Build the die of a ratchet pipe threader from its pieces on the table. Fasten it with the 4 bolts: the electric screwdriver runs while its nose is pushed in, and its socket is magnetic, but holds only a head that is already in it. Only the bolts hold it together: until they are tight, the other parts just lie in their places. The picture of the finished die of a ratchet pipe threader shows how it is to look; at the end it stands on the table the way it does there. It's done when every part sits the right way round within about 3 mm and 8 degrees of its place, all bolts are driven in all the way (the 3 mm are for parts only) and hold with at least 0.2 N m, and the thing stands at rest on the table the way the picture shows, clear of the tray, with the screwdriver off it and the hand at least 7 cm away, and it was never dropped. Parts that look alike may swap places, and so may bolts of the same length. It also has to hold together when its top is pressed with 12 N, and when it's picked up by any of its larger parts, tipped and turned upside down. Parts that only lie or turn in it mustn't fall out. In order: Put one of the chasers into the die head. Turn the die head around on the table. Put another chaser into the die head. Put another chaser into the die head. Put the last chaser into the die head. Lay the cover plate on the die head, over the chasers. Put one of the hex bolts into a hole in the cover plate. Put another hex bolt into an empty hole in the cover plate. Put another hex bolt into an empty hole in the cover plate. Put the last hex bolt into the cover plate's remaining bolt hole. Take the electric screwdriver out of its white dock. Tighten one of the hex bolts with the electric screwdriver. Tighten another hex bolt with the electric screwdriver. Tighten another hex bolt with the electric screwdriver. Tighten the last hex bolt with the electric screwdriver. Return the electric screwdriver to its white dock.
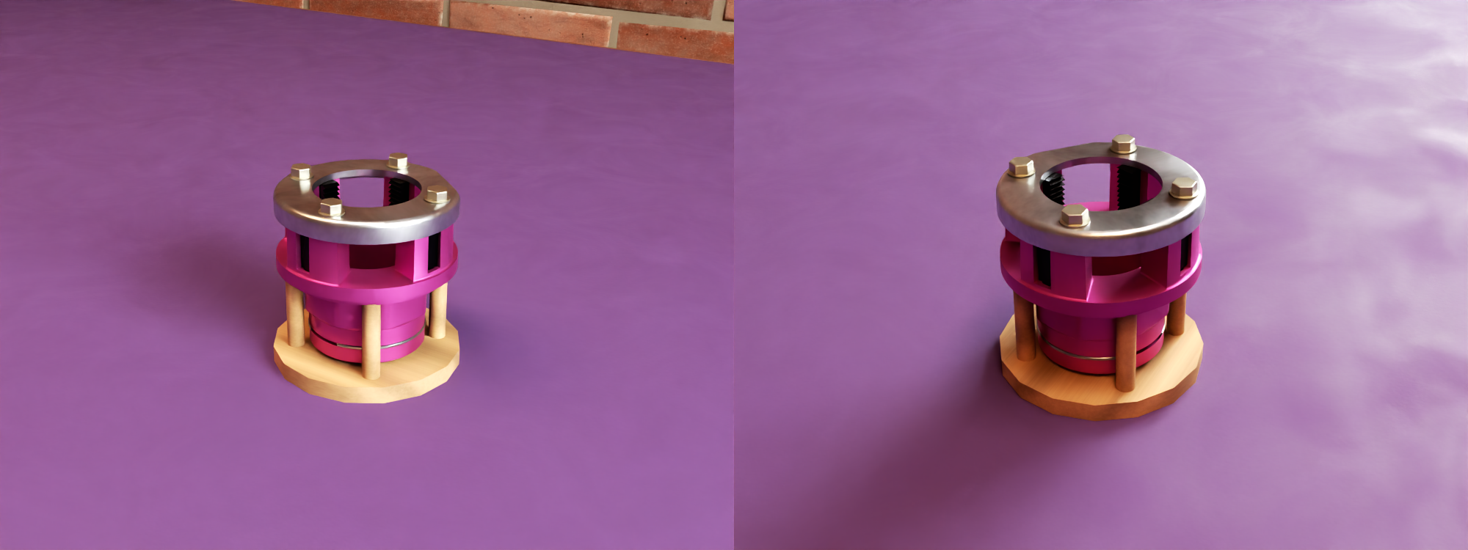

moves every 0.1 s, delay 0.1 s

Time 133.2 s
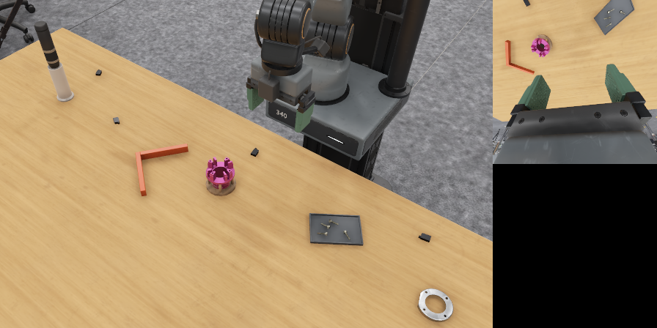C547 R521652419500600500579500439094e551594498

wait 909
R500499500500500500460
R503496499500501500460
R508493498500502500460
R521496494500505500500
R535501490500509500460
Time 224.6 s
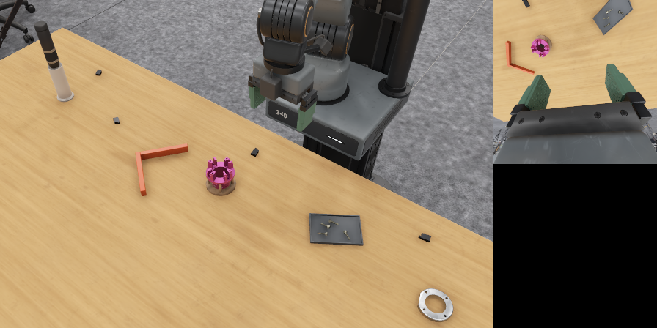C547 R524650418500600500577500436084e552594498

R545508487500513500460
R548514487500516500460
R548518487500518500461
R548520488500518500500
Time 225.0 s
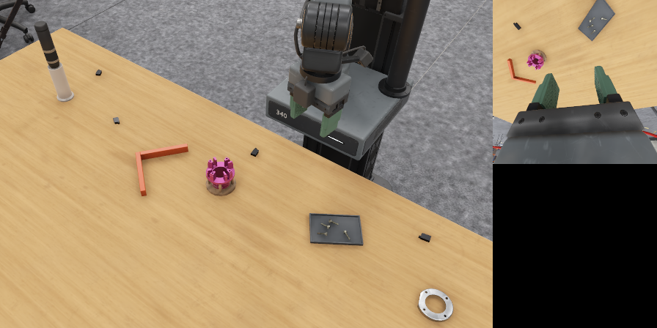C547 R544655412499600500561500421048e555595495

R548522488500519500500
R547524488500520500500
R546526488500520500500
R546527488500520500500
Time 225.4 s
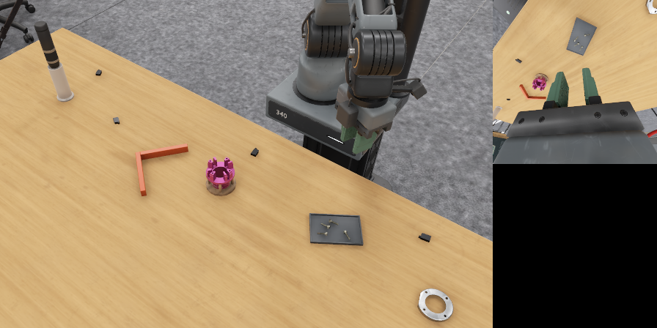C547 R562664408499600501540501408027e560597489

R544527488500521500500
R543529487499521500500
R542531487499521501500
R540533488500521501500
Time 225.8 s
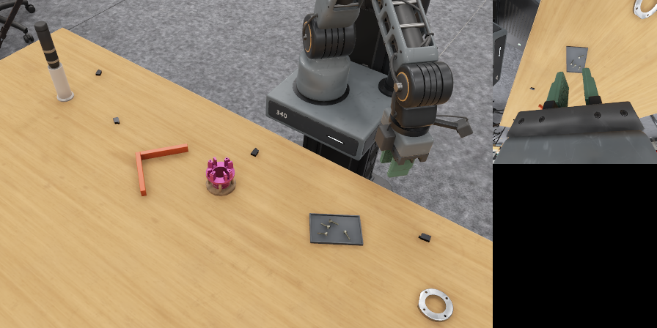C547 R580675402498600501511501401027e566601480

R539536488500521500500
R537537489499520500500
R534539490499519500500
R532542491499518500500
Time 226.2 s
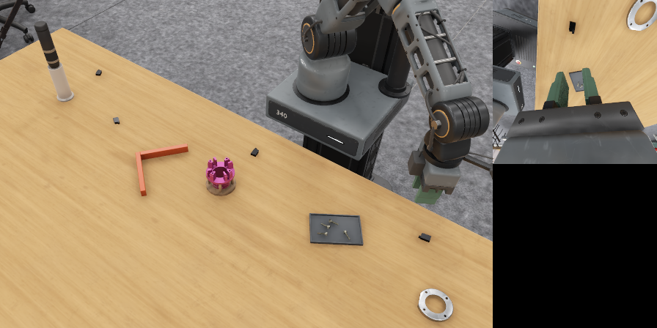C547 R596690398497600502481501402027e574609470

R527546492499517500500
R522548494499516500500
R515545495499514500500
R508538497500511500500
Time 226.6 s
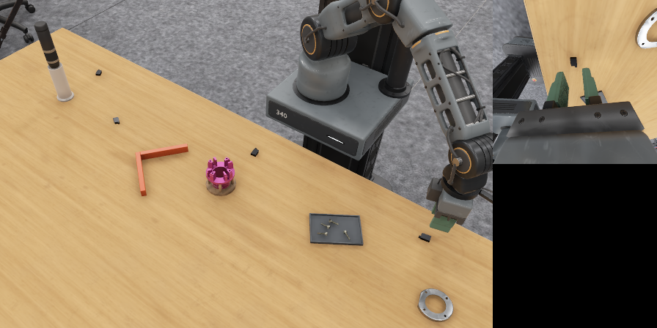C547 R608712395497600502456500410027e581620462

R503525499500506500500
R501513500
R500505500
hold
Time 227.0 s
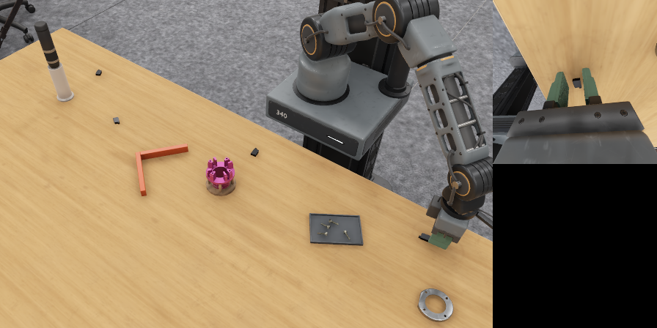C547 R609719394497600502452500413027e583623459

hold
hold
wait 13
R500502500
R500503500
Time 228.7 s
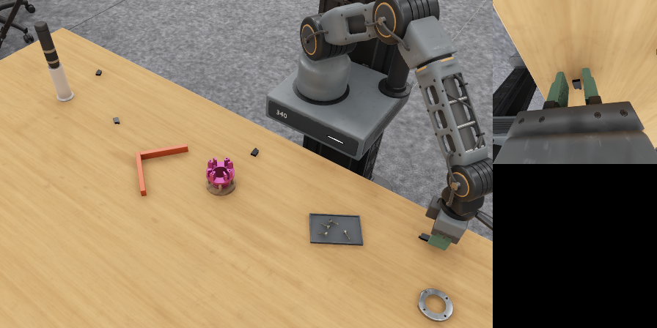C547 R609719394497600502452500412027e582623459

R500505500
R500505500
R500506500
R500505501
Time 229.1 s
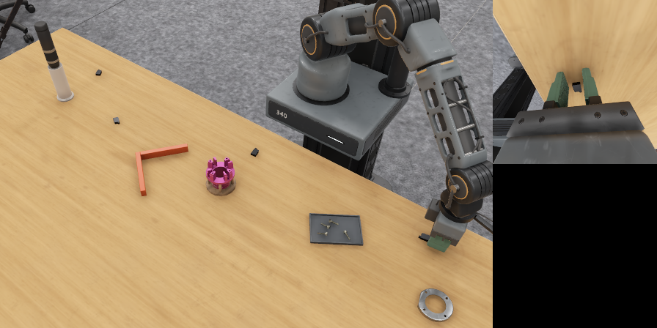C547 R609721394497600502452500412027e583625458

R500504501
hold
R500501500
R500500500500500500493
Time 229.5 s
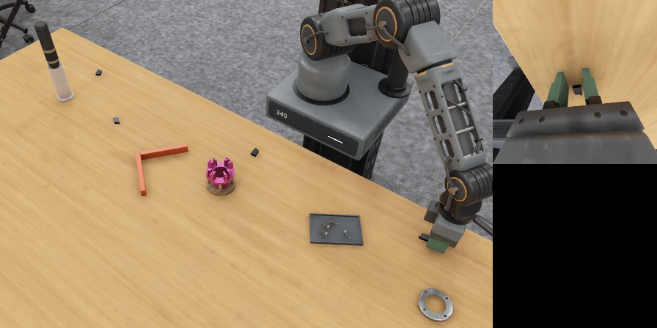C547 R609722394497600502452500412027e583625458

hold
hold
hold
R500500500500500500493
hold
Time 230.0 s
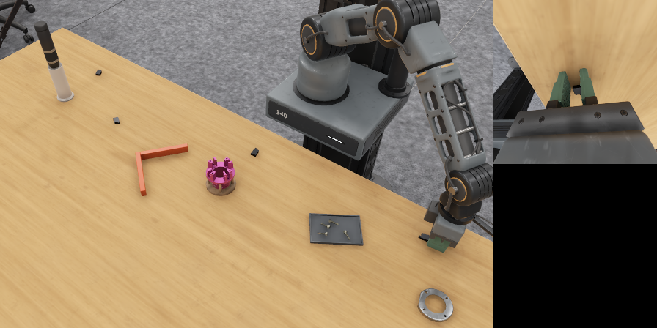C547 R609722394497600502452500412015e583625458

R500500500500500500494
hold
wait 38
R499499500
R499494500
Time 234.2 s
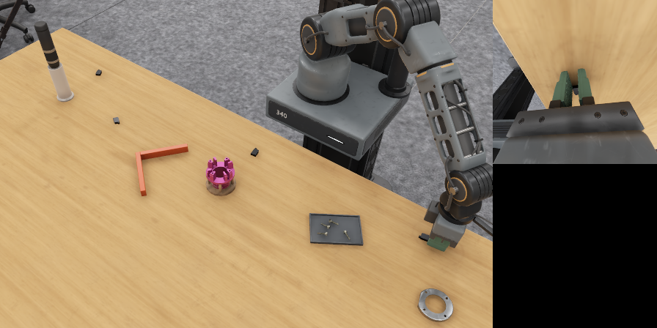C547 R608722394497600502452500412014e583625458

R498488501
R487481505502501498500
R474476509505503495500
R462476513507504492500
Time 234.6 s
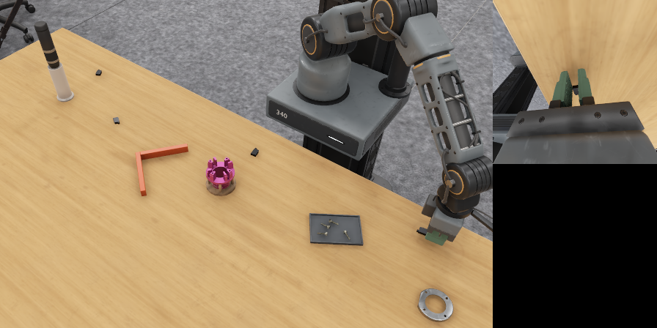C547 R601714397502600506450506414014e579620461

R455480516509504491500
R451483517510505489500
R451485516510506487500
R451486516508507484500
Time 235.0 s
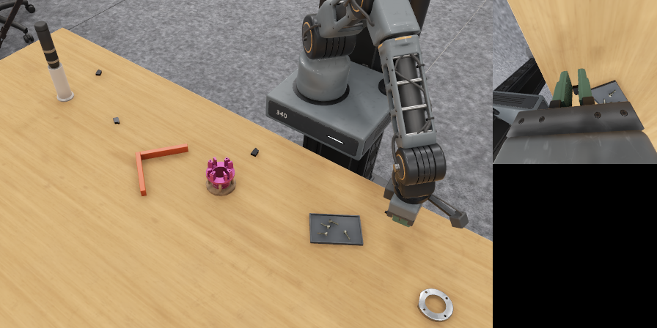C547 R584707403517597517446523419014e565612465

R452487516506507483500
R451487516504508481500
R451488516502509480500
R451489515499511479500
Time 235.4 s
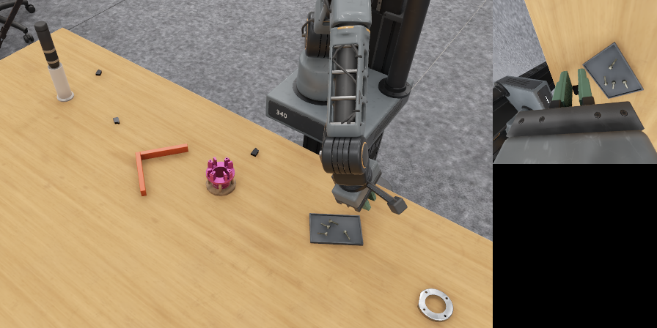C547 R563702410545588518446543427014e551609469

R451489514496512478500
R452489513493512478500
R452488512490513479500
R450488512487515480500
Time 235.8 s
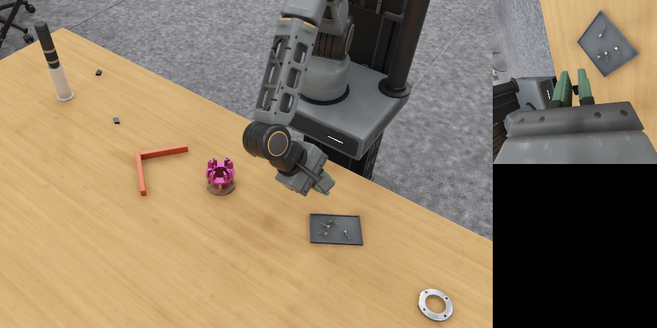C547 R543697416572570499449552432014e536608474

R449489512484516482500
R449490511482516484500
R448491510480517486500
R446492510479518489500
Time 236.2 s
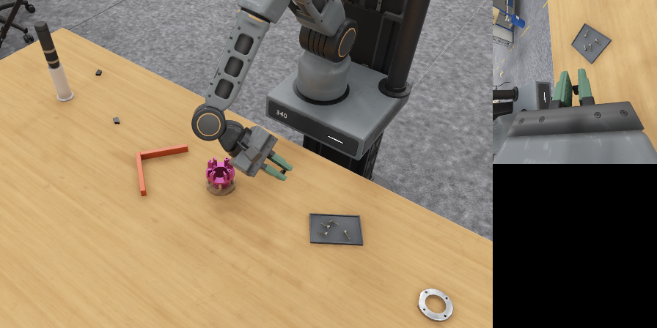C547 R518692421581543461443545432014e522610481

R446493511478518492500
R446493512478518495500
R445495512478518497500
R446497512478518500500
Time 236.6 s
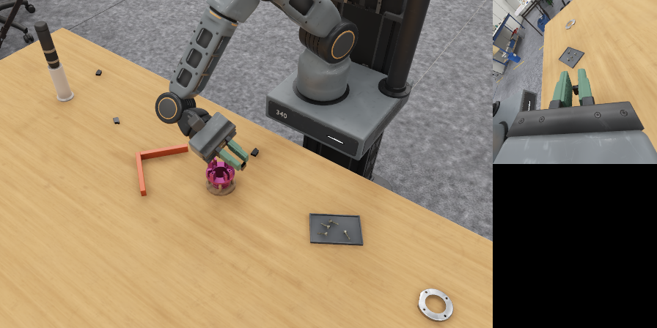C547 R495690426569521430428528437014e510615488

R448501512480517502500
R456506510484514502500
R466511508488511501500
R481512504493506500500
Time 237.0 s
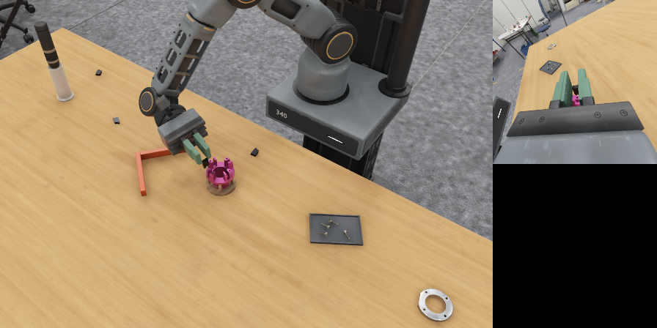C547 R478693431554506416416513447014e500623493

R494509501
R500504499
hold
hold
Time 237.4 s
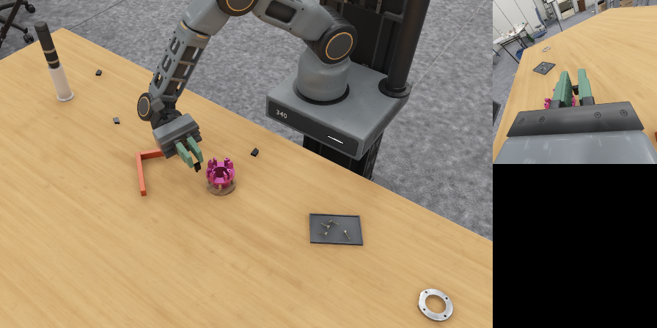C547 R478694431554505416416513447014e499625493

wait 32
R501500500
R503500501
R505500501
R506501501
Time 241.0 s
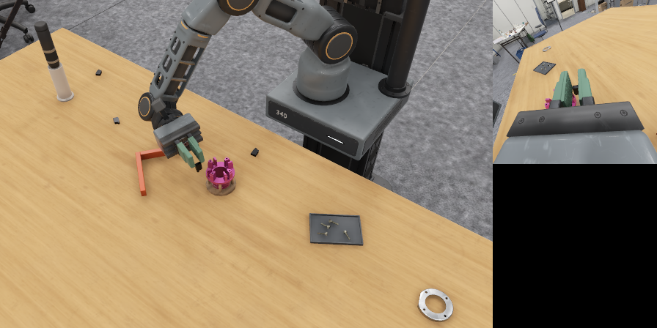C547 R479694431553505416416513447014e499625493

R506502501
R506502501
R505501500
R505502500
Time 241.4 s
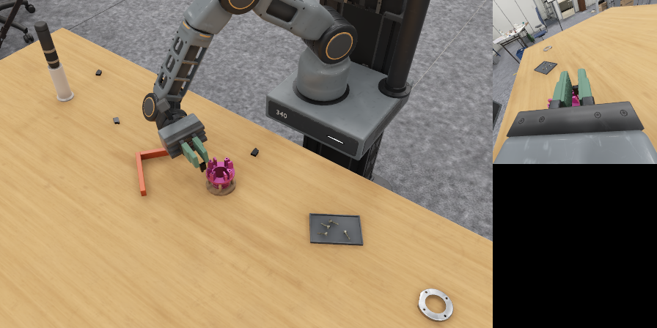C547 R481695431554505416416513447014e500624492

R505502501
R506502501500500499500
R505502500
R503503500
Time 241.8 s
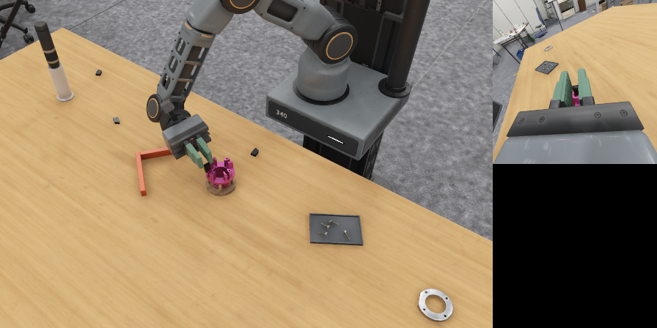C547 R484696431554504416416513447014e500624492

R501503500
R501502501
R501501501
R502501502
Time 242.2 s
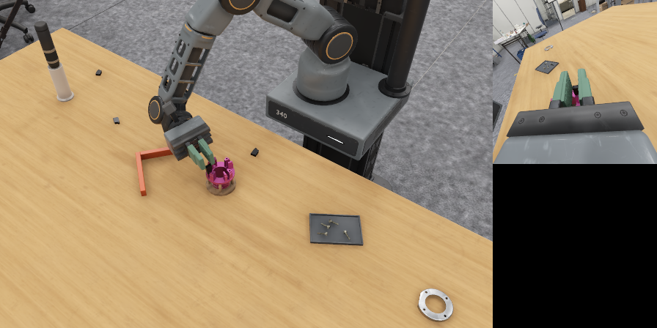C547 R484697432554504416416513447014e500624492

R502501502
R502502501
R501504501
R501506501
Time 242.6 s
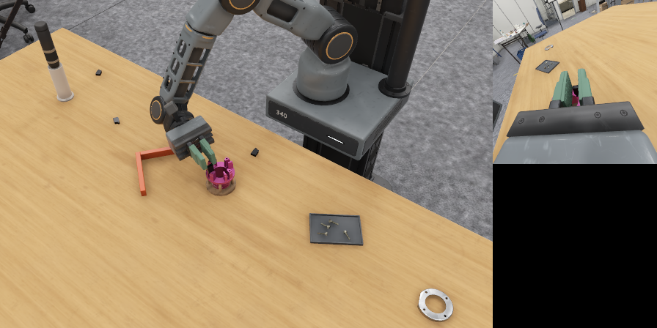C547 R485698432554504416416513447014e500624492

R501506501
R501505501
R501504501
R500504500
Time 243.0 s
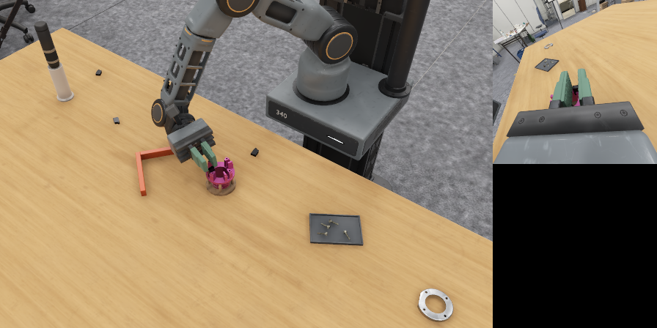C547 R485700432554504416416513447014e499626492

R500503500
hold
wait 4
R499501500
R499502500
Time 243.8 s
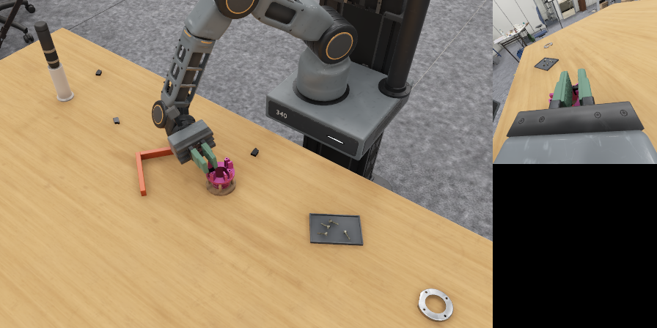C547 R485701432554504416416513447014e498626492

R499502500
R499502500
hold
R499501499
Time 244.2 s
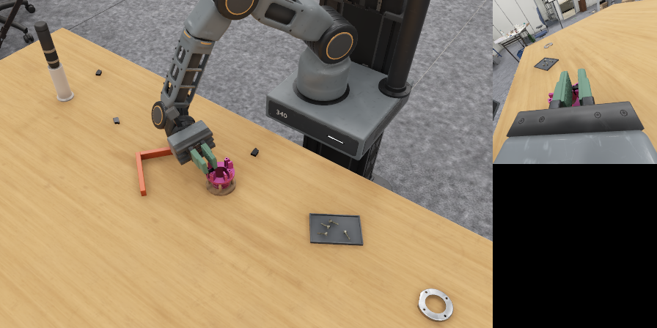C547 R485701432554504416416513447014e498627491

R498501499500500501500
hold
hold
R499501500500500500500
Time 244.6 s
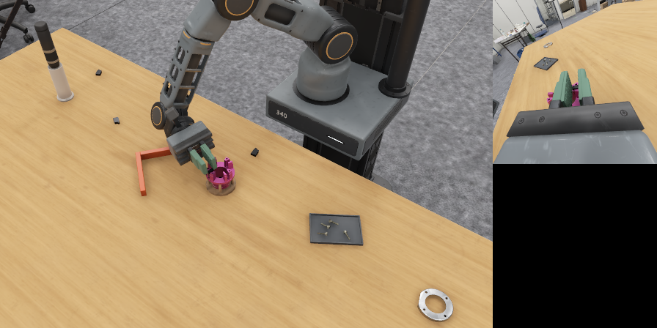C547 R485701432554504416416513447014e498627491

hold
R500501500
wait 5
R500500500500500500514
R500500500500500500505
hold
hold
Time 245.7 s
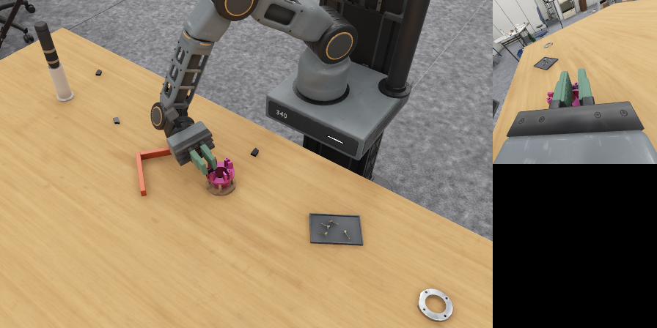C547 R485702432554504416416513447014e498627491

hold
hold
hold
hold
hold
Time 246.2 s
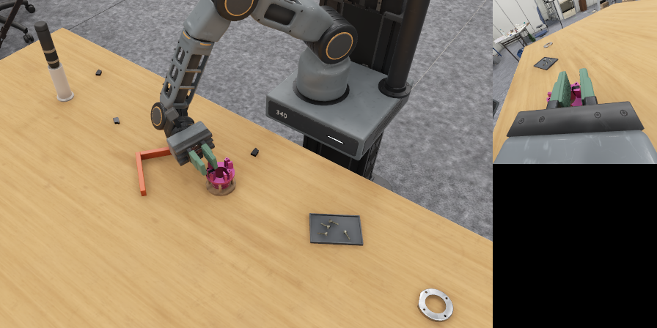C547 R485702432554504416416513447019e498627491

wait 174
R500499500500500500538
R500494500
R500488500501499501540
R503489501506495506540
R506494502512490513540
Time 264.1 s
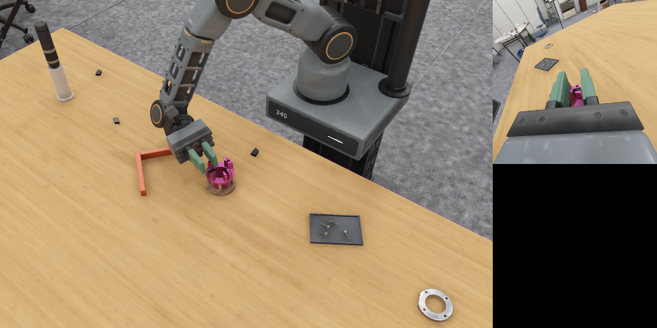C547 R485699432555506417417513446030e500624492

R507499502516486518540
R506502502518484520540
R504503503519484522533
R504503504518485523500
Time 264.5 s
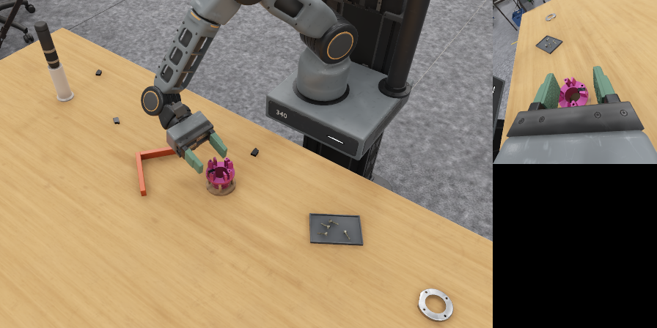C547 R488699433565545438429506430071e508616491

R503503504517485524500
R502503504517485525500
R502503504516486525500
R502503504514486526500
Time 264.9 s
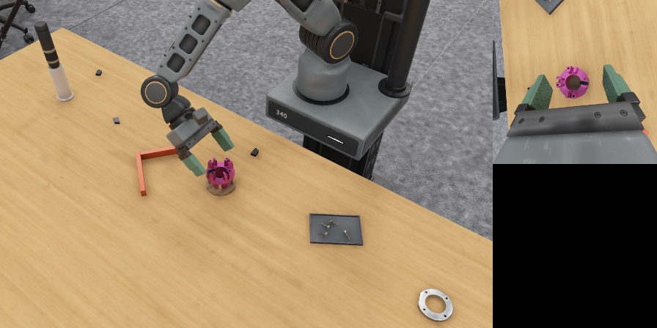C547 R489700435555574463442503419086e517609490

R502503504513485526500
R502502504512484526500
R501502503510483526500
R501502503508482526500
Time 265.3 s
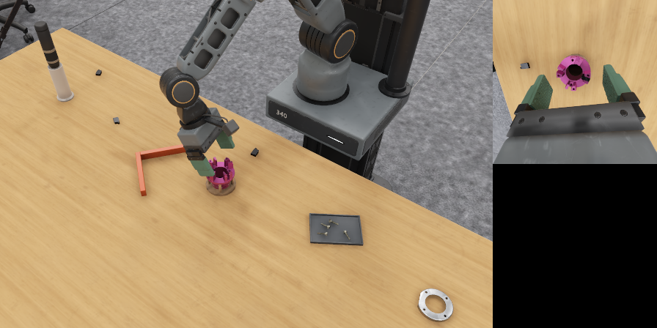C547 R489701436528595488461500408086e528604489

R501504502507484522500
R502505501505487517500
R501506500502493509500
R501506500
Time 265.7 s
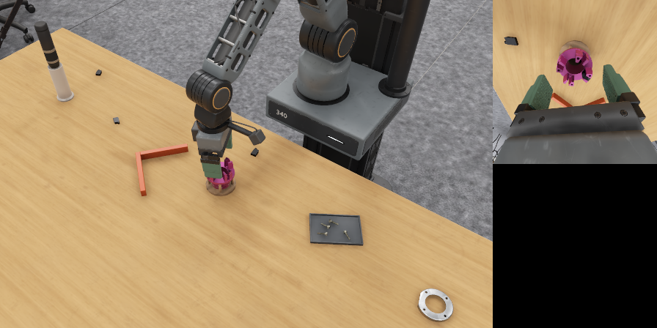C547 R490703437500600499482499402086e533601488

hold
R500502500500500500500
hold
hold
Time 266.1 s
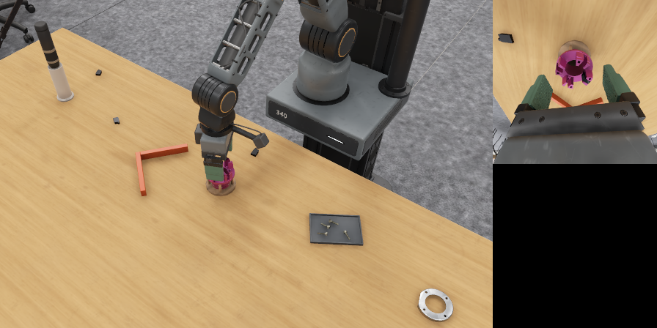C547 R490704437500600499482499402086e533602488

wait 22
R500504500
R500509501
R500516501
R500520501
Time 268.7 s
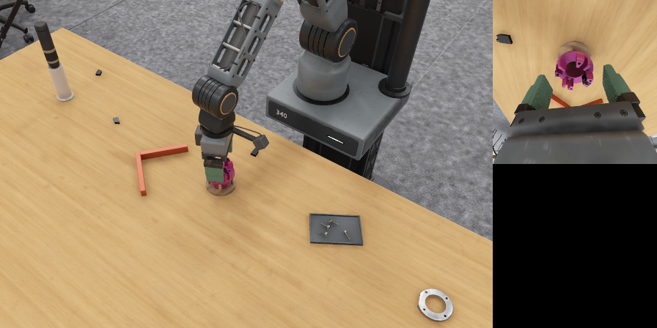C547 R490707437500600499482499402086e532603486

R500518500
R500512500
R500506500
hold
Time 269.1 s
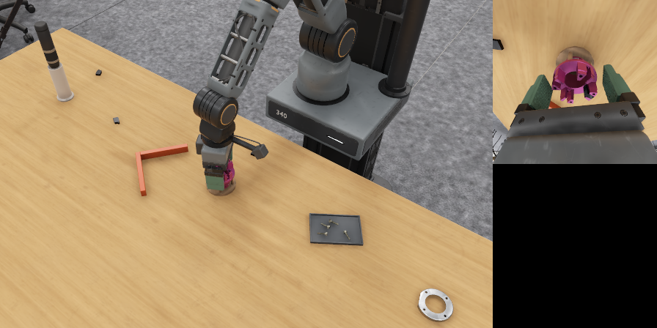C547 R490713437500600500482500402086e530605484

hold
R500500500500500500493
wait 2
R500500500500500500504
hold
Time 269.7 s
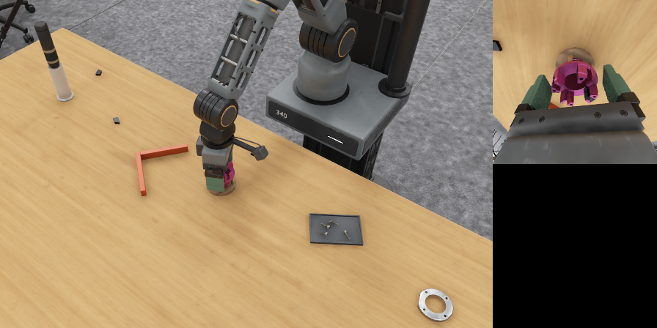C547 R490713437500600499482500402079e530605484

R500500500500500500493
hold
hold
R500500500500500500504
hold
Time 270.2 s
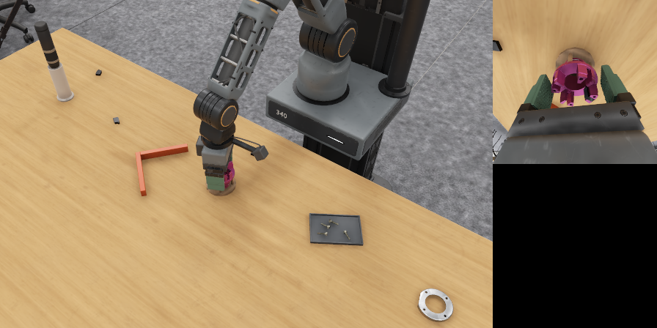C547 R490713437500600499482500402072e530605484

R500500500500500500493
hold
hold
R500499500500500500493
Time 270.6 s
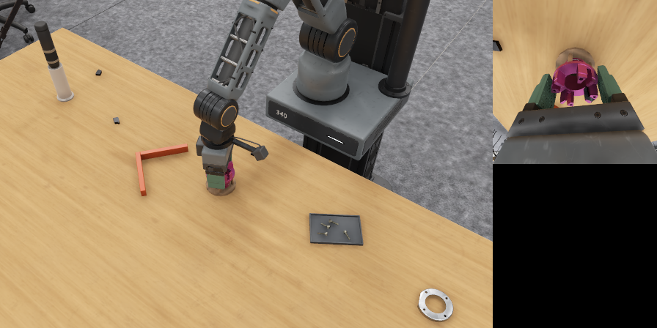C547 R490713437500600500482500402068e530605484

hold
hold
R500500500500500500493
R500500500500500500504
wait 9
R500499500
R500498500
R500497500
R500496500
R500496500500499500500
R500497500500495500500
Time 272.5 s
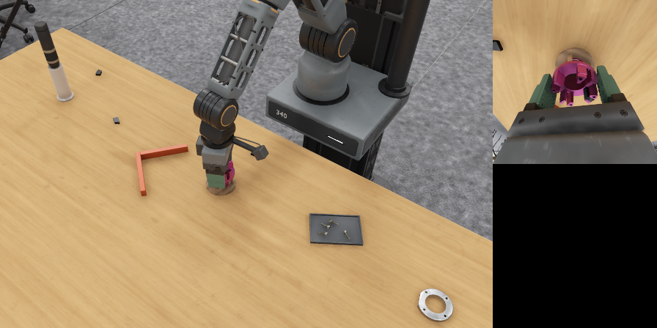C547 R490713437500600500482500402068e530605484

R500497500500490501500
R499497500500484501500
R500498500500477500500
R500499500500471499500
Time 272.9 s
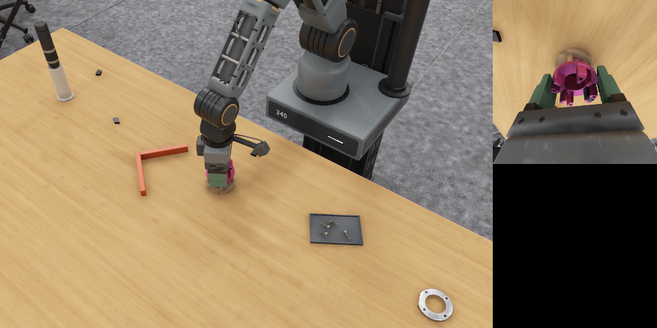C547 R490712437499600500500500400068e530604484

R500499500500466500500
R500498500500462500500
R500498501500459500500
R500499500500456500500
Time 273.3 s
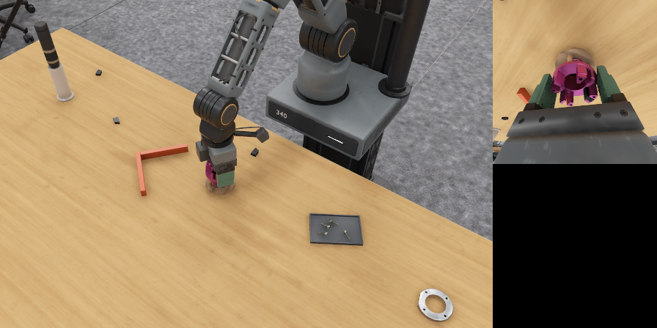C547 R490712437500600500556500417068e530605484

R500499500500455500500
R500499500500454500500
R500499501500454500500
R500499501500456500500
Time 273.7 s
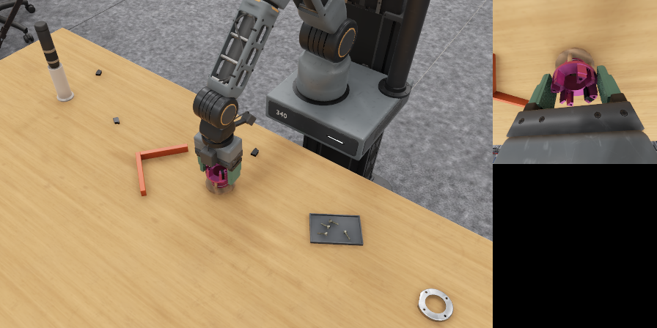C547 R490712437500600500592500461068e530605484

R500499500500458500500
R500498500500461500500
R500498500500466500500
R500499500500471500500
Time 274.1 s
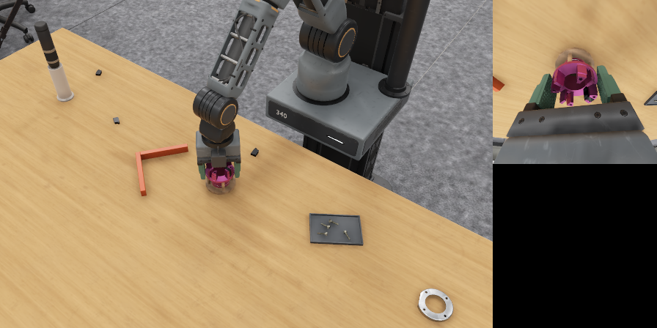C547 R490712437500600500597500525068e530605484

R500499499500477500500
R500499500500484500500
R500499500500491500500
R500500500
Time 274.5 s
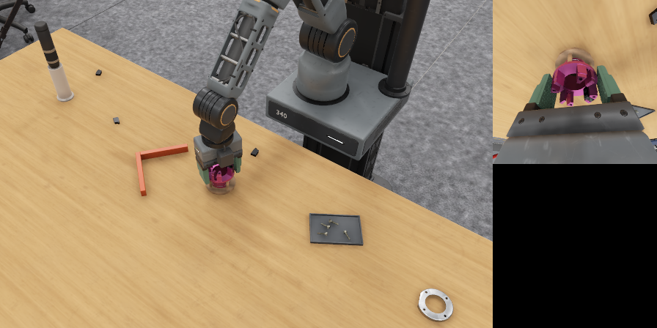C547 R490712437500600500588499547068e530605484

R500502500500499500500
hold
R500501501
R500500500
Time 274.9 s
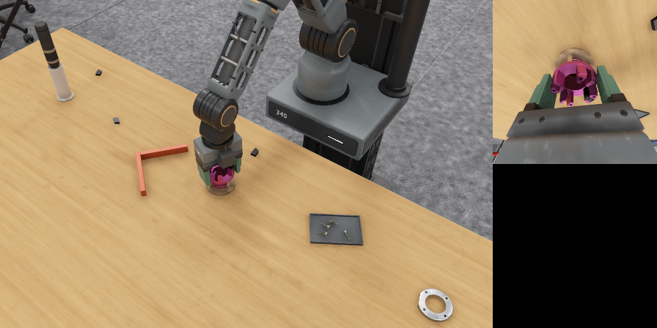C547 R490713437500600500587500549068e530605484

hold
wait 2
R500500500500500500518
hold
hold
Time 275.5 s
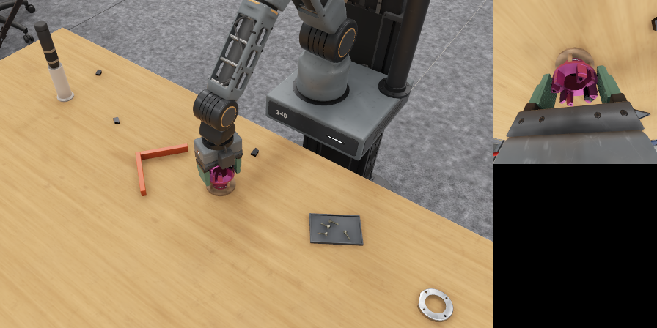C547 R490713437500600500587500549068e529605484

hold
hold
hold
hold
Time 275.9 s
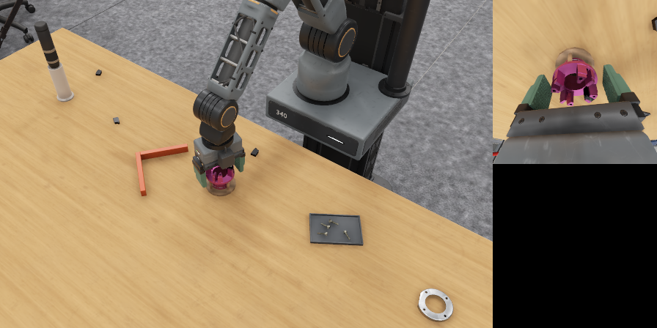C547 R490713437500600500587499549086e530605484

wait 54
R500499500
R500495500
R500490500500500500493
R500480500
R498473502
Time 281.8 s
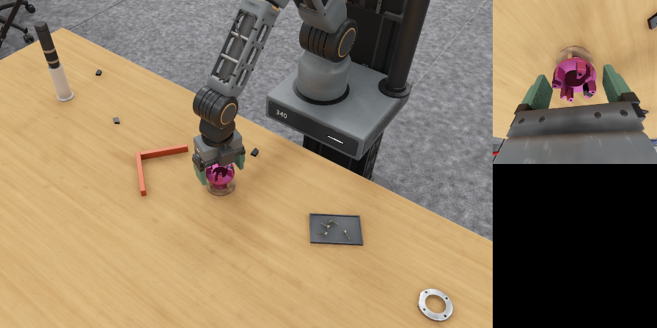C547 R490709437500600500587500549086e531604486

R487473512499500500504
R474478522499501500504
R465486529500502500504
R462494531500503500500
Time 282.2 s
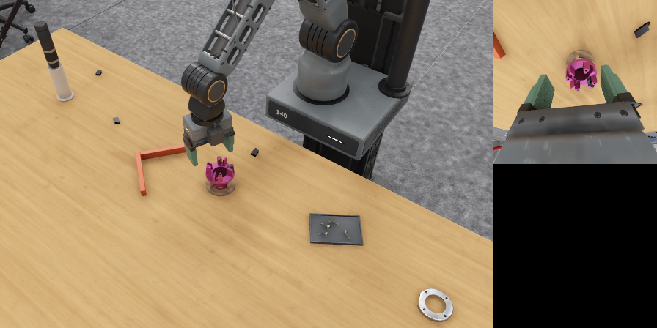C547 R481700445500600499588500548080e531601492

R461500533500503500504
R461502533500503500504
R461502533500503500504
R461503533500503501500
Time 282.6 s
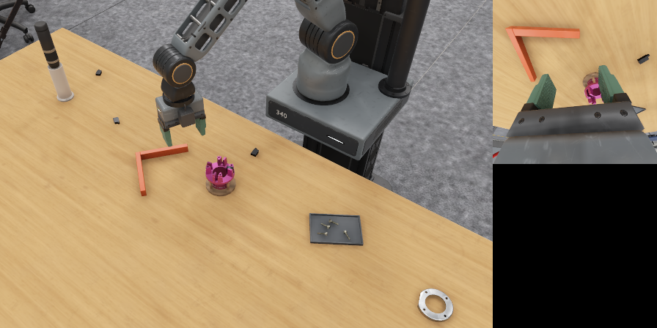C547 R464700459501600498590500544074e524603496

R461504533500503501504
R460506533500503500493
R459508533500503500500
R459509533500503500500
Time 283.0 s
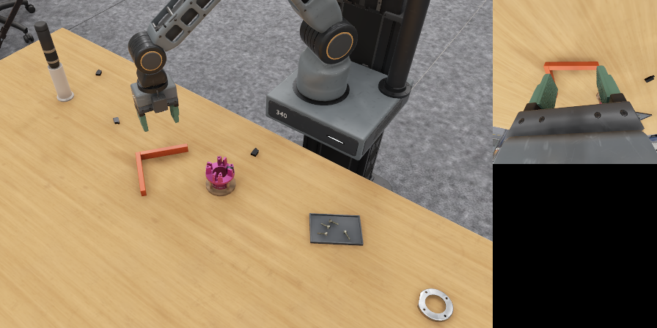C547 R446703475501600498592500539065e514607500

R460509532500503500504
R460510531500503500493
R461512531499503500500
R462513532499503501500
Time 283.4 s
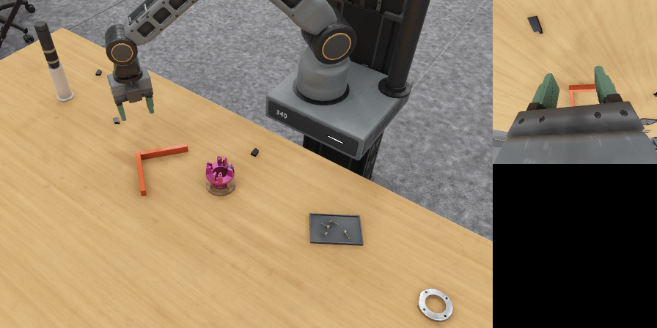C547 R431706486502600497593499536061e503616505

R463515532500503501504
R464517530500503500504
R472521523500502500504
R480522516
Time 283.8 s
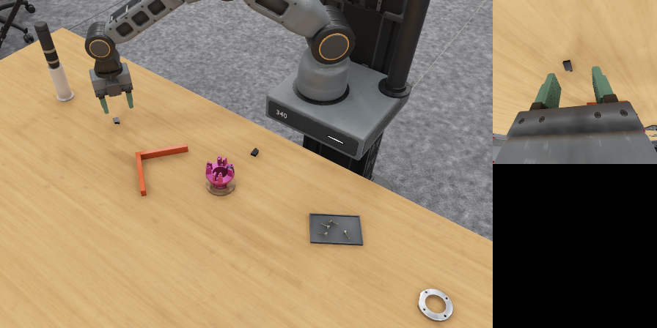C547 R416715500502600496595499532052e492628510

R490517508500501501504
R497511503500501501493
R500505500
hold
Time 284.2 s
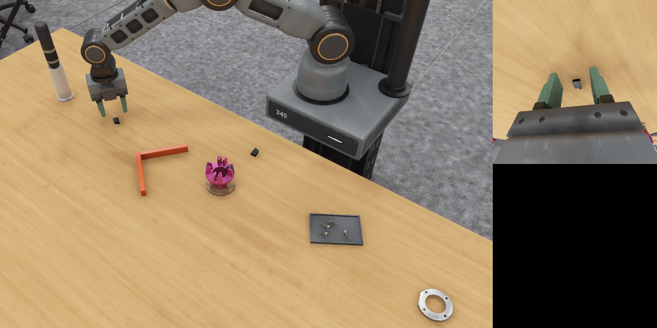C547 R414719501501600496595500531049e490632510

hold
hold
R500499499500499500493
hold
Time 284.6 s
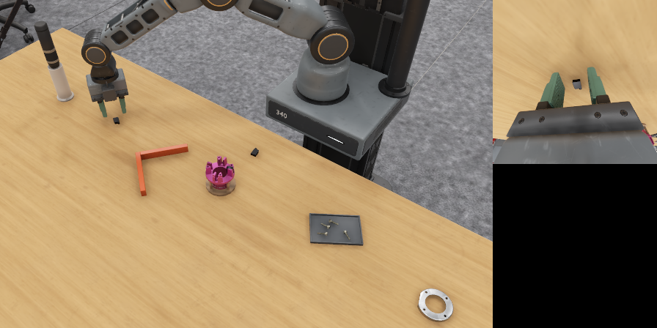C547 R414719501501600496595500532034e490632510

R500500500500500500492
hold
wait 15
R500501500
R500503500
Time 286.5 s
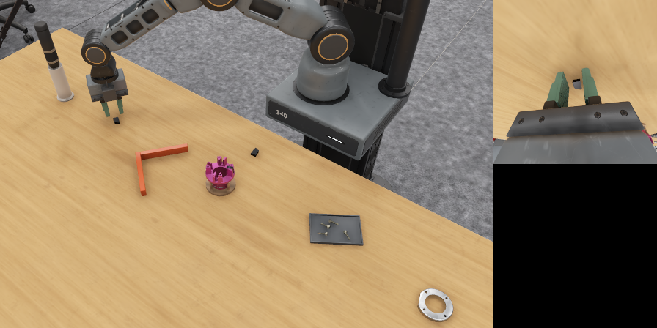C547 R414719501501600496595500532026e490632510

R500504500
R499505500
R499505500
R500505500
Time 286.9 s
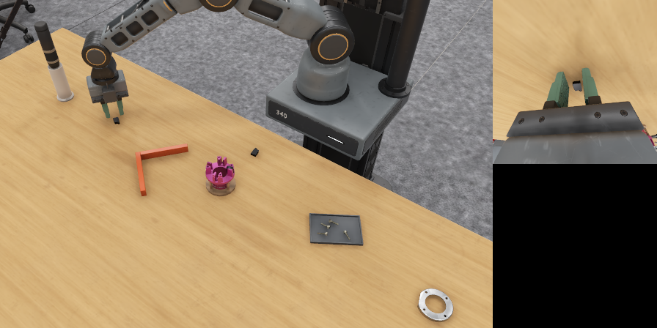C547 R414721501501600496595500532026e489633510

R501504500
R500504500
R500503500
R500502500
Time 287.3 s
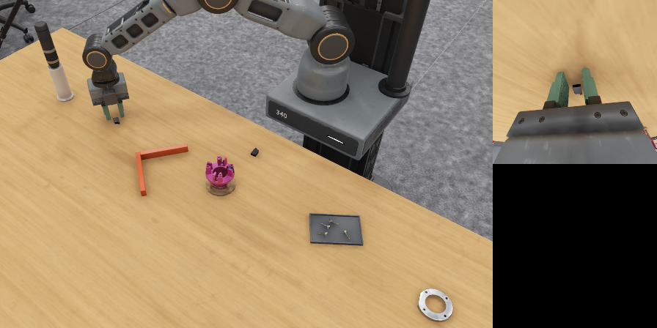C547 R414722501501600496595500532026e489634510

hold
R500501500500500500493
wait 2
R500501500500500500504
hold
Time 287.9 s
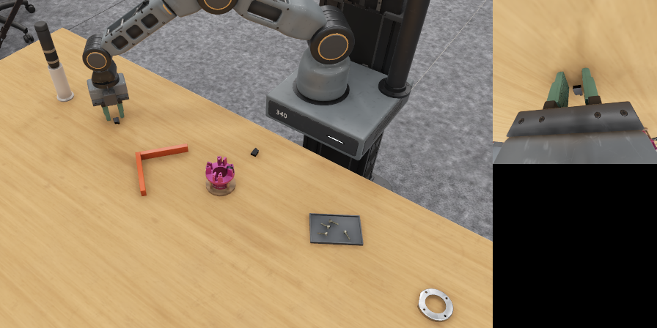C547 R414723501501600497595500532019e489634510

R499501499500500500493
hold
hold
R500501500499500500504
hold
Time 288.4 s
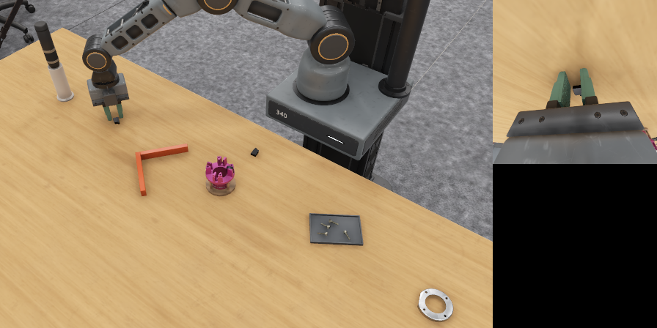C547 R414723501501600497595500532015e489634510

R499501500500500500504
hold
hold
hold
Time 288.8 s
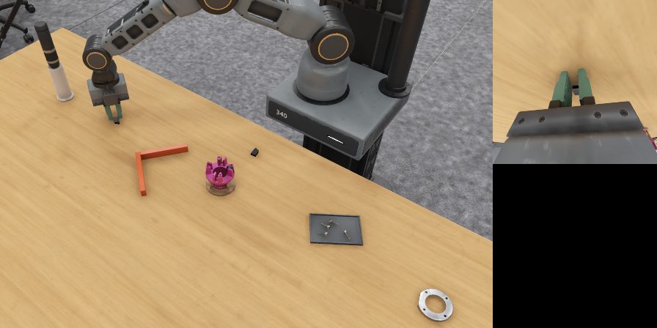C547 R414723501501600497595500532015e489634510

hold
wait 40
R500500499
R500495499
R501489499
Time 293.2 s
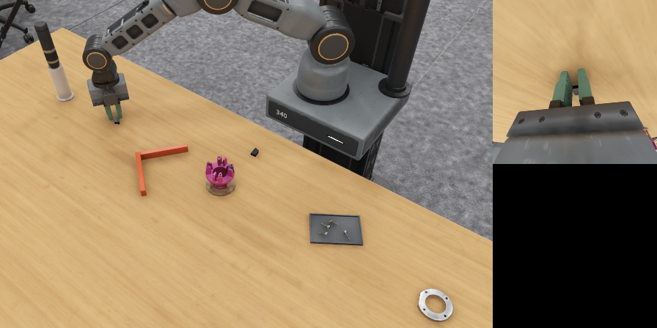C547 R414722501501600497595500532014e489633510

R510480495504500499500
R522473490509500497500
R534471483515499496500
R542474479519499496500
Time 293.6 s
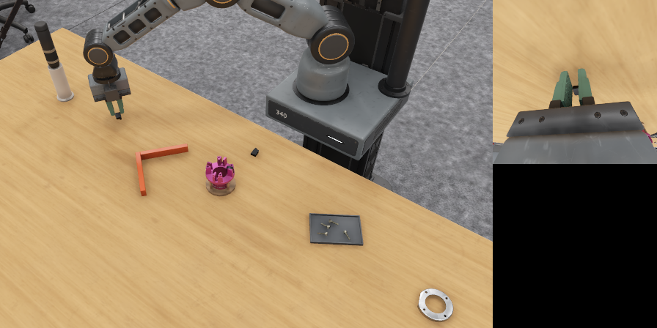C547 R422712497504600508595494532014e495624506

R546478477523499497500
R547480477525498500500
R546482476527496503500
R546482476528494507500
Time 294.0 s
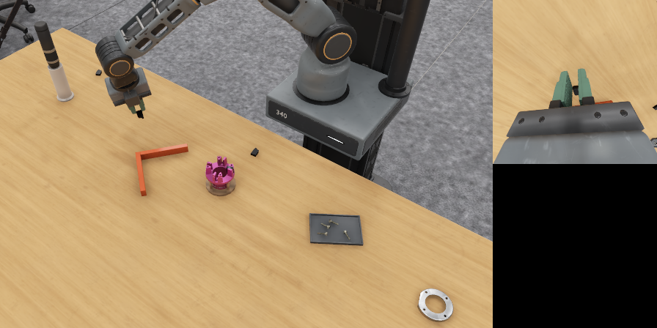C547 R439704488504593537594484531014e507615495

R546483475528492511500
R544483475527489515500
R543484475525486518500
R541485475523483520500
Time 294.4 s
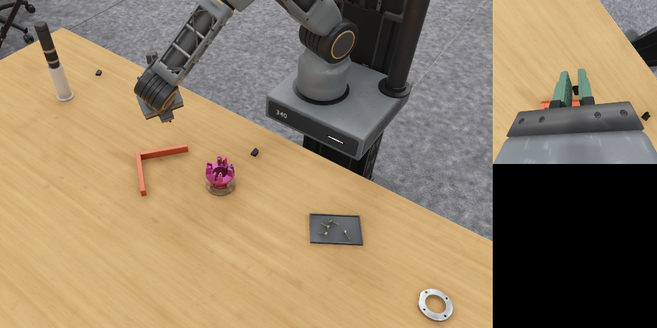C547 R460696477478567571591488539014e520610484

R539486475519480521500
R537488474516478522500
R537490473512477522500
R536492471509475521500
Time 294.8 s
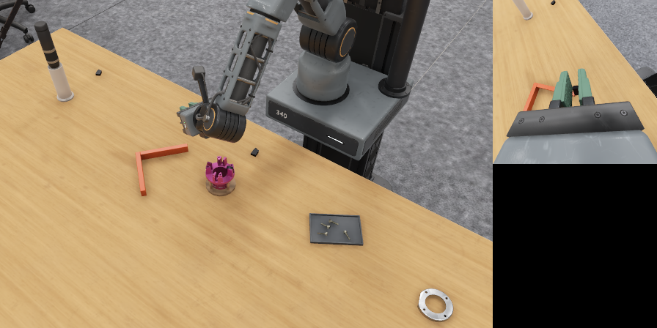C547 R474692467443539572579501562014e534608476

R537495470507472519500
R538498471505471517500
R533504475503475514500
R526510480503480510500
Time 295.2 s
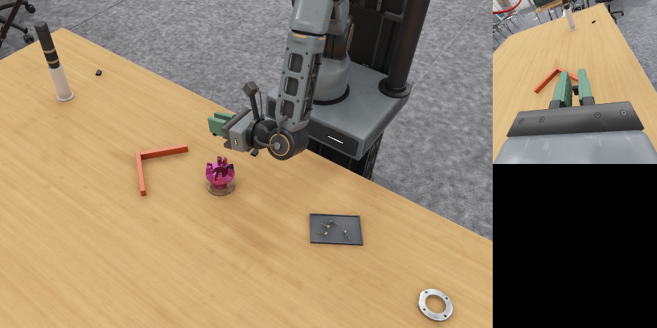C547 R490690454412514545546512588014e546609470

R514512487503488505500
R505509495
R500505500
hold
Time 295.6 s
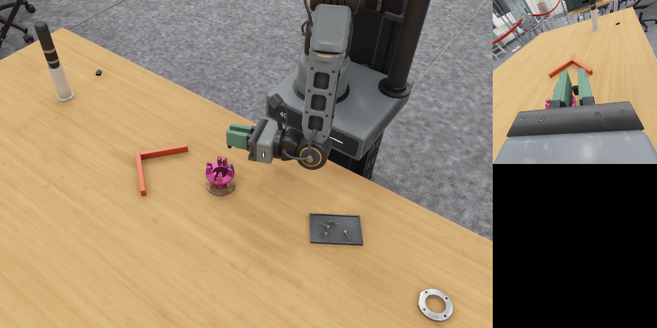C547 R495694450405506532532512594014e548612465

hold
hold
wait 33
R499500499
R498500498
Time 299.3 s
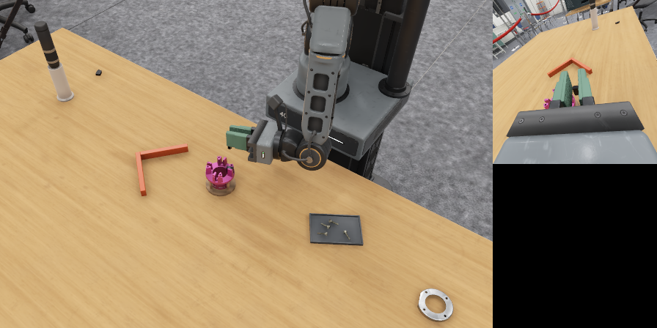C547 R495694450405507532532512594014e548612465

R497501497
R496501496
R496501496
R496501496
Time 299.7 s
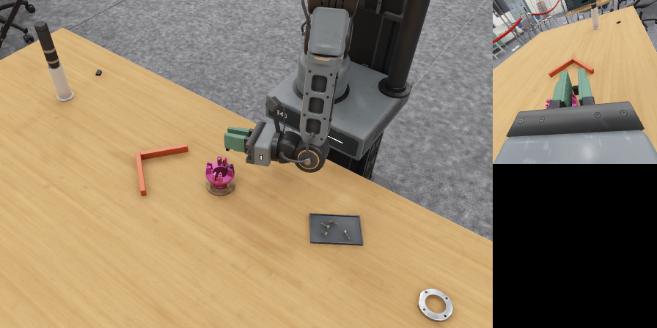C547 R493694448405507532532512594014e547613464

R496502496
R496503496
R496503496
R496503496
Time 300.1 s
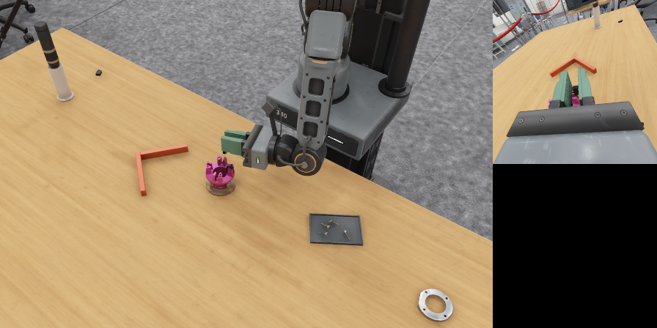C547 R492695447405507532532512594014e546614463

R497503496
R498503498
R499503499
R499502499
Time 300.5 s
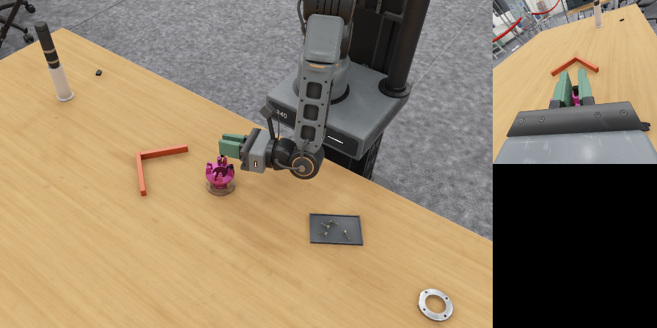C547 R491697446405507532532512594014e546616462

R499500498
R499500498
R500500498
R500502498
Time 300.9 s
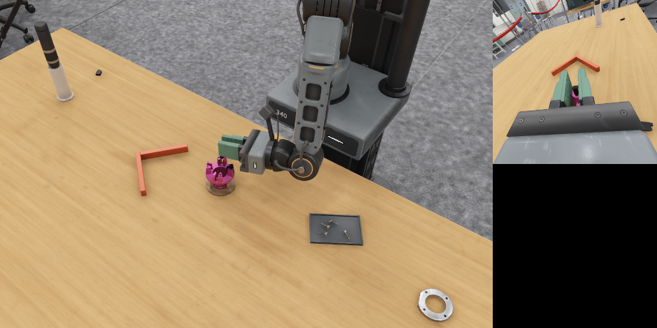C547 R491697445405507532532512594014e545616462

R499504498
R499505498
R500505499
R500505499
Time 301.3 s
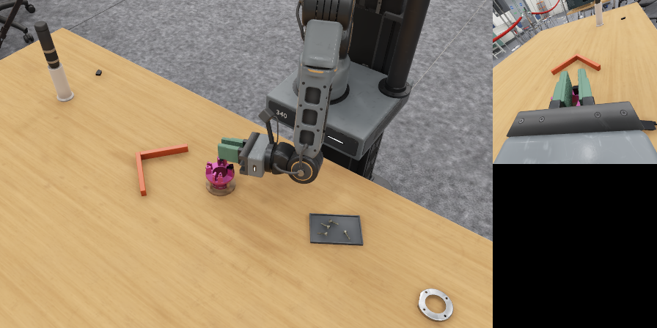C547 R490698444405506532532512594014e545618460

R500500500500500500500
R499498501
hold
hold
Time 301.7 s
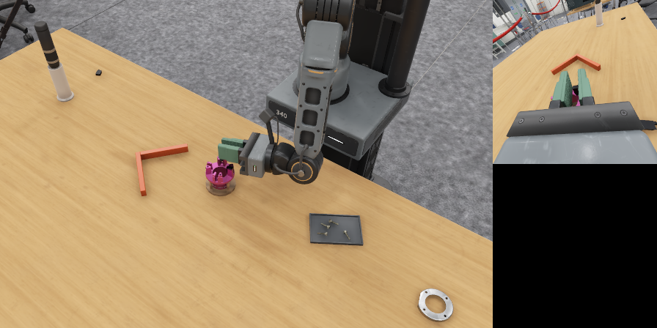C547 R490698444405506532532512594014e545618460

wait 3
R500497500
R500492500
R500489500
R500493500
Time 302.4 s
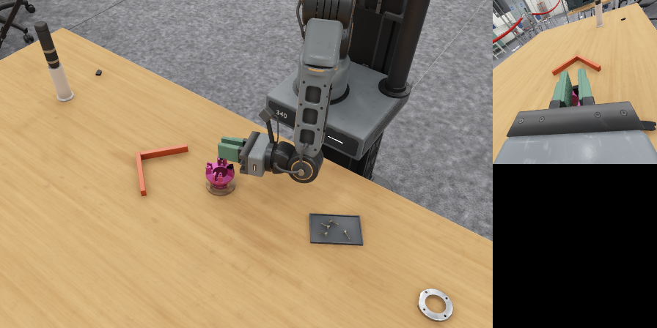C547 R490696444405506532532512594014e545616462

hold
hold
hold
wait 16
R502498503
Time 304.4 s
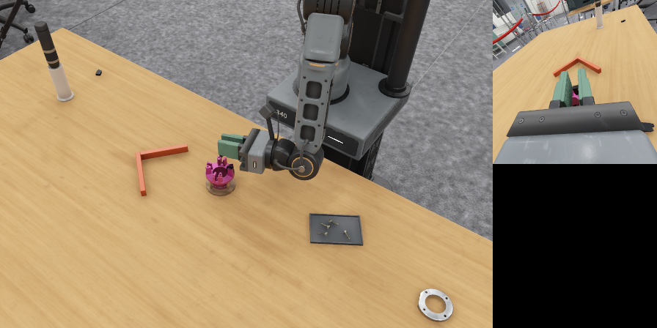C547 R490695444405506532532512594014e546615462

R506494508499500500500
R510493512
R512498513
R509503511501500500500
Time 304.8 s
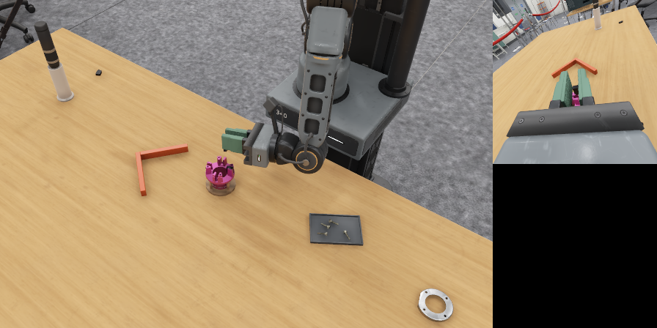C547 R494693448405506531532513594014e548612465

R504503506
R501501502
hold
hold
hold
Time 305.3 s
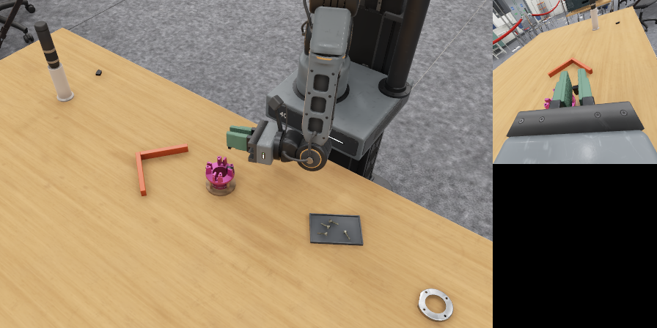C547 R495694450405506532532512594014e548613465

hold
R500498500
R500495500
R500492501497501501500
R500491502491501503500
R501491503484501505500
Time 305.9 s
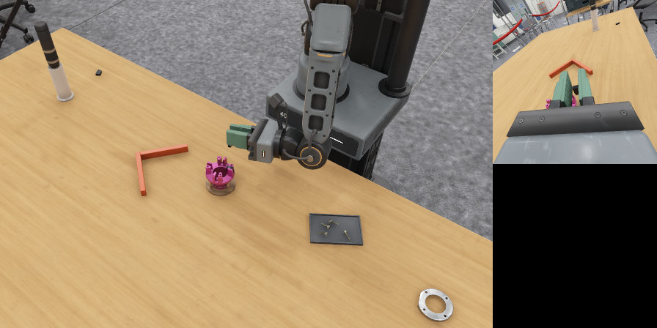C547 R495692450405506532533515593014e549611467

R501492503480501506500
R501494503481501506500
R501496504487501505500
R502498504493501503500
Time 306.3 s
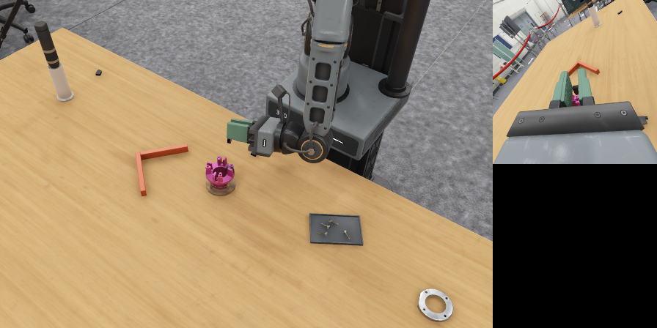C547 R496689451405506532531541585014e549608469

hold
hold
hold
hold
hold
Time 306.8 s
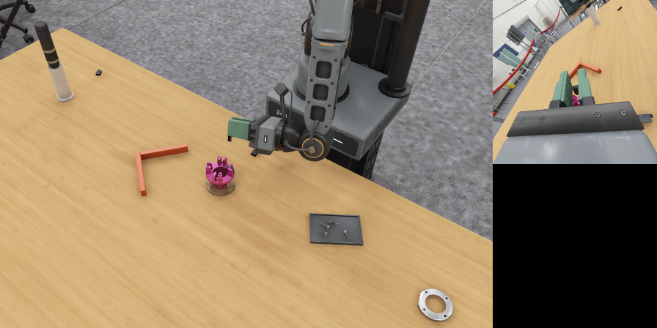C547 R496689452405506532531545584014e549608470

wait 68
R499500499
R499501498503500499500
R499503497508499497500
R499505496514499495500
R498507496518499494500
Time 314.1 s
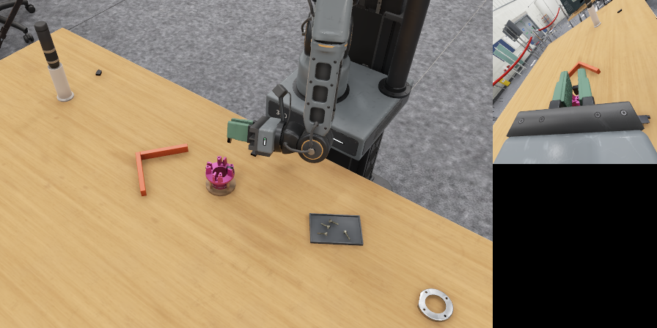C547 R496690451405506532532534588014e549609468

R498509497519499493500
R499509498515499495500
R500508499508499497500
R500507500
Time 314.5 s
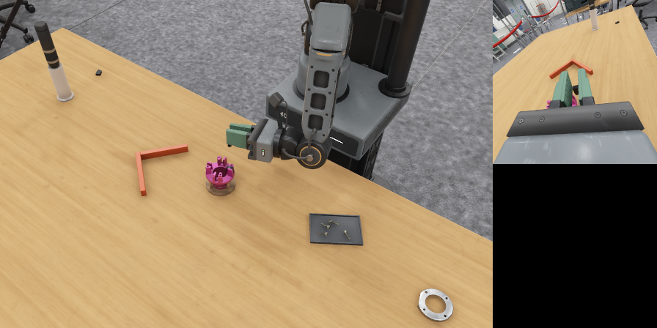C547 R495694450405507532533512594014e548612465

hold
hold
hold
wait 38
R498500498
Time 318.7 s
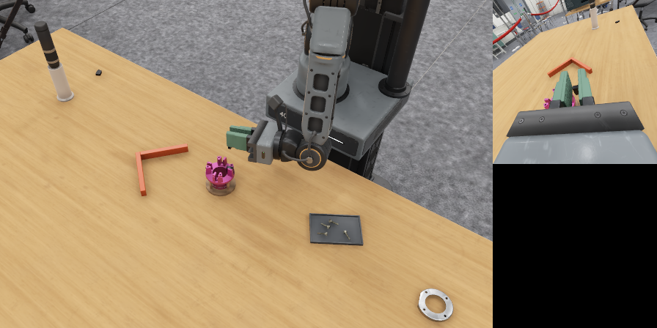C547 R495694450405507532532513594014e548612465

R497500497
R496501496
R496501496
R496501495
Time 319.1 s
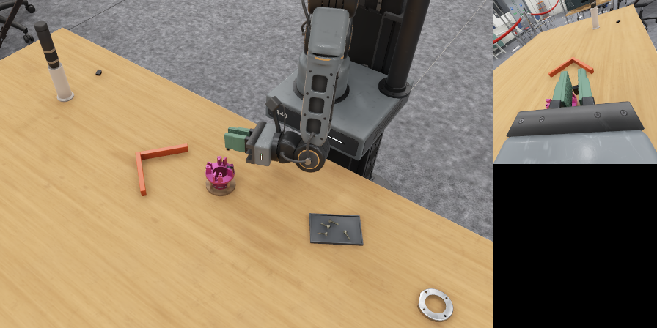C547 R494695448405507532533513594014e547613464

R496501496
R496502496500500499500
R496502496
R496502496
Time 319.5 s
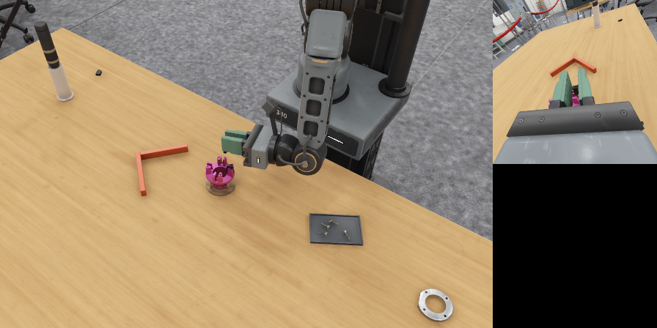C547 R492695446406508532533512594014e546614464

R496503496
R497503497
R499503499
R500502499
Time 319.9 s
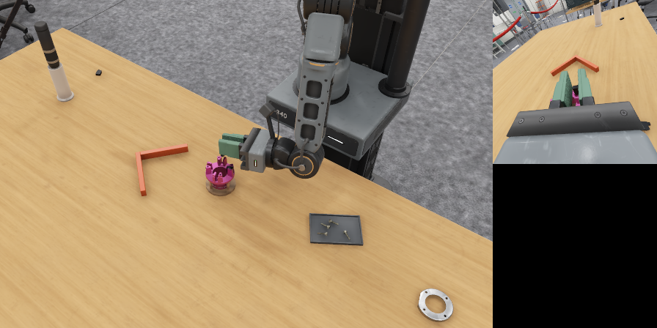C547 R491697446406508532533512594014e546615463

hold
R499501498
R499501498
R499502498
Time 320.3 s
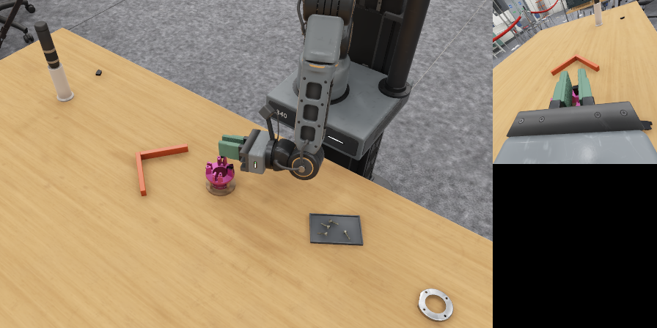C547 R491697445406508532533512594014e545616462

R499503498
R499504498
R499505499
R500505499
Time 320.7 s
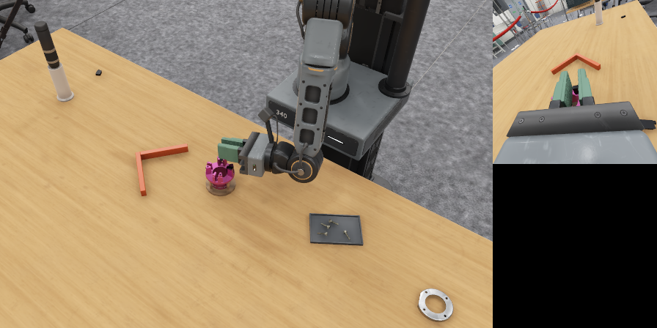C547 R490699444406508532533512594014e545617461

R500500500
hold
hold
hold
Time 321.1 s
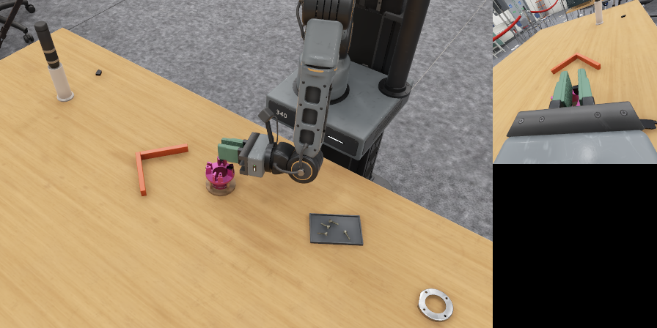C547 R490699444406508532533512594014e545617461

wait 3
R500498500
R500494500
R500490500
R500491500500501500500
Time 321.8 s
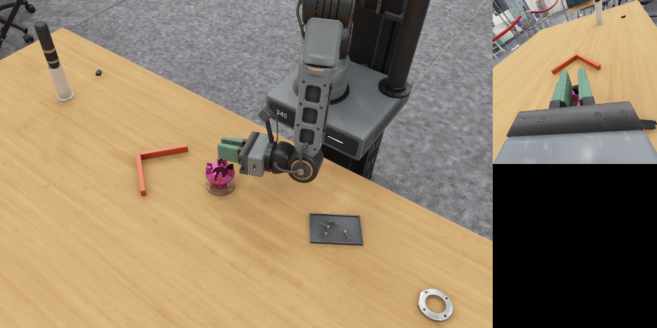C547 R490697444406508532533512594014e545616462

hold
R500499500
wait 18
R500500501
R504496505499500500500
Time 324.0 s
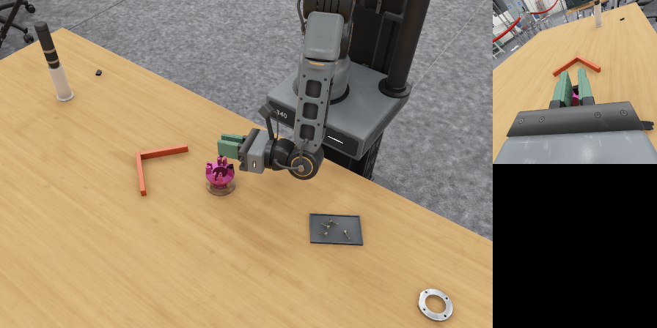C547 R490695444406508533533512593014e546615463

R508493510
R511495513
R511501513
R507503509
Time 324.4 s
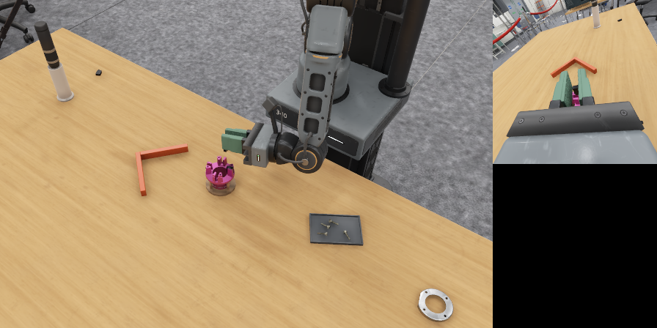C547 R494694448406508532533513593014e548612465

hold
hold
hold
hold
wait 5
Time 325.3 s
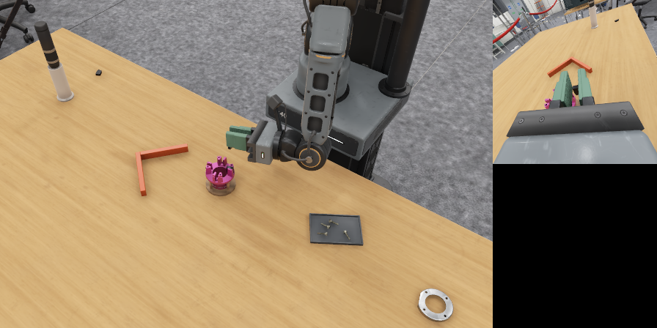C547 R495694450406508533533513593014e548612465

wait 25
R498500498
R496500496
R496501496
R496501496
R496501496
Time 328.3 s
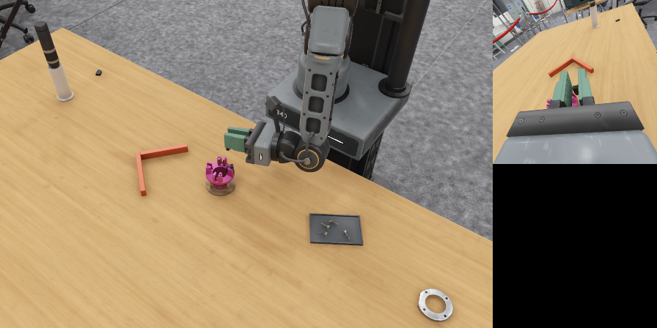C547 R494694448406508533533513593014e547613465

R496502496
R496502497
R496502497
R496503496
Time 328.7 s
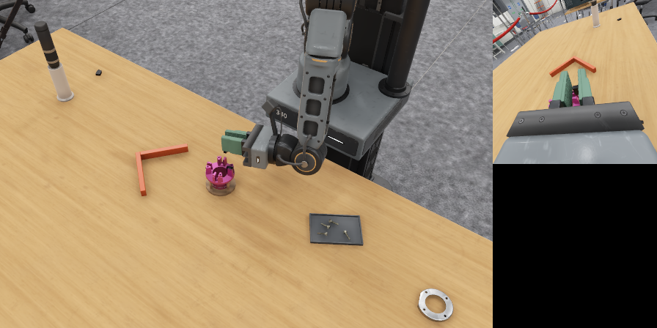C547 R492695447406508533533513593014e546614464

R497503496
R498503498
R499503499
hold
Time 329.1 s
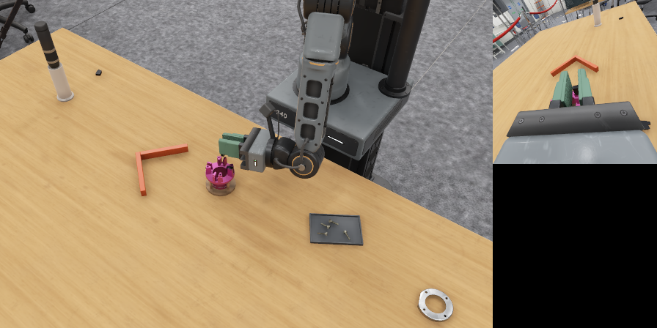C547 R491696446406508533533513593014e546615462

R500501498
R499501498
R499501498
R499502498
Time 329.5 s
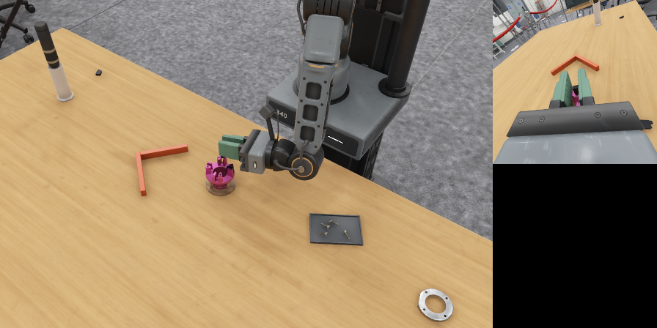C547 R491697445406508533533513593014e545616462

R500503498
R500505498
R500505499
R500505499
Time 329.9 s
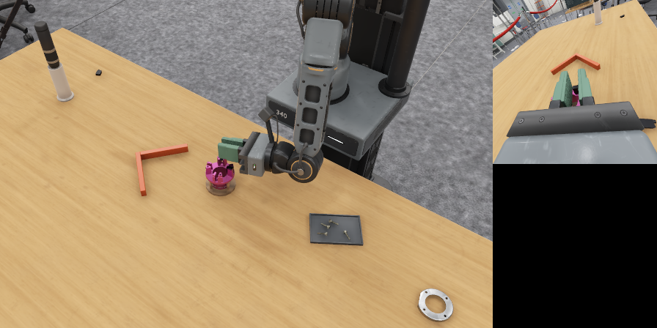C547 R490699444406508533533513593014e545617461

R500505499
R499505499
hold
R500502500
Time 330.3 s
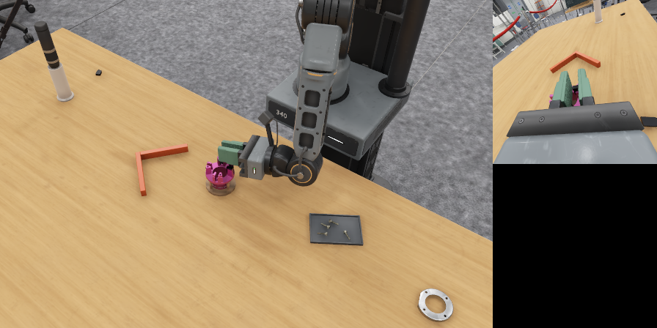C547 R490701444406508533533513593014e545619459

hold
hold
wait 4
R500501501
hold
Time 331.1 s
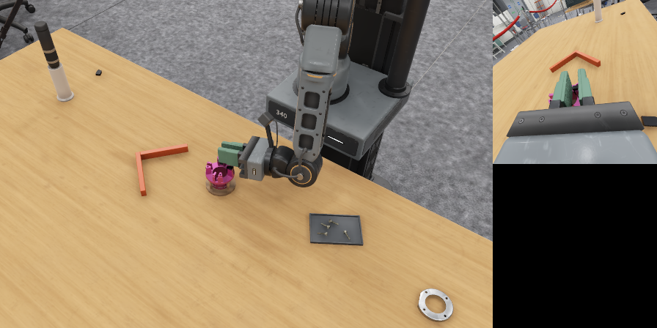C547 R490701444406508533533513593014e545619459

R500502501
hold
R500502501
R500501502
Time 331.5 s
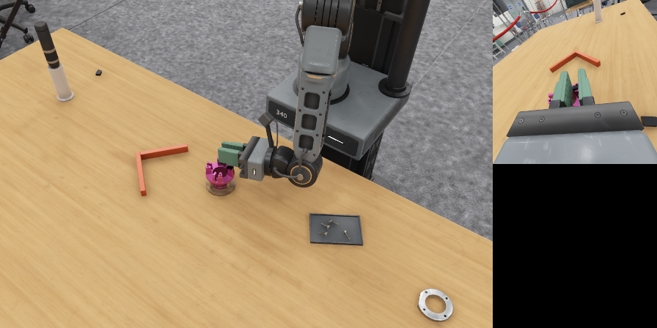C547 R490701444406507533533514593014e545619459

hold
hold
R500502500
hold
hold
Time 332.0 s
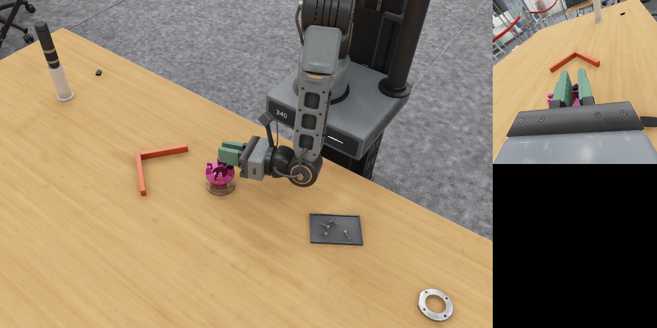C547 R491701444406507533533513593014e545619459

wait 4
R500501500
R499501499
R499500498
R499501499
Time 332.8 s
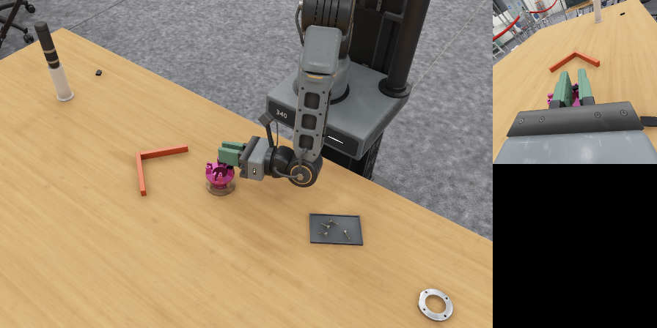C547 R490701444406508533534513593014e545619459

hold
R500500501
R500500501
hold
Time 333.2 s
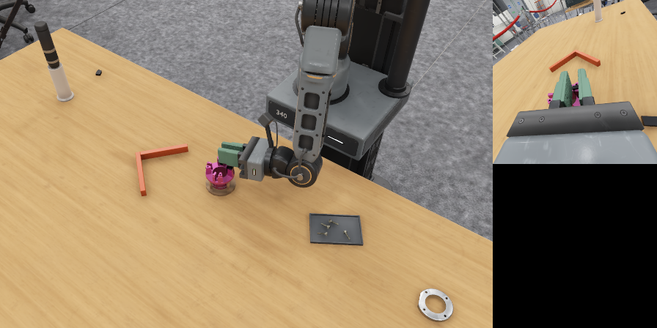C547 R490702444406508532533513593014e545619459

R501501501
hold
R500502501
hold
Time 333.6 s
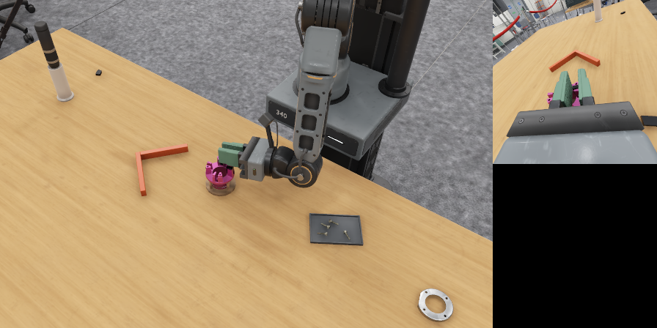C547 R490702444406508532533514593014e545620459

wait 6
R500501500501501500515
R500501500501501500505
R500501500500500500500
hold
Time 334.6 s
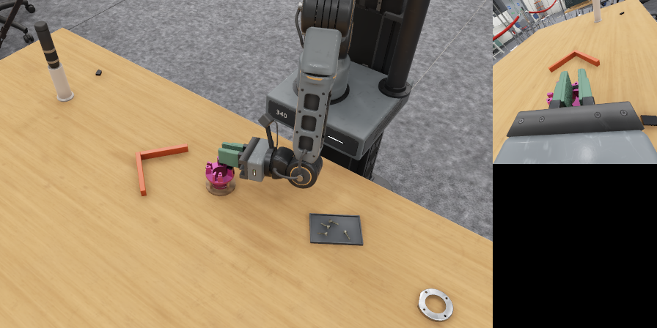C547 R491702444406508533534514593014e545620458

hold
hold
hold
hold
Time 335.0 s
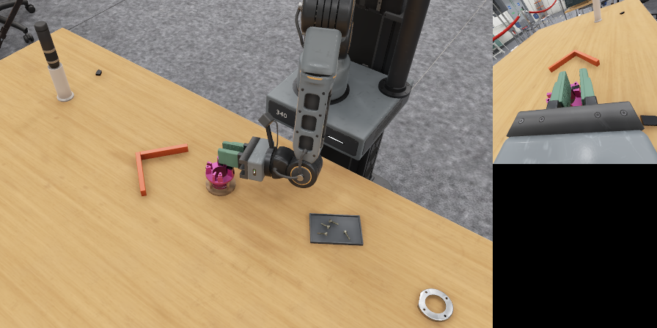C547 R491702444406508533534514593019e545620459

hold
hold
hold
hold
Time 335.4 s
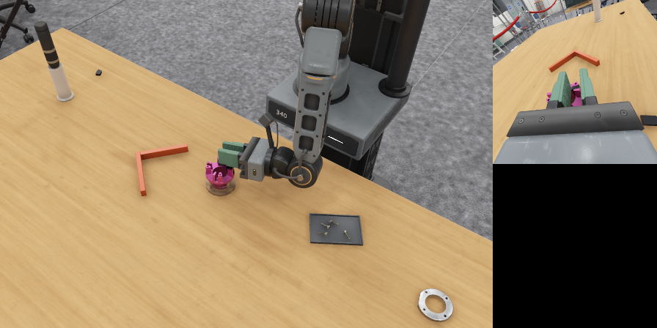C547 R491702444406508533534514593019e545620459

hold
hold
hold
hold
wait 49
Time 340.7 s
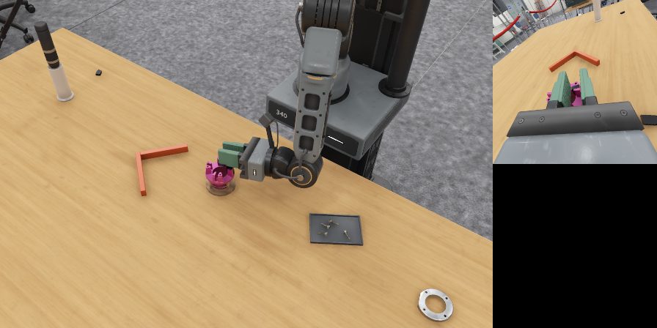C547 R491702444406508533534514593019e545620459

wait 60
R499500500501500500507
R499495500
R500488501499501500500
R503487504491503500500
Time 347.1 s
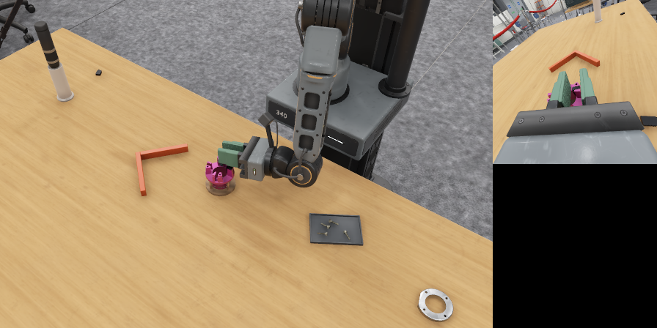C547 R491699445406508534535515593026e545618460

R506492507481506500500
R507498509474509500500
R508500510471511500500
R508501509470513500500
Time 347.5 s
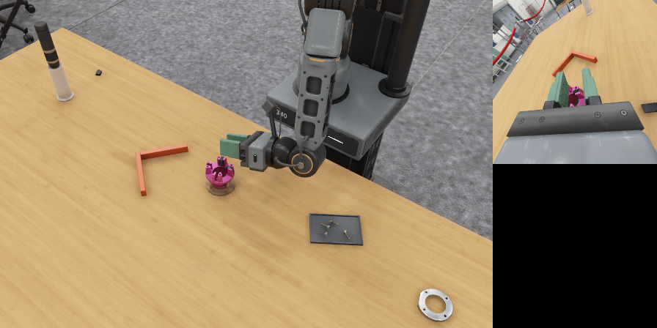C547 R494698448411522540546547575026e547612465

R508502509469514500500
R507503509469516501500
R507502509471516502500
R507502508472517502500
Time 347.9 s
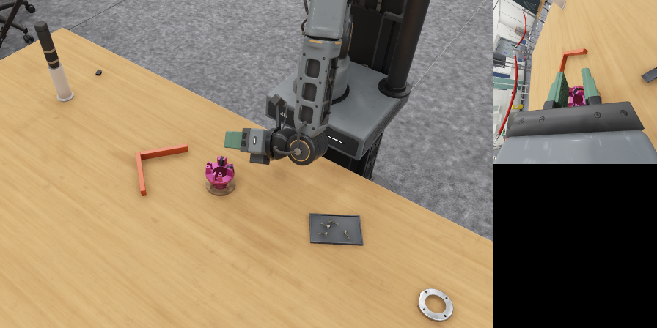C547 R497699452420539546557574536026e547608471

R507503507472518502500
R506503507473519502500
R506503507473521502500
R506503507474522503500
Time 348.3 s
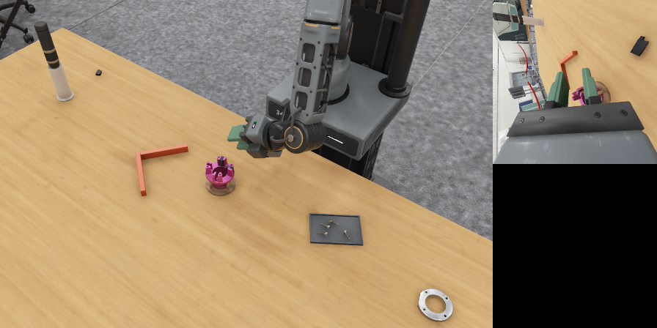C547 R500700455432555548557581488026e547604477

R506503506475522503500
R507503506476523503500
R507503507477523503500
R507503506478524503500
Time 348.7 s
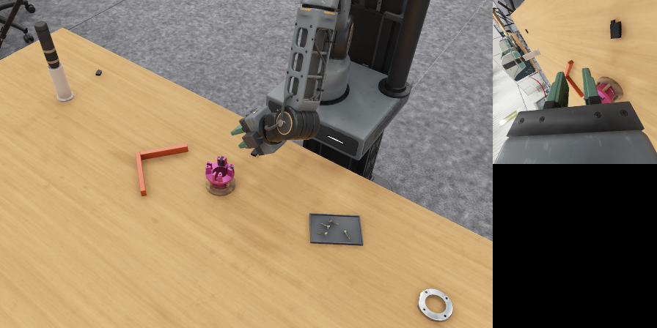C547 R503701457445569547541572444026e547601482

R507503505478525503500
R506504505479526504500
R506504505480526504500
R506503505481527503500
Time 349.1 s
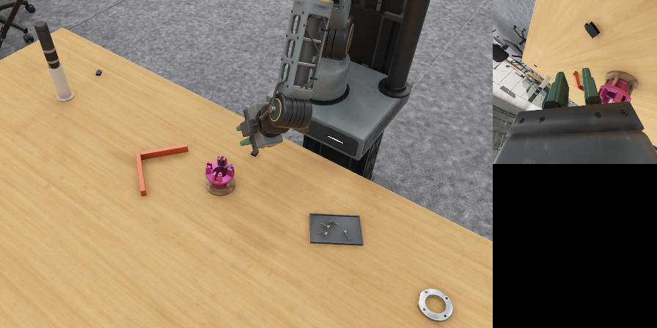C547 R506703460458580543510551415026e546598488

R506503505482528503500
R506504505483529503500
R506504504483529503500
R506504504484529503500
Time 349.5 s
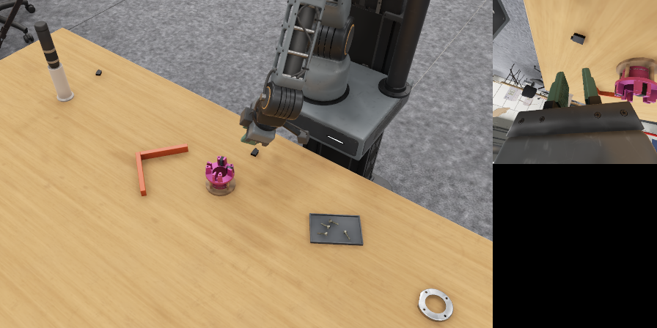C547 R508704461471588537470528409026e546597492

R505505504486529502500
R505506504487530502500
R504507502487531502500
R503507501488532502500
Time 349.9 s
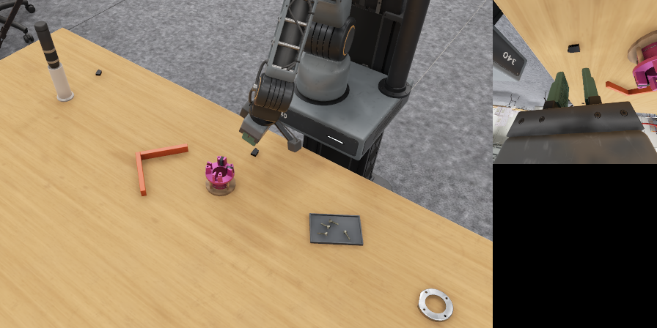C547 R510707463483594529432510427026e546596495

R502508500489532501500
R501508499490532501500
R500508498490531502500
R499508496490531502500
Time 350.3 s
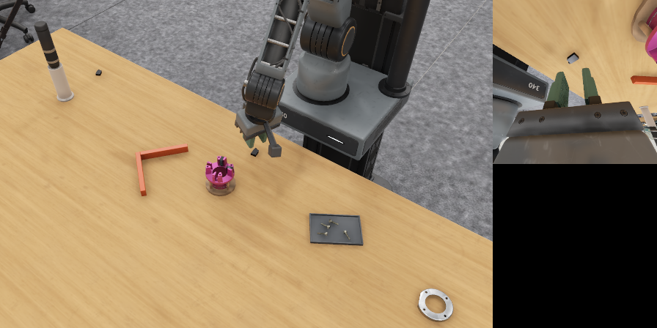C547 R510710462491597522408501460026e544596496

R498508495491532501500
R497508495492532501500
R496507495492532501500
R497508494492532500500
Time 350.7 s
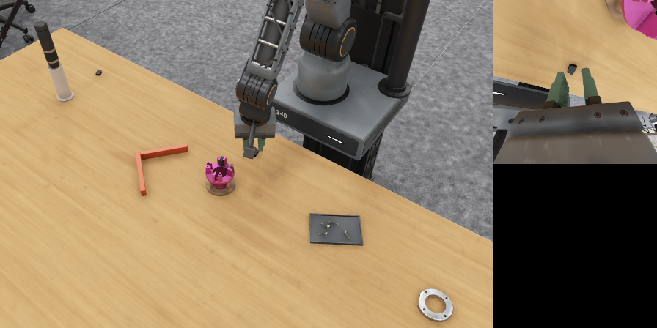C547 R509714460498599510401497513026e541597495

R497508494493532500500
R497508495495528500500
R498508497496522499500
R499508498498513499500
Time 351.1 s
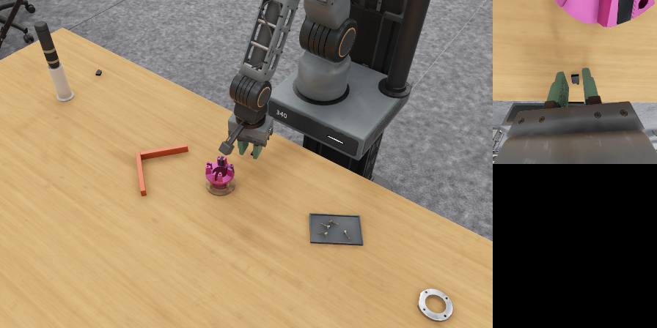C547 R508717458502600504411500546026e538598494

R500507499
R500505500
hold
hold
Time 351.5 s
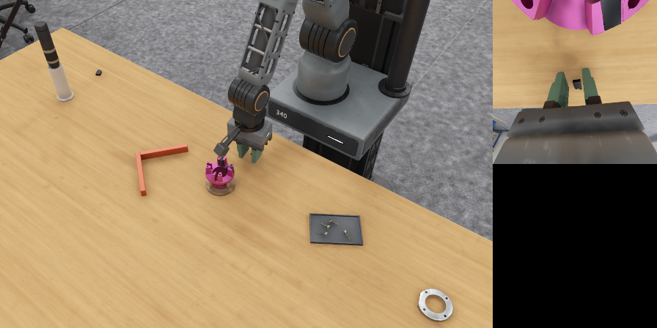C547 R508719458502600504413500550026e537599492

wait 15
R500502500
R500503499
R499505499
R499505500
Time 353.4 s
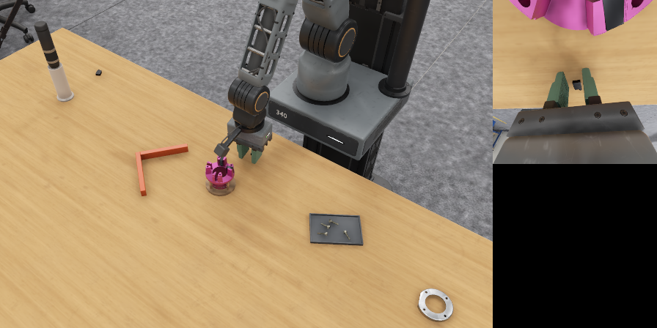C547 R508720458502600504413500549026e536599491

R500506500
R500505500
R500504500
R500502500
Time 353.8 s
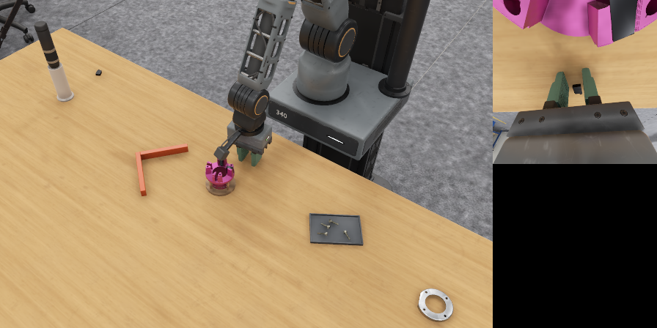C547 R508722458502600504413500549026e535600490

hold
R500500500500500500493
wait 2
R500500500500500500504
hold
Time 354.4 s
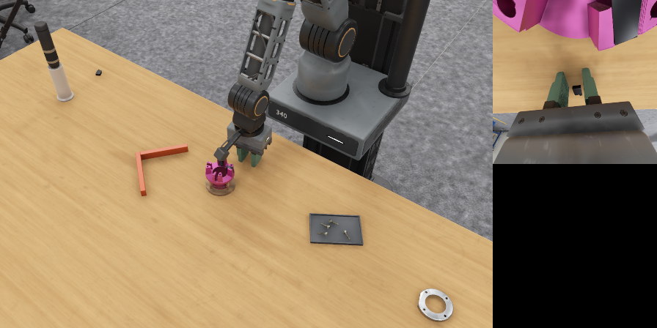C547 R508722458502600503413500549020e535600490

R500500500500500500493
hold
hold
R500500500500500500493
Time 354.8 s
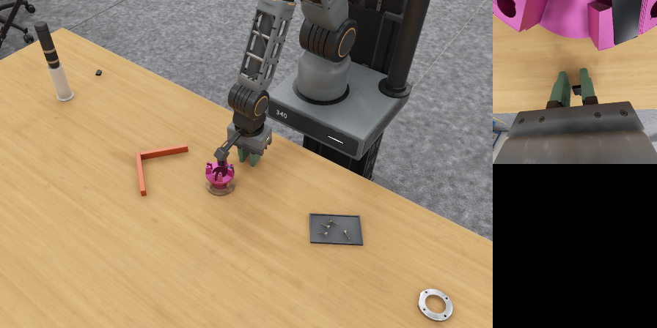C547 R508722458502600503413500549015e535600490

hold
hold
R500500500500500500495
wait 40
R500495500
R500488501499500499500
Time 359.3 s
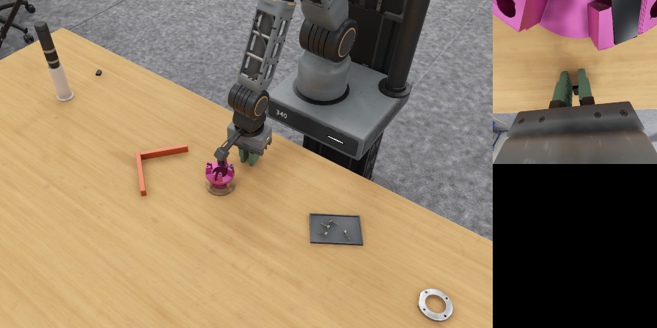C547 R508721458502600503413500549014e535600490

R502477504495501494500
R504469507489502487500
R502465507481503483500
R498467505475504483500
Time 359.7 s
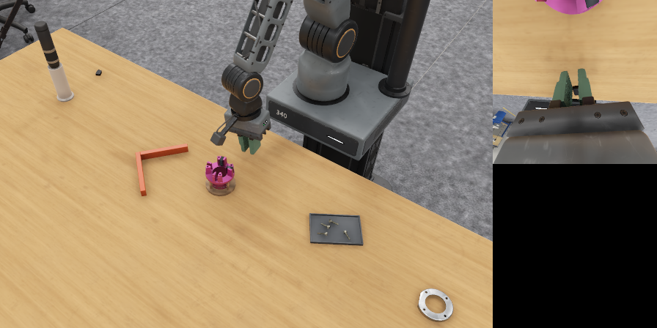C547 R509708460519597483417525550014e540595501

R491472500471504486500
R485476495469504490500
R481480491467505494500
R480483489467505498500
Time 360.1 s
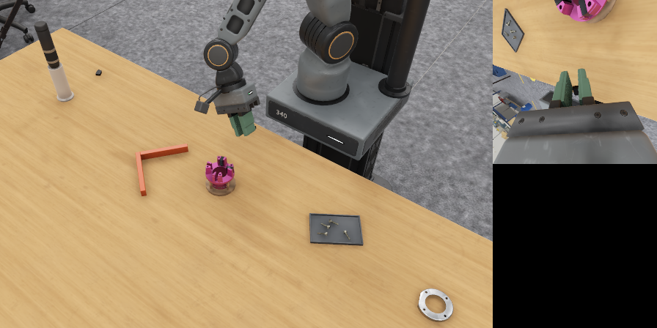C547 R503699458528580446424553538014e538595508

R479486487467506503500
R477487486468507507500
R476489486470509512500
R476490486472510516500
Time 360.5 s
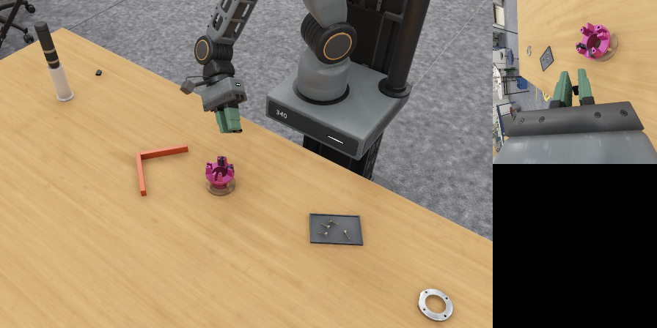C547 R493693452512546412420557519014e529598509

R475492486475512520500
R475494486479513522500
R475497486483513525500
R475499485487514526500
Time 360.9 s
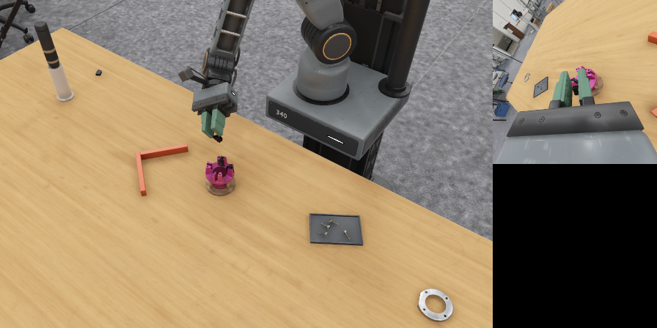C547 R483691447488521403409537519014e520602505

R478503487492513524500
R484507489496511519500
R491509493498507512500
R496508497
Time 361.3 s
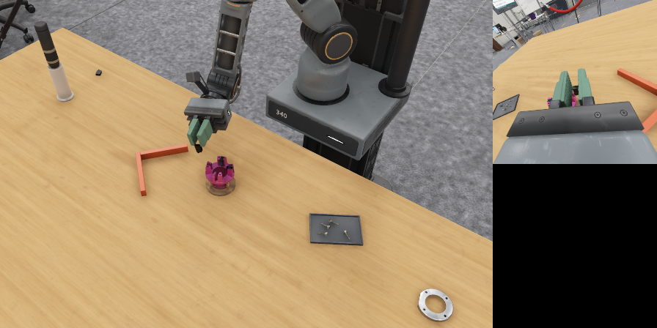C547 R476694443468507405406512532014e513608499

R500505500
hold
hold
hold
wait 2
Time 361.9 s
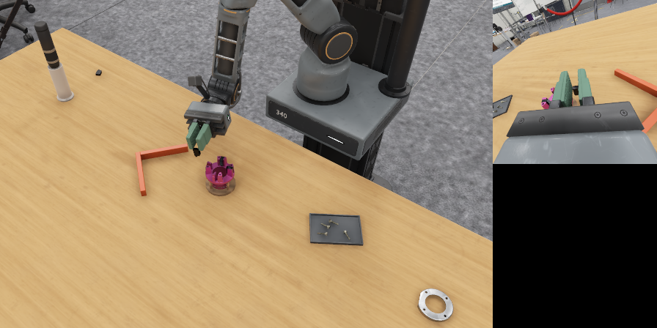C547 R476695443469507405406512532014e512609499

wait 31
R500500499
R502499498
R504500497
R505500496
R504500496499500501500
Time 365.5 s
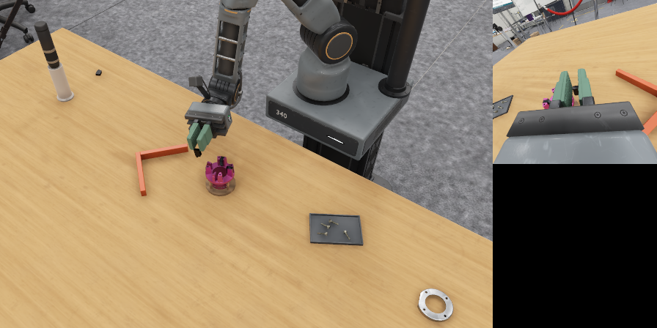C547 R477695442468507405406512532014e513609498

R504500496
R505501497
R505502497
R504502497500501500500
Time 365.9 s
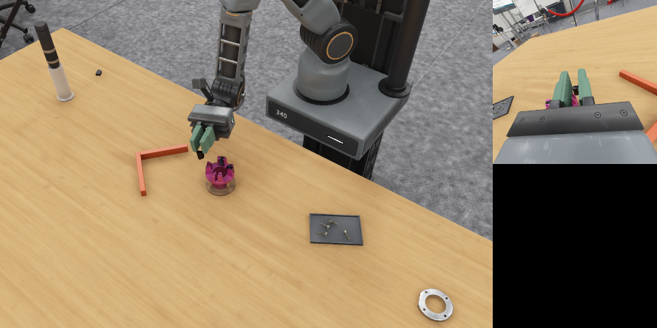C547 R479695440468506405406511532014e513610496

R504502496
R504501496
R504501496
R504502497
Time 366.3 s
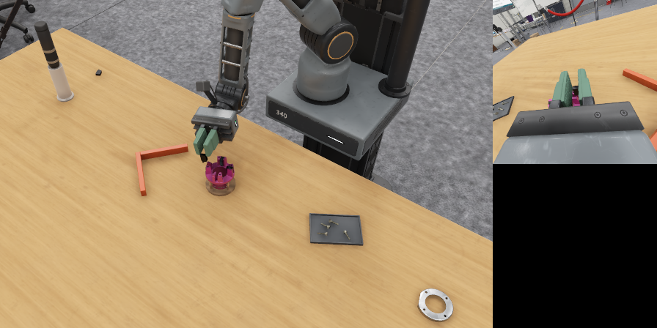C547 R480695439468506406406511533014e513610494

R503503498
hold
R501501500
R502501499
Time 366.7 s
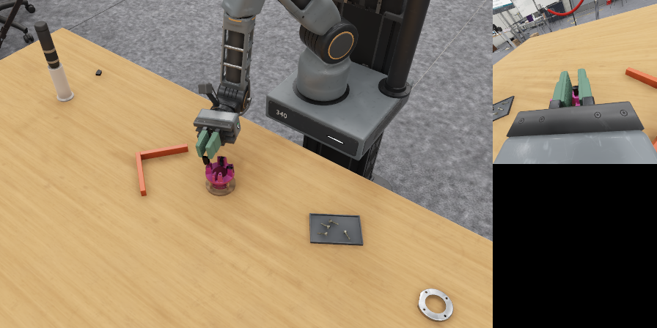C547 R481696438468506406406511533014e513611493

R502501499
R502501499
R502502500
R502504500
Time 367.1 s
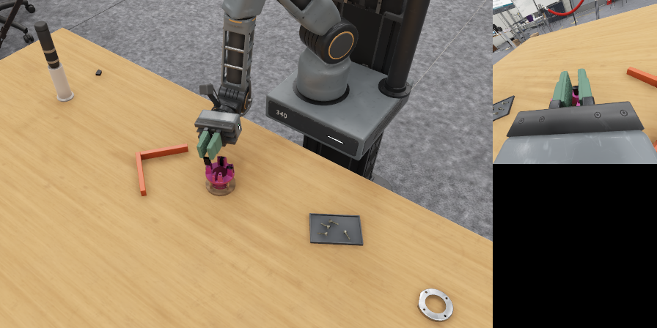C547 R482697438468506406406511533014e513611493

R502505500
R501506500
R501506499
R501505499
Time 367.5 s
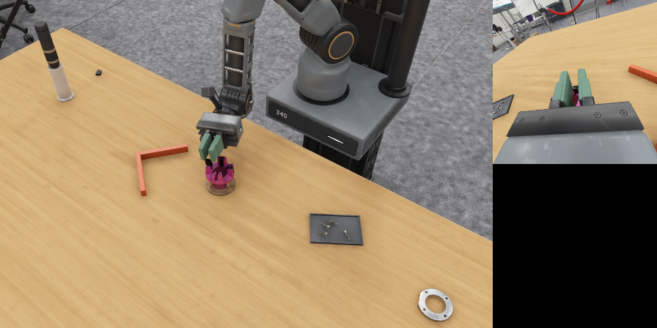C547 R483699438468506406406511533014e511613491

R501504500
hold
R500501500
hold
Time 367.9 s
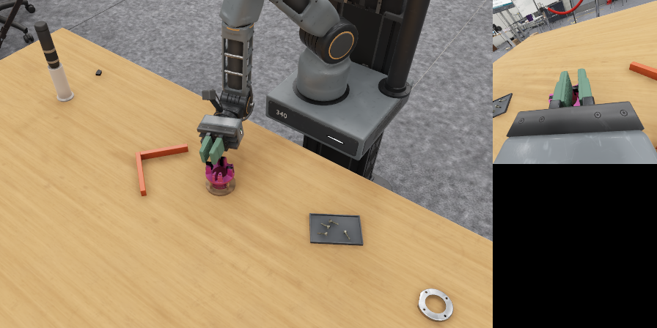C547 R483701438468506406406511533014e510614491

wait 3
R499501500
R499502500
hold
R499501501
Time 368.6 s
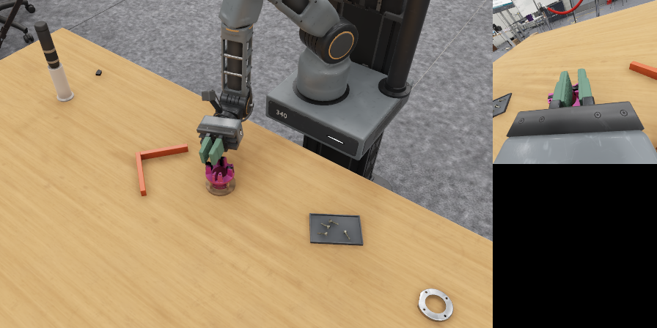C547 R483701438468506406406511533014e510614491

hold
R499502500
R499501500
hold
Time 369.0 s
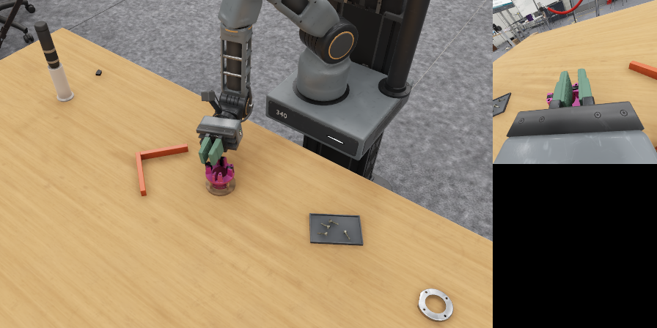C547 R483701438468506406406512533014e509615491

R499500501
hold
R499502500500500501500
R500502500
hold
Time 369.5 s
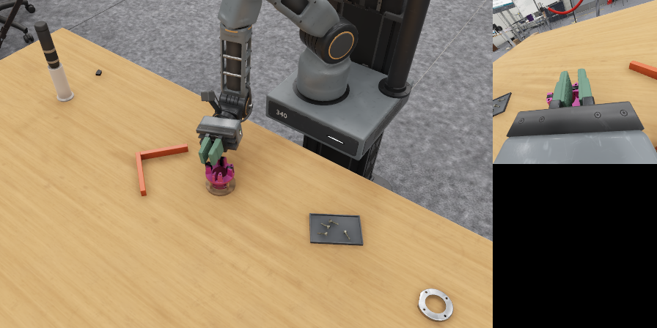C547 R483702438468506405406511532014e509615491

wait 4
R500501500500500500514
R500501500500500500505
hold
R500501500
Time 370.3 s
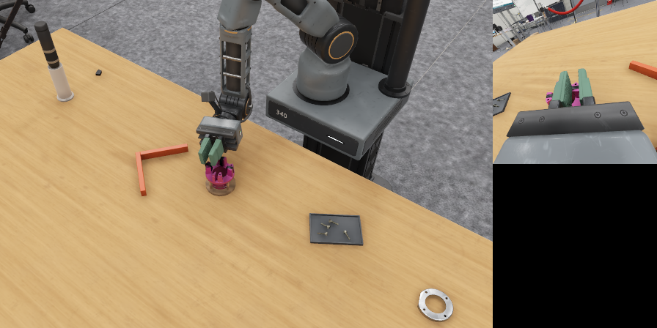C547 R482702438468506405406511533028e509615491

hold
hold
R500500500500500500493
hold
R500500500500500500504
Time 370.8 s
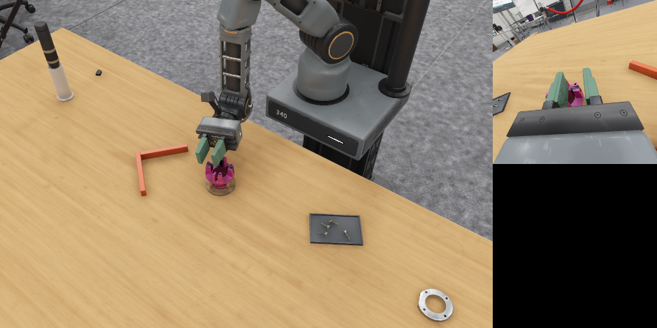C547 R482702438468506405406511533022e509615491

R500501500
R500501500500500500497
hold
hold
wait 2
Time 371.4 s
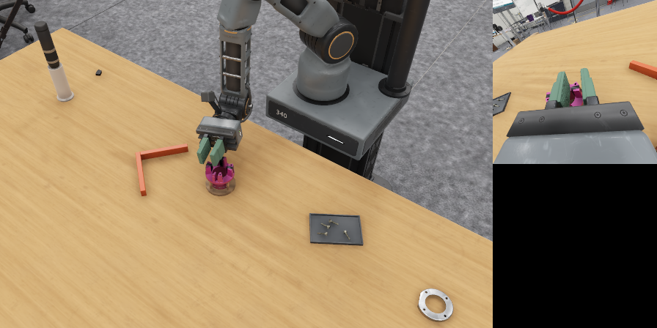C547 R483702438468506405406512532019e509615491

hold
hold
hold
hold
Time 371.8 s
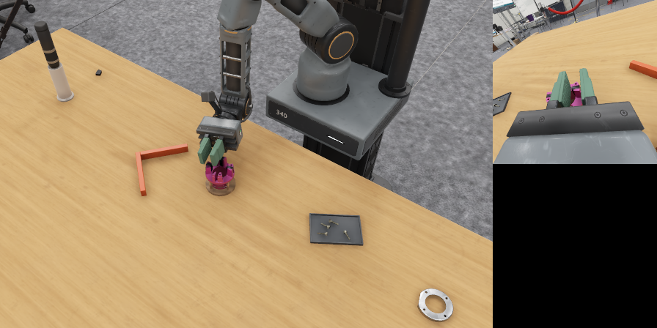C547 R483702438468506405406512532019e509615491

hold
hold
hold
hold
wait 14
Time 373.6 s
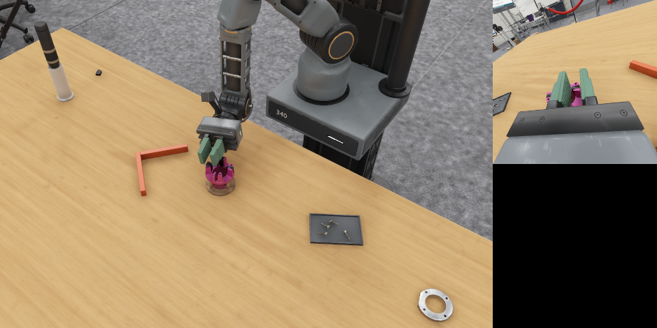C547 R483702438468506405406512532019e509615491

hold
hold
hold
hold
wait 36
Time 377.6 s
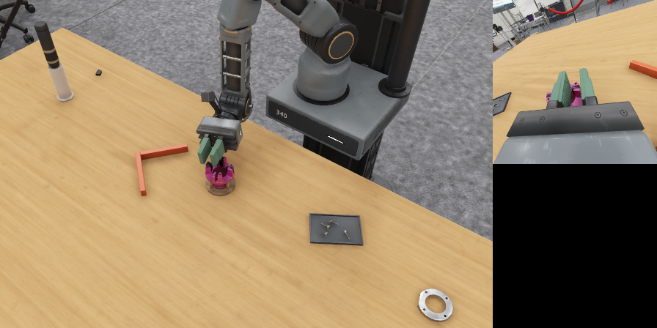C547 R483702438468506405406512532019e509615491

hold
hold
hold
hold
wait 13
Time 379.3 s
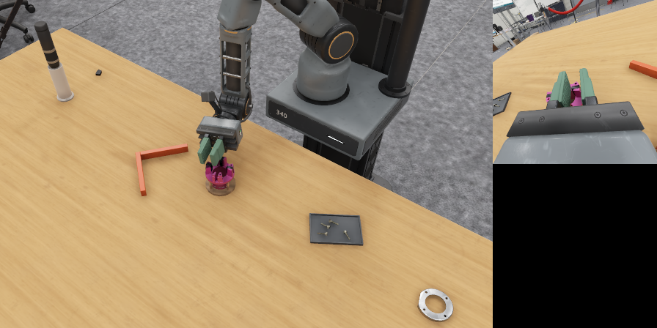C547 R483702438468506405406512532019e509615491

hold
hold
hold
hold
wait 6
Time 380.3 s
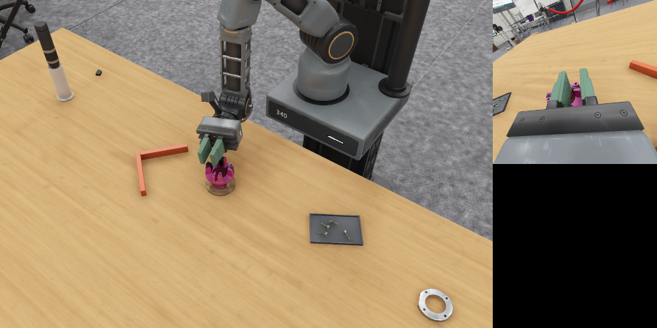C547 R483702438468506405406512532019e509615491

hold
hold
hold
hold
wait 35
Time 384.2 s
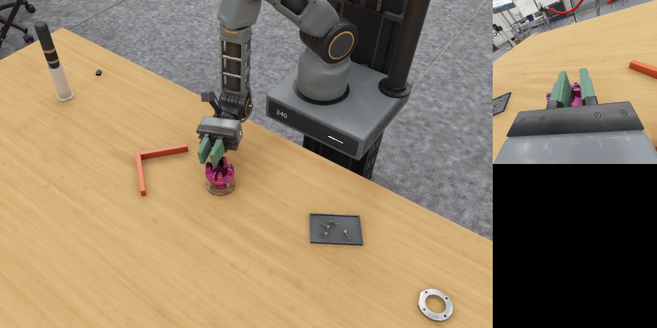C547 R483702438468506405406512532019e509615491

hold
hold
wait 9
R500499499
R500493499
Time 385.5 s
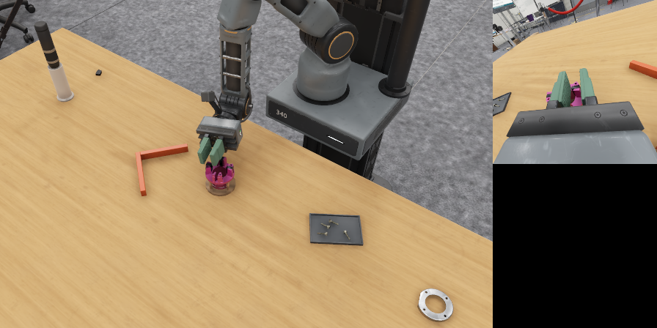C547 R483701438468506405406512533019e509615491

R499485500
R500476500
R500475500
R501484500
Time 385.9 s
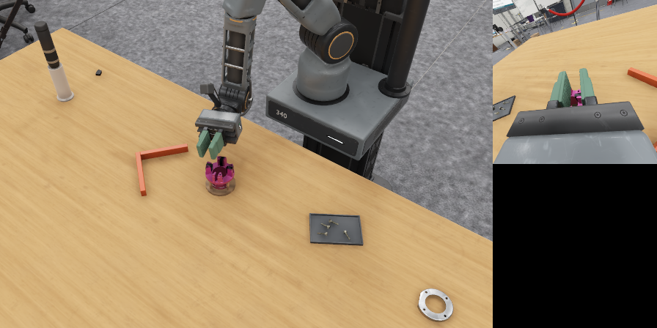C547 R483692438468506405406511533019e515608494

hold
hold
hold
hold
R499496500e500496500
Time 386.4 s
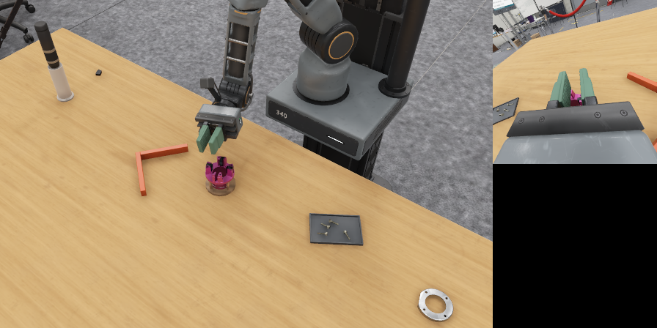C547 R483692438468506405406511533019e517607495

R500488500e500489500
R500480500e499480499
R500476500e499476499
R500476500e498475499
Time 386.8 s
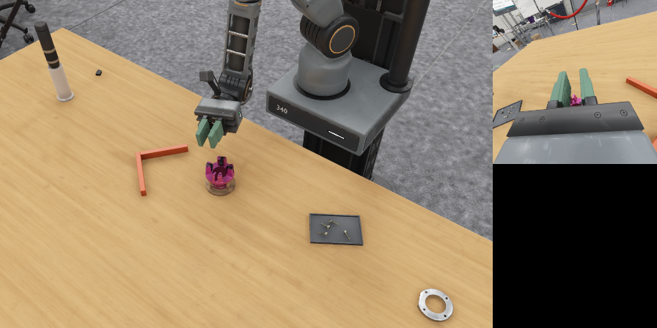C547 R483685438468506405406511533019e517600495

R500479500e498479499
R500486500
hold
hold
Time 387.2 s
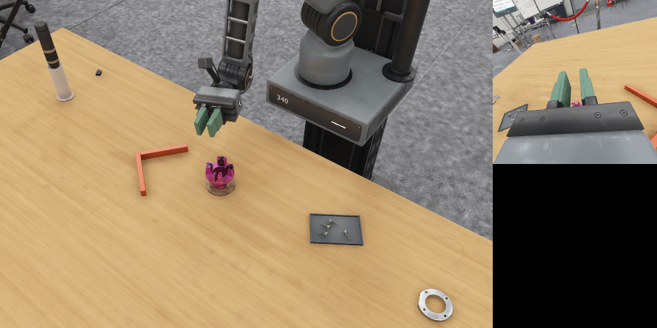C547 R483679438468506405406511533019e517594495

hold
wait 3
R498500502500501500500 B500500492
R493500506500503500500 B500500477
R485500514500505500500 B500500457
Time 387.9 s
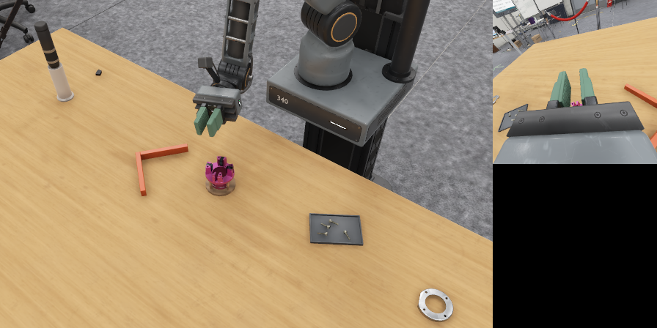C547 R481679439466506406407511535019e516594497

R480500521500506500500 B500500443
R480500523500507500500 B500500434
R486500519500505500500 B500500433
R493500511500503500500 B500500435
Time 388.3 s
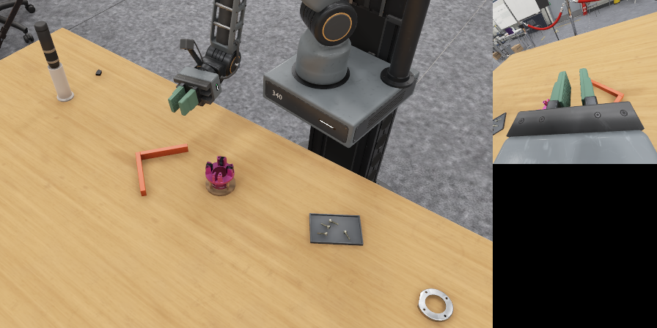C547 R461679464443506418419511557019e510594512

R499500502 B500500444
R504500493500499500500 B500500457
R508499483500496500500 B500500474
R511499475500494500500 B503500490
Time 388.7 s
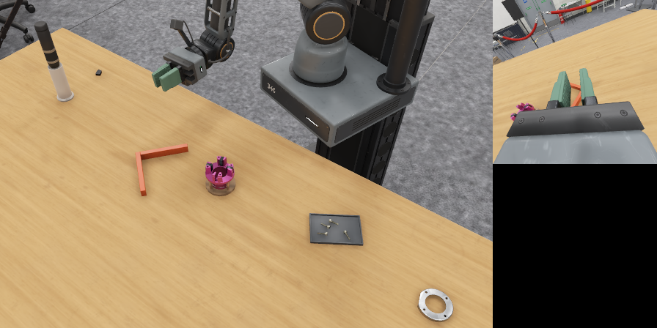C547 R453679481432506427428511569019e508594518

R513500473500493500500 B514500500
R510501477500494500500 B528500502
R505502486500496500500 B538500501
R502500494 B537500501
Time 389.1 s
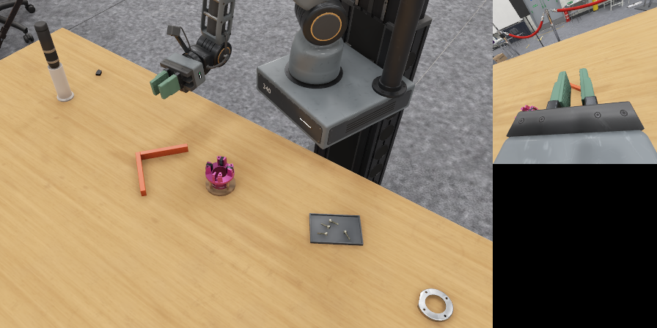C547 R450679468438506422423511563019e500594508

B525500501
R502499500 B510500504
R504499497500499500500 B501500515
R508500488500497500500 B499500532
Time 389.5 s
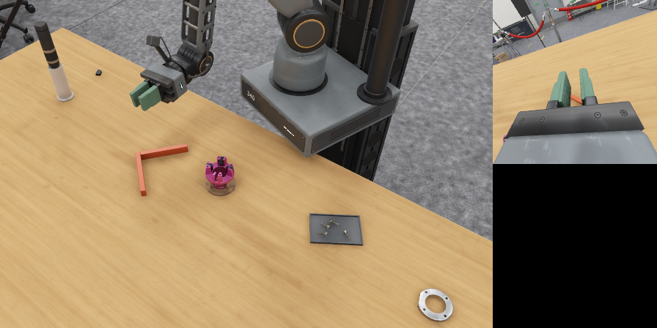C547 R444679461439506421422511561019e496594503

R512500478500494500500 B499500549
R517500475500493500500 B500500561
R517500479500494500500 B500500567
R513500485500496500500 B500500568
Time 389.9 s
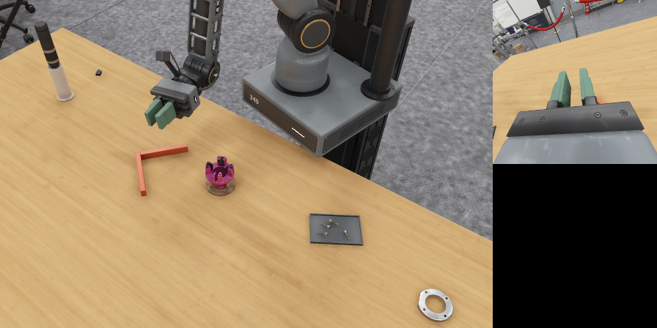C547 R460679438458506409410511542019e501594490

B500500562
R499500502 B500500550
R489500509500502500500 B500500535
R481500515500505500500 B500500517
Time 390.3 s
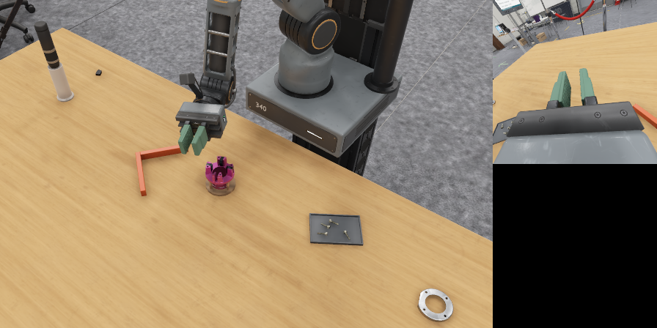C547 R477679422476506403404511525019e506594482

R477500519500507500500
R478500518500507500500
R485500513500505500500
R492500507
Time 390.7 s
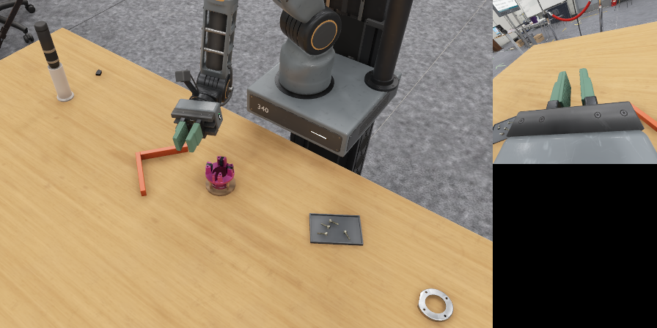C547 R470679428469506405406511531019e504594486

R497500502
hold
hold
hold
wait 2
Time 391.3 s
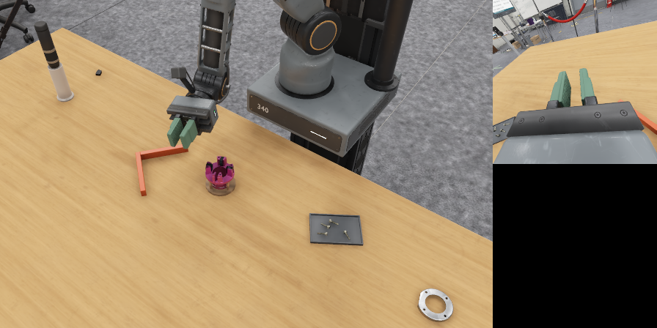C547 R469679429468506405406511532019e504594486

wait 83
R499498502500500501507
R497494505501500503500
R492492512502500507500
R484493523504501512500
R476496533507501517500
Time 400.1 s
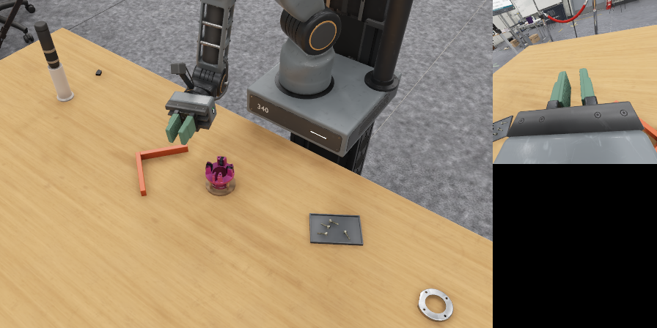C547 R467676432468505406406504533025e504592491

R470499540509500521500
R468502543511498523500
R469505544513497525500
R470506543514495527500
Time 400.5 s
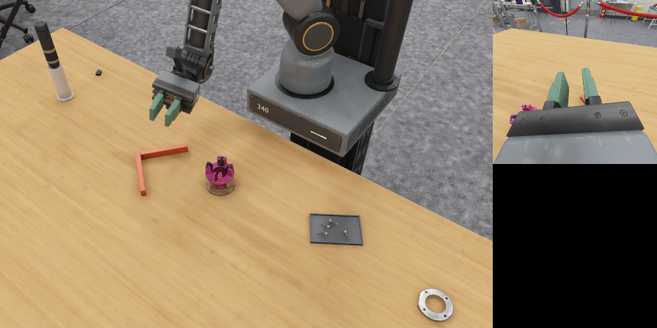C547 R453677452467509406411465528026e500593503

R472507540515493527500
R473509539515491528500
R475509537515489527500
R476509534516488527500
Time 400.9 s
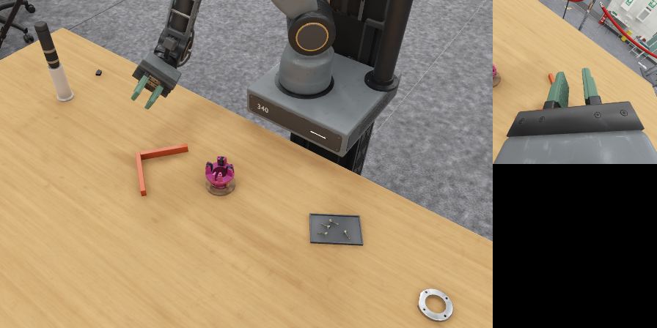C547 R443680467473516405427432510026e495597513

R478509532516488526500
R479509531515487526500
R479509531516486525500
R481509530516485524500
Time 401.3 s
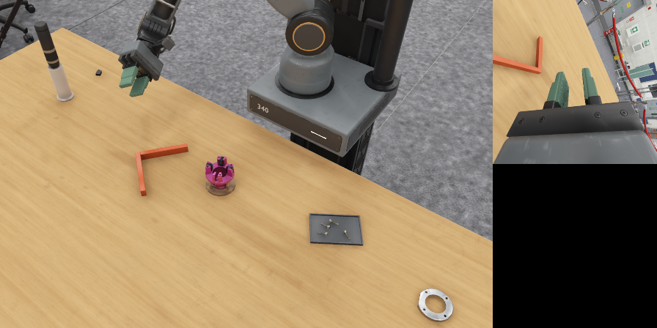C547 R433684482483532407463410476026e492601519

R481510530516484524500
R480511530516483524500
R480511530517483523500
R481510530517482522500
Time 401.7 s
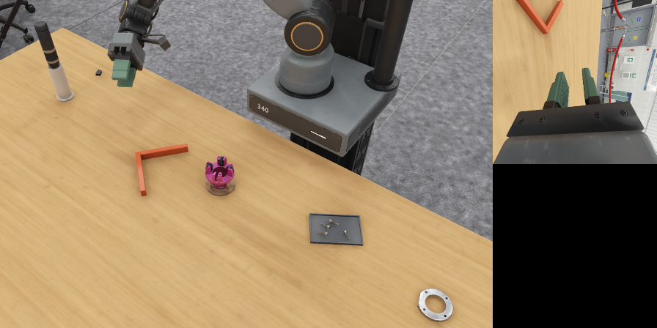C547 R425688495492549413504413451026e488605523

R481511530517481521500
R481512531517481520500
R480512531517480519500
R480512531517479518500
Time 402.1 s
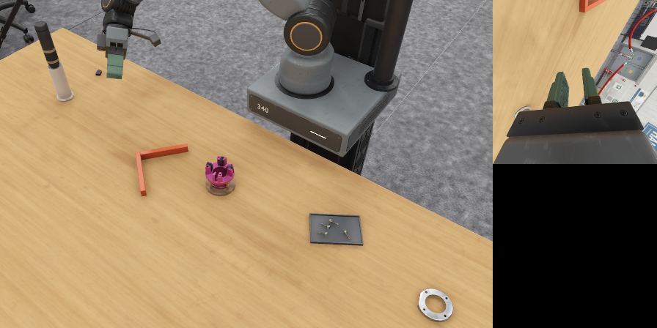C547 R418692507497565424538431439026e484610526

R479513532518478518500
R478514534518478517500
R477515535518477516500
R477517535519477514500
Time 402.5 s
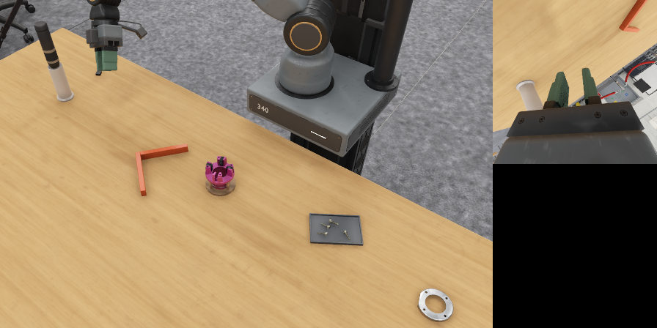C547 R409698521500582443572460443026e480618528

R476519536519476513500
R475521538519476512500
R474525540520476511500
R477527535518478509500
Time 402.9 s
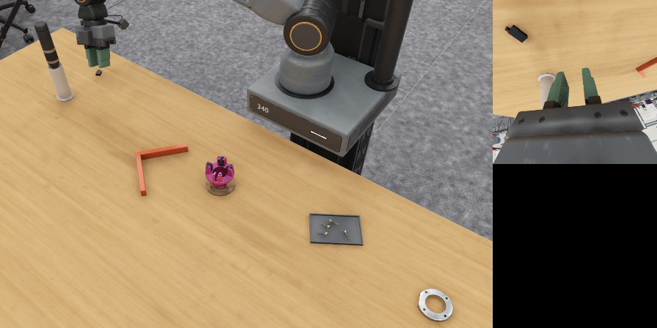C547 R398707539500596471595491470026e474630530

R483529526515481506500
R490526516510487503500
R495517506505494502500
R499509501502498501500
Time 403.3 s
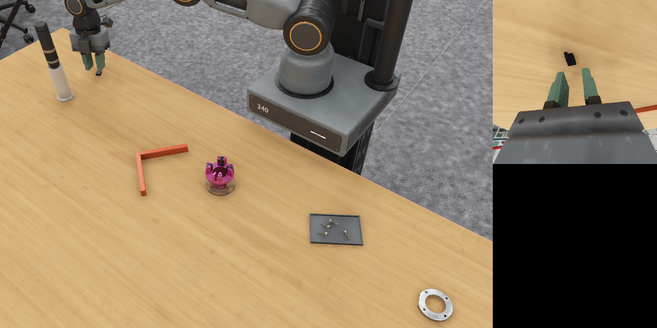C547 R393717547499599486599500489026e471642530

R500503499
hold
hold
hold
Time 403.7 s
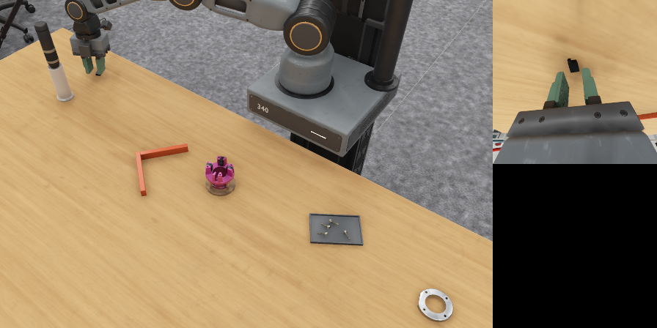C547 R393718546498599486599500489026e471642530

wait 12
R501501500
R501502500
R500504500
R500505500
R500506500
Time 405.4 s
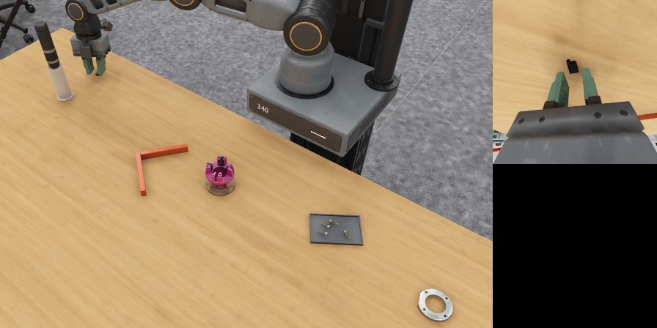C547 R393719547498599486599500489026e471643530

R500506500
R500505500
R501503500
R501502500
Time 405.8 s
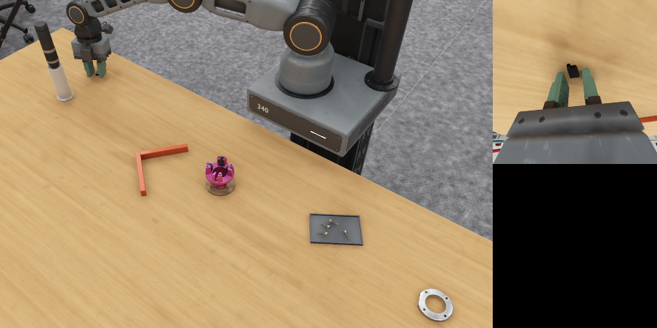C547 R393722547498599486599500489026e470644530

hold
hold
R500499500500500500496
hold
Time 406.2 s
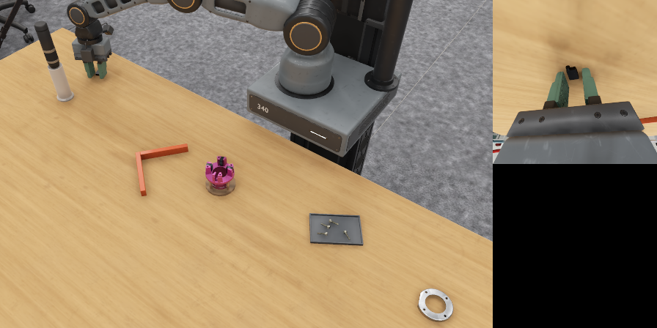C547 R393722547498599486599500489026e470644530

hold
hold
R500500500500500500496
hold
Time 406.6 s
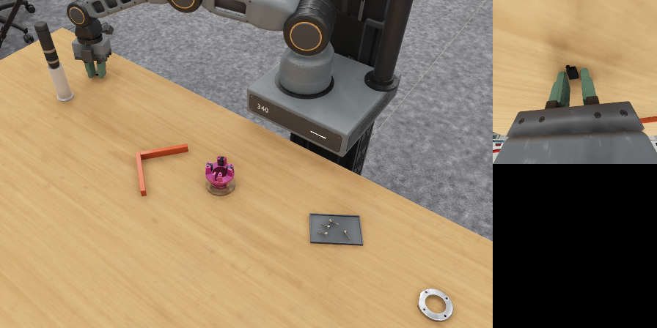C547 R393722547498599486599500489018e470644530

R500500500500500500496
hold
R500500500500500500496
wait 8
R500498500
R501497499
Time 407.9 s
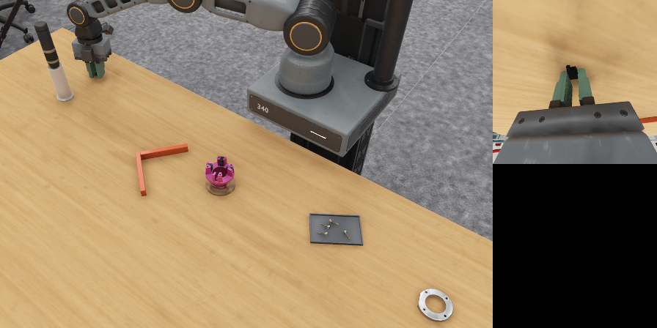C547 R393722547498599486599500489014e470644530

R504497497
R506499495
R507499494
R508500494
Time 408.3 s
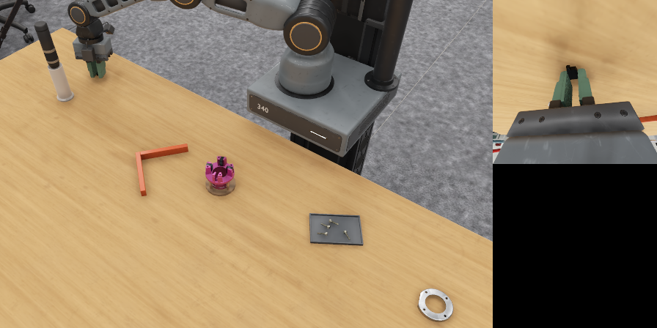C547 R395721545498599486599500489014e471639530

R508500494
R508501494
R504501496
R501503499
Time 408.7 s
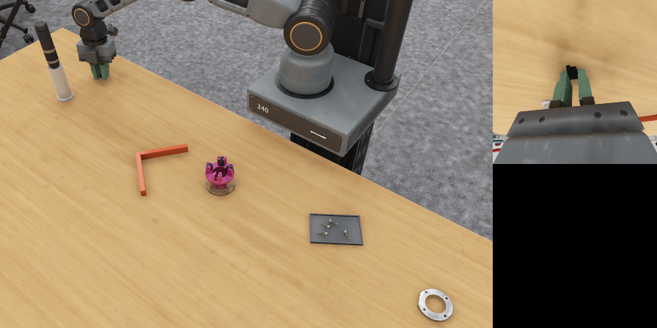C547 R398721543498599486599500489014e472635529

hold
hold
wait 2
R500500500500500500514
R500500500500500500512
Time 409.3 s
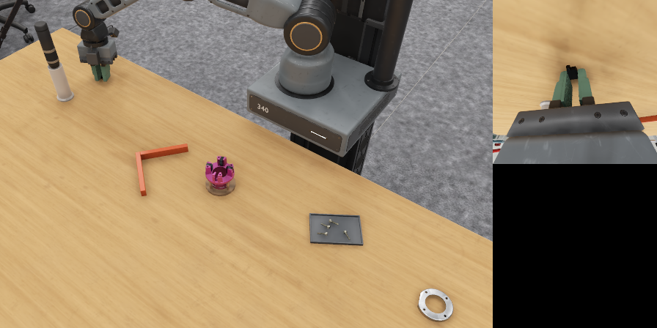C547 R398722543498599486599500489014e472635529

hold
hold
hold
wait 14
R500496500
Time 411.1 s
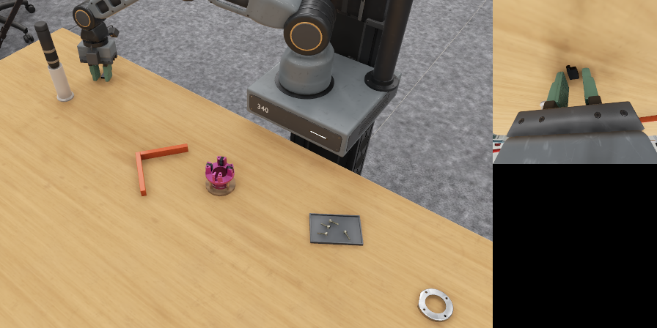C547 R398722543498599486599500489026e472635529

R500490500
R500488499500506499500
R500491498501516498500
R500496498501525496500
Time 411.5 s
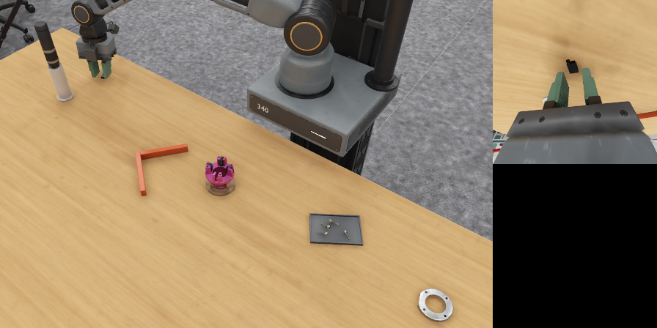C547 R398718542498599487597498474026e473633528

R500498498501531496500
R500499499501534496500
R500499499502535496500
R500499500502534496500
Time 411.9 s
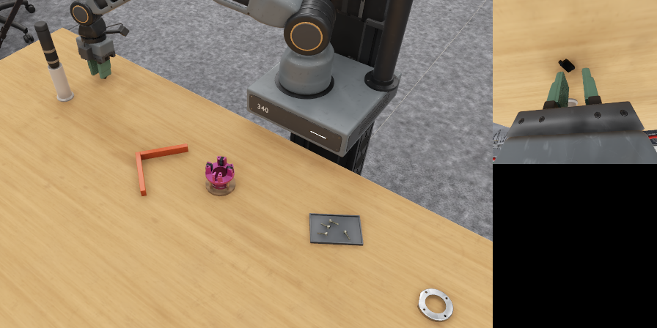C547 R398717542499599489577494437026e473632527

R500499499502535496500
R500499499501535496500
R500500499501535497500
R500500500502535497500
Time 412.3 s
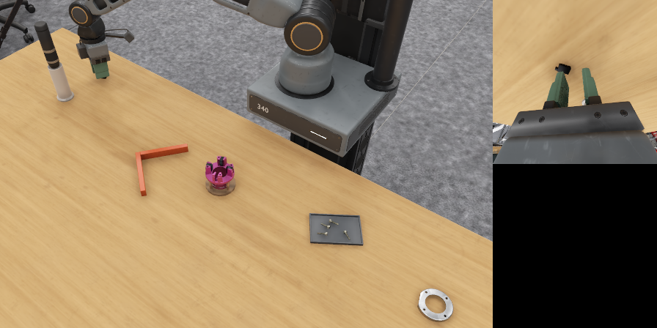C547 R398717542499600492536493407026e473632527

R500500499502535497500
R499500499502535498500
R500500499502535498500
R500499499502534498500
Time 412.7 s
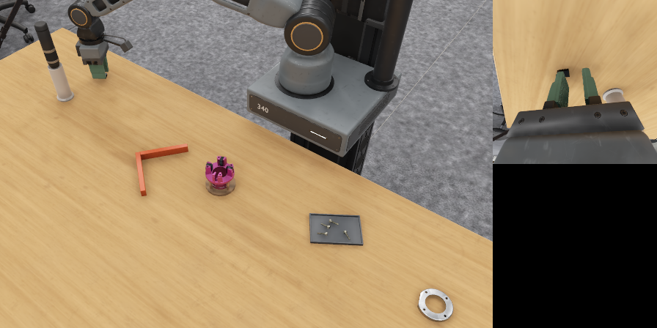C547 R398717541499600495480495402026e473631526

R500499500501534498500
R500500500502535499500
R500500500502535499500
R500500499502535499500
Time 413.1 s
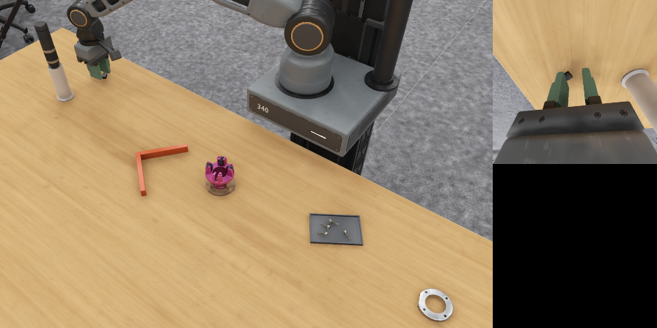C547 R398717541500600498440498420026e473631525

R500500499502535499500
R500500499502534500500
R500500499502535500500
R500500499502535500500
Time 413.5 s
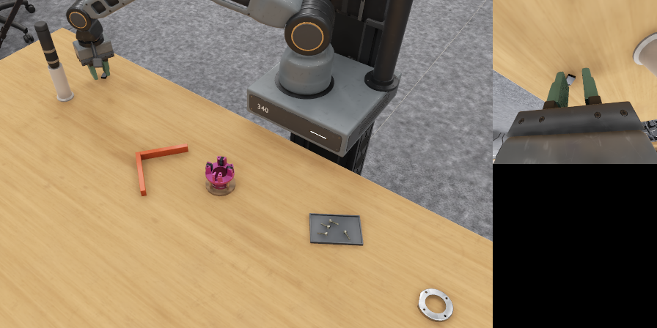C547 R398717541500600501408500460026e472631524

R499500499502535501500
R499500498502532501500
R500501498501527501500
R500503498501518500500
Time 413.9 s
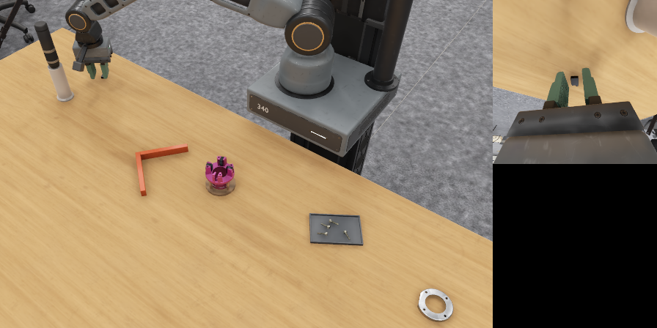C547 R398717540500600503400500508026e472631523

R500505500
R500505500500502500500
hold
R500501500
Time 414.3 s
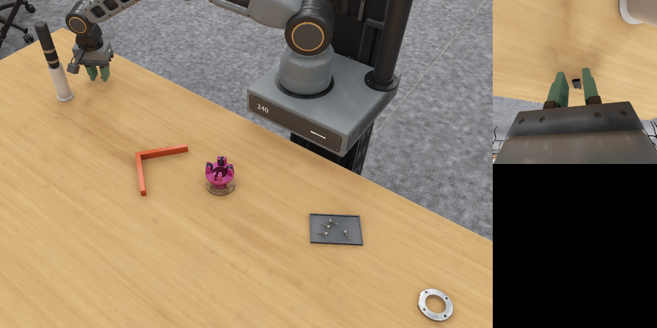C547 R397719540500600504401500513026e472632523

hold
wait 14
R500501500
R501503499500499500500
R501505499
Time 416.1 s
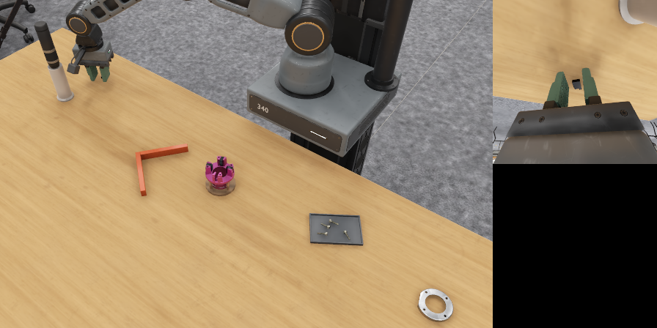C547 R398720540500600504401500512026e472632523

R500505499
R500506500
R500505500
R500504500
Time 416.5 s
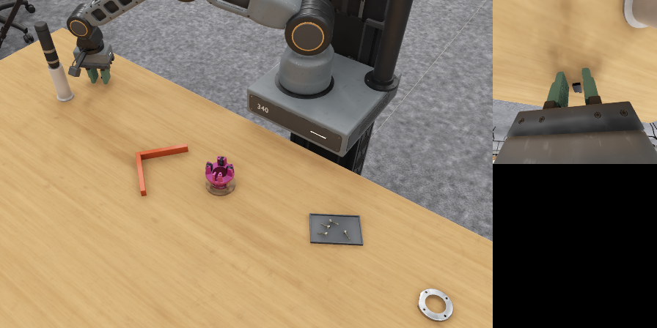C547 R398722540500600504401500511026e471633523

R500503500
hold
hold
R500500500500500500493
hold
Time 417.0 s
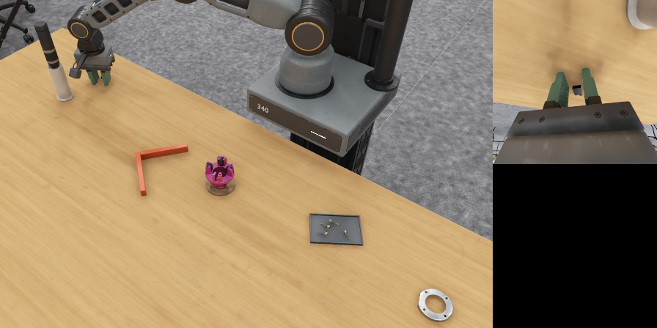C547 R398723540500600503401500512026e471634523

hold
R500500500500500500493
R500500500500500500493
R500500500500500500494
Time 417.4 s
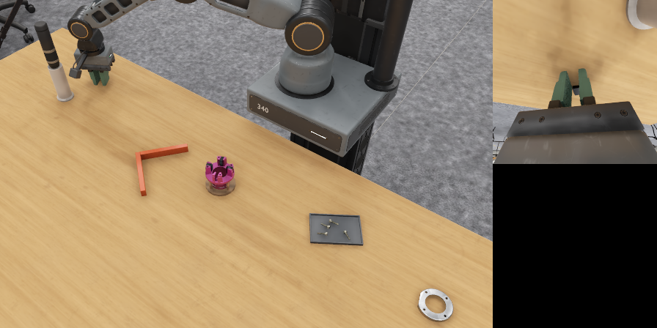C547 R398723540500600503401500512014e471634523

hold
hold
R500500500500500500495
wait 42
R500495500
R502488498
R509480488497498498500
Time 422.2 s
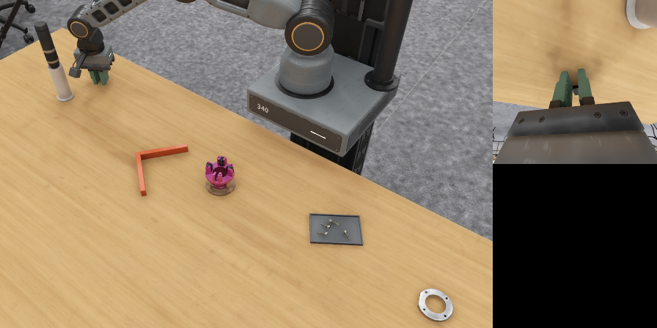C547 R398720539500600503401500512014e472632523

R518475476495496495500
R525476465492494492500
R530479457490492490500
R532483454488491488500
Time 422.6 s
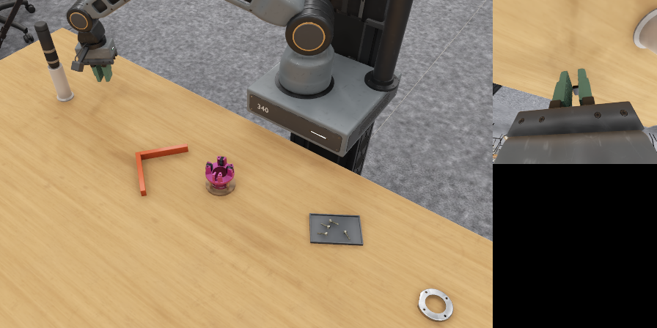C547 R407711526510599494401510503014e476621519

R534484453487490488500
R535485454486490488500
R536486453486490488500
R535487454485490488500
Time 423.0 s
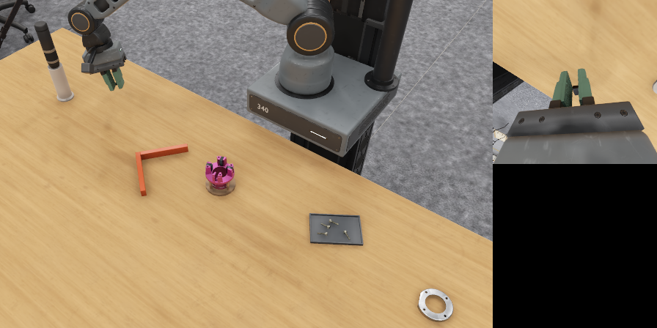C547 R421705507527594478404525486014e480614513

R536487453484490487500
R536487453483490487500
R535488453482489488500
R535489453482489488500
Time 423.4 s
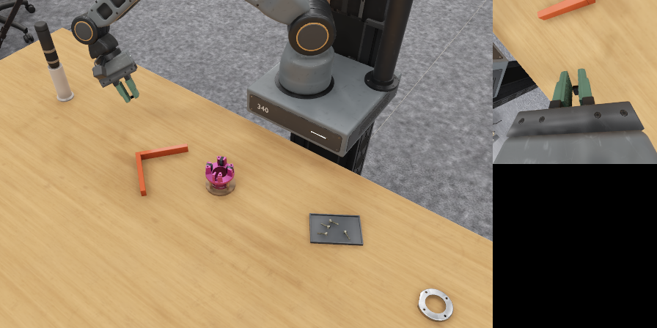C547 R436699487547580463413534465014e482611507

R535489453482489488500
R535490453481489487500
R535490453481489487500
R534490453481489487500
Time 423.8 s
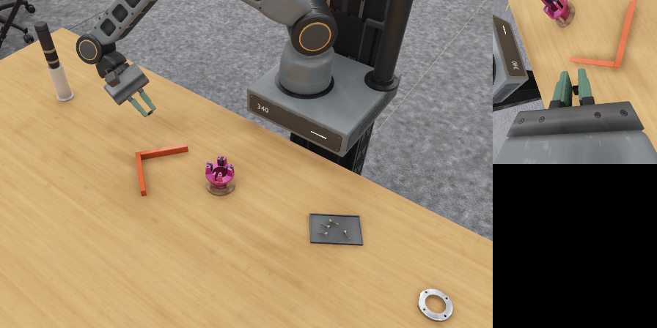C547 R450695468566559454427536442014e482611500

R535490453481489488500
R535491454482489488500
R535492455482489488500
R535494455483488488500
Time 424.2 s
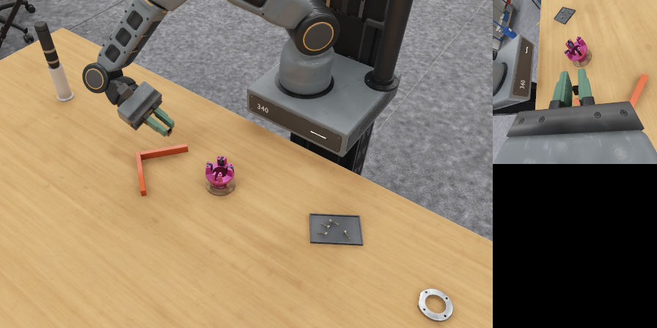C547 R465691449581535453443529423014e482614489

R535495454484488489500
R533497455485488490500
R532500457485489491500
R526506465488491492500
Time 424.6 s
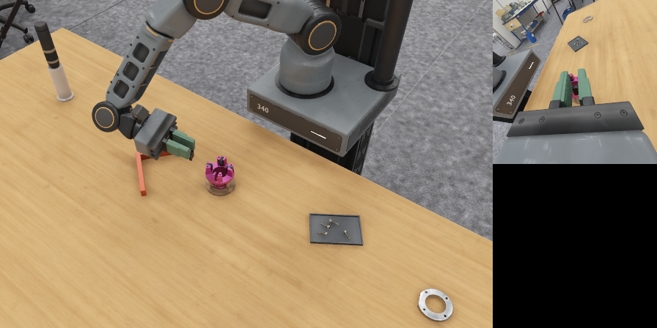C547 R479690430592513463461517409014e483621475

R520510474492493494500
R511511485496496496500
R504509495
hold
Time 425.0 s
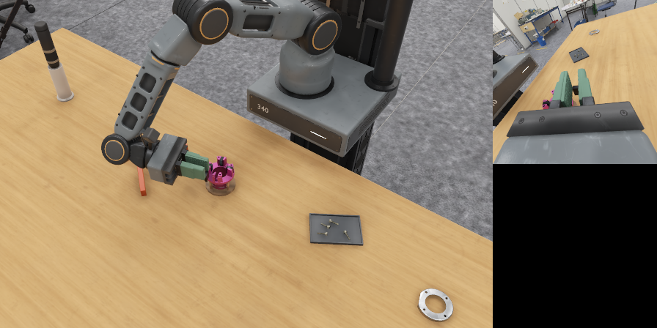C547 R484694423595505469468512406014e484628469

hold
hold
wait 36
R501500502
R503500504
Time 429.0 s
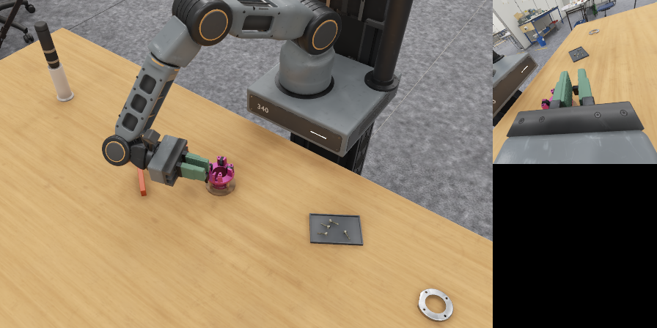C547 R484694423595505469468512406014e483628469

R504500505
R503500504
R503501504
R504501505
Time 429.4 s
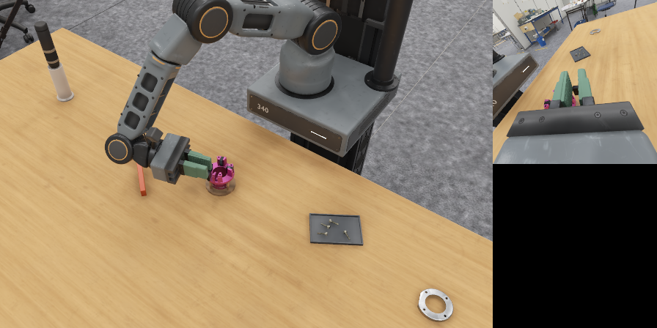C547 R485694424595505468468512406014e484627469

R504501505
R503502505499500499500
R503502504
R503502504
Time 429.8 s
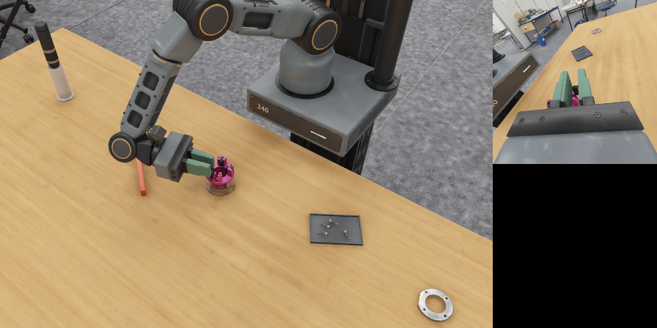C547 R487695427595504468468512406014e484626470

R504502504
R503503505500499500500
R502503504
R501503502
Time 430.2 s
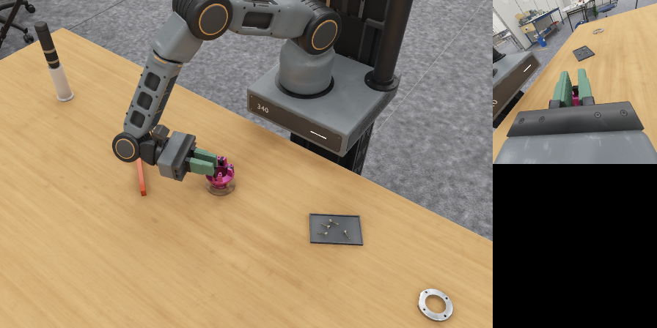C547 R488696428595504469469512406014e483626470

R501502501
R501501501
R501501502
R500501503
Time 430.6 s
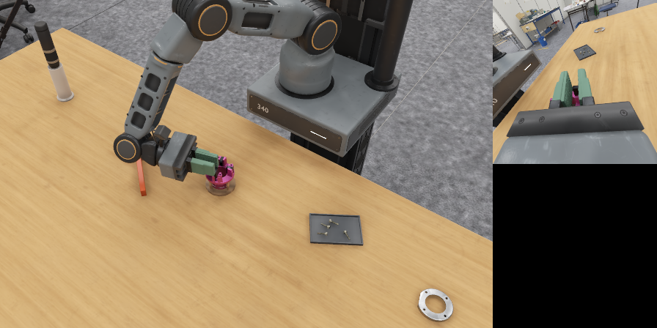C547 R489697429595504469469512406014e483626470

R500502502
R501503502
R501504502
R501505502
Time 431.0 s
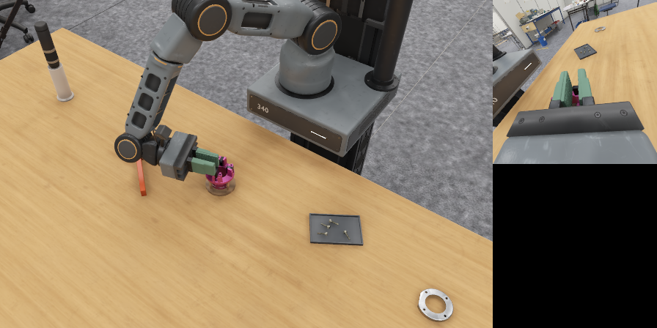C547 R489698430595504469469512406014e483627471

R500505501
R500505500
R500504500
R500503500
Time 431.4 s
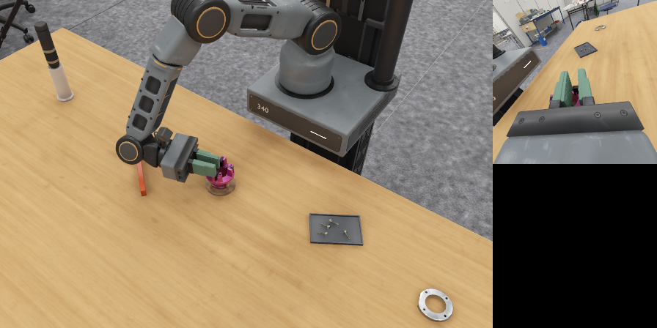C547 R489700430595504469469512406014e482628470

R500502500
hold
hold
hold
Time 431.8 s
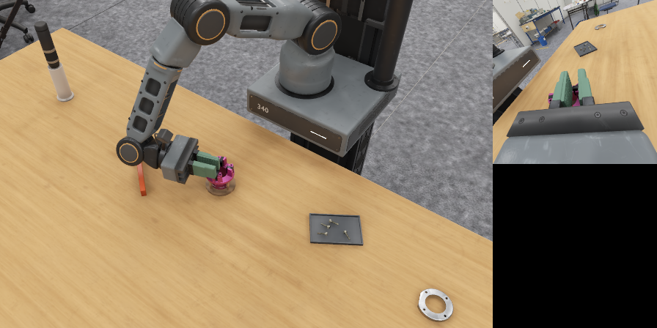C547 R489701430595504469469512406014e482629470

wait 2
R500501501
R500502501
R500502500
R500502499
hold
R500501498
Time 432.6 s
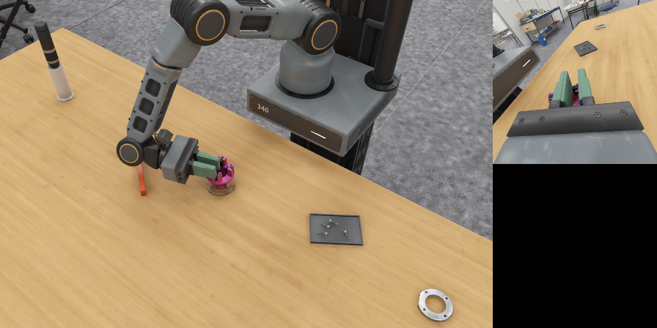C547 R489701430595504469469512406014e482629470

hold
R499501498
hold
hold
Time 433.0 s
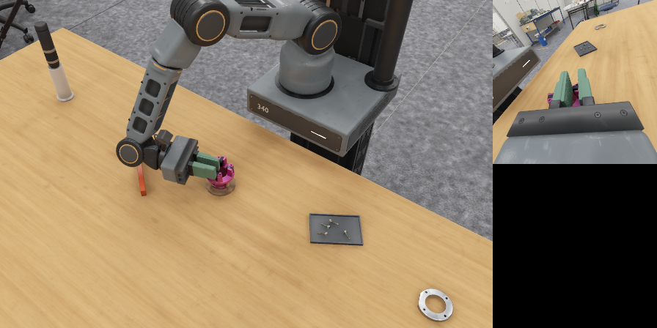C547 R489701430595504469469512406014e482630470

R500501500
hold
R500500501
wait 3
R500500500500500500514
R500500500500500500505
hold
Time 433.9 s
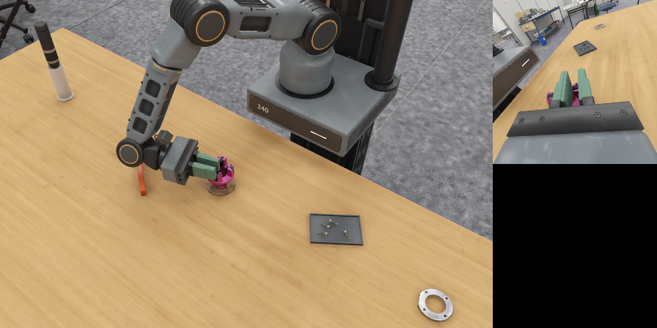C547 R489702430595504469469511406014e482630470

hold
hold
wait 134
R500499500
R500494500
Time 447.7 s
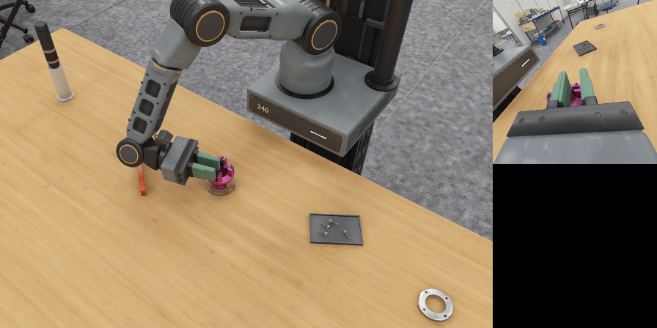C547 R489701430595504469469512406019e482630470

R500486500
R500476500
R500469500
R500466500
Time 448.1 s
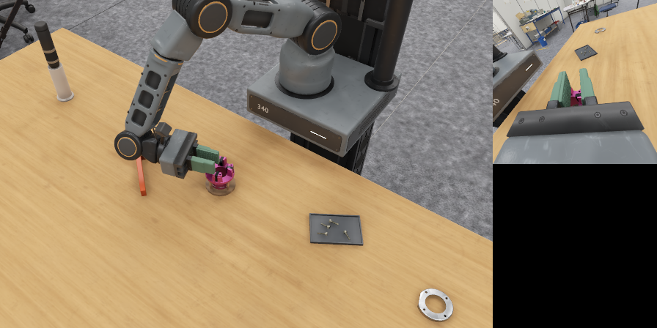C547 R489692430595504469469512406019e485623472

R500469500501500499500
R500476500
R500485501500500500500
R500492500
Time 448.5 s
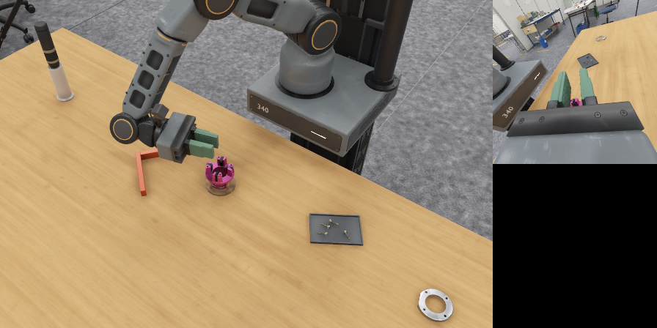C547 R489682430595504469469512406019e488615474

hold
R500500500
hold
hold
B500500503
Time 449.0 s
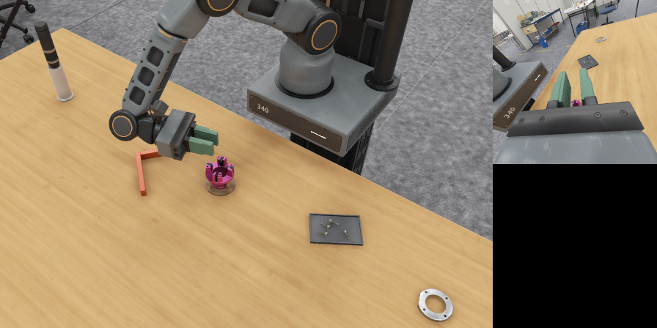C547 R489682430595504469469512406019e488615474

R503500497500499500500 B500500513
R510500493500497500500 B500500529
R518500489500495500500 B500500545
R522500487500494500500 B500500557
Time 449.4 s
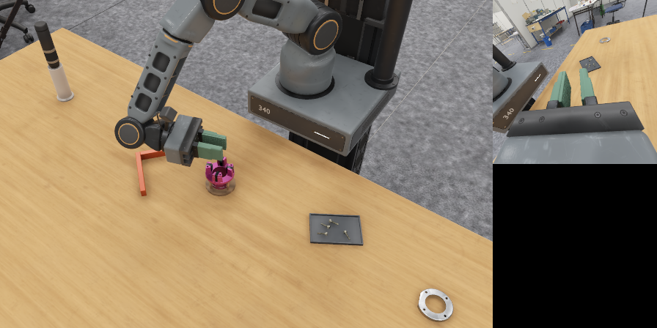C547 R500682423598504480479512403019e494615467

R521500489500494500500 B500500565
R518500492500495500500 B500500572
R515500495500496500500 B500500575
R510500498500497500500 B500500576
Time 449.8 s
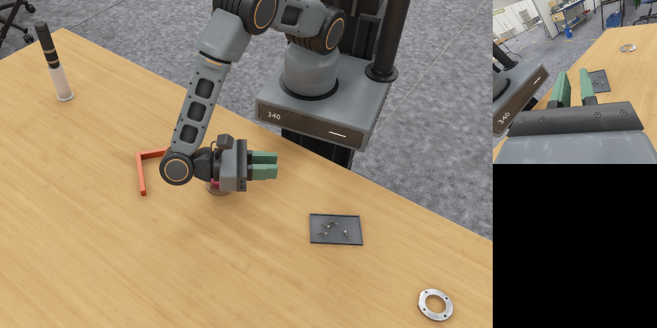C547 R532682411599504511510512401019e510615453

R505500499 B500500573
R499500500 B500500566
R492500501500502500500 B500500555
R485500501500504500500 B500500542
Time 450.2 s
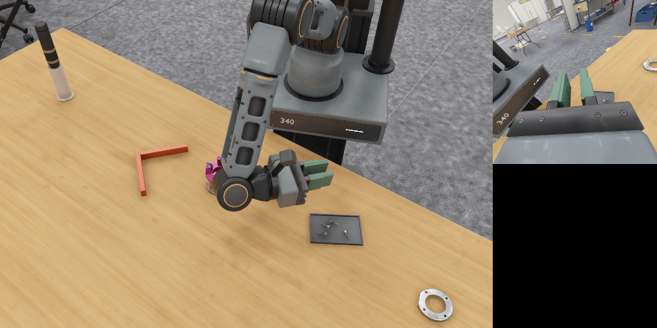C547 R551682409596504528527512405019e524615445

R480499501500505500500 B500500528
R477500501500506500500 B500500513
R476500501500506500500
R479500501500506500500
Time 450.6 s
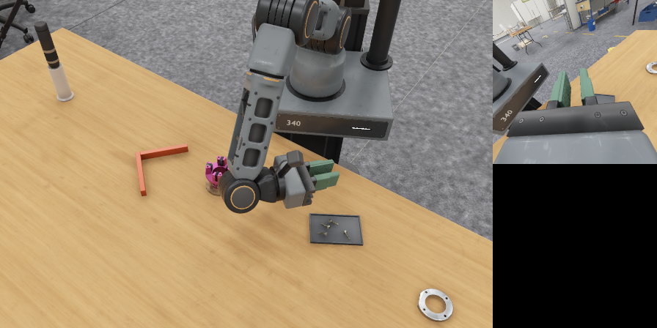C547 R546682410597504523523512403019e523615446

R485500501500504500500
R493500501
R497500500
hold
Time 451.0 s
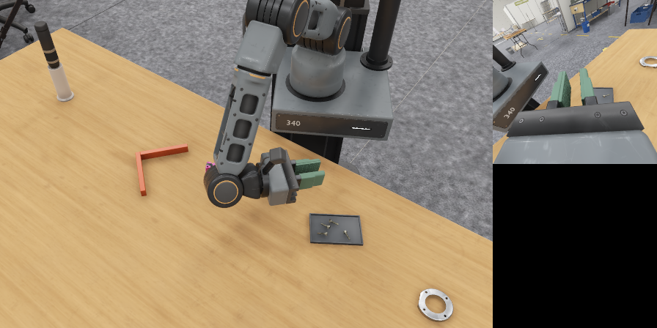C547 R542682410598504521520512403019e520615447

hold
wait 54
R500500500500500500540
R501497499500499501540
R503493497500498503540
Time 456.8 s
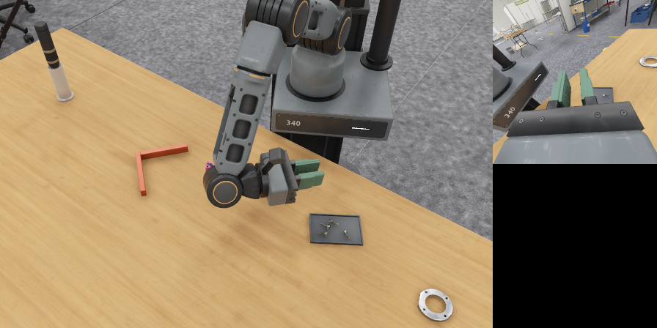C547 R543681409598505522521513403019e520615447

R511493492501495509540
R520496485502491516540
R528502478503488523540
R530507475504488528540
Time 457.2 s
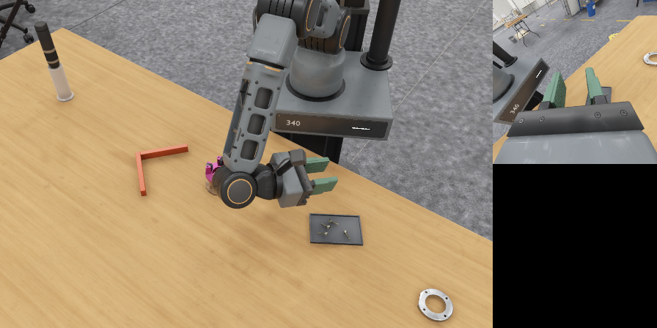C547 R550680404591524533528520406045e528612446

R531511473504491530537
R531513472503494531500
R531515472502497532500
R531516471500500532500
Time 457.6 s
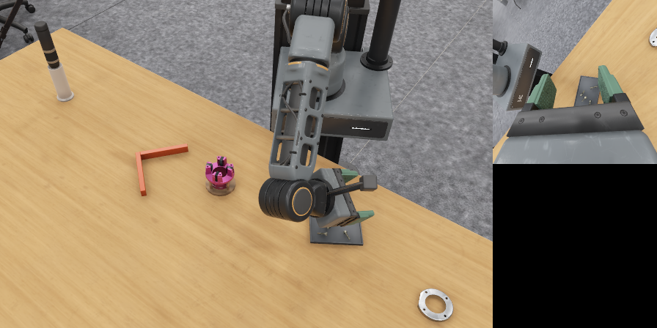C547 R563685392569558544525538411081e541613442

R531518470498503532500
R531520470495506532500
R532522468492508531500
R533523468490510528500
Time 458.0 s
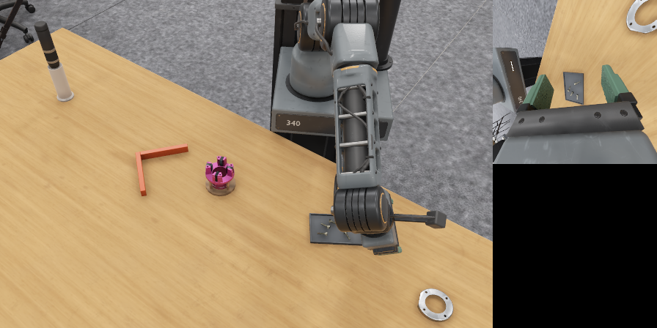C547 R578694377534588534496538407082e554617438

R533525468488512525500
R532526467486513522500
R531528469486513518500
R530532470485512515500
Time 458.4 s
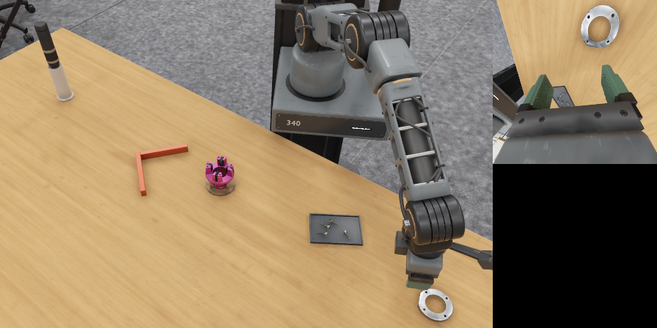C547 R591705364510599513471515406082e567625435

R524534476487511512500
R515532484490509508500
R507526491494506504500
R502516497
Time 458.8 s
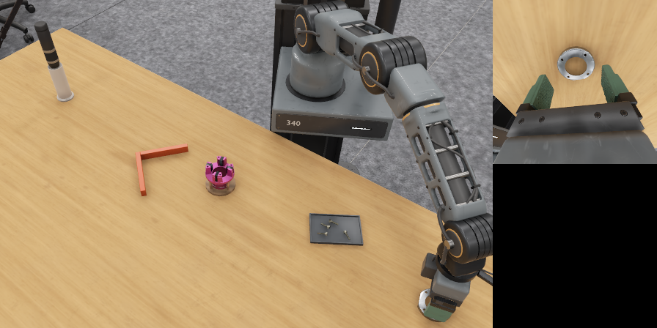C547 R597716358500600501460501408082e574636433

R499508500
hold
R499501500
hold
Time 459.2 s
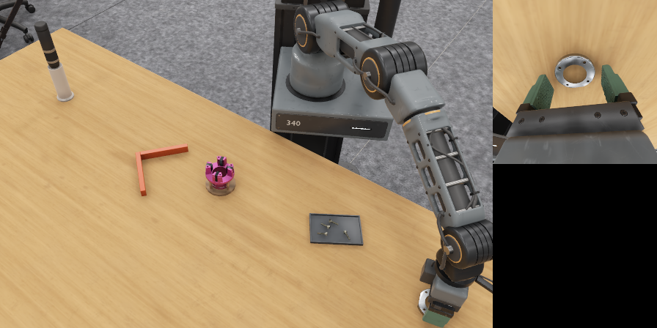C547 R597718358500600500460500408082e574637433

hold
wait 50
R500502500
R501505500
R501509500
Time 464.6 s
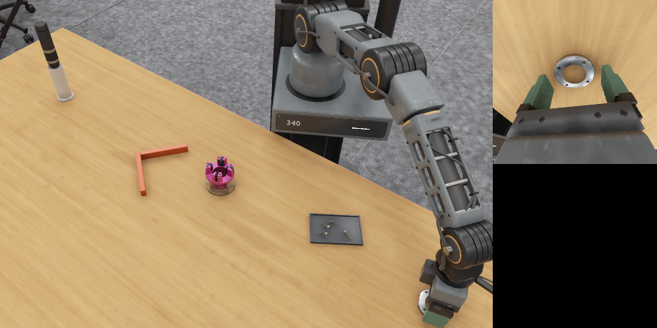C547 R597720358500600500460500408082e574638433

R501509500
R500508500
R500505500
R500502500
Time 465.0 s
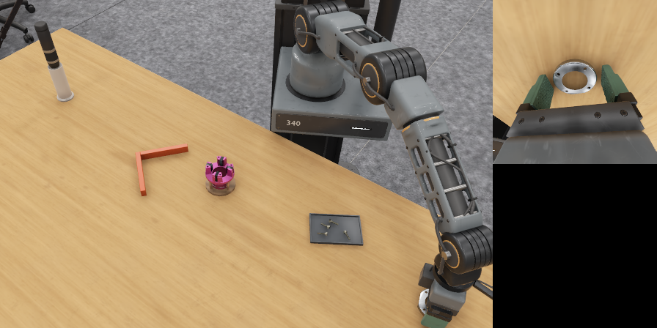C547 R597723358500600500460500408082e574640432

hold
R500500500500500500460
R500500500500500500460
R500500500500500500460
hold
R500500500500500500460
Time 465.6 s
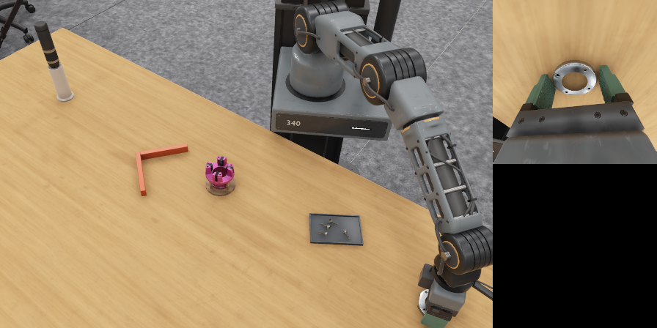C547 R597723358500600500460500408068e574640432

R500500500500500500490
R500500500500500500490
R500500500500500500490
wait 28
R500496500
R500490501
R492482505500498500500
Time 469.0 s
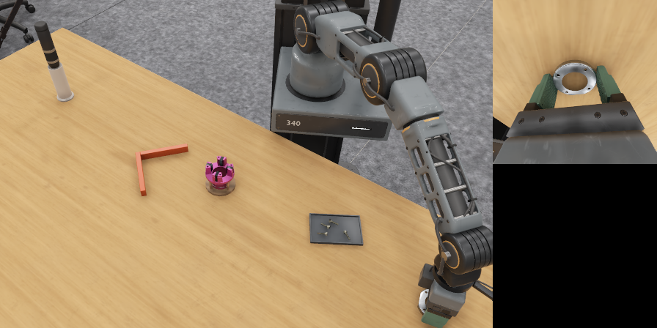C547 R597721358500600500460500408068e574639433

R482477513500495500500
R470477521500492500500
R463480527500490500500
R460484529501489500500
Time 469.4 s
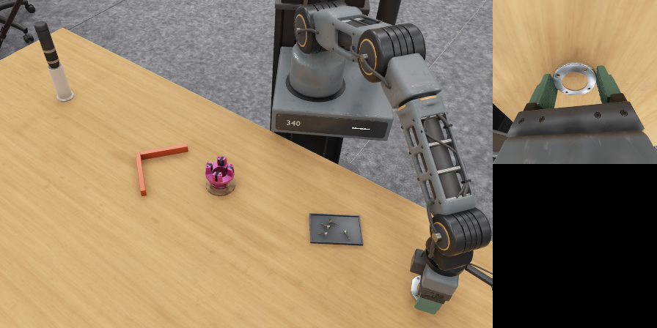C547 R589713364500600499468499405068e568621438

R459485529501487500500
R459487529501487501500
R459488530500486501500
R458489530500486500500
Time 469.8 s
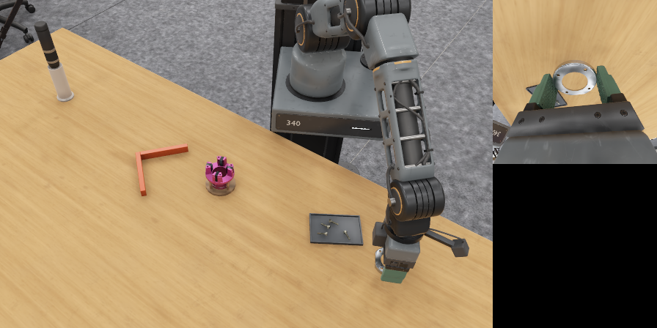C547 R571707377500600500485500401068e560607446

R458490531501485500500
R458491531501485500500
R457491531501484501500
R457492531500484501500
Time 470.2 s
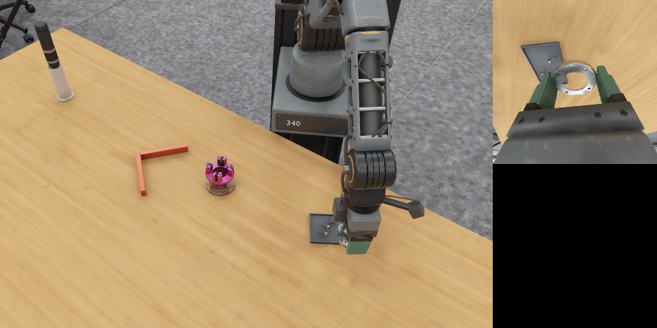C547 R554703390501600500507500400068e552597455

R458493531500485500500
R457493531501485500500
R456493530501484500500
R456494530501484501500
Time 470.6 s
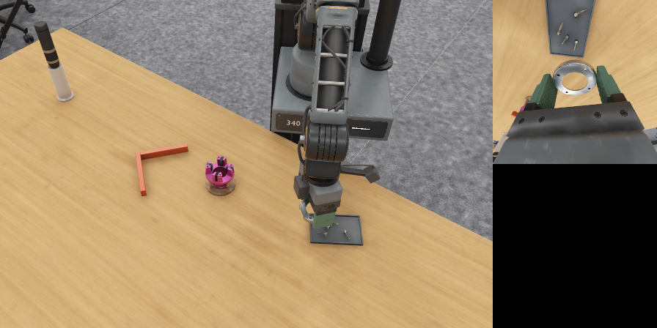C547 R534700404501600500532500405068e544591464

R456494531500485501500
R457495531500485501500
R458495530500486500500
R457496530501486500500
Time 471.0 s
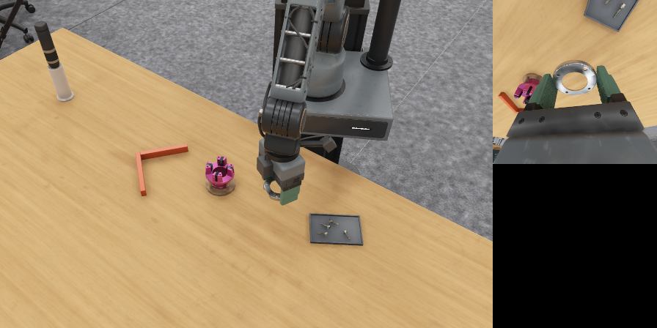C547 R518698416500600499550499413068e539587473

R456498530501487500500
R456501530501487501500
R457503530500488501500
R462507527500490501500
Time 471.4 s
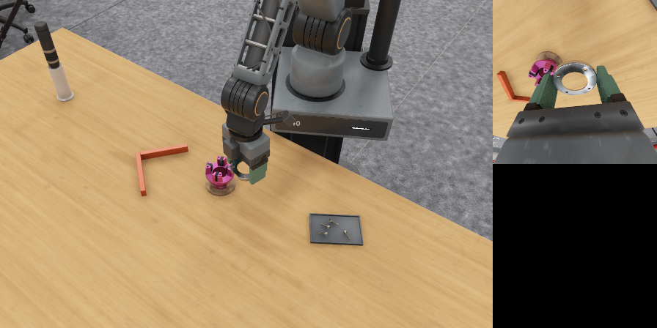C547 R499697431500600500567500426068e532586478

R469512521500492500500
R480514512501495500500
R491512505
R498507501
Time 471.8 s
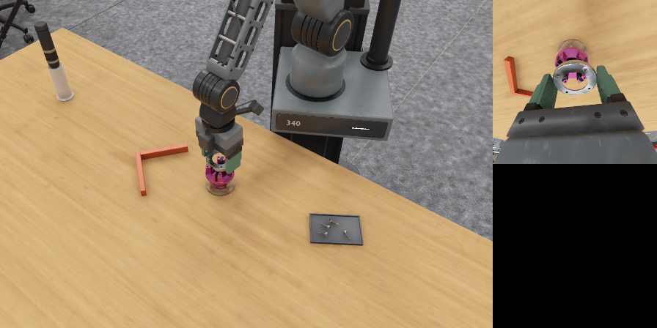C547 R490702437501600500573500431068e527588478

hold
hold
hold
hold
R500500500
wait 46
R500500500
R500502500
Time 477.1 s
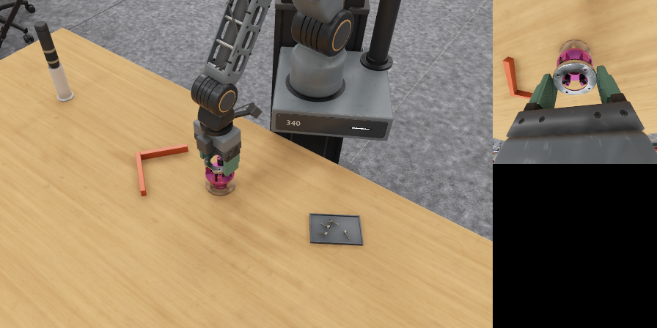C547 R490703437500600500572500431068e526589477

R500504500501499499500
R499505500501499498500
R499504499502500497500
R499503500503500497500
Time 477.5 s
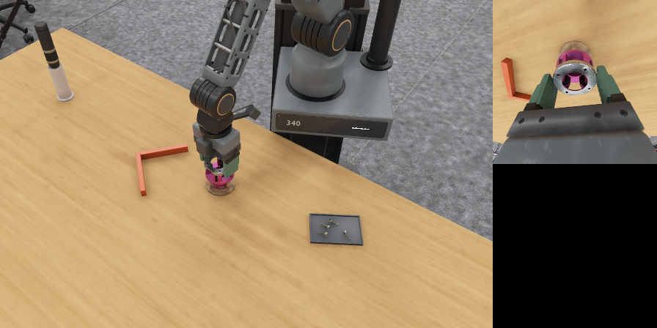C547 R489705437503600502573499431068e525590476

R500502500503500497500
R500502500501500498500
hold
R501501500
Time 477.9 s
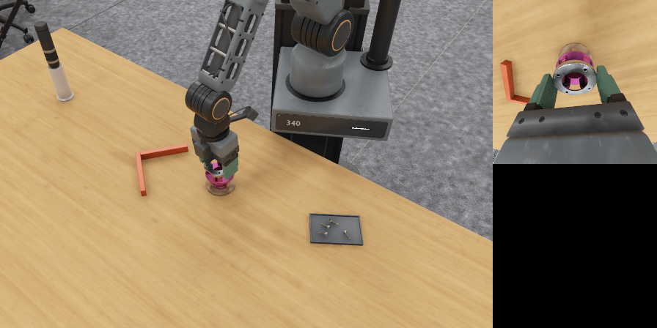C547 R489706437506600504573498432068e523591475

R501501501
R502501501
hold
R501501501
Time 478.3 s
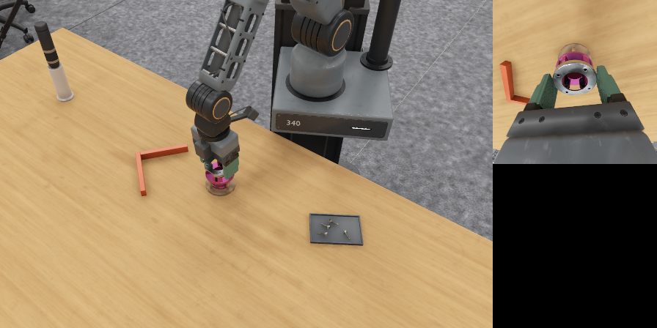C547 R490706437506600504573499431068e524591475

R501501501500500501500
R501501501499500501500
R501501500498500502500
R500502500498500502500
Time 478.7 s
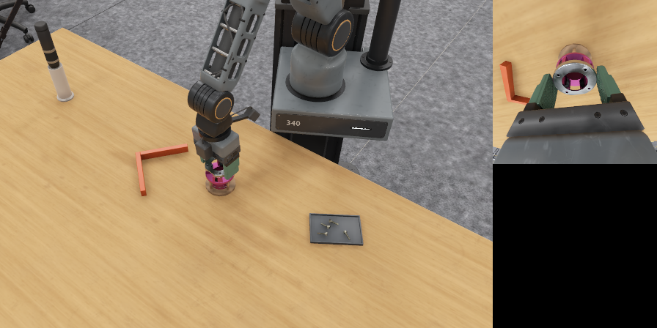C547 R490707437503600502573499431068e524591475

R500502500498500502500
R500502500498500502500
R500501500498500502500
R500501500
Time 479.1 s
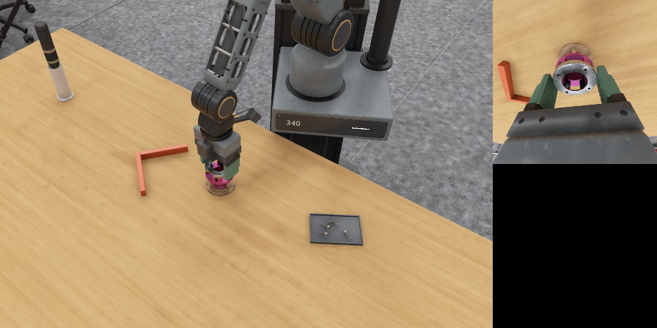C547 R490707437500600499573499431068e524590475

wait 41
R500501500500500500514
R500501500500500500513
hold
hold
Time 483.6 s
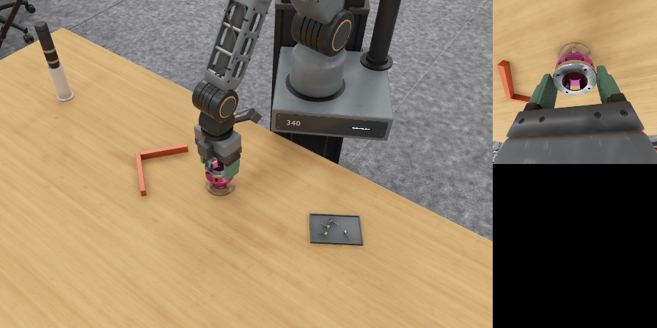C547 R490707437500600499573500431076e524590475

hold
hold
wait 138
R500499500500500500461
R500493500
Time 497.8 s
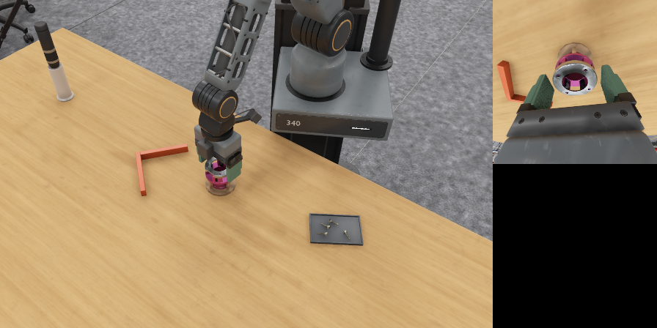C547 R490707437500600499573499431081e524590475

R502485498500499500460
R514480493500494501500
R527480487500488501460
R539486483501482501460
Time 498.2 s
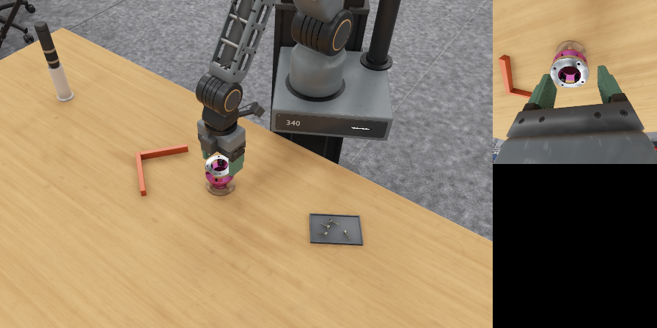C547 R497699433499600499580500440056e531587478

R545493480502478500460
R548499478503476499462
R548503478504476498500
R548505478504475498500
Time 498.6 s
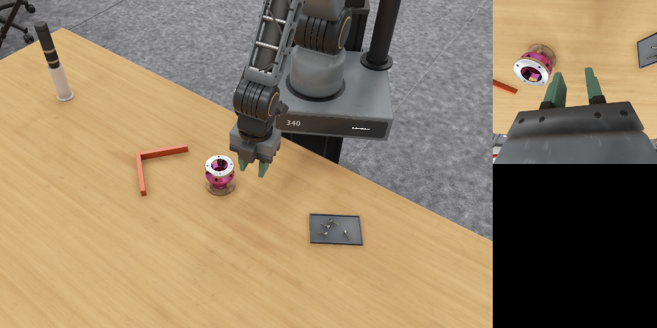C547 R517699424499600504596502471020e538586475

R547506479504475499500
R546508478504476499500
R546511477505476499500
R546513477505476499500
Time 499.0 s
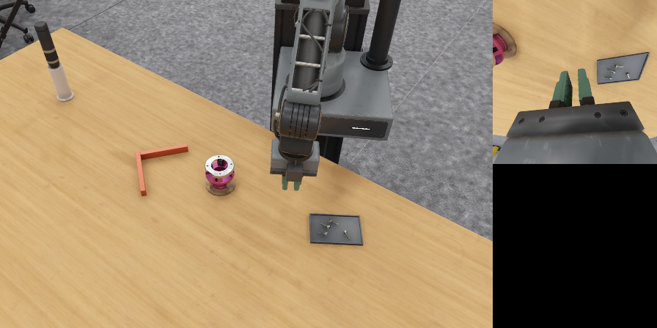C547 R534702416498600509600502502014e545589467

R546515478504477500500
R545517479503479500500
R541520480504481500500
R532523484504486500500
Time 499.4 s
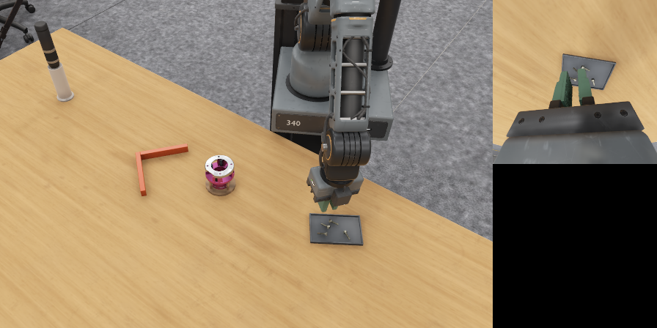C547 R554710406493599515594501535014e554596456

R523524488504490500500
R512519494502495499500
R504511498
R500505500
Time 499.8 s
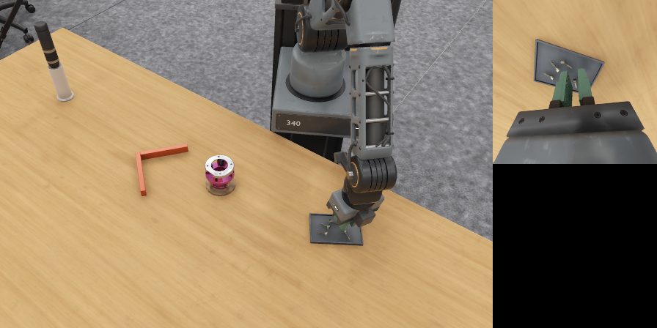C547 R559717404492598517591500541014e557603450

R500501500500500500500
R500500500
hold
hold
hold
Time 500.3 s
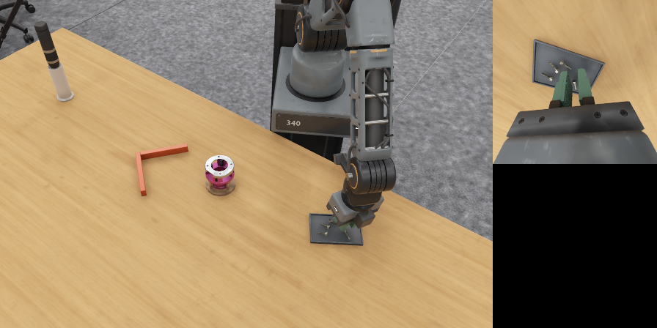C547 R559717404492598517591500541014e557603449

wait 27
R499501500
R499502500
R499503499
R498503499
R498504499
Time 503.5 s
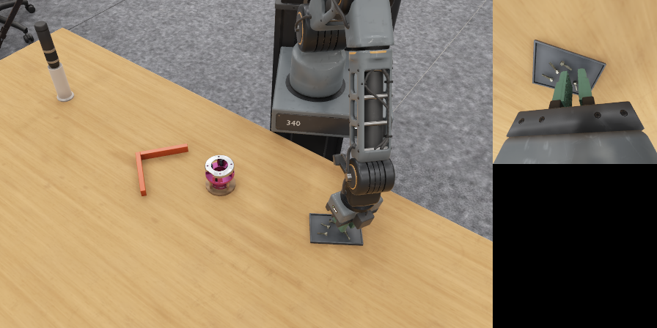C547 R558718404492598517591500541014e557603449

R499505500
R499505500
R499505500
R500504500
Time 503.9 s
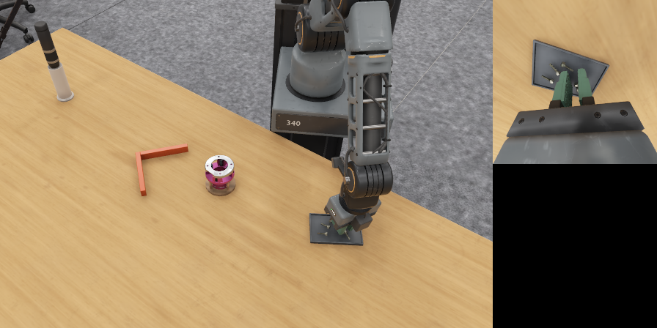C547 R557720404492598517591500541014e557605448

R500503500
hold
R500501500
R500500500500500500495
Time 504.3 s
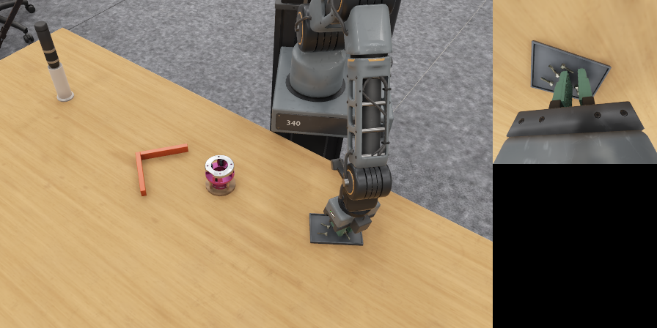C547 R558721404492598517591500541014e557605447

hold
hold
hold
R500500500500500500497
hold
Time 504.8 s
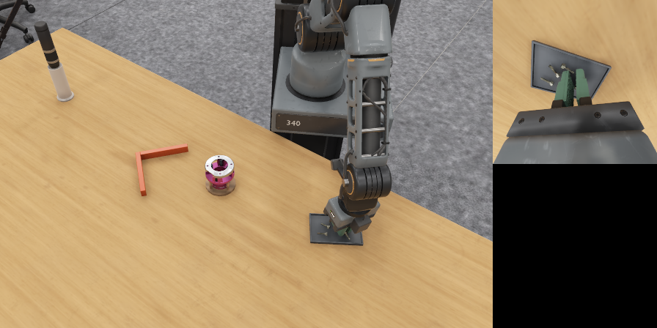C547 R557721404492598517591500541009e557605447

hold
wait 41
R500494500
R499487501500501500500
R492478506502508499500
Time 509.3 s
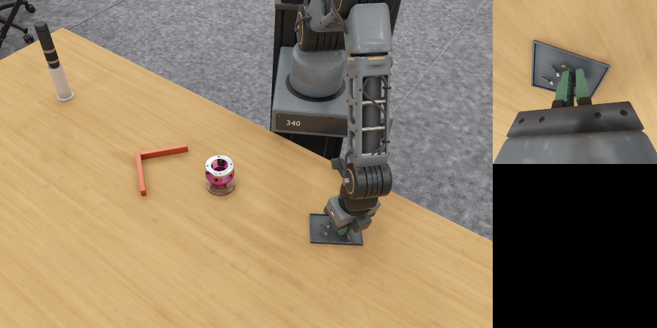C547 R557718404492598517591500541009e557604449

R482474511504517497500
R474474515506525496500
R470478518508529495500
R471482518509530494500
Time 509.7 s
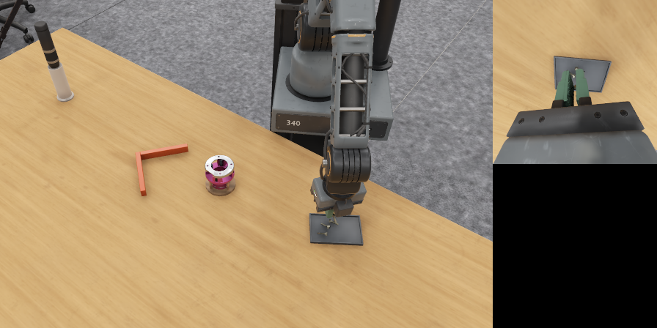C547 R546707411507596526600491504009e549598454

R472484517510531493500
R473487517511531493500
R474488516510530492500
R475488515510529491500
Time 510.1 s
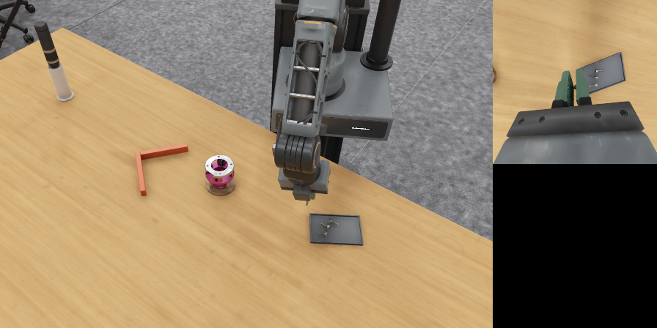C547 R535701418531590531590483459009e539596458

R475489514510529490500
R475490513511529489500
R475490513510529488500
R475490513510528487500
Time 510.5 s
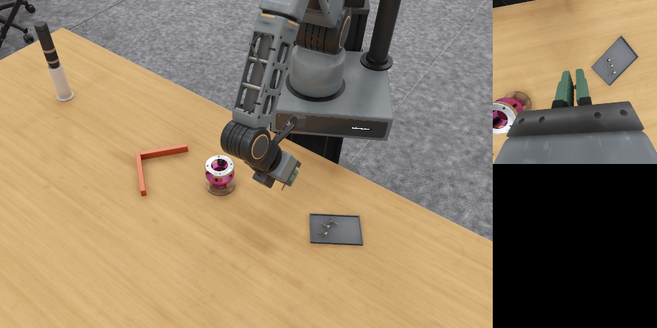C547 R526697423555580526565479427009e527597461

R475491513510528486500
R475492512509527485500
R474491512508527484500
R472491512508527483500
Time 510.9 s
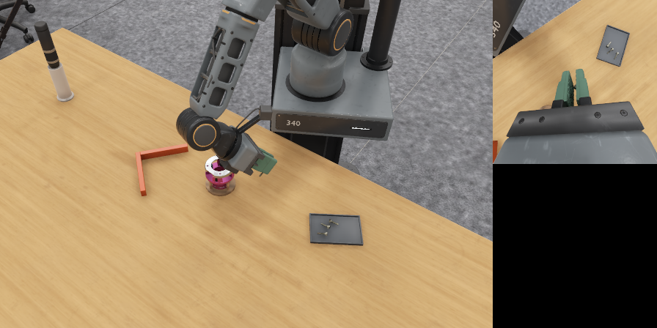C547 R516694428578562508526480405009e515600466

R471492512507526482500
R470493512506526481500
R467493513505526480500
R464494514503525480500
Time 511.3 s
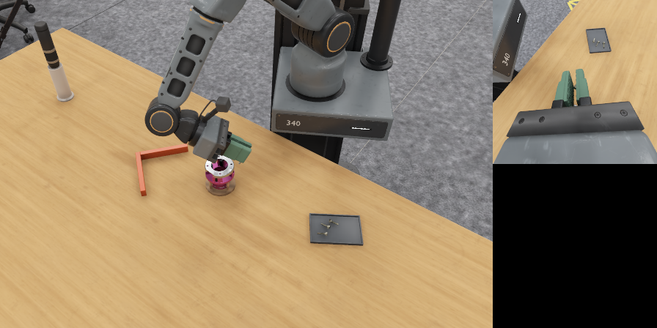C547 R503690433590539480484488402009e503605473

R462497515502524479500
R466504514501521481500
R472511511500516484500
R484513506500509490500
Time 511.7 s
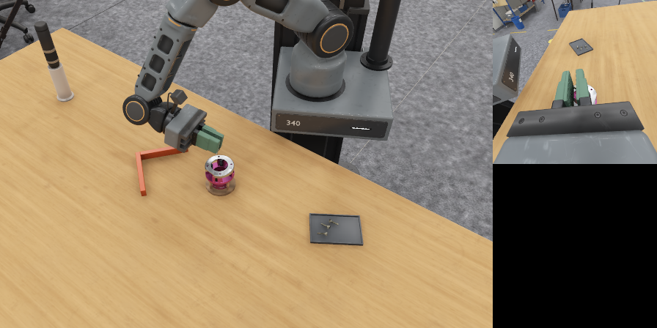C547 R488691439587515453453498412009e490615481

R494511502500503496500
R500506500
hold
hold
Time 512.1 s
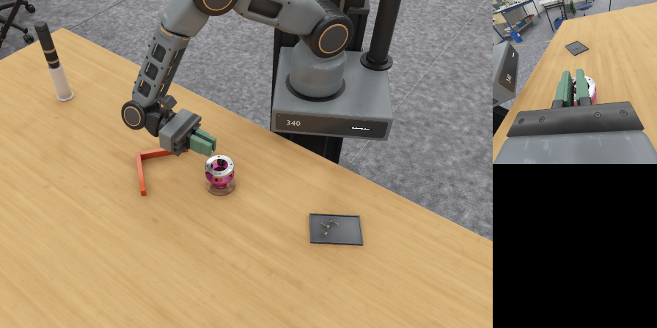C547 R487694440586512451450500413009e488618481

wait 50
R500500499
R498500497
R497500495500501499500
R497501495
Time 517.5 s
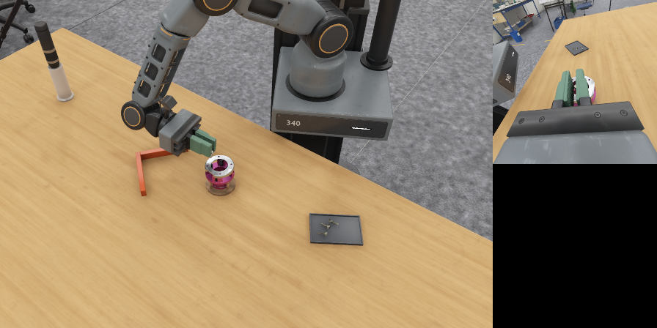C547 R486694439586512451450500413009e488619481

R498501495500500499500
R497501495
R497502495
R497502495
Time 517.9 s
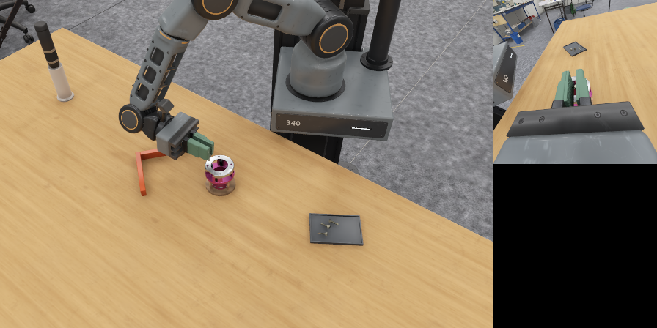C547 R485695437586511451450501413009e487621480

R498502496500500499500
R499502498
R500503500
R500503500
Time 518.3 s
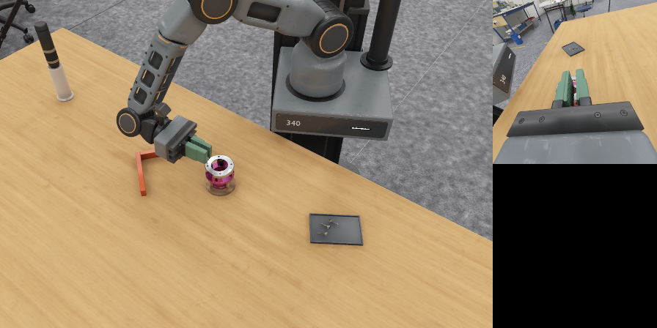C547 R484696436586510451450501413009e487622479

R500503500
R500502500
R500502500
R501501500
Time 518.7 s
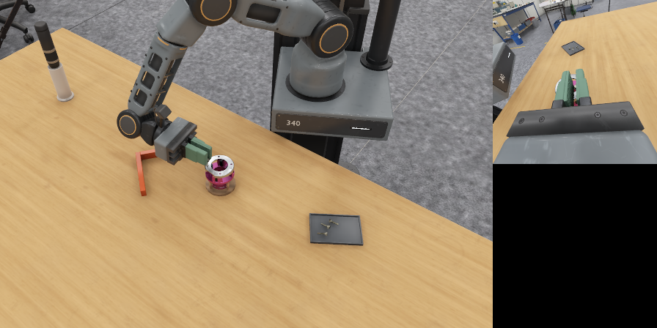C547 R484697436586510451450501413009e486623479

hold
R501501499
hold
R501500500499500499500
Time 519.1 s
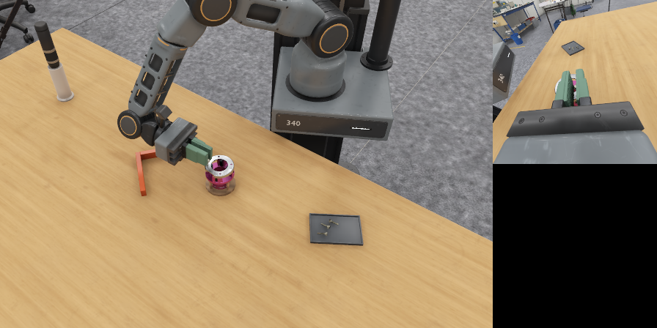C547 R484697435586510450450501413009e486623479

R501500500498500498500
R500501500497500496500
R499501501497500494500
R498501501497500493500
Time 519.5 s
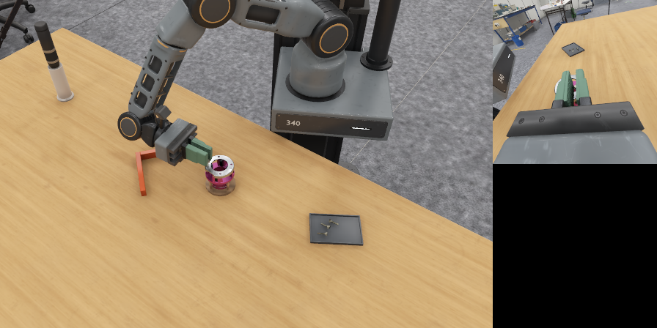C547 R484697436587504450450500413009e485626478

R498501501497500494500
R498502501497500495500
R499502501498500496500
R499502500499500497500
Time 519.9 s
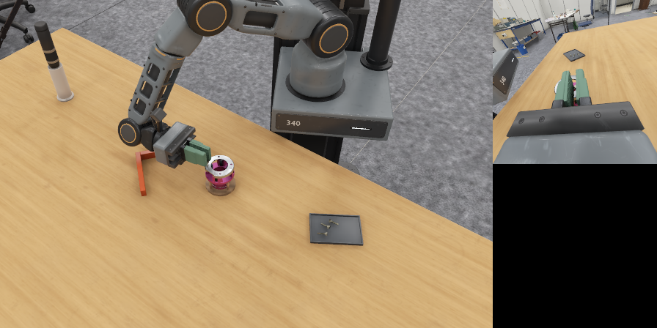C547 R483698436587496450450501413009e483630478

R500502500
R500503500
R500503500
R500503500
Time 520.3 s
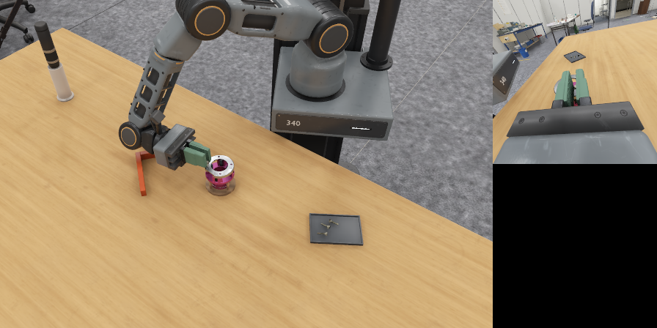C547 R483699436587494450450501413009e483631478

hold
R500501500
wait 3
R501501500500500500507
hold
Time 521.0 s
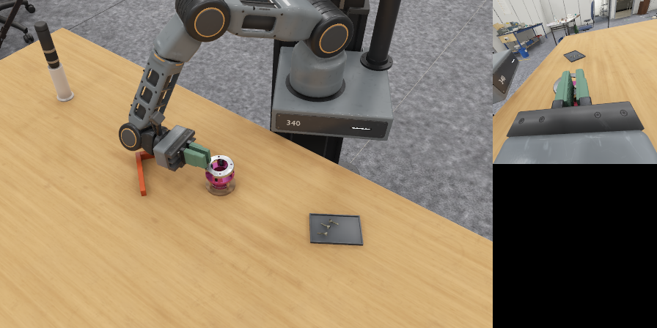C547 R483700436587494450450501413009e483632478

hold
hold
hold
hold
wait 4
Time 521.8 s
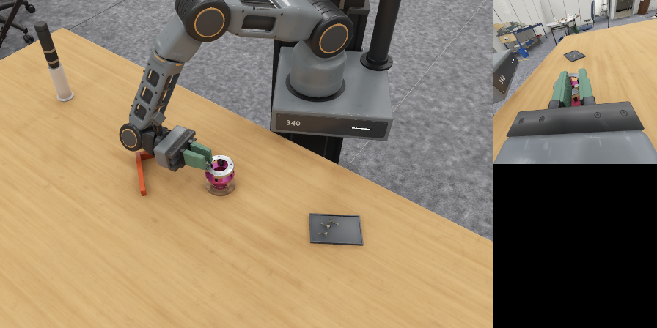C547 R484700436587494450450501413016e483632478

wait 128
R500498500500500500503
R500492500
R502485499502500502500
R510477496509497506496
R520472492516494510500
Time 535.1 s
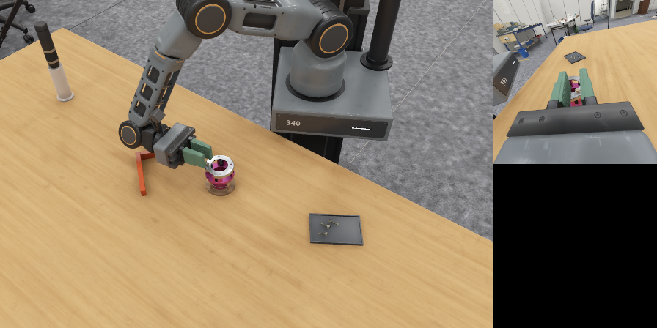C547 R485694436587500451451504413019e486625478

R530476487521491514500
R536483484524489516506
R539490483525489519500
R539495483523491521500
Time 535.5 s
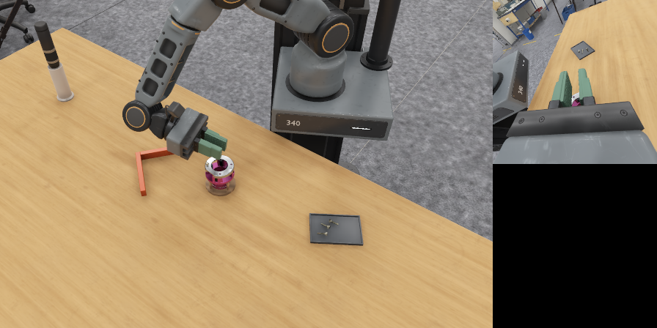C547 R497687430590529467460521411014e502606474

R539498483521492523500
R540500482520493525500
R540504481517494527500
R541507480513495529500
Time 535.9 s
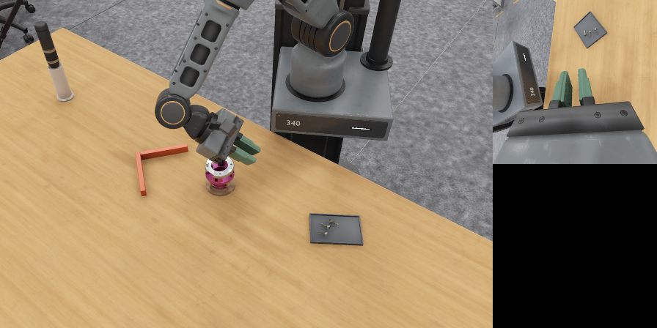C547 R514686422576565491460535415015e521594470

R541509479509496529500
R541511478505498528500
R541514477501499526500
R540518477498499523500
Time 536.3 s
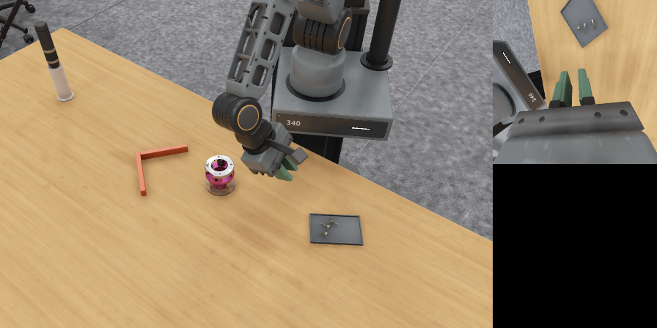C547 R534692412539592504450524417015e537589469

R539522478496500520500
R537528479495501517500
R532535482495502513500
R525540487496503510500
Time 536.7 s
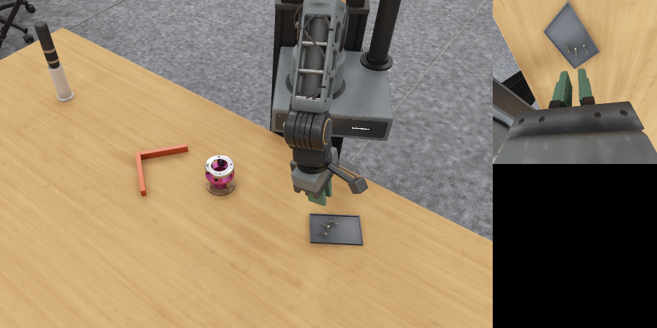C547 R548701404516599499446508416015e547592462

R515539492497504507500
R507532496499504504500
R501522499
R499511500
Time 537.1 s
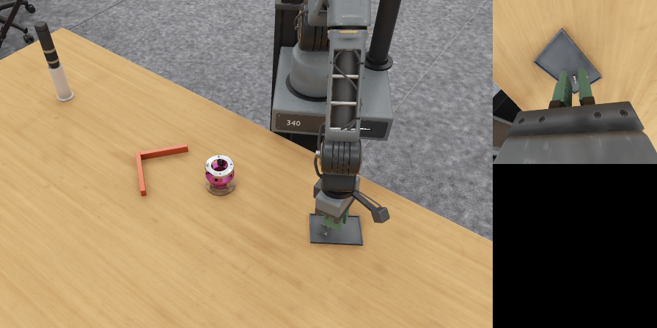C547 R553716401507600495442500419015e551599453

hold
R500501500
hold
hold
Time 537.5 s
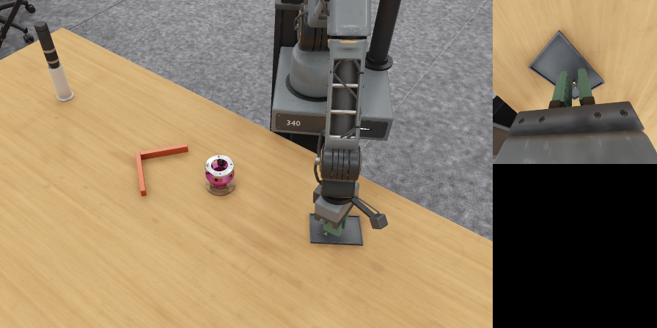C547 R553717401507600495442500419015e551599453

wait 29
R501500499
R503501498
R505501498
R505501498
R505501498
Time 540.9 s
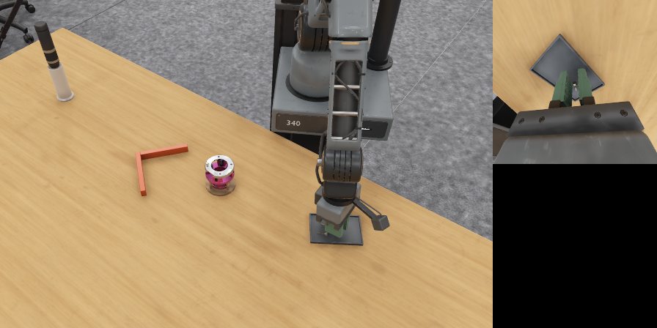C547 R555718400507600495441500419015e551600452

R504502498
R503503498
R502504499
R501505500
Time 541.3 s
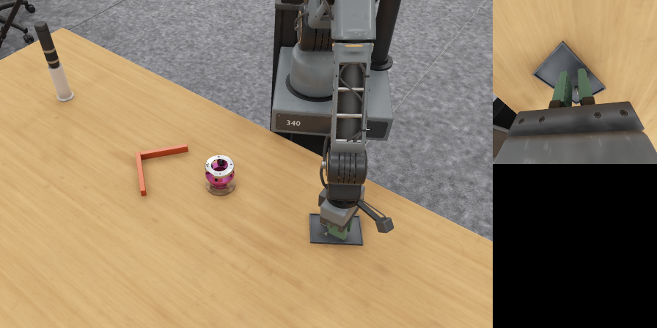C547 R556719399507600495442500419015e552601451

R500505501
R498504502
R497502503
R497501504
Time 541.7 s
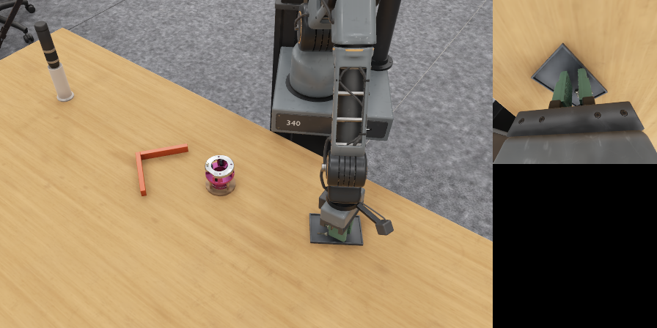C547 R556721400507600495442500419015e552601450

R496500504
R496500503
R496500502
R497500502
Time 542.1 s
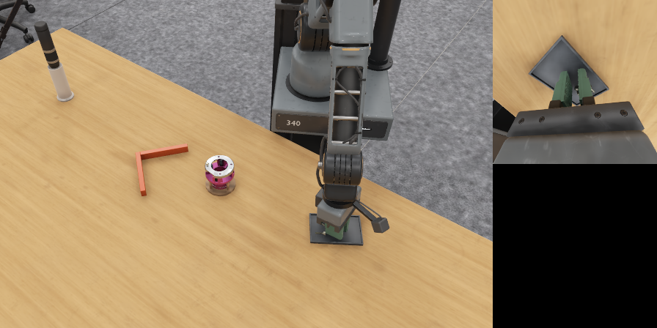C547 R554721401507600495442500419015e551601451

hold
hold
hold
hold
hold
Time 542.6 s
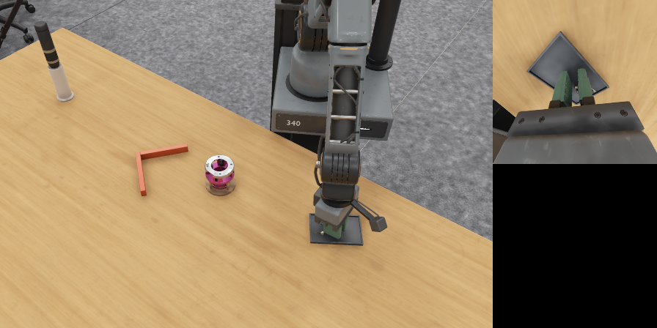C547 R554721402507600495442500419015e551601451

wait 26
R500500500500501500500
R500501500
R500501500500501500495
R500501500
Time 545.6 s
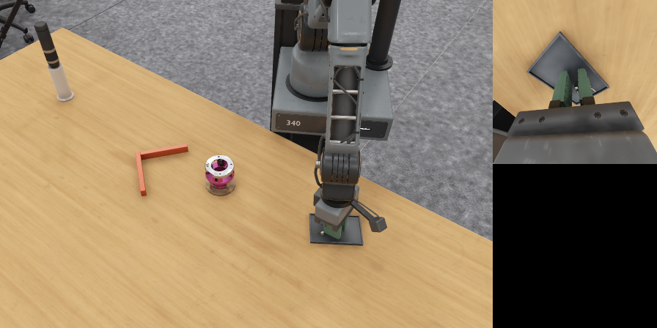C547 R554721402507600495441500420014e551601451

R500500500500500500495
R500500500500500500497
hold
hold
hold
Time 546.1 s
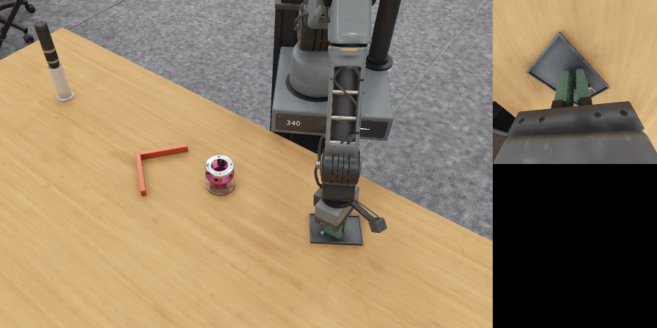C547 R554721402507600495440500420009e551601451

hold
R500500500500500500497
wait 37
R500498500
R500491500
R497483502500499499500
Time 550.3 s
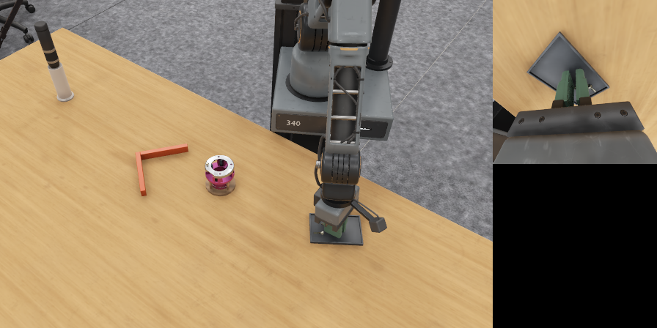C547 R554719402507600495441500420009e551600452

R489474508501499497500
R479469515503499493500
R470469521505498488500
R464473525505498483500
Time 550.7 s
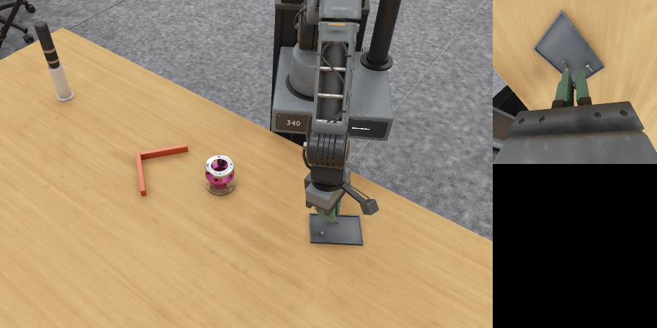C547 R544706409520598500443511418009e545593461

R462476525502499479500
R461479526499501475500
R462481526494502473500
R462482524488504472500
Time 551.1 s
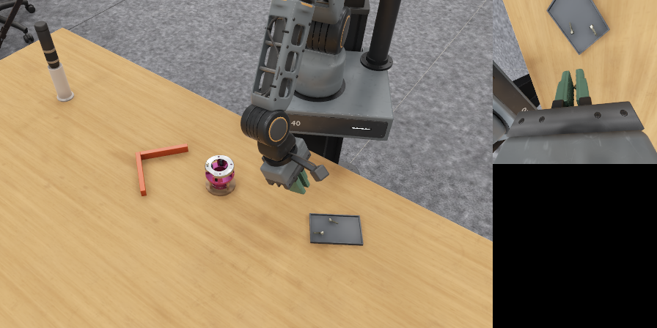C547 R530699418549587497448526418009e532591469

R463483523483506473500
R463485521480508475500
R465488519478510479500
R464489519475513482500
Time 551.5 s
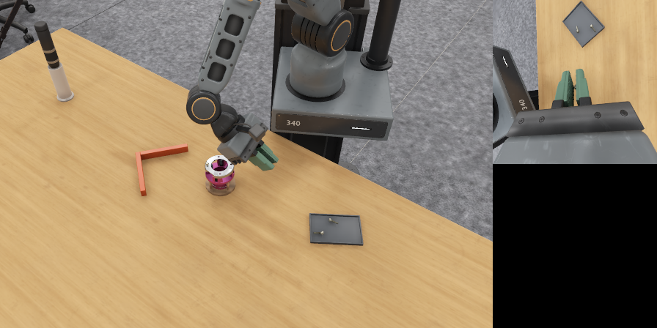C547 R515692427573560468448520417009e517594476

R463492519474515485500
R465497518475515488500
R469506516479514490500
R478512511485511492500
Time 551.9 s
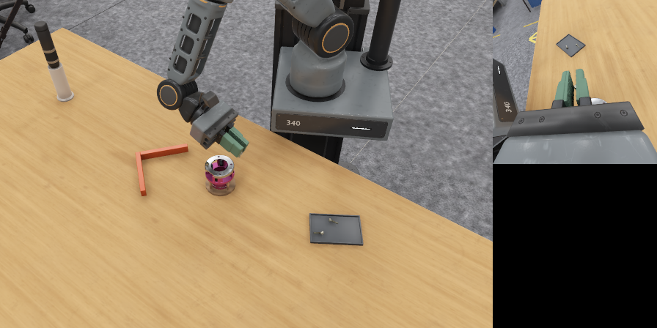C547 R500691436571527434432502427009e502601483

R489512505492506495500
R497509501
hold
hold
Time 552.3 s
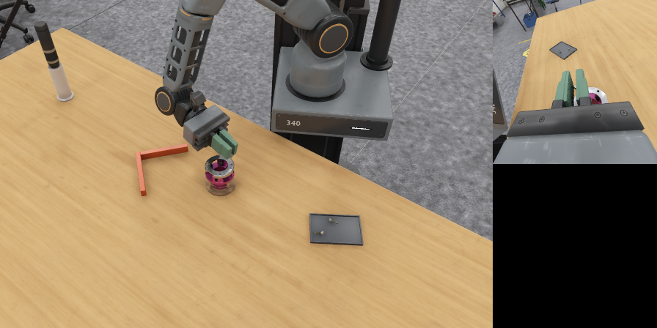C547 R498694436569522431429501429009e496607484

hold
hold
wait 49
R501502500499500502500
R501505500499500503500
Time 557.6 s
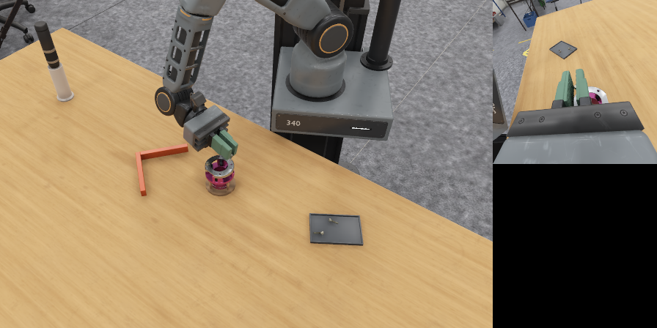C547 R498695436569523431429499429009e496606483

R501505500
R501504500500499501500
R500503500
R500503500
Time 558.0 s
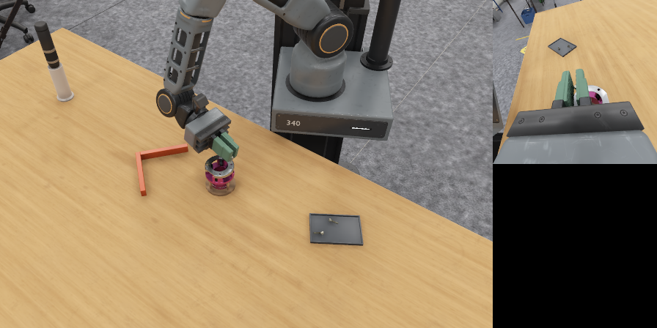C547 R498696436569524432430498429009e496607483

R500502500
R500502500
R500502500
hold
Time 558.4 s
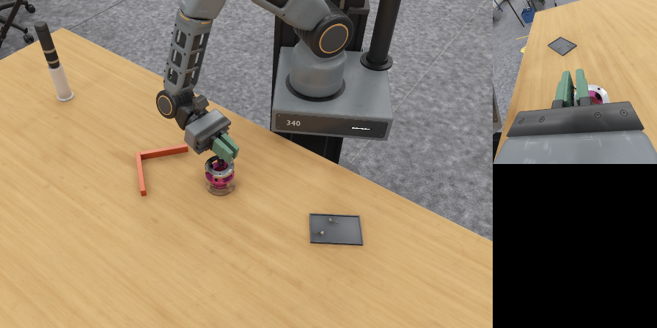C547 R498697436569524432430498429009e495608483

R501502499
hold
R501502498
R501501499499500499500
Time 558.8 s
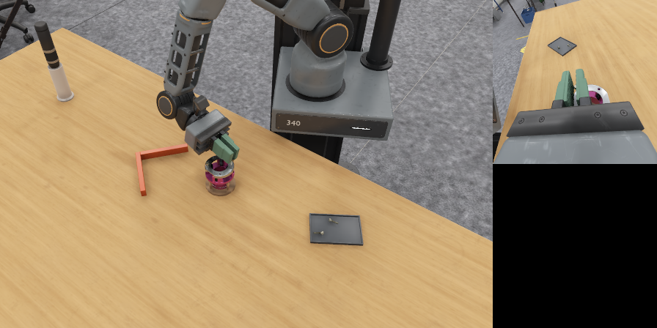C547 R499698436569524432430498429009e495608483

R500500500497500498500
R499500501496500496500
R499501501495500495500
R499501501495501495500
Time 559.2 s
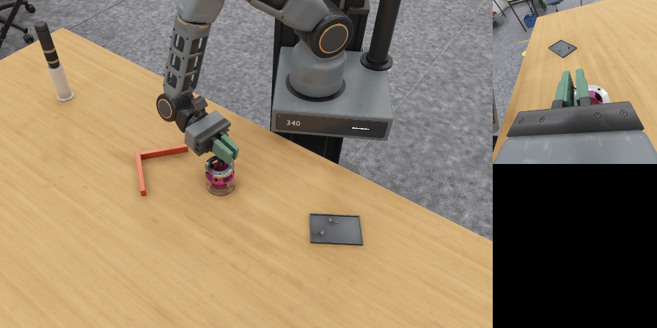C547 R498698436570517431430498429009e493611482

R499501501496500495500
R499501501496500496500
R499502501497500497500
R499503500
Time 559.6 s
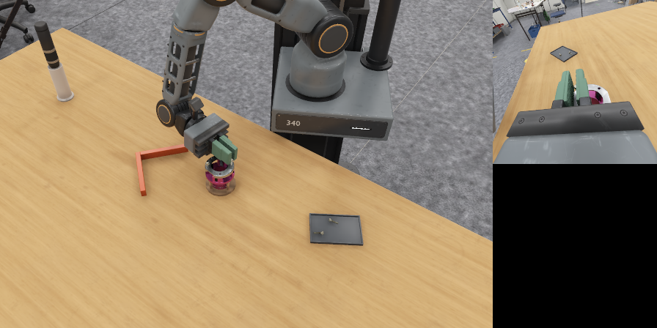C547 R498699437571509430430498429009e490615482

R500503500
R500503500
R500503500
R500503500
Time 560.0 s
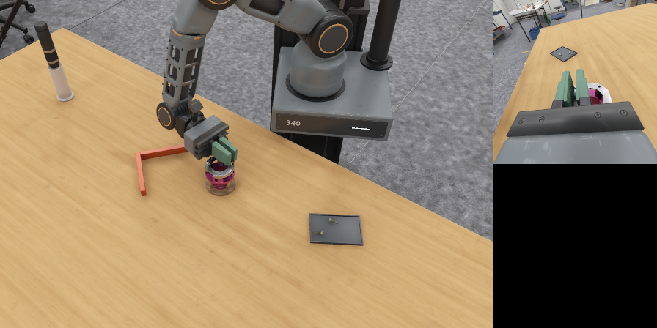C547 R498700437571508430430498429009e489616482

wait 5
R500502500501500500507
hold
hold
hold
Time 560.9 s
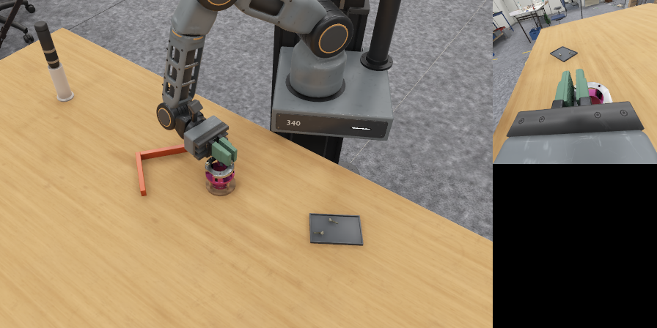C547 R498700437571508430430498429011e489616482

hold
hold
hold
hold
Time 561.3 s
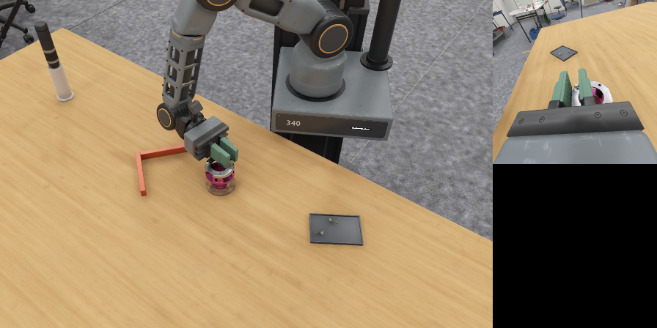C547 R498700437571509430430498429016e489616482

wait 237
R500498499500500500503
R500492499
R503485500501499502500
R512475502506495506500
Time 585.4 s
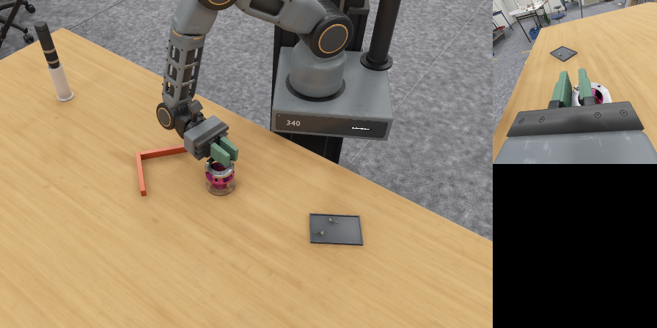C547 R498697437571510430430498429019e491613482

R523470503513490510496
R537472502518485513500
R546480499520482516500
R547489493519480519506
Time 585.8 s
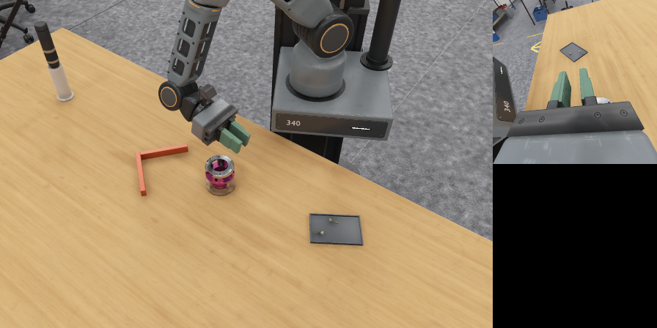C547 R512686437578537450445504417017e510595483

R543497489517479520500
R539502485515479522500
R537505481513479524500
R535508476509480526500
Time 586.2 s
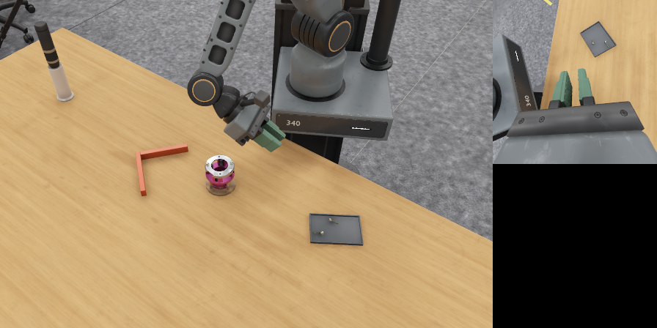C547 R527686432573566481466511406015e529587479

R533512470506481527500
R532516465503484528500
R529520462499487526500
R525525460497491523500
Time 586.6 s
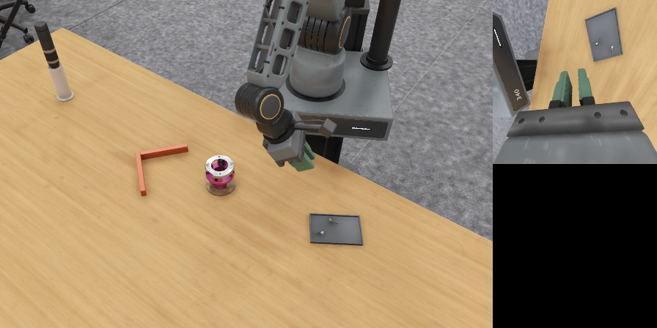C547 R542693417539592504489509401015e541587472

R521530459496494520500
R518536462495496517500
R513539468495498514500
R506539479497500510500
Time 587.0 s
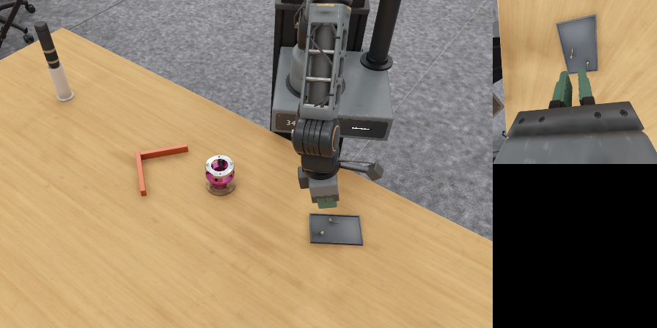C547 R550707401514599500495501400015e548595458

R501535489499501506500
R499523497
R499512500500501501500
hold
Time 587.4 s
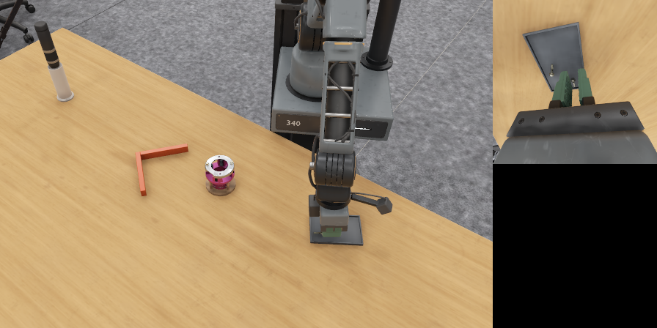C547 R551717398509600499494500400015e549601451

hold
hold
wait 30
R500501500
R499502501500501500500
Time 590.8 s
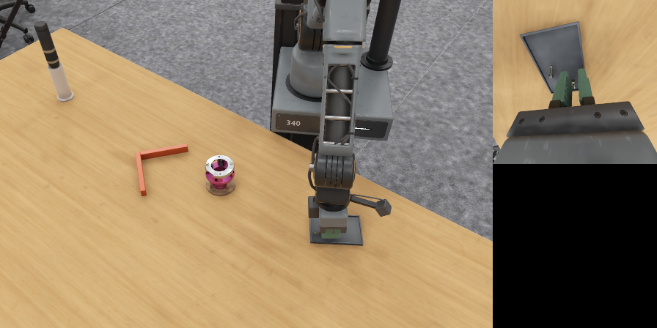C547 R550717398508600500494500400015e549601451

R499503502500502500500
R499504502500502500500
R499504502500502500500
R499504502500502500500
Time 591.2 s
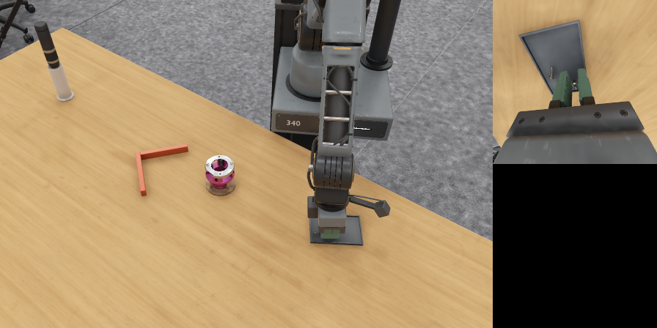C547 R550719399508600499491500400015e549602450

R499504502
R499505501500501500500
R499505501
R500505501
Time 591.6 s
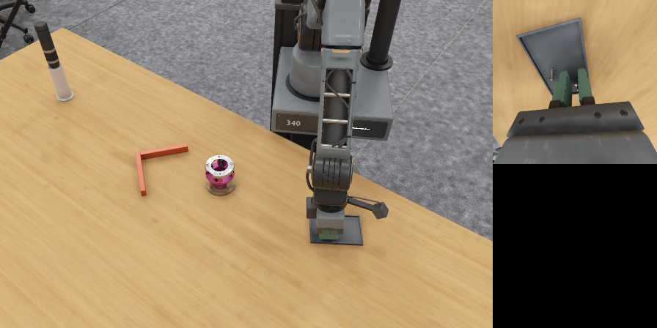C547 R550721400508600499489500401015e548603449

R500504500
R500503500
hold
R500500500
hold
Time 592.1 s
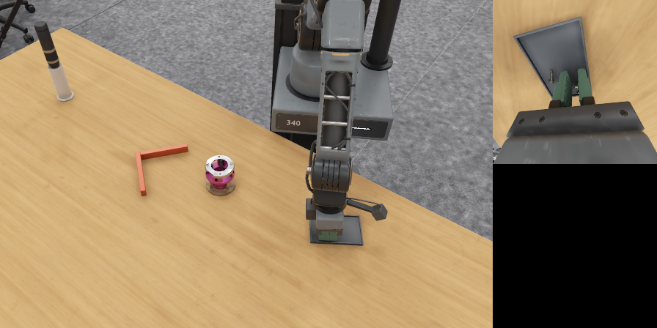C547 R550722400508600499489500401014e548603449

hold
hold
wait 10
R500499500
R500494500
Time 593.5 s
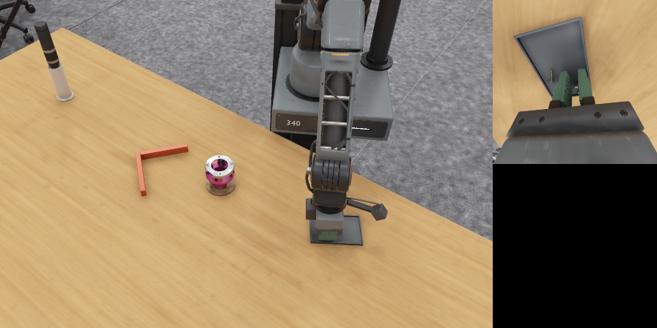C547 R550721400508600499489500401015e548603449

R500486500
R500474500
R499467500
R499471500
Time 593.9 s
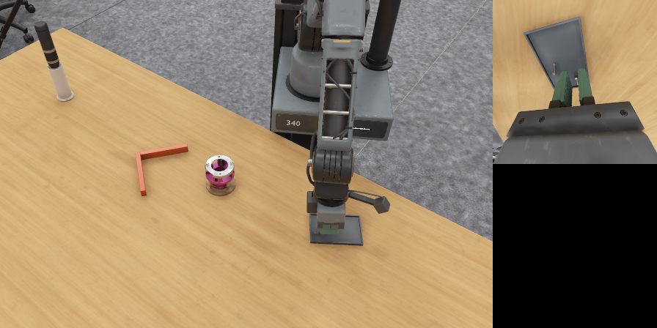C547 R550710400508600499489500401015e549597455

R500481500
R500490499
hold
R500500500
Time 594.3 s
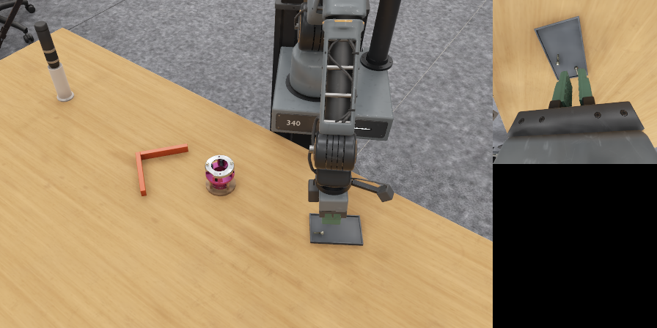C547 R550706400508600499489500401015e549595458

hold
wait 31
R501505499
R501511498500499500500
R502520497500498500500
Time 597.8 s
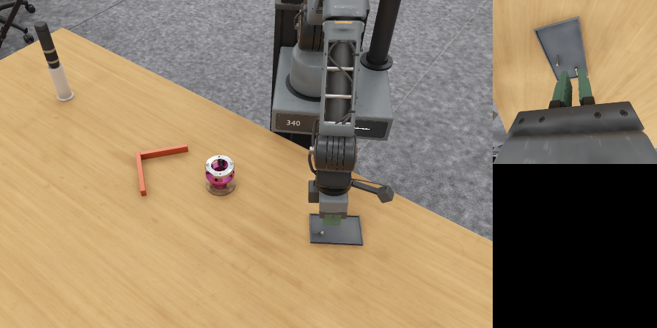C547 R550710399508600499490500400015e549596456

R502526497500497500500
R501522498500497500500
R500513499
R500505500
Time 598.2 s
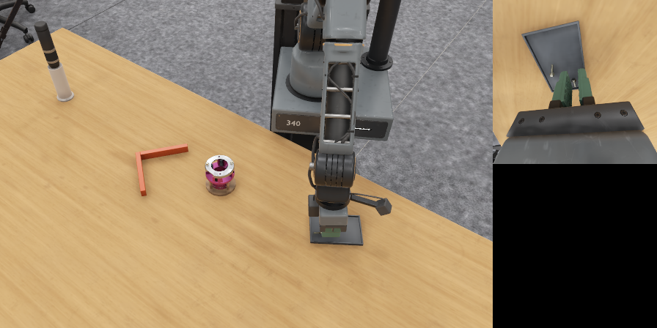C547 R550717398508600500493500400015e549601451

hold
hold
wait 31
R500501501500501500500
R500503502500502500500
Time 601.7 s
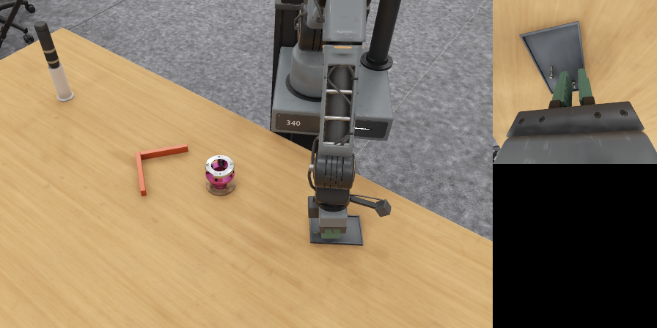C547 R550718399508600499492500400015e549601451

R500504502500502500500
R500504502500502500500
R500505502500502500500
R499505501
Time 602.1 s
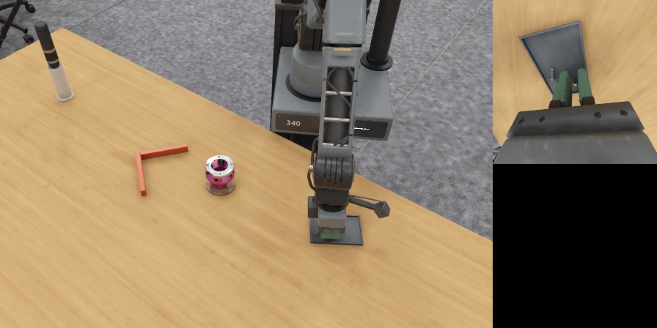C547 R550720399508600499490500401015e549602450

R499505500
R500504500
R500503500
R500502500
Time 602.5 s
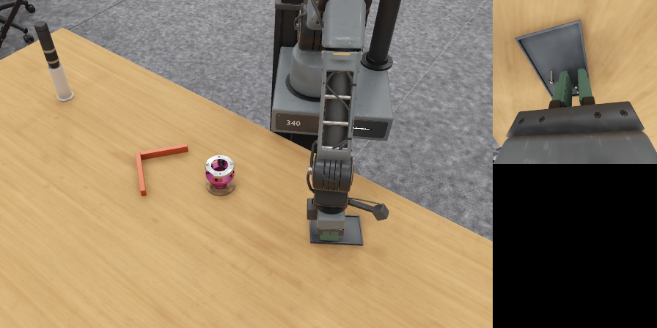C547 R550721400508600499490500401015e549603449

R500501500
hold
R500500500500500500495
hold
R500500500500500500495
hold
R500500500500500500497
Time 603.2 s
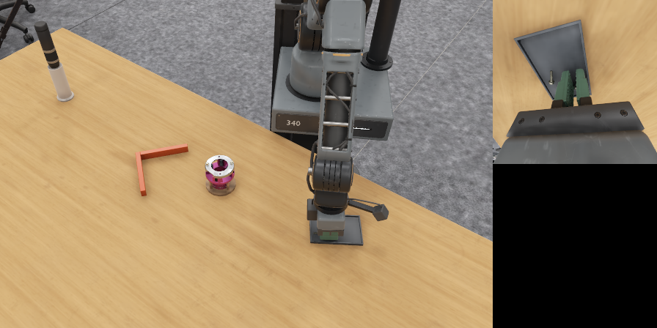C547 R550722400508600499489500401009e549603449

hold
hold
R500500500500500500504
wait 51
R500496500
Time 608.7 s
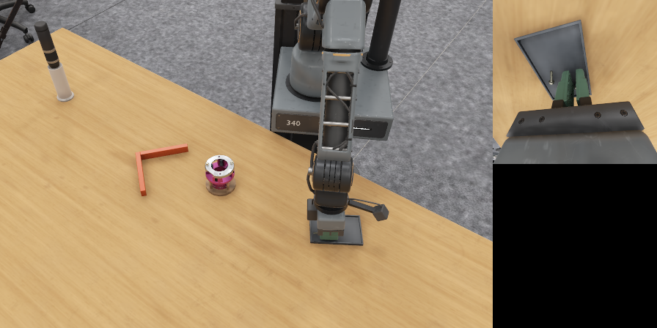C547 R550722400508600499489500401009e549603449

R500491500
R500489501
R500493501
R500497500
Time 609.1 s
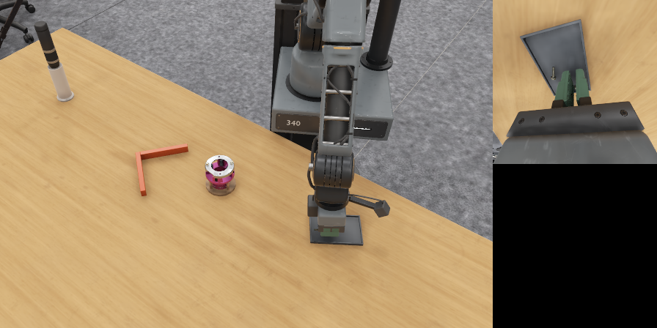C547 R550718400508600499489500401009e549601451

hold
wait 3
R500499500
R499494501500497500500
R495488503501492501500
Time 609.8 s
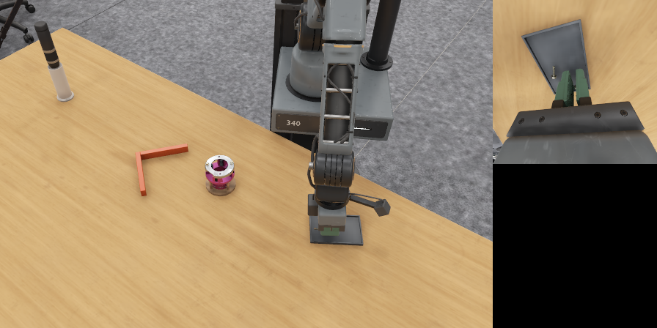C547 R550717400508600499491500400009e549600452

R487482507503483502500
R480479510505476503500
R475480513508472504500
R473481514510469505500
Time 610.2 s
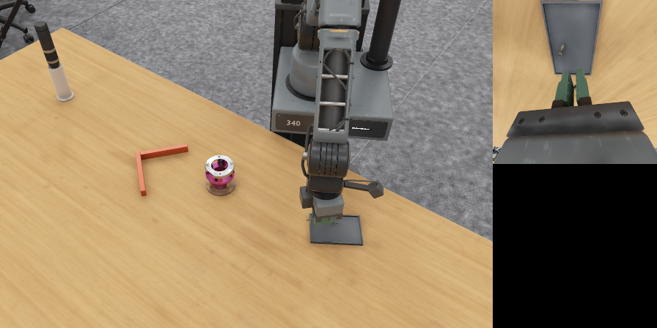C547 R541708405502599510528509404009e547596456

R472483514512468504500
R473485513513469503500
R473487513515470503500
R474488513516470503500
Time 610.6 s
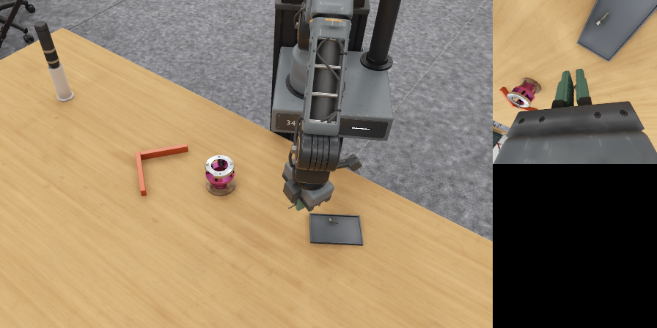C547 R530702410490596527565527429009e545596458

R474488514518471502500
R474489514519472501500
R473489514521473500500
R473489513522474499500
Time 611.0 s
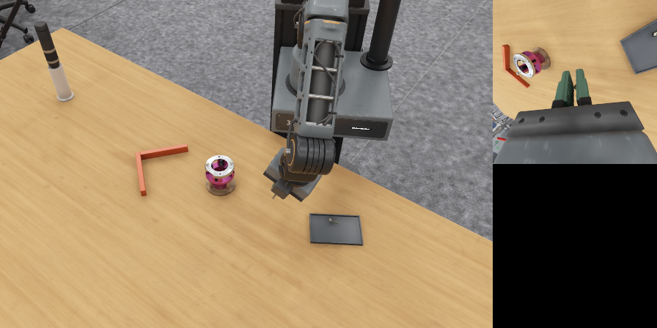C547 R521697415477587543584540464009e543597456

R473490513523476499500
R474490514525478498500
R473491514527479497500
R472491514528481496500
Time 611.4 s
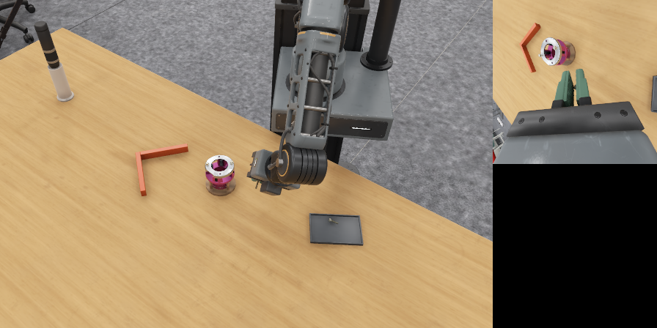C547 R508693422461567563591540514009e541601452

R471491515529484495500
R470492516530487494500
R470494516531490493500
R471498515530492493500
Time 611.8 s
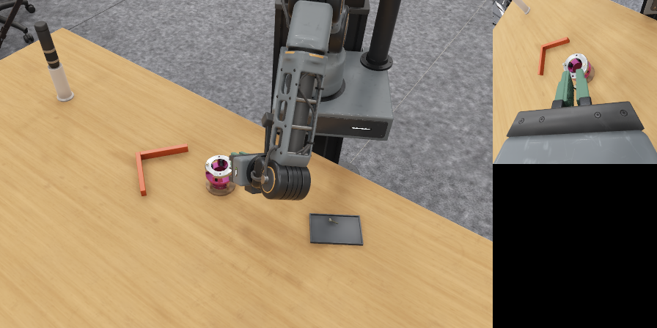C547 R497690428454543578589521541009e536608447

R476506512527494493500
R483511509521496495500
R491512505511498497500
R497509502
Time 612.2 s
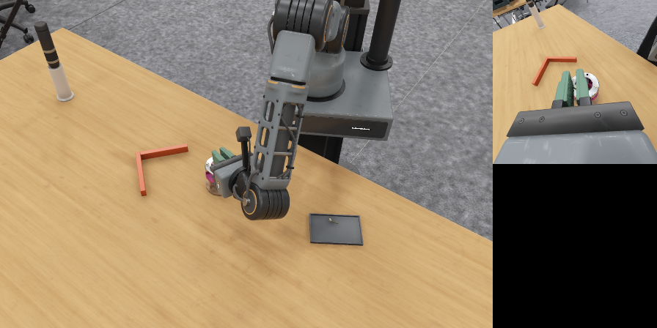C547 R489693432452523585587500549009e530617441

R500505500500500500500
hold
hold
hold
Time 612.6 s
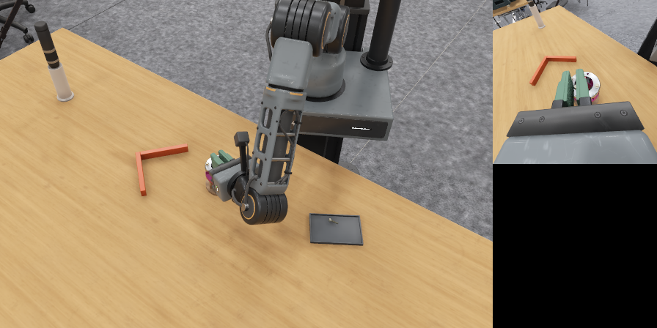C547 R489695432452523585587500549009e530618441

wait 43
R500501500
R500503500
R500505500
R500504500
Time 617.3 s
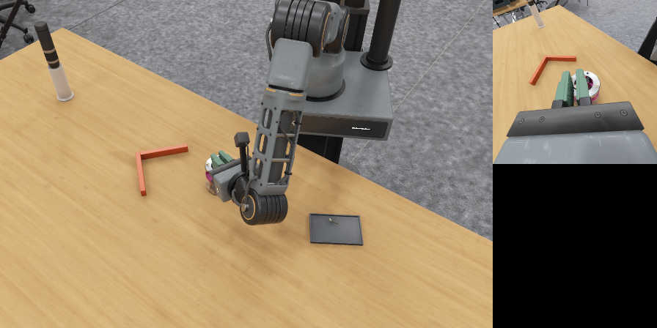C547 R489696432452523585587500549009e530619440

R500503500
R500503500
R500503500
R500502500
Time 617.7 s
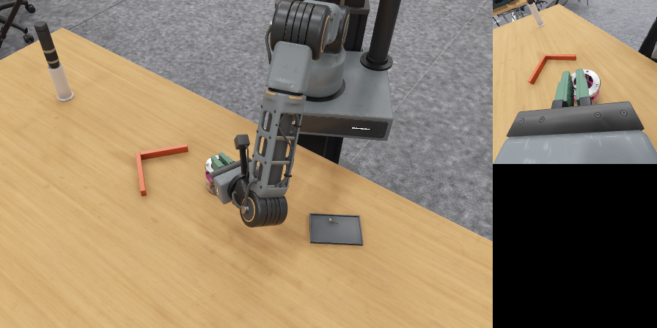C547 R489697432452523585587500549009e530620440

R500501500
R500501500
R500501501
hold
R499501501
R499501501501500501500
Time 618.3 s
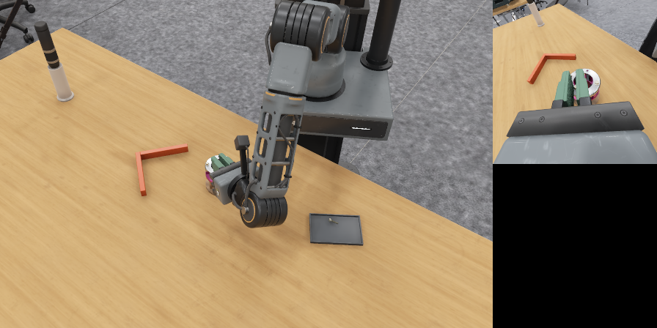C547 R489697432452523585587500549009e530620440

R500501500503500502500
R501500498505500503500
R501500498506500503500
R501501498507500504500
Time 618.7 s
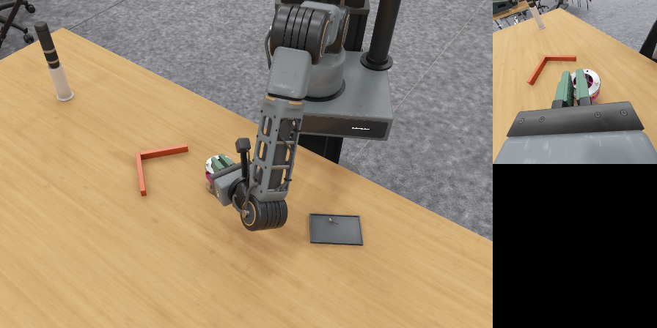C547 R489698432451516586587500549009e530623438

R501501498506500504500
R501502498505500503500
hold
R500502499
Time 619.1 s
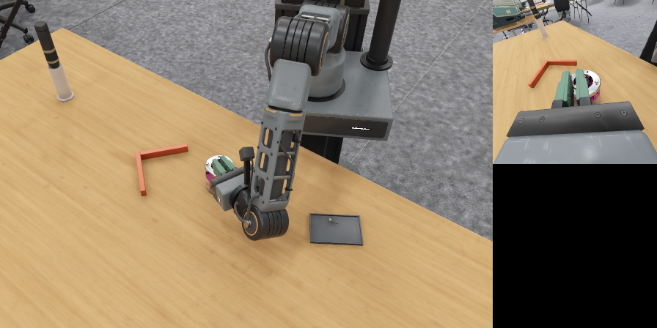C547 R490698431451508587587500549009e530627436

R500503500500500500500
R500504500
R500504500
hold
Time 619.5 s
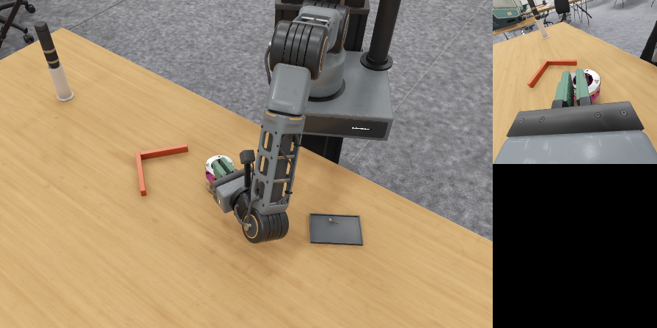C547 R490700431451507587587500549009e530628436

R500501500
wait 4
R500501499500500500515
R500501499500500500507
hold
hold
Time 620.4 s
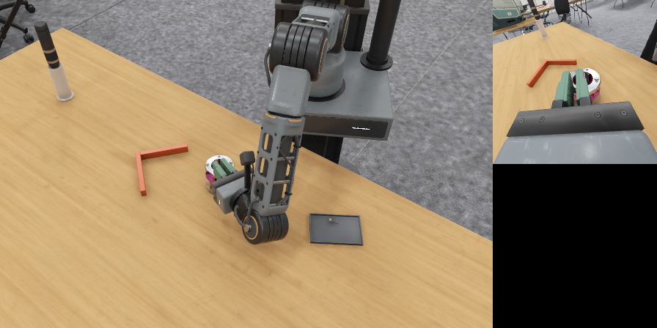C547 R490700431451507587587500549016e530629436

hold
hold
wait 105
R500499500500500500503
R500493500
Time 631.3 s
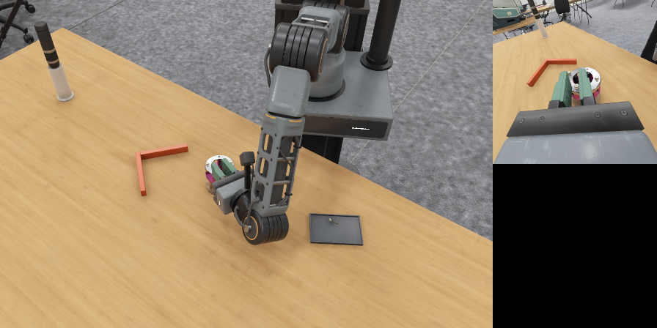C547 R490700431451507587587500549016e530629436

R502487500499499499500
R513483496494498492500
R526484492488496484496
R536492488484494477500
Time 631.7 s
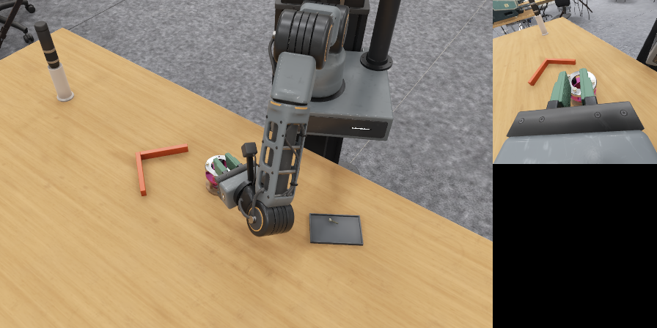C547 R497694429450525583584493553019e534619439

R541501487482492474500
R542508486481492473506
R542510486480493472500
R543513485480493472500
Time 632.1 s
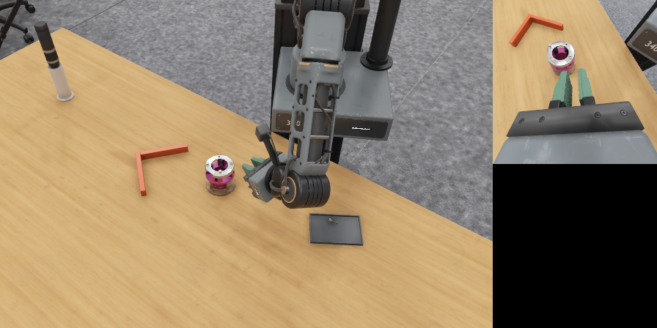C547 R512696424456560567573480565015e543605448

R544514484480492473500
R547517484479492473500
R549519483479492473500
R550522483480492476500
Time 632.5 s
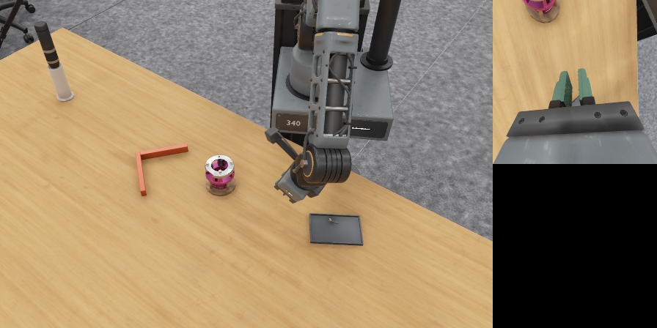C547 R532703417478588541556476580015e547598455

R549525484481493479500
R539528488486495484500
R526528491491497488500
R513522495495498493500
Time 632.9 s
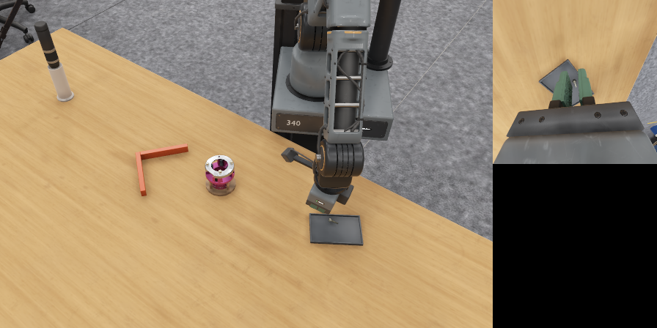C547 R548715411499598520544482588015e550599453

R504512498
R500505500
hold
hold
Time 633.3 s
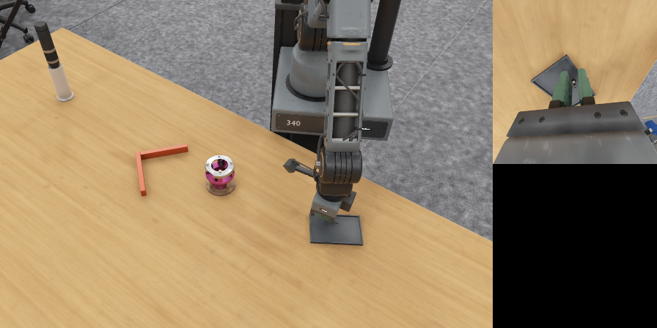C547 R549717411500598519543483589015e550600452

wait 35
R499501500
R499502499
R499503499
R500504499500499500500
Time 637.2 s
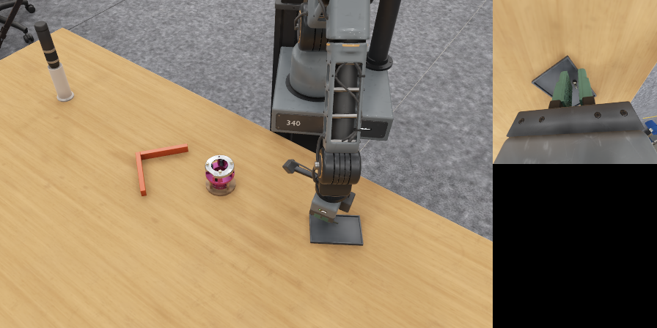C547 R548718410500598519543483589015e550601451

R500505499
R500505499500499500500
R500504500500499500500
R500504500
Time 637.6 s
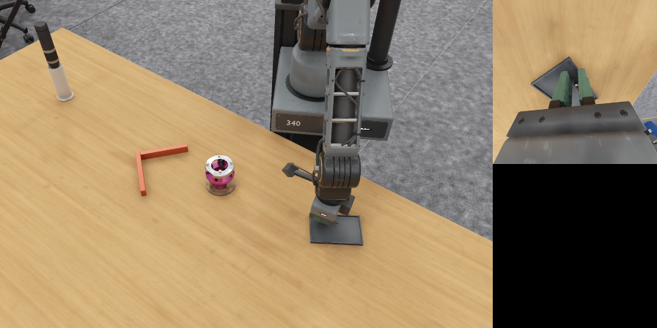C547 R548720410500598519542483589015e550602450

R500504500
hold
R500501500
R500500500500500500495
hold
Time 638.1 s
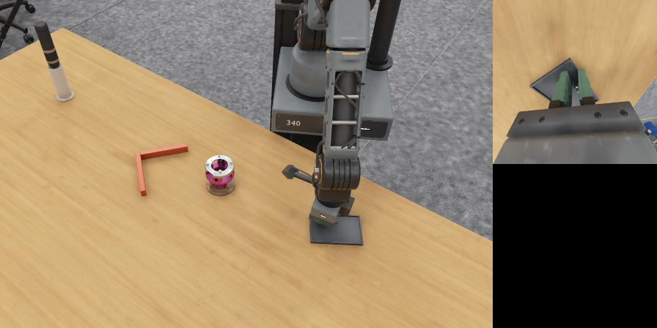C547 R549721410500598519542483589015e550602449

R499500500500500500495
hold
R500500500500500500497
hold
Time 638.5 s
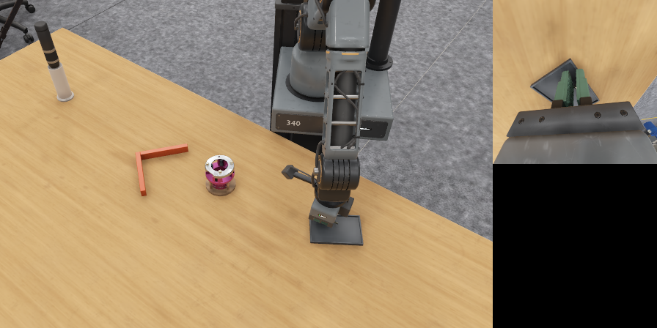C547 R548721410500598519542483589009e550602449

R500500501500500500497
hold
R500500500
hold
R500500500500500500497
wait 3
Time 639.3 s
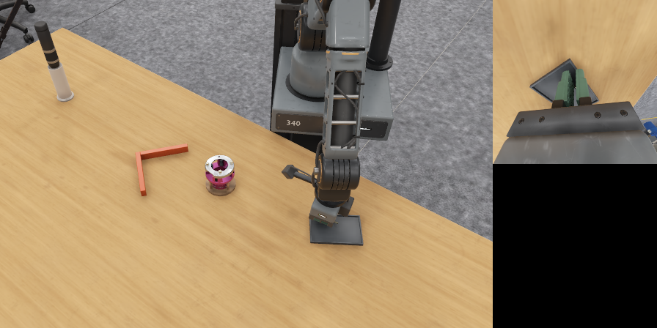C547 R548721410500598519542483589008e550602449

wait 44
R500495500
R500489500
R495481503501507500500
R488475507503516500500
R482475511505525499500
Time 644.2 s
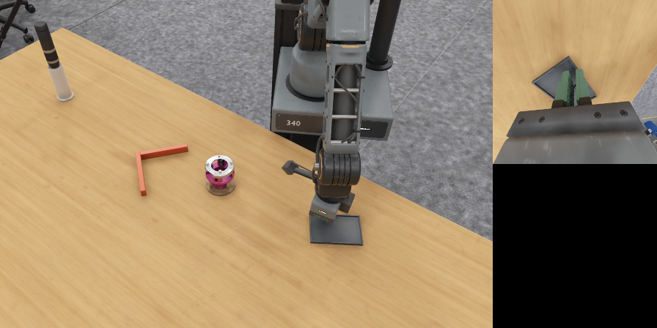C547 R546714412502598521551481584008e549598454

R479478514507530498500
R479483514508532498500
R479486514509532498500
R479488513510531498500
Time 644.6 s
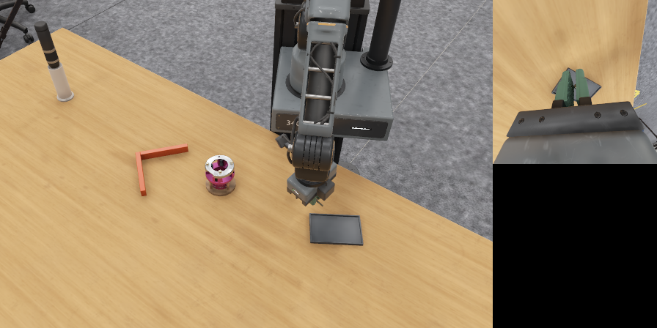C547 R538706418515595527581472551008e542595459

R480488513511532497500
R481489512511531496500
R481490512512530496500
R481491512512531496500
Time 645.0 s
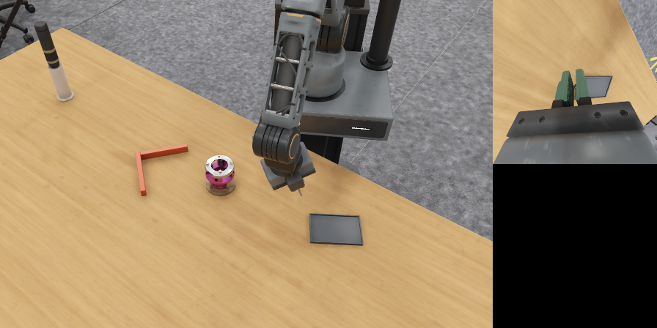C547 R529701423534589531593463505008e534595461

R482491512513530495500
R482490512513529494500
R481491511513529493500
R481491511514529492500
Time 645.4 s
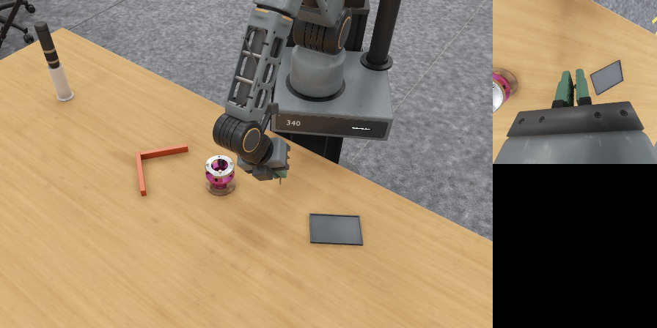C547 R522697427552581528584459464008e526596464

R481491511515529491500
R480492511515528491500
R479492511515528490500
R479492511515527488500
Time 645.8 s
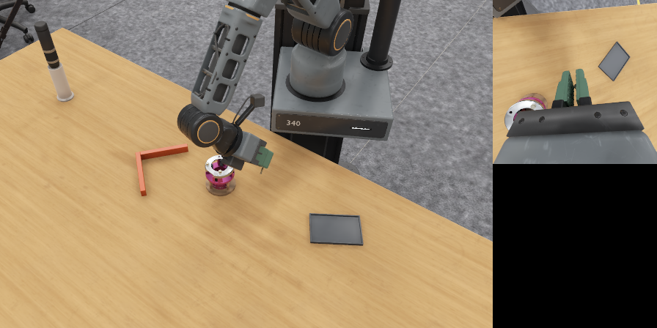C547 R513693433574566516550463422008e516599467

R478492511515526487500
R477493511515526486500
R476494512515525484500
R473495513514524483500
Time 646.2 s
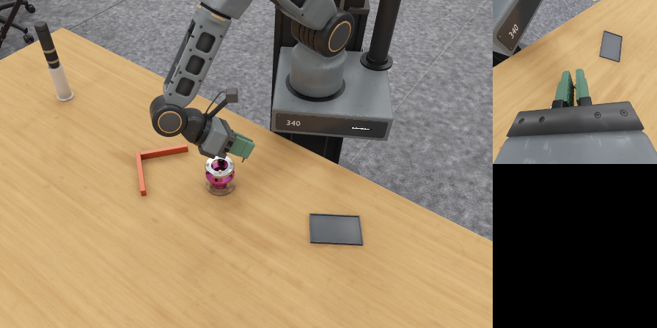C547 R503690438588547497509476403008e505604472

R471497514514524482500
R473502512513521483500
R478509510511516483500
R486512506507509488500
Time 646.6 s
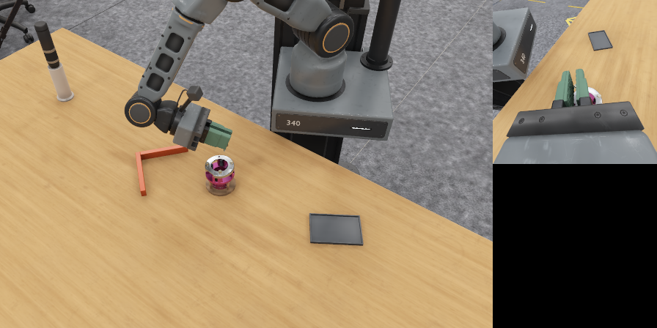C547 R492691443593526476476497403008e494612478

R495511503
R500507500
R501503499500500500500
hold
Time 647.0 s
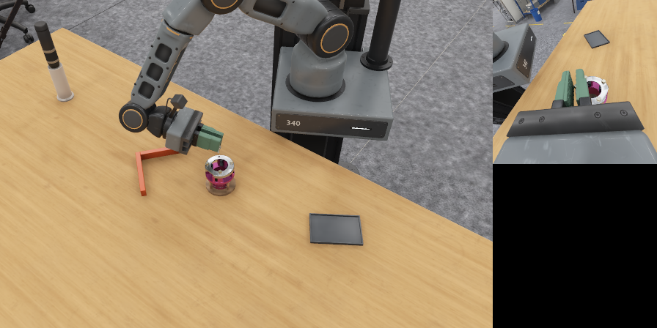C547 R491694443594522474473500404008e491616478

hold
hold
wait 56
R500501500
R499503501499500498500
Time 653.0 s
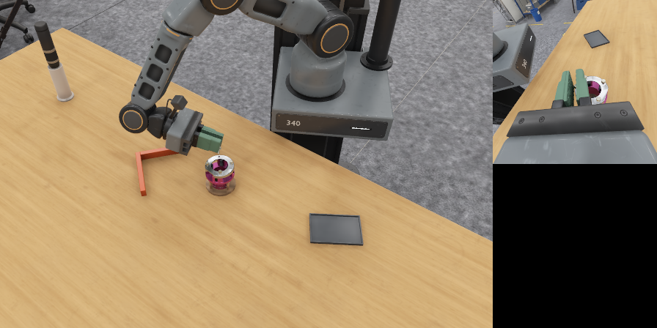C547 R491694443594522474473500404008e491616478

R499505501
R499504500
R500503500
R501503500
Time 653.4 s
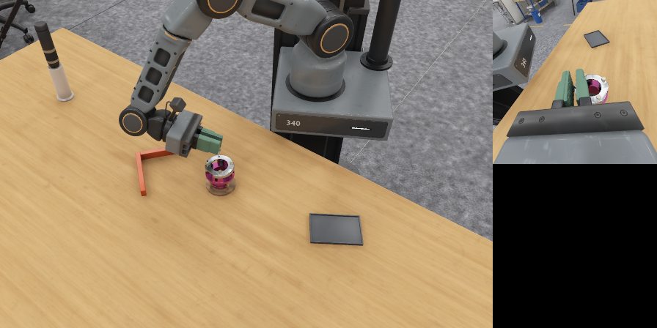C547 R491696444594520474473500404008e490618477

R500503500
R500502500
R500501500
R501501500
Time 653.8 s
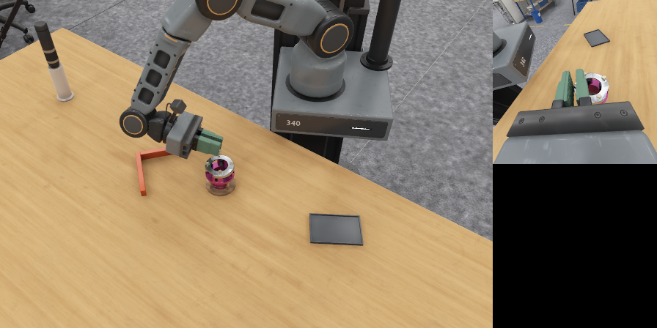C547 R491697444594520474473500404008e489619477

hold
R502501500
R502501500500500499500
R501501500499500498500
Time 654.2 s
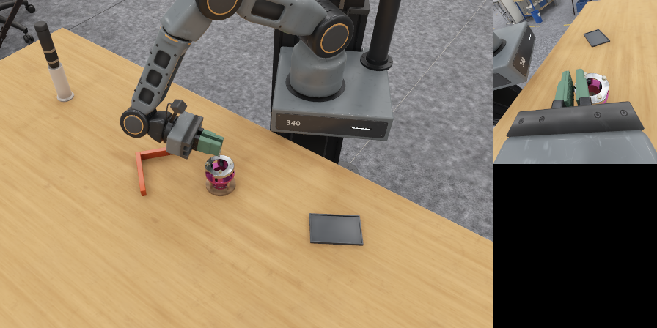C547 R491697444594520474473500404008e489619477

R500500500499500497500
R499500500499500495500
R498501500498500493500
R498502501498500493500
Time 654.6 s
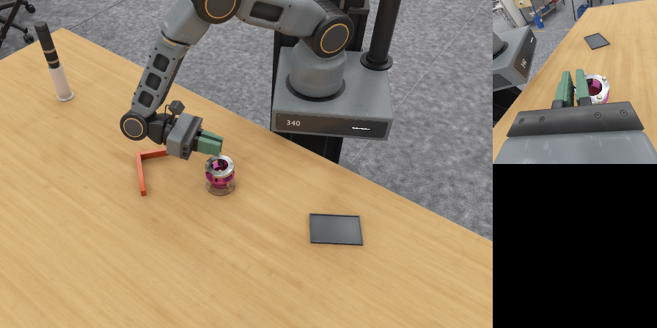C547 R490697444596512473473500404008e488622477

R498501501498500494500
R498501500498500494500
R499502500499500496500
R500503500
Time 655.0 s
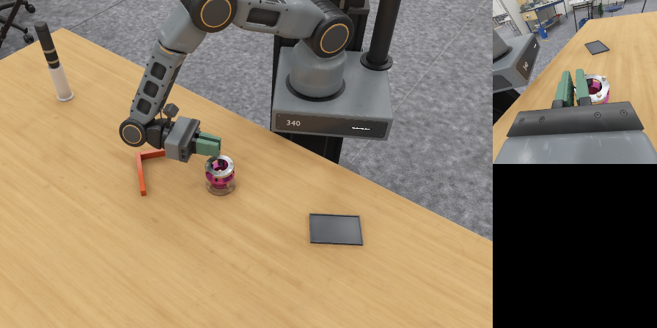C547 R490698444596505473473500404008e486626476

R500503500
R500503500
R500503500
R500502500
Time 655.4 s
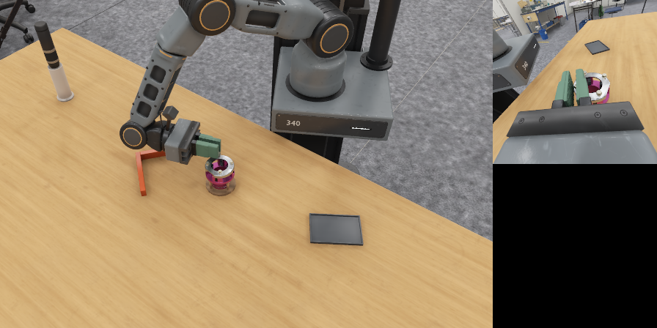C547 R490699444596505473473500404008e485627476

R500502500
hold
hold
hold
hold
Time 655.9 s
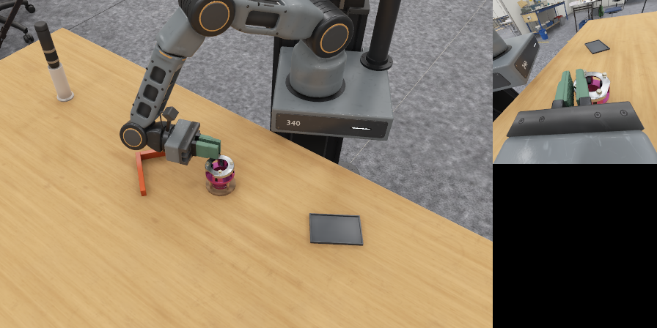C547 R490700444596505473473500404008e485627476

R500501500500500500507
hold
hold
hold
hold
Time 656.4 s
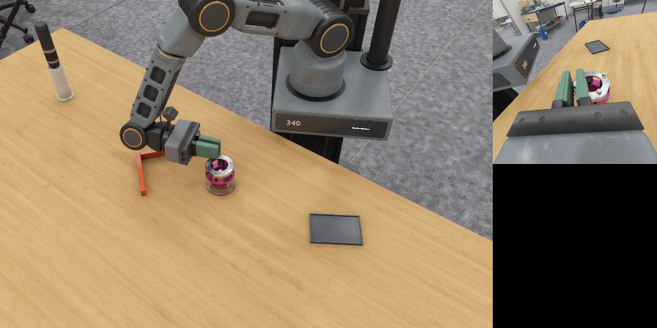C547 R490700444596504473473500404013e485628476

hold
hold
hold
hold
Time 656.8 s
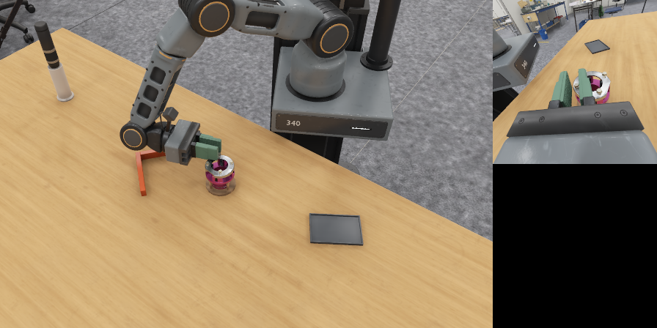C547 R490700444596505473473500404015e485628476

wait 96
R500499500
R500495500
R501488500
R504478503499500501500
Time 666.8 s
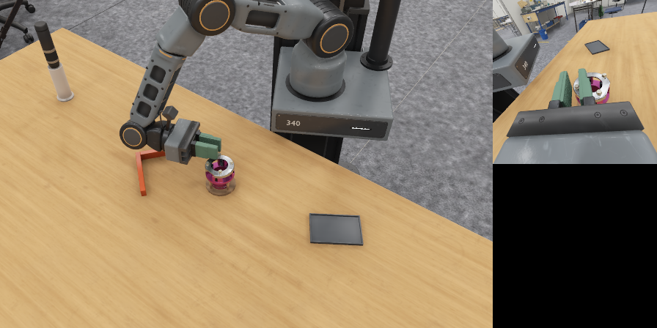C547 R490696444596505473473500404015e486626477

R509470508499499503500
R515465515499499503500
R522465520499499502500
R525471523500500500500
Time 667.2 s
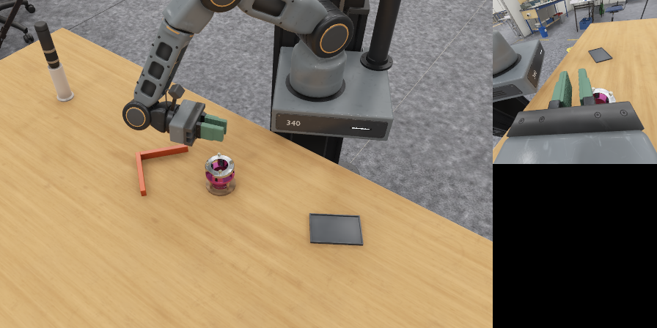C547 R496684449596508474474497404015e493611481

R526479524
R519491518501501497500
R512500511501500496500
R505504504501500497500
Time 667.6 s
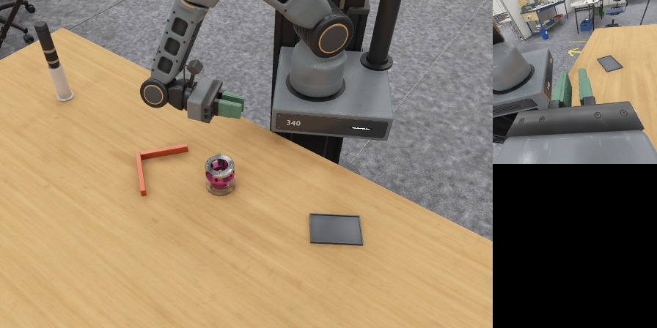C547 R504679457596505473473499404015e498604485

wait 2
R500500500
hold
B500500501
R501500499500499500500 B500500508
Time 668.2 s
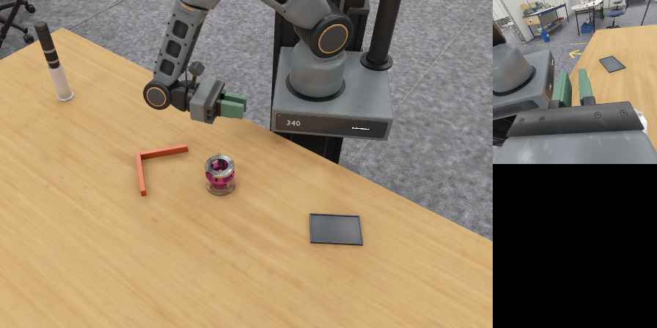C547 R505680457596504473473500404015e497605485

R504500497500498500500 B500500519
R508500494500496500500 B500500532
R512500492500495500500 B500500543
R513500492500495500500 B500500554
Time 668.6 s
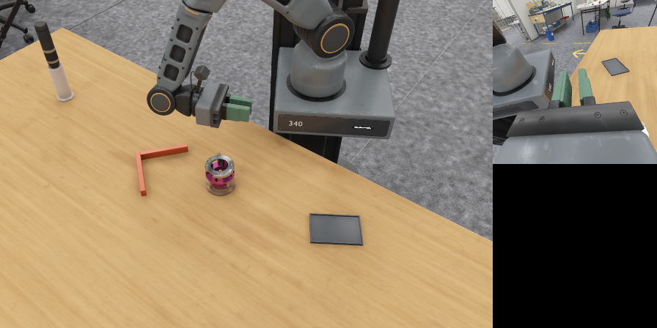C547 R511680453598504483483500401015e502605478

R513500493500495500500 B500500563
R512500495500495500500 B500500570
R510500496500496500500 B500500574
R508500497500497500500 B500500579
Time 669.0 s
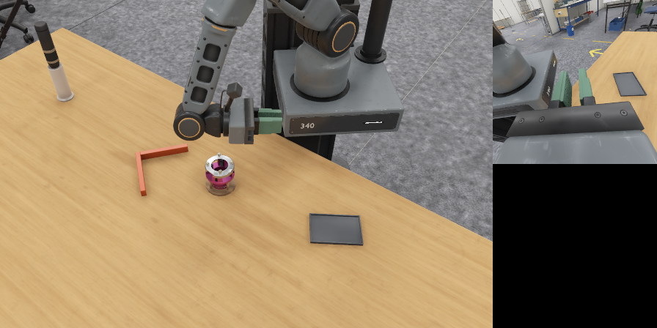C547 R532680443599504512512500401015e514604466

R506500498500498500500 B500500581
R505500500 B500500581
B500500579
R499500500 B500500575
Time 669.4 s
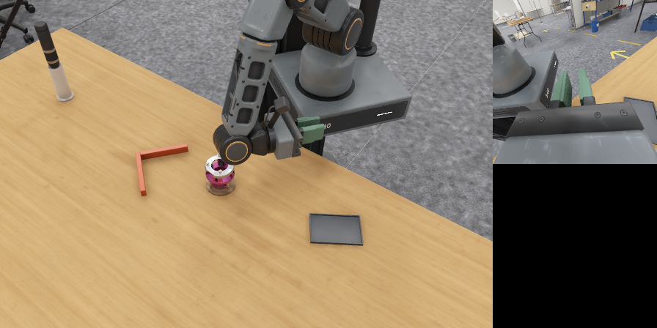C547 R551680440594504534534500406015e529604458

R497500499500501500500 B500500570
R495500500500502500500 B500500563
R492500500500503500500 B500500553
R489500499500503500500 B500500544
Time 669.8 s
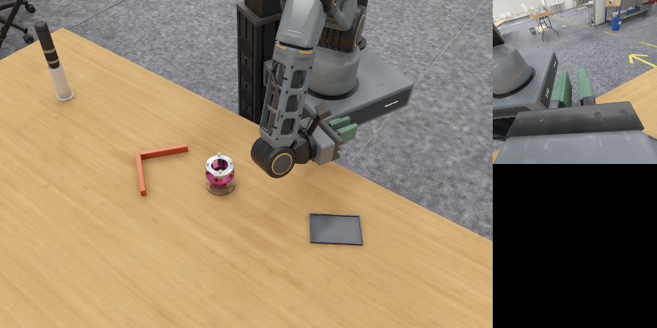C547 R566680441586504551551500414015e539604455

R488500498500504500500 B500500533
R487500498500505500500 B500500521
R486499497500505500500 B499500508
R485499497500505500500 B493500501
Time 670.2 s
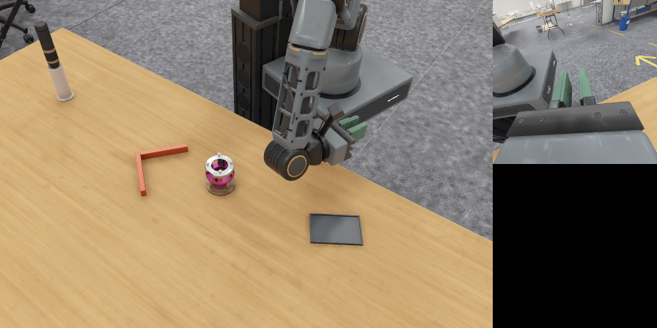C547 R567680441585504552552500415015e540604455

R488500498500504500500 B480500499
R492500501500503500500 B466500499
R495499502 B453500499
B444500500
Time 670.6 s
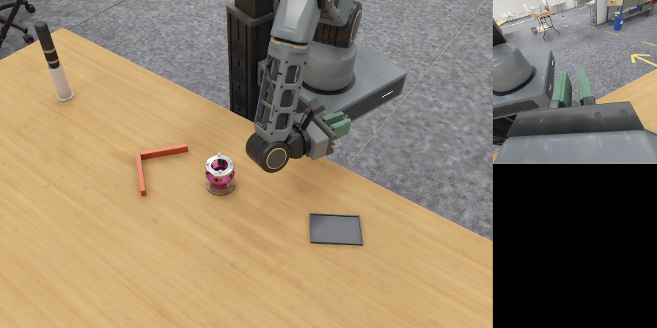C547 R555680451588504547547500412015e530605466

B439500500
R500500500 B438500500
B440500500
B445500501
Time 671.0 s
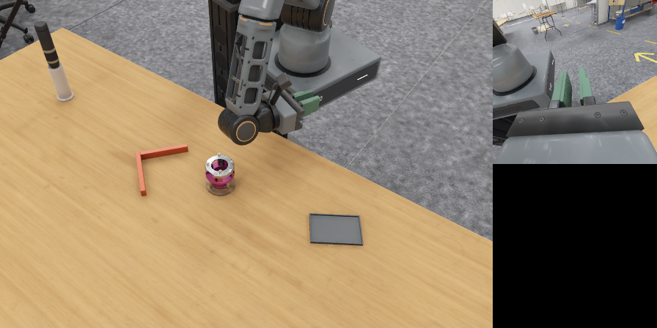C547 R541680469588504547547500412015e514605487

B456500501
B469500500
B484500500
B495500497
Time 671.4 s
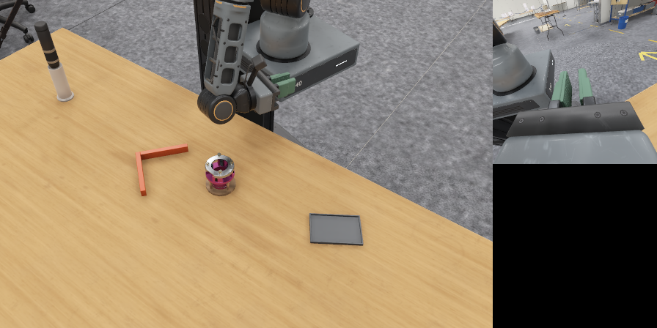C547 R531679483588504547547500412015e506605498

R499500499500501500500 B500500490
R494500499500503500500 B500500478
R488500499500504500500 B500500466
R486500499500504500500 B500500456
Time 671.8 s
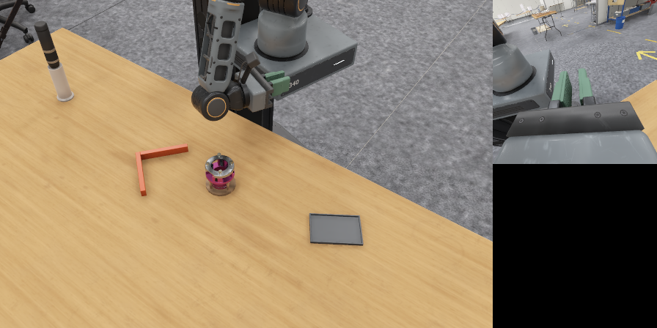C547 R524680483592504540540500408015e501605500

R487500500500505500500 B501500447
R488500501500505500500 B500500439
R489500501500504500500 B500500432
R490500502500503500500 B500500427
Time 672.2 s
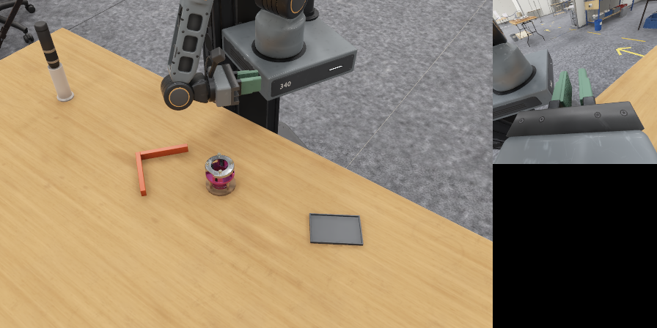C547 R506680484598504517517500401015e488605507

R491500502500503500500 B500500422
R493500502500503500500 B500500419
R495500502 B500500417
R497500501500501500500 B500500417
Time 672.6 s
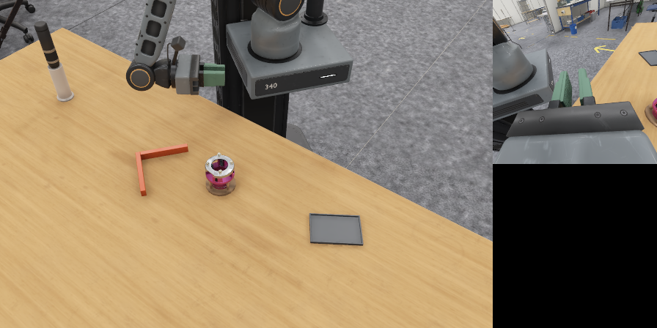C547 R487680491600504493493500400015e474605519

B500500418
B500500421
R502500499 B500500426
R504500497500499500500 B500500431
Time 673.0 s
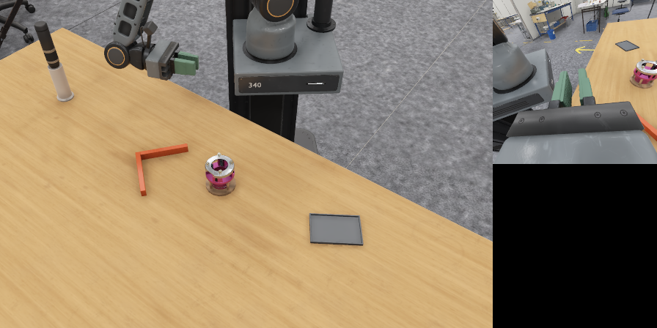C547 R471680501595504469469500405015e465605531

R505500496500498500500 B500500439
R506500494500497500500 B500500447
R507500493500496500500 B500500455
R508500492500496500500 B500500466
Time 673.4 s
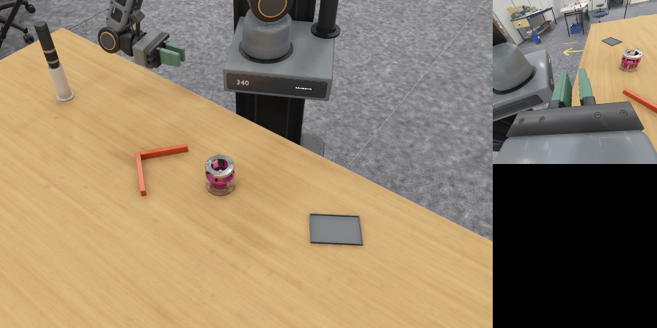C547 R463680509590504456456500410015e462605538

R508500491500496500500 B500500477
R509500491500495500500 B500500488
R510500490500495500500
R509499491500496500500
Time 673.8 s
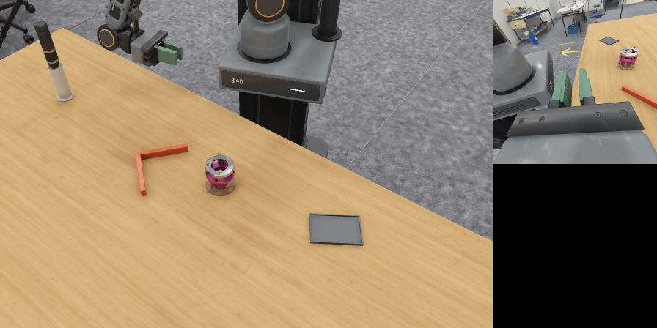C547 R464680508591504458458500409015e461605537

R506499494500497500500
R503500497
R501500499500499500500
hold
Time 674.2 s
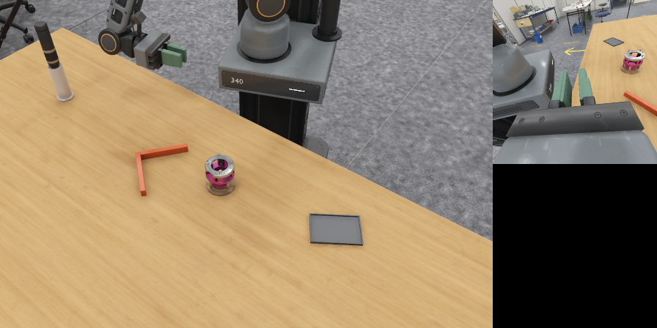C547 R466680506592504461461500408015e462605535

hold
hold
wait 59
R500498500500500501539
R498493500500500503500
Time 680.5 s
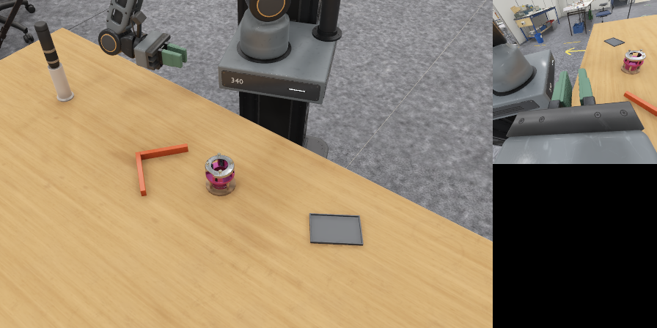C547 R466679506592505461461500408015e462604535

R492488502501499507500
R481482504502498515500
R470479505503498523500
R460478506505498528500
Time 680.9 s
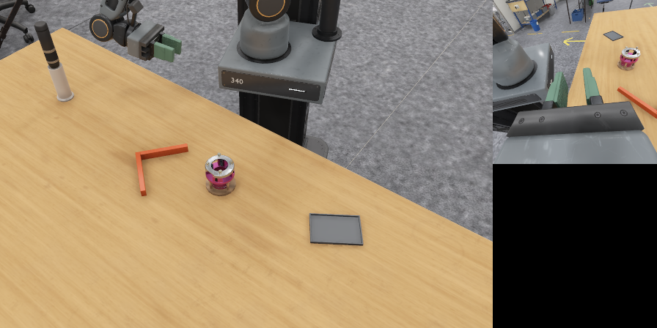C547 R456671508588530464464493407042e469597537

R454481508507498529500
R451483508508499528500
R449485509509500527500
R448487509510500526500
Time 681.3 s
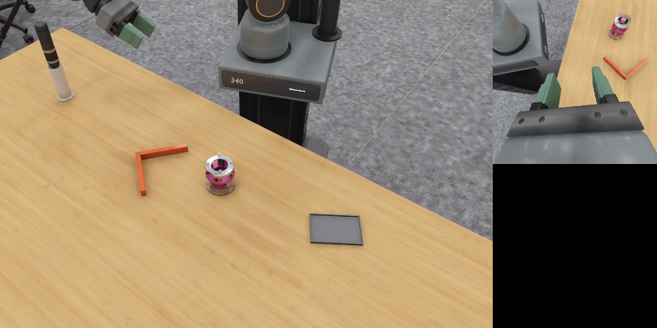C547 R436664512569566471468492405054e475593540

R446488509511501525500
R446489508511501524500
R446490508510502523500
R446491509510502522500
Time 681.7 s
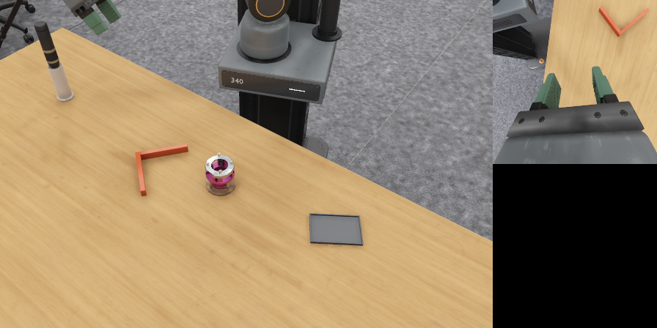C547 R413659516542589482469496405054e473594539

R446492509510503521500
R445493509509504520500
R445495509509504520500
R445499509508504519500
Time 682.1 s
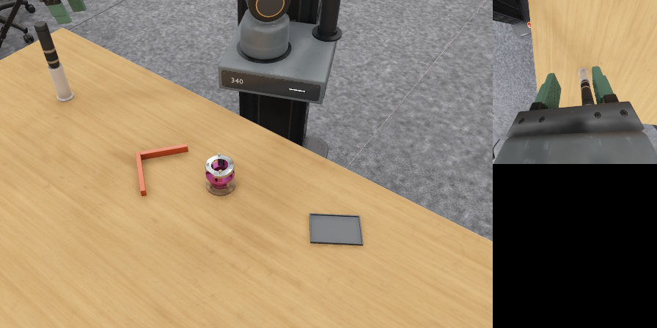C547 R390656520515599493465499406054e467599538

R449503507507503516500
R459511506505503511500
R472515504504502507500
R486514502
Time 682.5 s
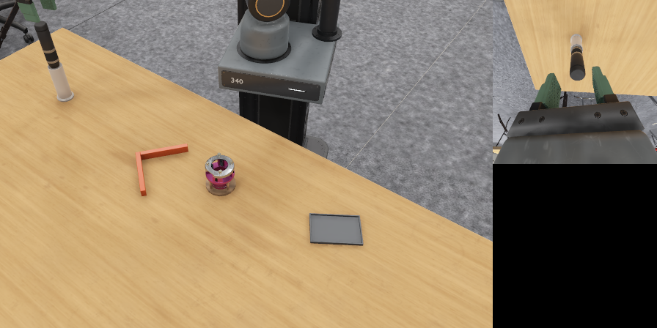C547 R376659522501600499461500408054e459608537

R496509500
hold
hold
hold
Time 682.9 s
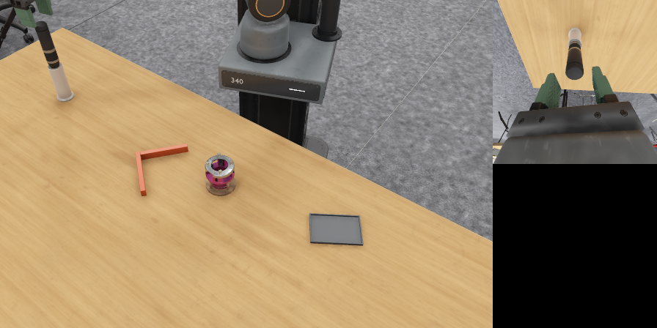C547 R375661522500600500461500408054e458609537

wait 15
R501504500
R501509500
R501516500
R500523500
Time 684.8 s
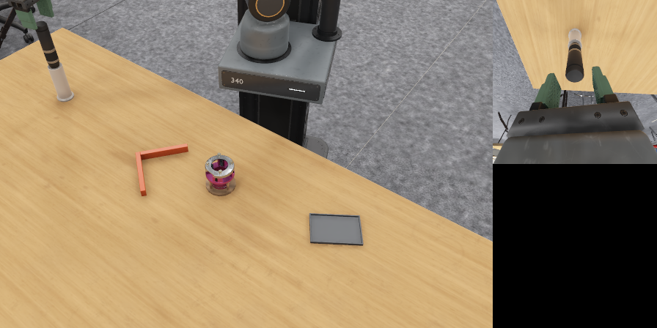C547 R375663522500600500461500408054e458609537

R500528500
R500530499
R500526500
R500518500
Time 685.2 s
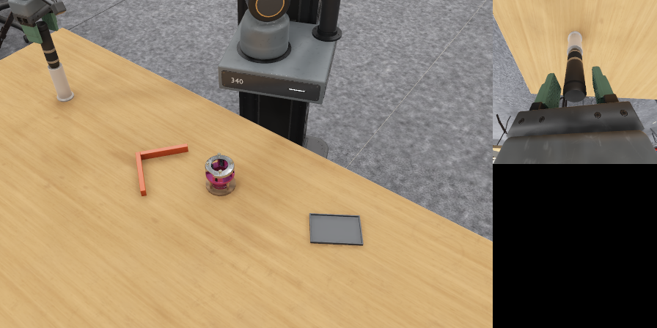C547 R375675522500600500461500408054e457611537

R500510501
hold
R500501500
R500500500500500500460
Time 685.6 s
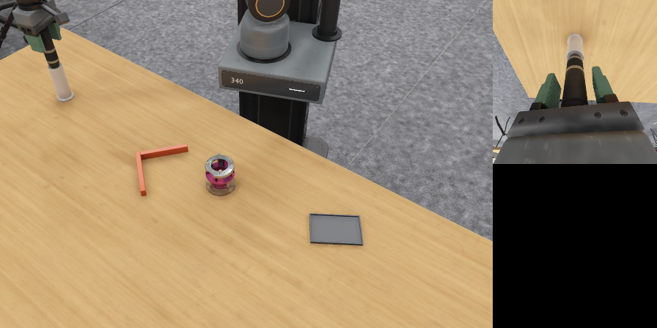C547 R375679522500600500461500408054e456611537

R500500500500500500460
R500500500500500500460
hold
R501500500500500500460
R501500500500500500463
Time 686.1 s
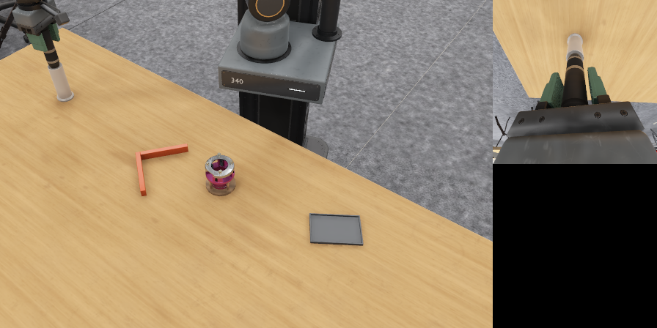C547 R375679522500600500461500408033e456611537

hold
hold
hold
hold
hold
hold
hold
hold
R500500500
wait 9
R501497500
R501492500
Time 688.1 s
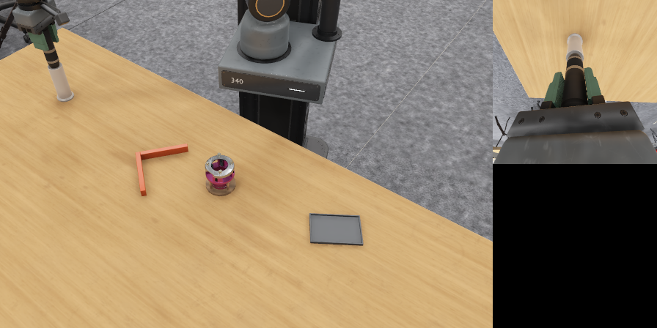C547 R375679522500600500461500408032e456611537

R501482500
R500472500
R500463500
R500457501
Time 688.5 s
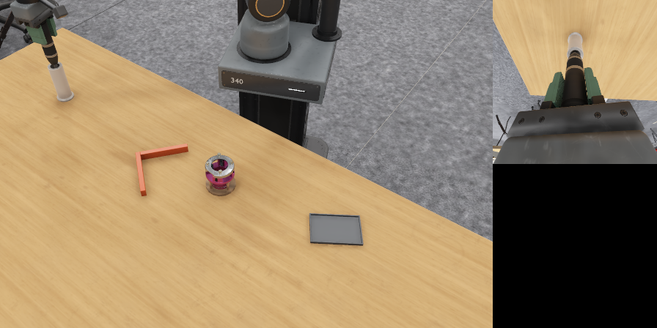C547 R375671522500600500461500408032e458609537

R500452501
R500453500
R509458491500499500500
R524468478500496499500
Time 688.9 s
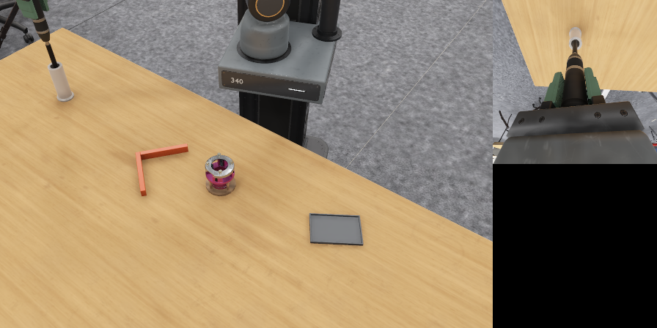C547 R375652522500600500461500408032e459608537

R537478468500494498500
R543487465500494496500
R544493464500493495500
R543496463500492496500
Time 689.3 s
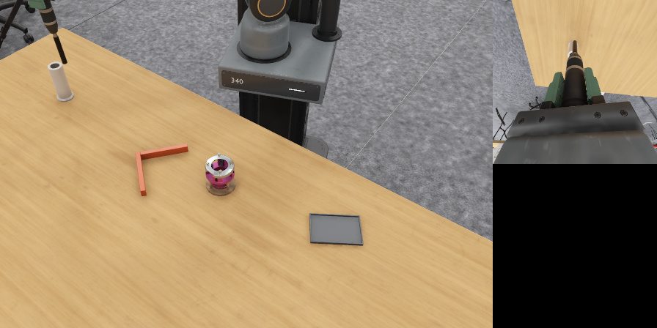C547 R390644509504600500469501405032e471597533

R543497462500492497500
R544498462500492497500
R543499463500492497500
R543500463499491498500
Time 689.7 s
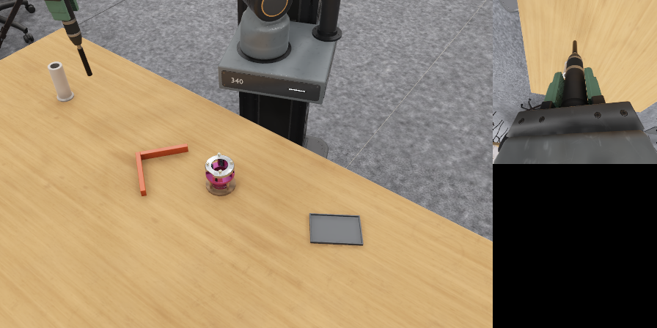C547 R410643491508600501482503402032e482591529

R544501462499491498500
R544501463499491498500
R543502464499490499500
R543503463499490499500
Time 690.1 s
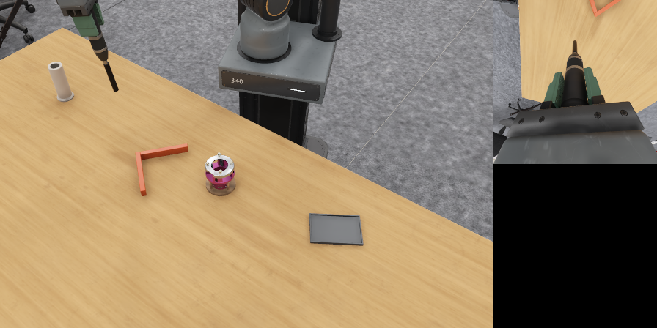C547 R429644476510600501496502400032e491587526

R542503463499490499500
R541504464499490499500
R543504464499490499500
R544505464499490499500
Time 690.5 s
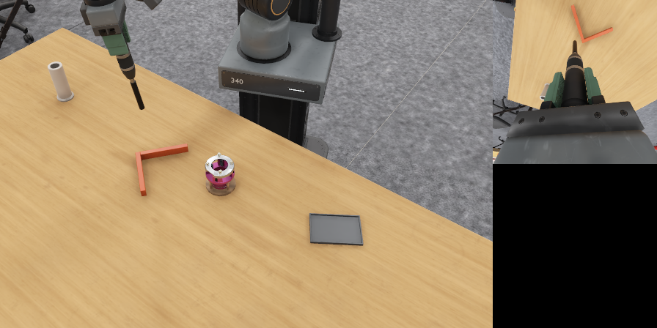C547 R446646460511599502511501401032e497587522

R543507464498490499500
R542508463498489499500
R542509463499489500500
R541511464500490499500
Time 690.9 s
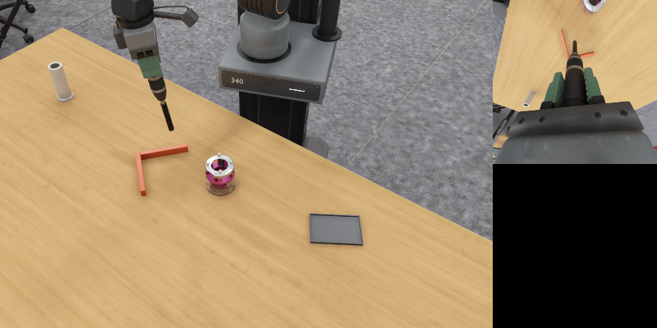C547 R464649445511599502526499403032e501588516

R536515469500492499500
R527518476501494498500
R516516487
R507510495501499499500
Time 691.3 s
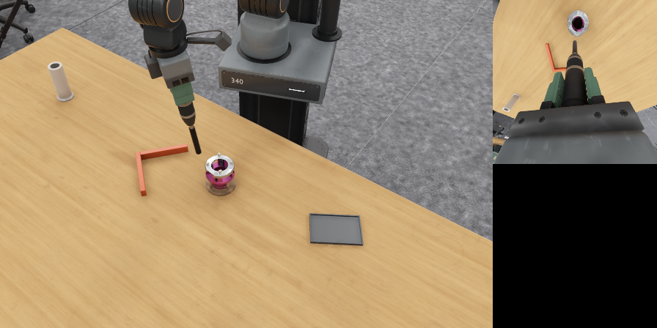C547 R476657434512599504534500406032e502591509

R501504499
hold
hold
hold
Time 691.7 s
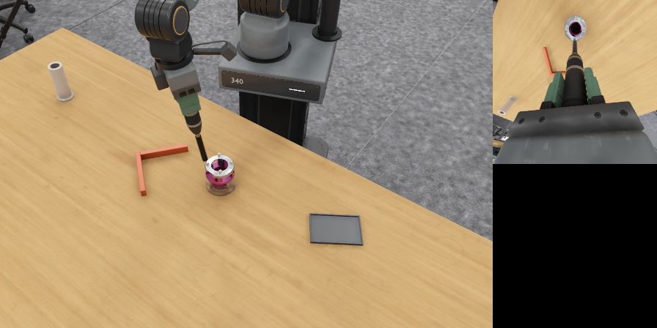C547 R476658434513599505534500406032e502592508

hold
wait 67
R501501501
R501503502
R502503502
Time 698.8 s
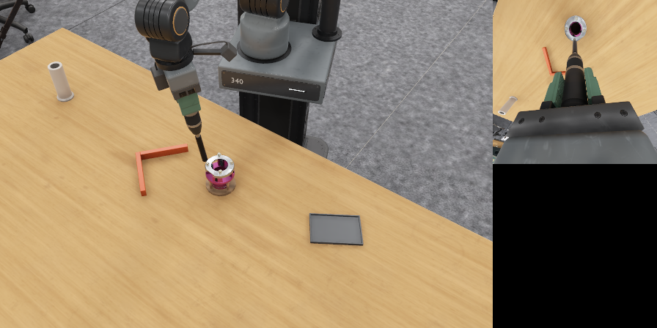C547 R477659434513599505534500406032e502592508

R501503501
R501503500
R500503500
R500502500
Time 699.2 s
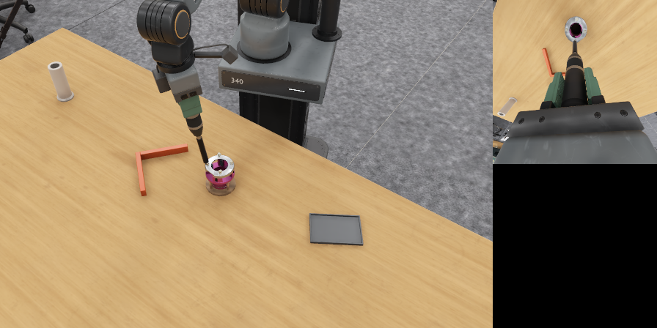C547 R477660434513599505534500406032e502592508

R500502500
R500502500
R501501500
R501501501
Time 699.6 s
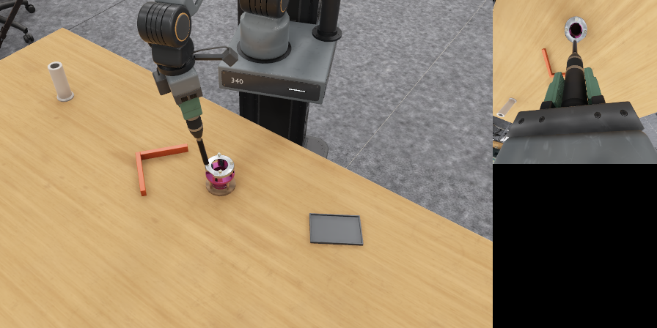C547 R477661434513599505534500406032e502592508

R502501501
R503501502
R505501502500500501500
R507500503499500503500
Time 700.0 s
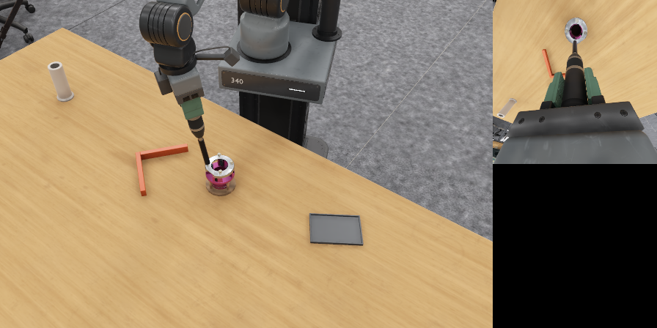C547 R478661435511599504534500406032e503591509

R509499504498499505500
R511499504497499506500
R511499504497500507500
R508499503498500505500
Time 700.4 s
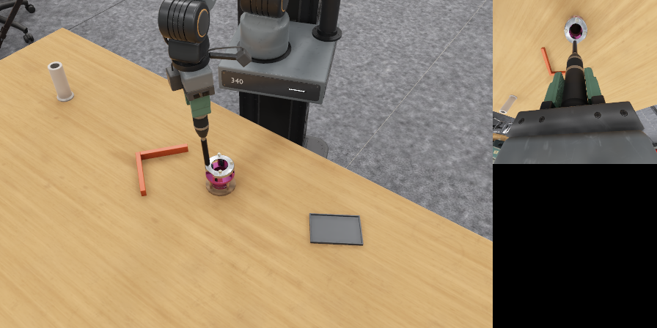C547 R483661437500600500535500406032e507588513

hold
hold
hold
hold
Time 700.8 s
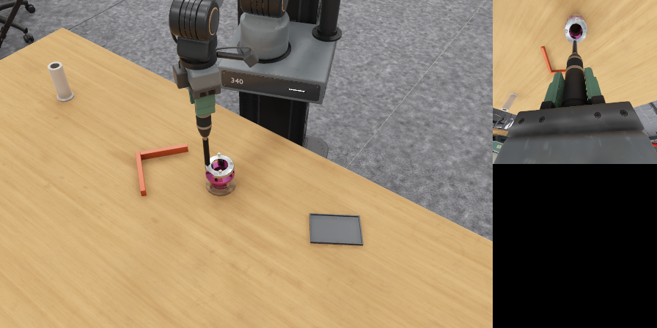C547 R483661437500600500535500406032e508587514

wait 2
R500501500
R500504500
R500507500
R500509500
R500509500
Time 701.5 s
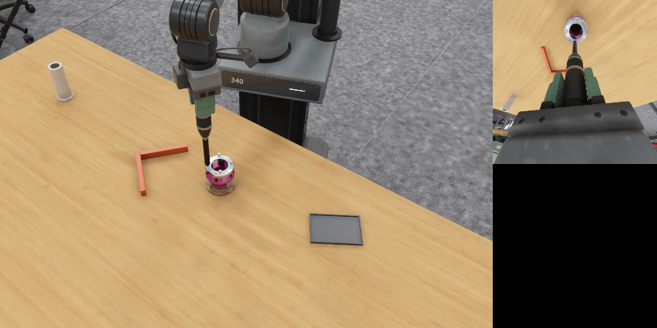C547 R483662437500600500535500406032e508588514

R500510500
R500511500
hold
hold
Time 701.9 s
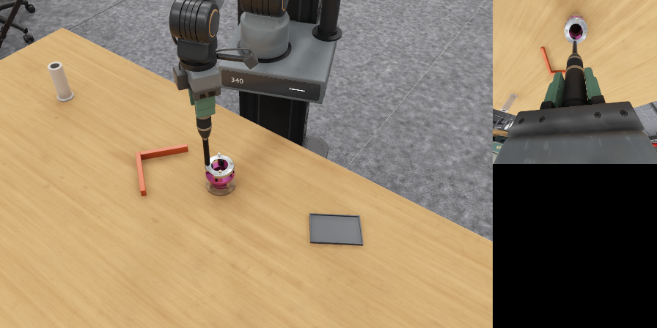C547 R483663437500600499535499406032e508588514

R500511499
hold
R500512500
hold
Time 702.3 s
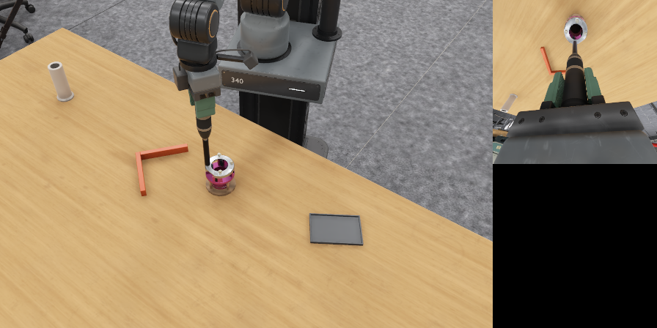C547 R483663437500600499535500406032e508588513

R500512500
hold
R500512499
hold
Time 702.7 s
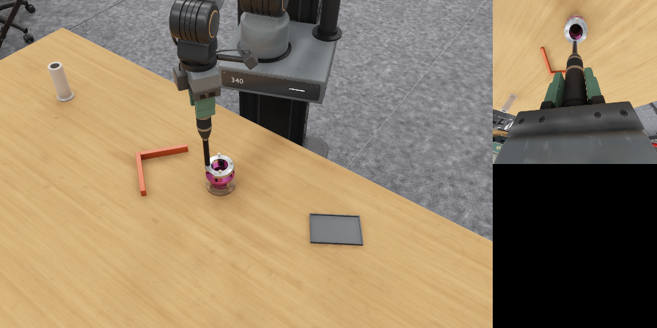C547 R483663437500600499535499406032e508588513

R500513500
hold
hold
R500513499
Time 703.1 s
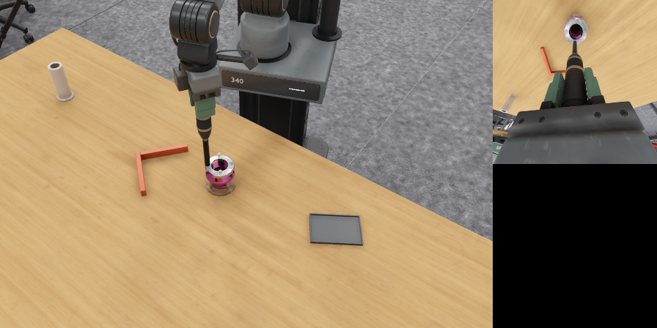C547 R483663437500600499535499406032e508588514

hold
R500513500
R500514500
hold
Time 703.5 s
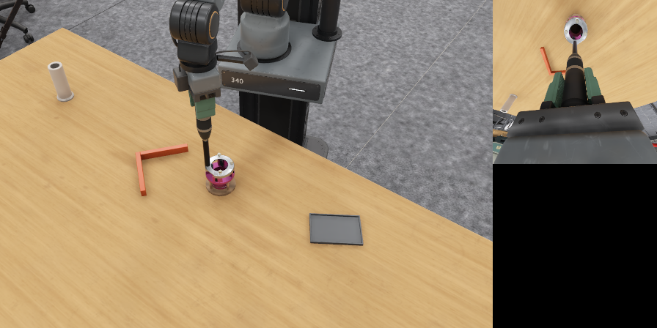C547 R483663437500600499535499406032e508588513

R500514499
hold
hold
R500514499
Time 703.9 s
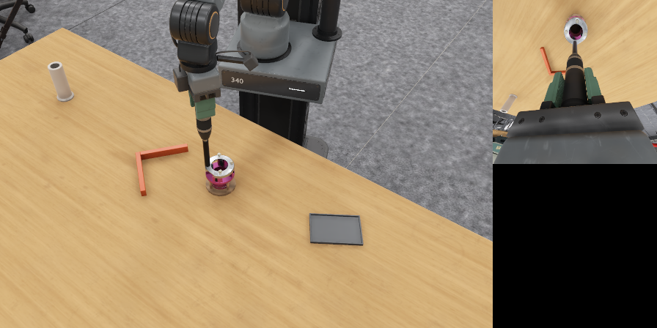C547 R483664437500600499535500406032e508588513

R500515499
hold
R500515500
hold
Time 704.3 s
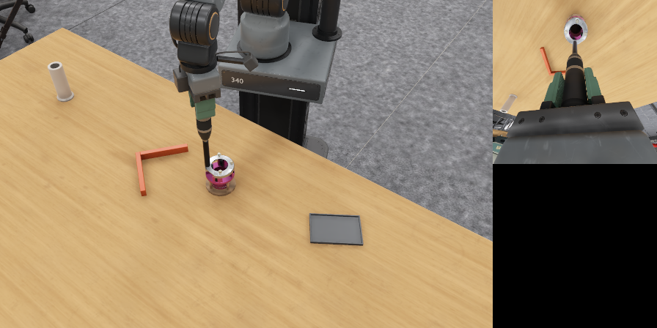C547 R483664437500600499535500406032e508588513

hold
hold
hold
hold
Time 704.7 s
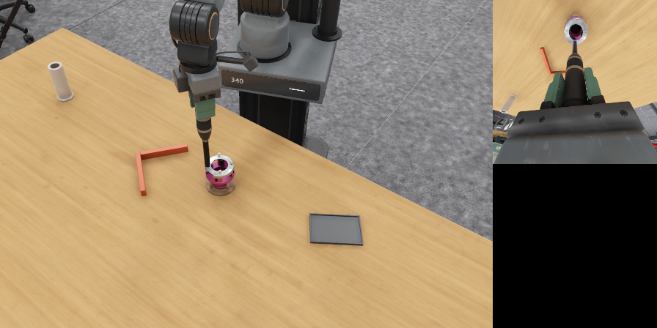C547 R483664437500600499536499407032e508588513

hold
hold
hold
hold
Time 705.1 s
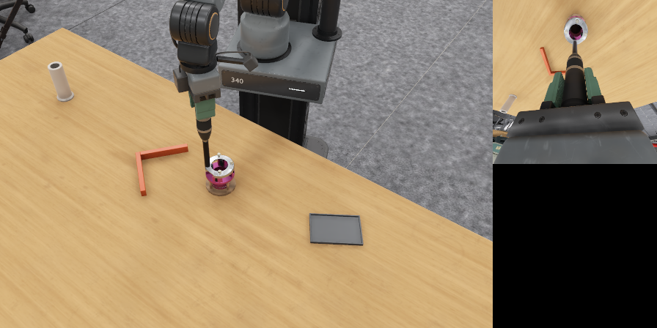C547 R483664437500600499535499406032e508588513

R500511499501499500500
R500507499501497500500
R500503500
R500500501500497500500
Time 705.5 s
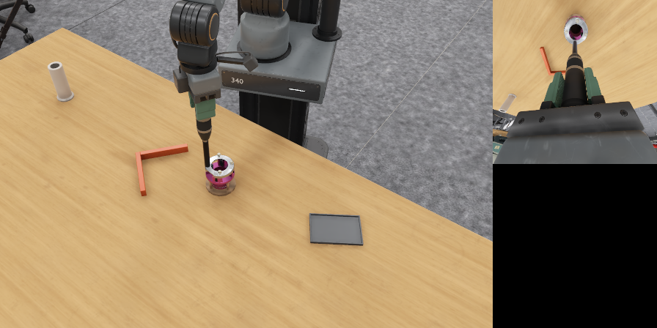C547 R483664437500600500538500407032e508588513

R500492501
R500486501
R500485500
hold
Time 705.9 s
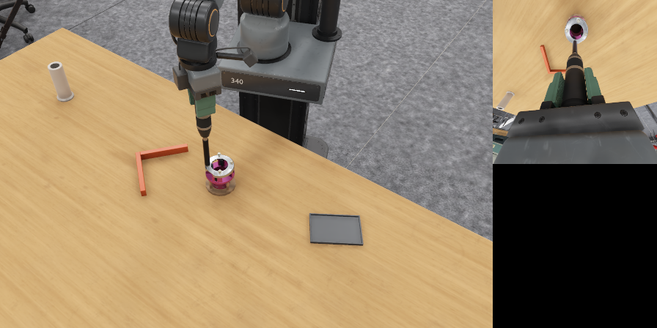C547 R483660437500600500539500408032e508587515

hold
hold
hold
hold
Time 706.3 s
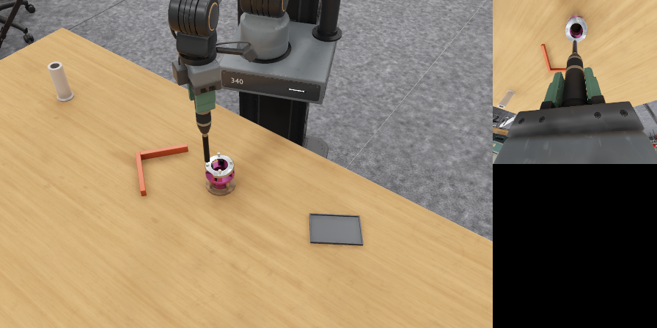C547 R483659437500600500539500408032e508587515

hold
hold
hold
hold
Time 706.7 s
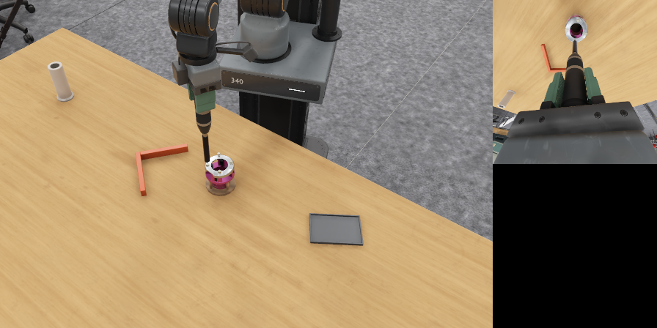C547 R483659437500600500539500408032e508587515

hold
hold
hold
hold
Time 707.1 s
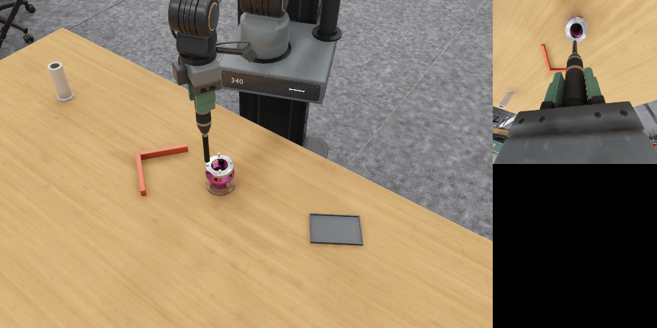C547 R483659437500600500539500408032e508587515

hold
hold
hold
hold
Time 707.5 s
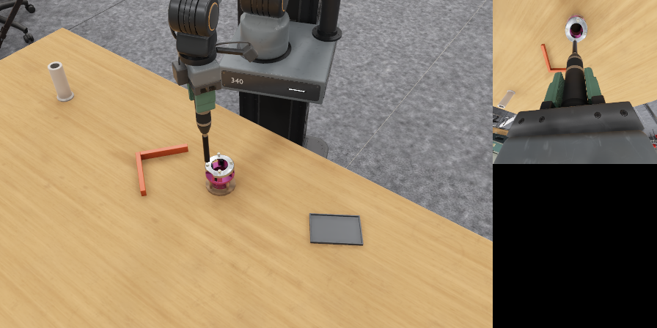C547 R483659437500600500539500408032e508587515

hold
hold
hold
hold
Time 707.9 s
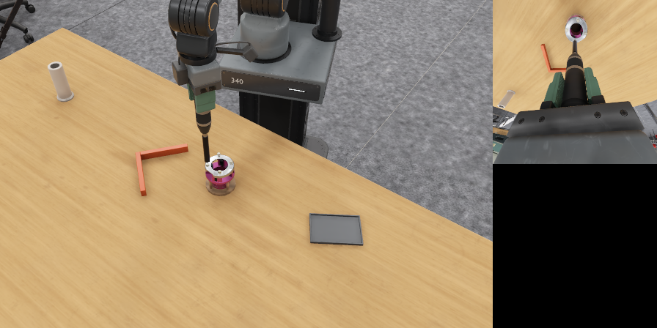C547 R483659437500600500539500408032e508587515

hold
hold
hold
hold
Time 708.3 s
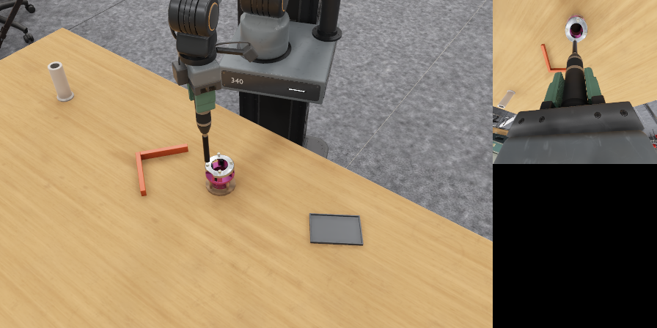C547 R483659437500600500539500408032e508587515

hold
hold
hold
hold
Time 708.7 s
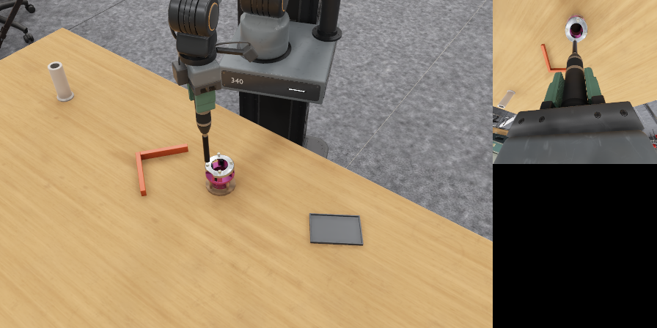C547 R483659437500600500539500408032e508587515

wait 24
R500498500
R503495499500500498500
R508492498501500496500
R515492496503500493500
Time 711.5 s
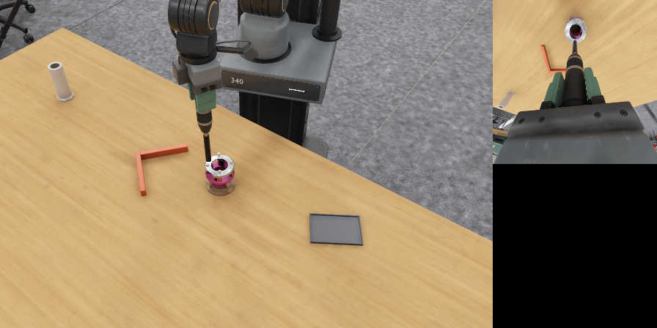C547 R485657436504600501539500408032e508587514

R521496495505499490500
R516500496504499492500
R506503499
R501503500
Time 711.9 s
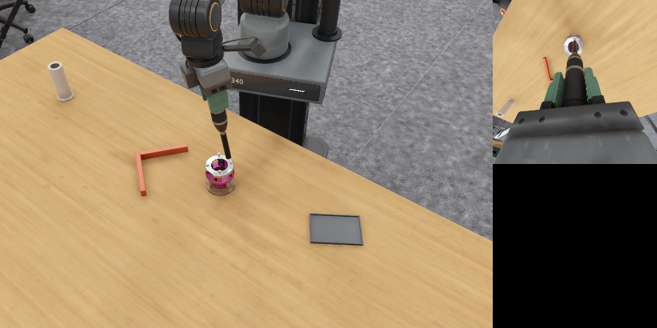C547 R490658435512599505540500408032e508589511

R500501500
hold
hold
hold
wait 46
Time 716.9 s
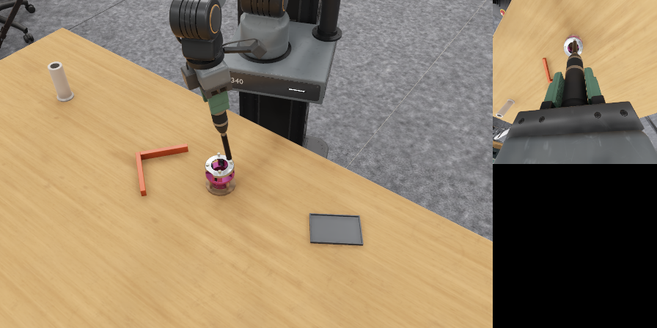C547 R490658435512599505540500408032e508589511

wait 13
R500500501
R501502501
R501502501
R501502501
R500502500
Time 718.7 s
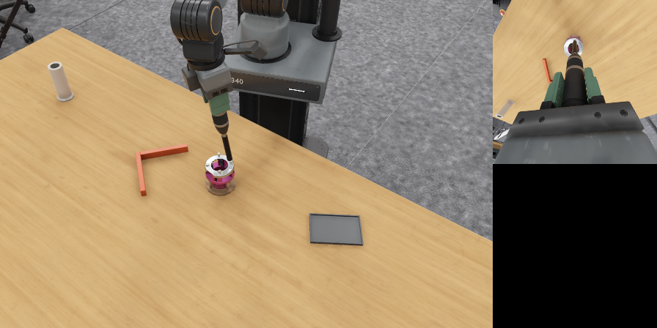C547 R491659435512599505540500408032e508589511

R500503500
R500503500
R500502500
R500502500
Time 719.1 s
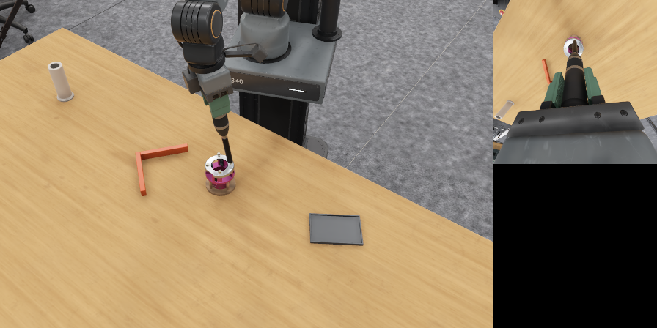C547 R491661435512599505540500408032e508589511

R501501501
R501500501
R502501501
R503501501
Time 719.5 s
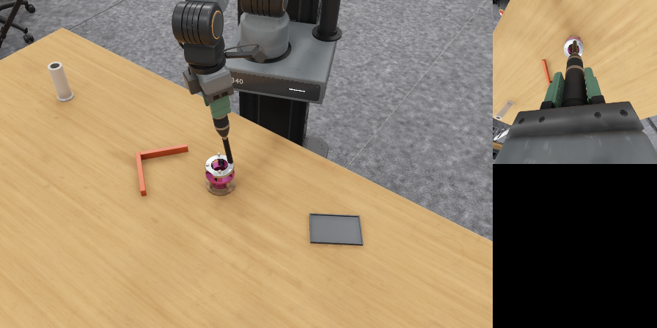C547 R491661435512599505540500408032e508589511

R504500502500500501500
R506500503498500503500
R509498504497500505500
R511498505497500507500
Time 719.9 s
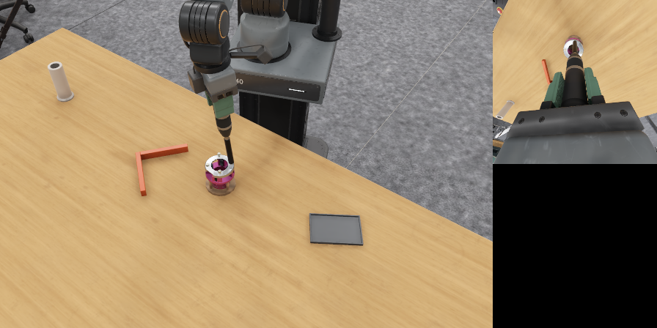C547 R494662436507600503540500408032e510587513

R511498505497500507500
R507498504498500505500
hold
hold
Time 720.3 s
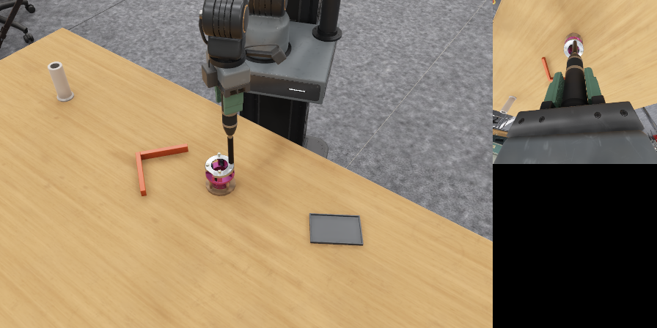C547 R497661438500600500540500408032e513586517

hold
hold
R500499500
R500501500
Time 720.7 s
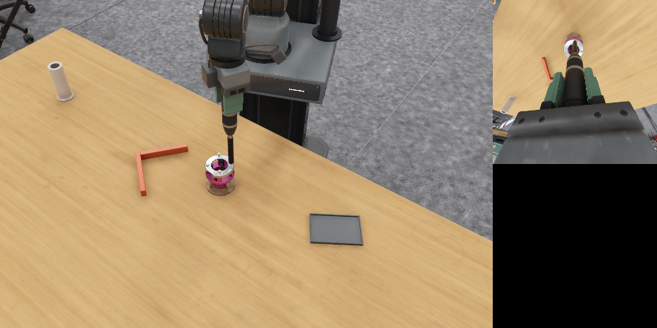C547 R497661438500600500540500408032e513586517

R500503500
R500506500
R500508500
R500509500
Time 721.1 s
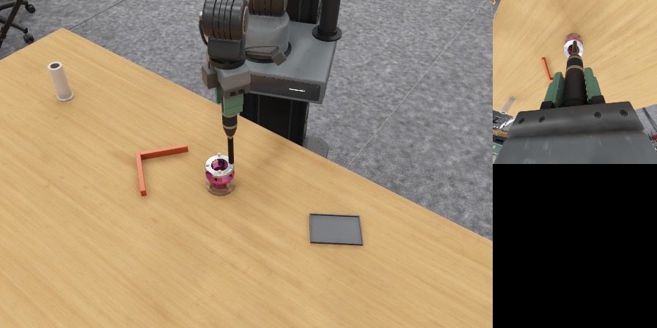C547 R497662438500600500540500408032e512586516

R500509500
R500510500
hold
R500510500
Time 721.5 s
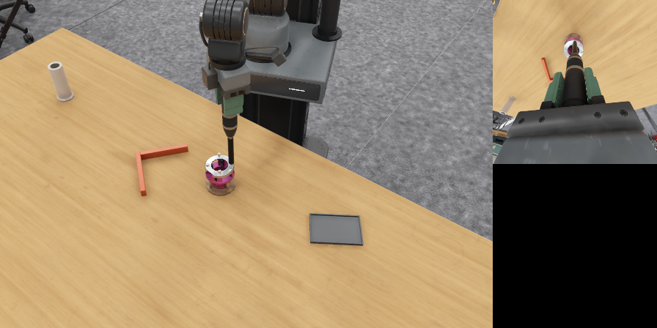C547 R497663438500600500540500408032e512586516

hold
R499511500
hold
hold
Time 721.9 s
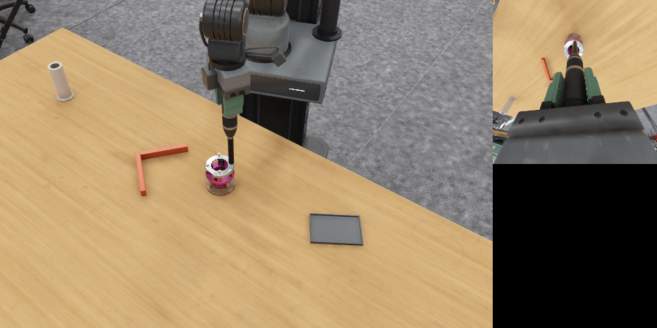C547 R497663438500600500540500408032e512586516

R500511500
hold
R500511500
hold
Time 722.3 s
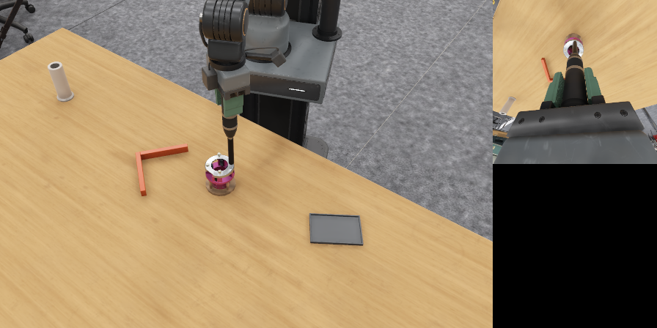C547 R497663438500600500540500408032e512586516

R500511500
R500512500
hold
hold
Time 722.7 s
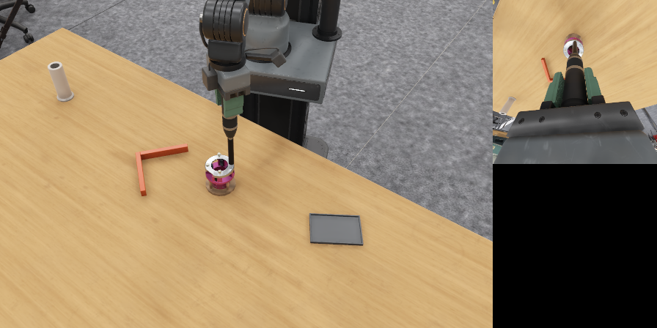C547 R497663438500600500540500408032e512586516

R500512500
hold
R500513500
hold
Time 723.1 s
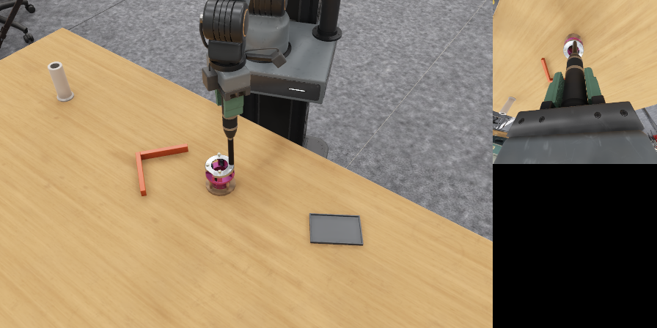C547 R497663438500600500540500408032e512586516

hold
R500513500
hold
R500513500
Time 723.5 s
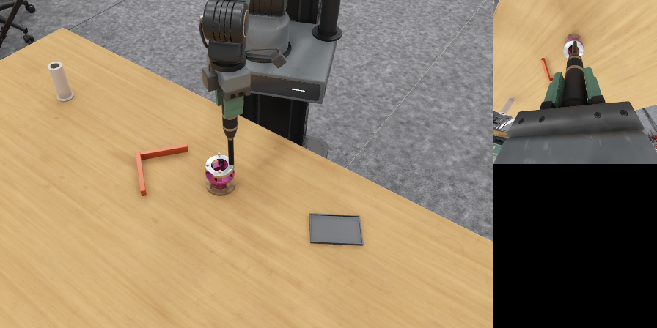C547 R497664438500600500540500408032e512586516

hold
R500514500
hold
hold
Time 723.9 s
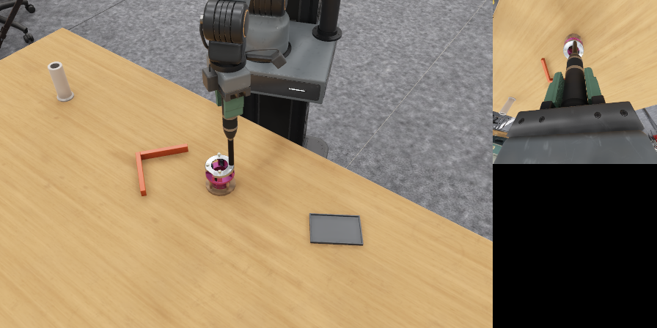C547 R497664438500600500540500408032e512586516

hold
hold
hold
hold
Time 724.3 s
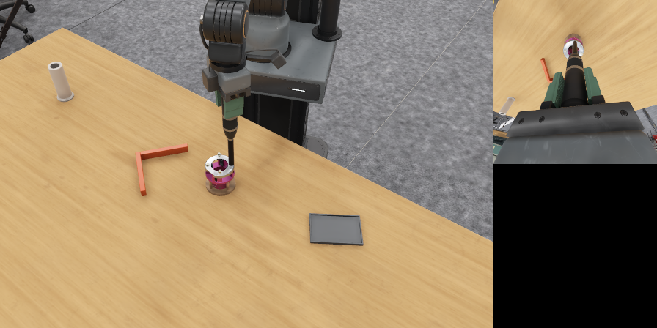C547 R497664438500600500541500409032e512586516

hold
hold
hold
hold
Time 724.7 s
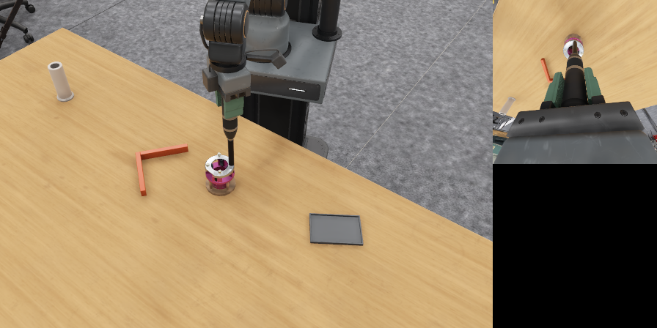C547 R497664438500600500540500408032e512586516

R500511500
R500507500500498500500
R500503500500496500500
R500499500500496500500
R500493500
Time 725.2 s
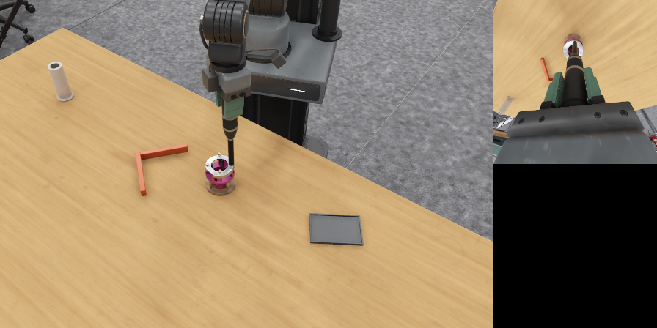C547 R497664438500600500543500410032e512586516

R500486500500499500500
R500483500
R500489501
hold
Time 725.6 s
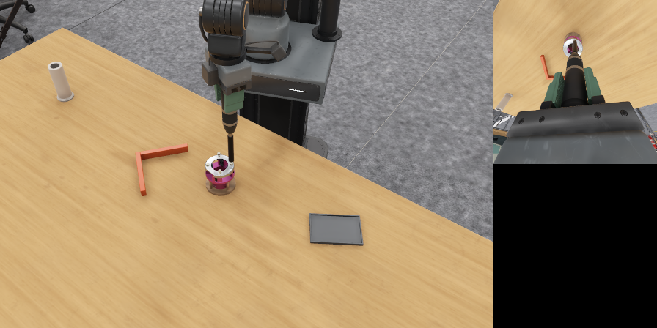C547 R497659438500600500544500410032e513585517

hold
hold
hold
hold
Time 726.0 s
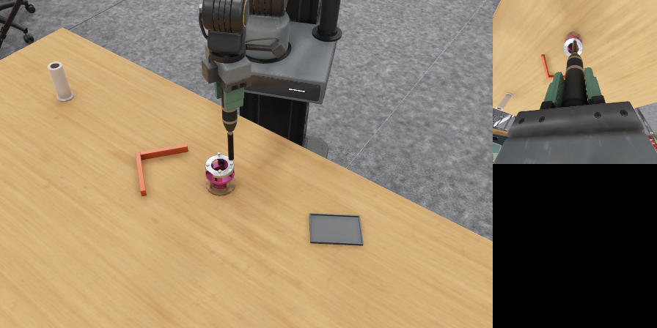C547 R497659438500600500544500410032e513585517

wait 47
R499498500
R497494498
R492489493500500498500
R482487484501500495500
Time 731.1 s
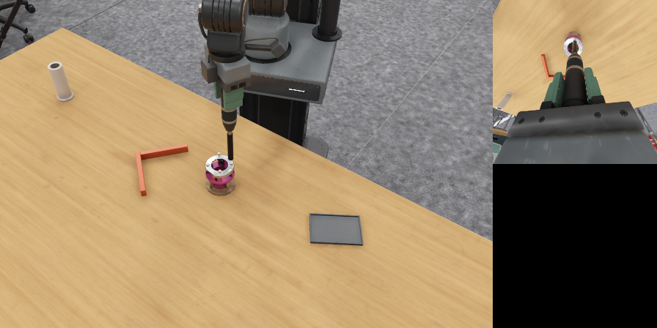C547 R495657436501600500544500410032e512586517

R474489478503500493500
R473499477505500492500
R479508481504500493500
R488510490
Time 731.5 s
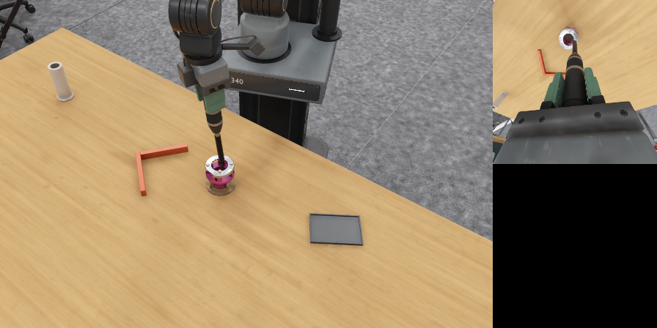C547 R486655429511599505544500410032e505593505

R496506498
hold
hold
R500499500501500500500
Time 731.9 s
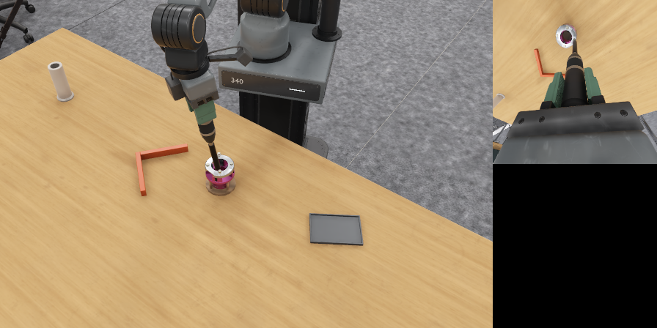C547 R484658427512599505544499410032e504594504

hold
hold
hold
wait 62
R501501500
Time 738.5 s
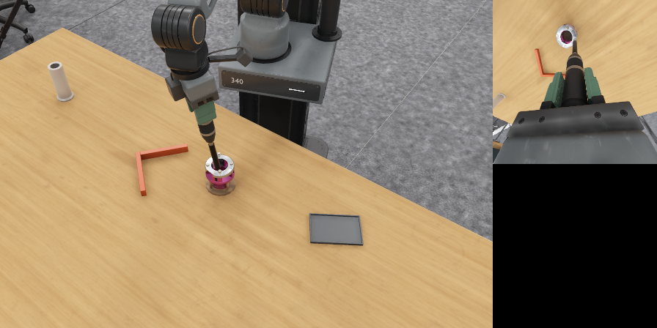C547 R484658427512599506544500410032e504595503

R502503501
R502504501
R501503501
R500502501
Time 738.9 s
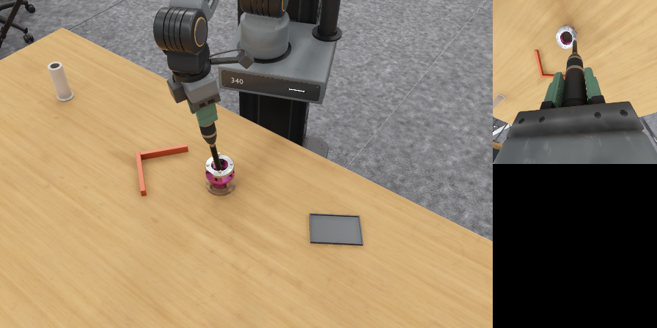C547 R485660427512599506544500410032e504594503

R500502500
R500502500
R500503500
R500502501
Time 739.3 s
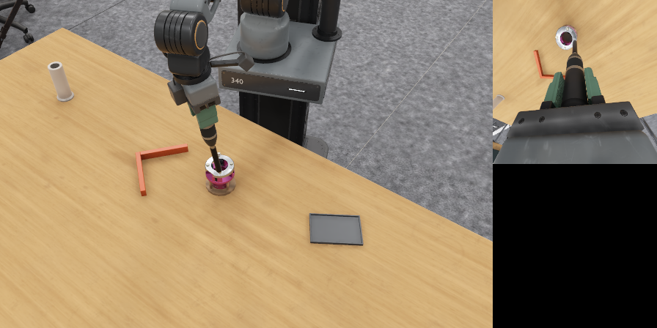C547 R485661427512599506544500410032e504595503

R500501501
R501500501
R502501501
R504501501499500501500
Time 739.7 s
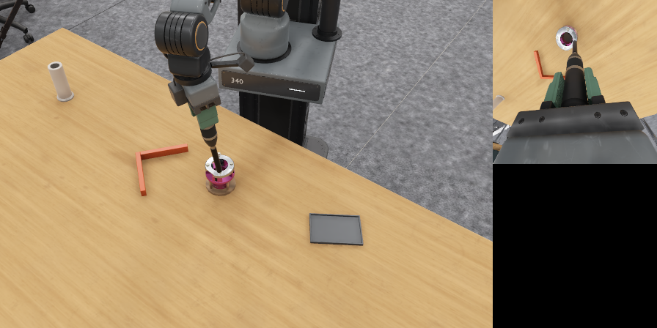C547 R485661428512599506544500410032e505594503

R505501502499500501500
R507500503498500503500
R510500505497500505500
R511500506496500506500
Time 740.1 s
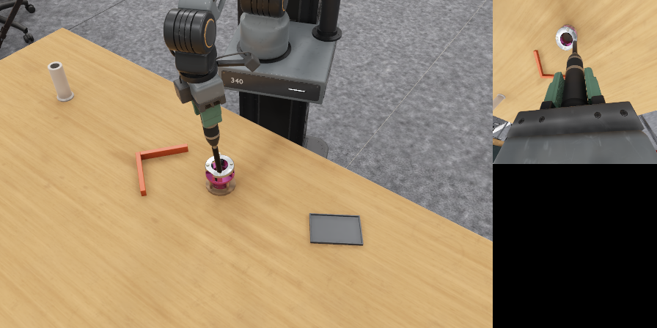C547 R488661429505600502544500410032e507592507

R510501505496500506500
R506501503498500504500
hold
hold
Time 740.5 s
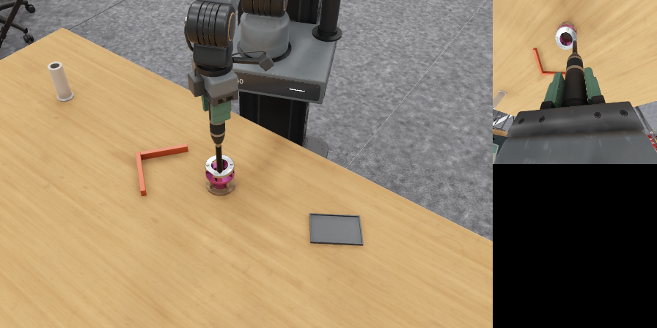C547 R491661431499600500544500410032e510589510

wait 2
R500502500
R500504500
R499506499
R499508499
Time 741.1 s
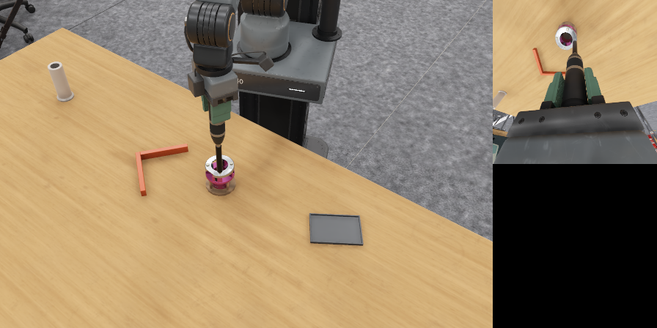C547 R490661431499600499544500410032e510589510

R499509499
R500509500
R500510500
hold
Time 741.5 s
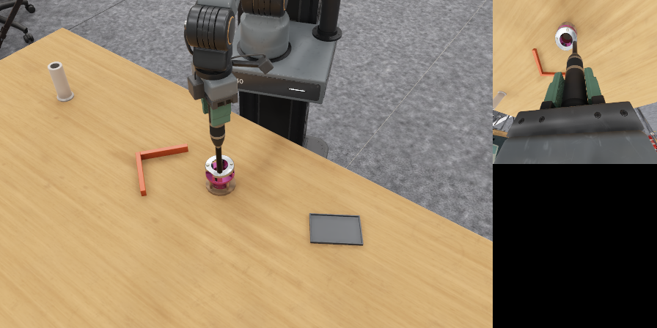C547 R490663431500600500544500410032e510589509

hold
R500511499
hold
hold
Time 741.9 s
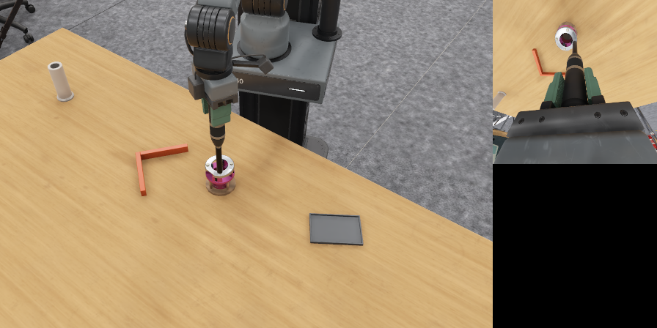C547 R490663431499600500544500410032e510590509

R499511499
hold
R499512499
hold
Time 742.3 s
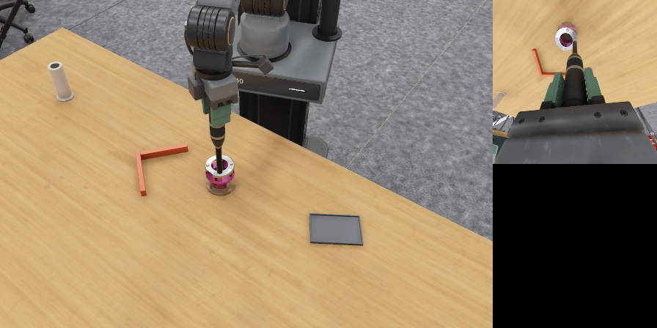C547 R490663430500600500544500410032e510590509

R500512500
hold
R500512499
hold
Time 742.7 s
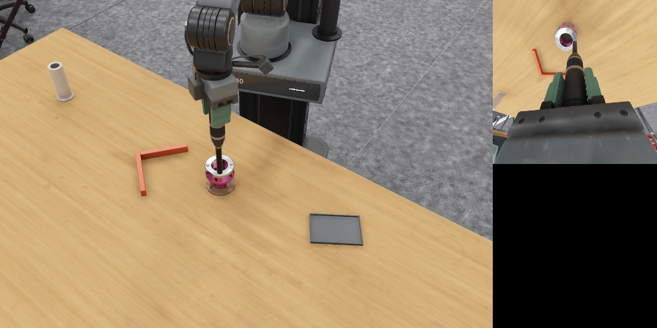C547 R490663431499600499544500410032e510590509

R500513499
hold
hold
R500513499
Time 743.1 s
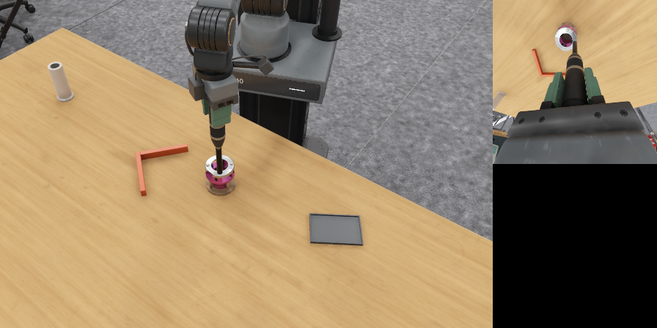C547 R490663431499600499544500410032e510590509

hold
R499513499
R499513499
hold
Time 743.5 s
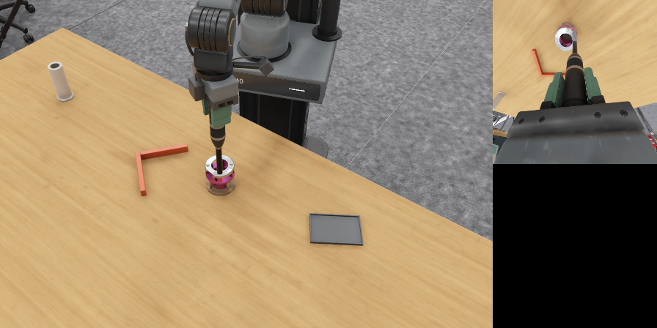C547 R490664431499600500544500410032e510590509

R500514499
hold
hold
R499514499
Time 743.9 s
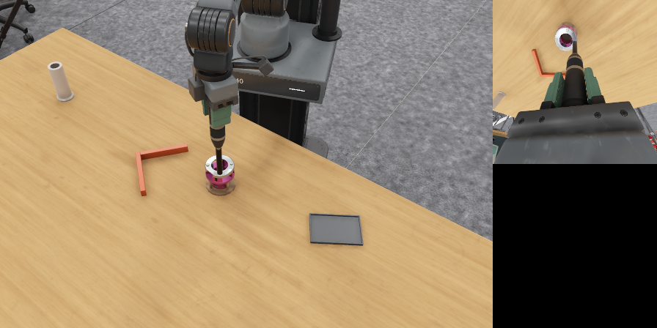C547 R490664431499600500544500410032e510590509

hold
hold
hold
hold
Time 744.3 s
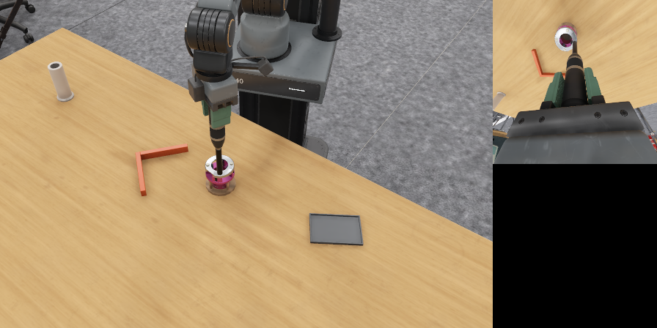C547 R490664431500600500544500410032e509590509

hold
hold
R500514499
hold
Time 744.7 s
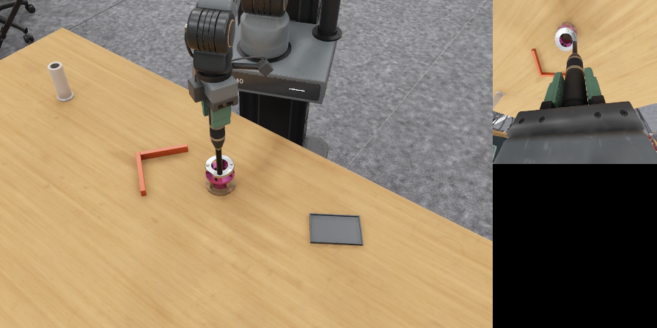C547 R490664431500600500545500411032e509590509

R500513499
hold
R500511499500499500500
R499508499500497500500
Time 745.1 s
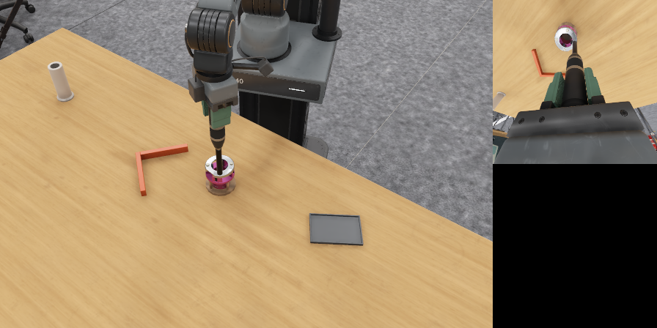C547 R490664430499600500545500411032e510590509

R499504499500496499500
R499500499500497499500
R500494499500498500500
R500487499
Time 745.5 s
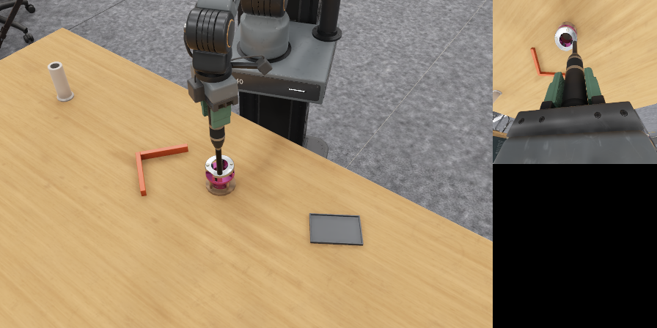C547 R490663430500600500548500412032e509590509

R500484499
R500487500
hold
R500500500
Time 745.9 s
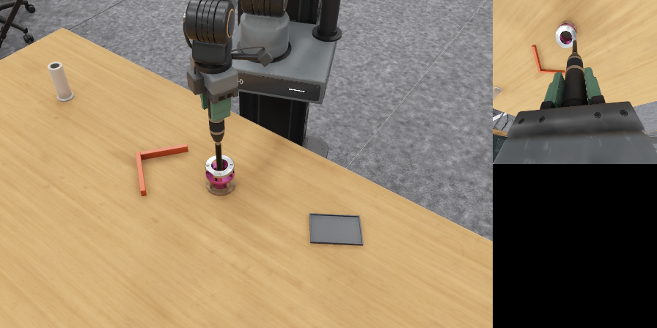C547 R490659430500600500549500413032e510589510

hold
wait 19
R499498501
R496492506501500498500
R492488513502500496500
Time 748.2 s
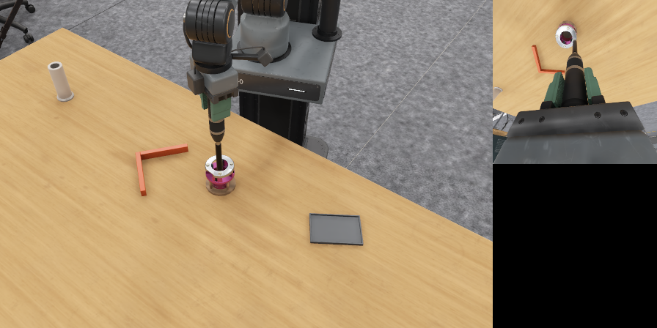C547 R490659430500600500549500413032e510589511

R485492523504500493500
R481499528506500490500
R485503520505500493500
R494505508
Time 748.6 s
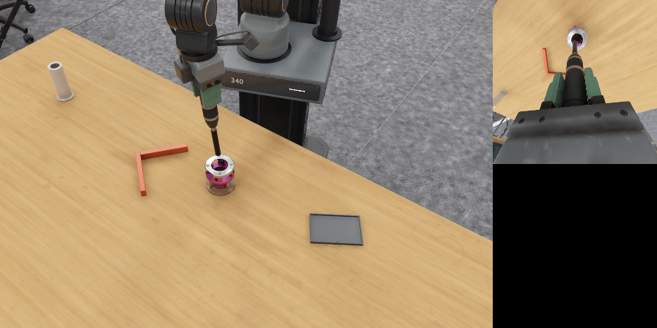C547 R483657440512599506549500413032e506588514

hold
hold
hold
hold
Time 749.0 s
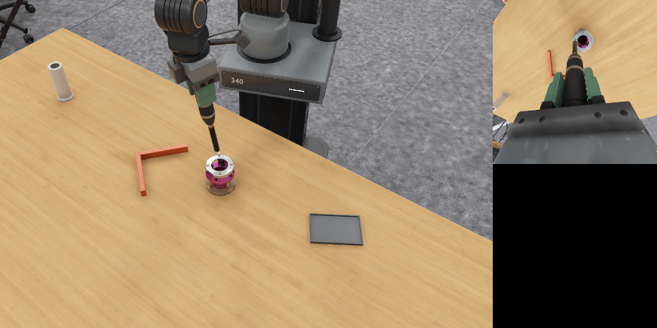C547 R483658441512599507549501413032e506588514

hold
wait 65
R501501501
R501503501
R501503501
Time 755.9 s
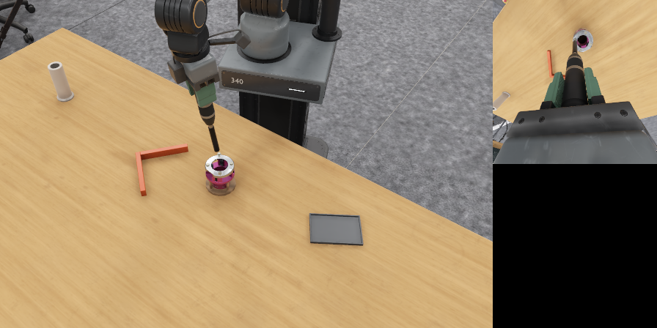C547 R484659441511599507549500413032e506588514

R501503501
R501503501
R501503501
R500502500
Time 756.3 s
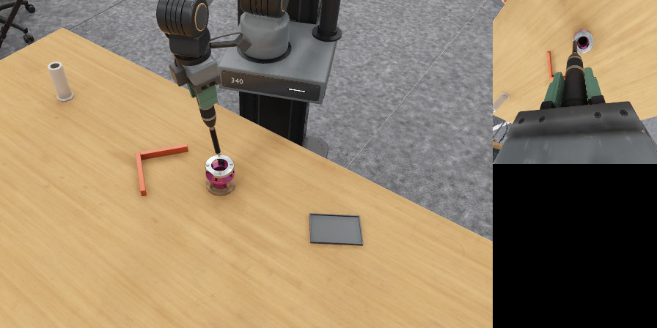C547 R484660441512599507549501413032e506588514

R500502500
R500501500
R501501501
hold
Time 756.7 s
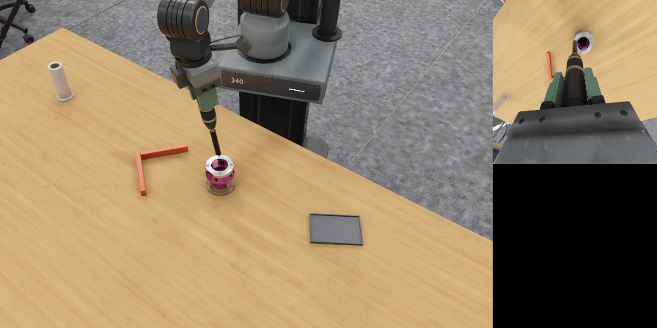C547 R484661441512599507549500413032e506588514

R501501501
R502500502
R504500503499500501500
R507500504498500503500
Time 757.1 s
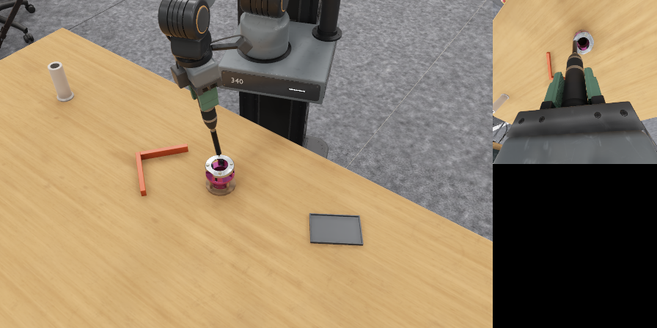C547 R485661441511599506549500413032e507587515

R509500505497500505500
R510501506496500506500
R510501506496500506500
R507501504497500504500
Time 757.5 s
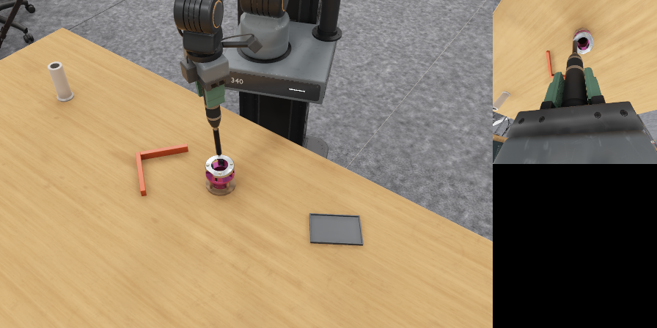C547 R489661444501600500549499413032e511584521

hold
hold
hold
hold
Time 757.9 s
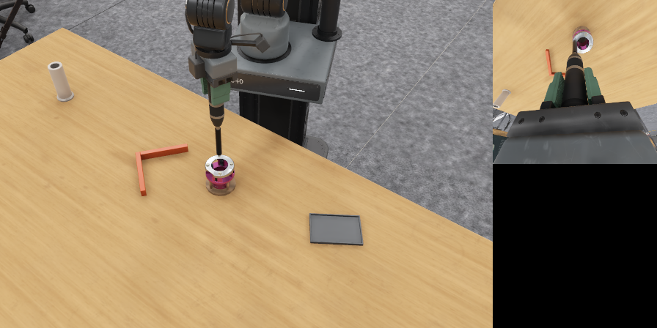C547 R490661444500600499549499413032e512584522

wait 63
R500502500
R500505499501500500500
R499507499
R499509500
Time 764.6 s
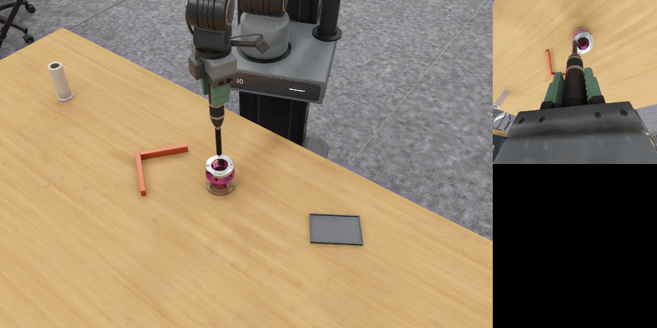C547 R490662444499600500549500413032e511584521

R499509500
R500510500
R500510500
hold
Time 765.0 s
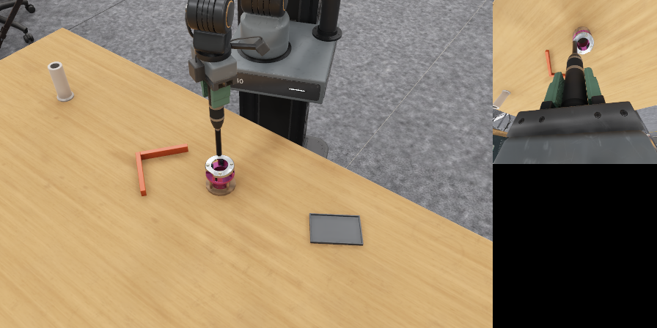C547 R490663444499600500549500413032e511584521

R499511500
hold
hold
R500511499
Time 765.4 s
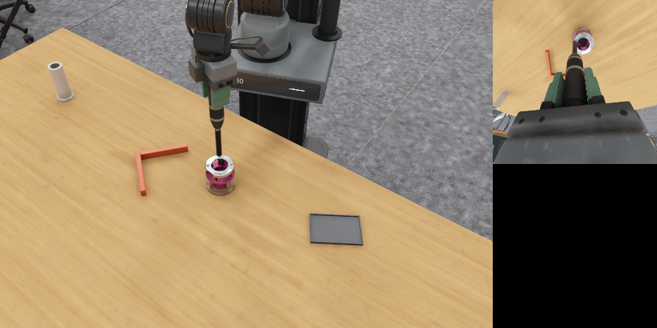C547 R490663444500600499549500413032e511584521

hold
R500512500
R499512500
hold
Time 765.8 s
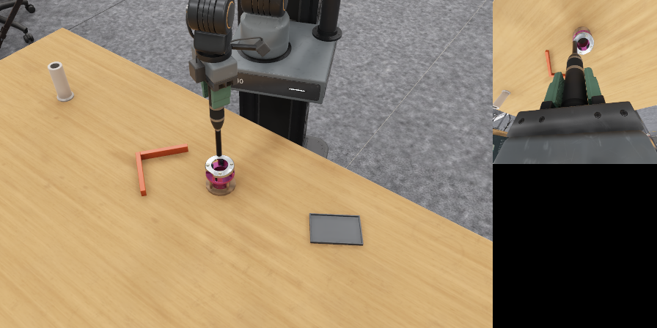C547 R490663444499600499549500413032e511584521

R499512499
hold
R499512499
R499513500
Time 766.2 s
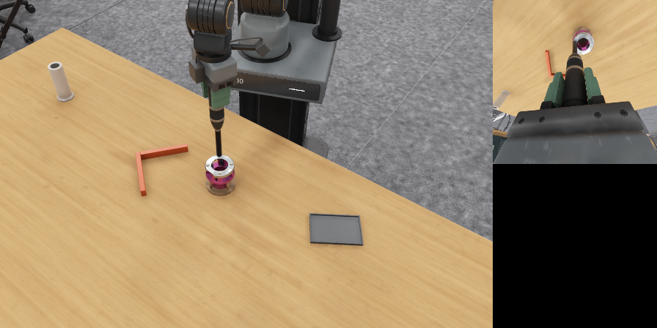C547 R490663444500600500549500413032e511584520

hold
hold
R500513499
R500514499
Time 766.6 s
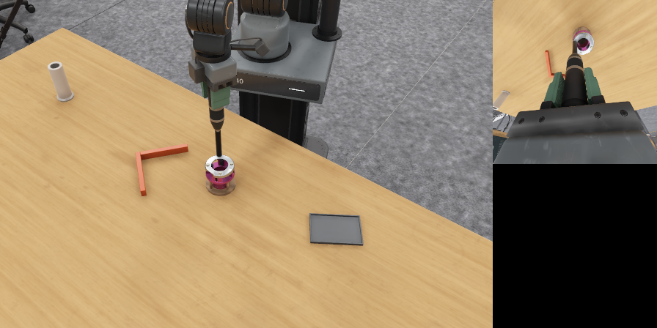C547 R490663444499600500549500413032e511584521

hold
hold
R499514500
hold
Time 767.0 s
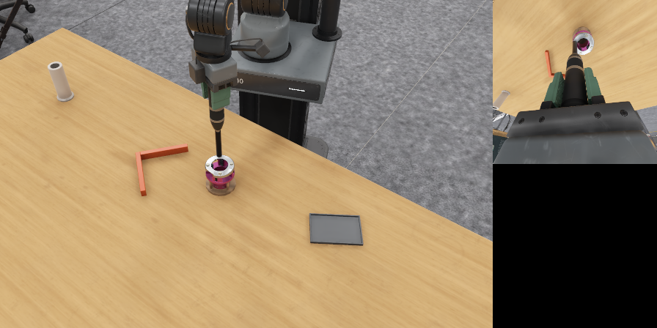C547 R490664444500600500549500413032e511584520

hold
R500514500
hold
R499515499
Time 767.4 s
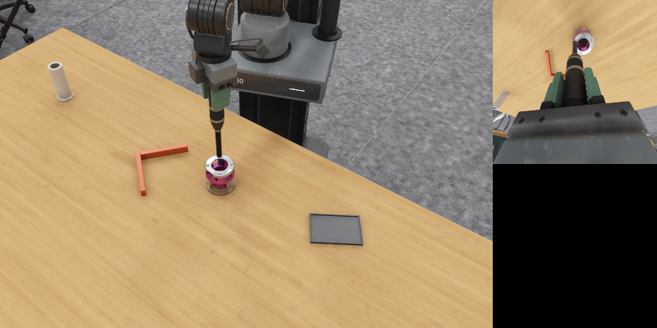C547 R490664444499600499549500413032e511584521

hold
hold
R500514500
hold
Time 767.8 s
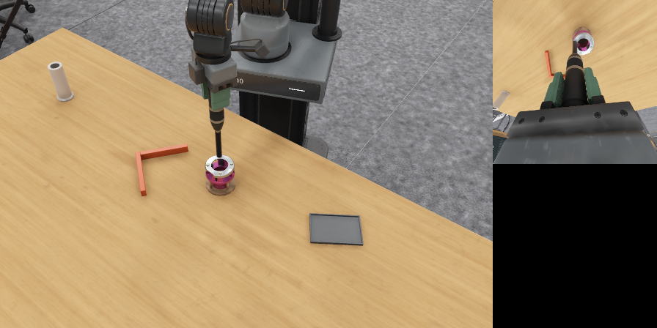C547 R490664444500600500549500413032e511584520

hold
hold
hold
hold
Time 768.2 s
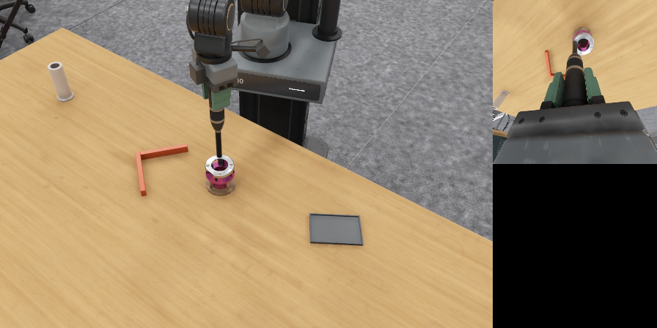C547 R490664444499600499549500413032e511584520

hold
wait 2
R499511499500499500500
R499508499500497500500
R499504499501496500500
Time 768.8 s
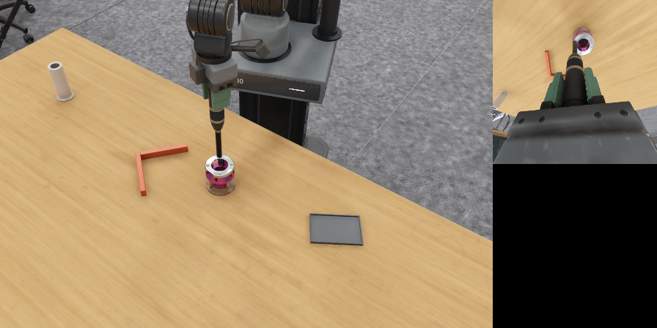C547 R490664444499600499551500414032e511584520

R499501500500497500500
R500494500500498500500
R500486500
R499485499
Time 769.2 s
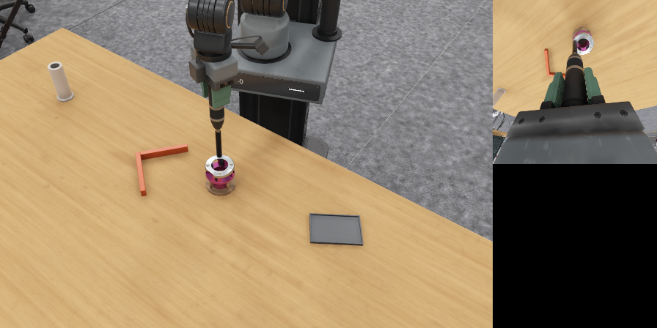C547 R490662444499600500554500416032e511584521

R499489500
hold
hold
hold
hold
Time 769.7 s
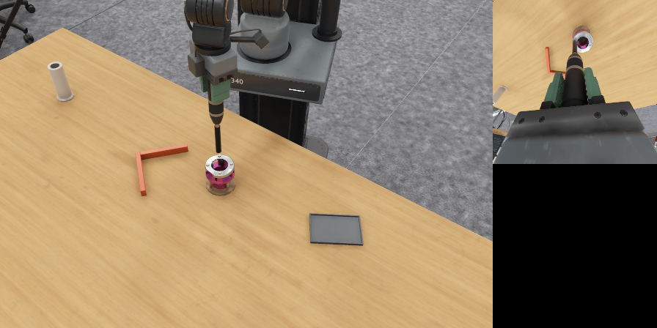C547 R489659444499600500554500416032e512584522

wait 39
R499497501
R497493503
R490488507
R478484514
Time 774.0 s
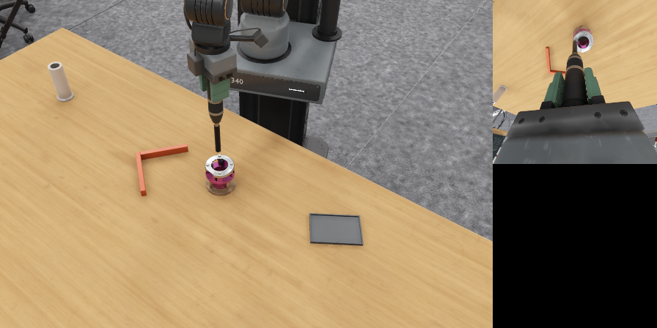C547 R488657445499600500554500416032e511583523

R467483522
R459484528
R456486530
R454488530
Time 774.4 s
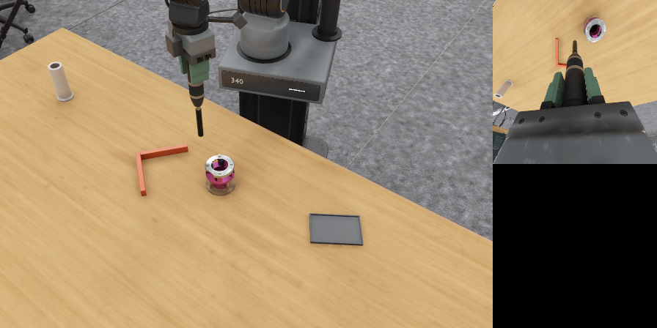C547 R472651456500600499554500416032e510582530

R454490531
R454492531
R454492531
R454492531
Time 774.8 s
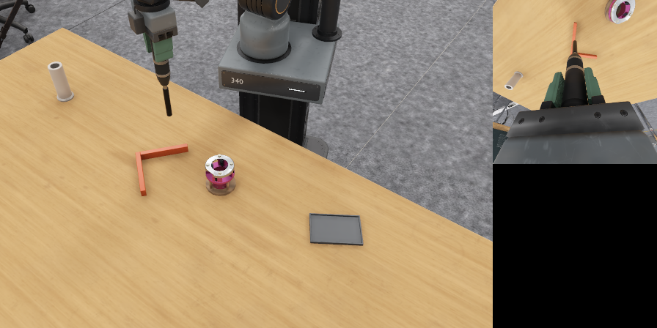C547 R453647469500600499554500416032e506581533

R454493531
R454494531
R454495531
R453495531
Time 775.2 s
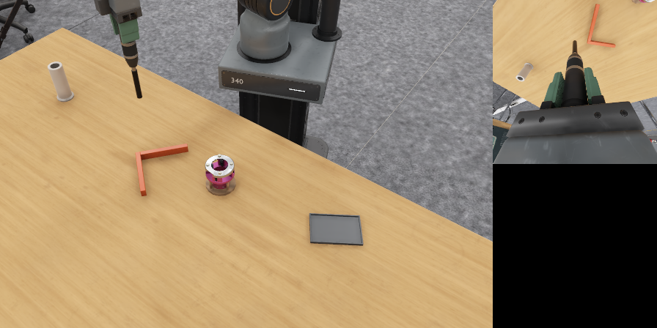C547 R436645481500600499554500416032e500583534

R453496531
R453497530
R453498531
R453499531
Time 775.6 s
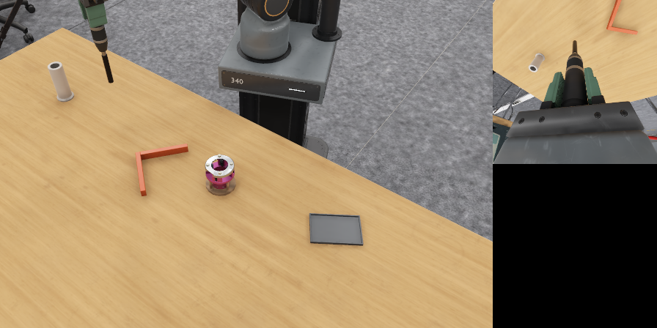C547 R414643496500600500554500416032e490586533

R453500531
R452500531
R453501531
R452503531
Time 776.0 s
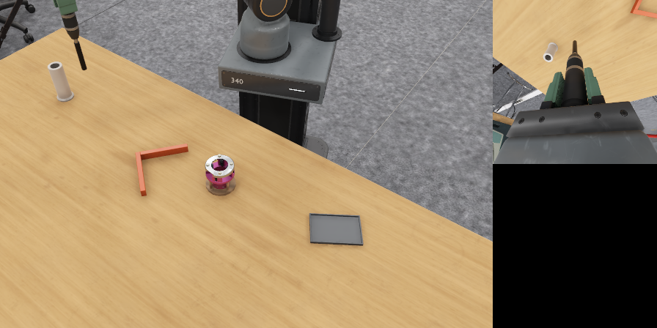C547 R397643507500600500554500416032e475593534

R453507531
R456514529
R464523524
R479540514
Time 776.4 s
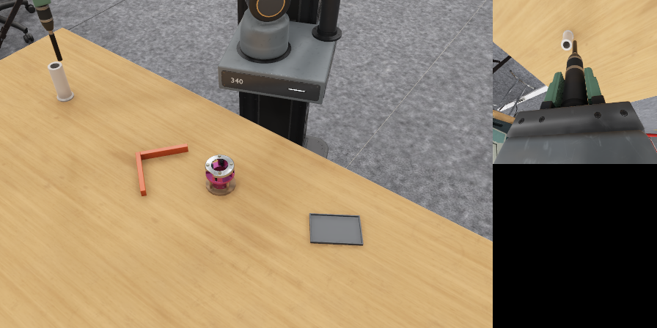C547 R378648520500600500554500416032e460607537

R494553504
R502555499
R502548499
R501535499
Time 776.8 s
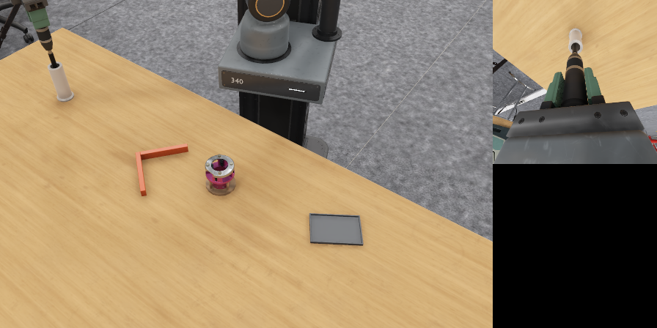C547 R375669523499600500554500416032e458609537

R501520499
R501508499
hold
hold
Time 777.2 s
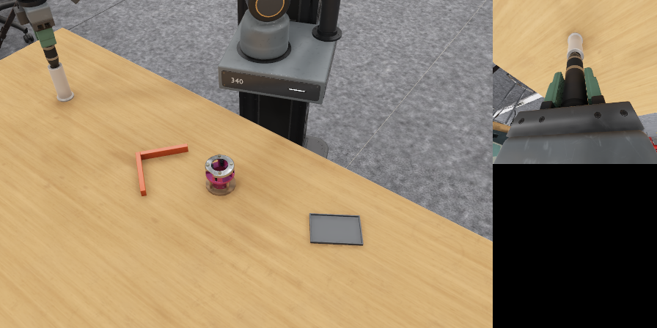C547 R375677523499600500554500416032e457610537

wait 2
R500499500
R500500500
R500502500
R500504499
R500504499
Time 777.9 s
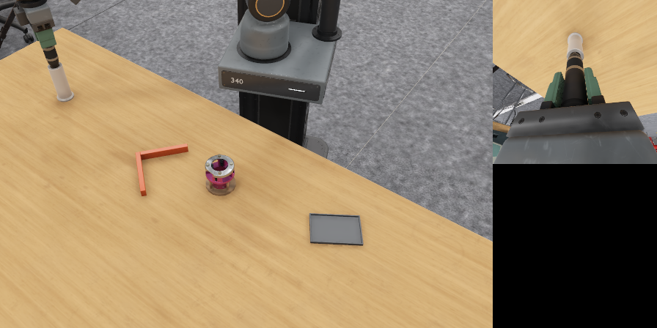C547 R375678522499600500554500416032e457611537

R500502500
R500501500
hold
hold
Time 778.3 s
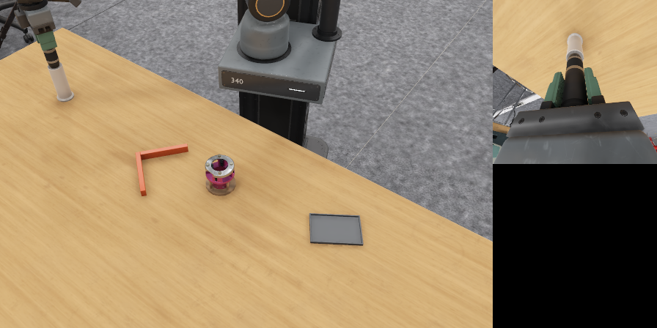C547 R375679522500600500554500416032e456611537

hold
hold
R500501500500500500522
hold
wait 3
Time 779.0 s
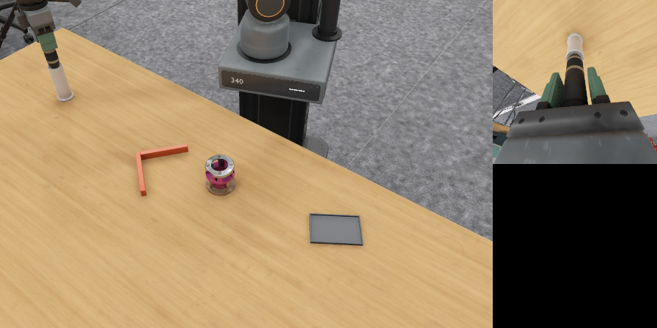C547 R375679522500600500554500416050e456611537

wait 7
R500500500
R500495500
R500487500
R500475500
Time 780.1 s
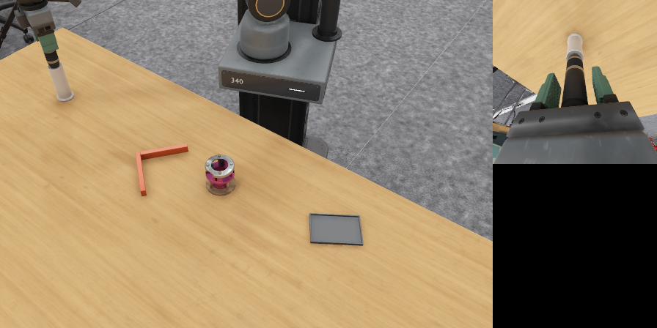C547 R375677522500600500554500416054e457610537

R500466500
R500463500
R500465500
R500473500
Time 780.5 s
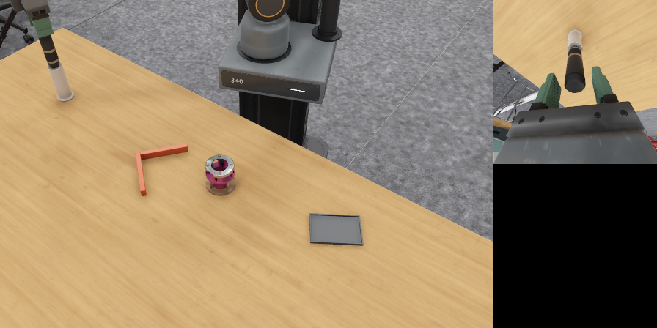C547 R375664522499600500554500416054e458608537

R500484500
R500493500
hold
R500500500
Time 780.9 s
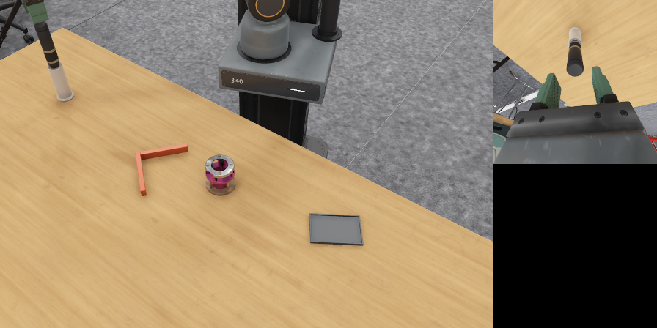C547 R375658522499600500554500416054e458608537

hold
hold
hold
hold
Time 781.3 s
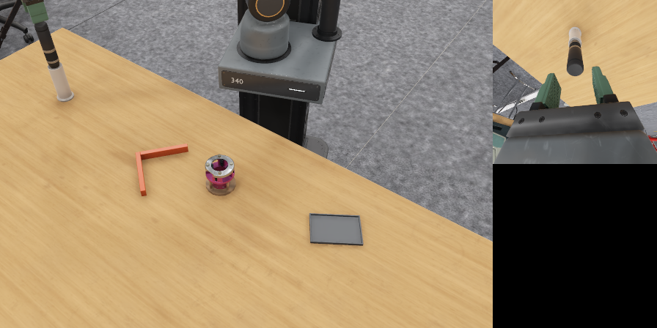C547 R375658522500600500554500416054e458608537

hold
hold
hold
hold
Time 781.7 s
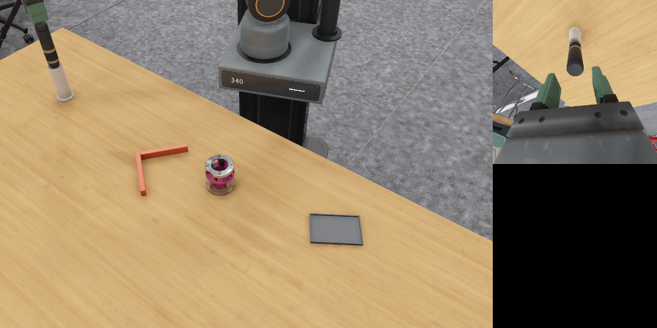C547 R375658522500600500554500416054e458608537

done
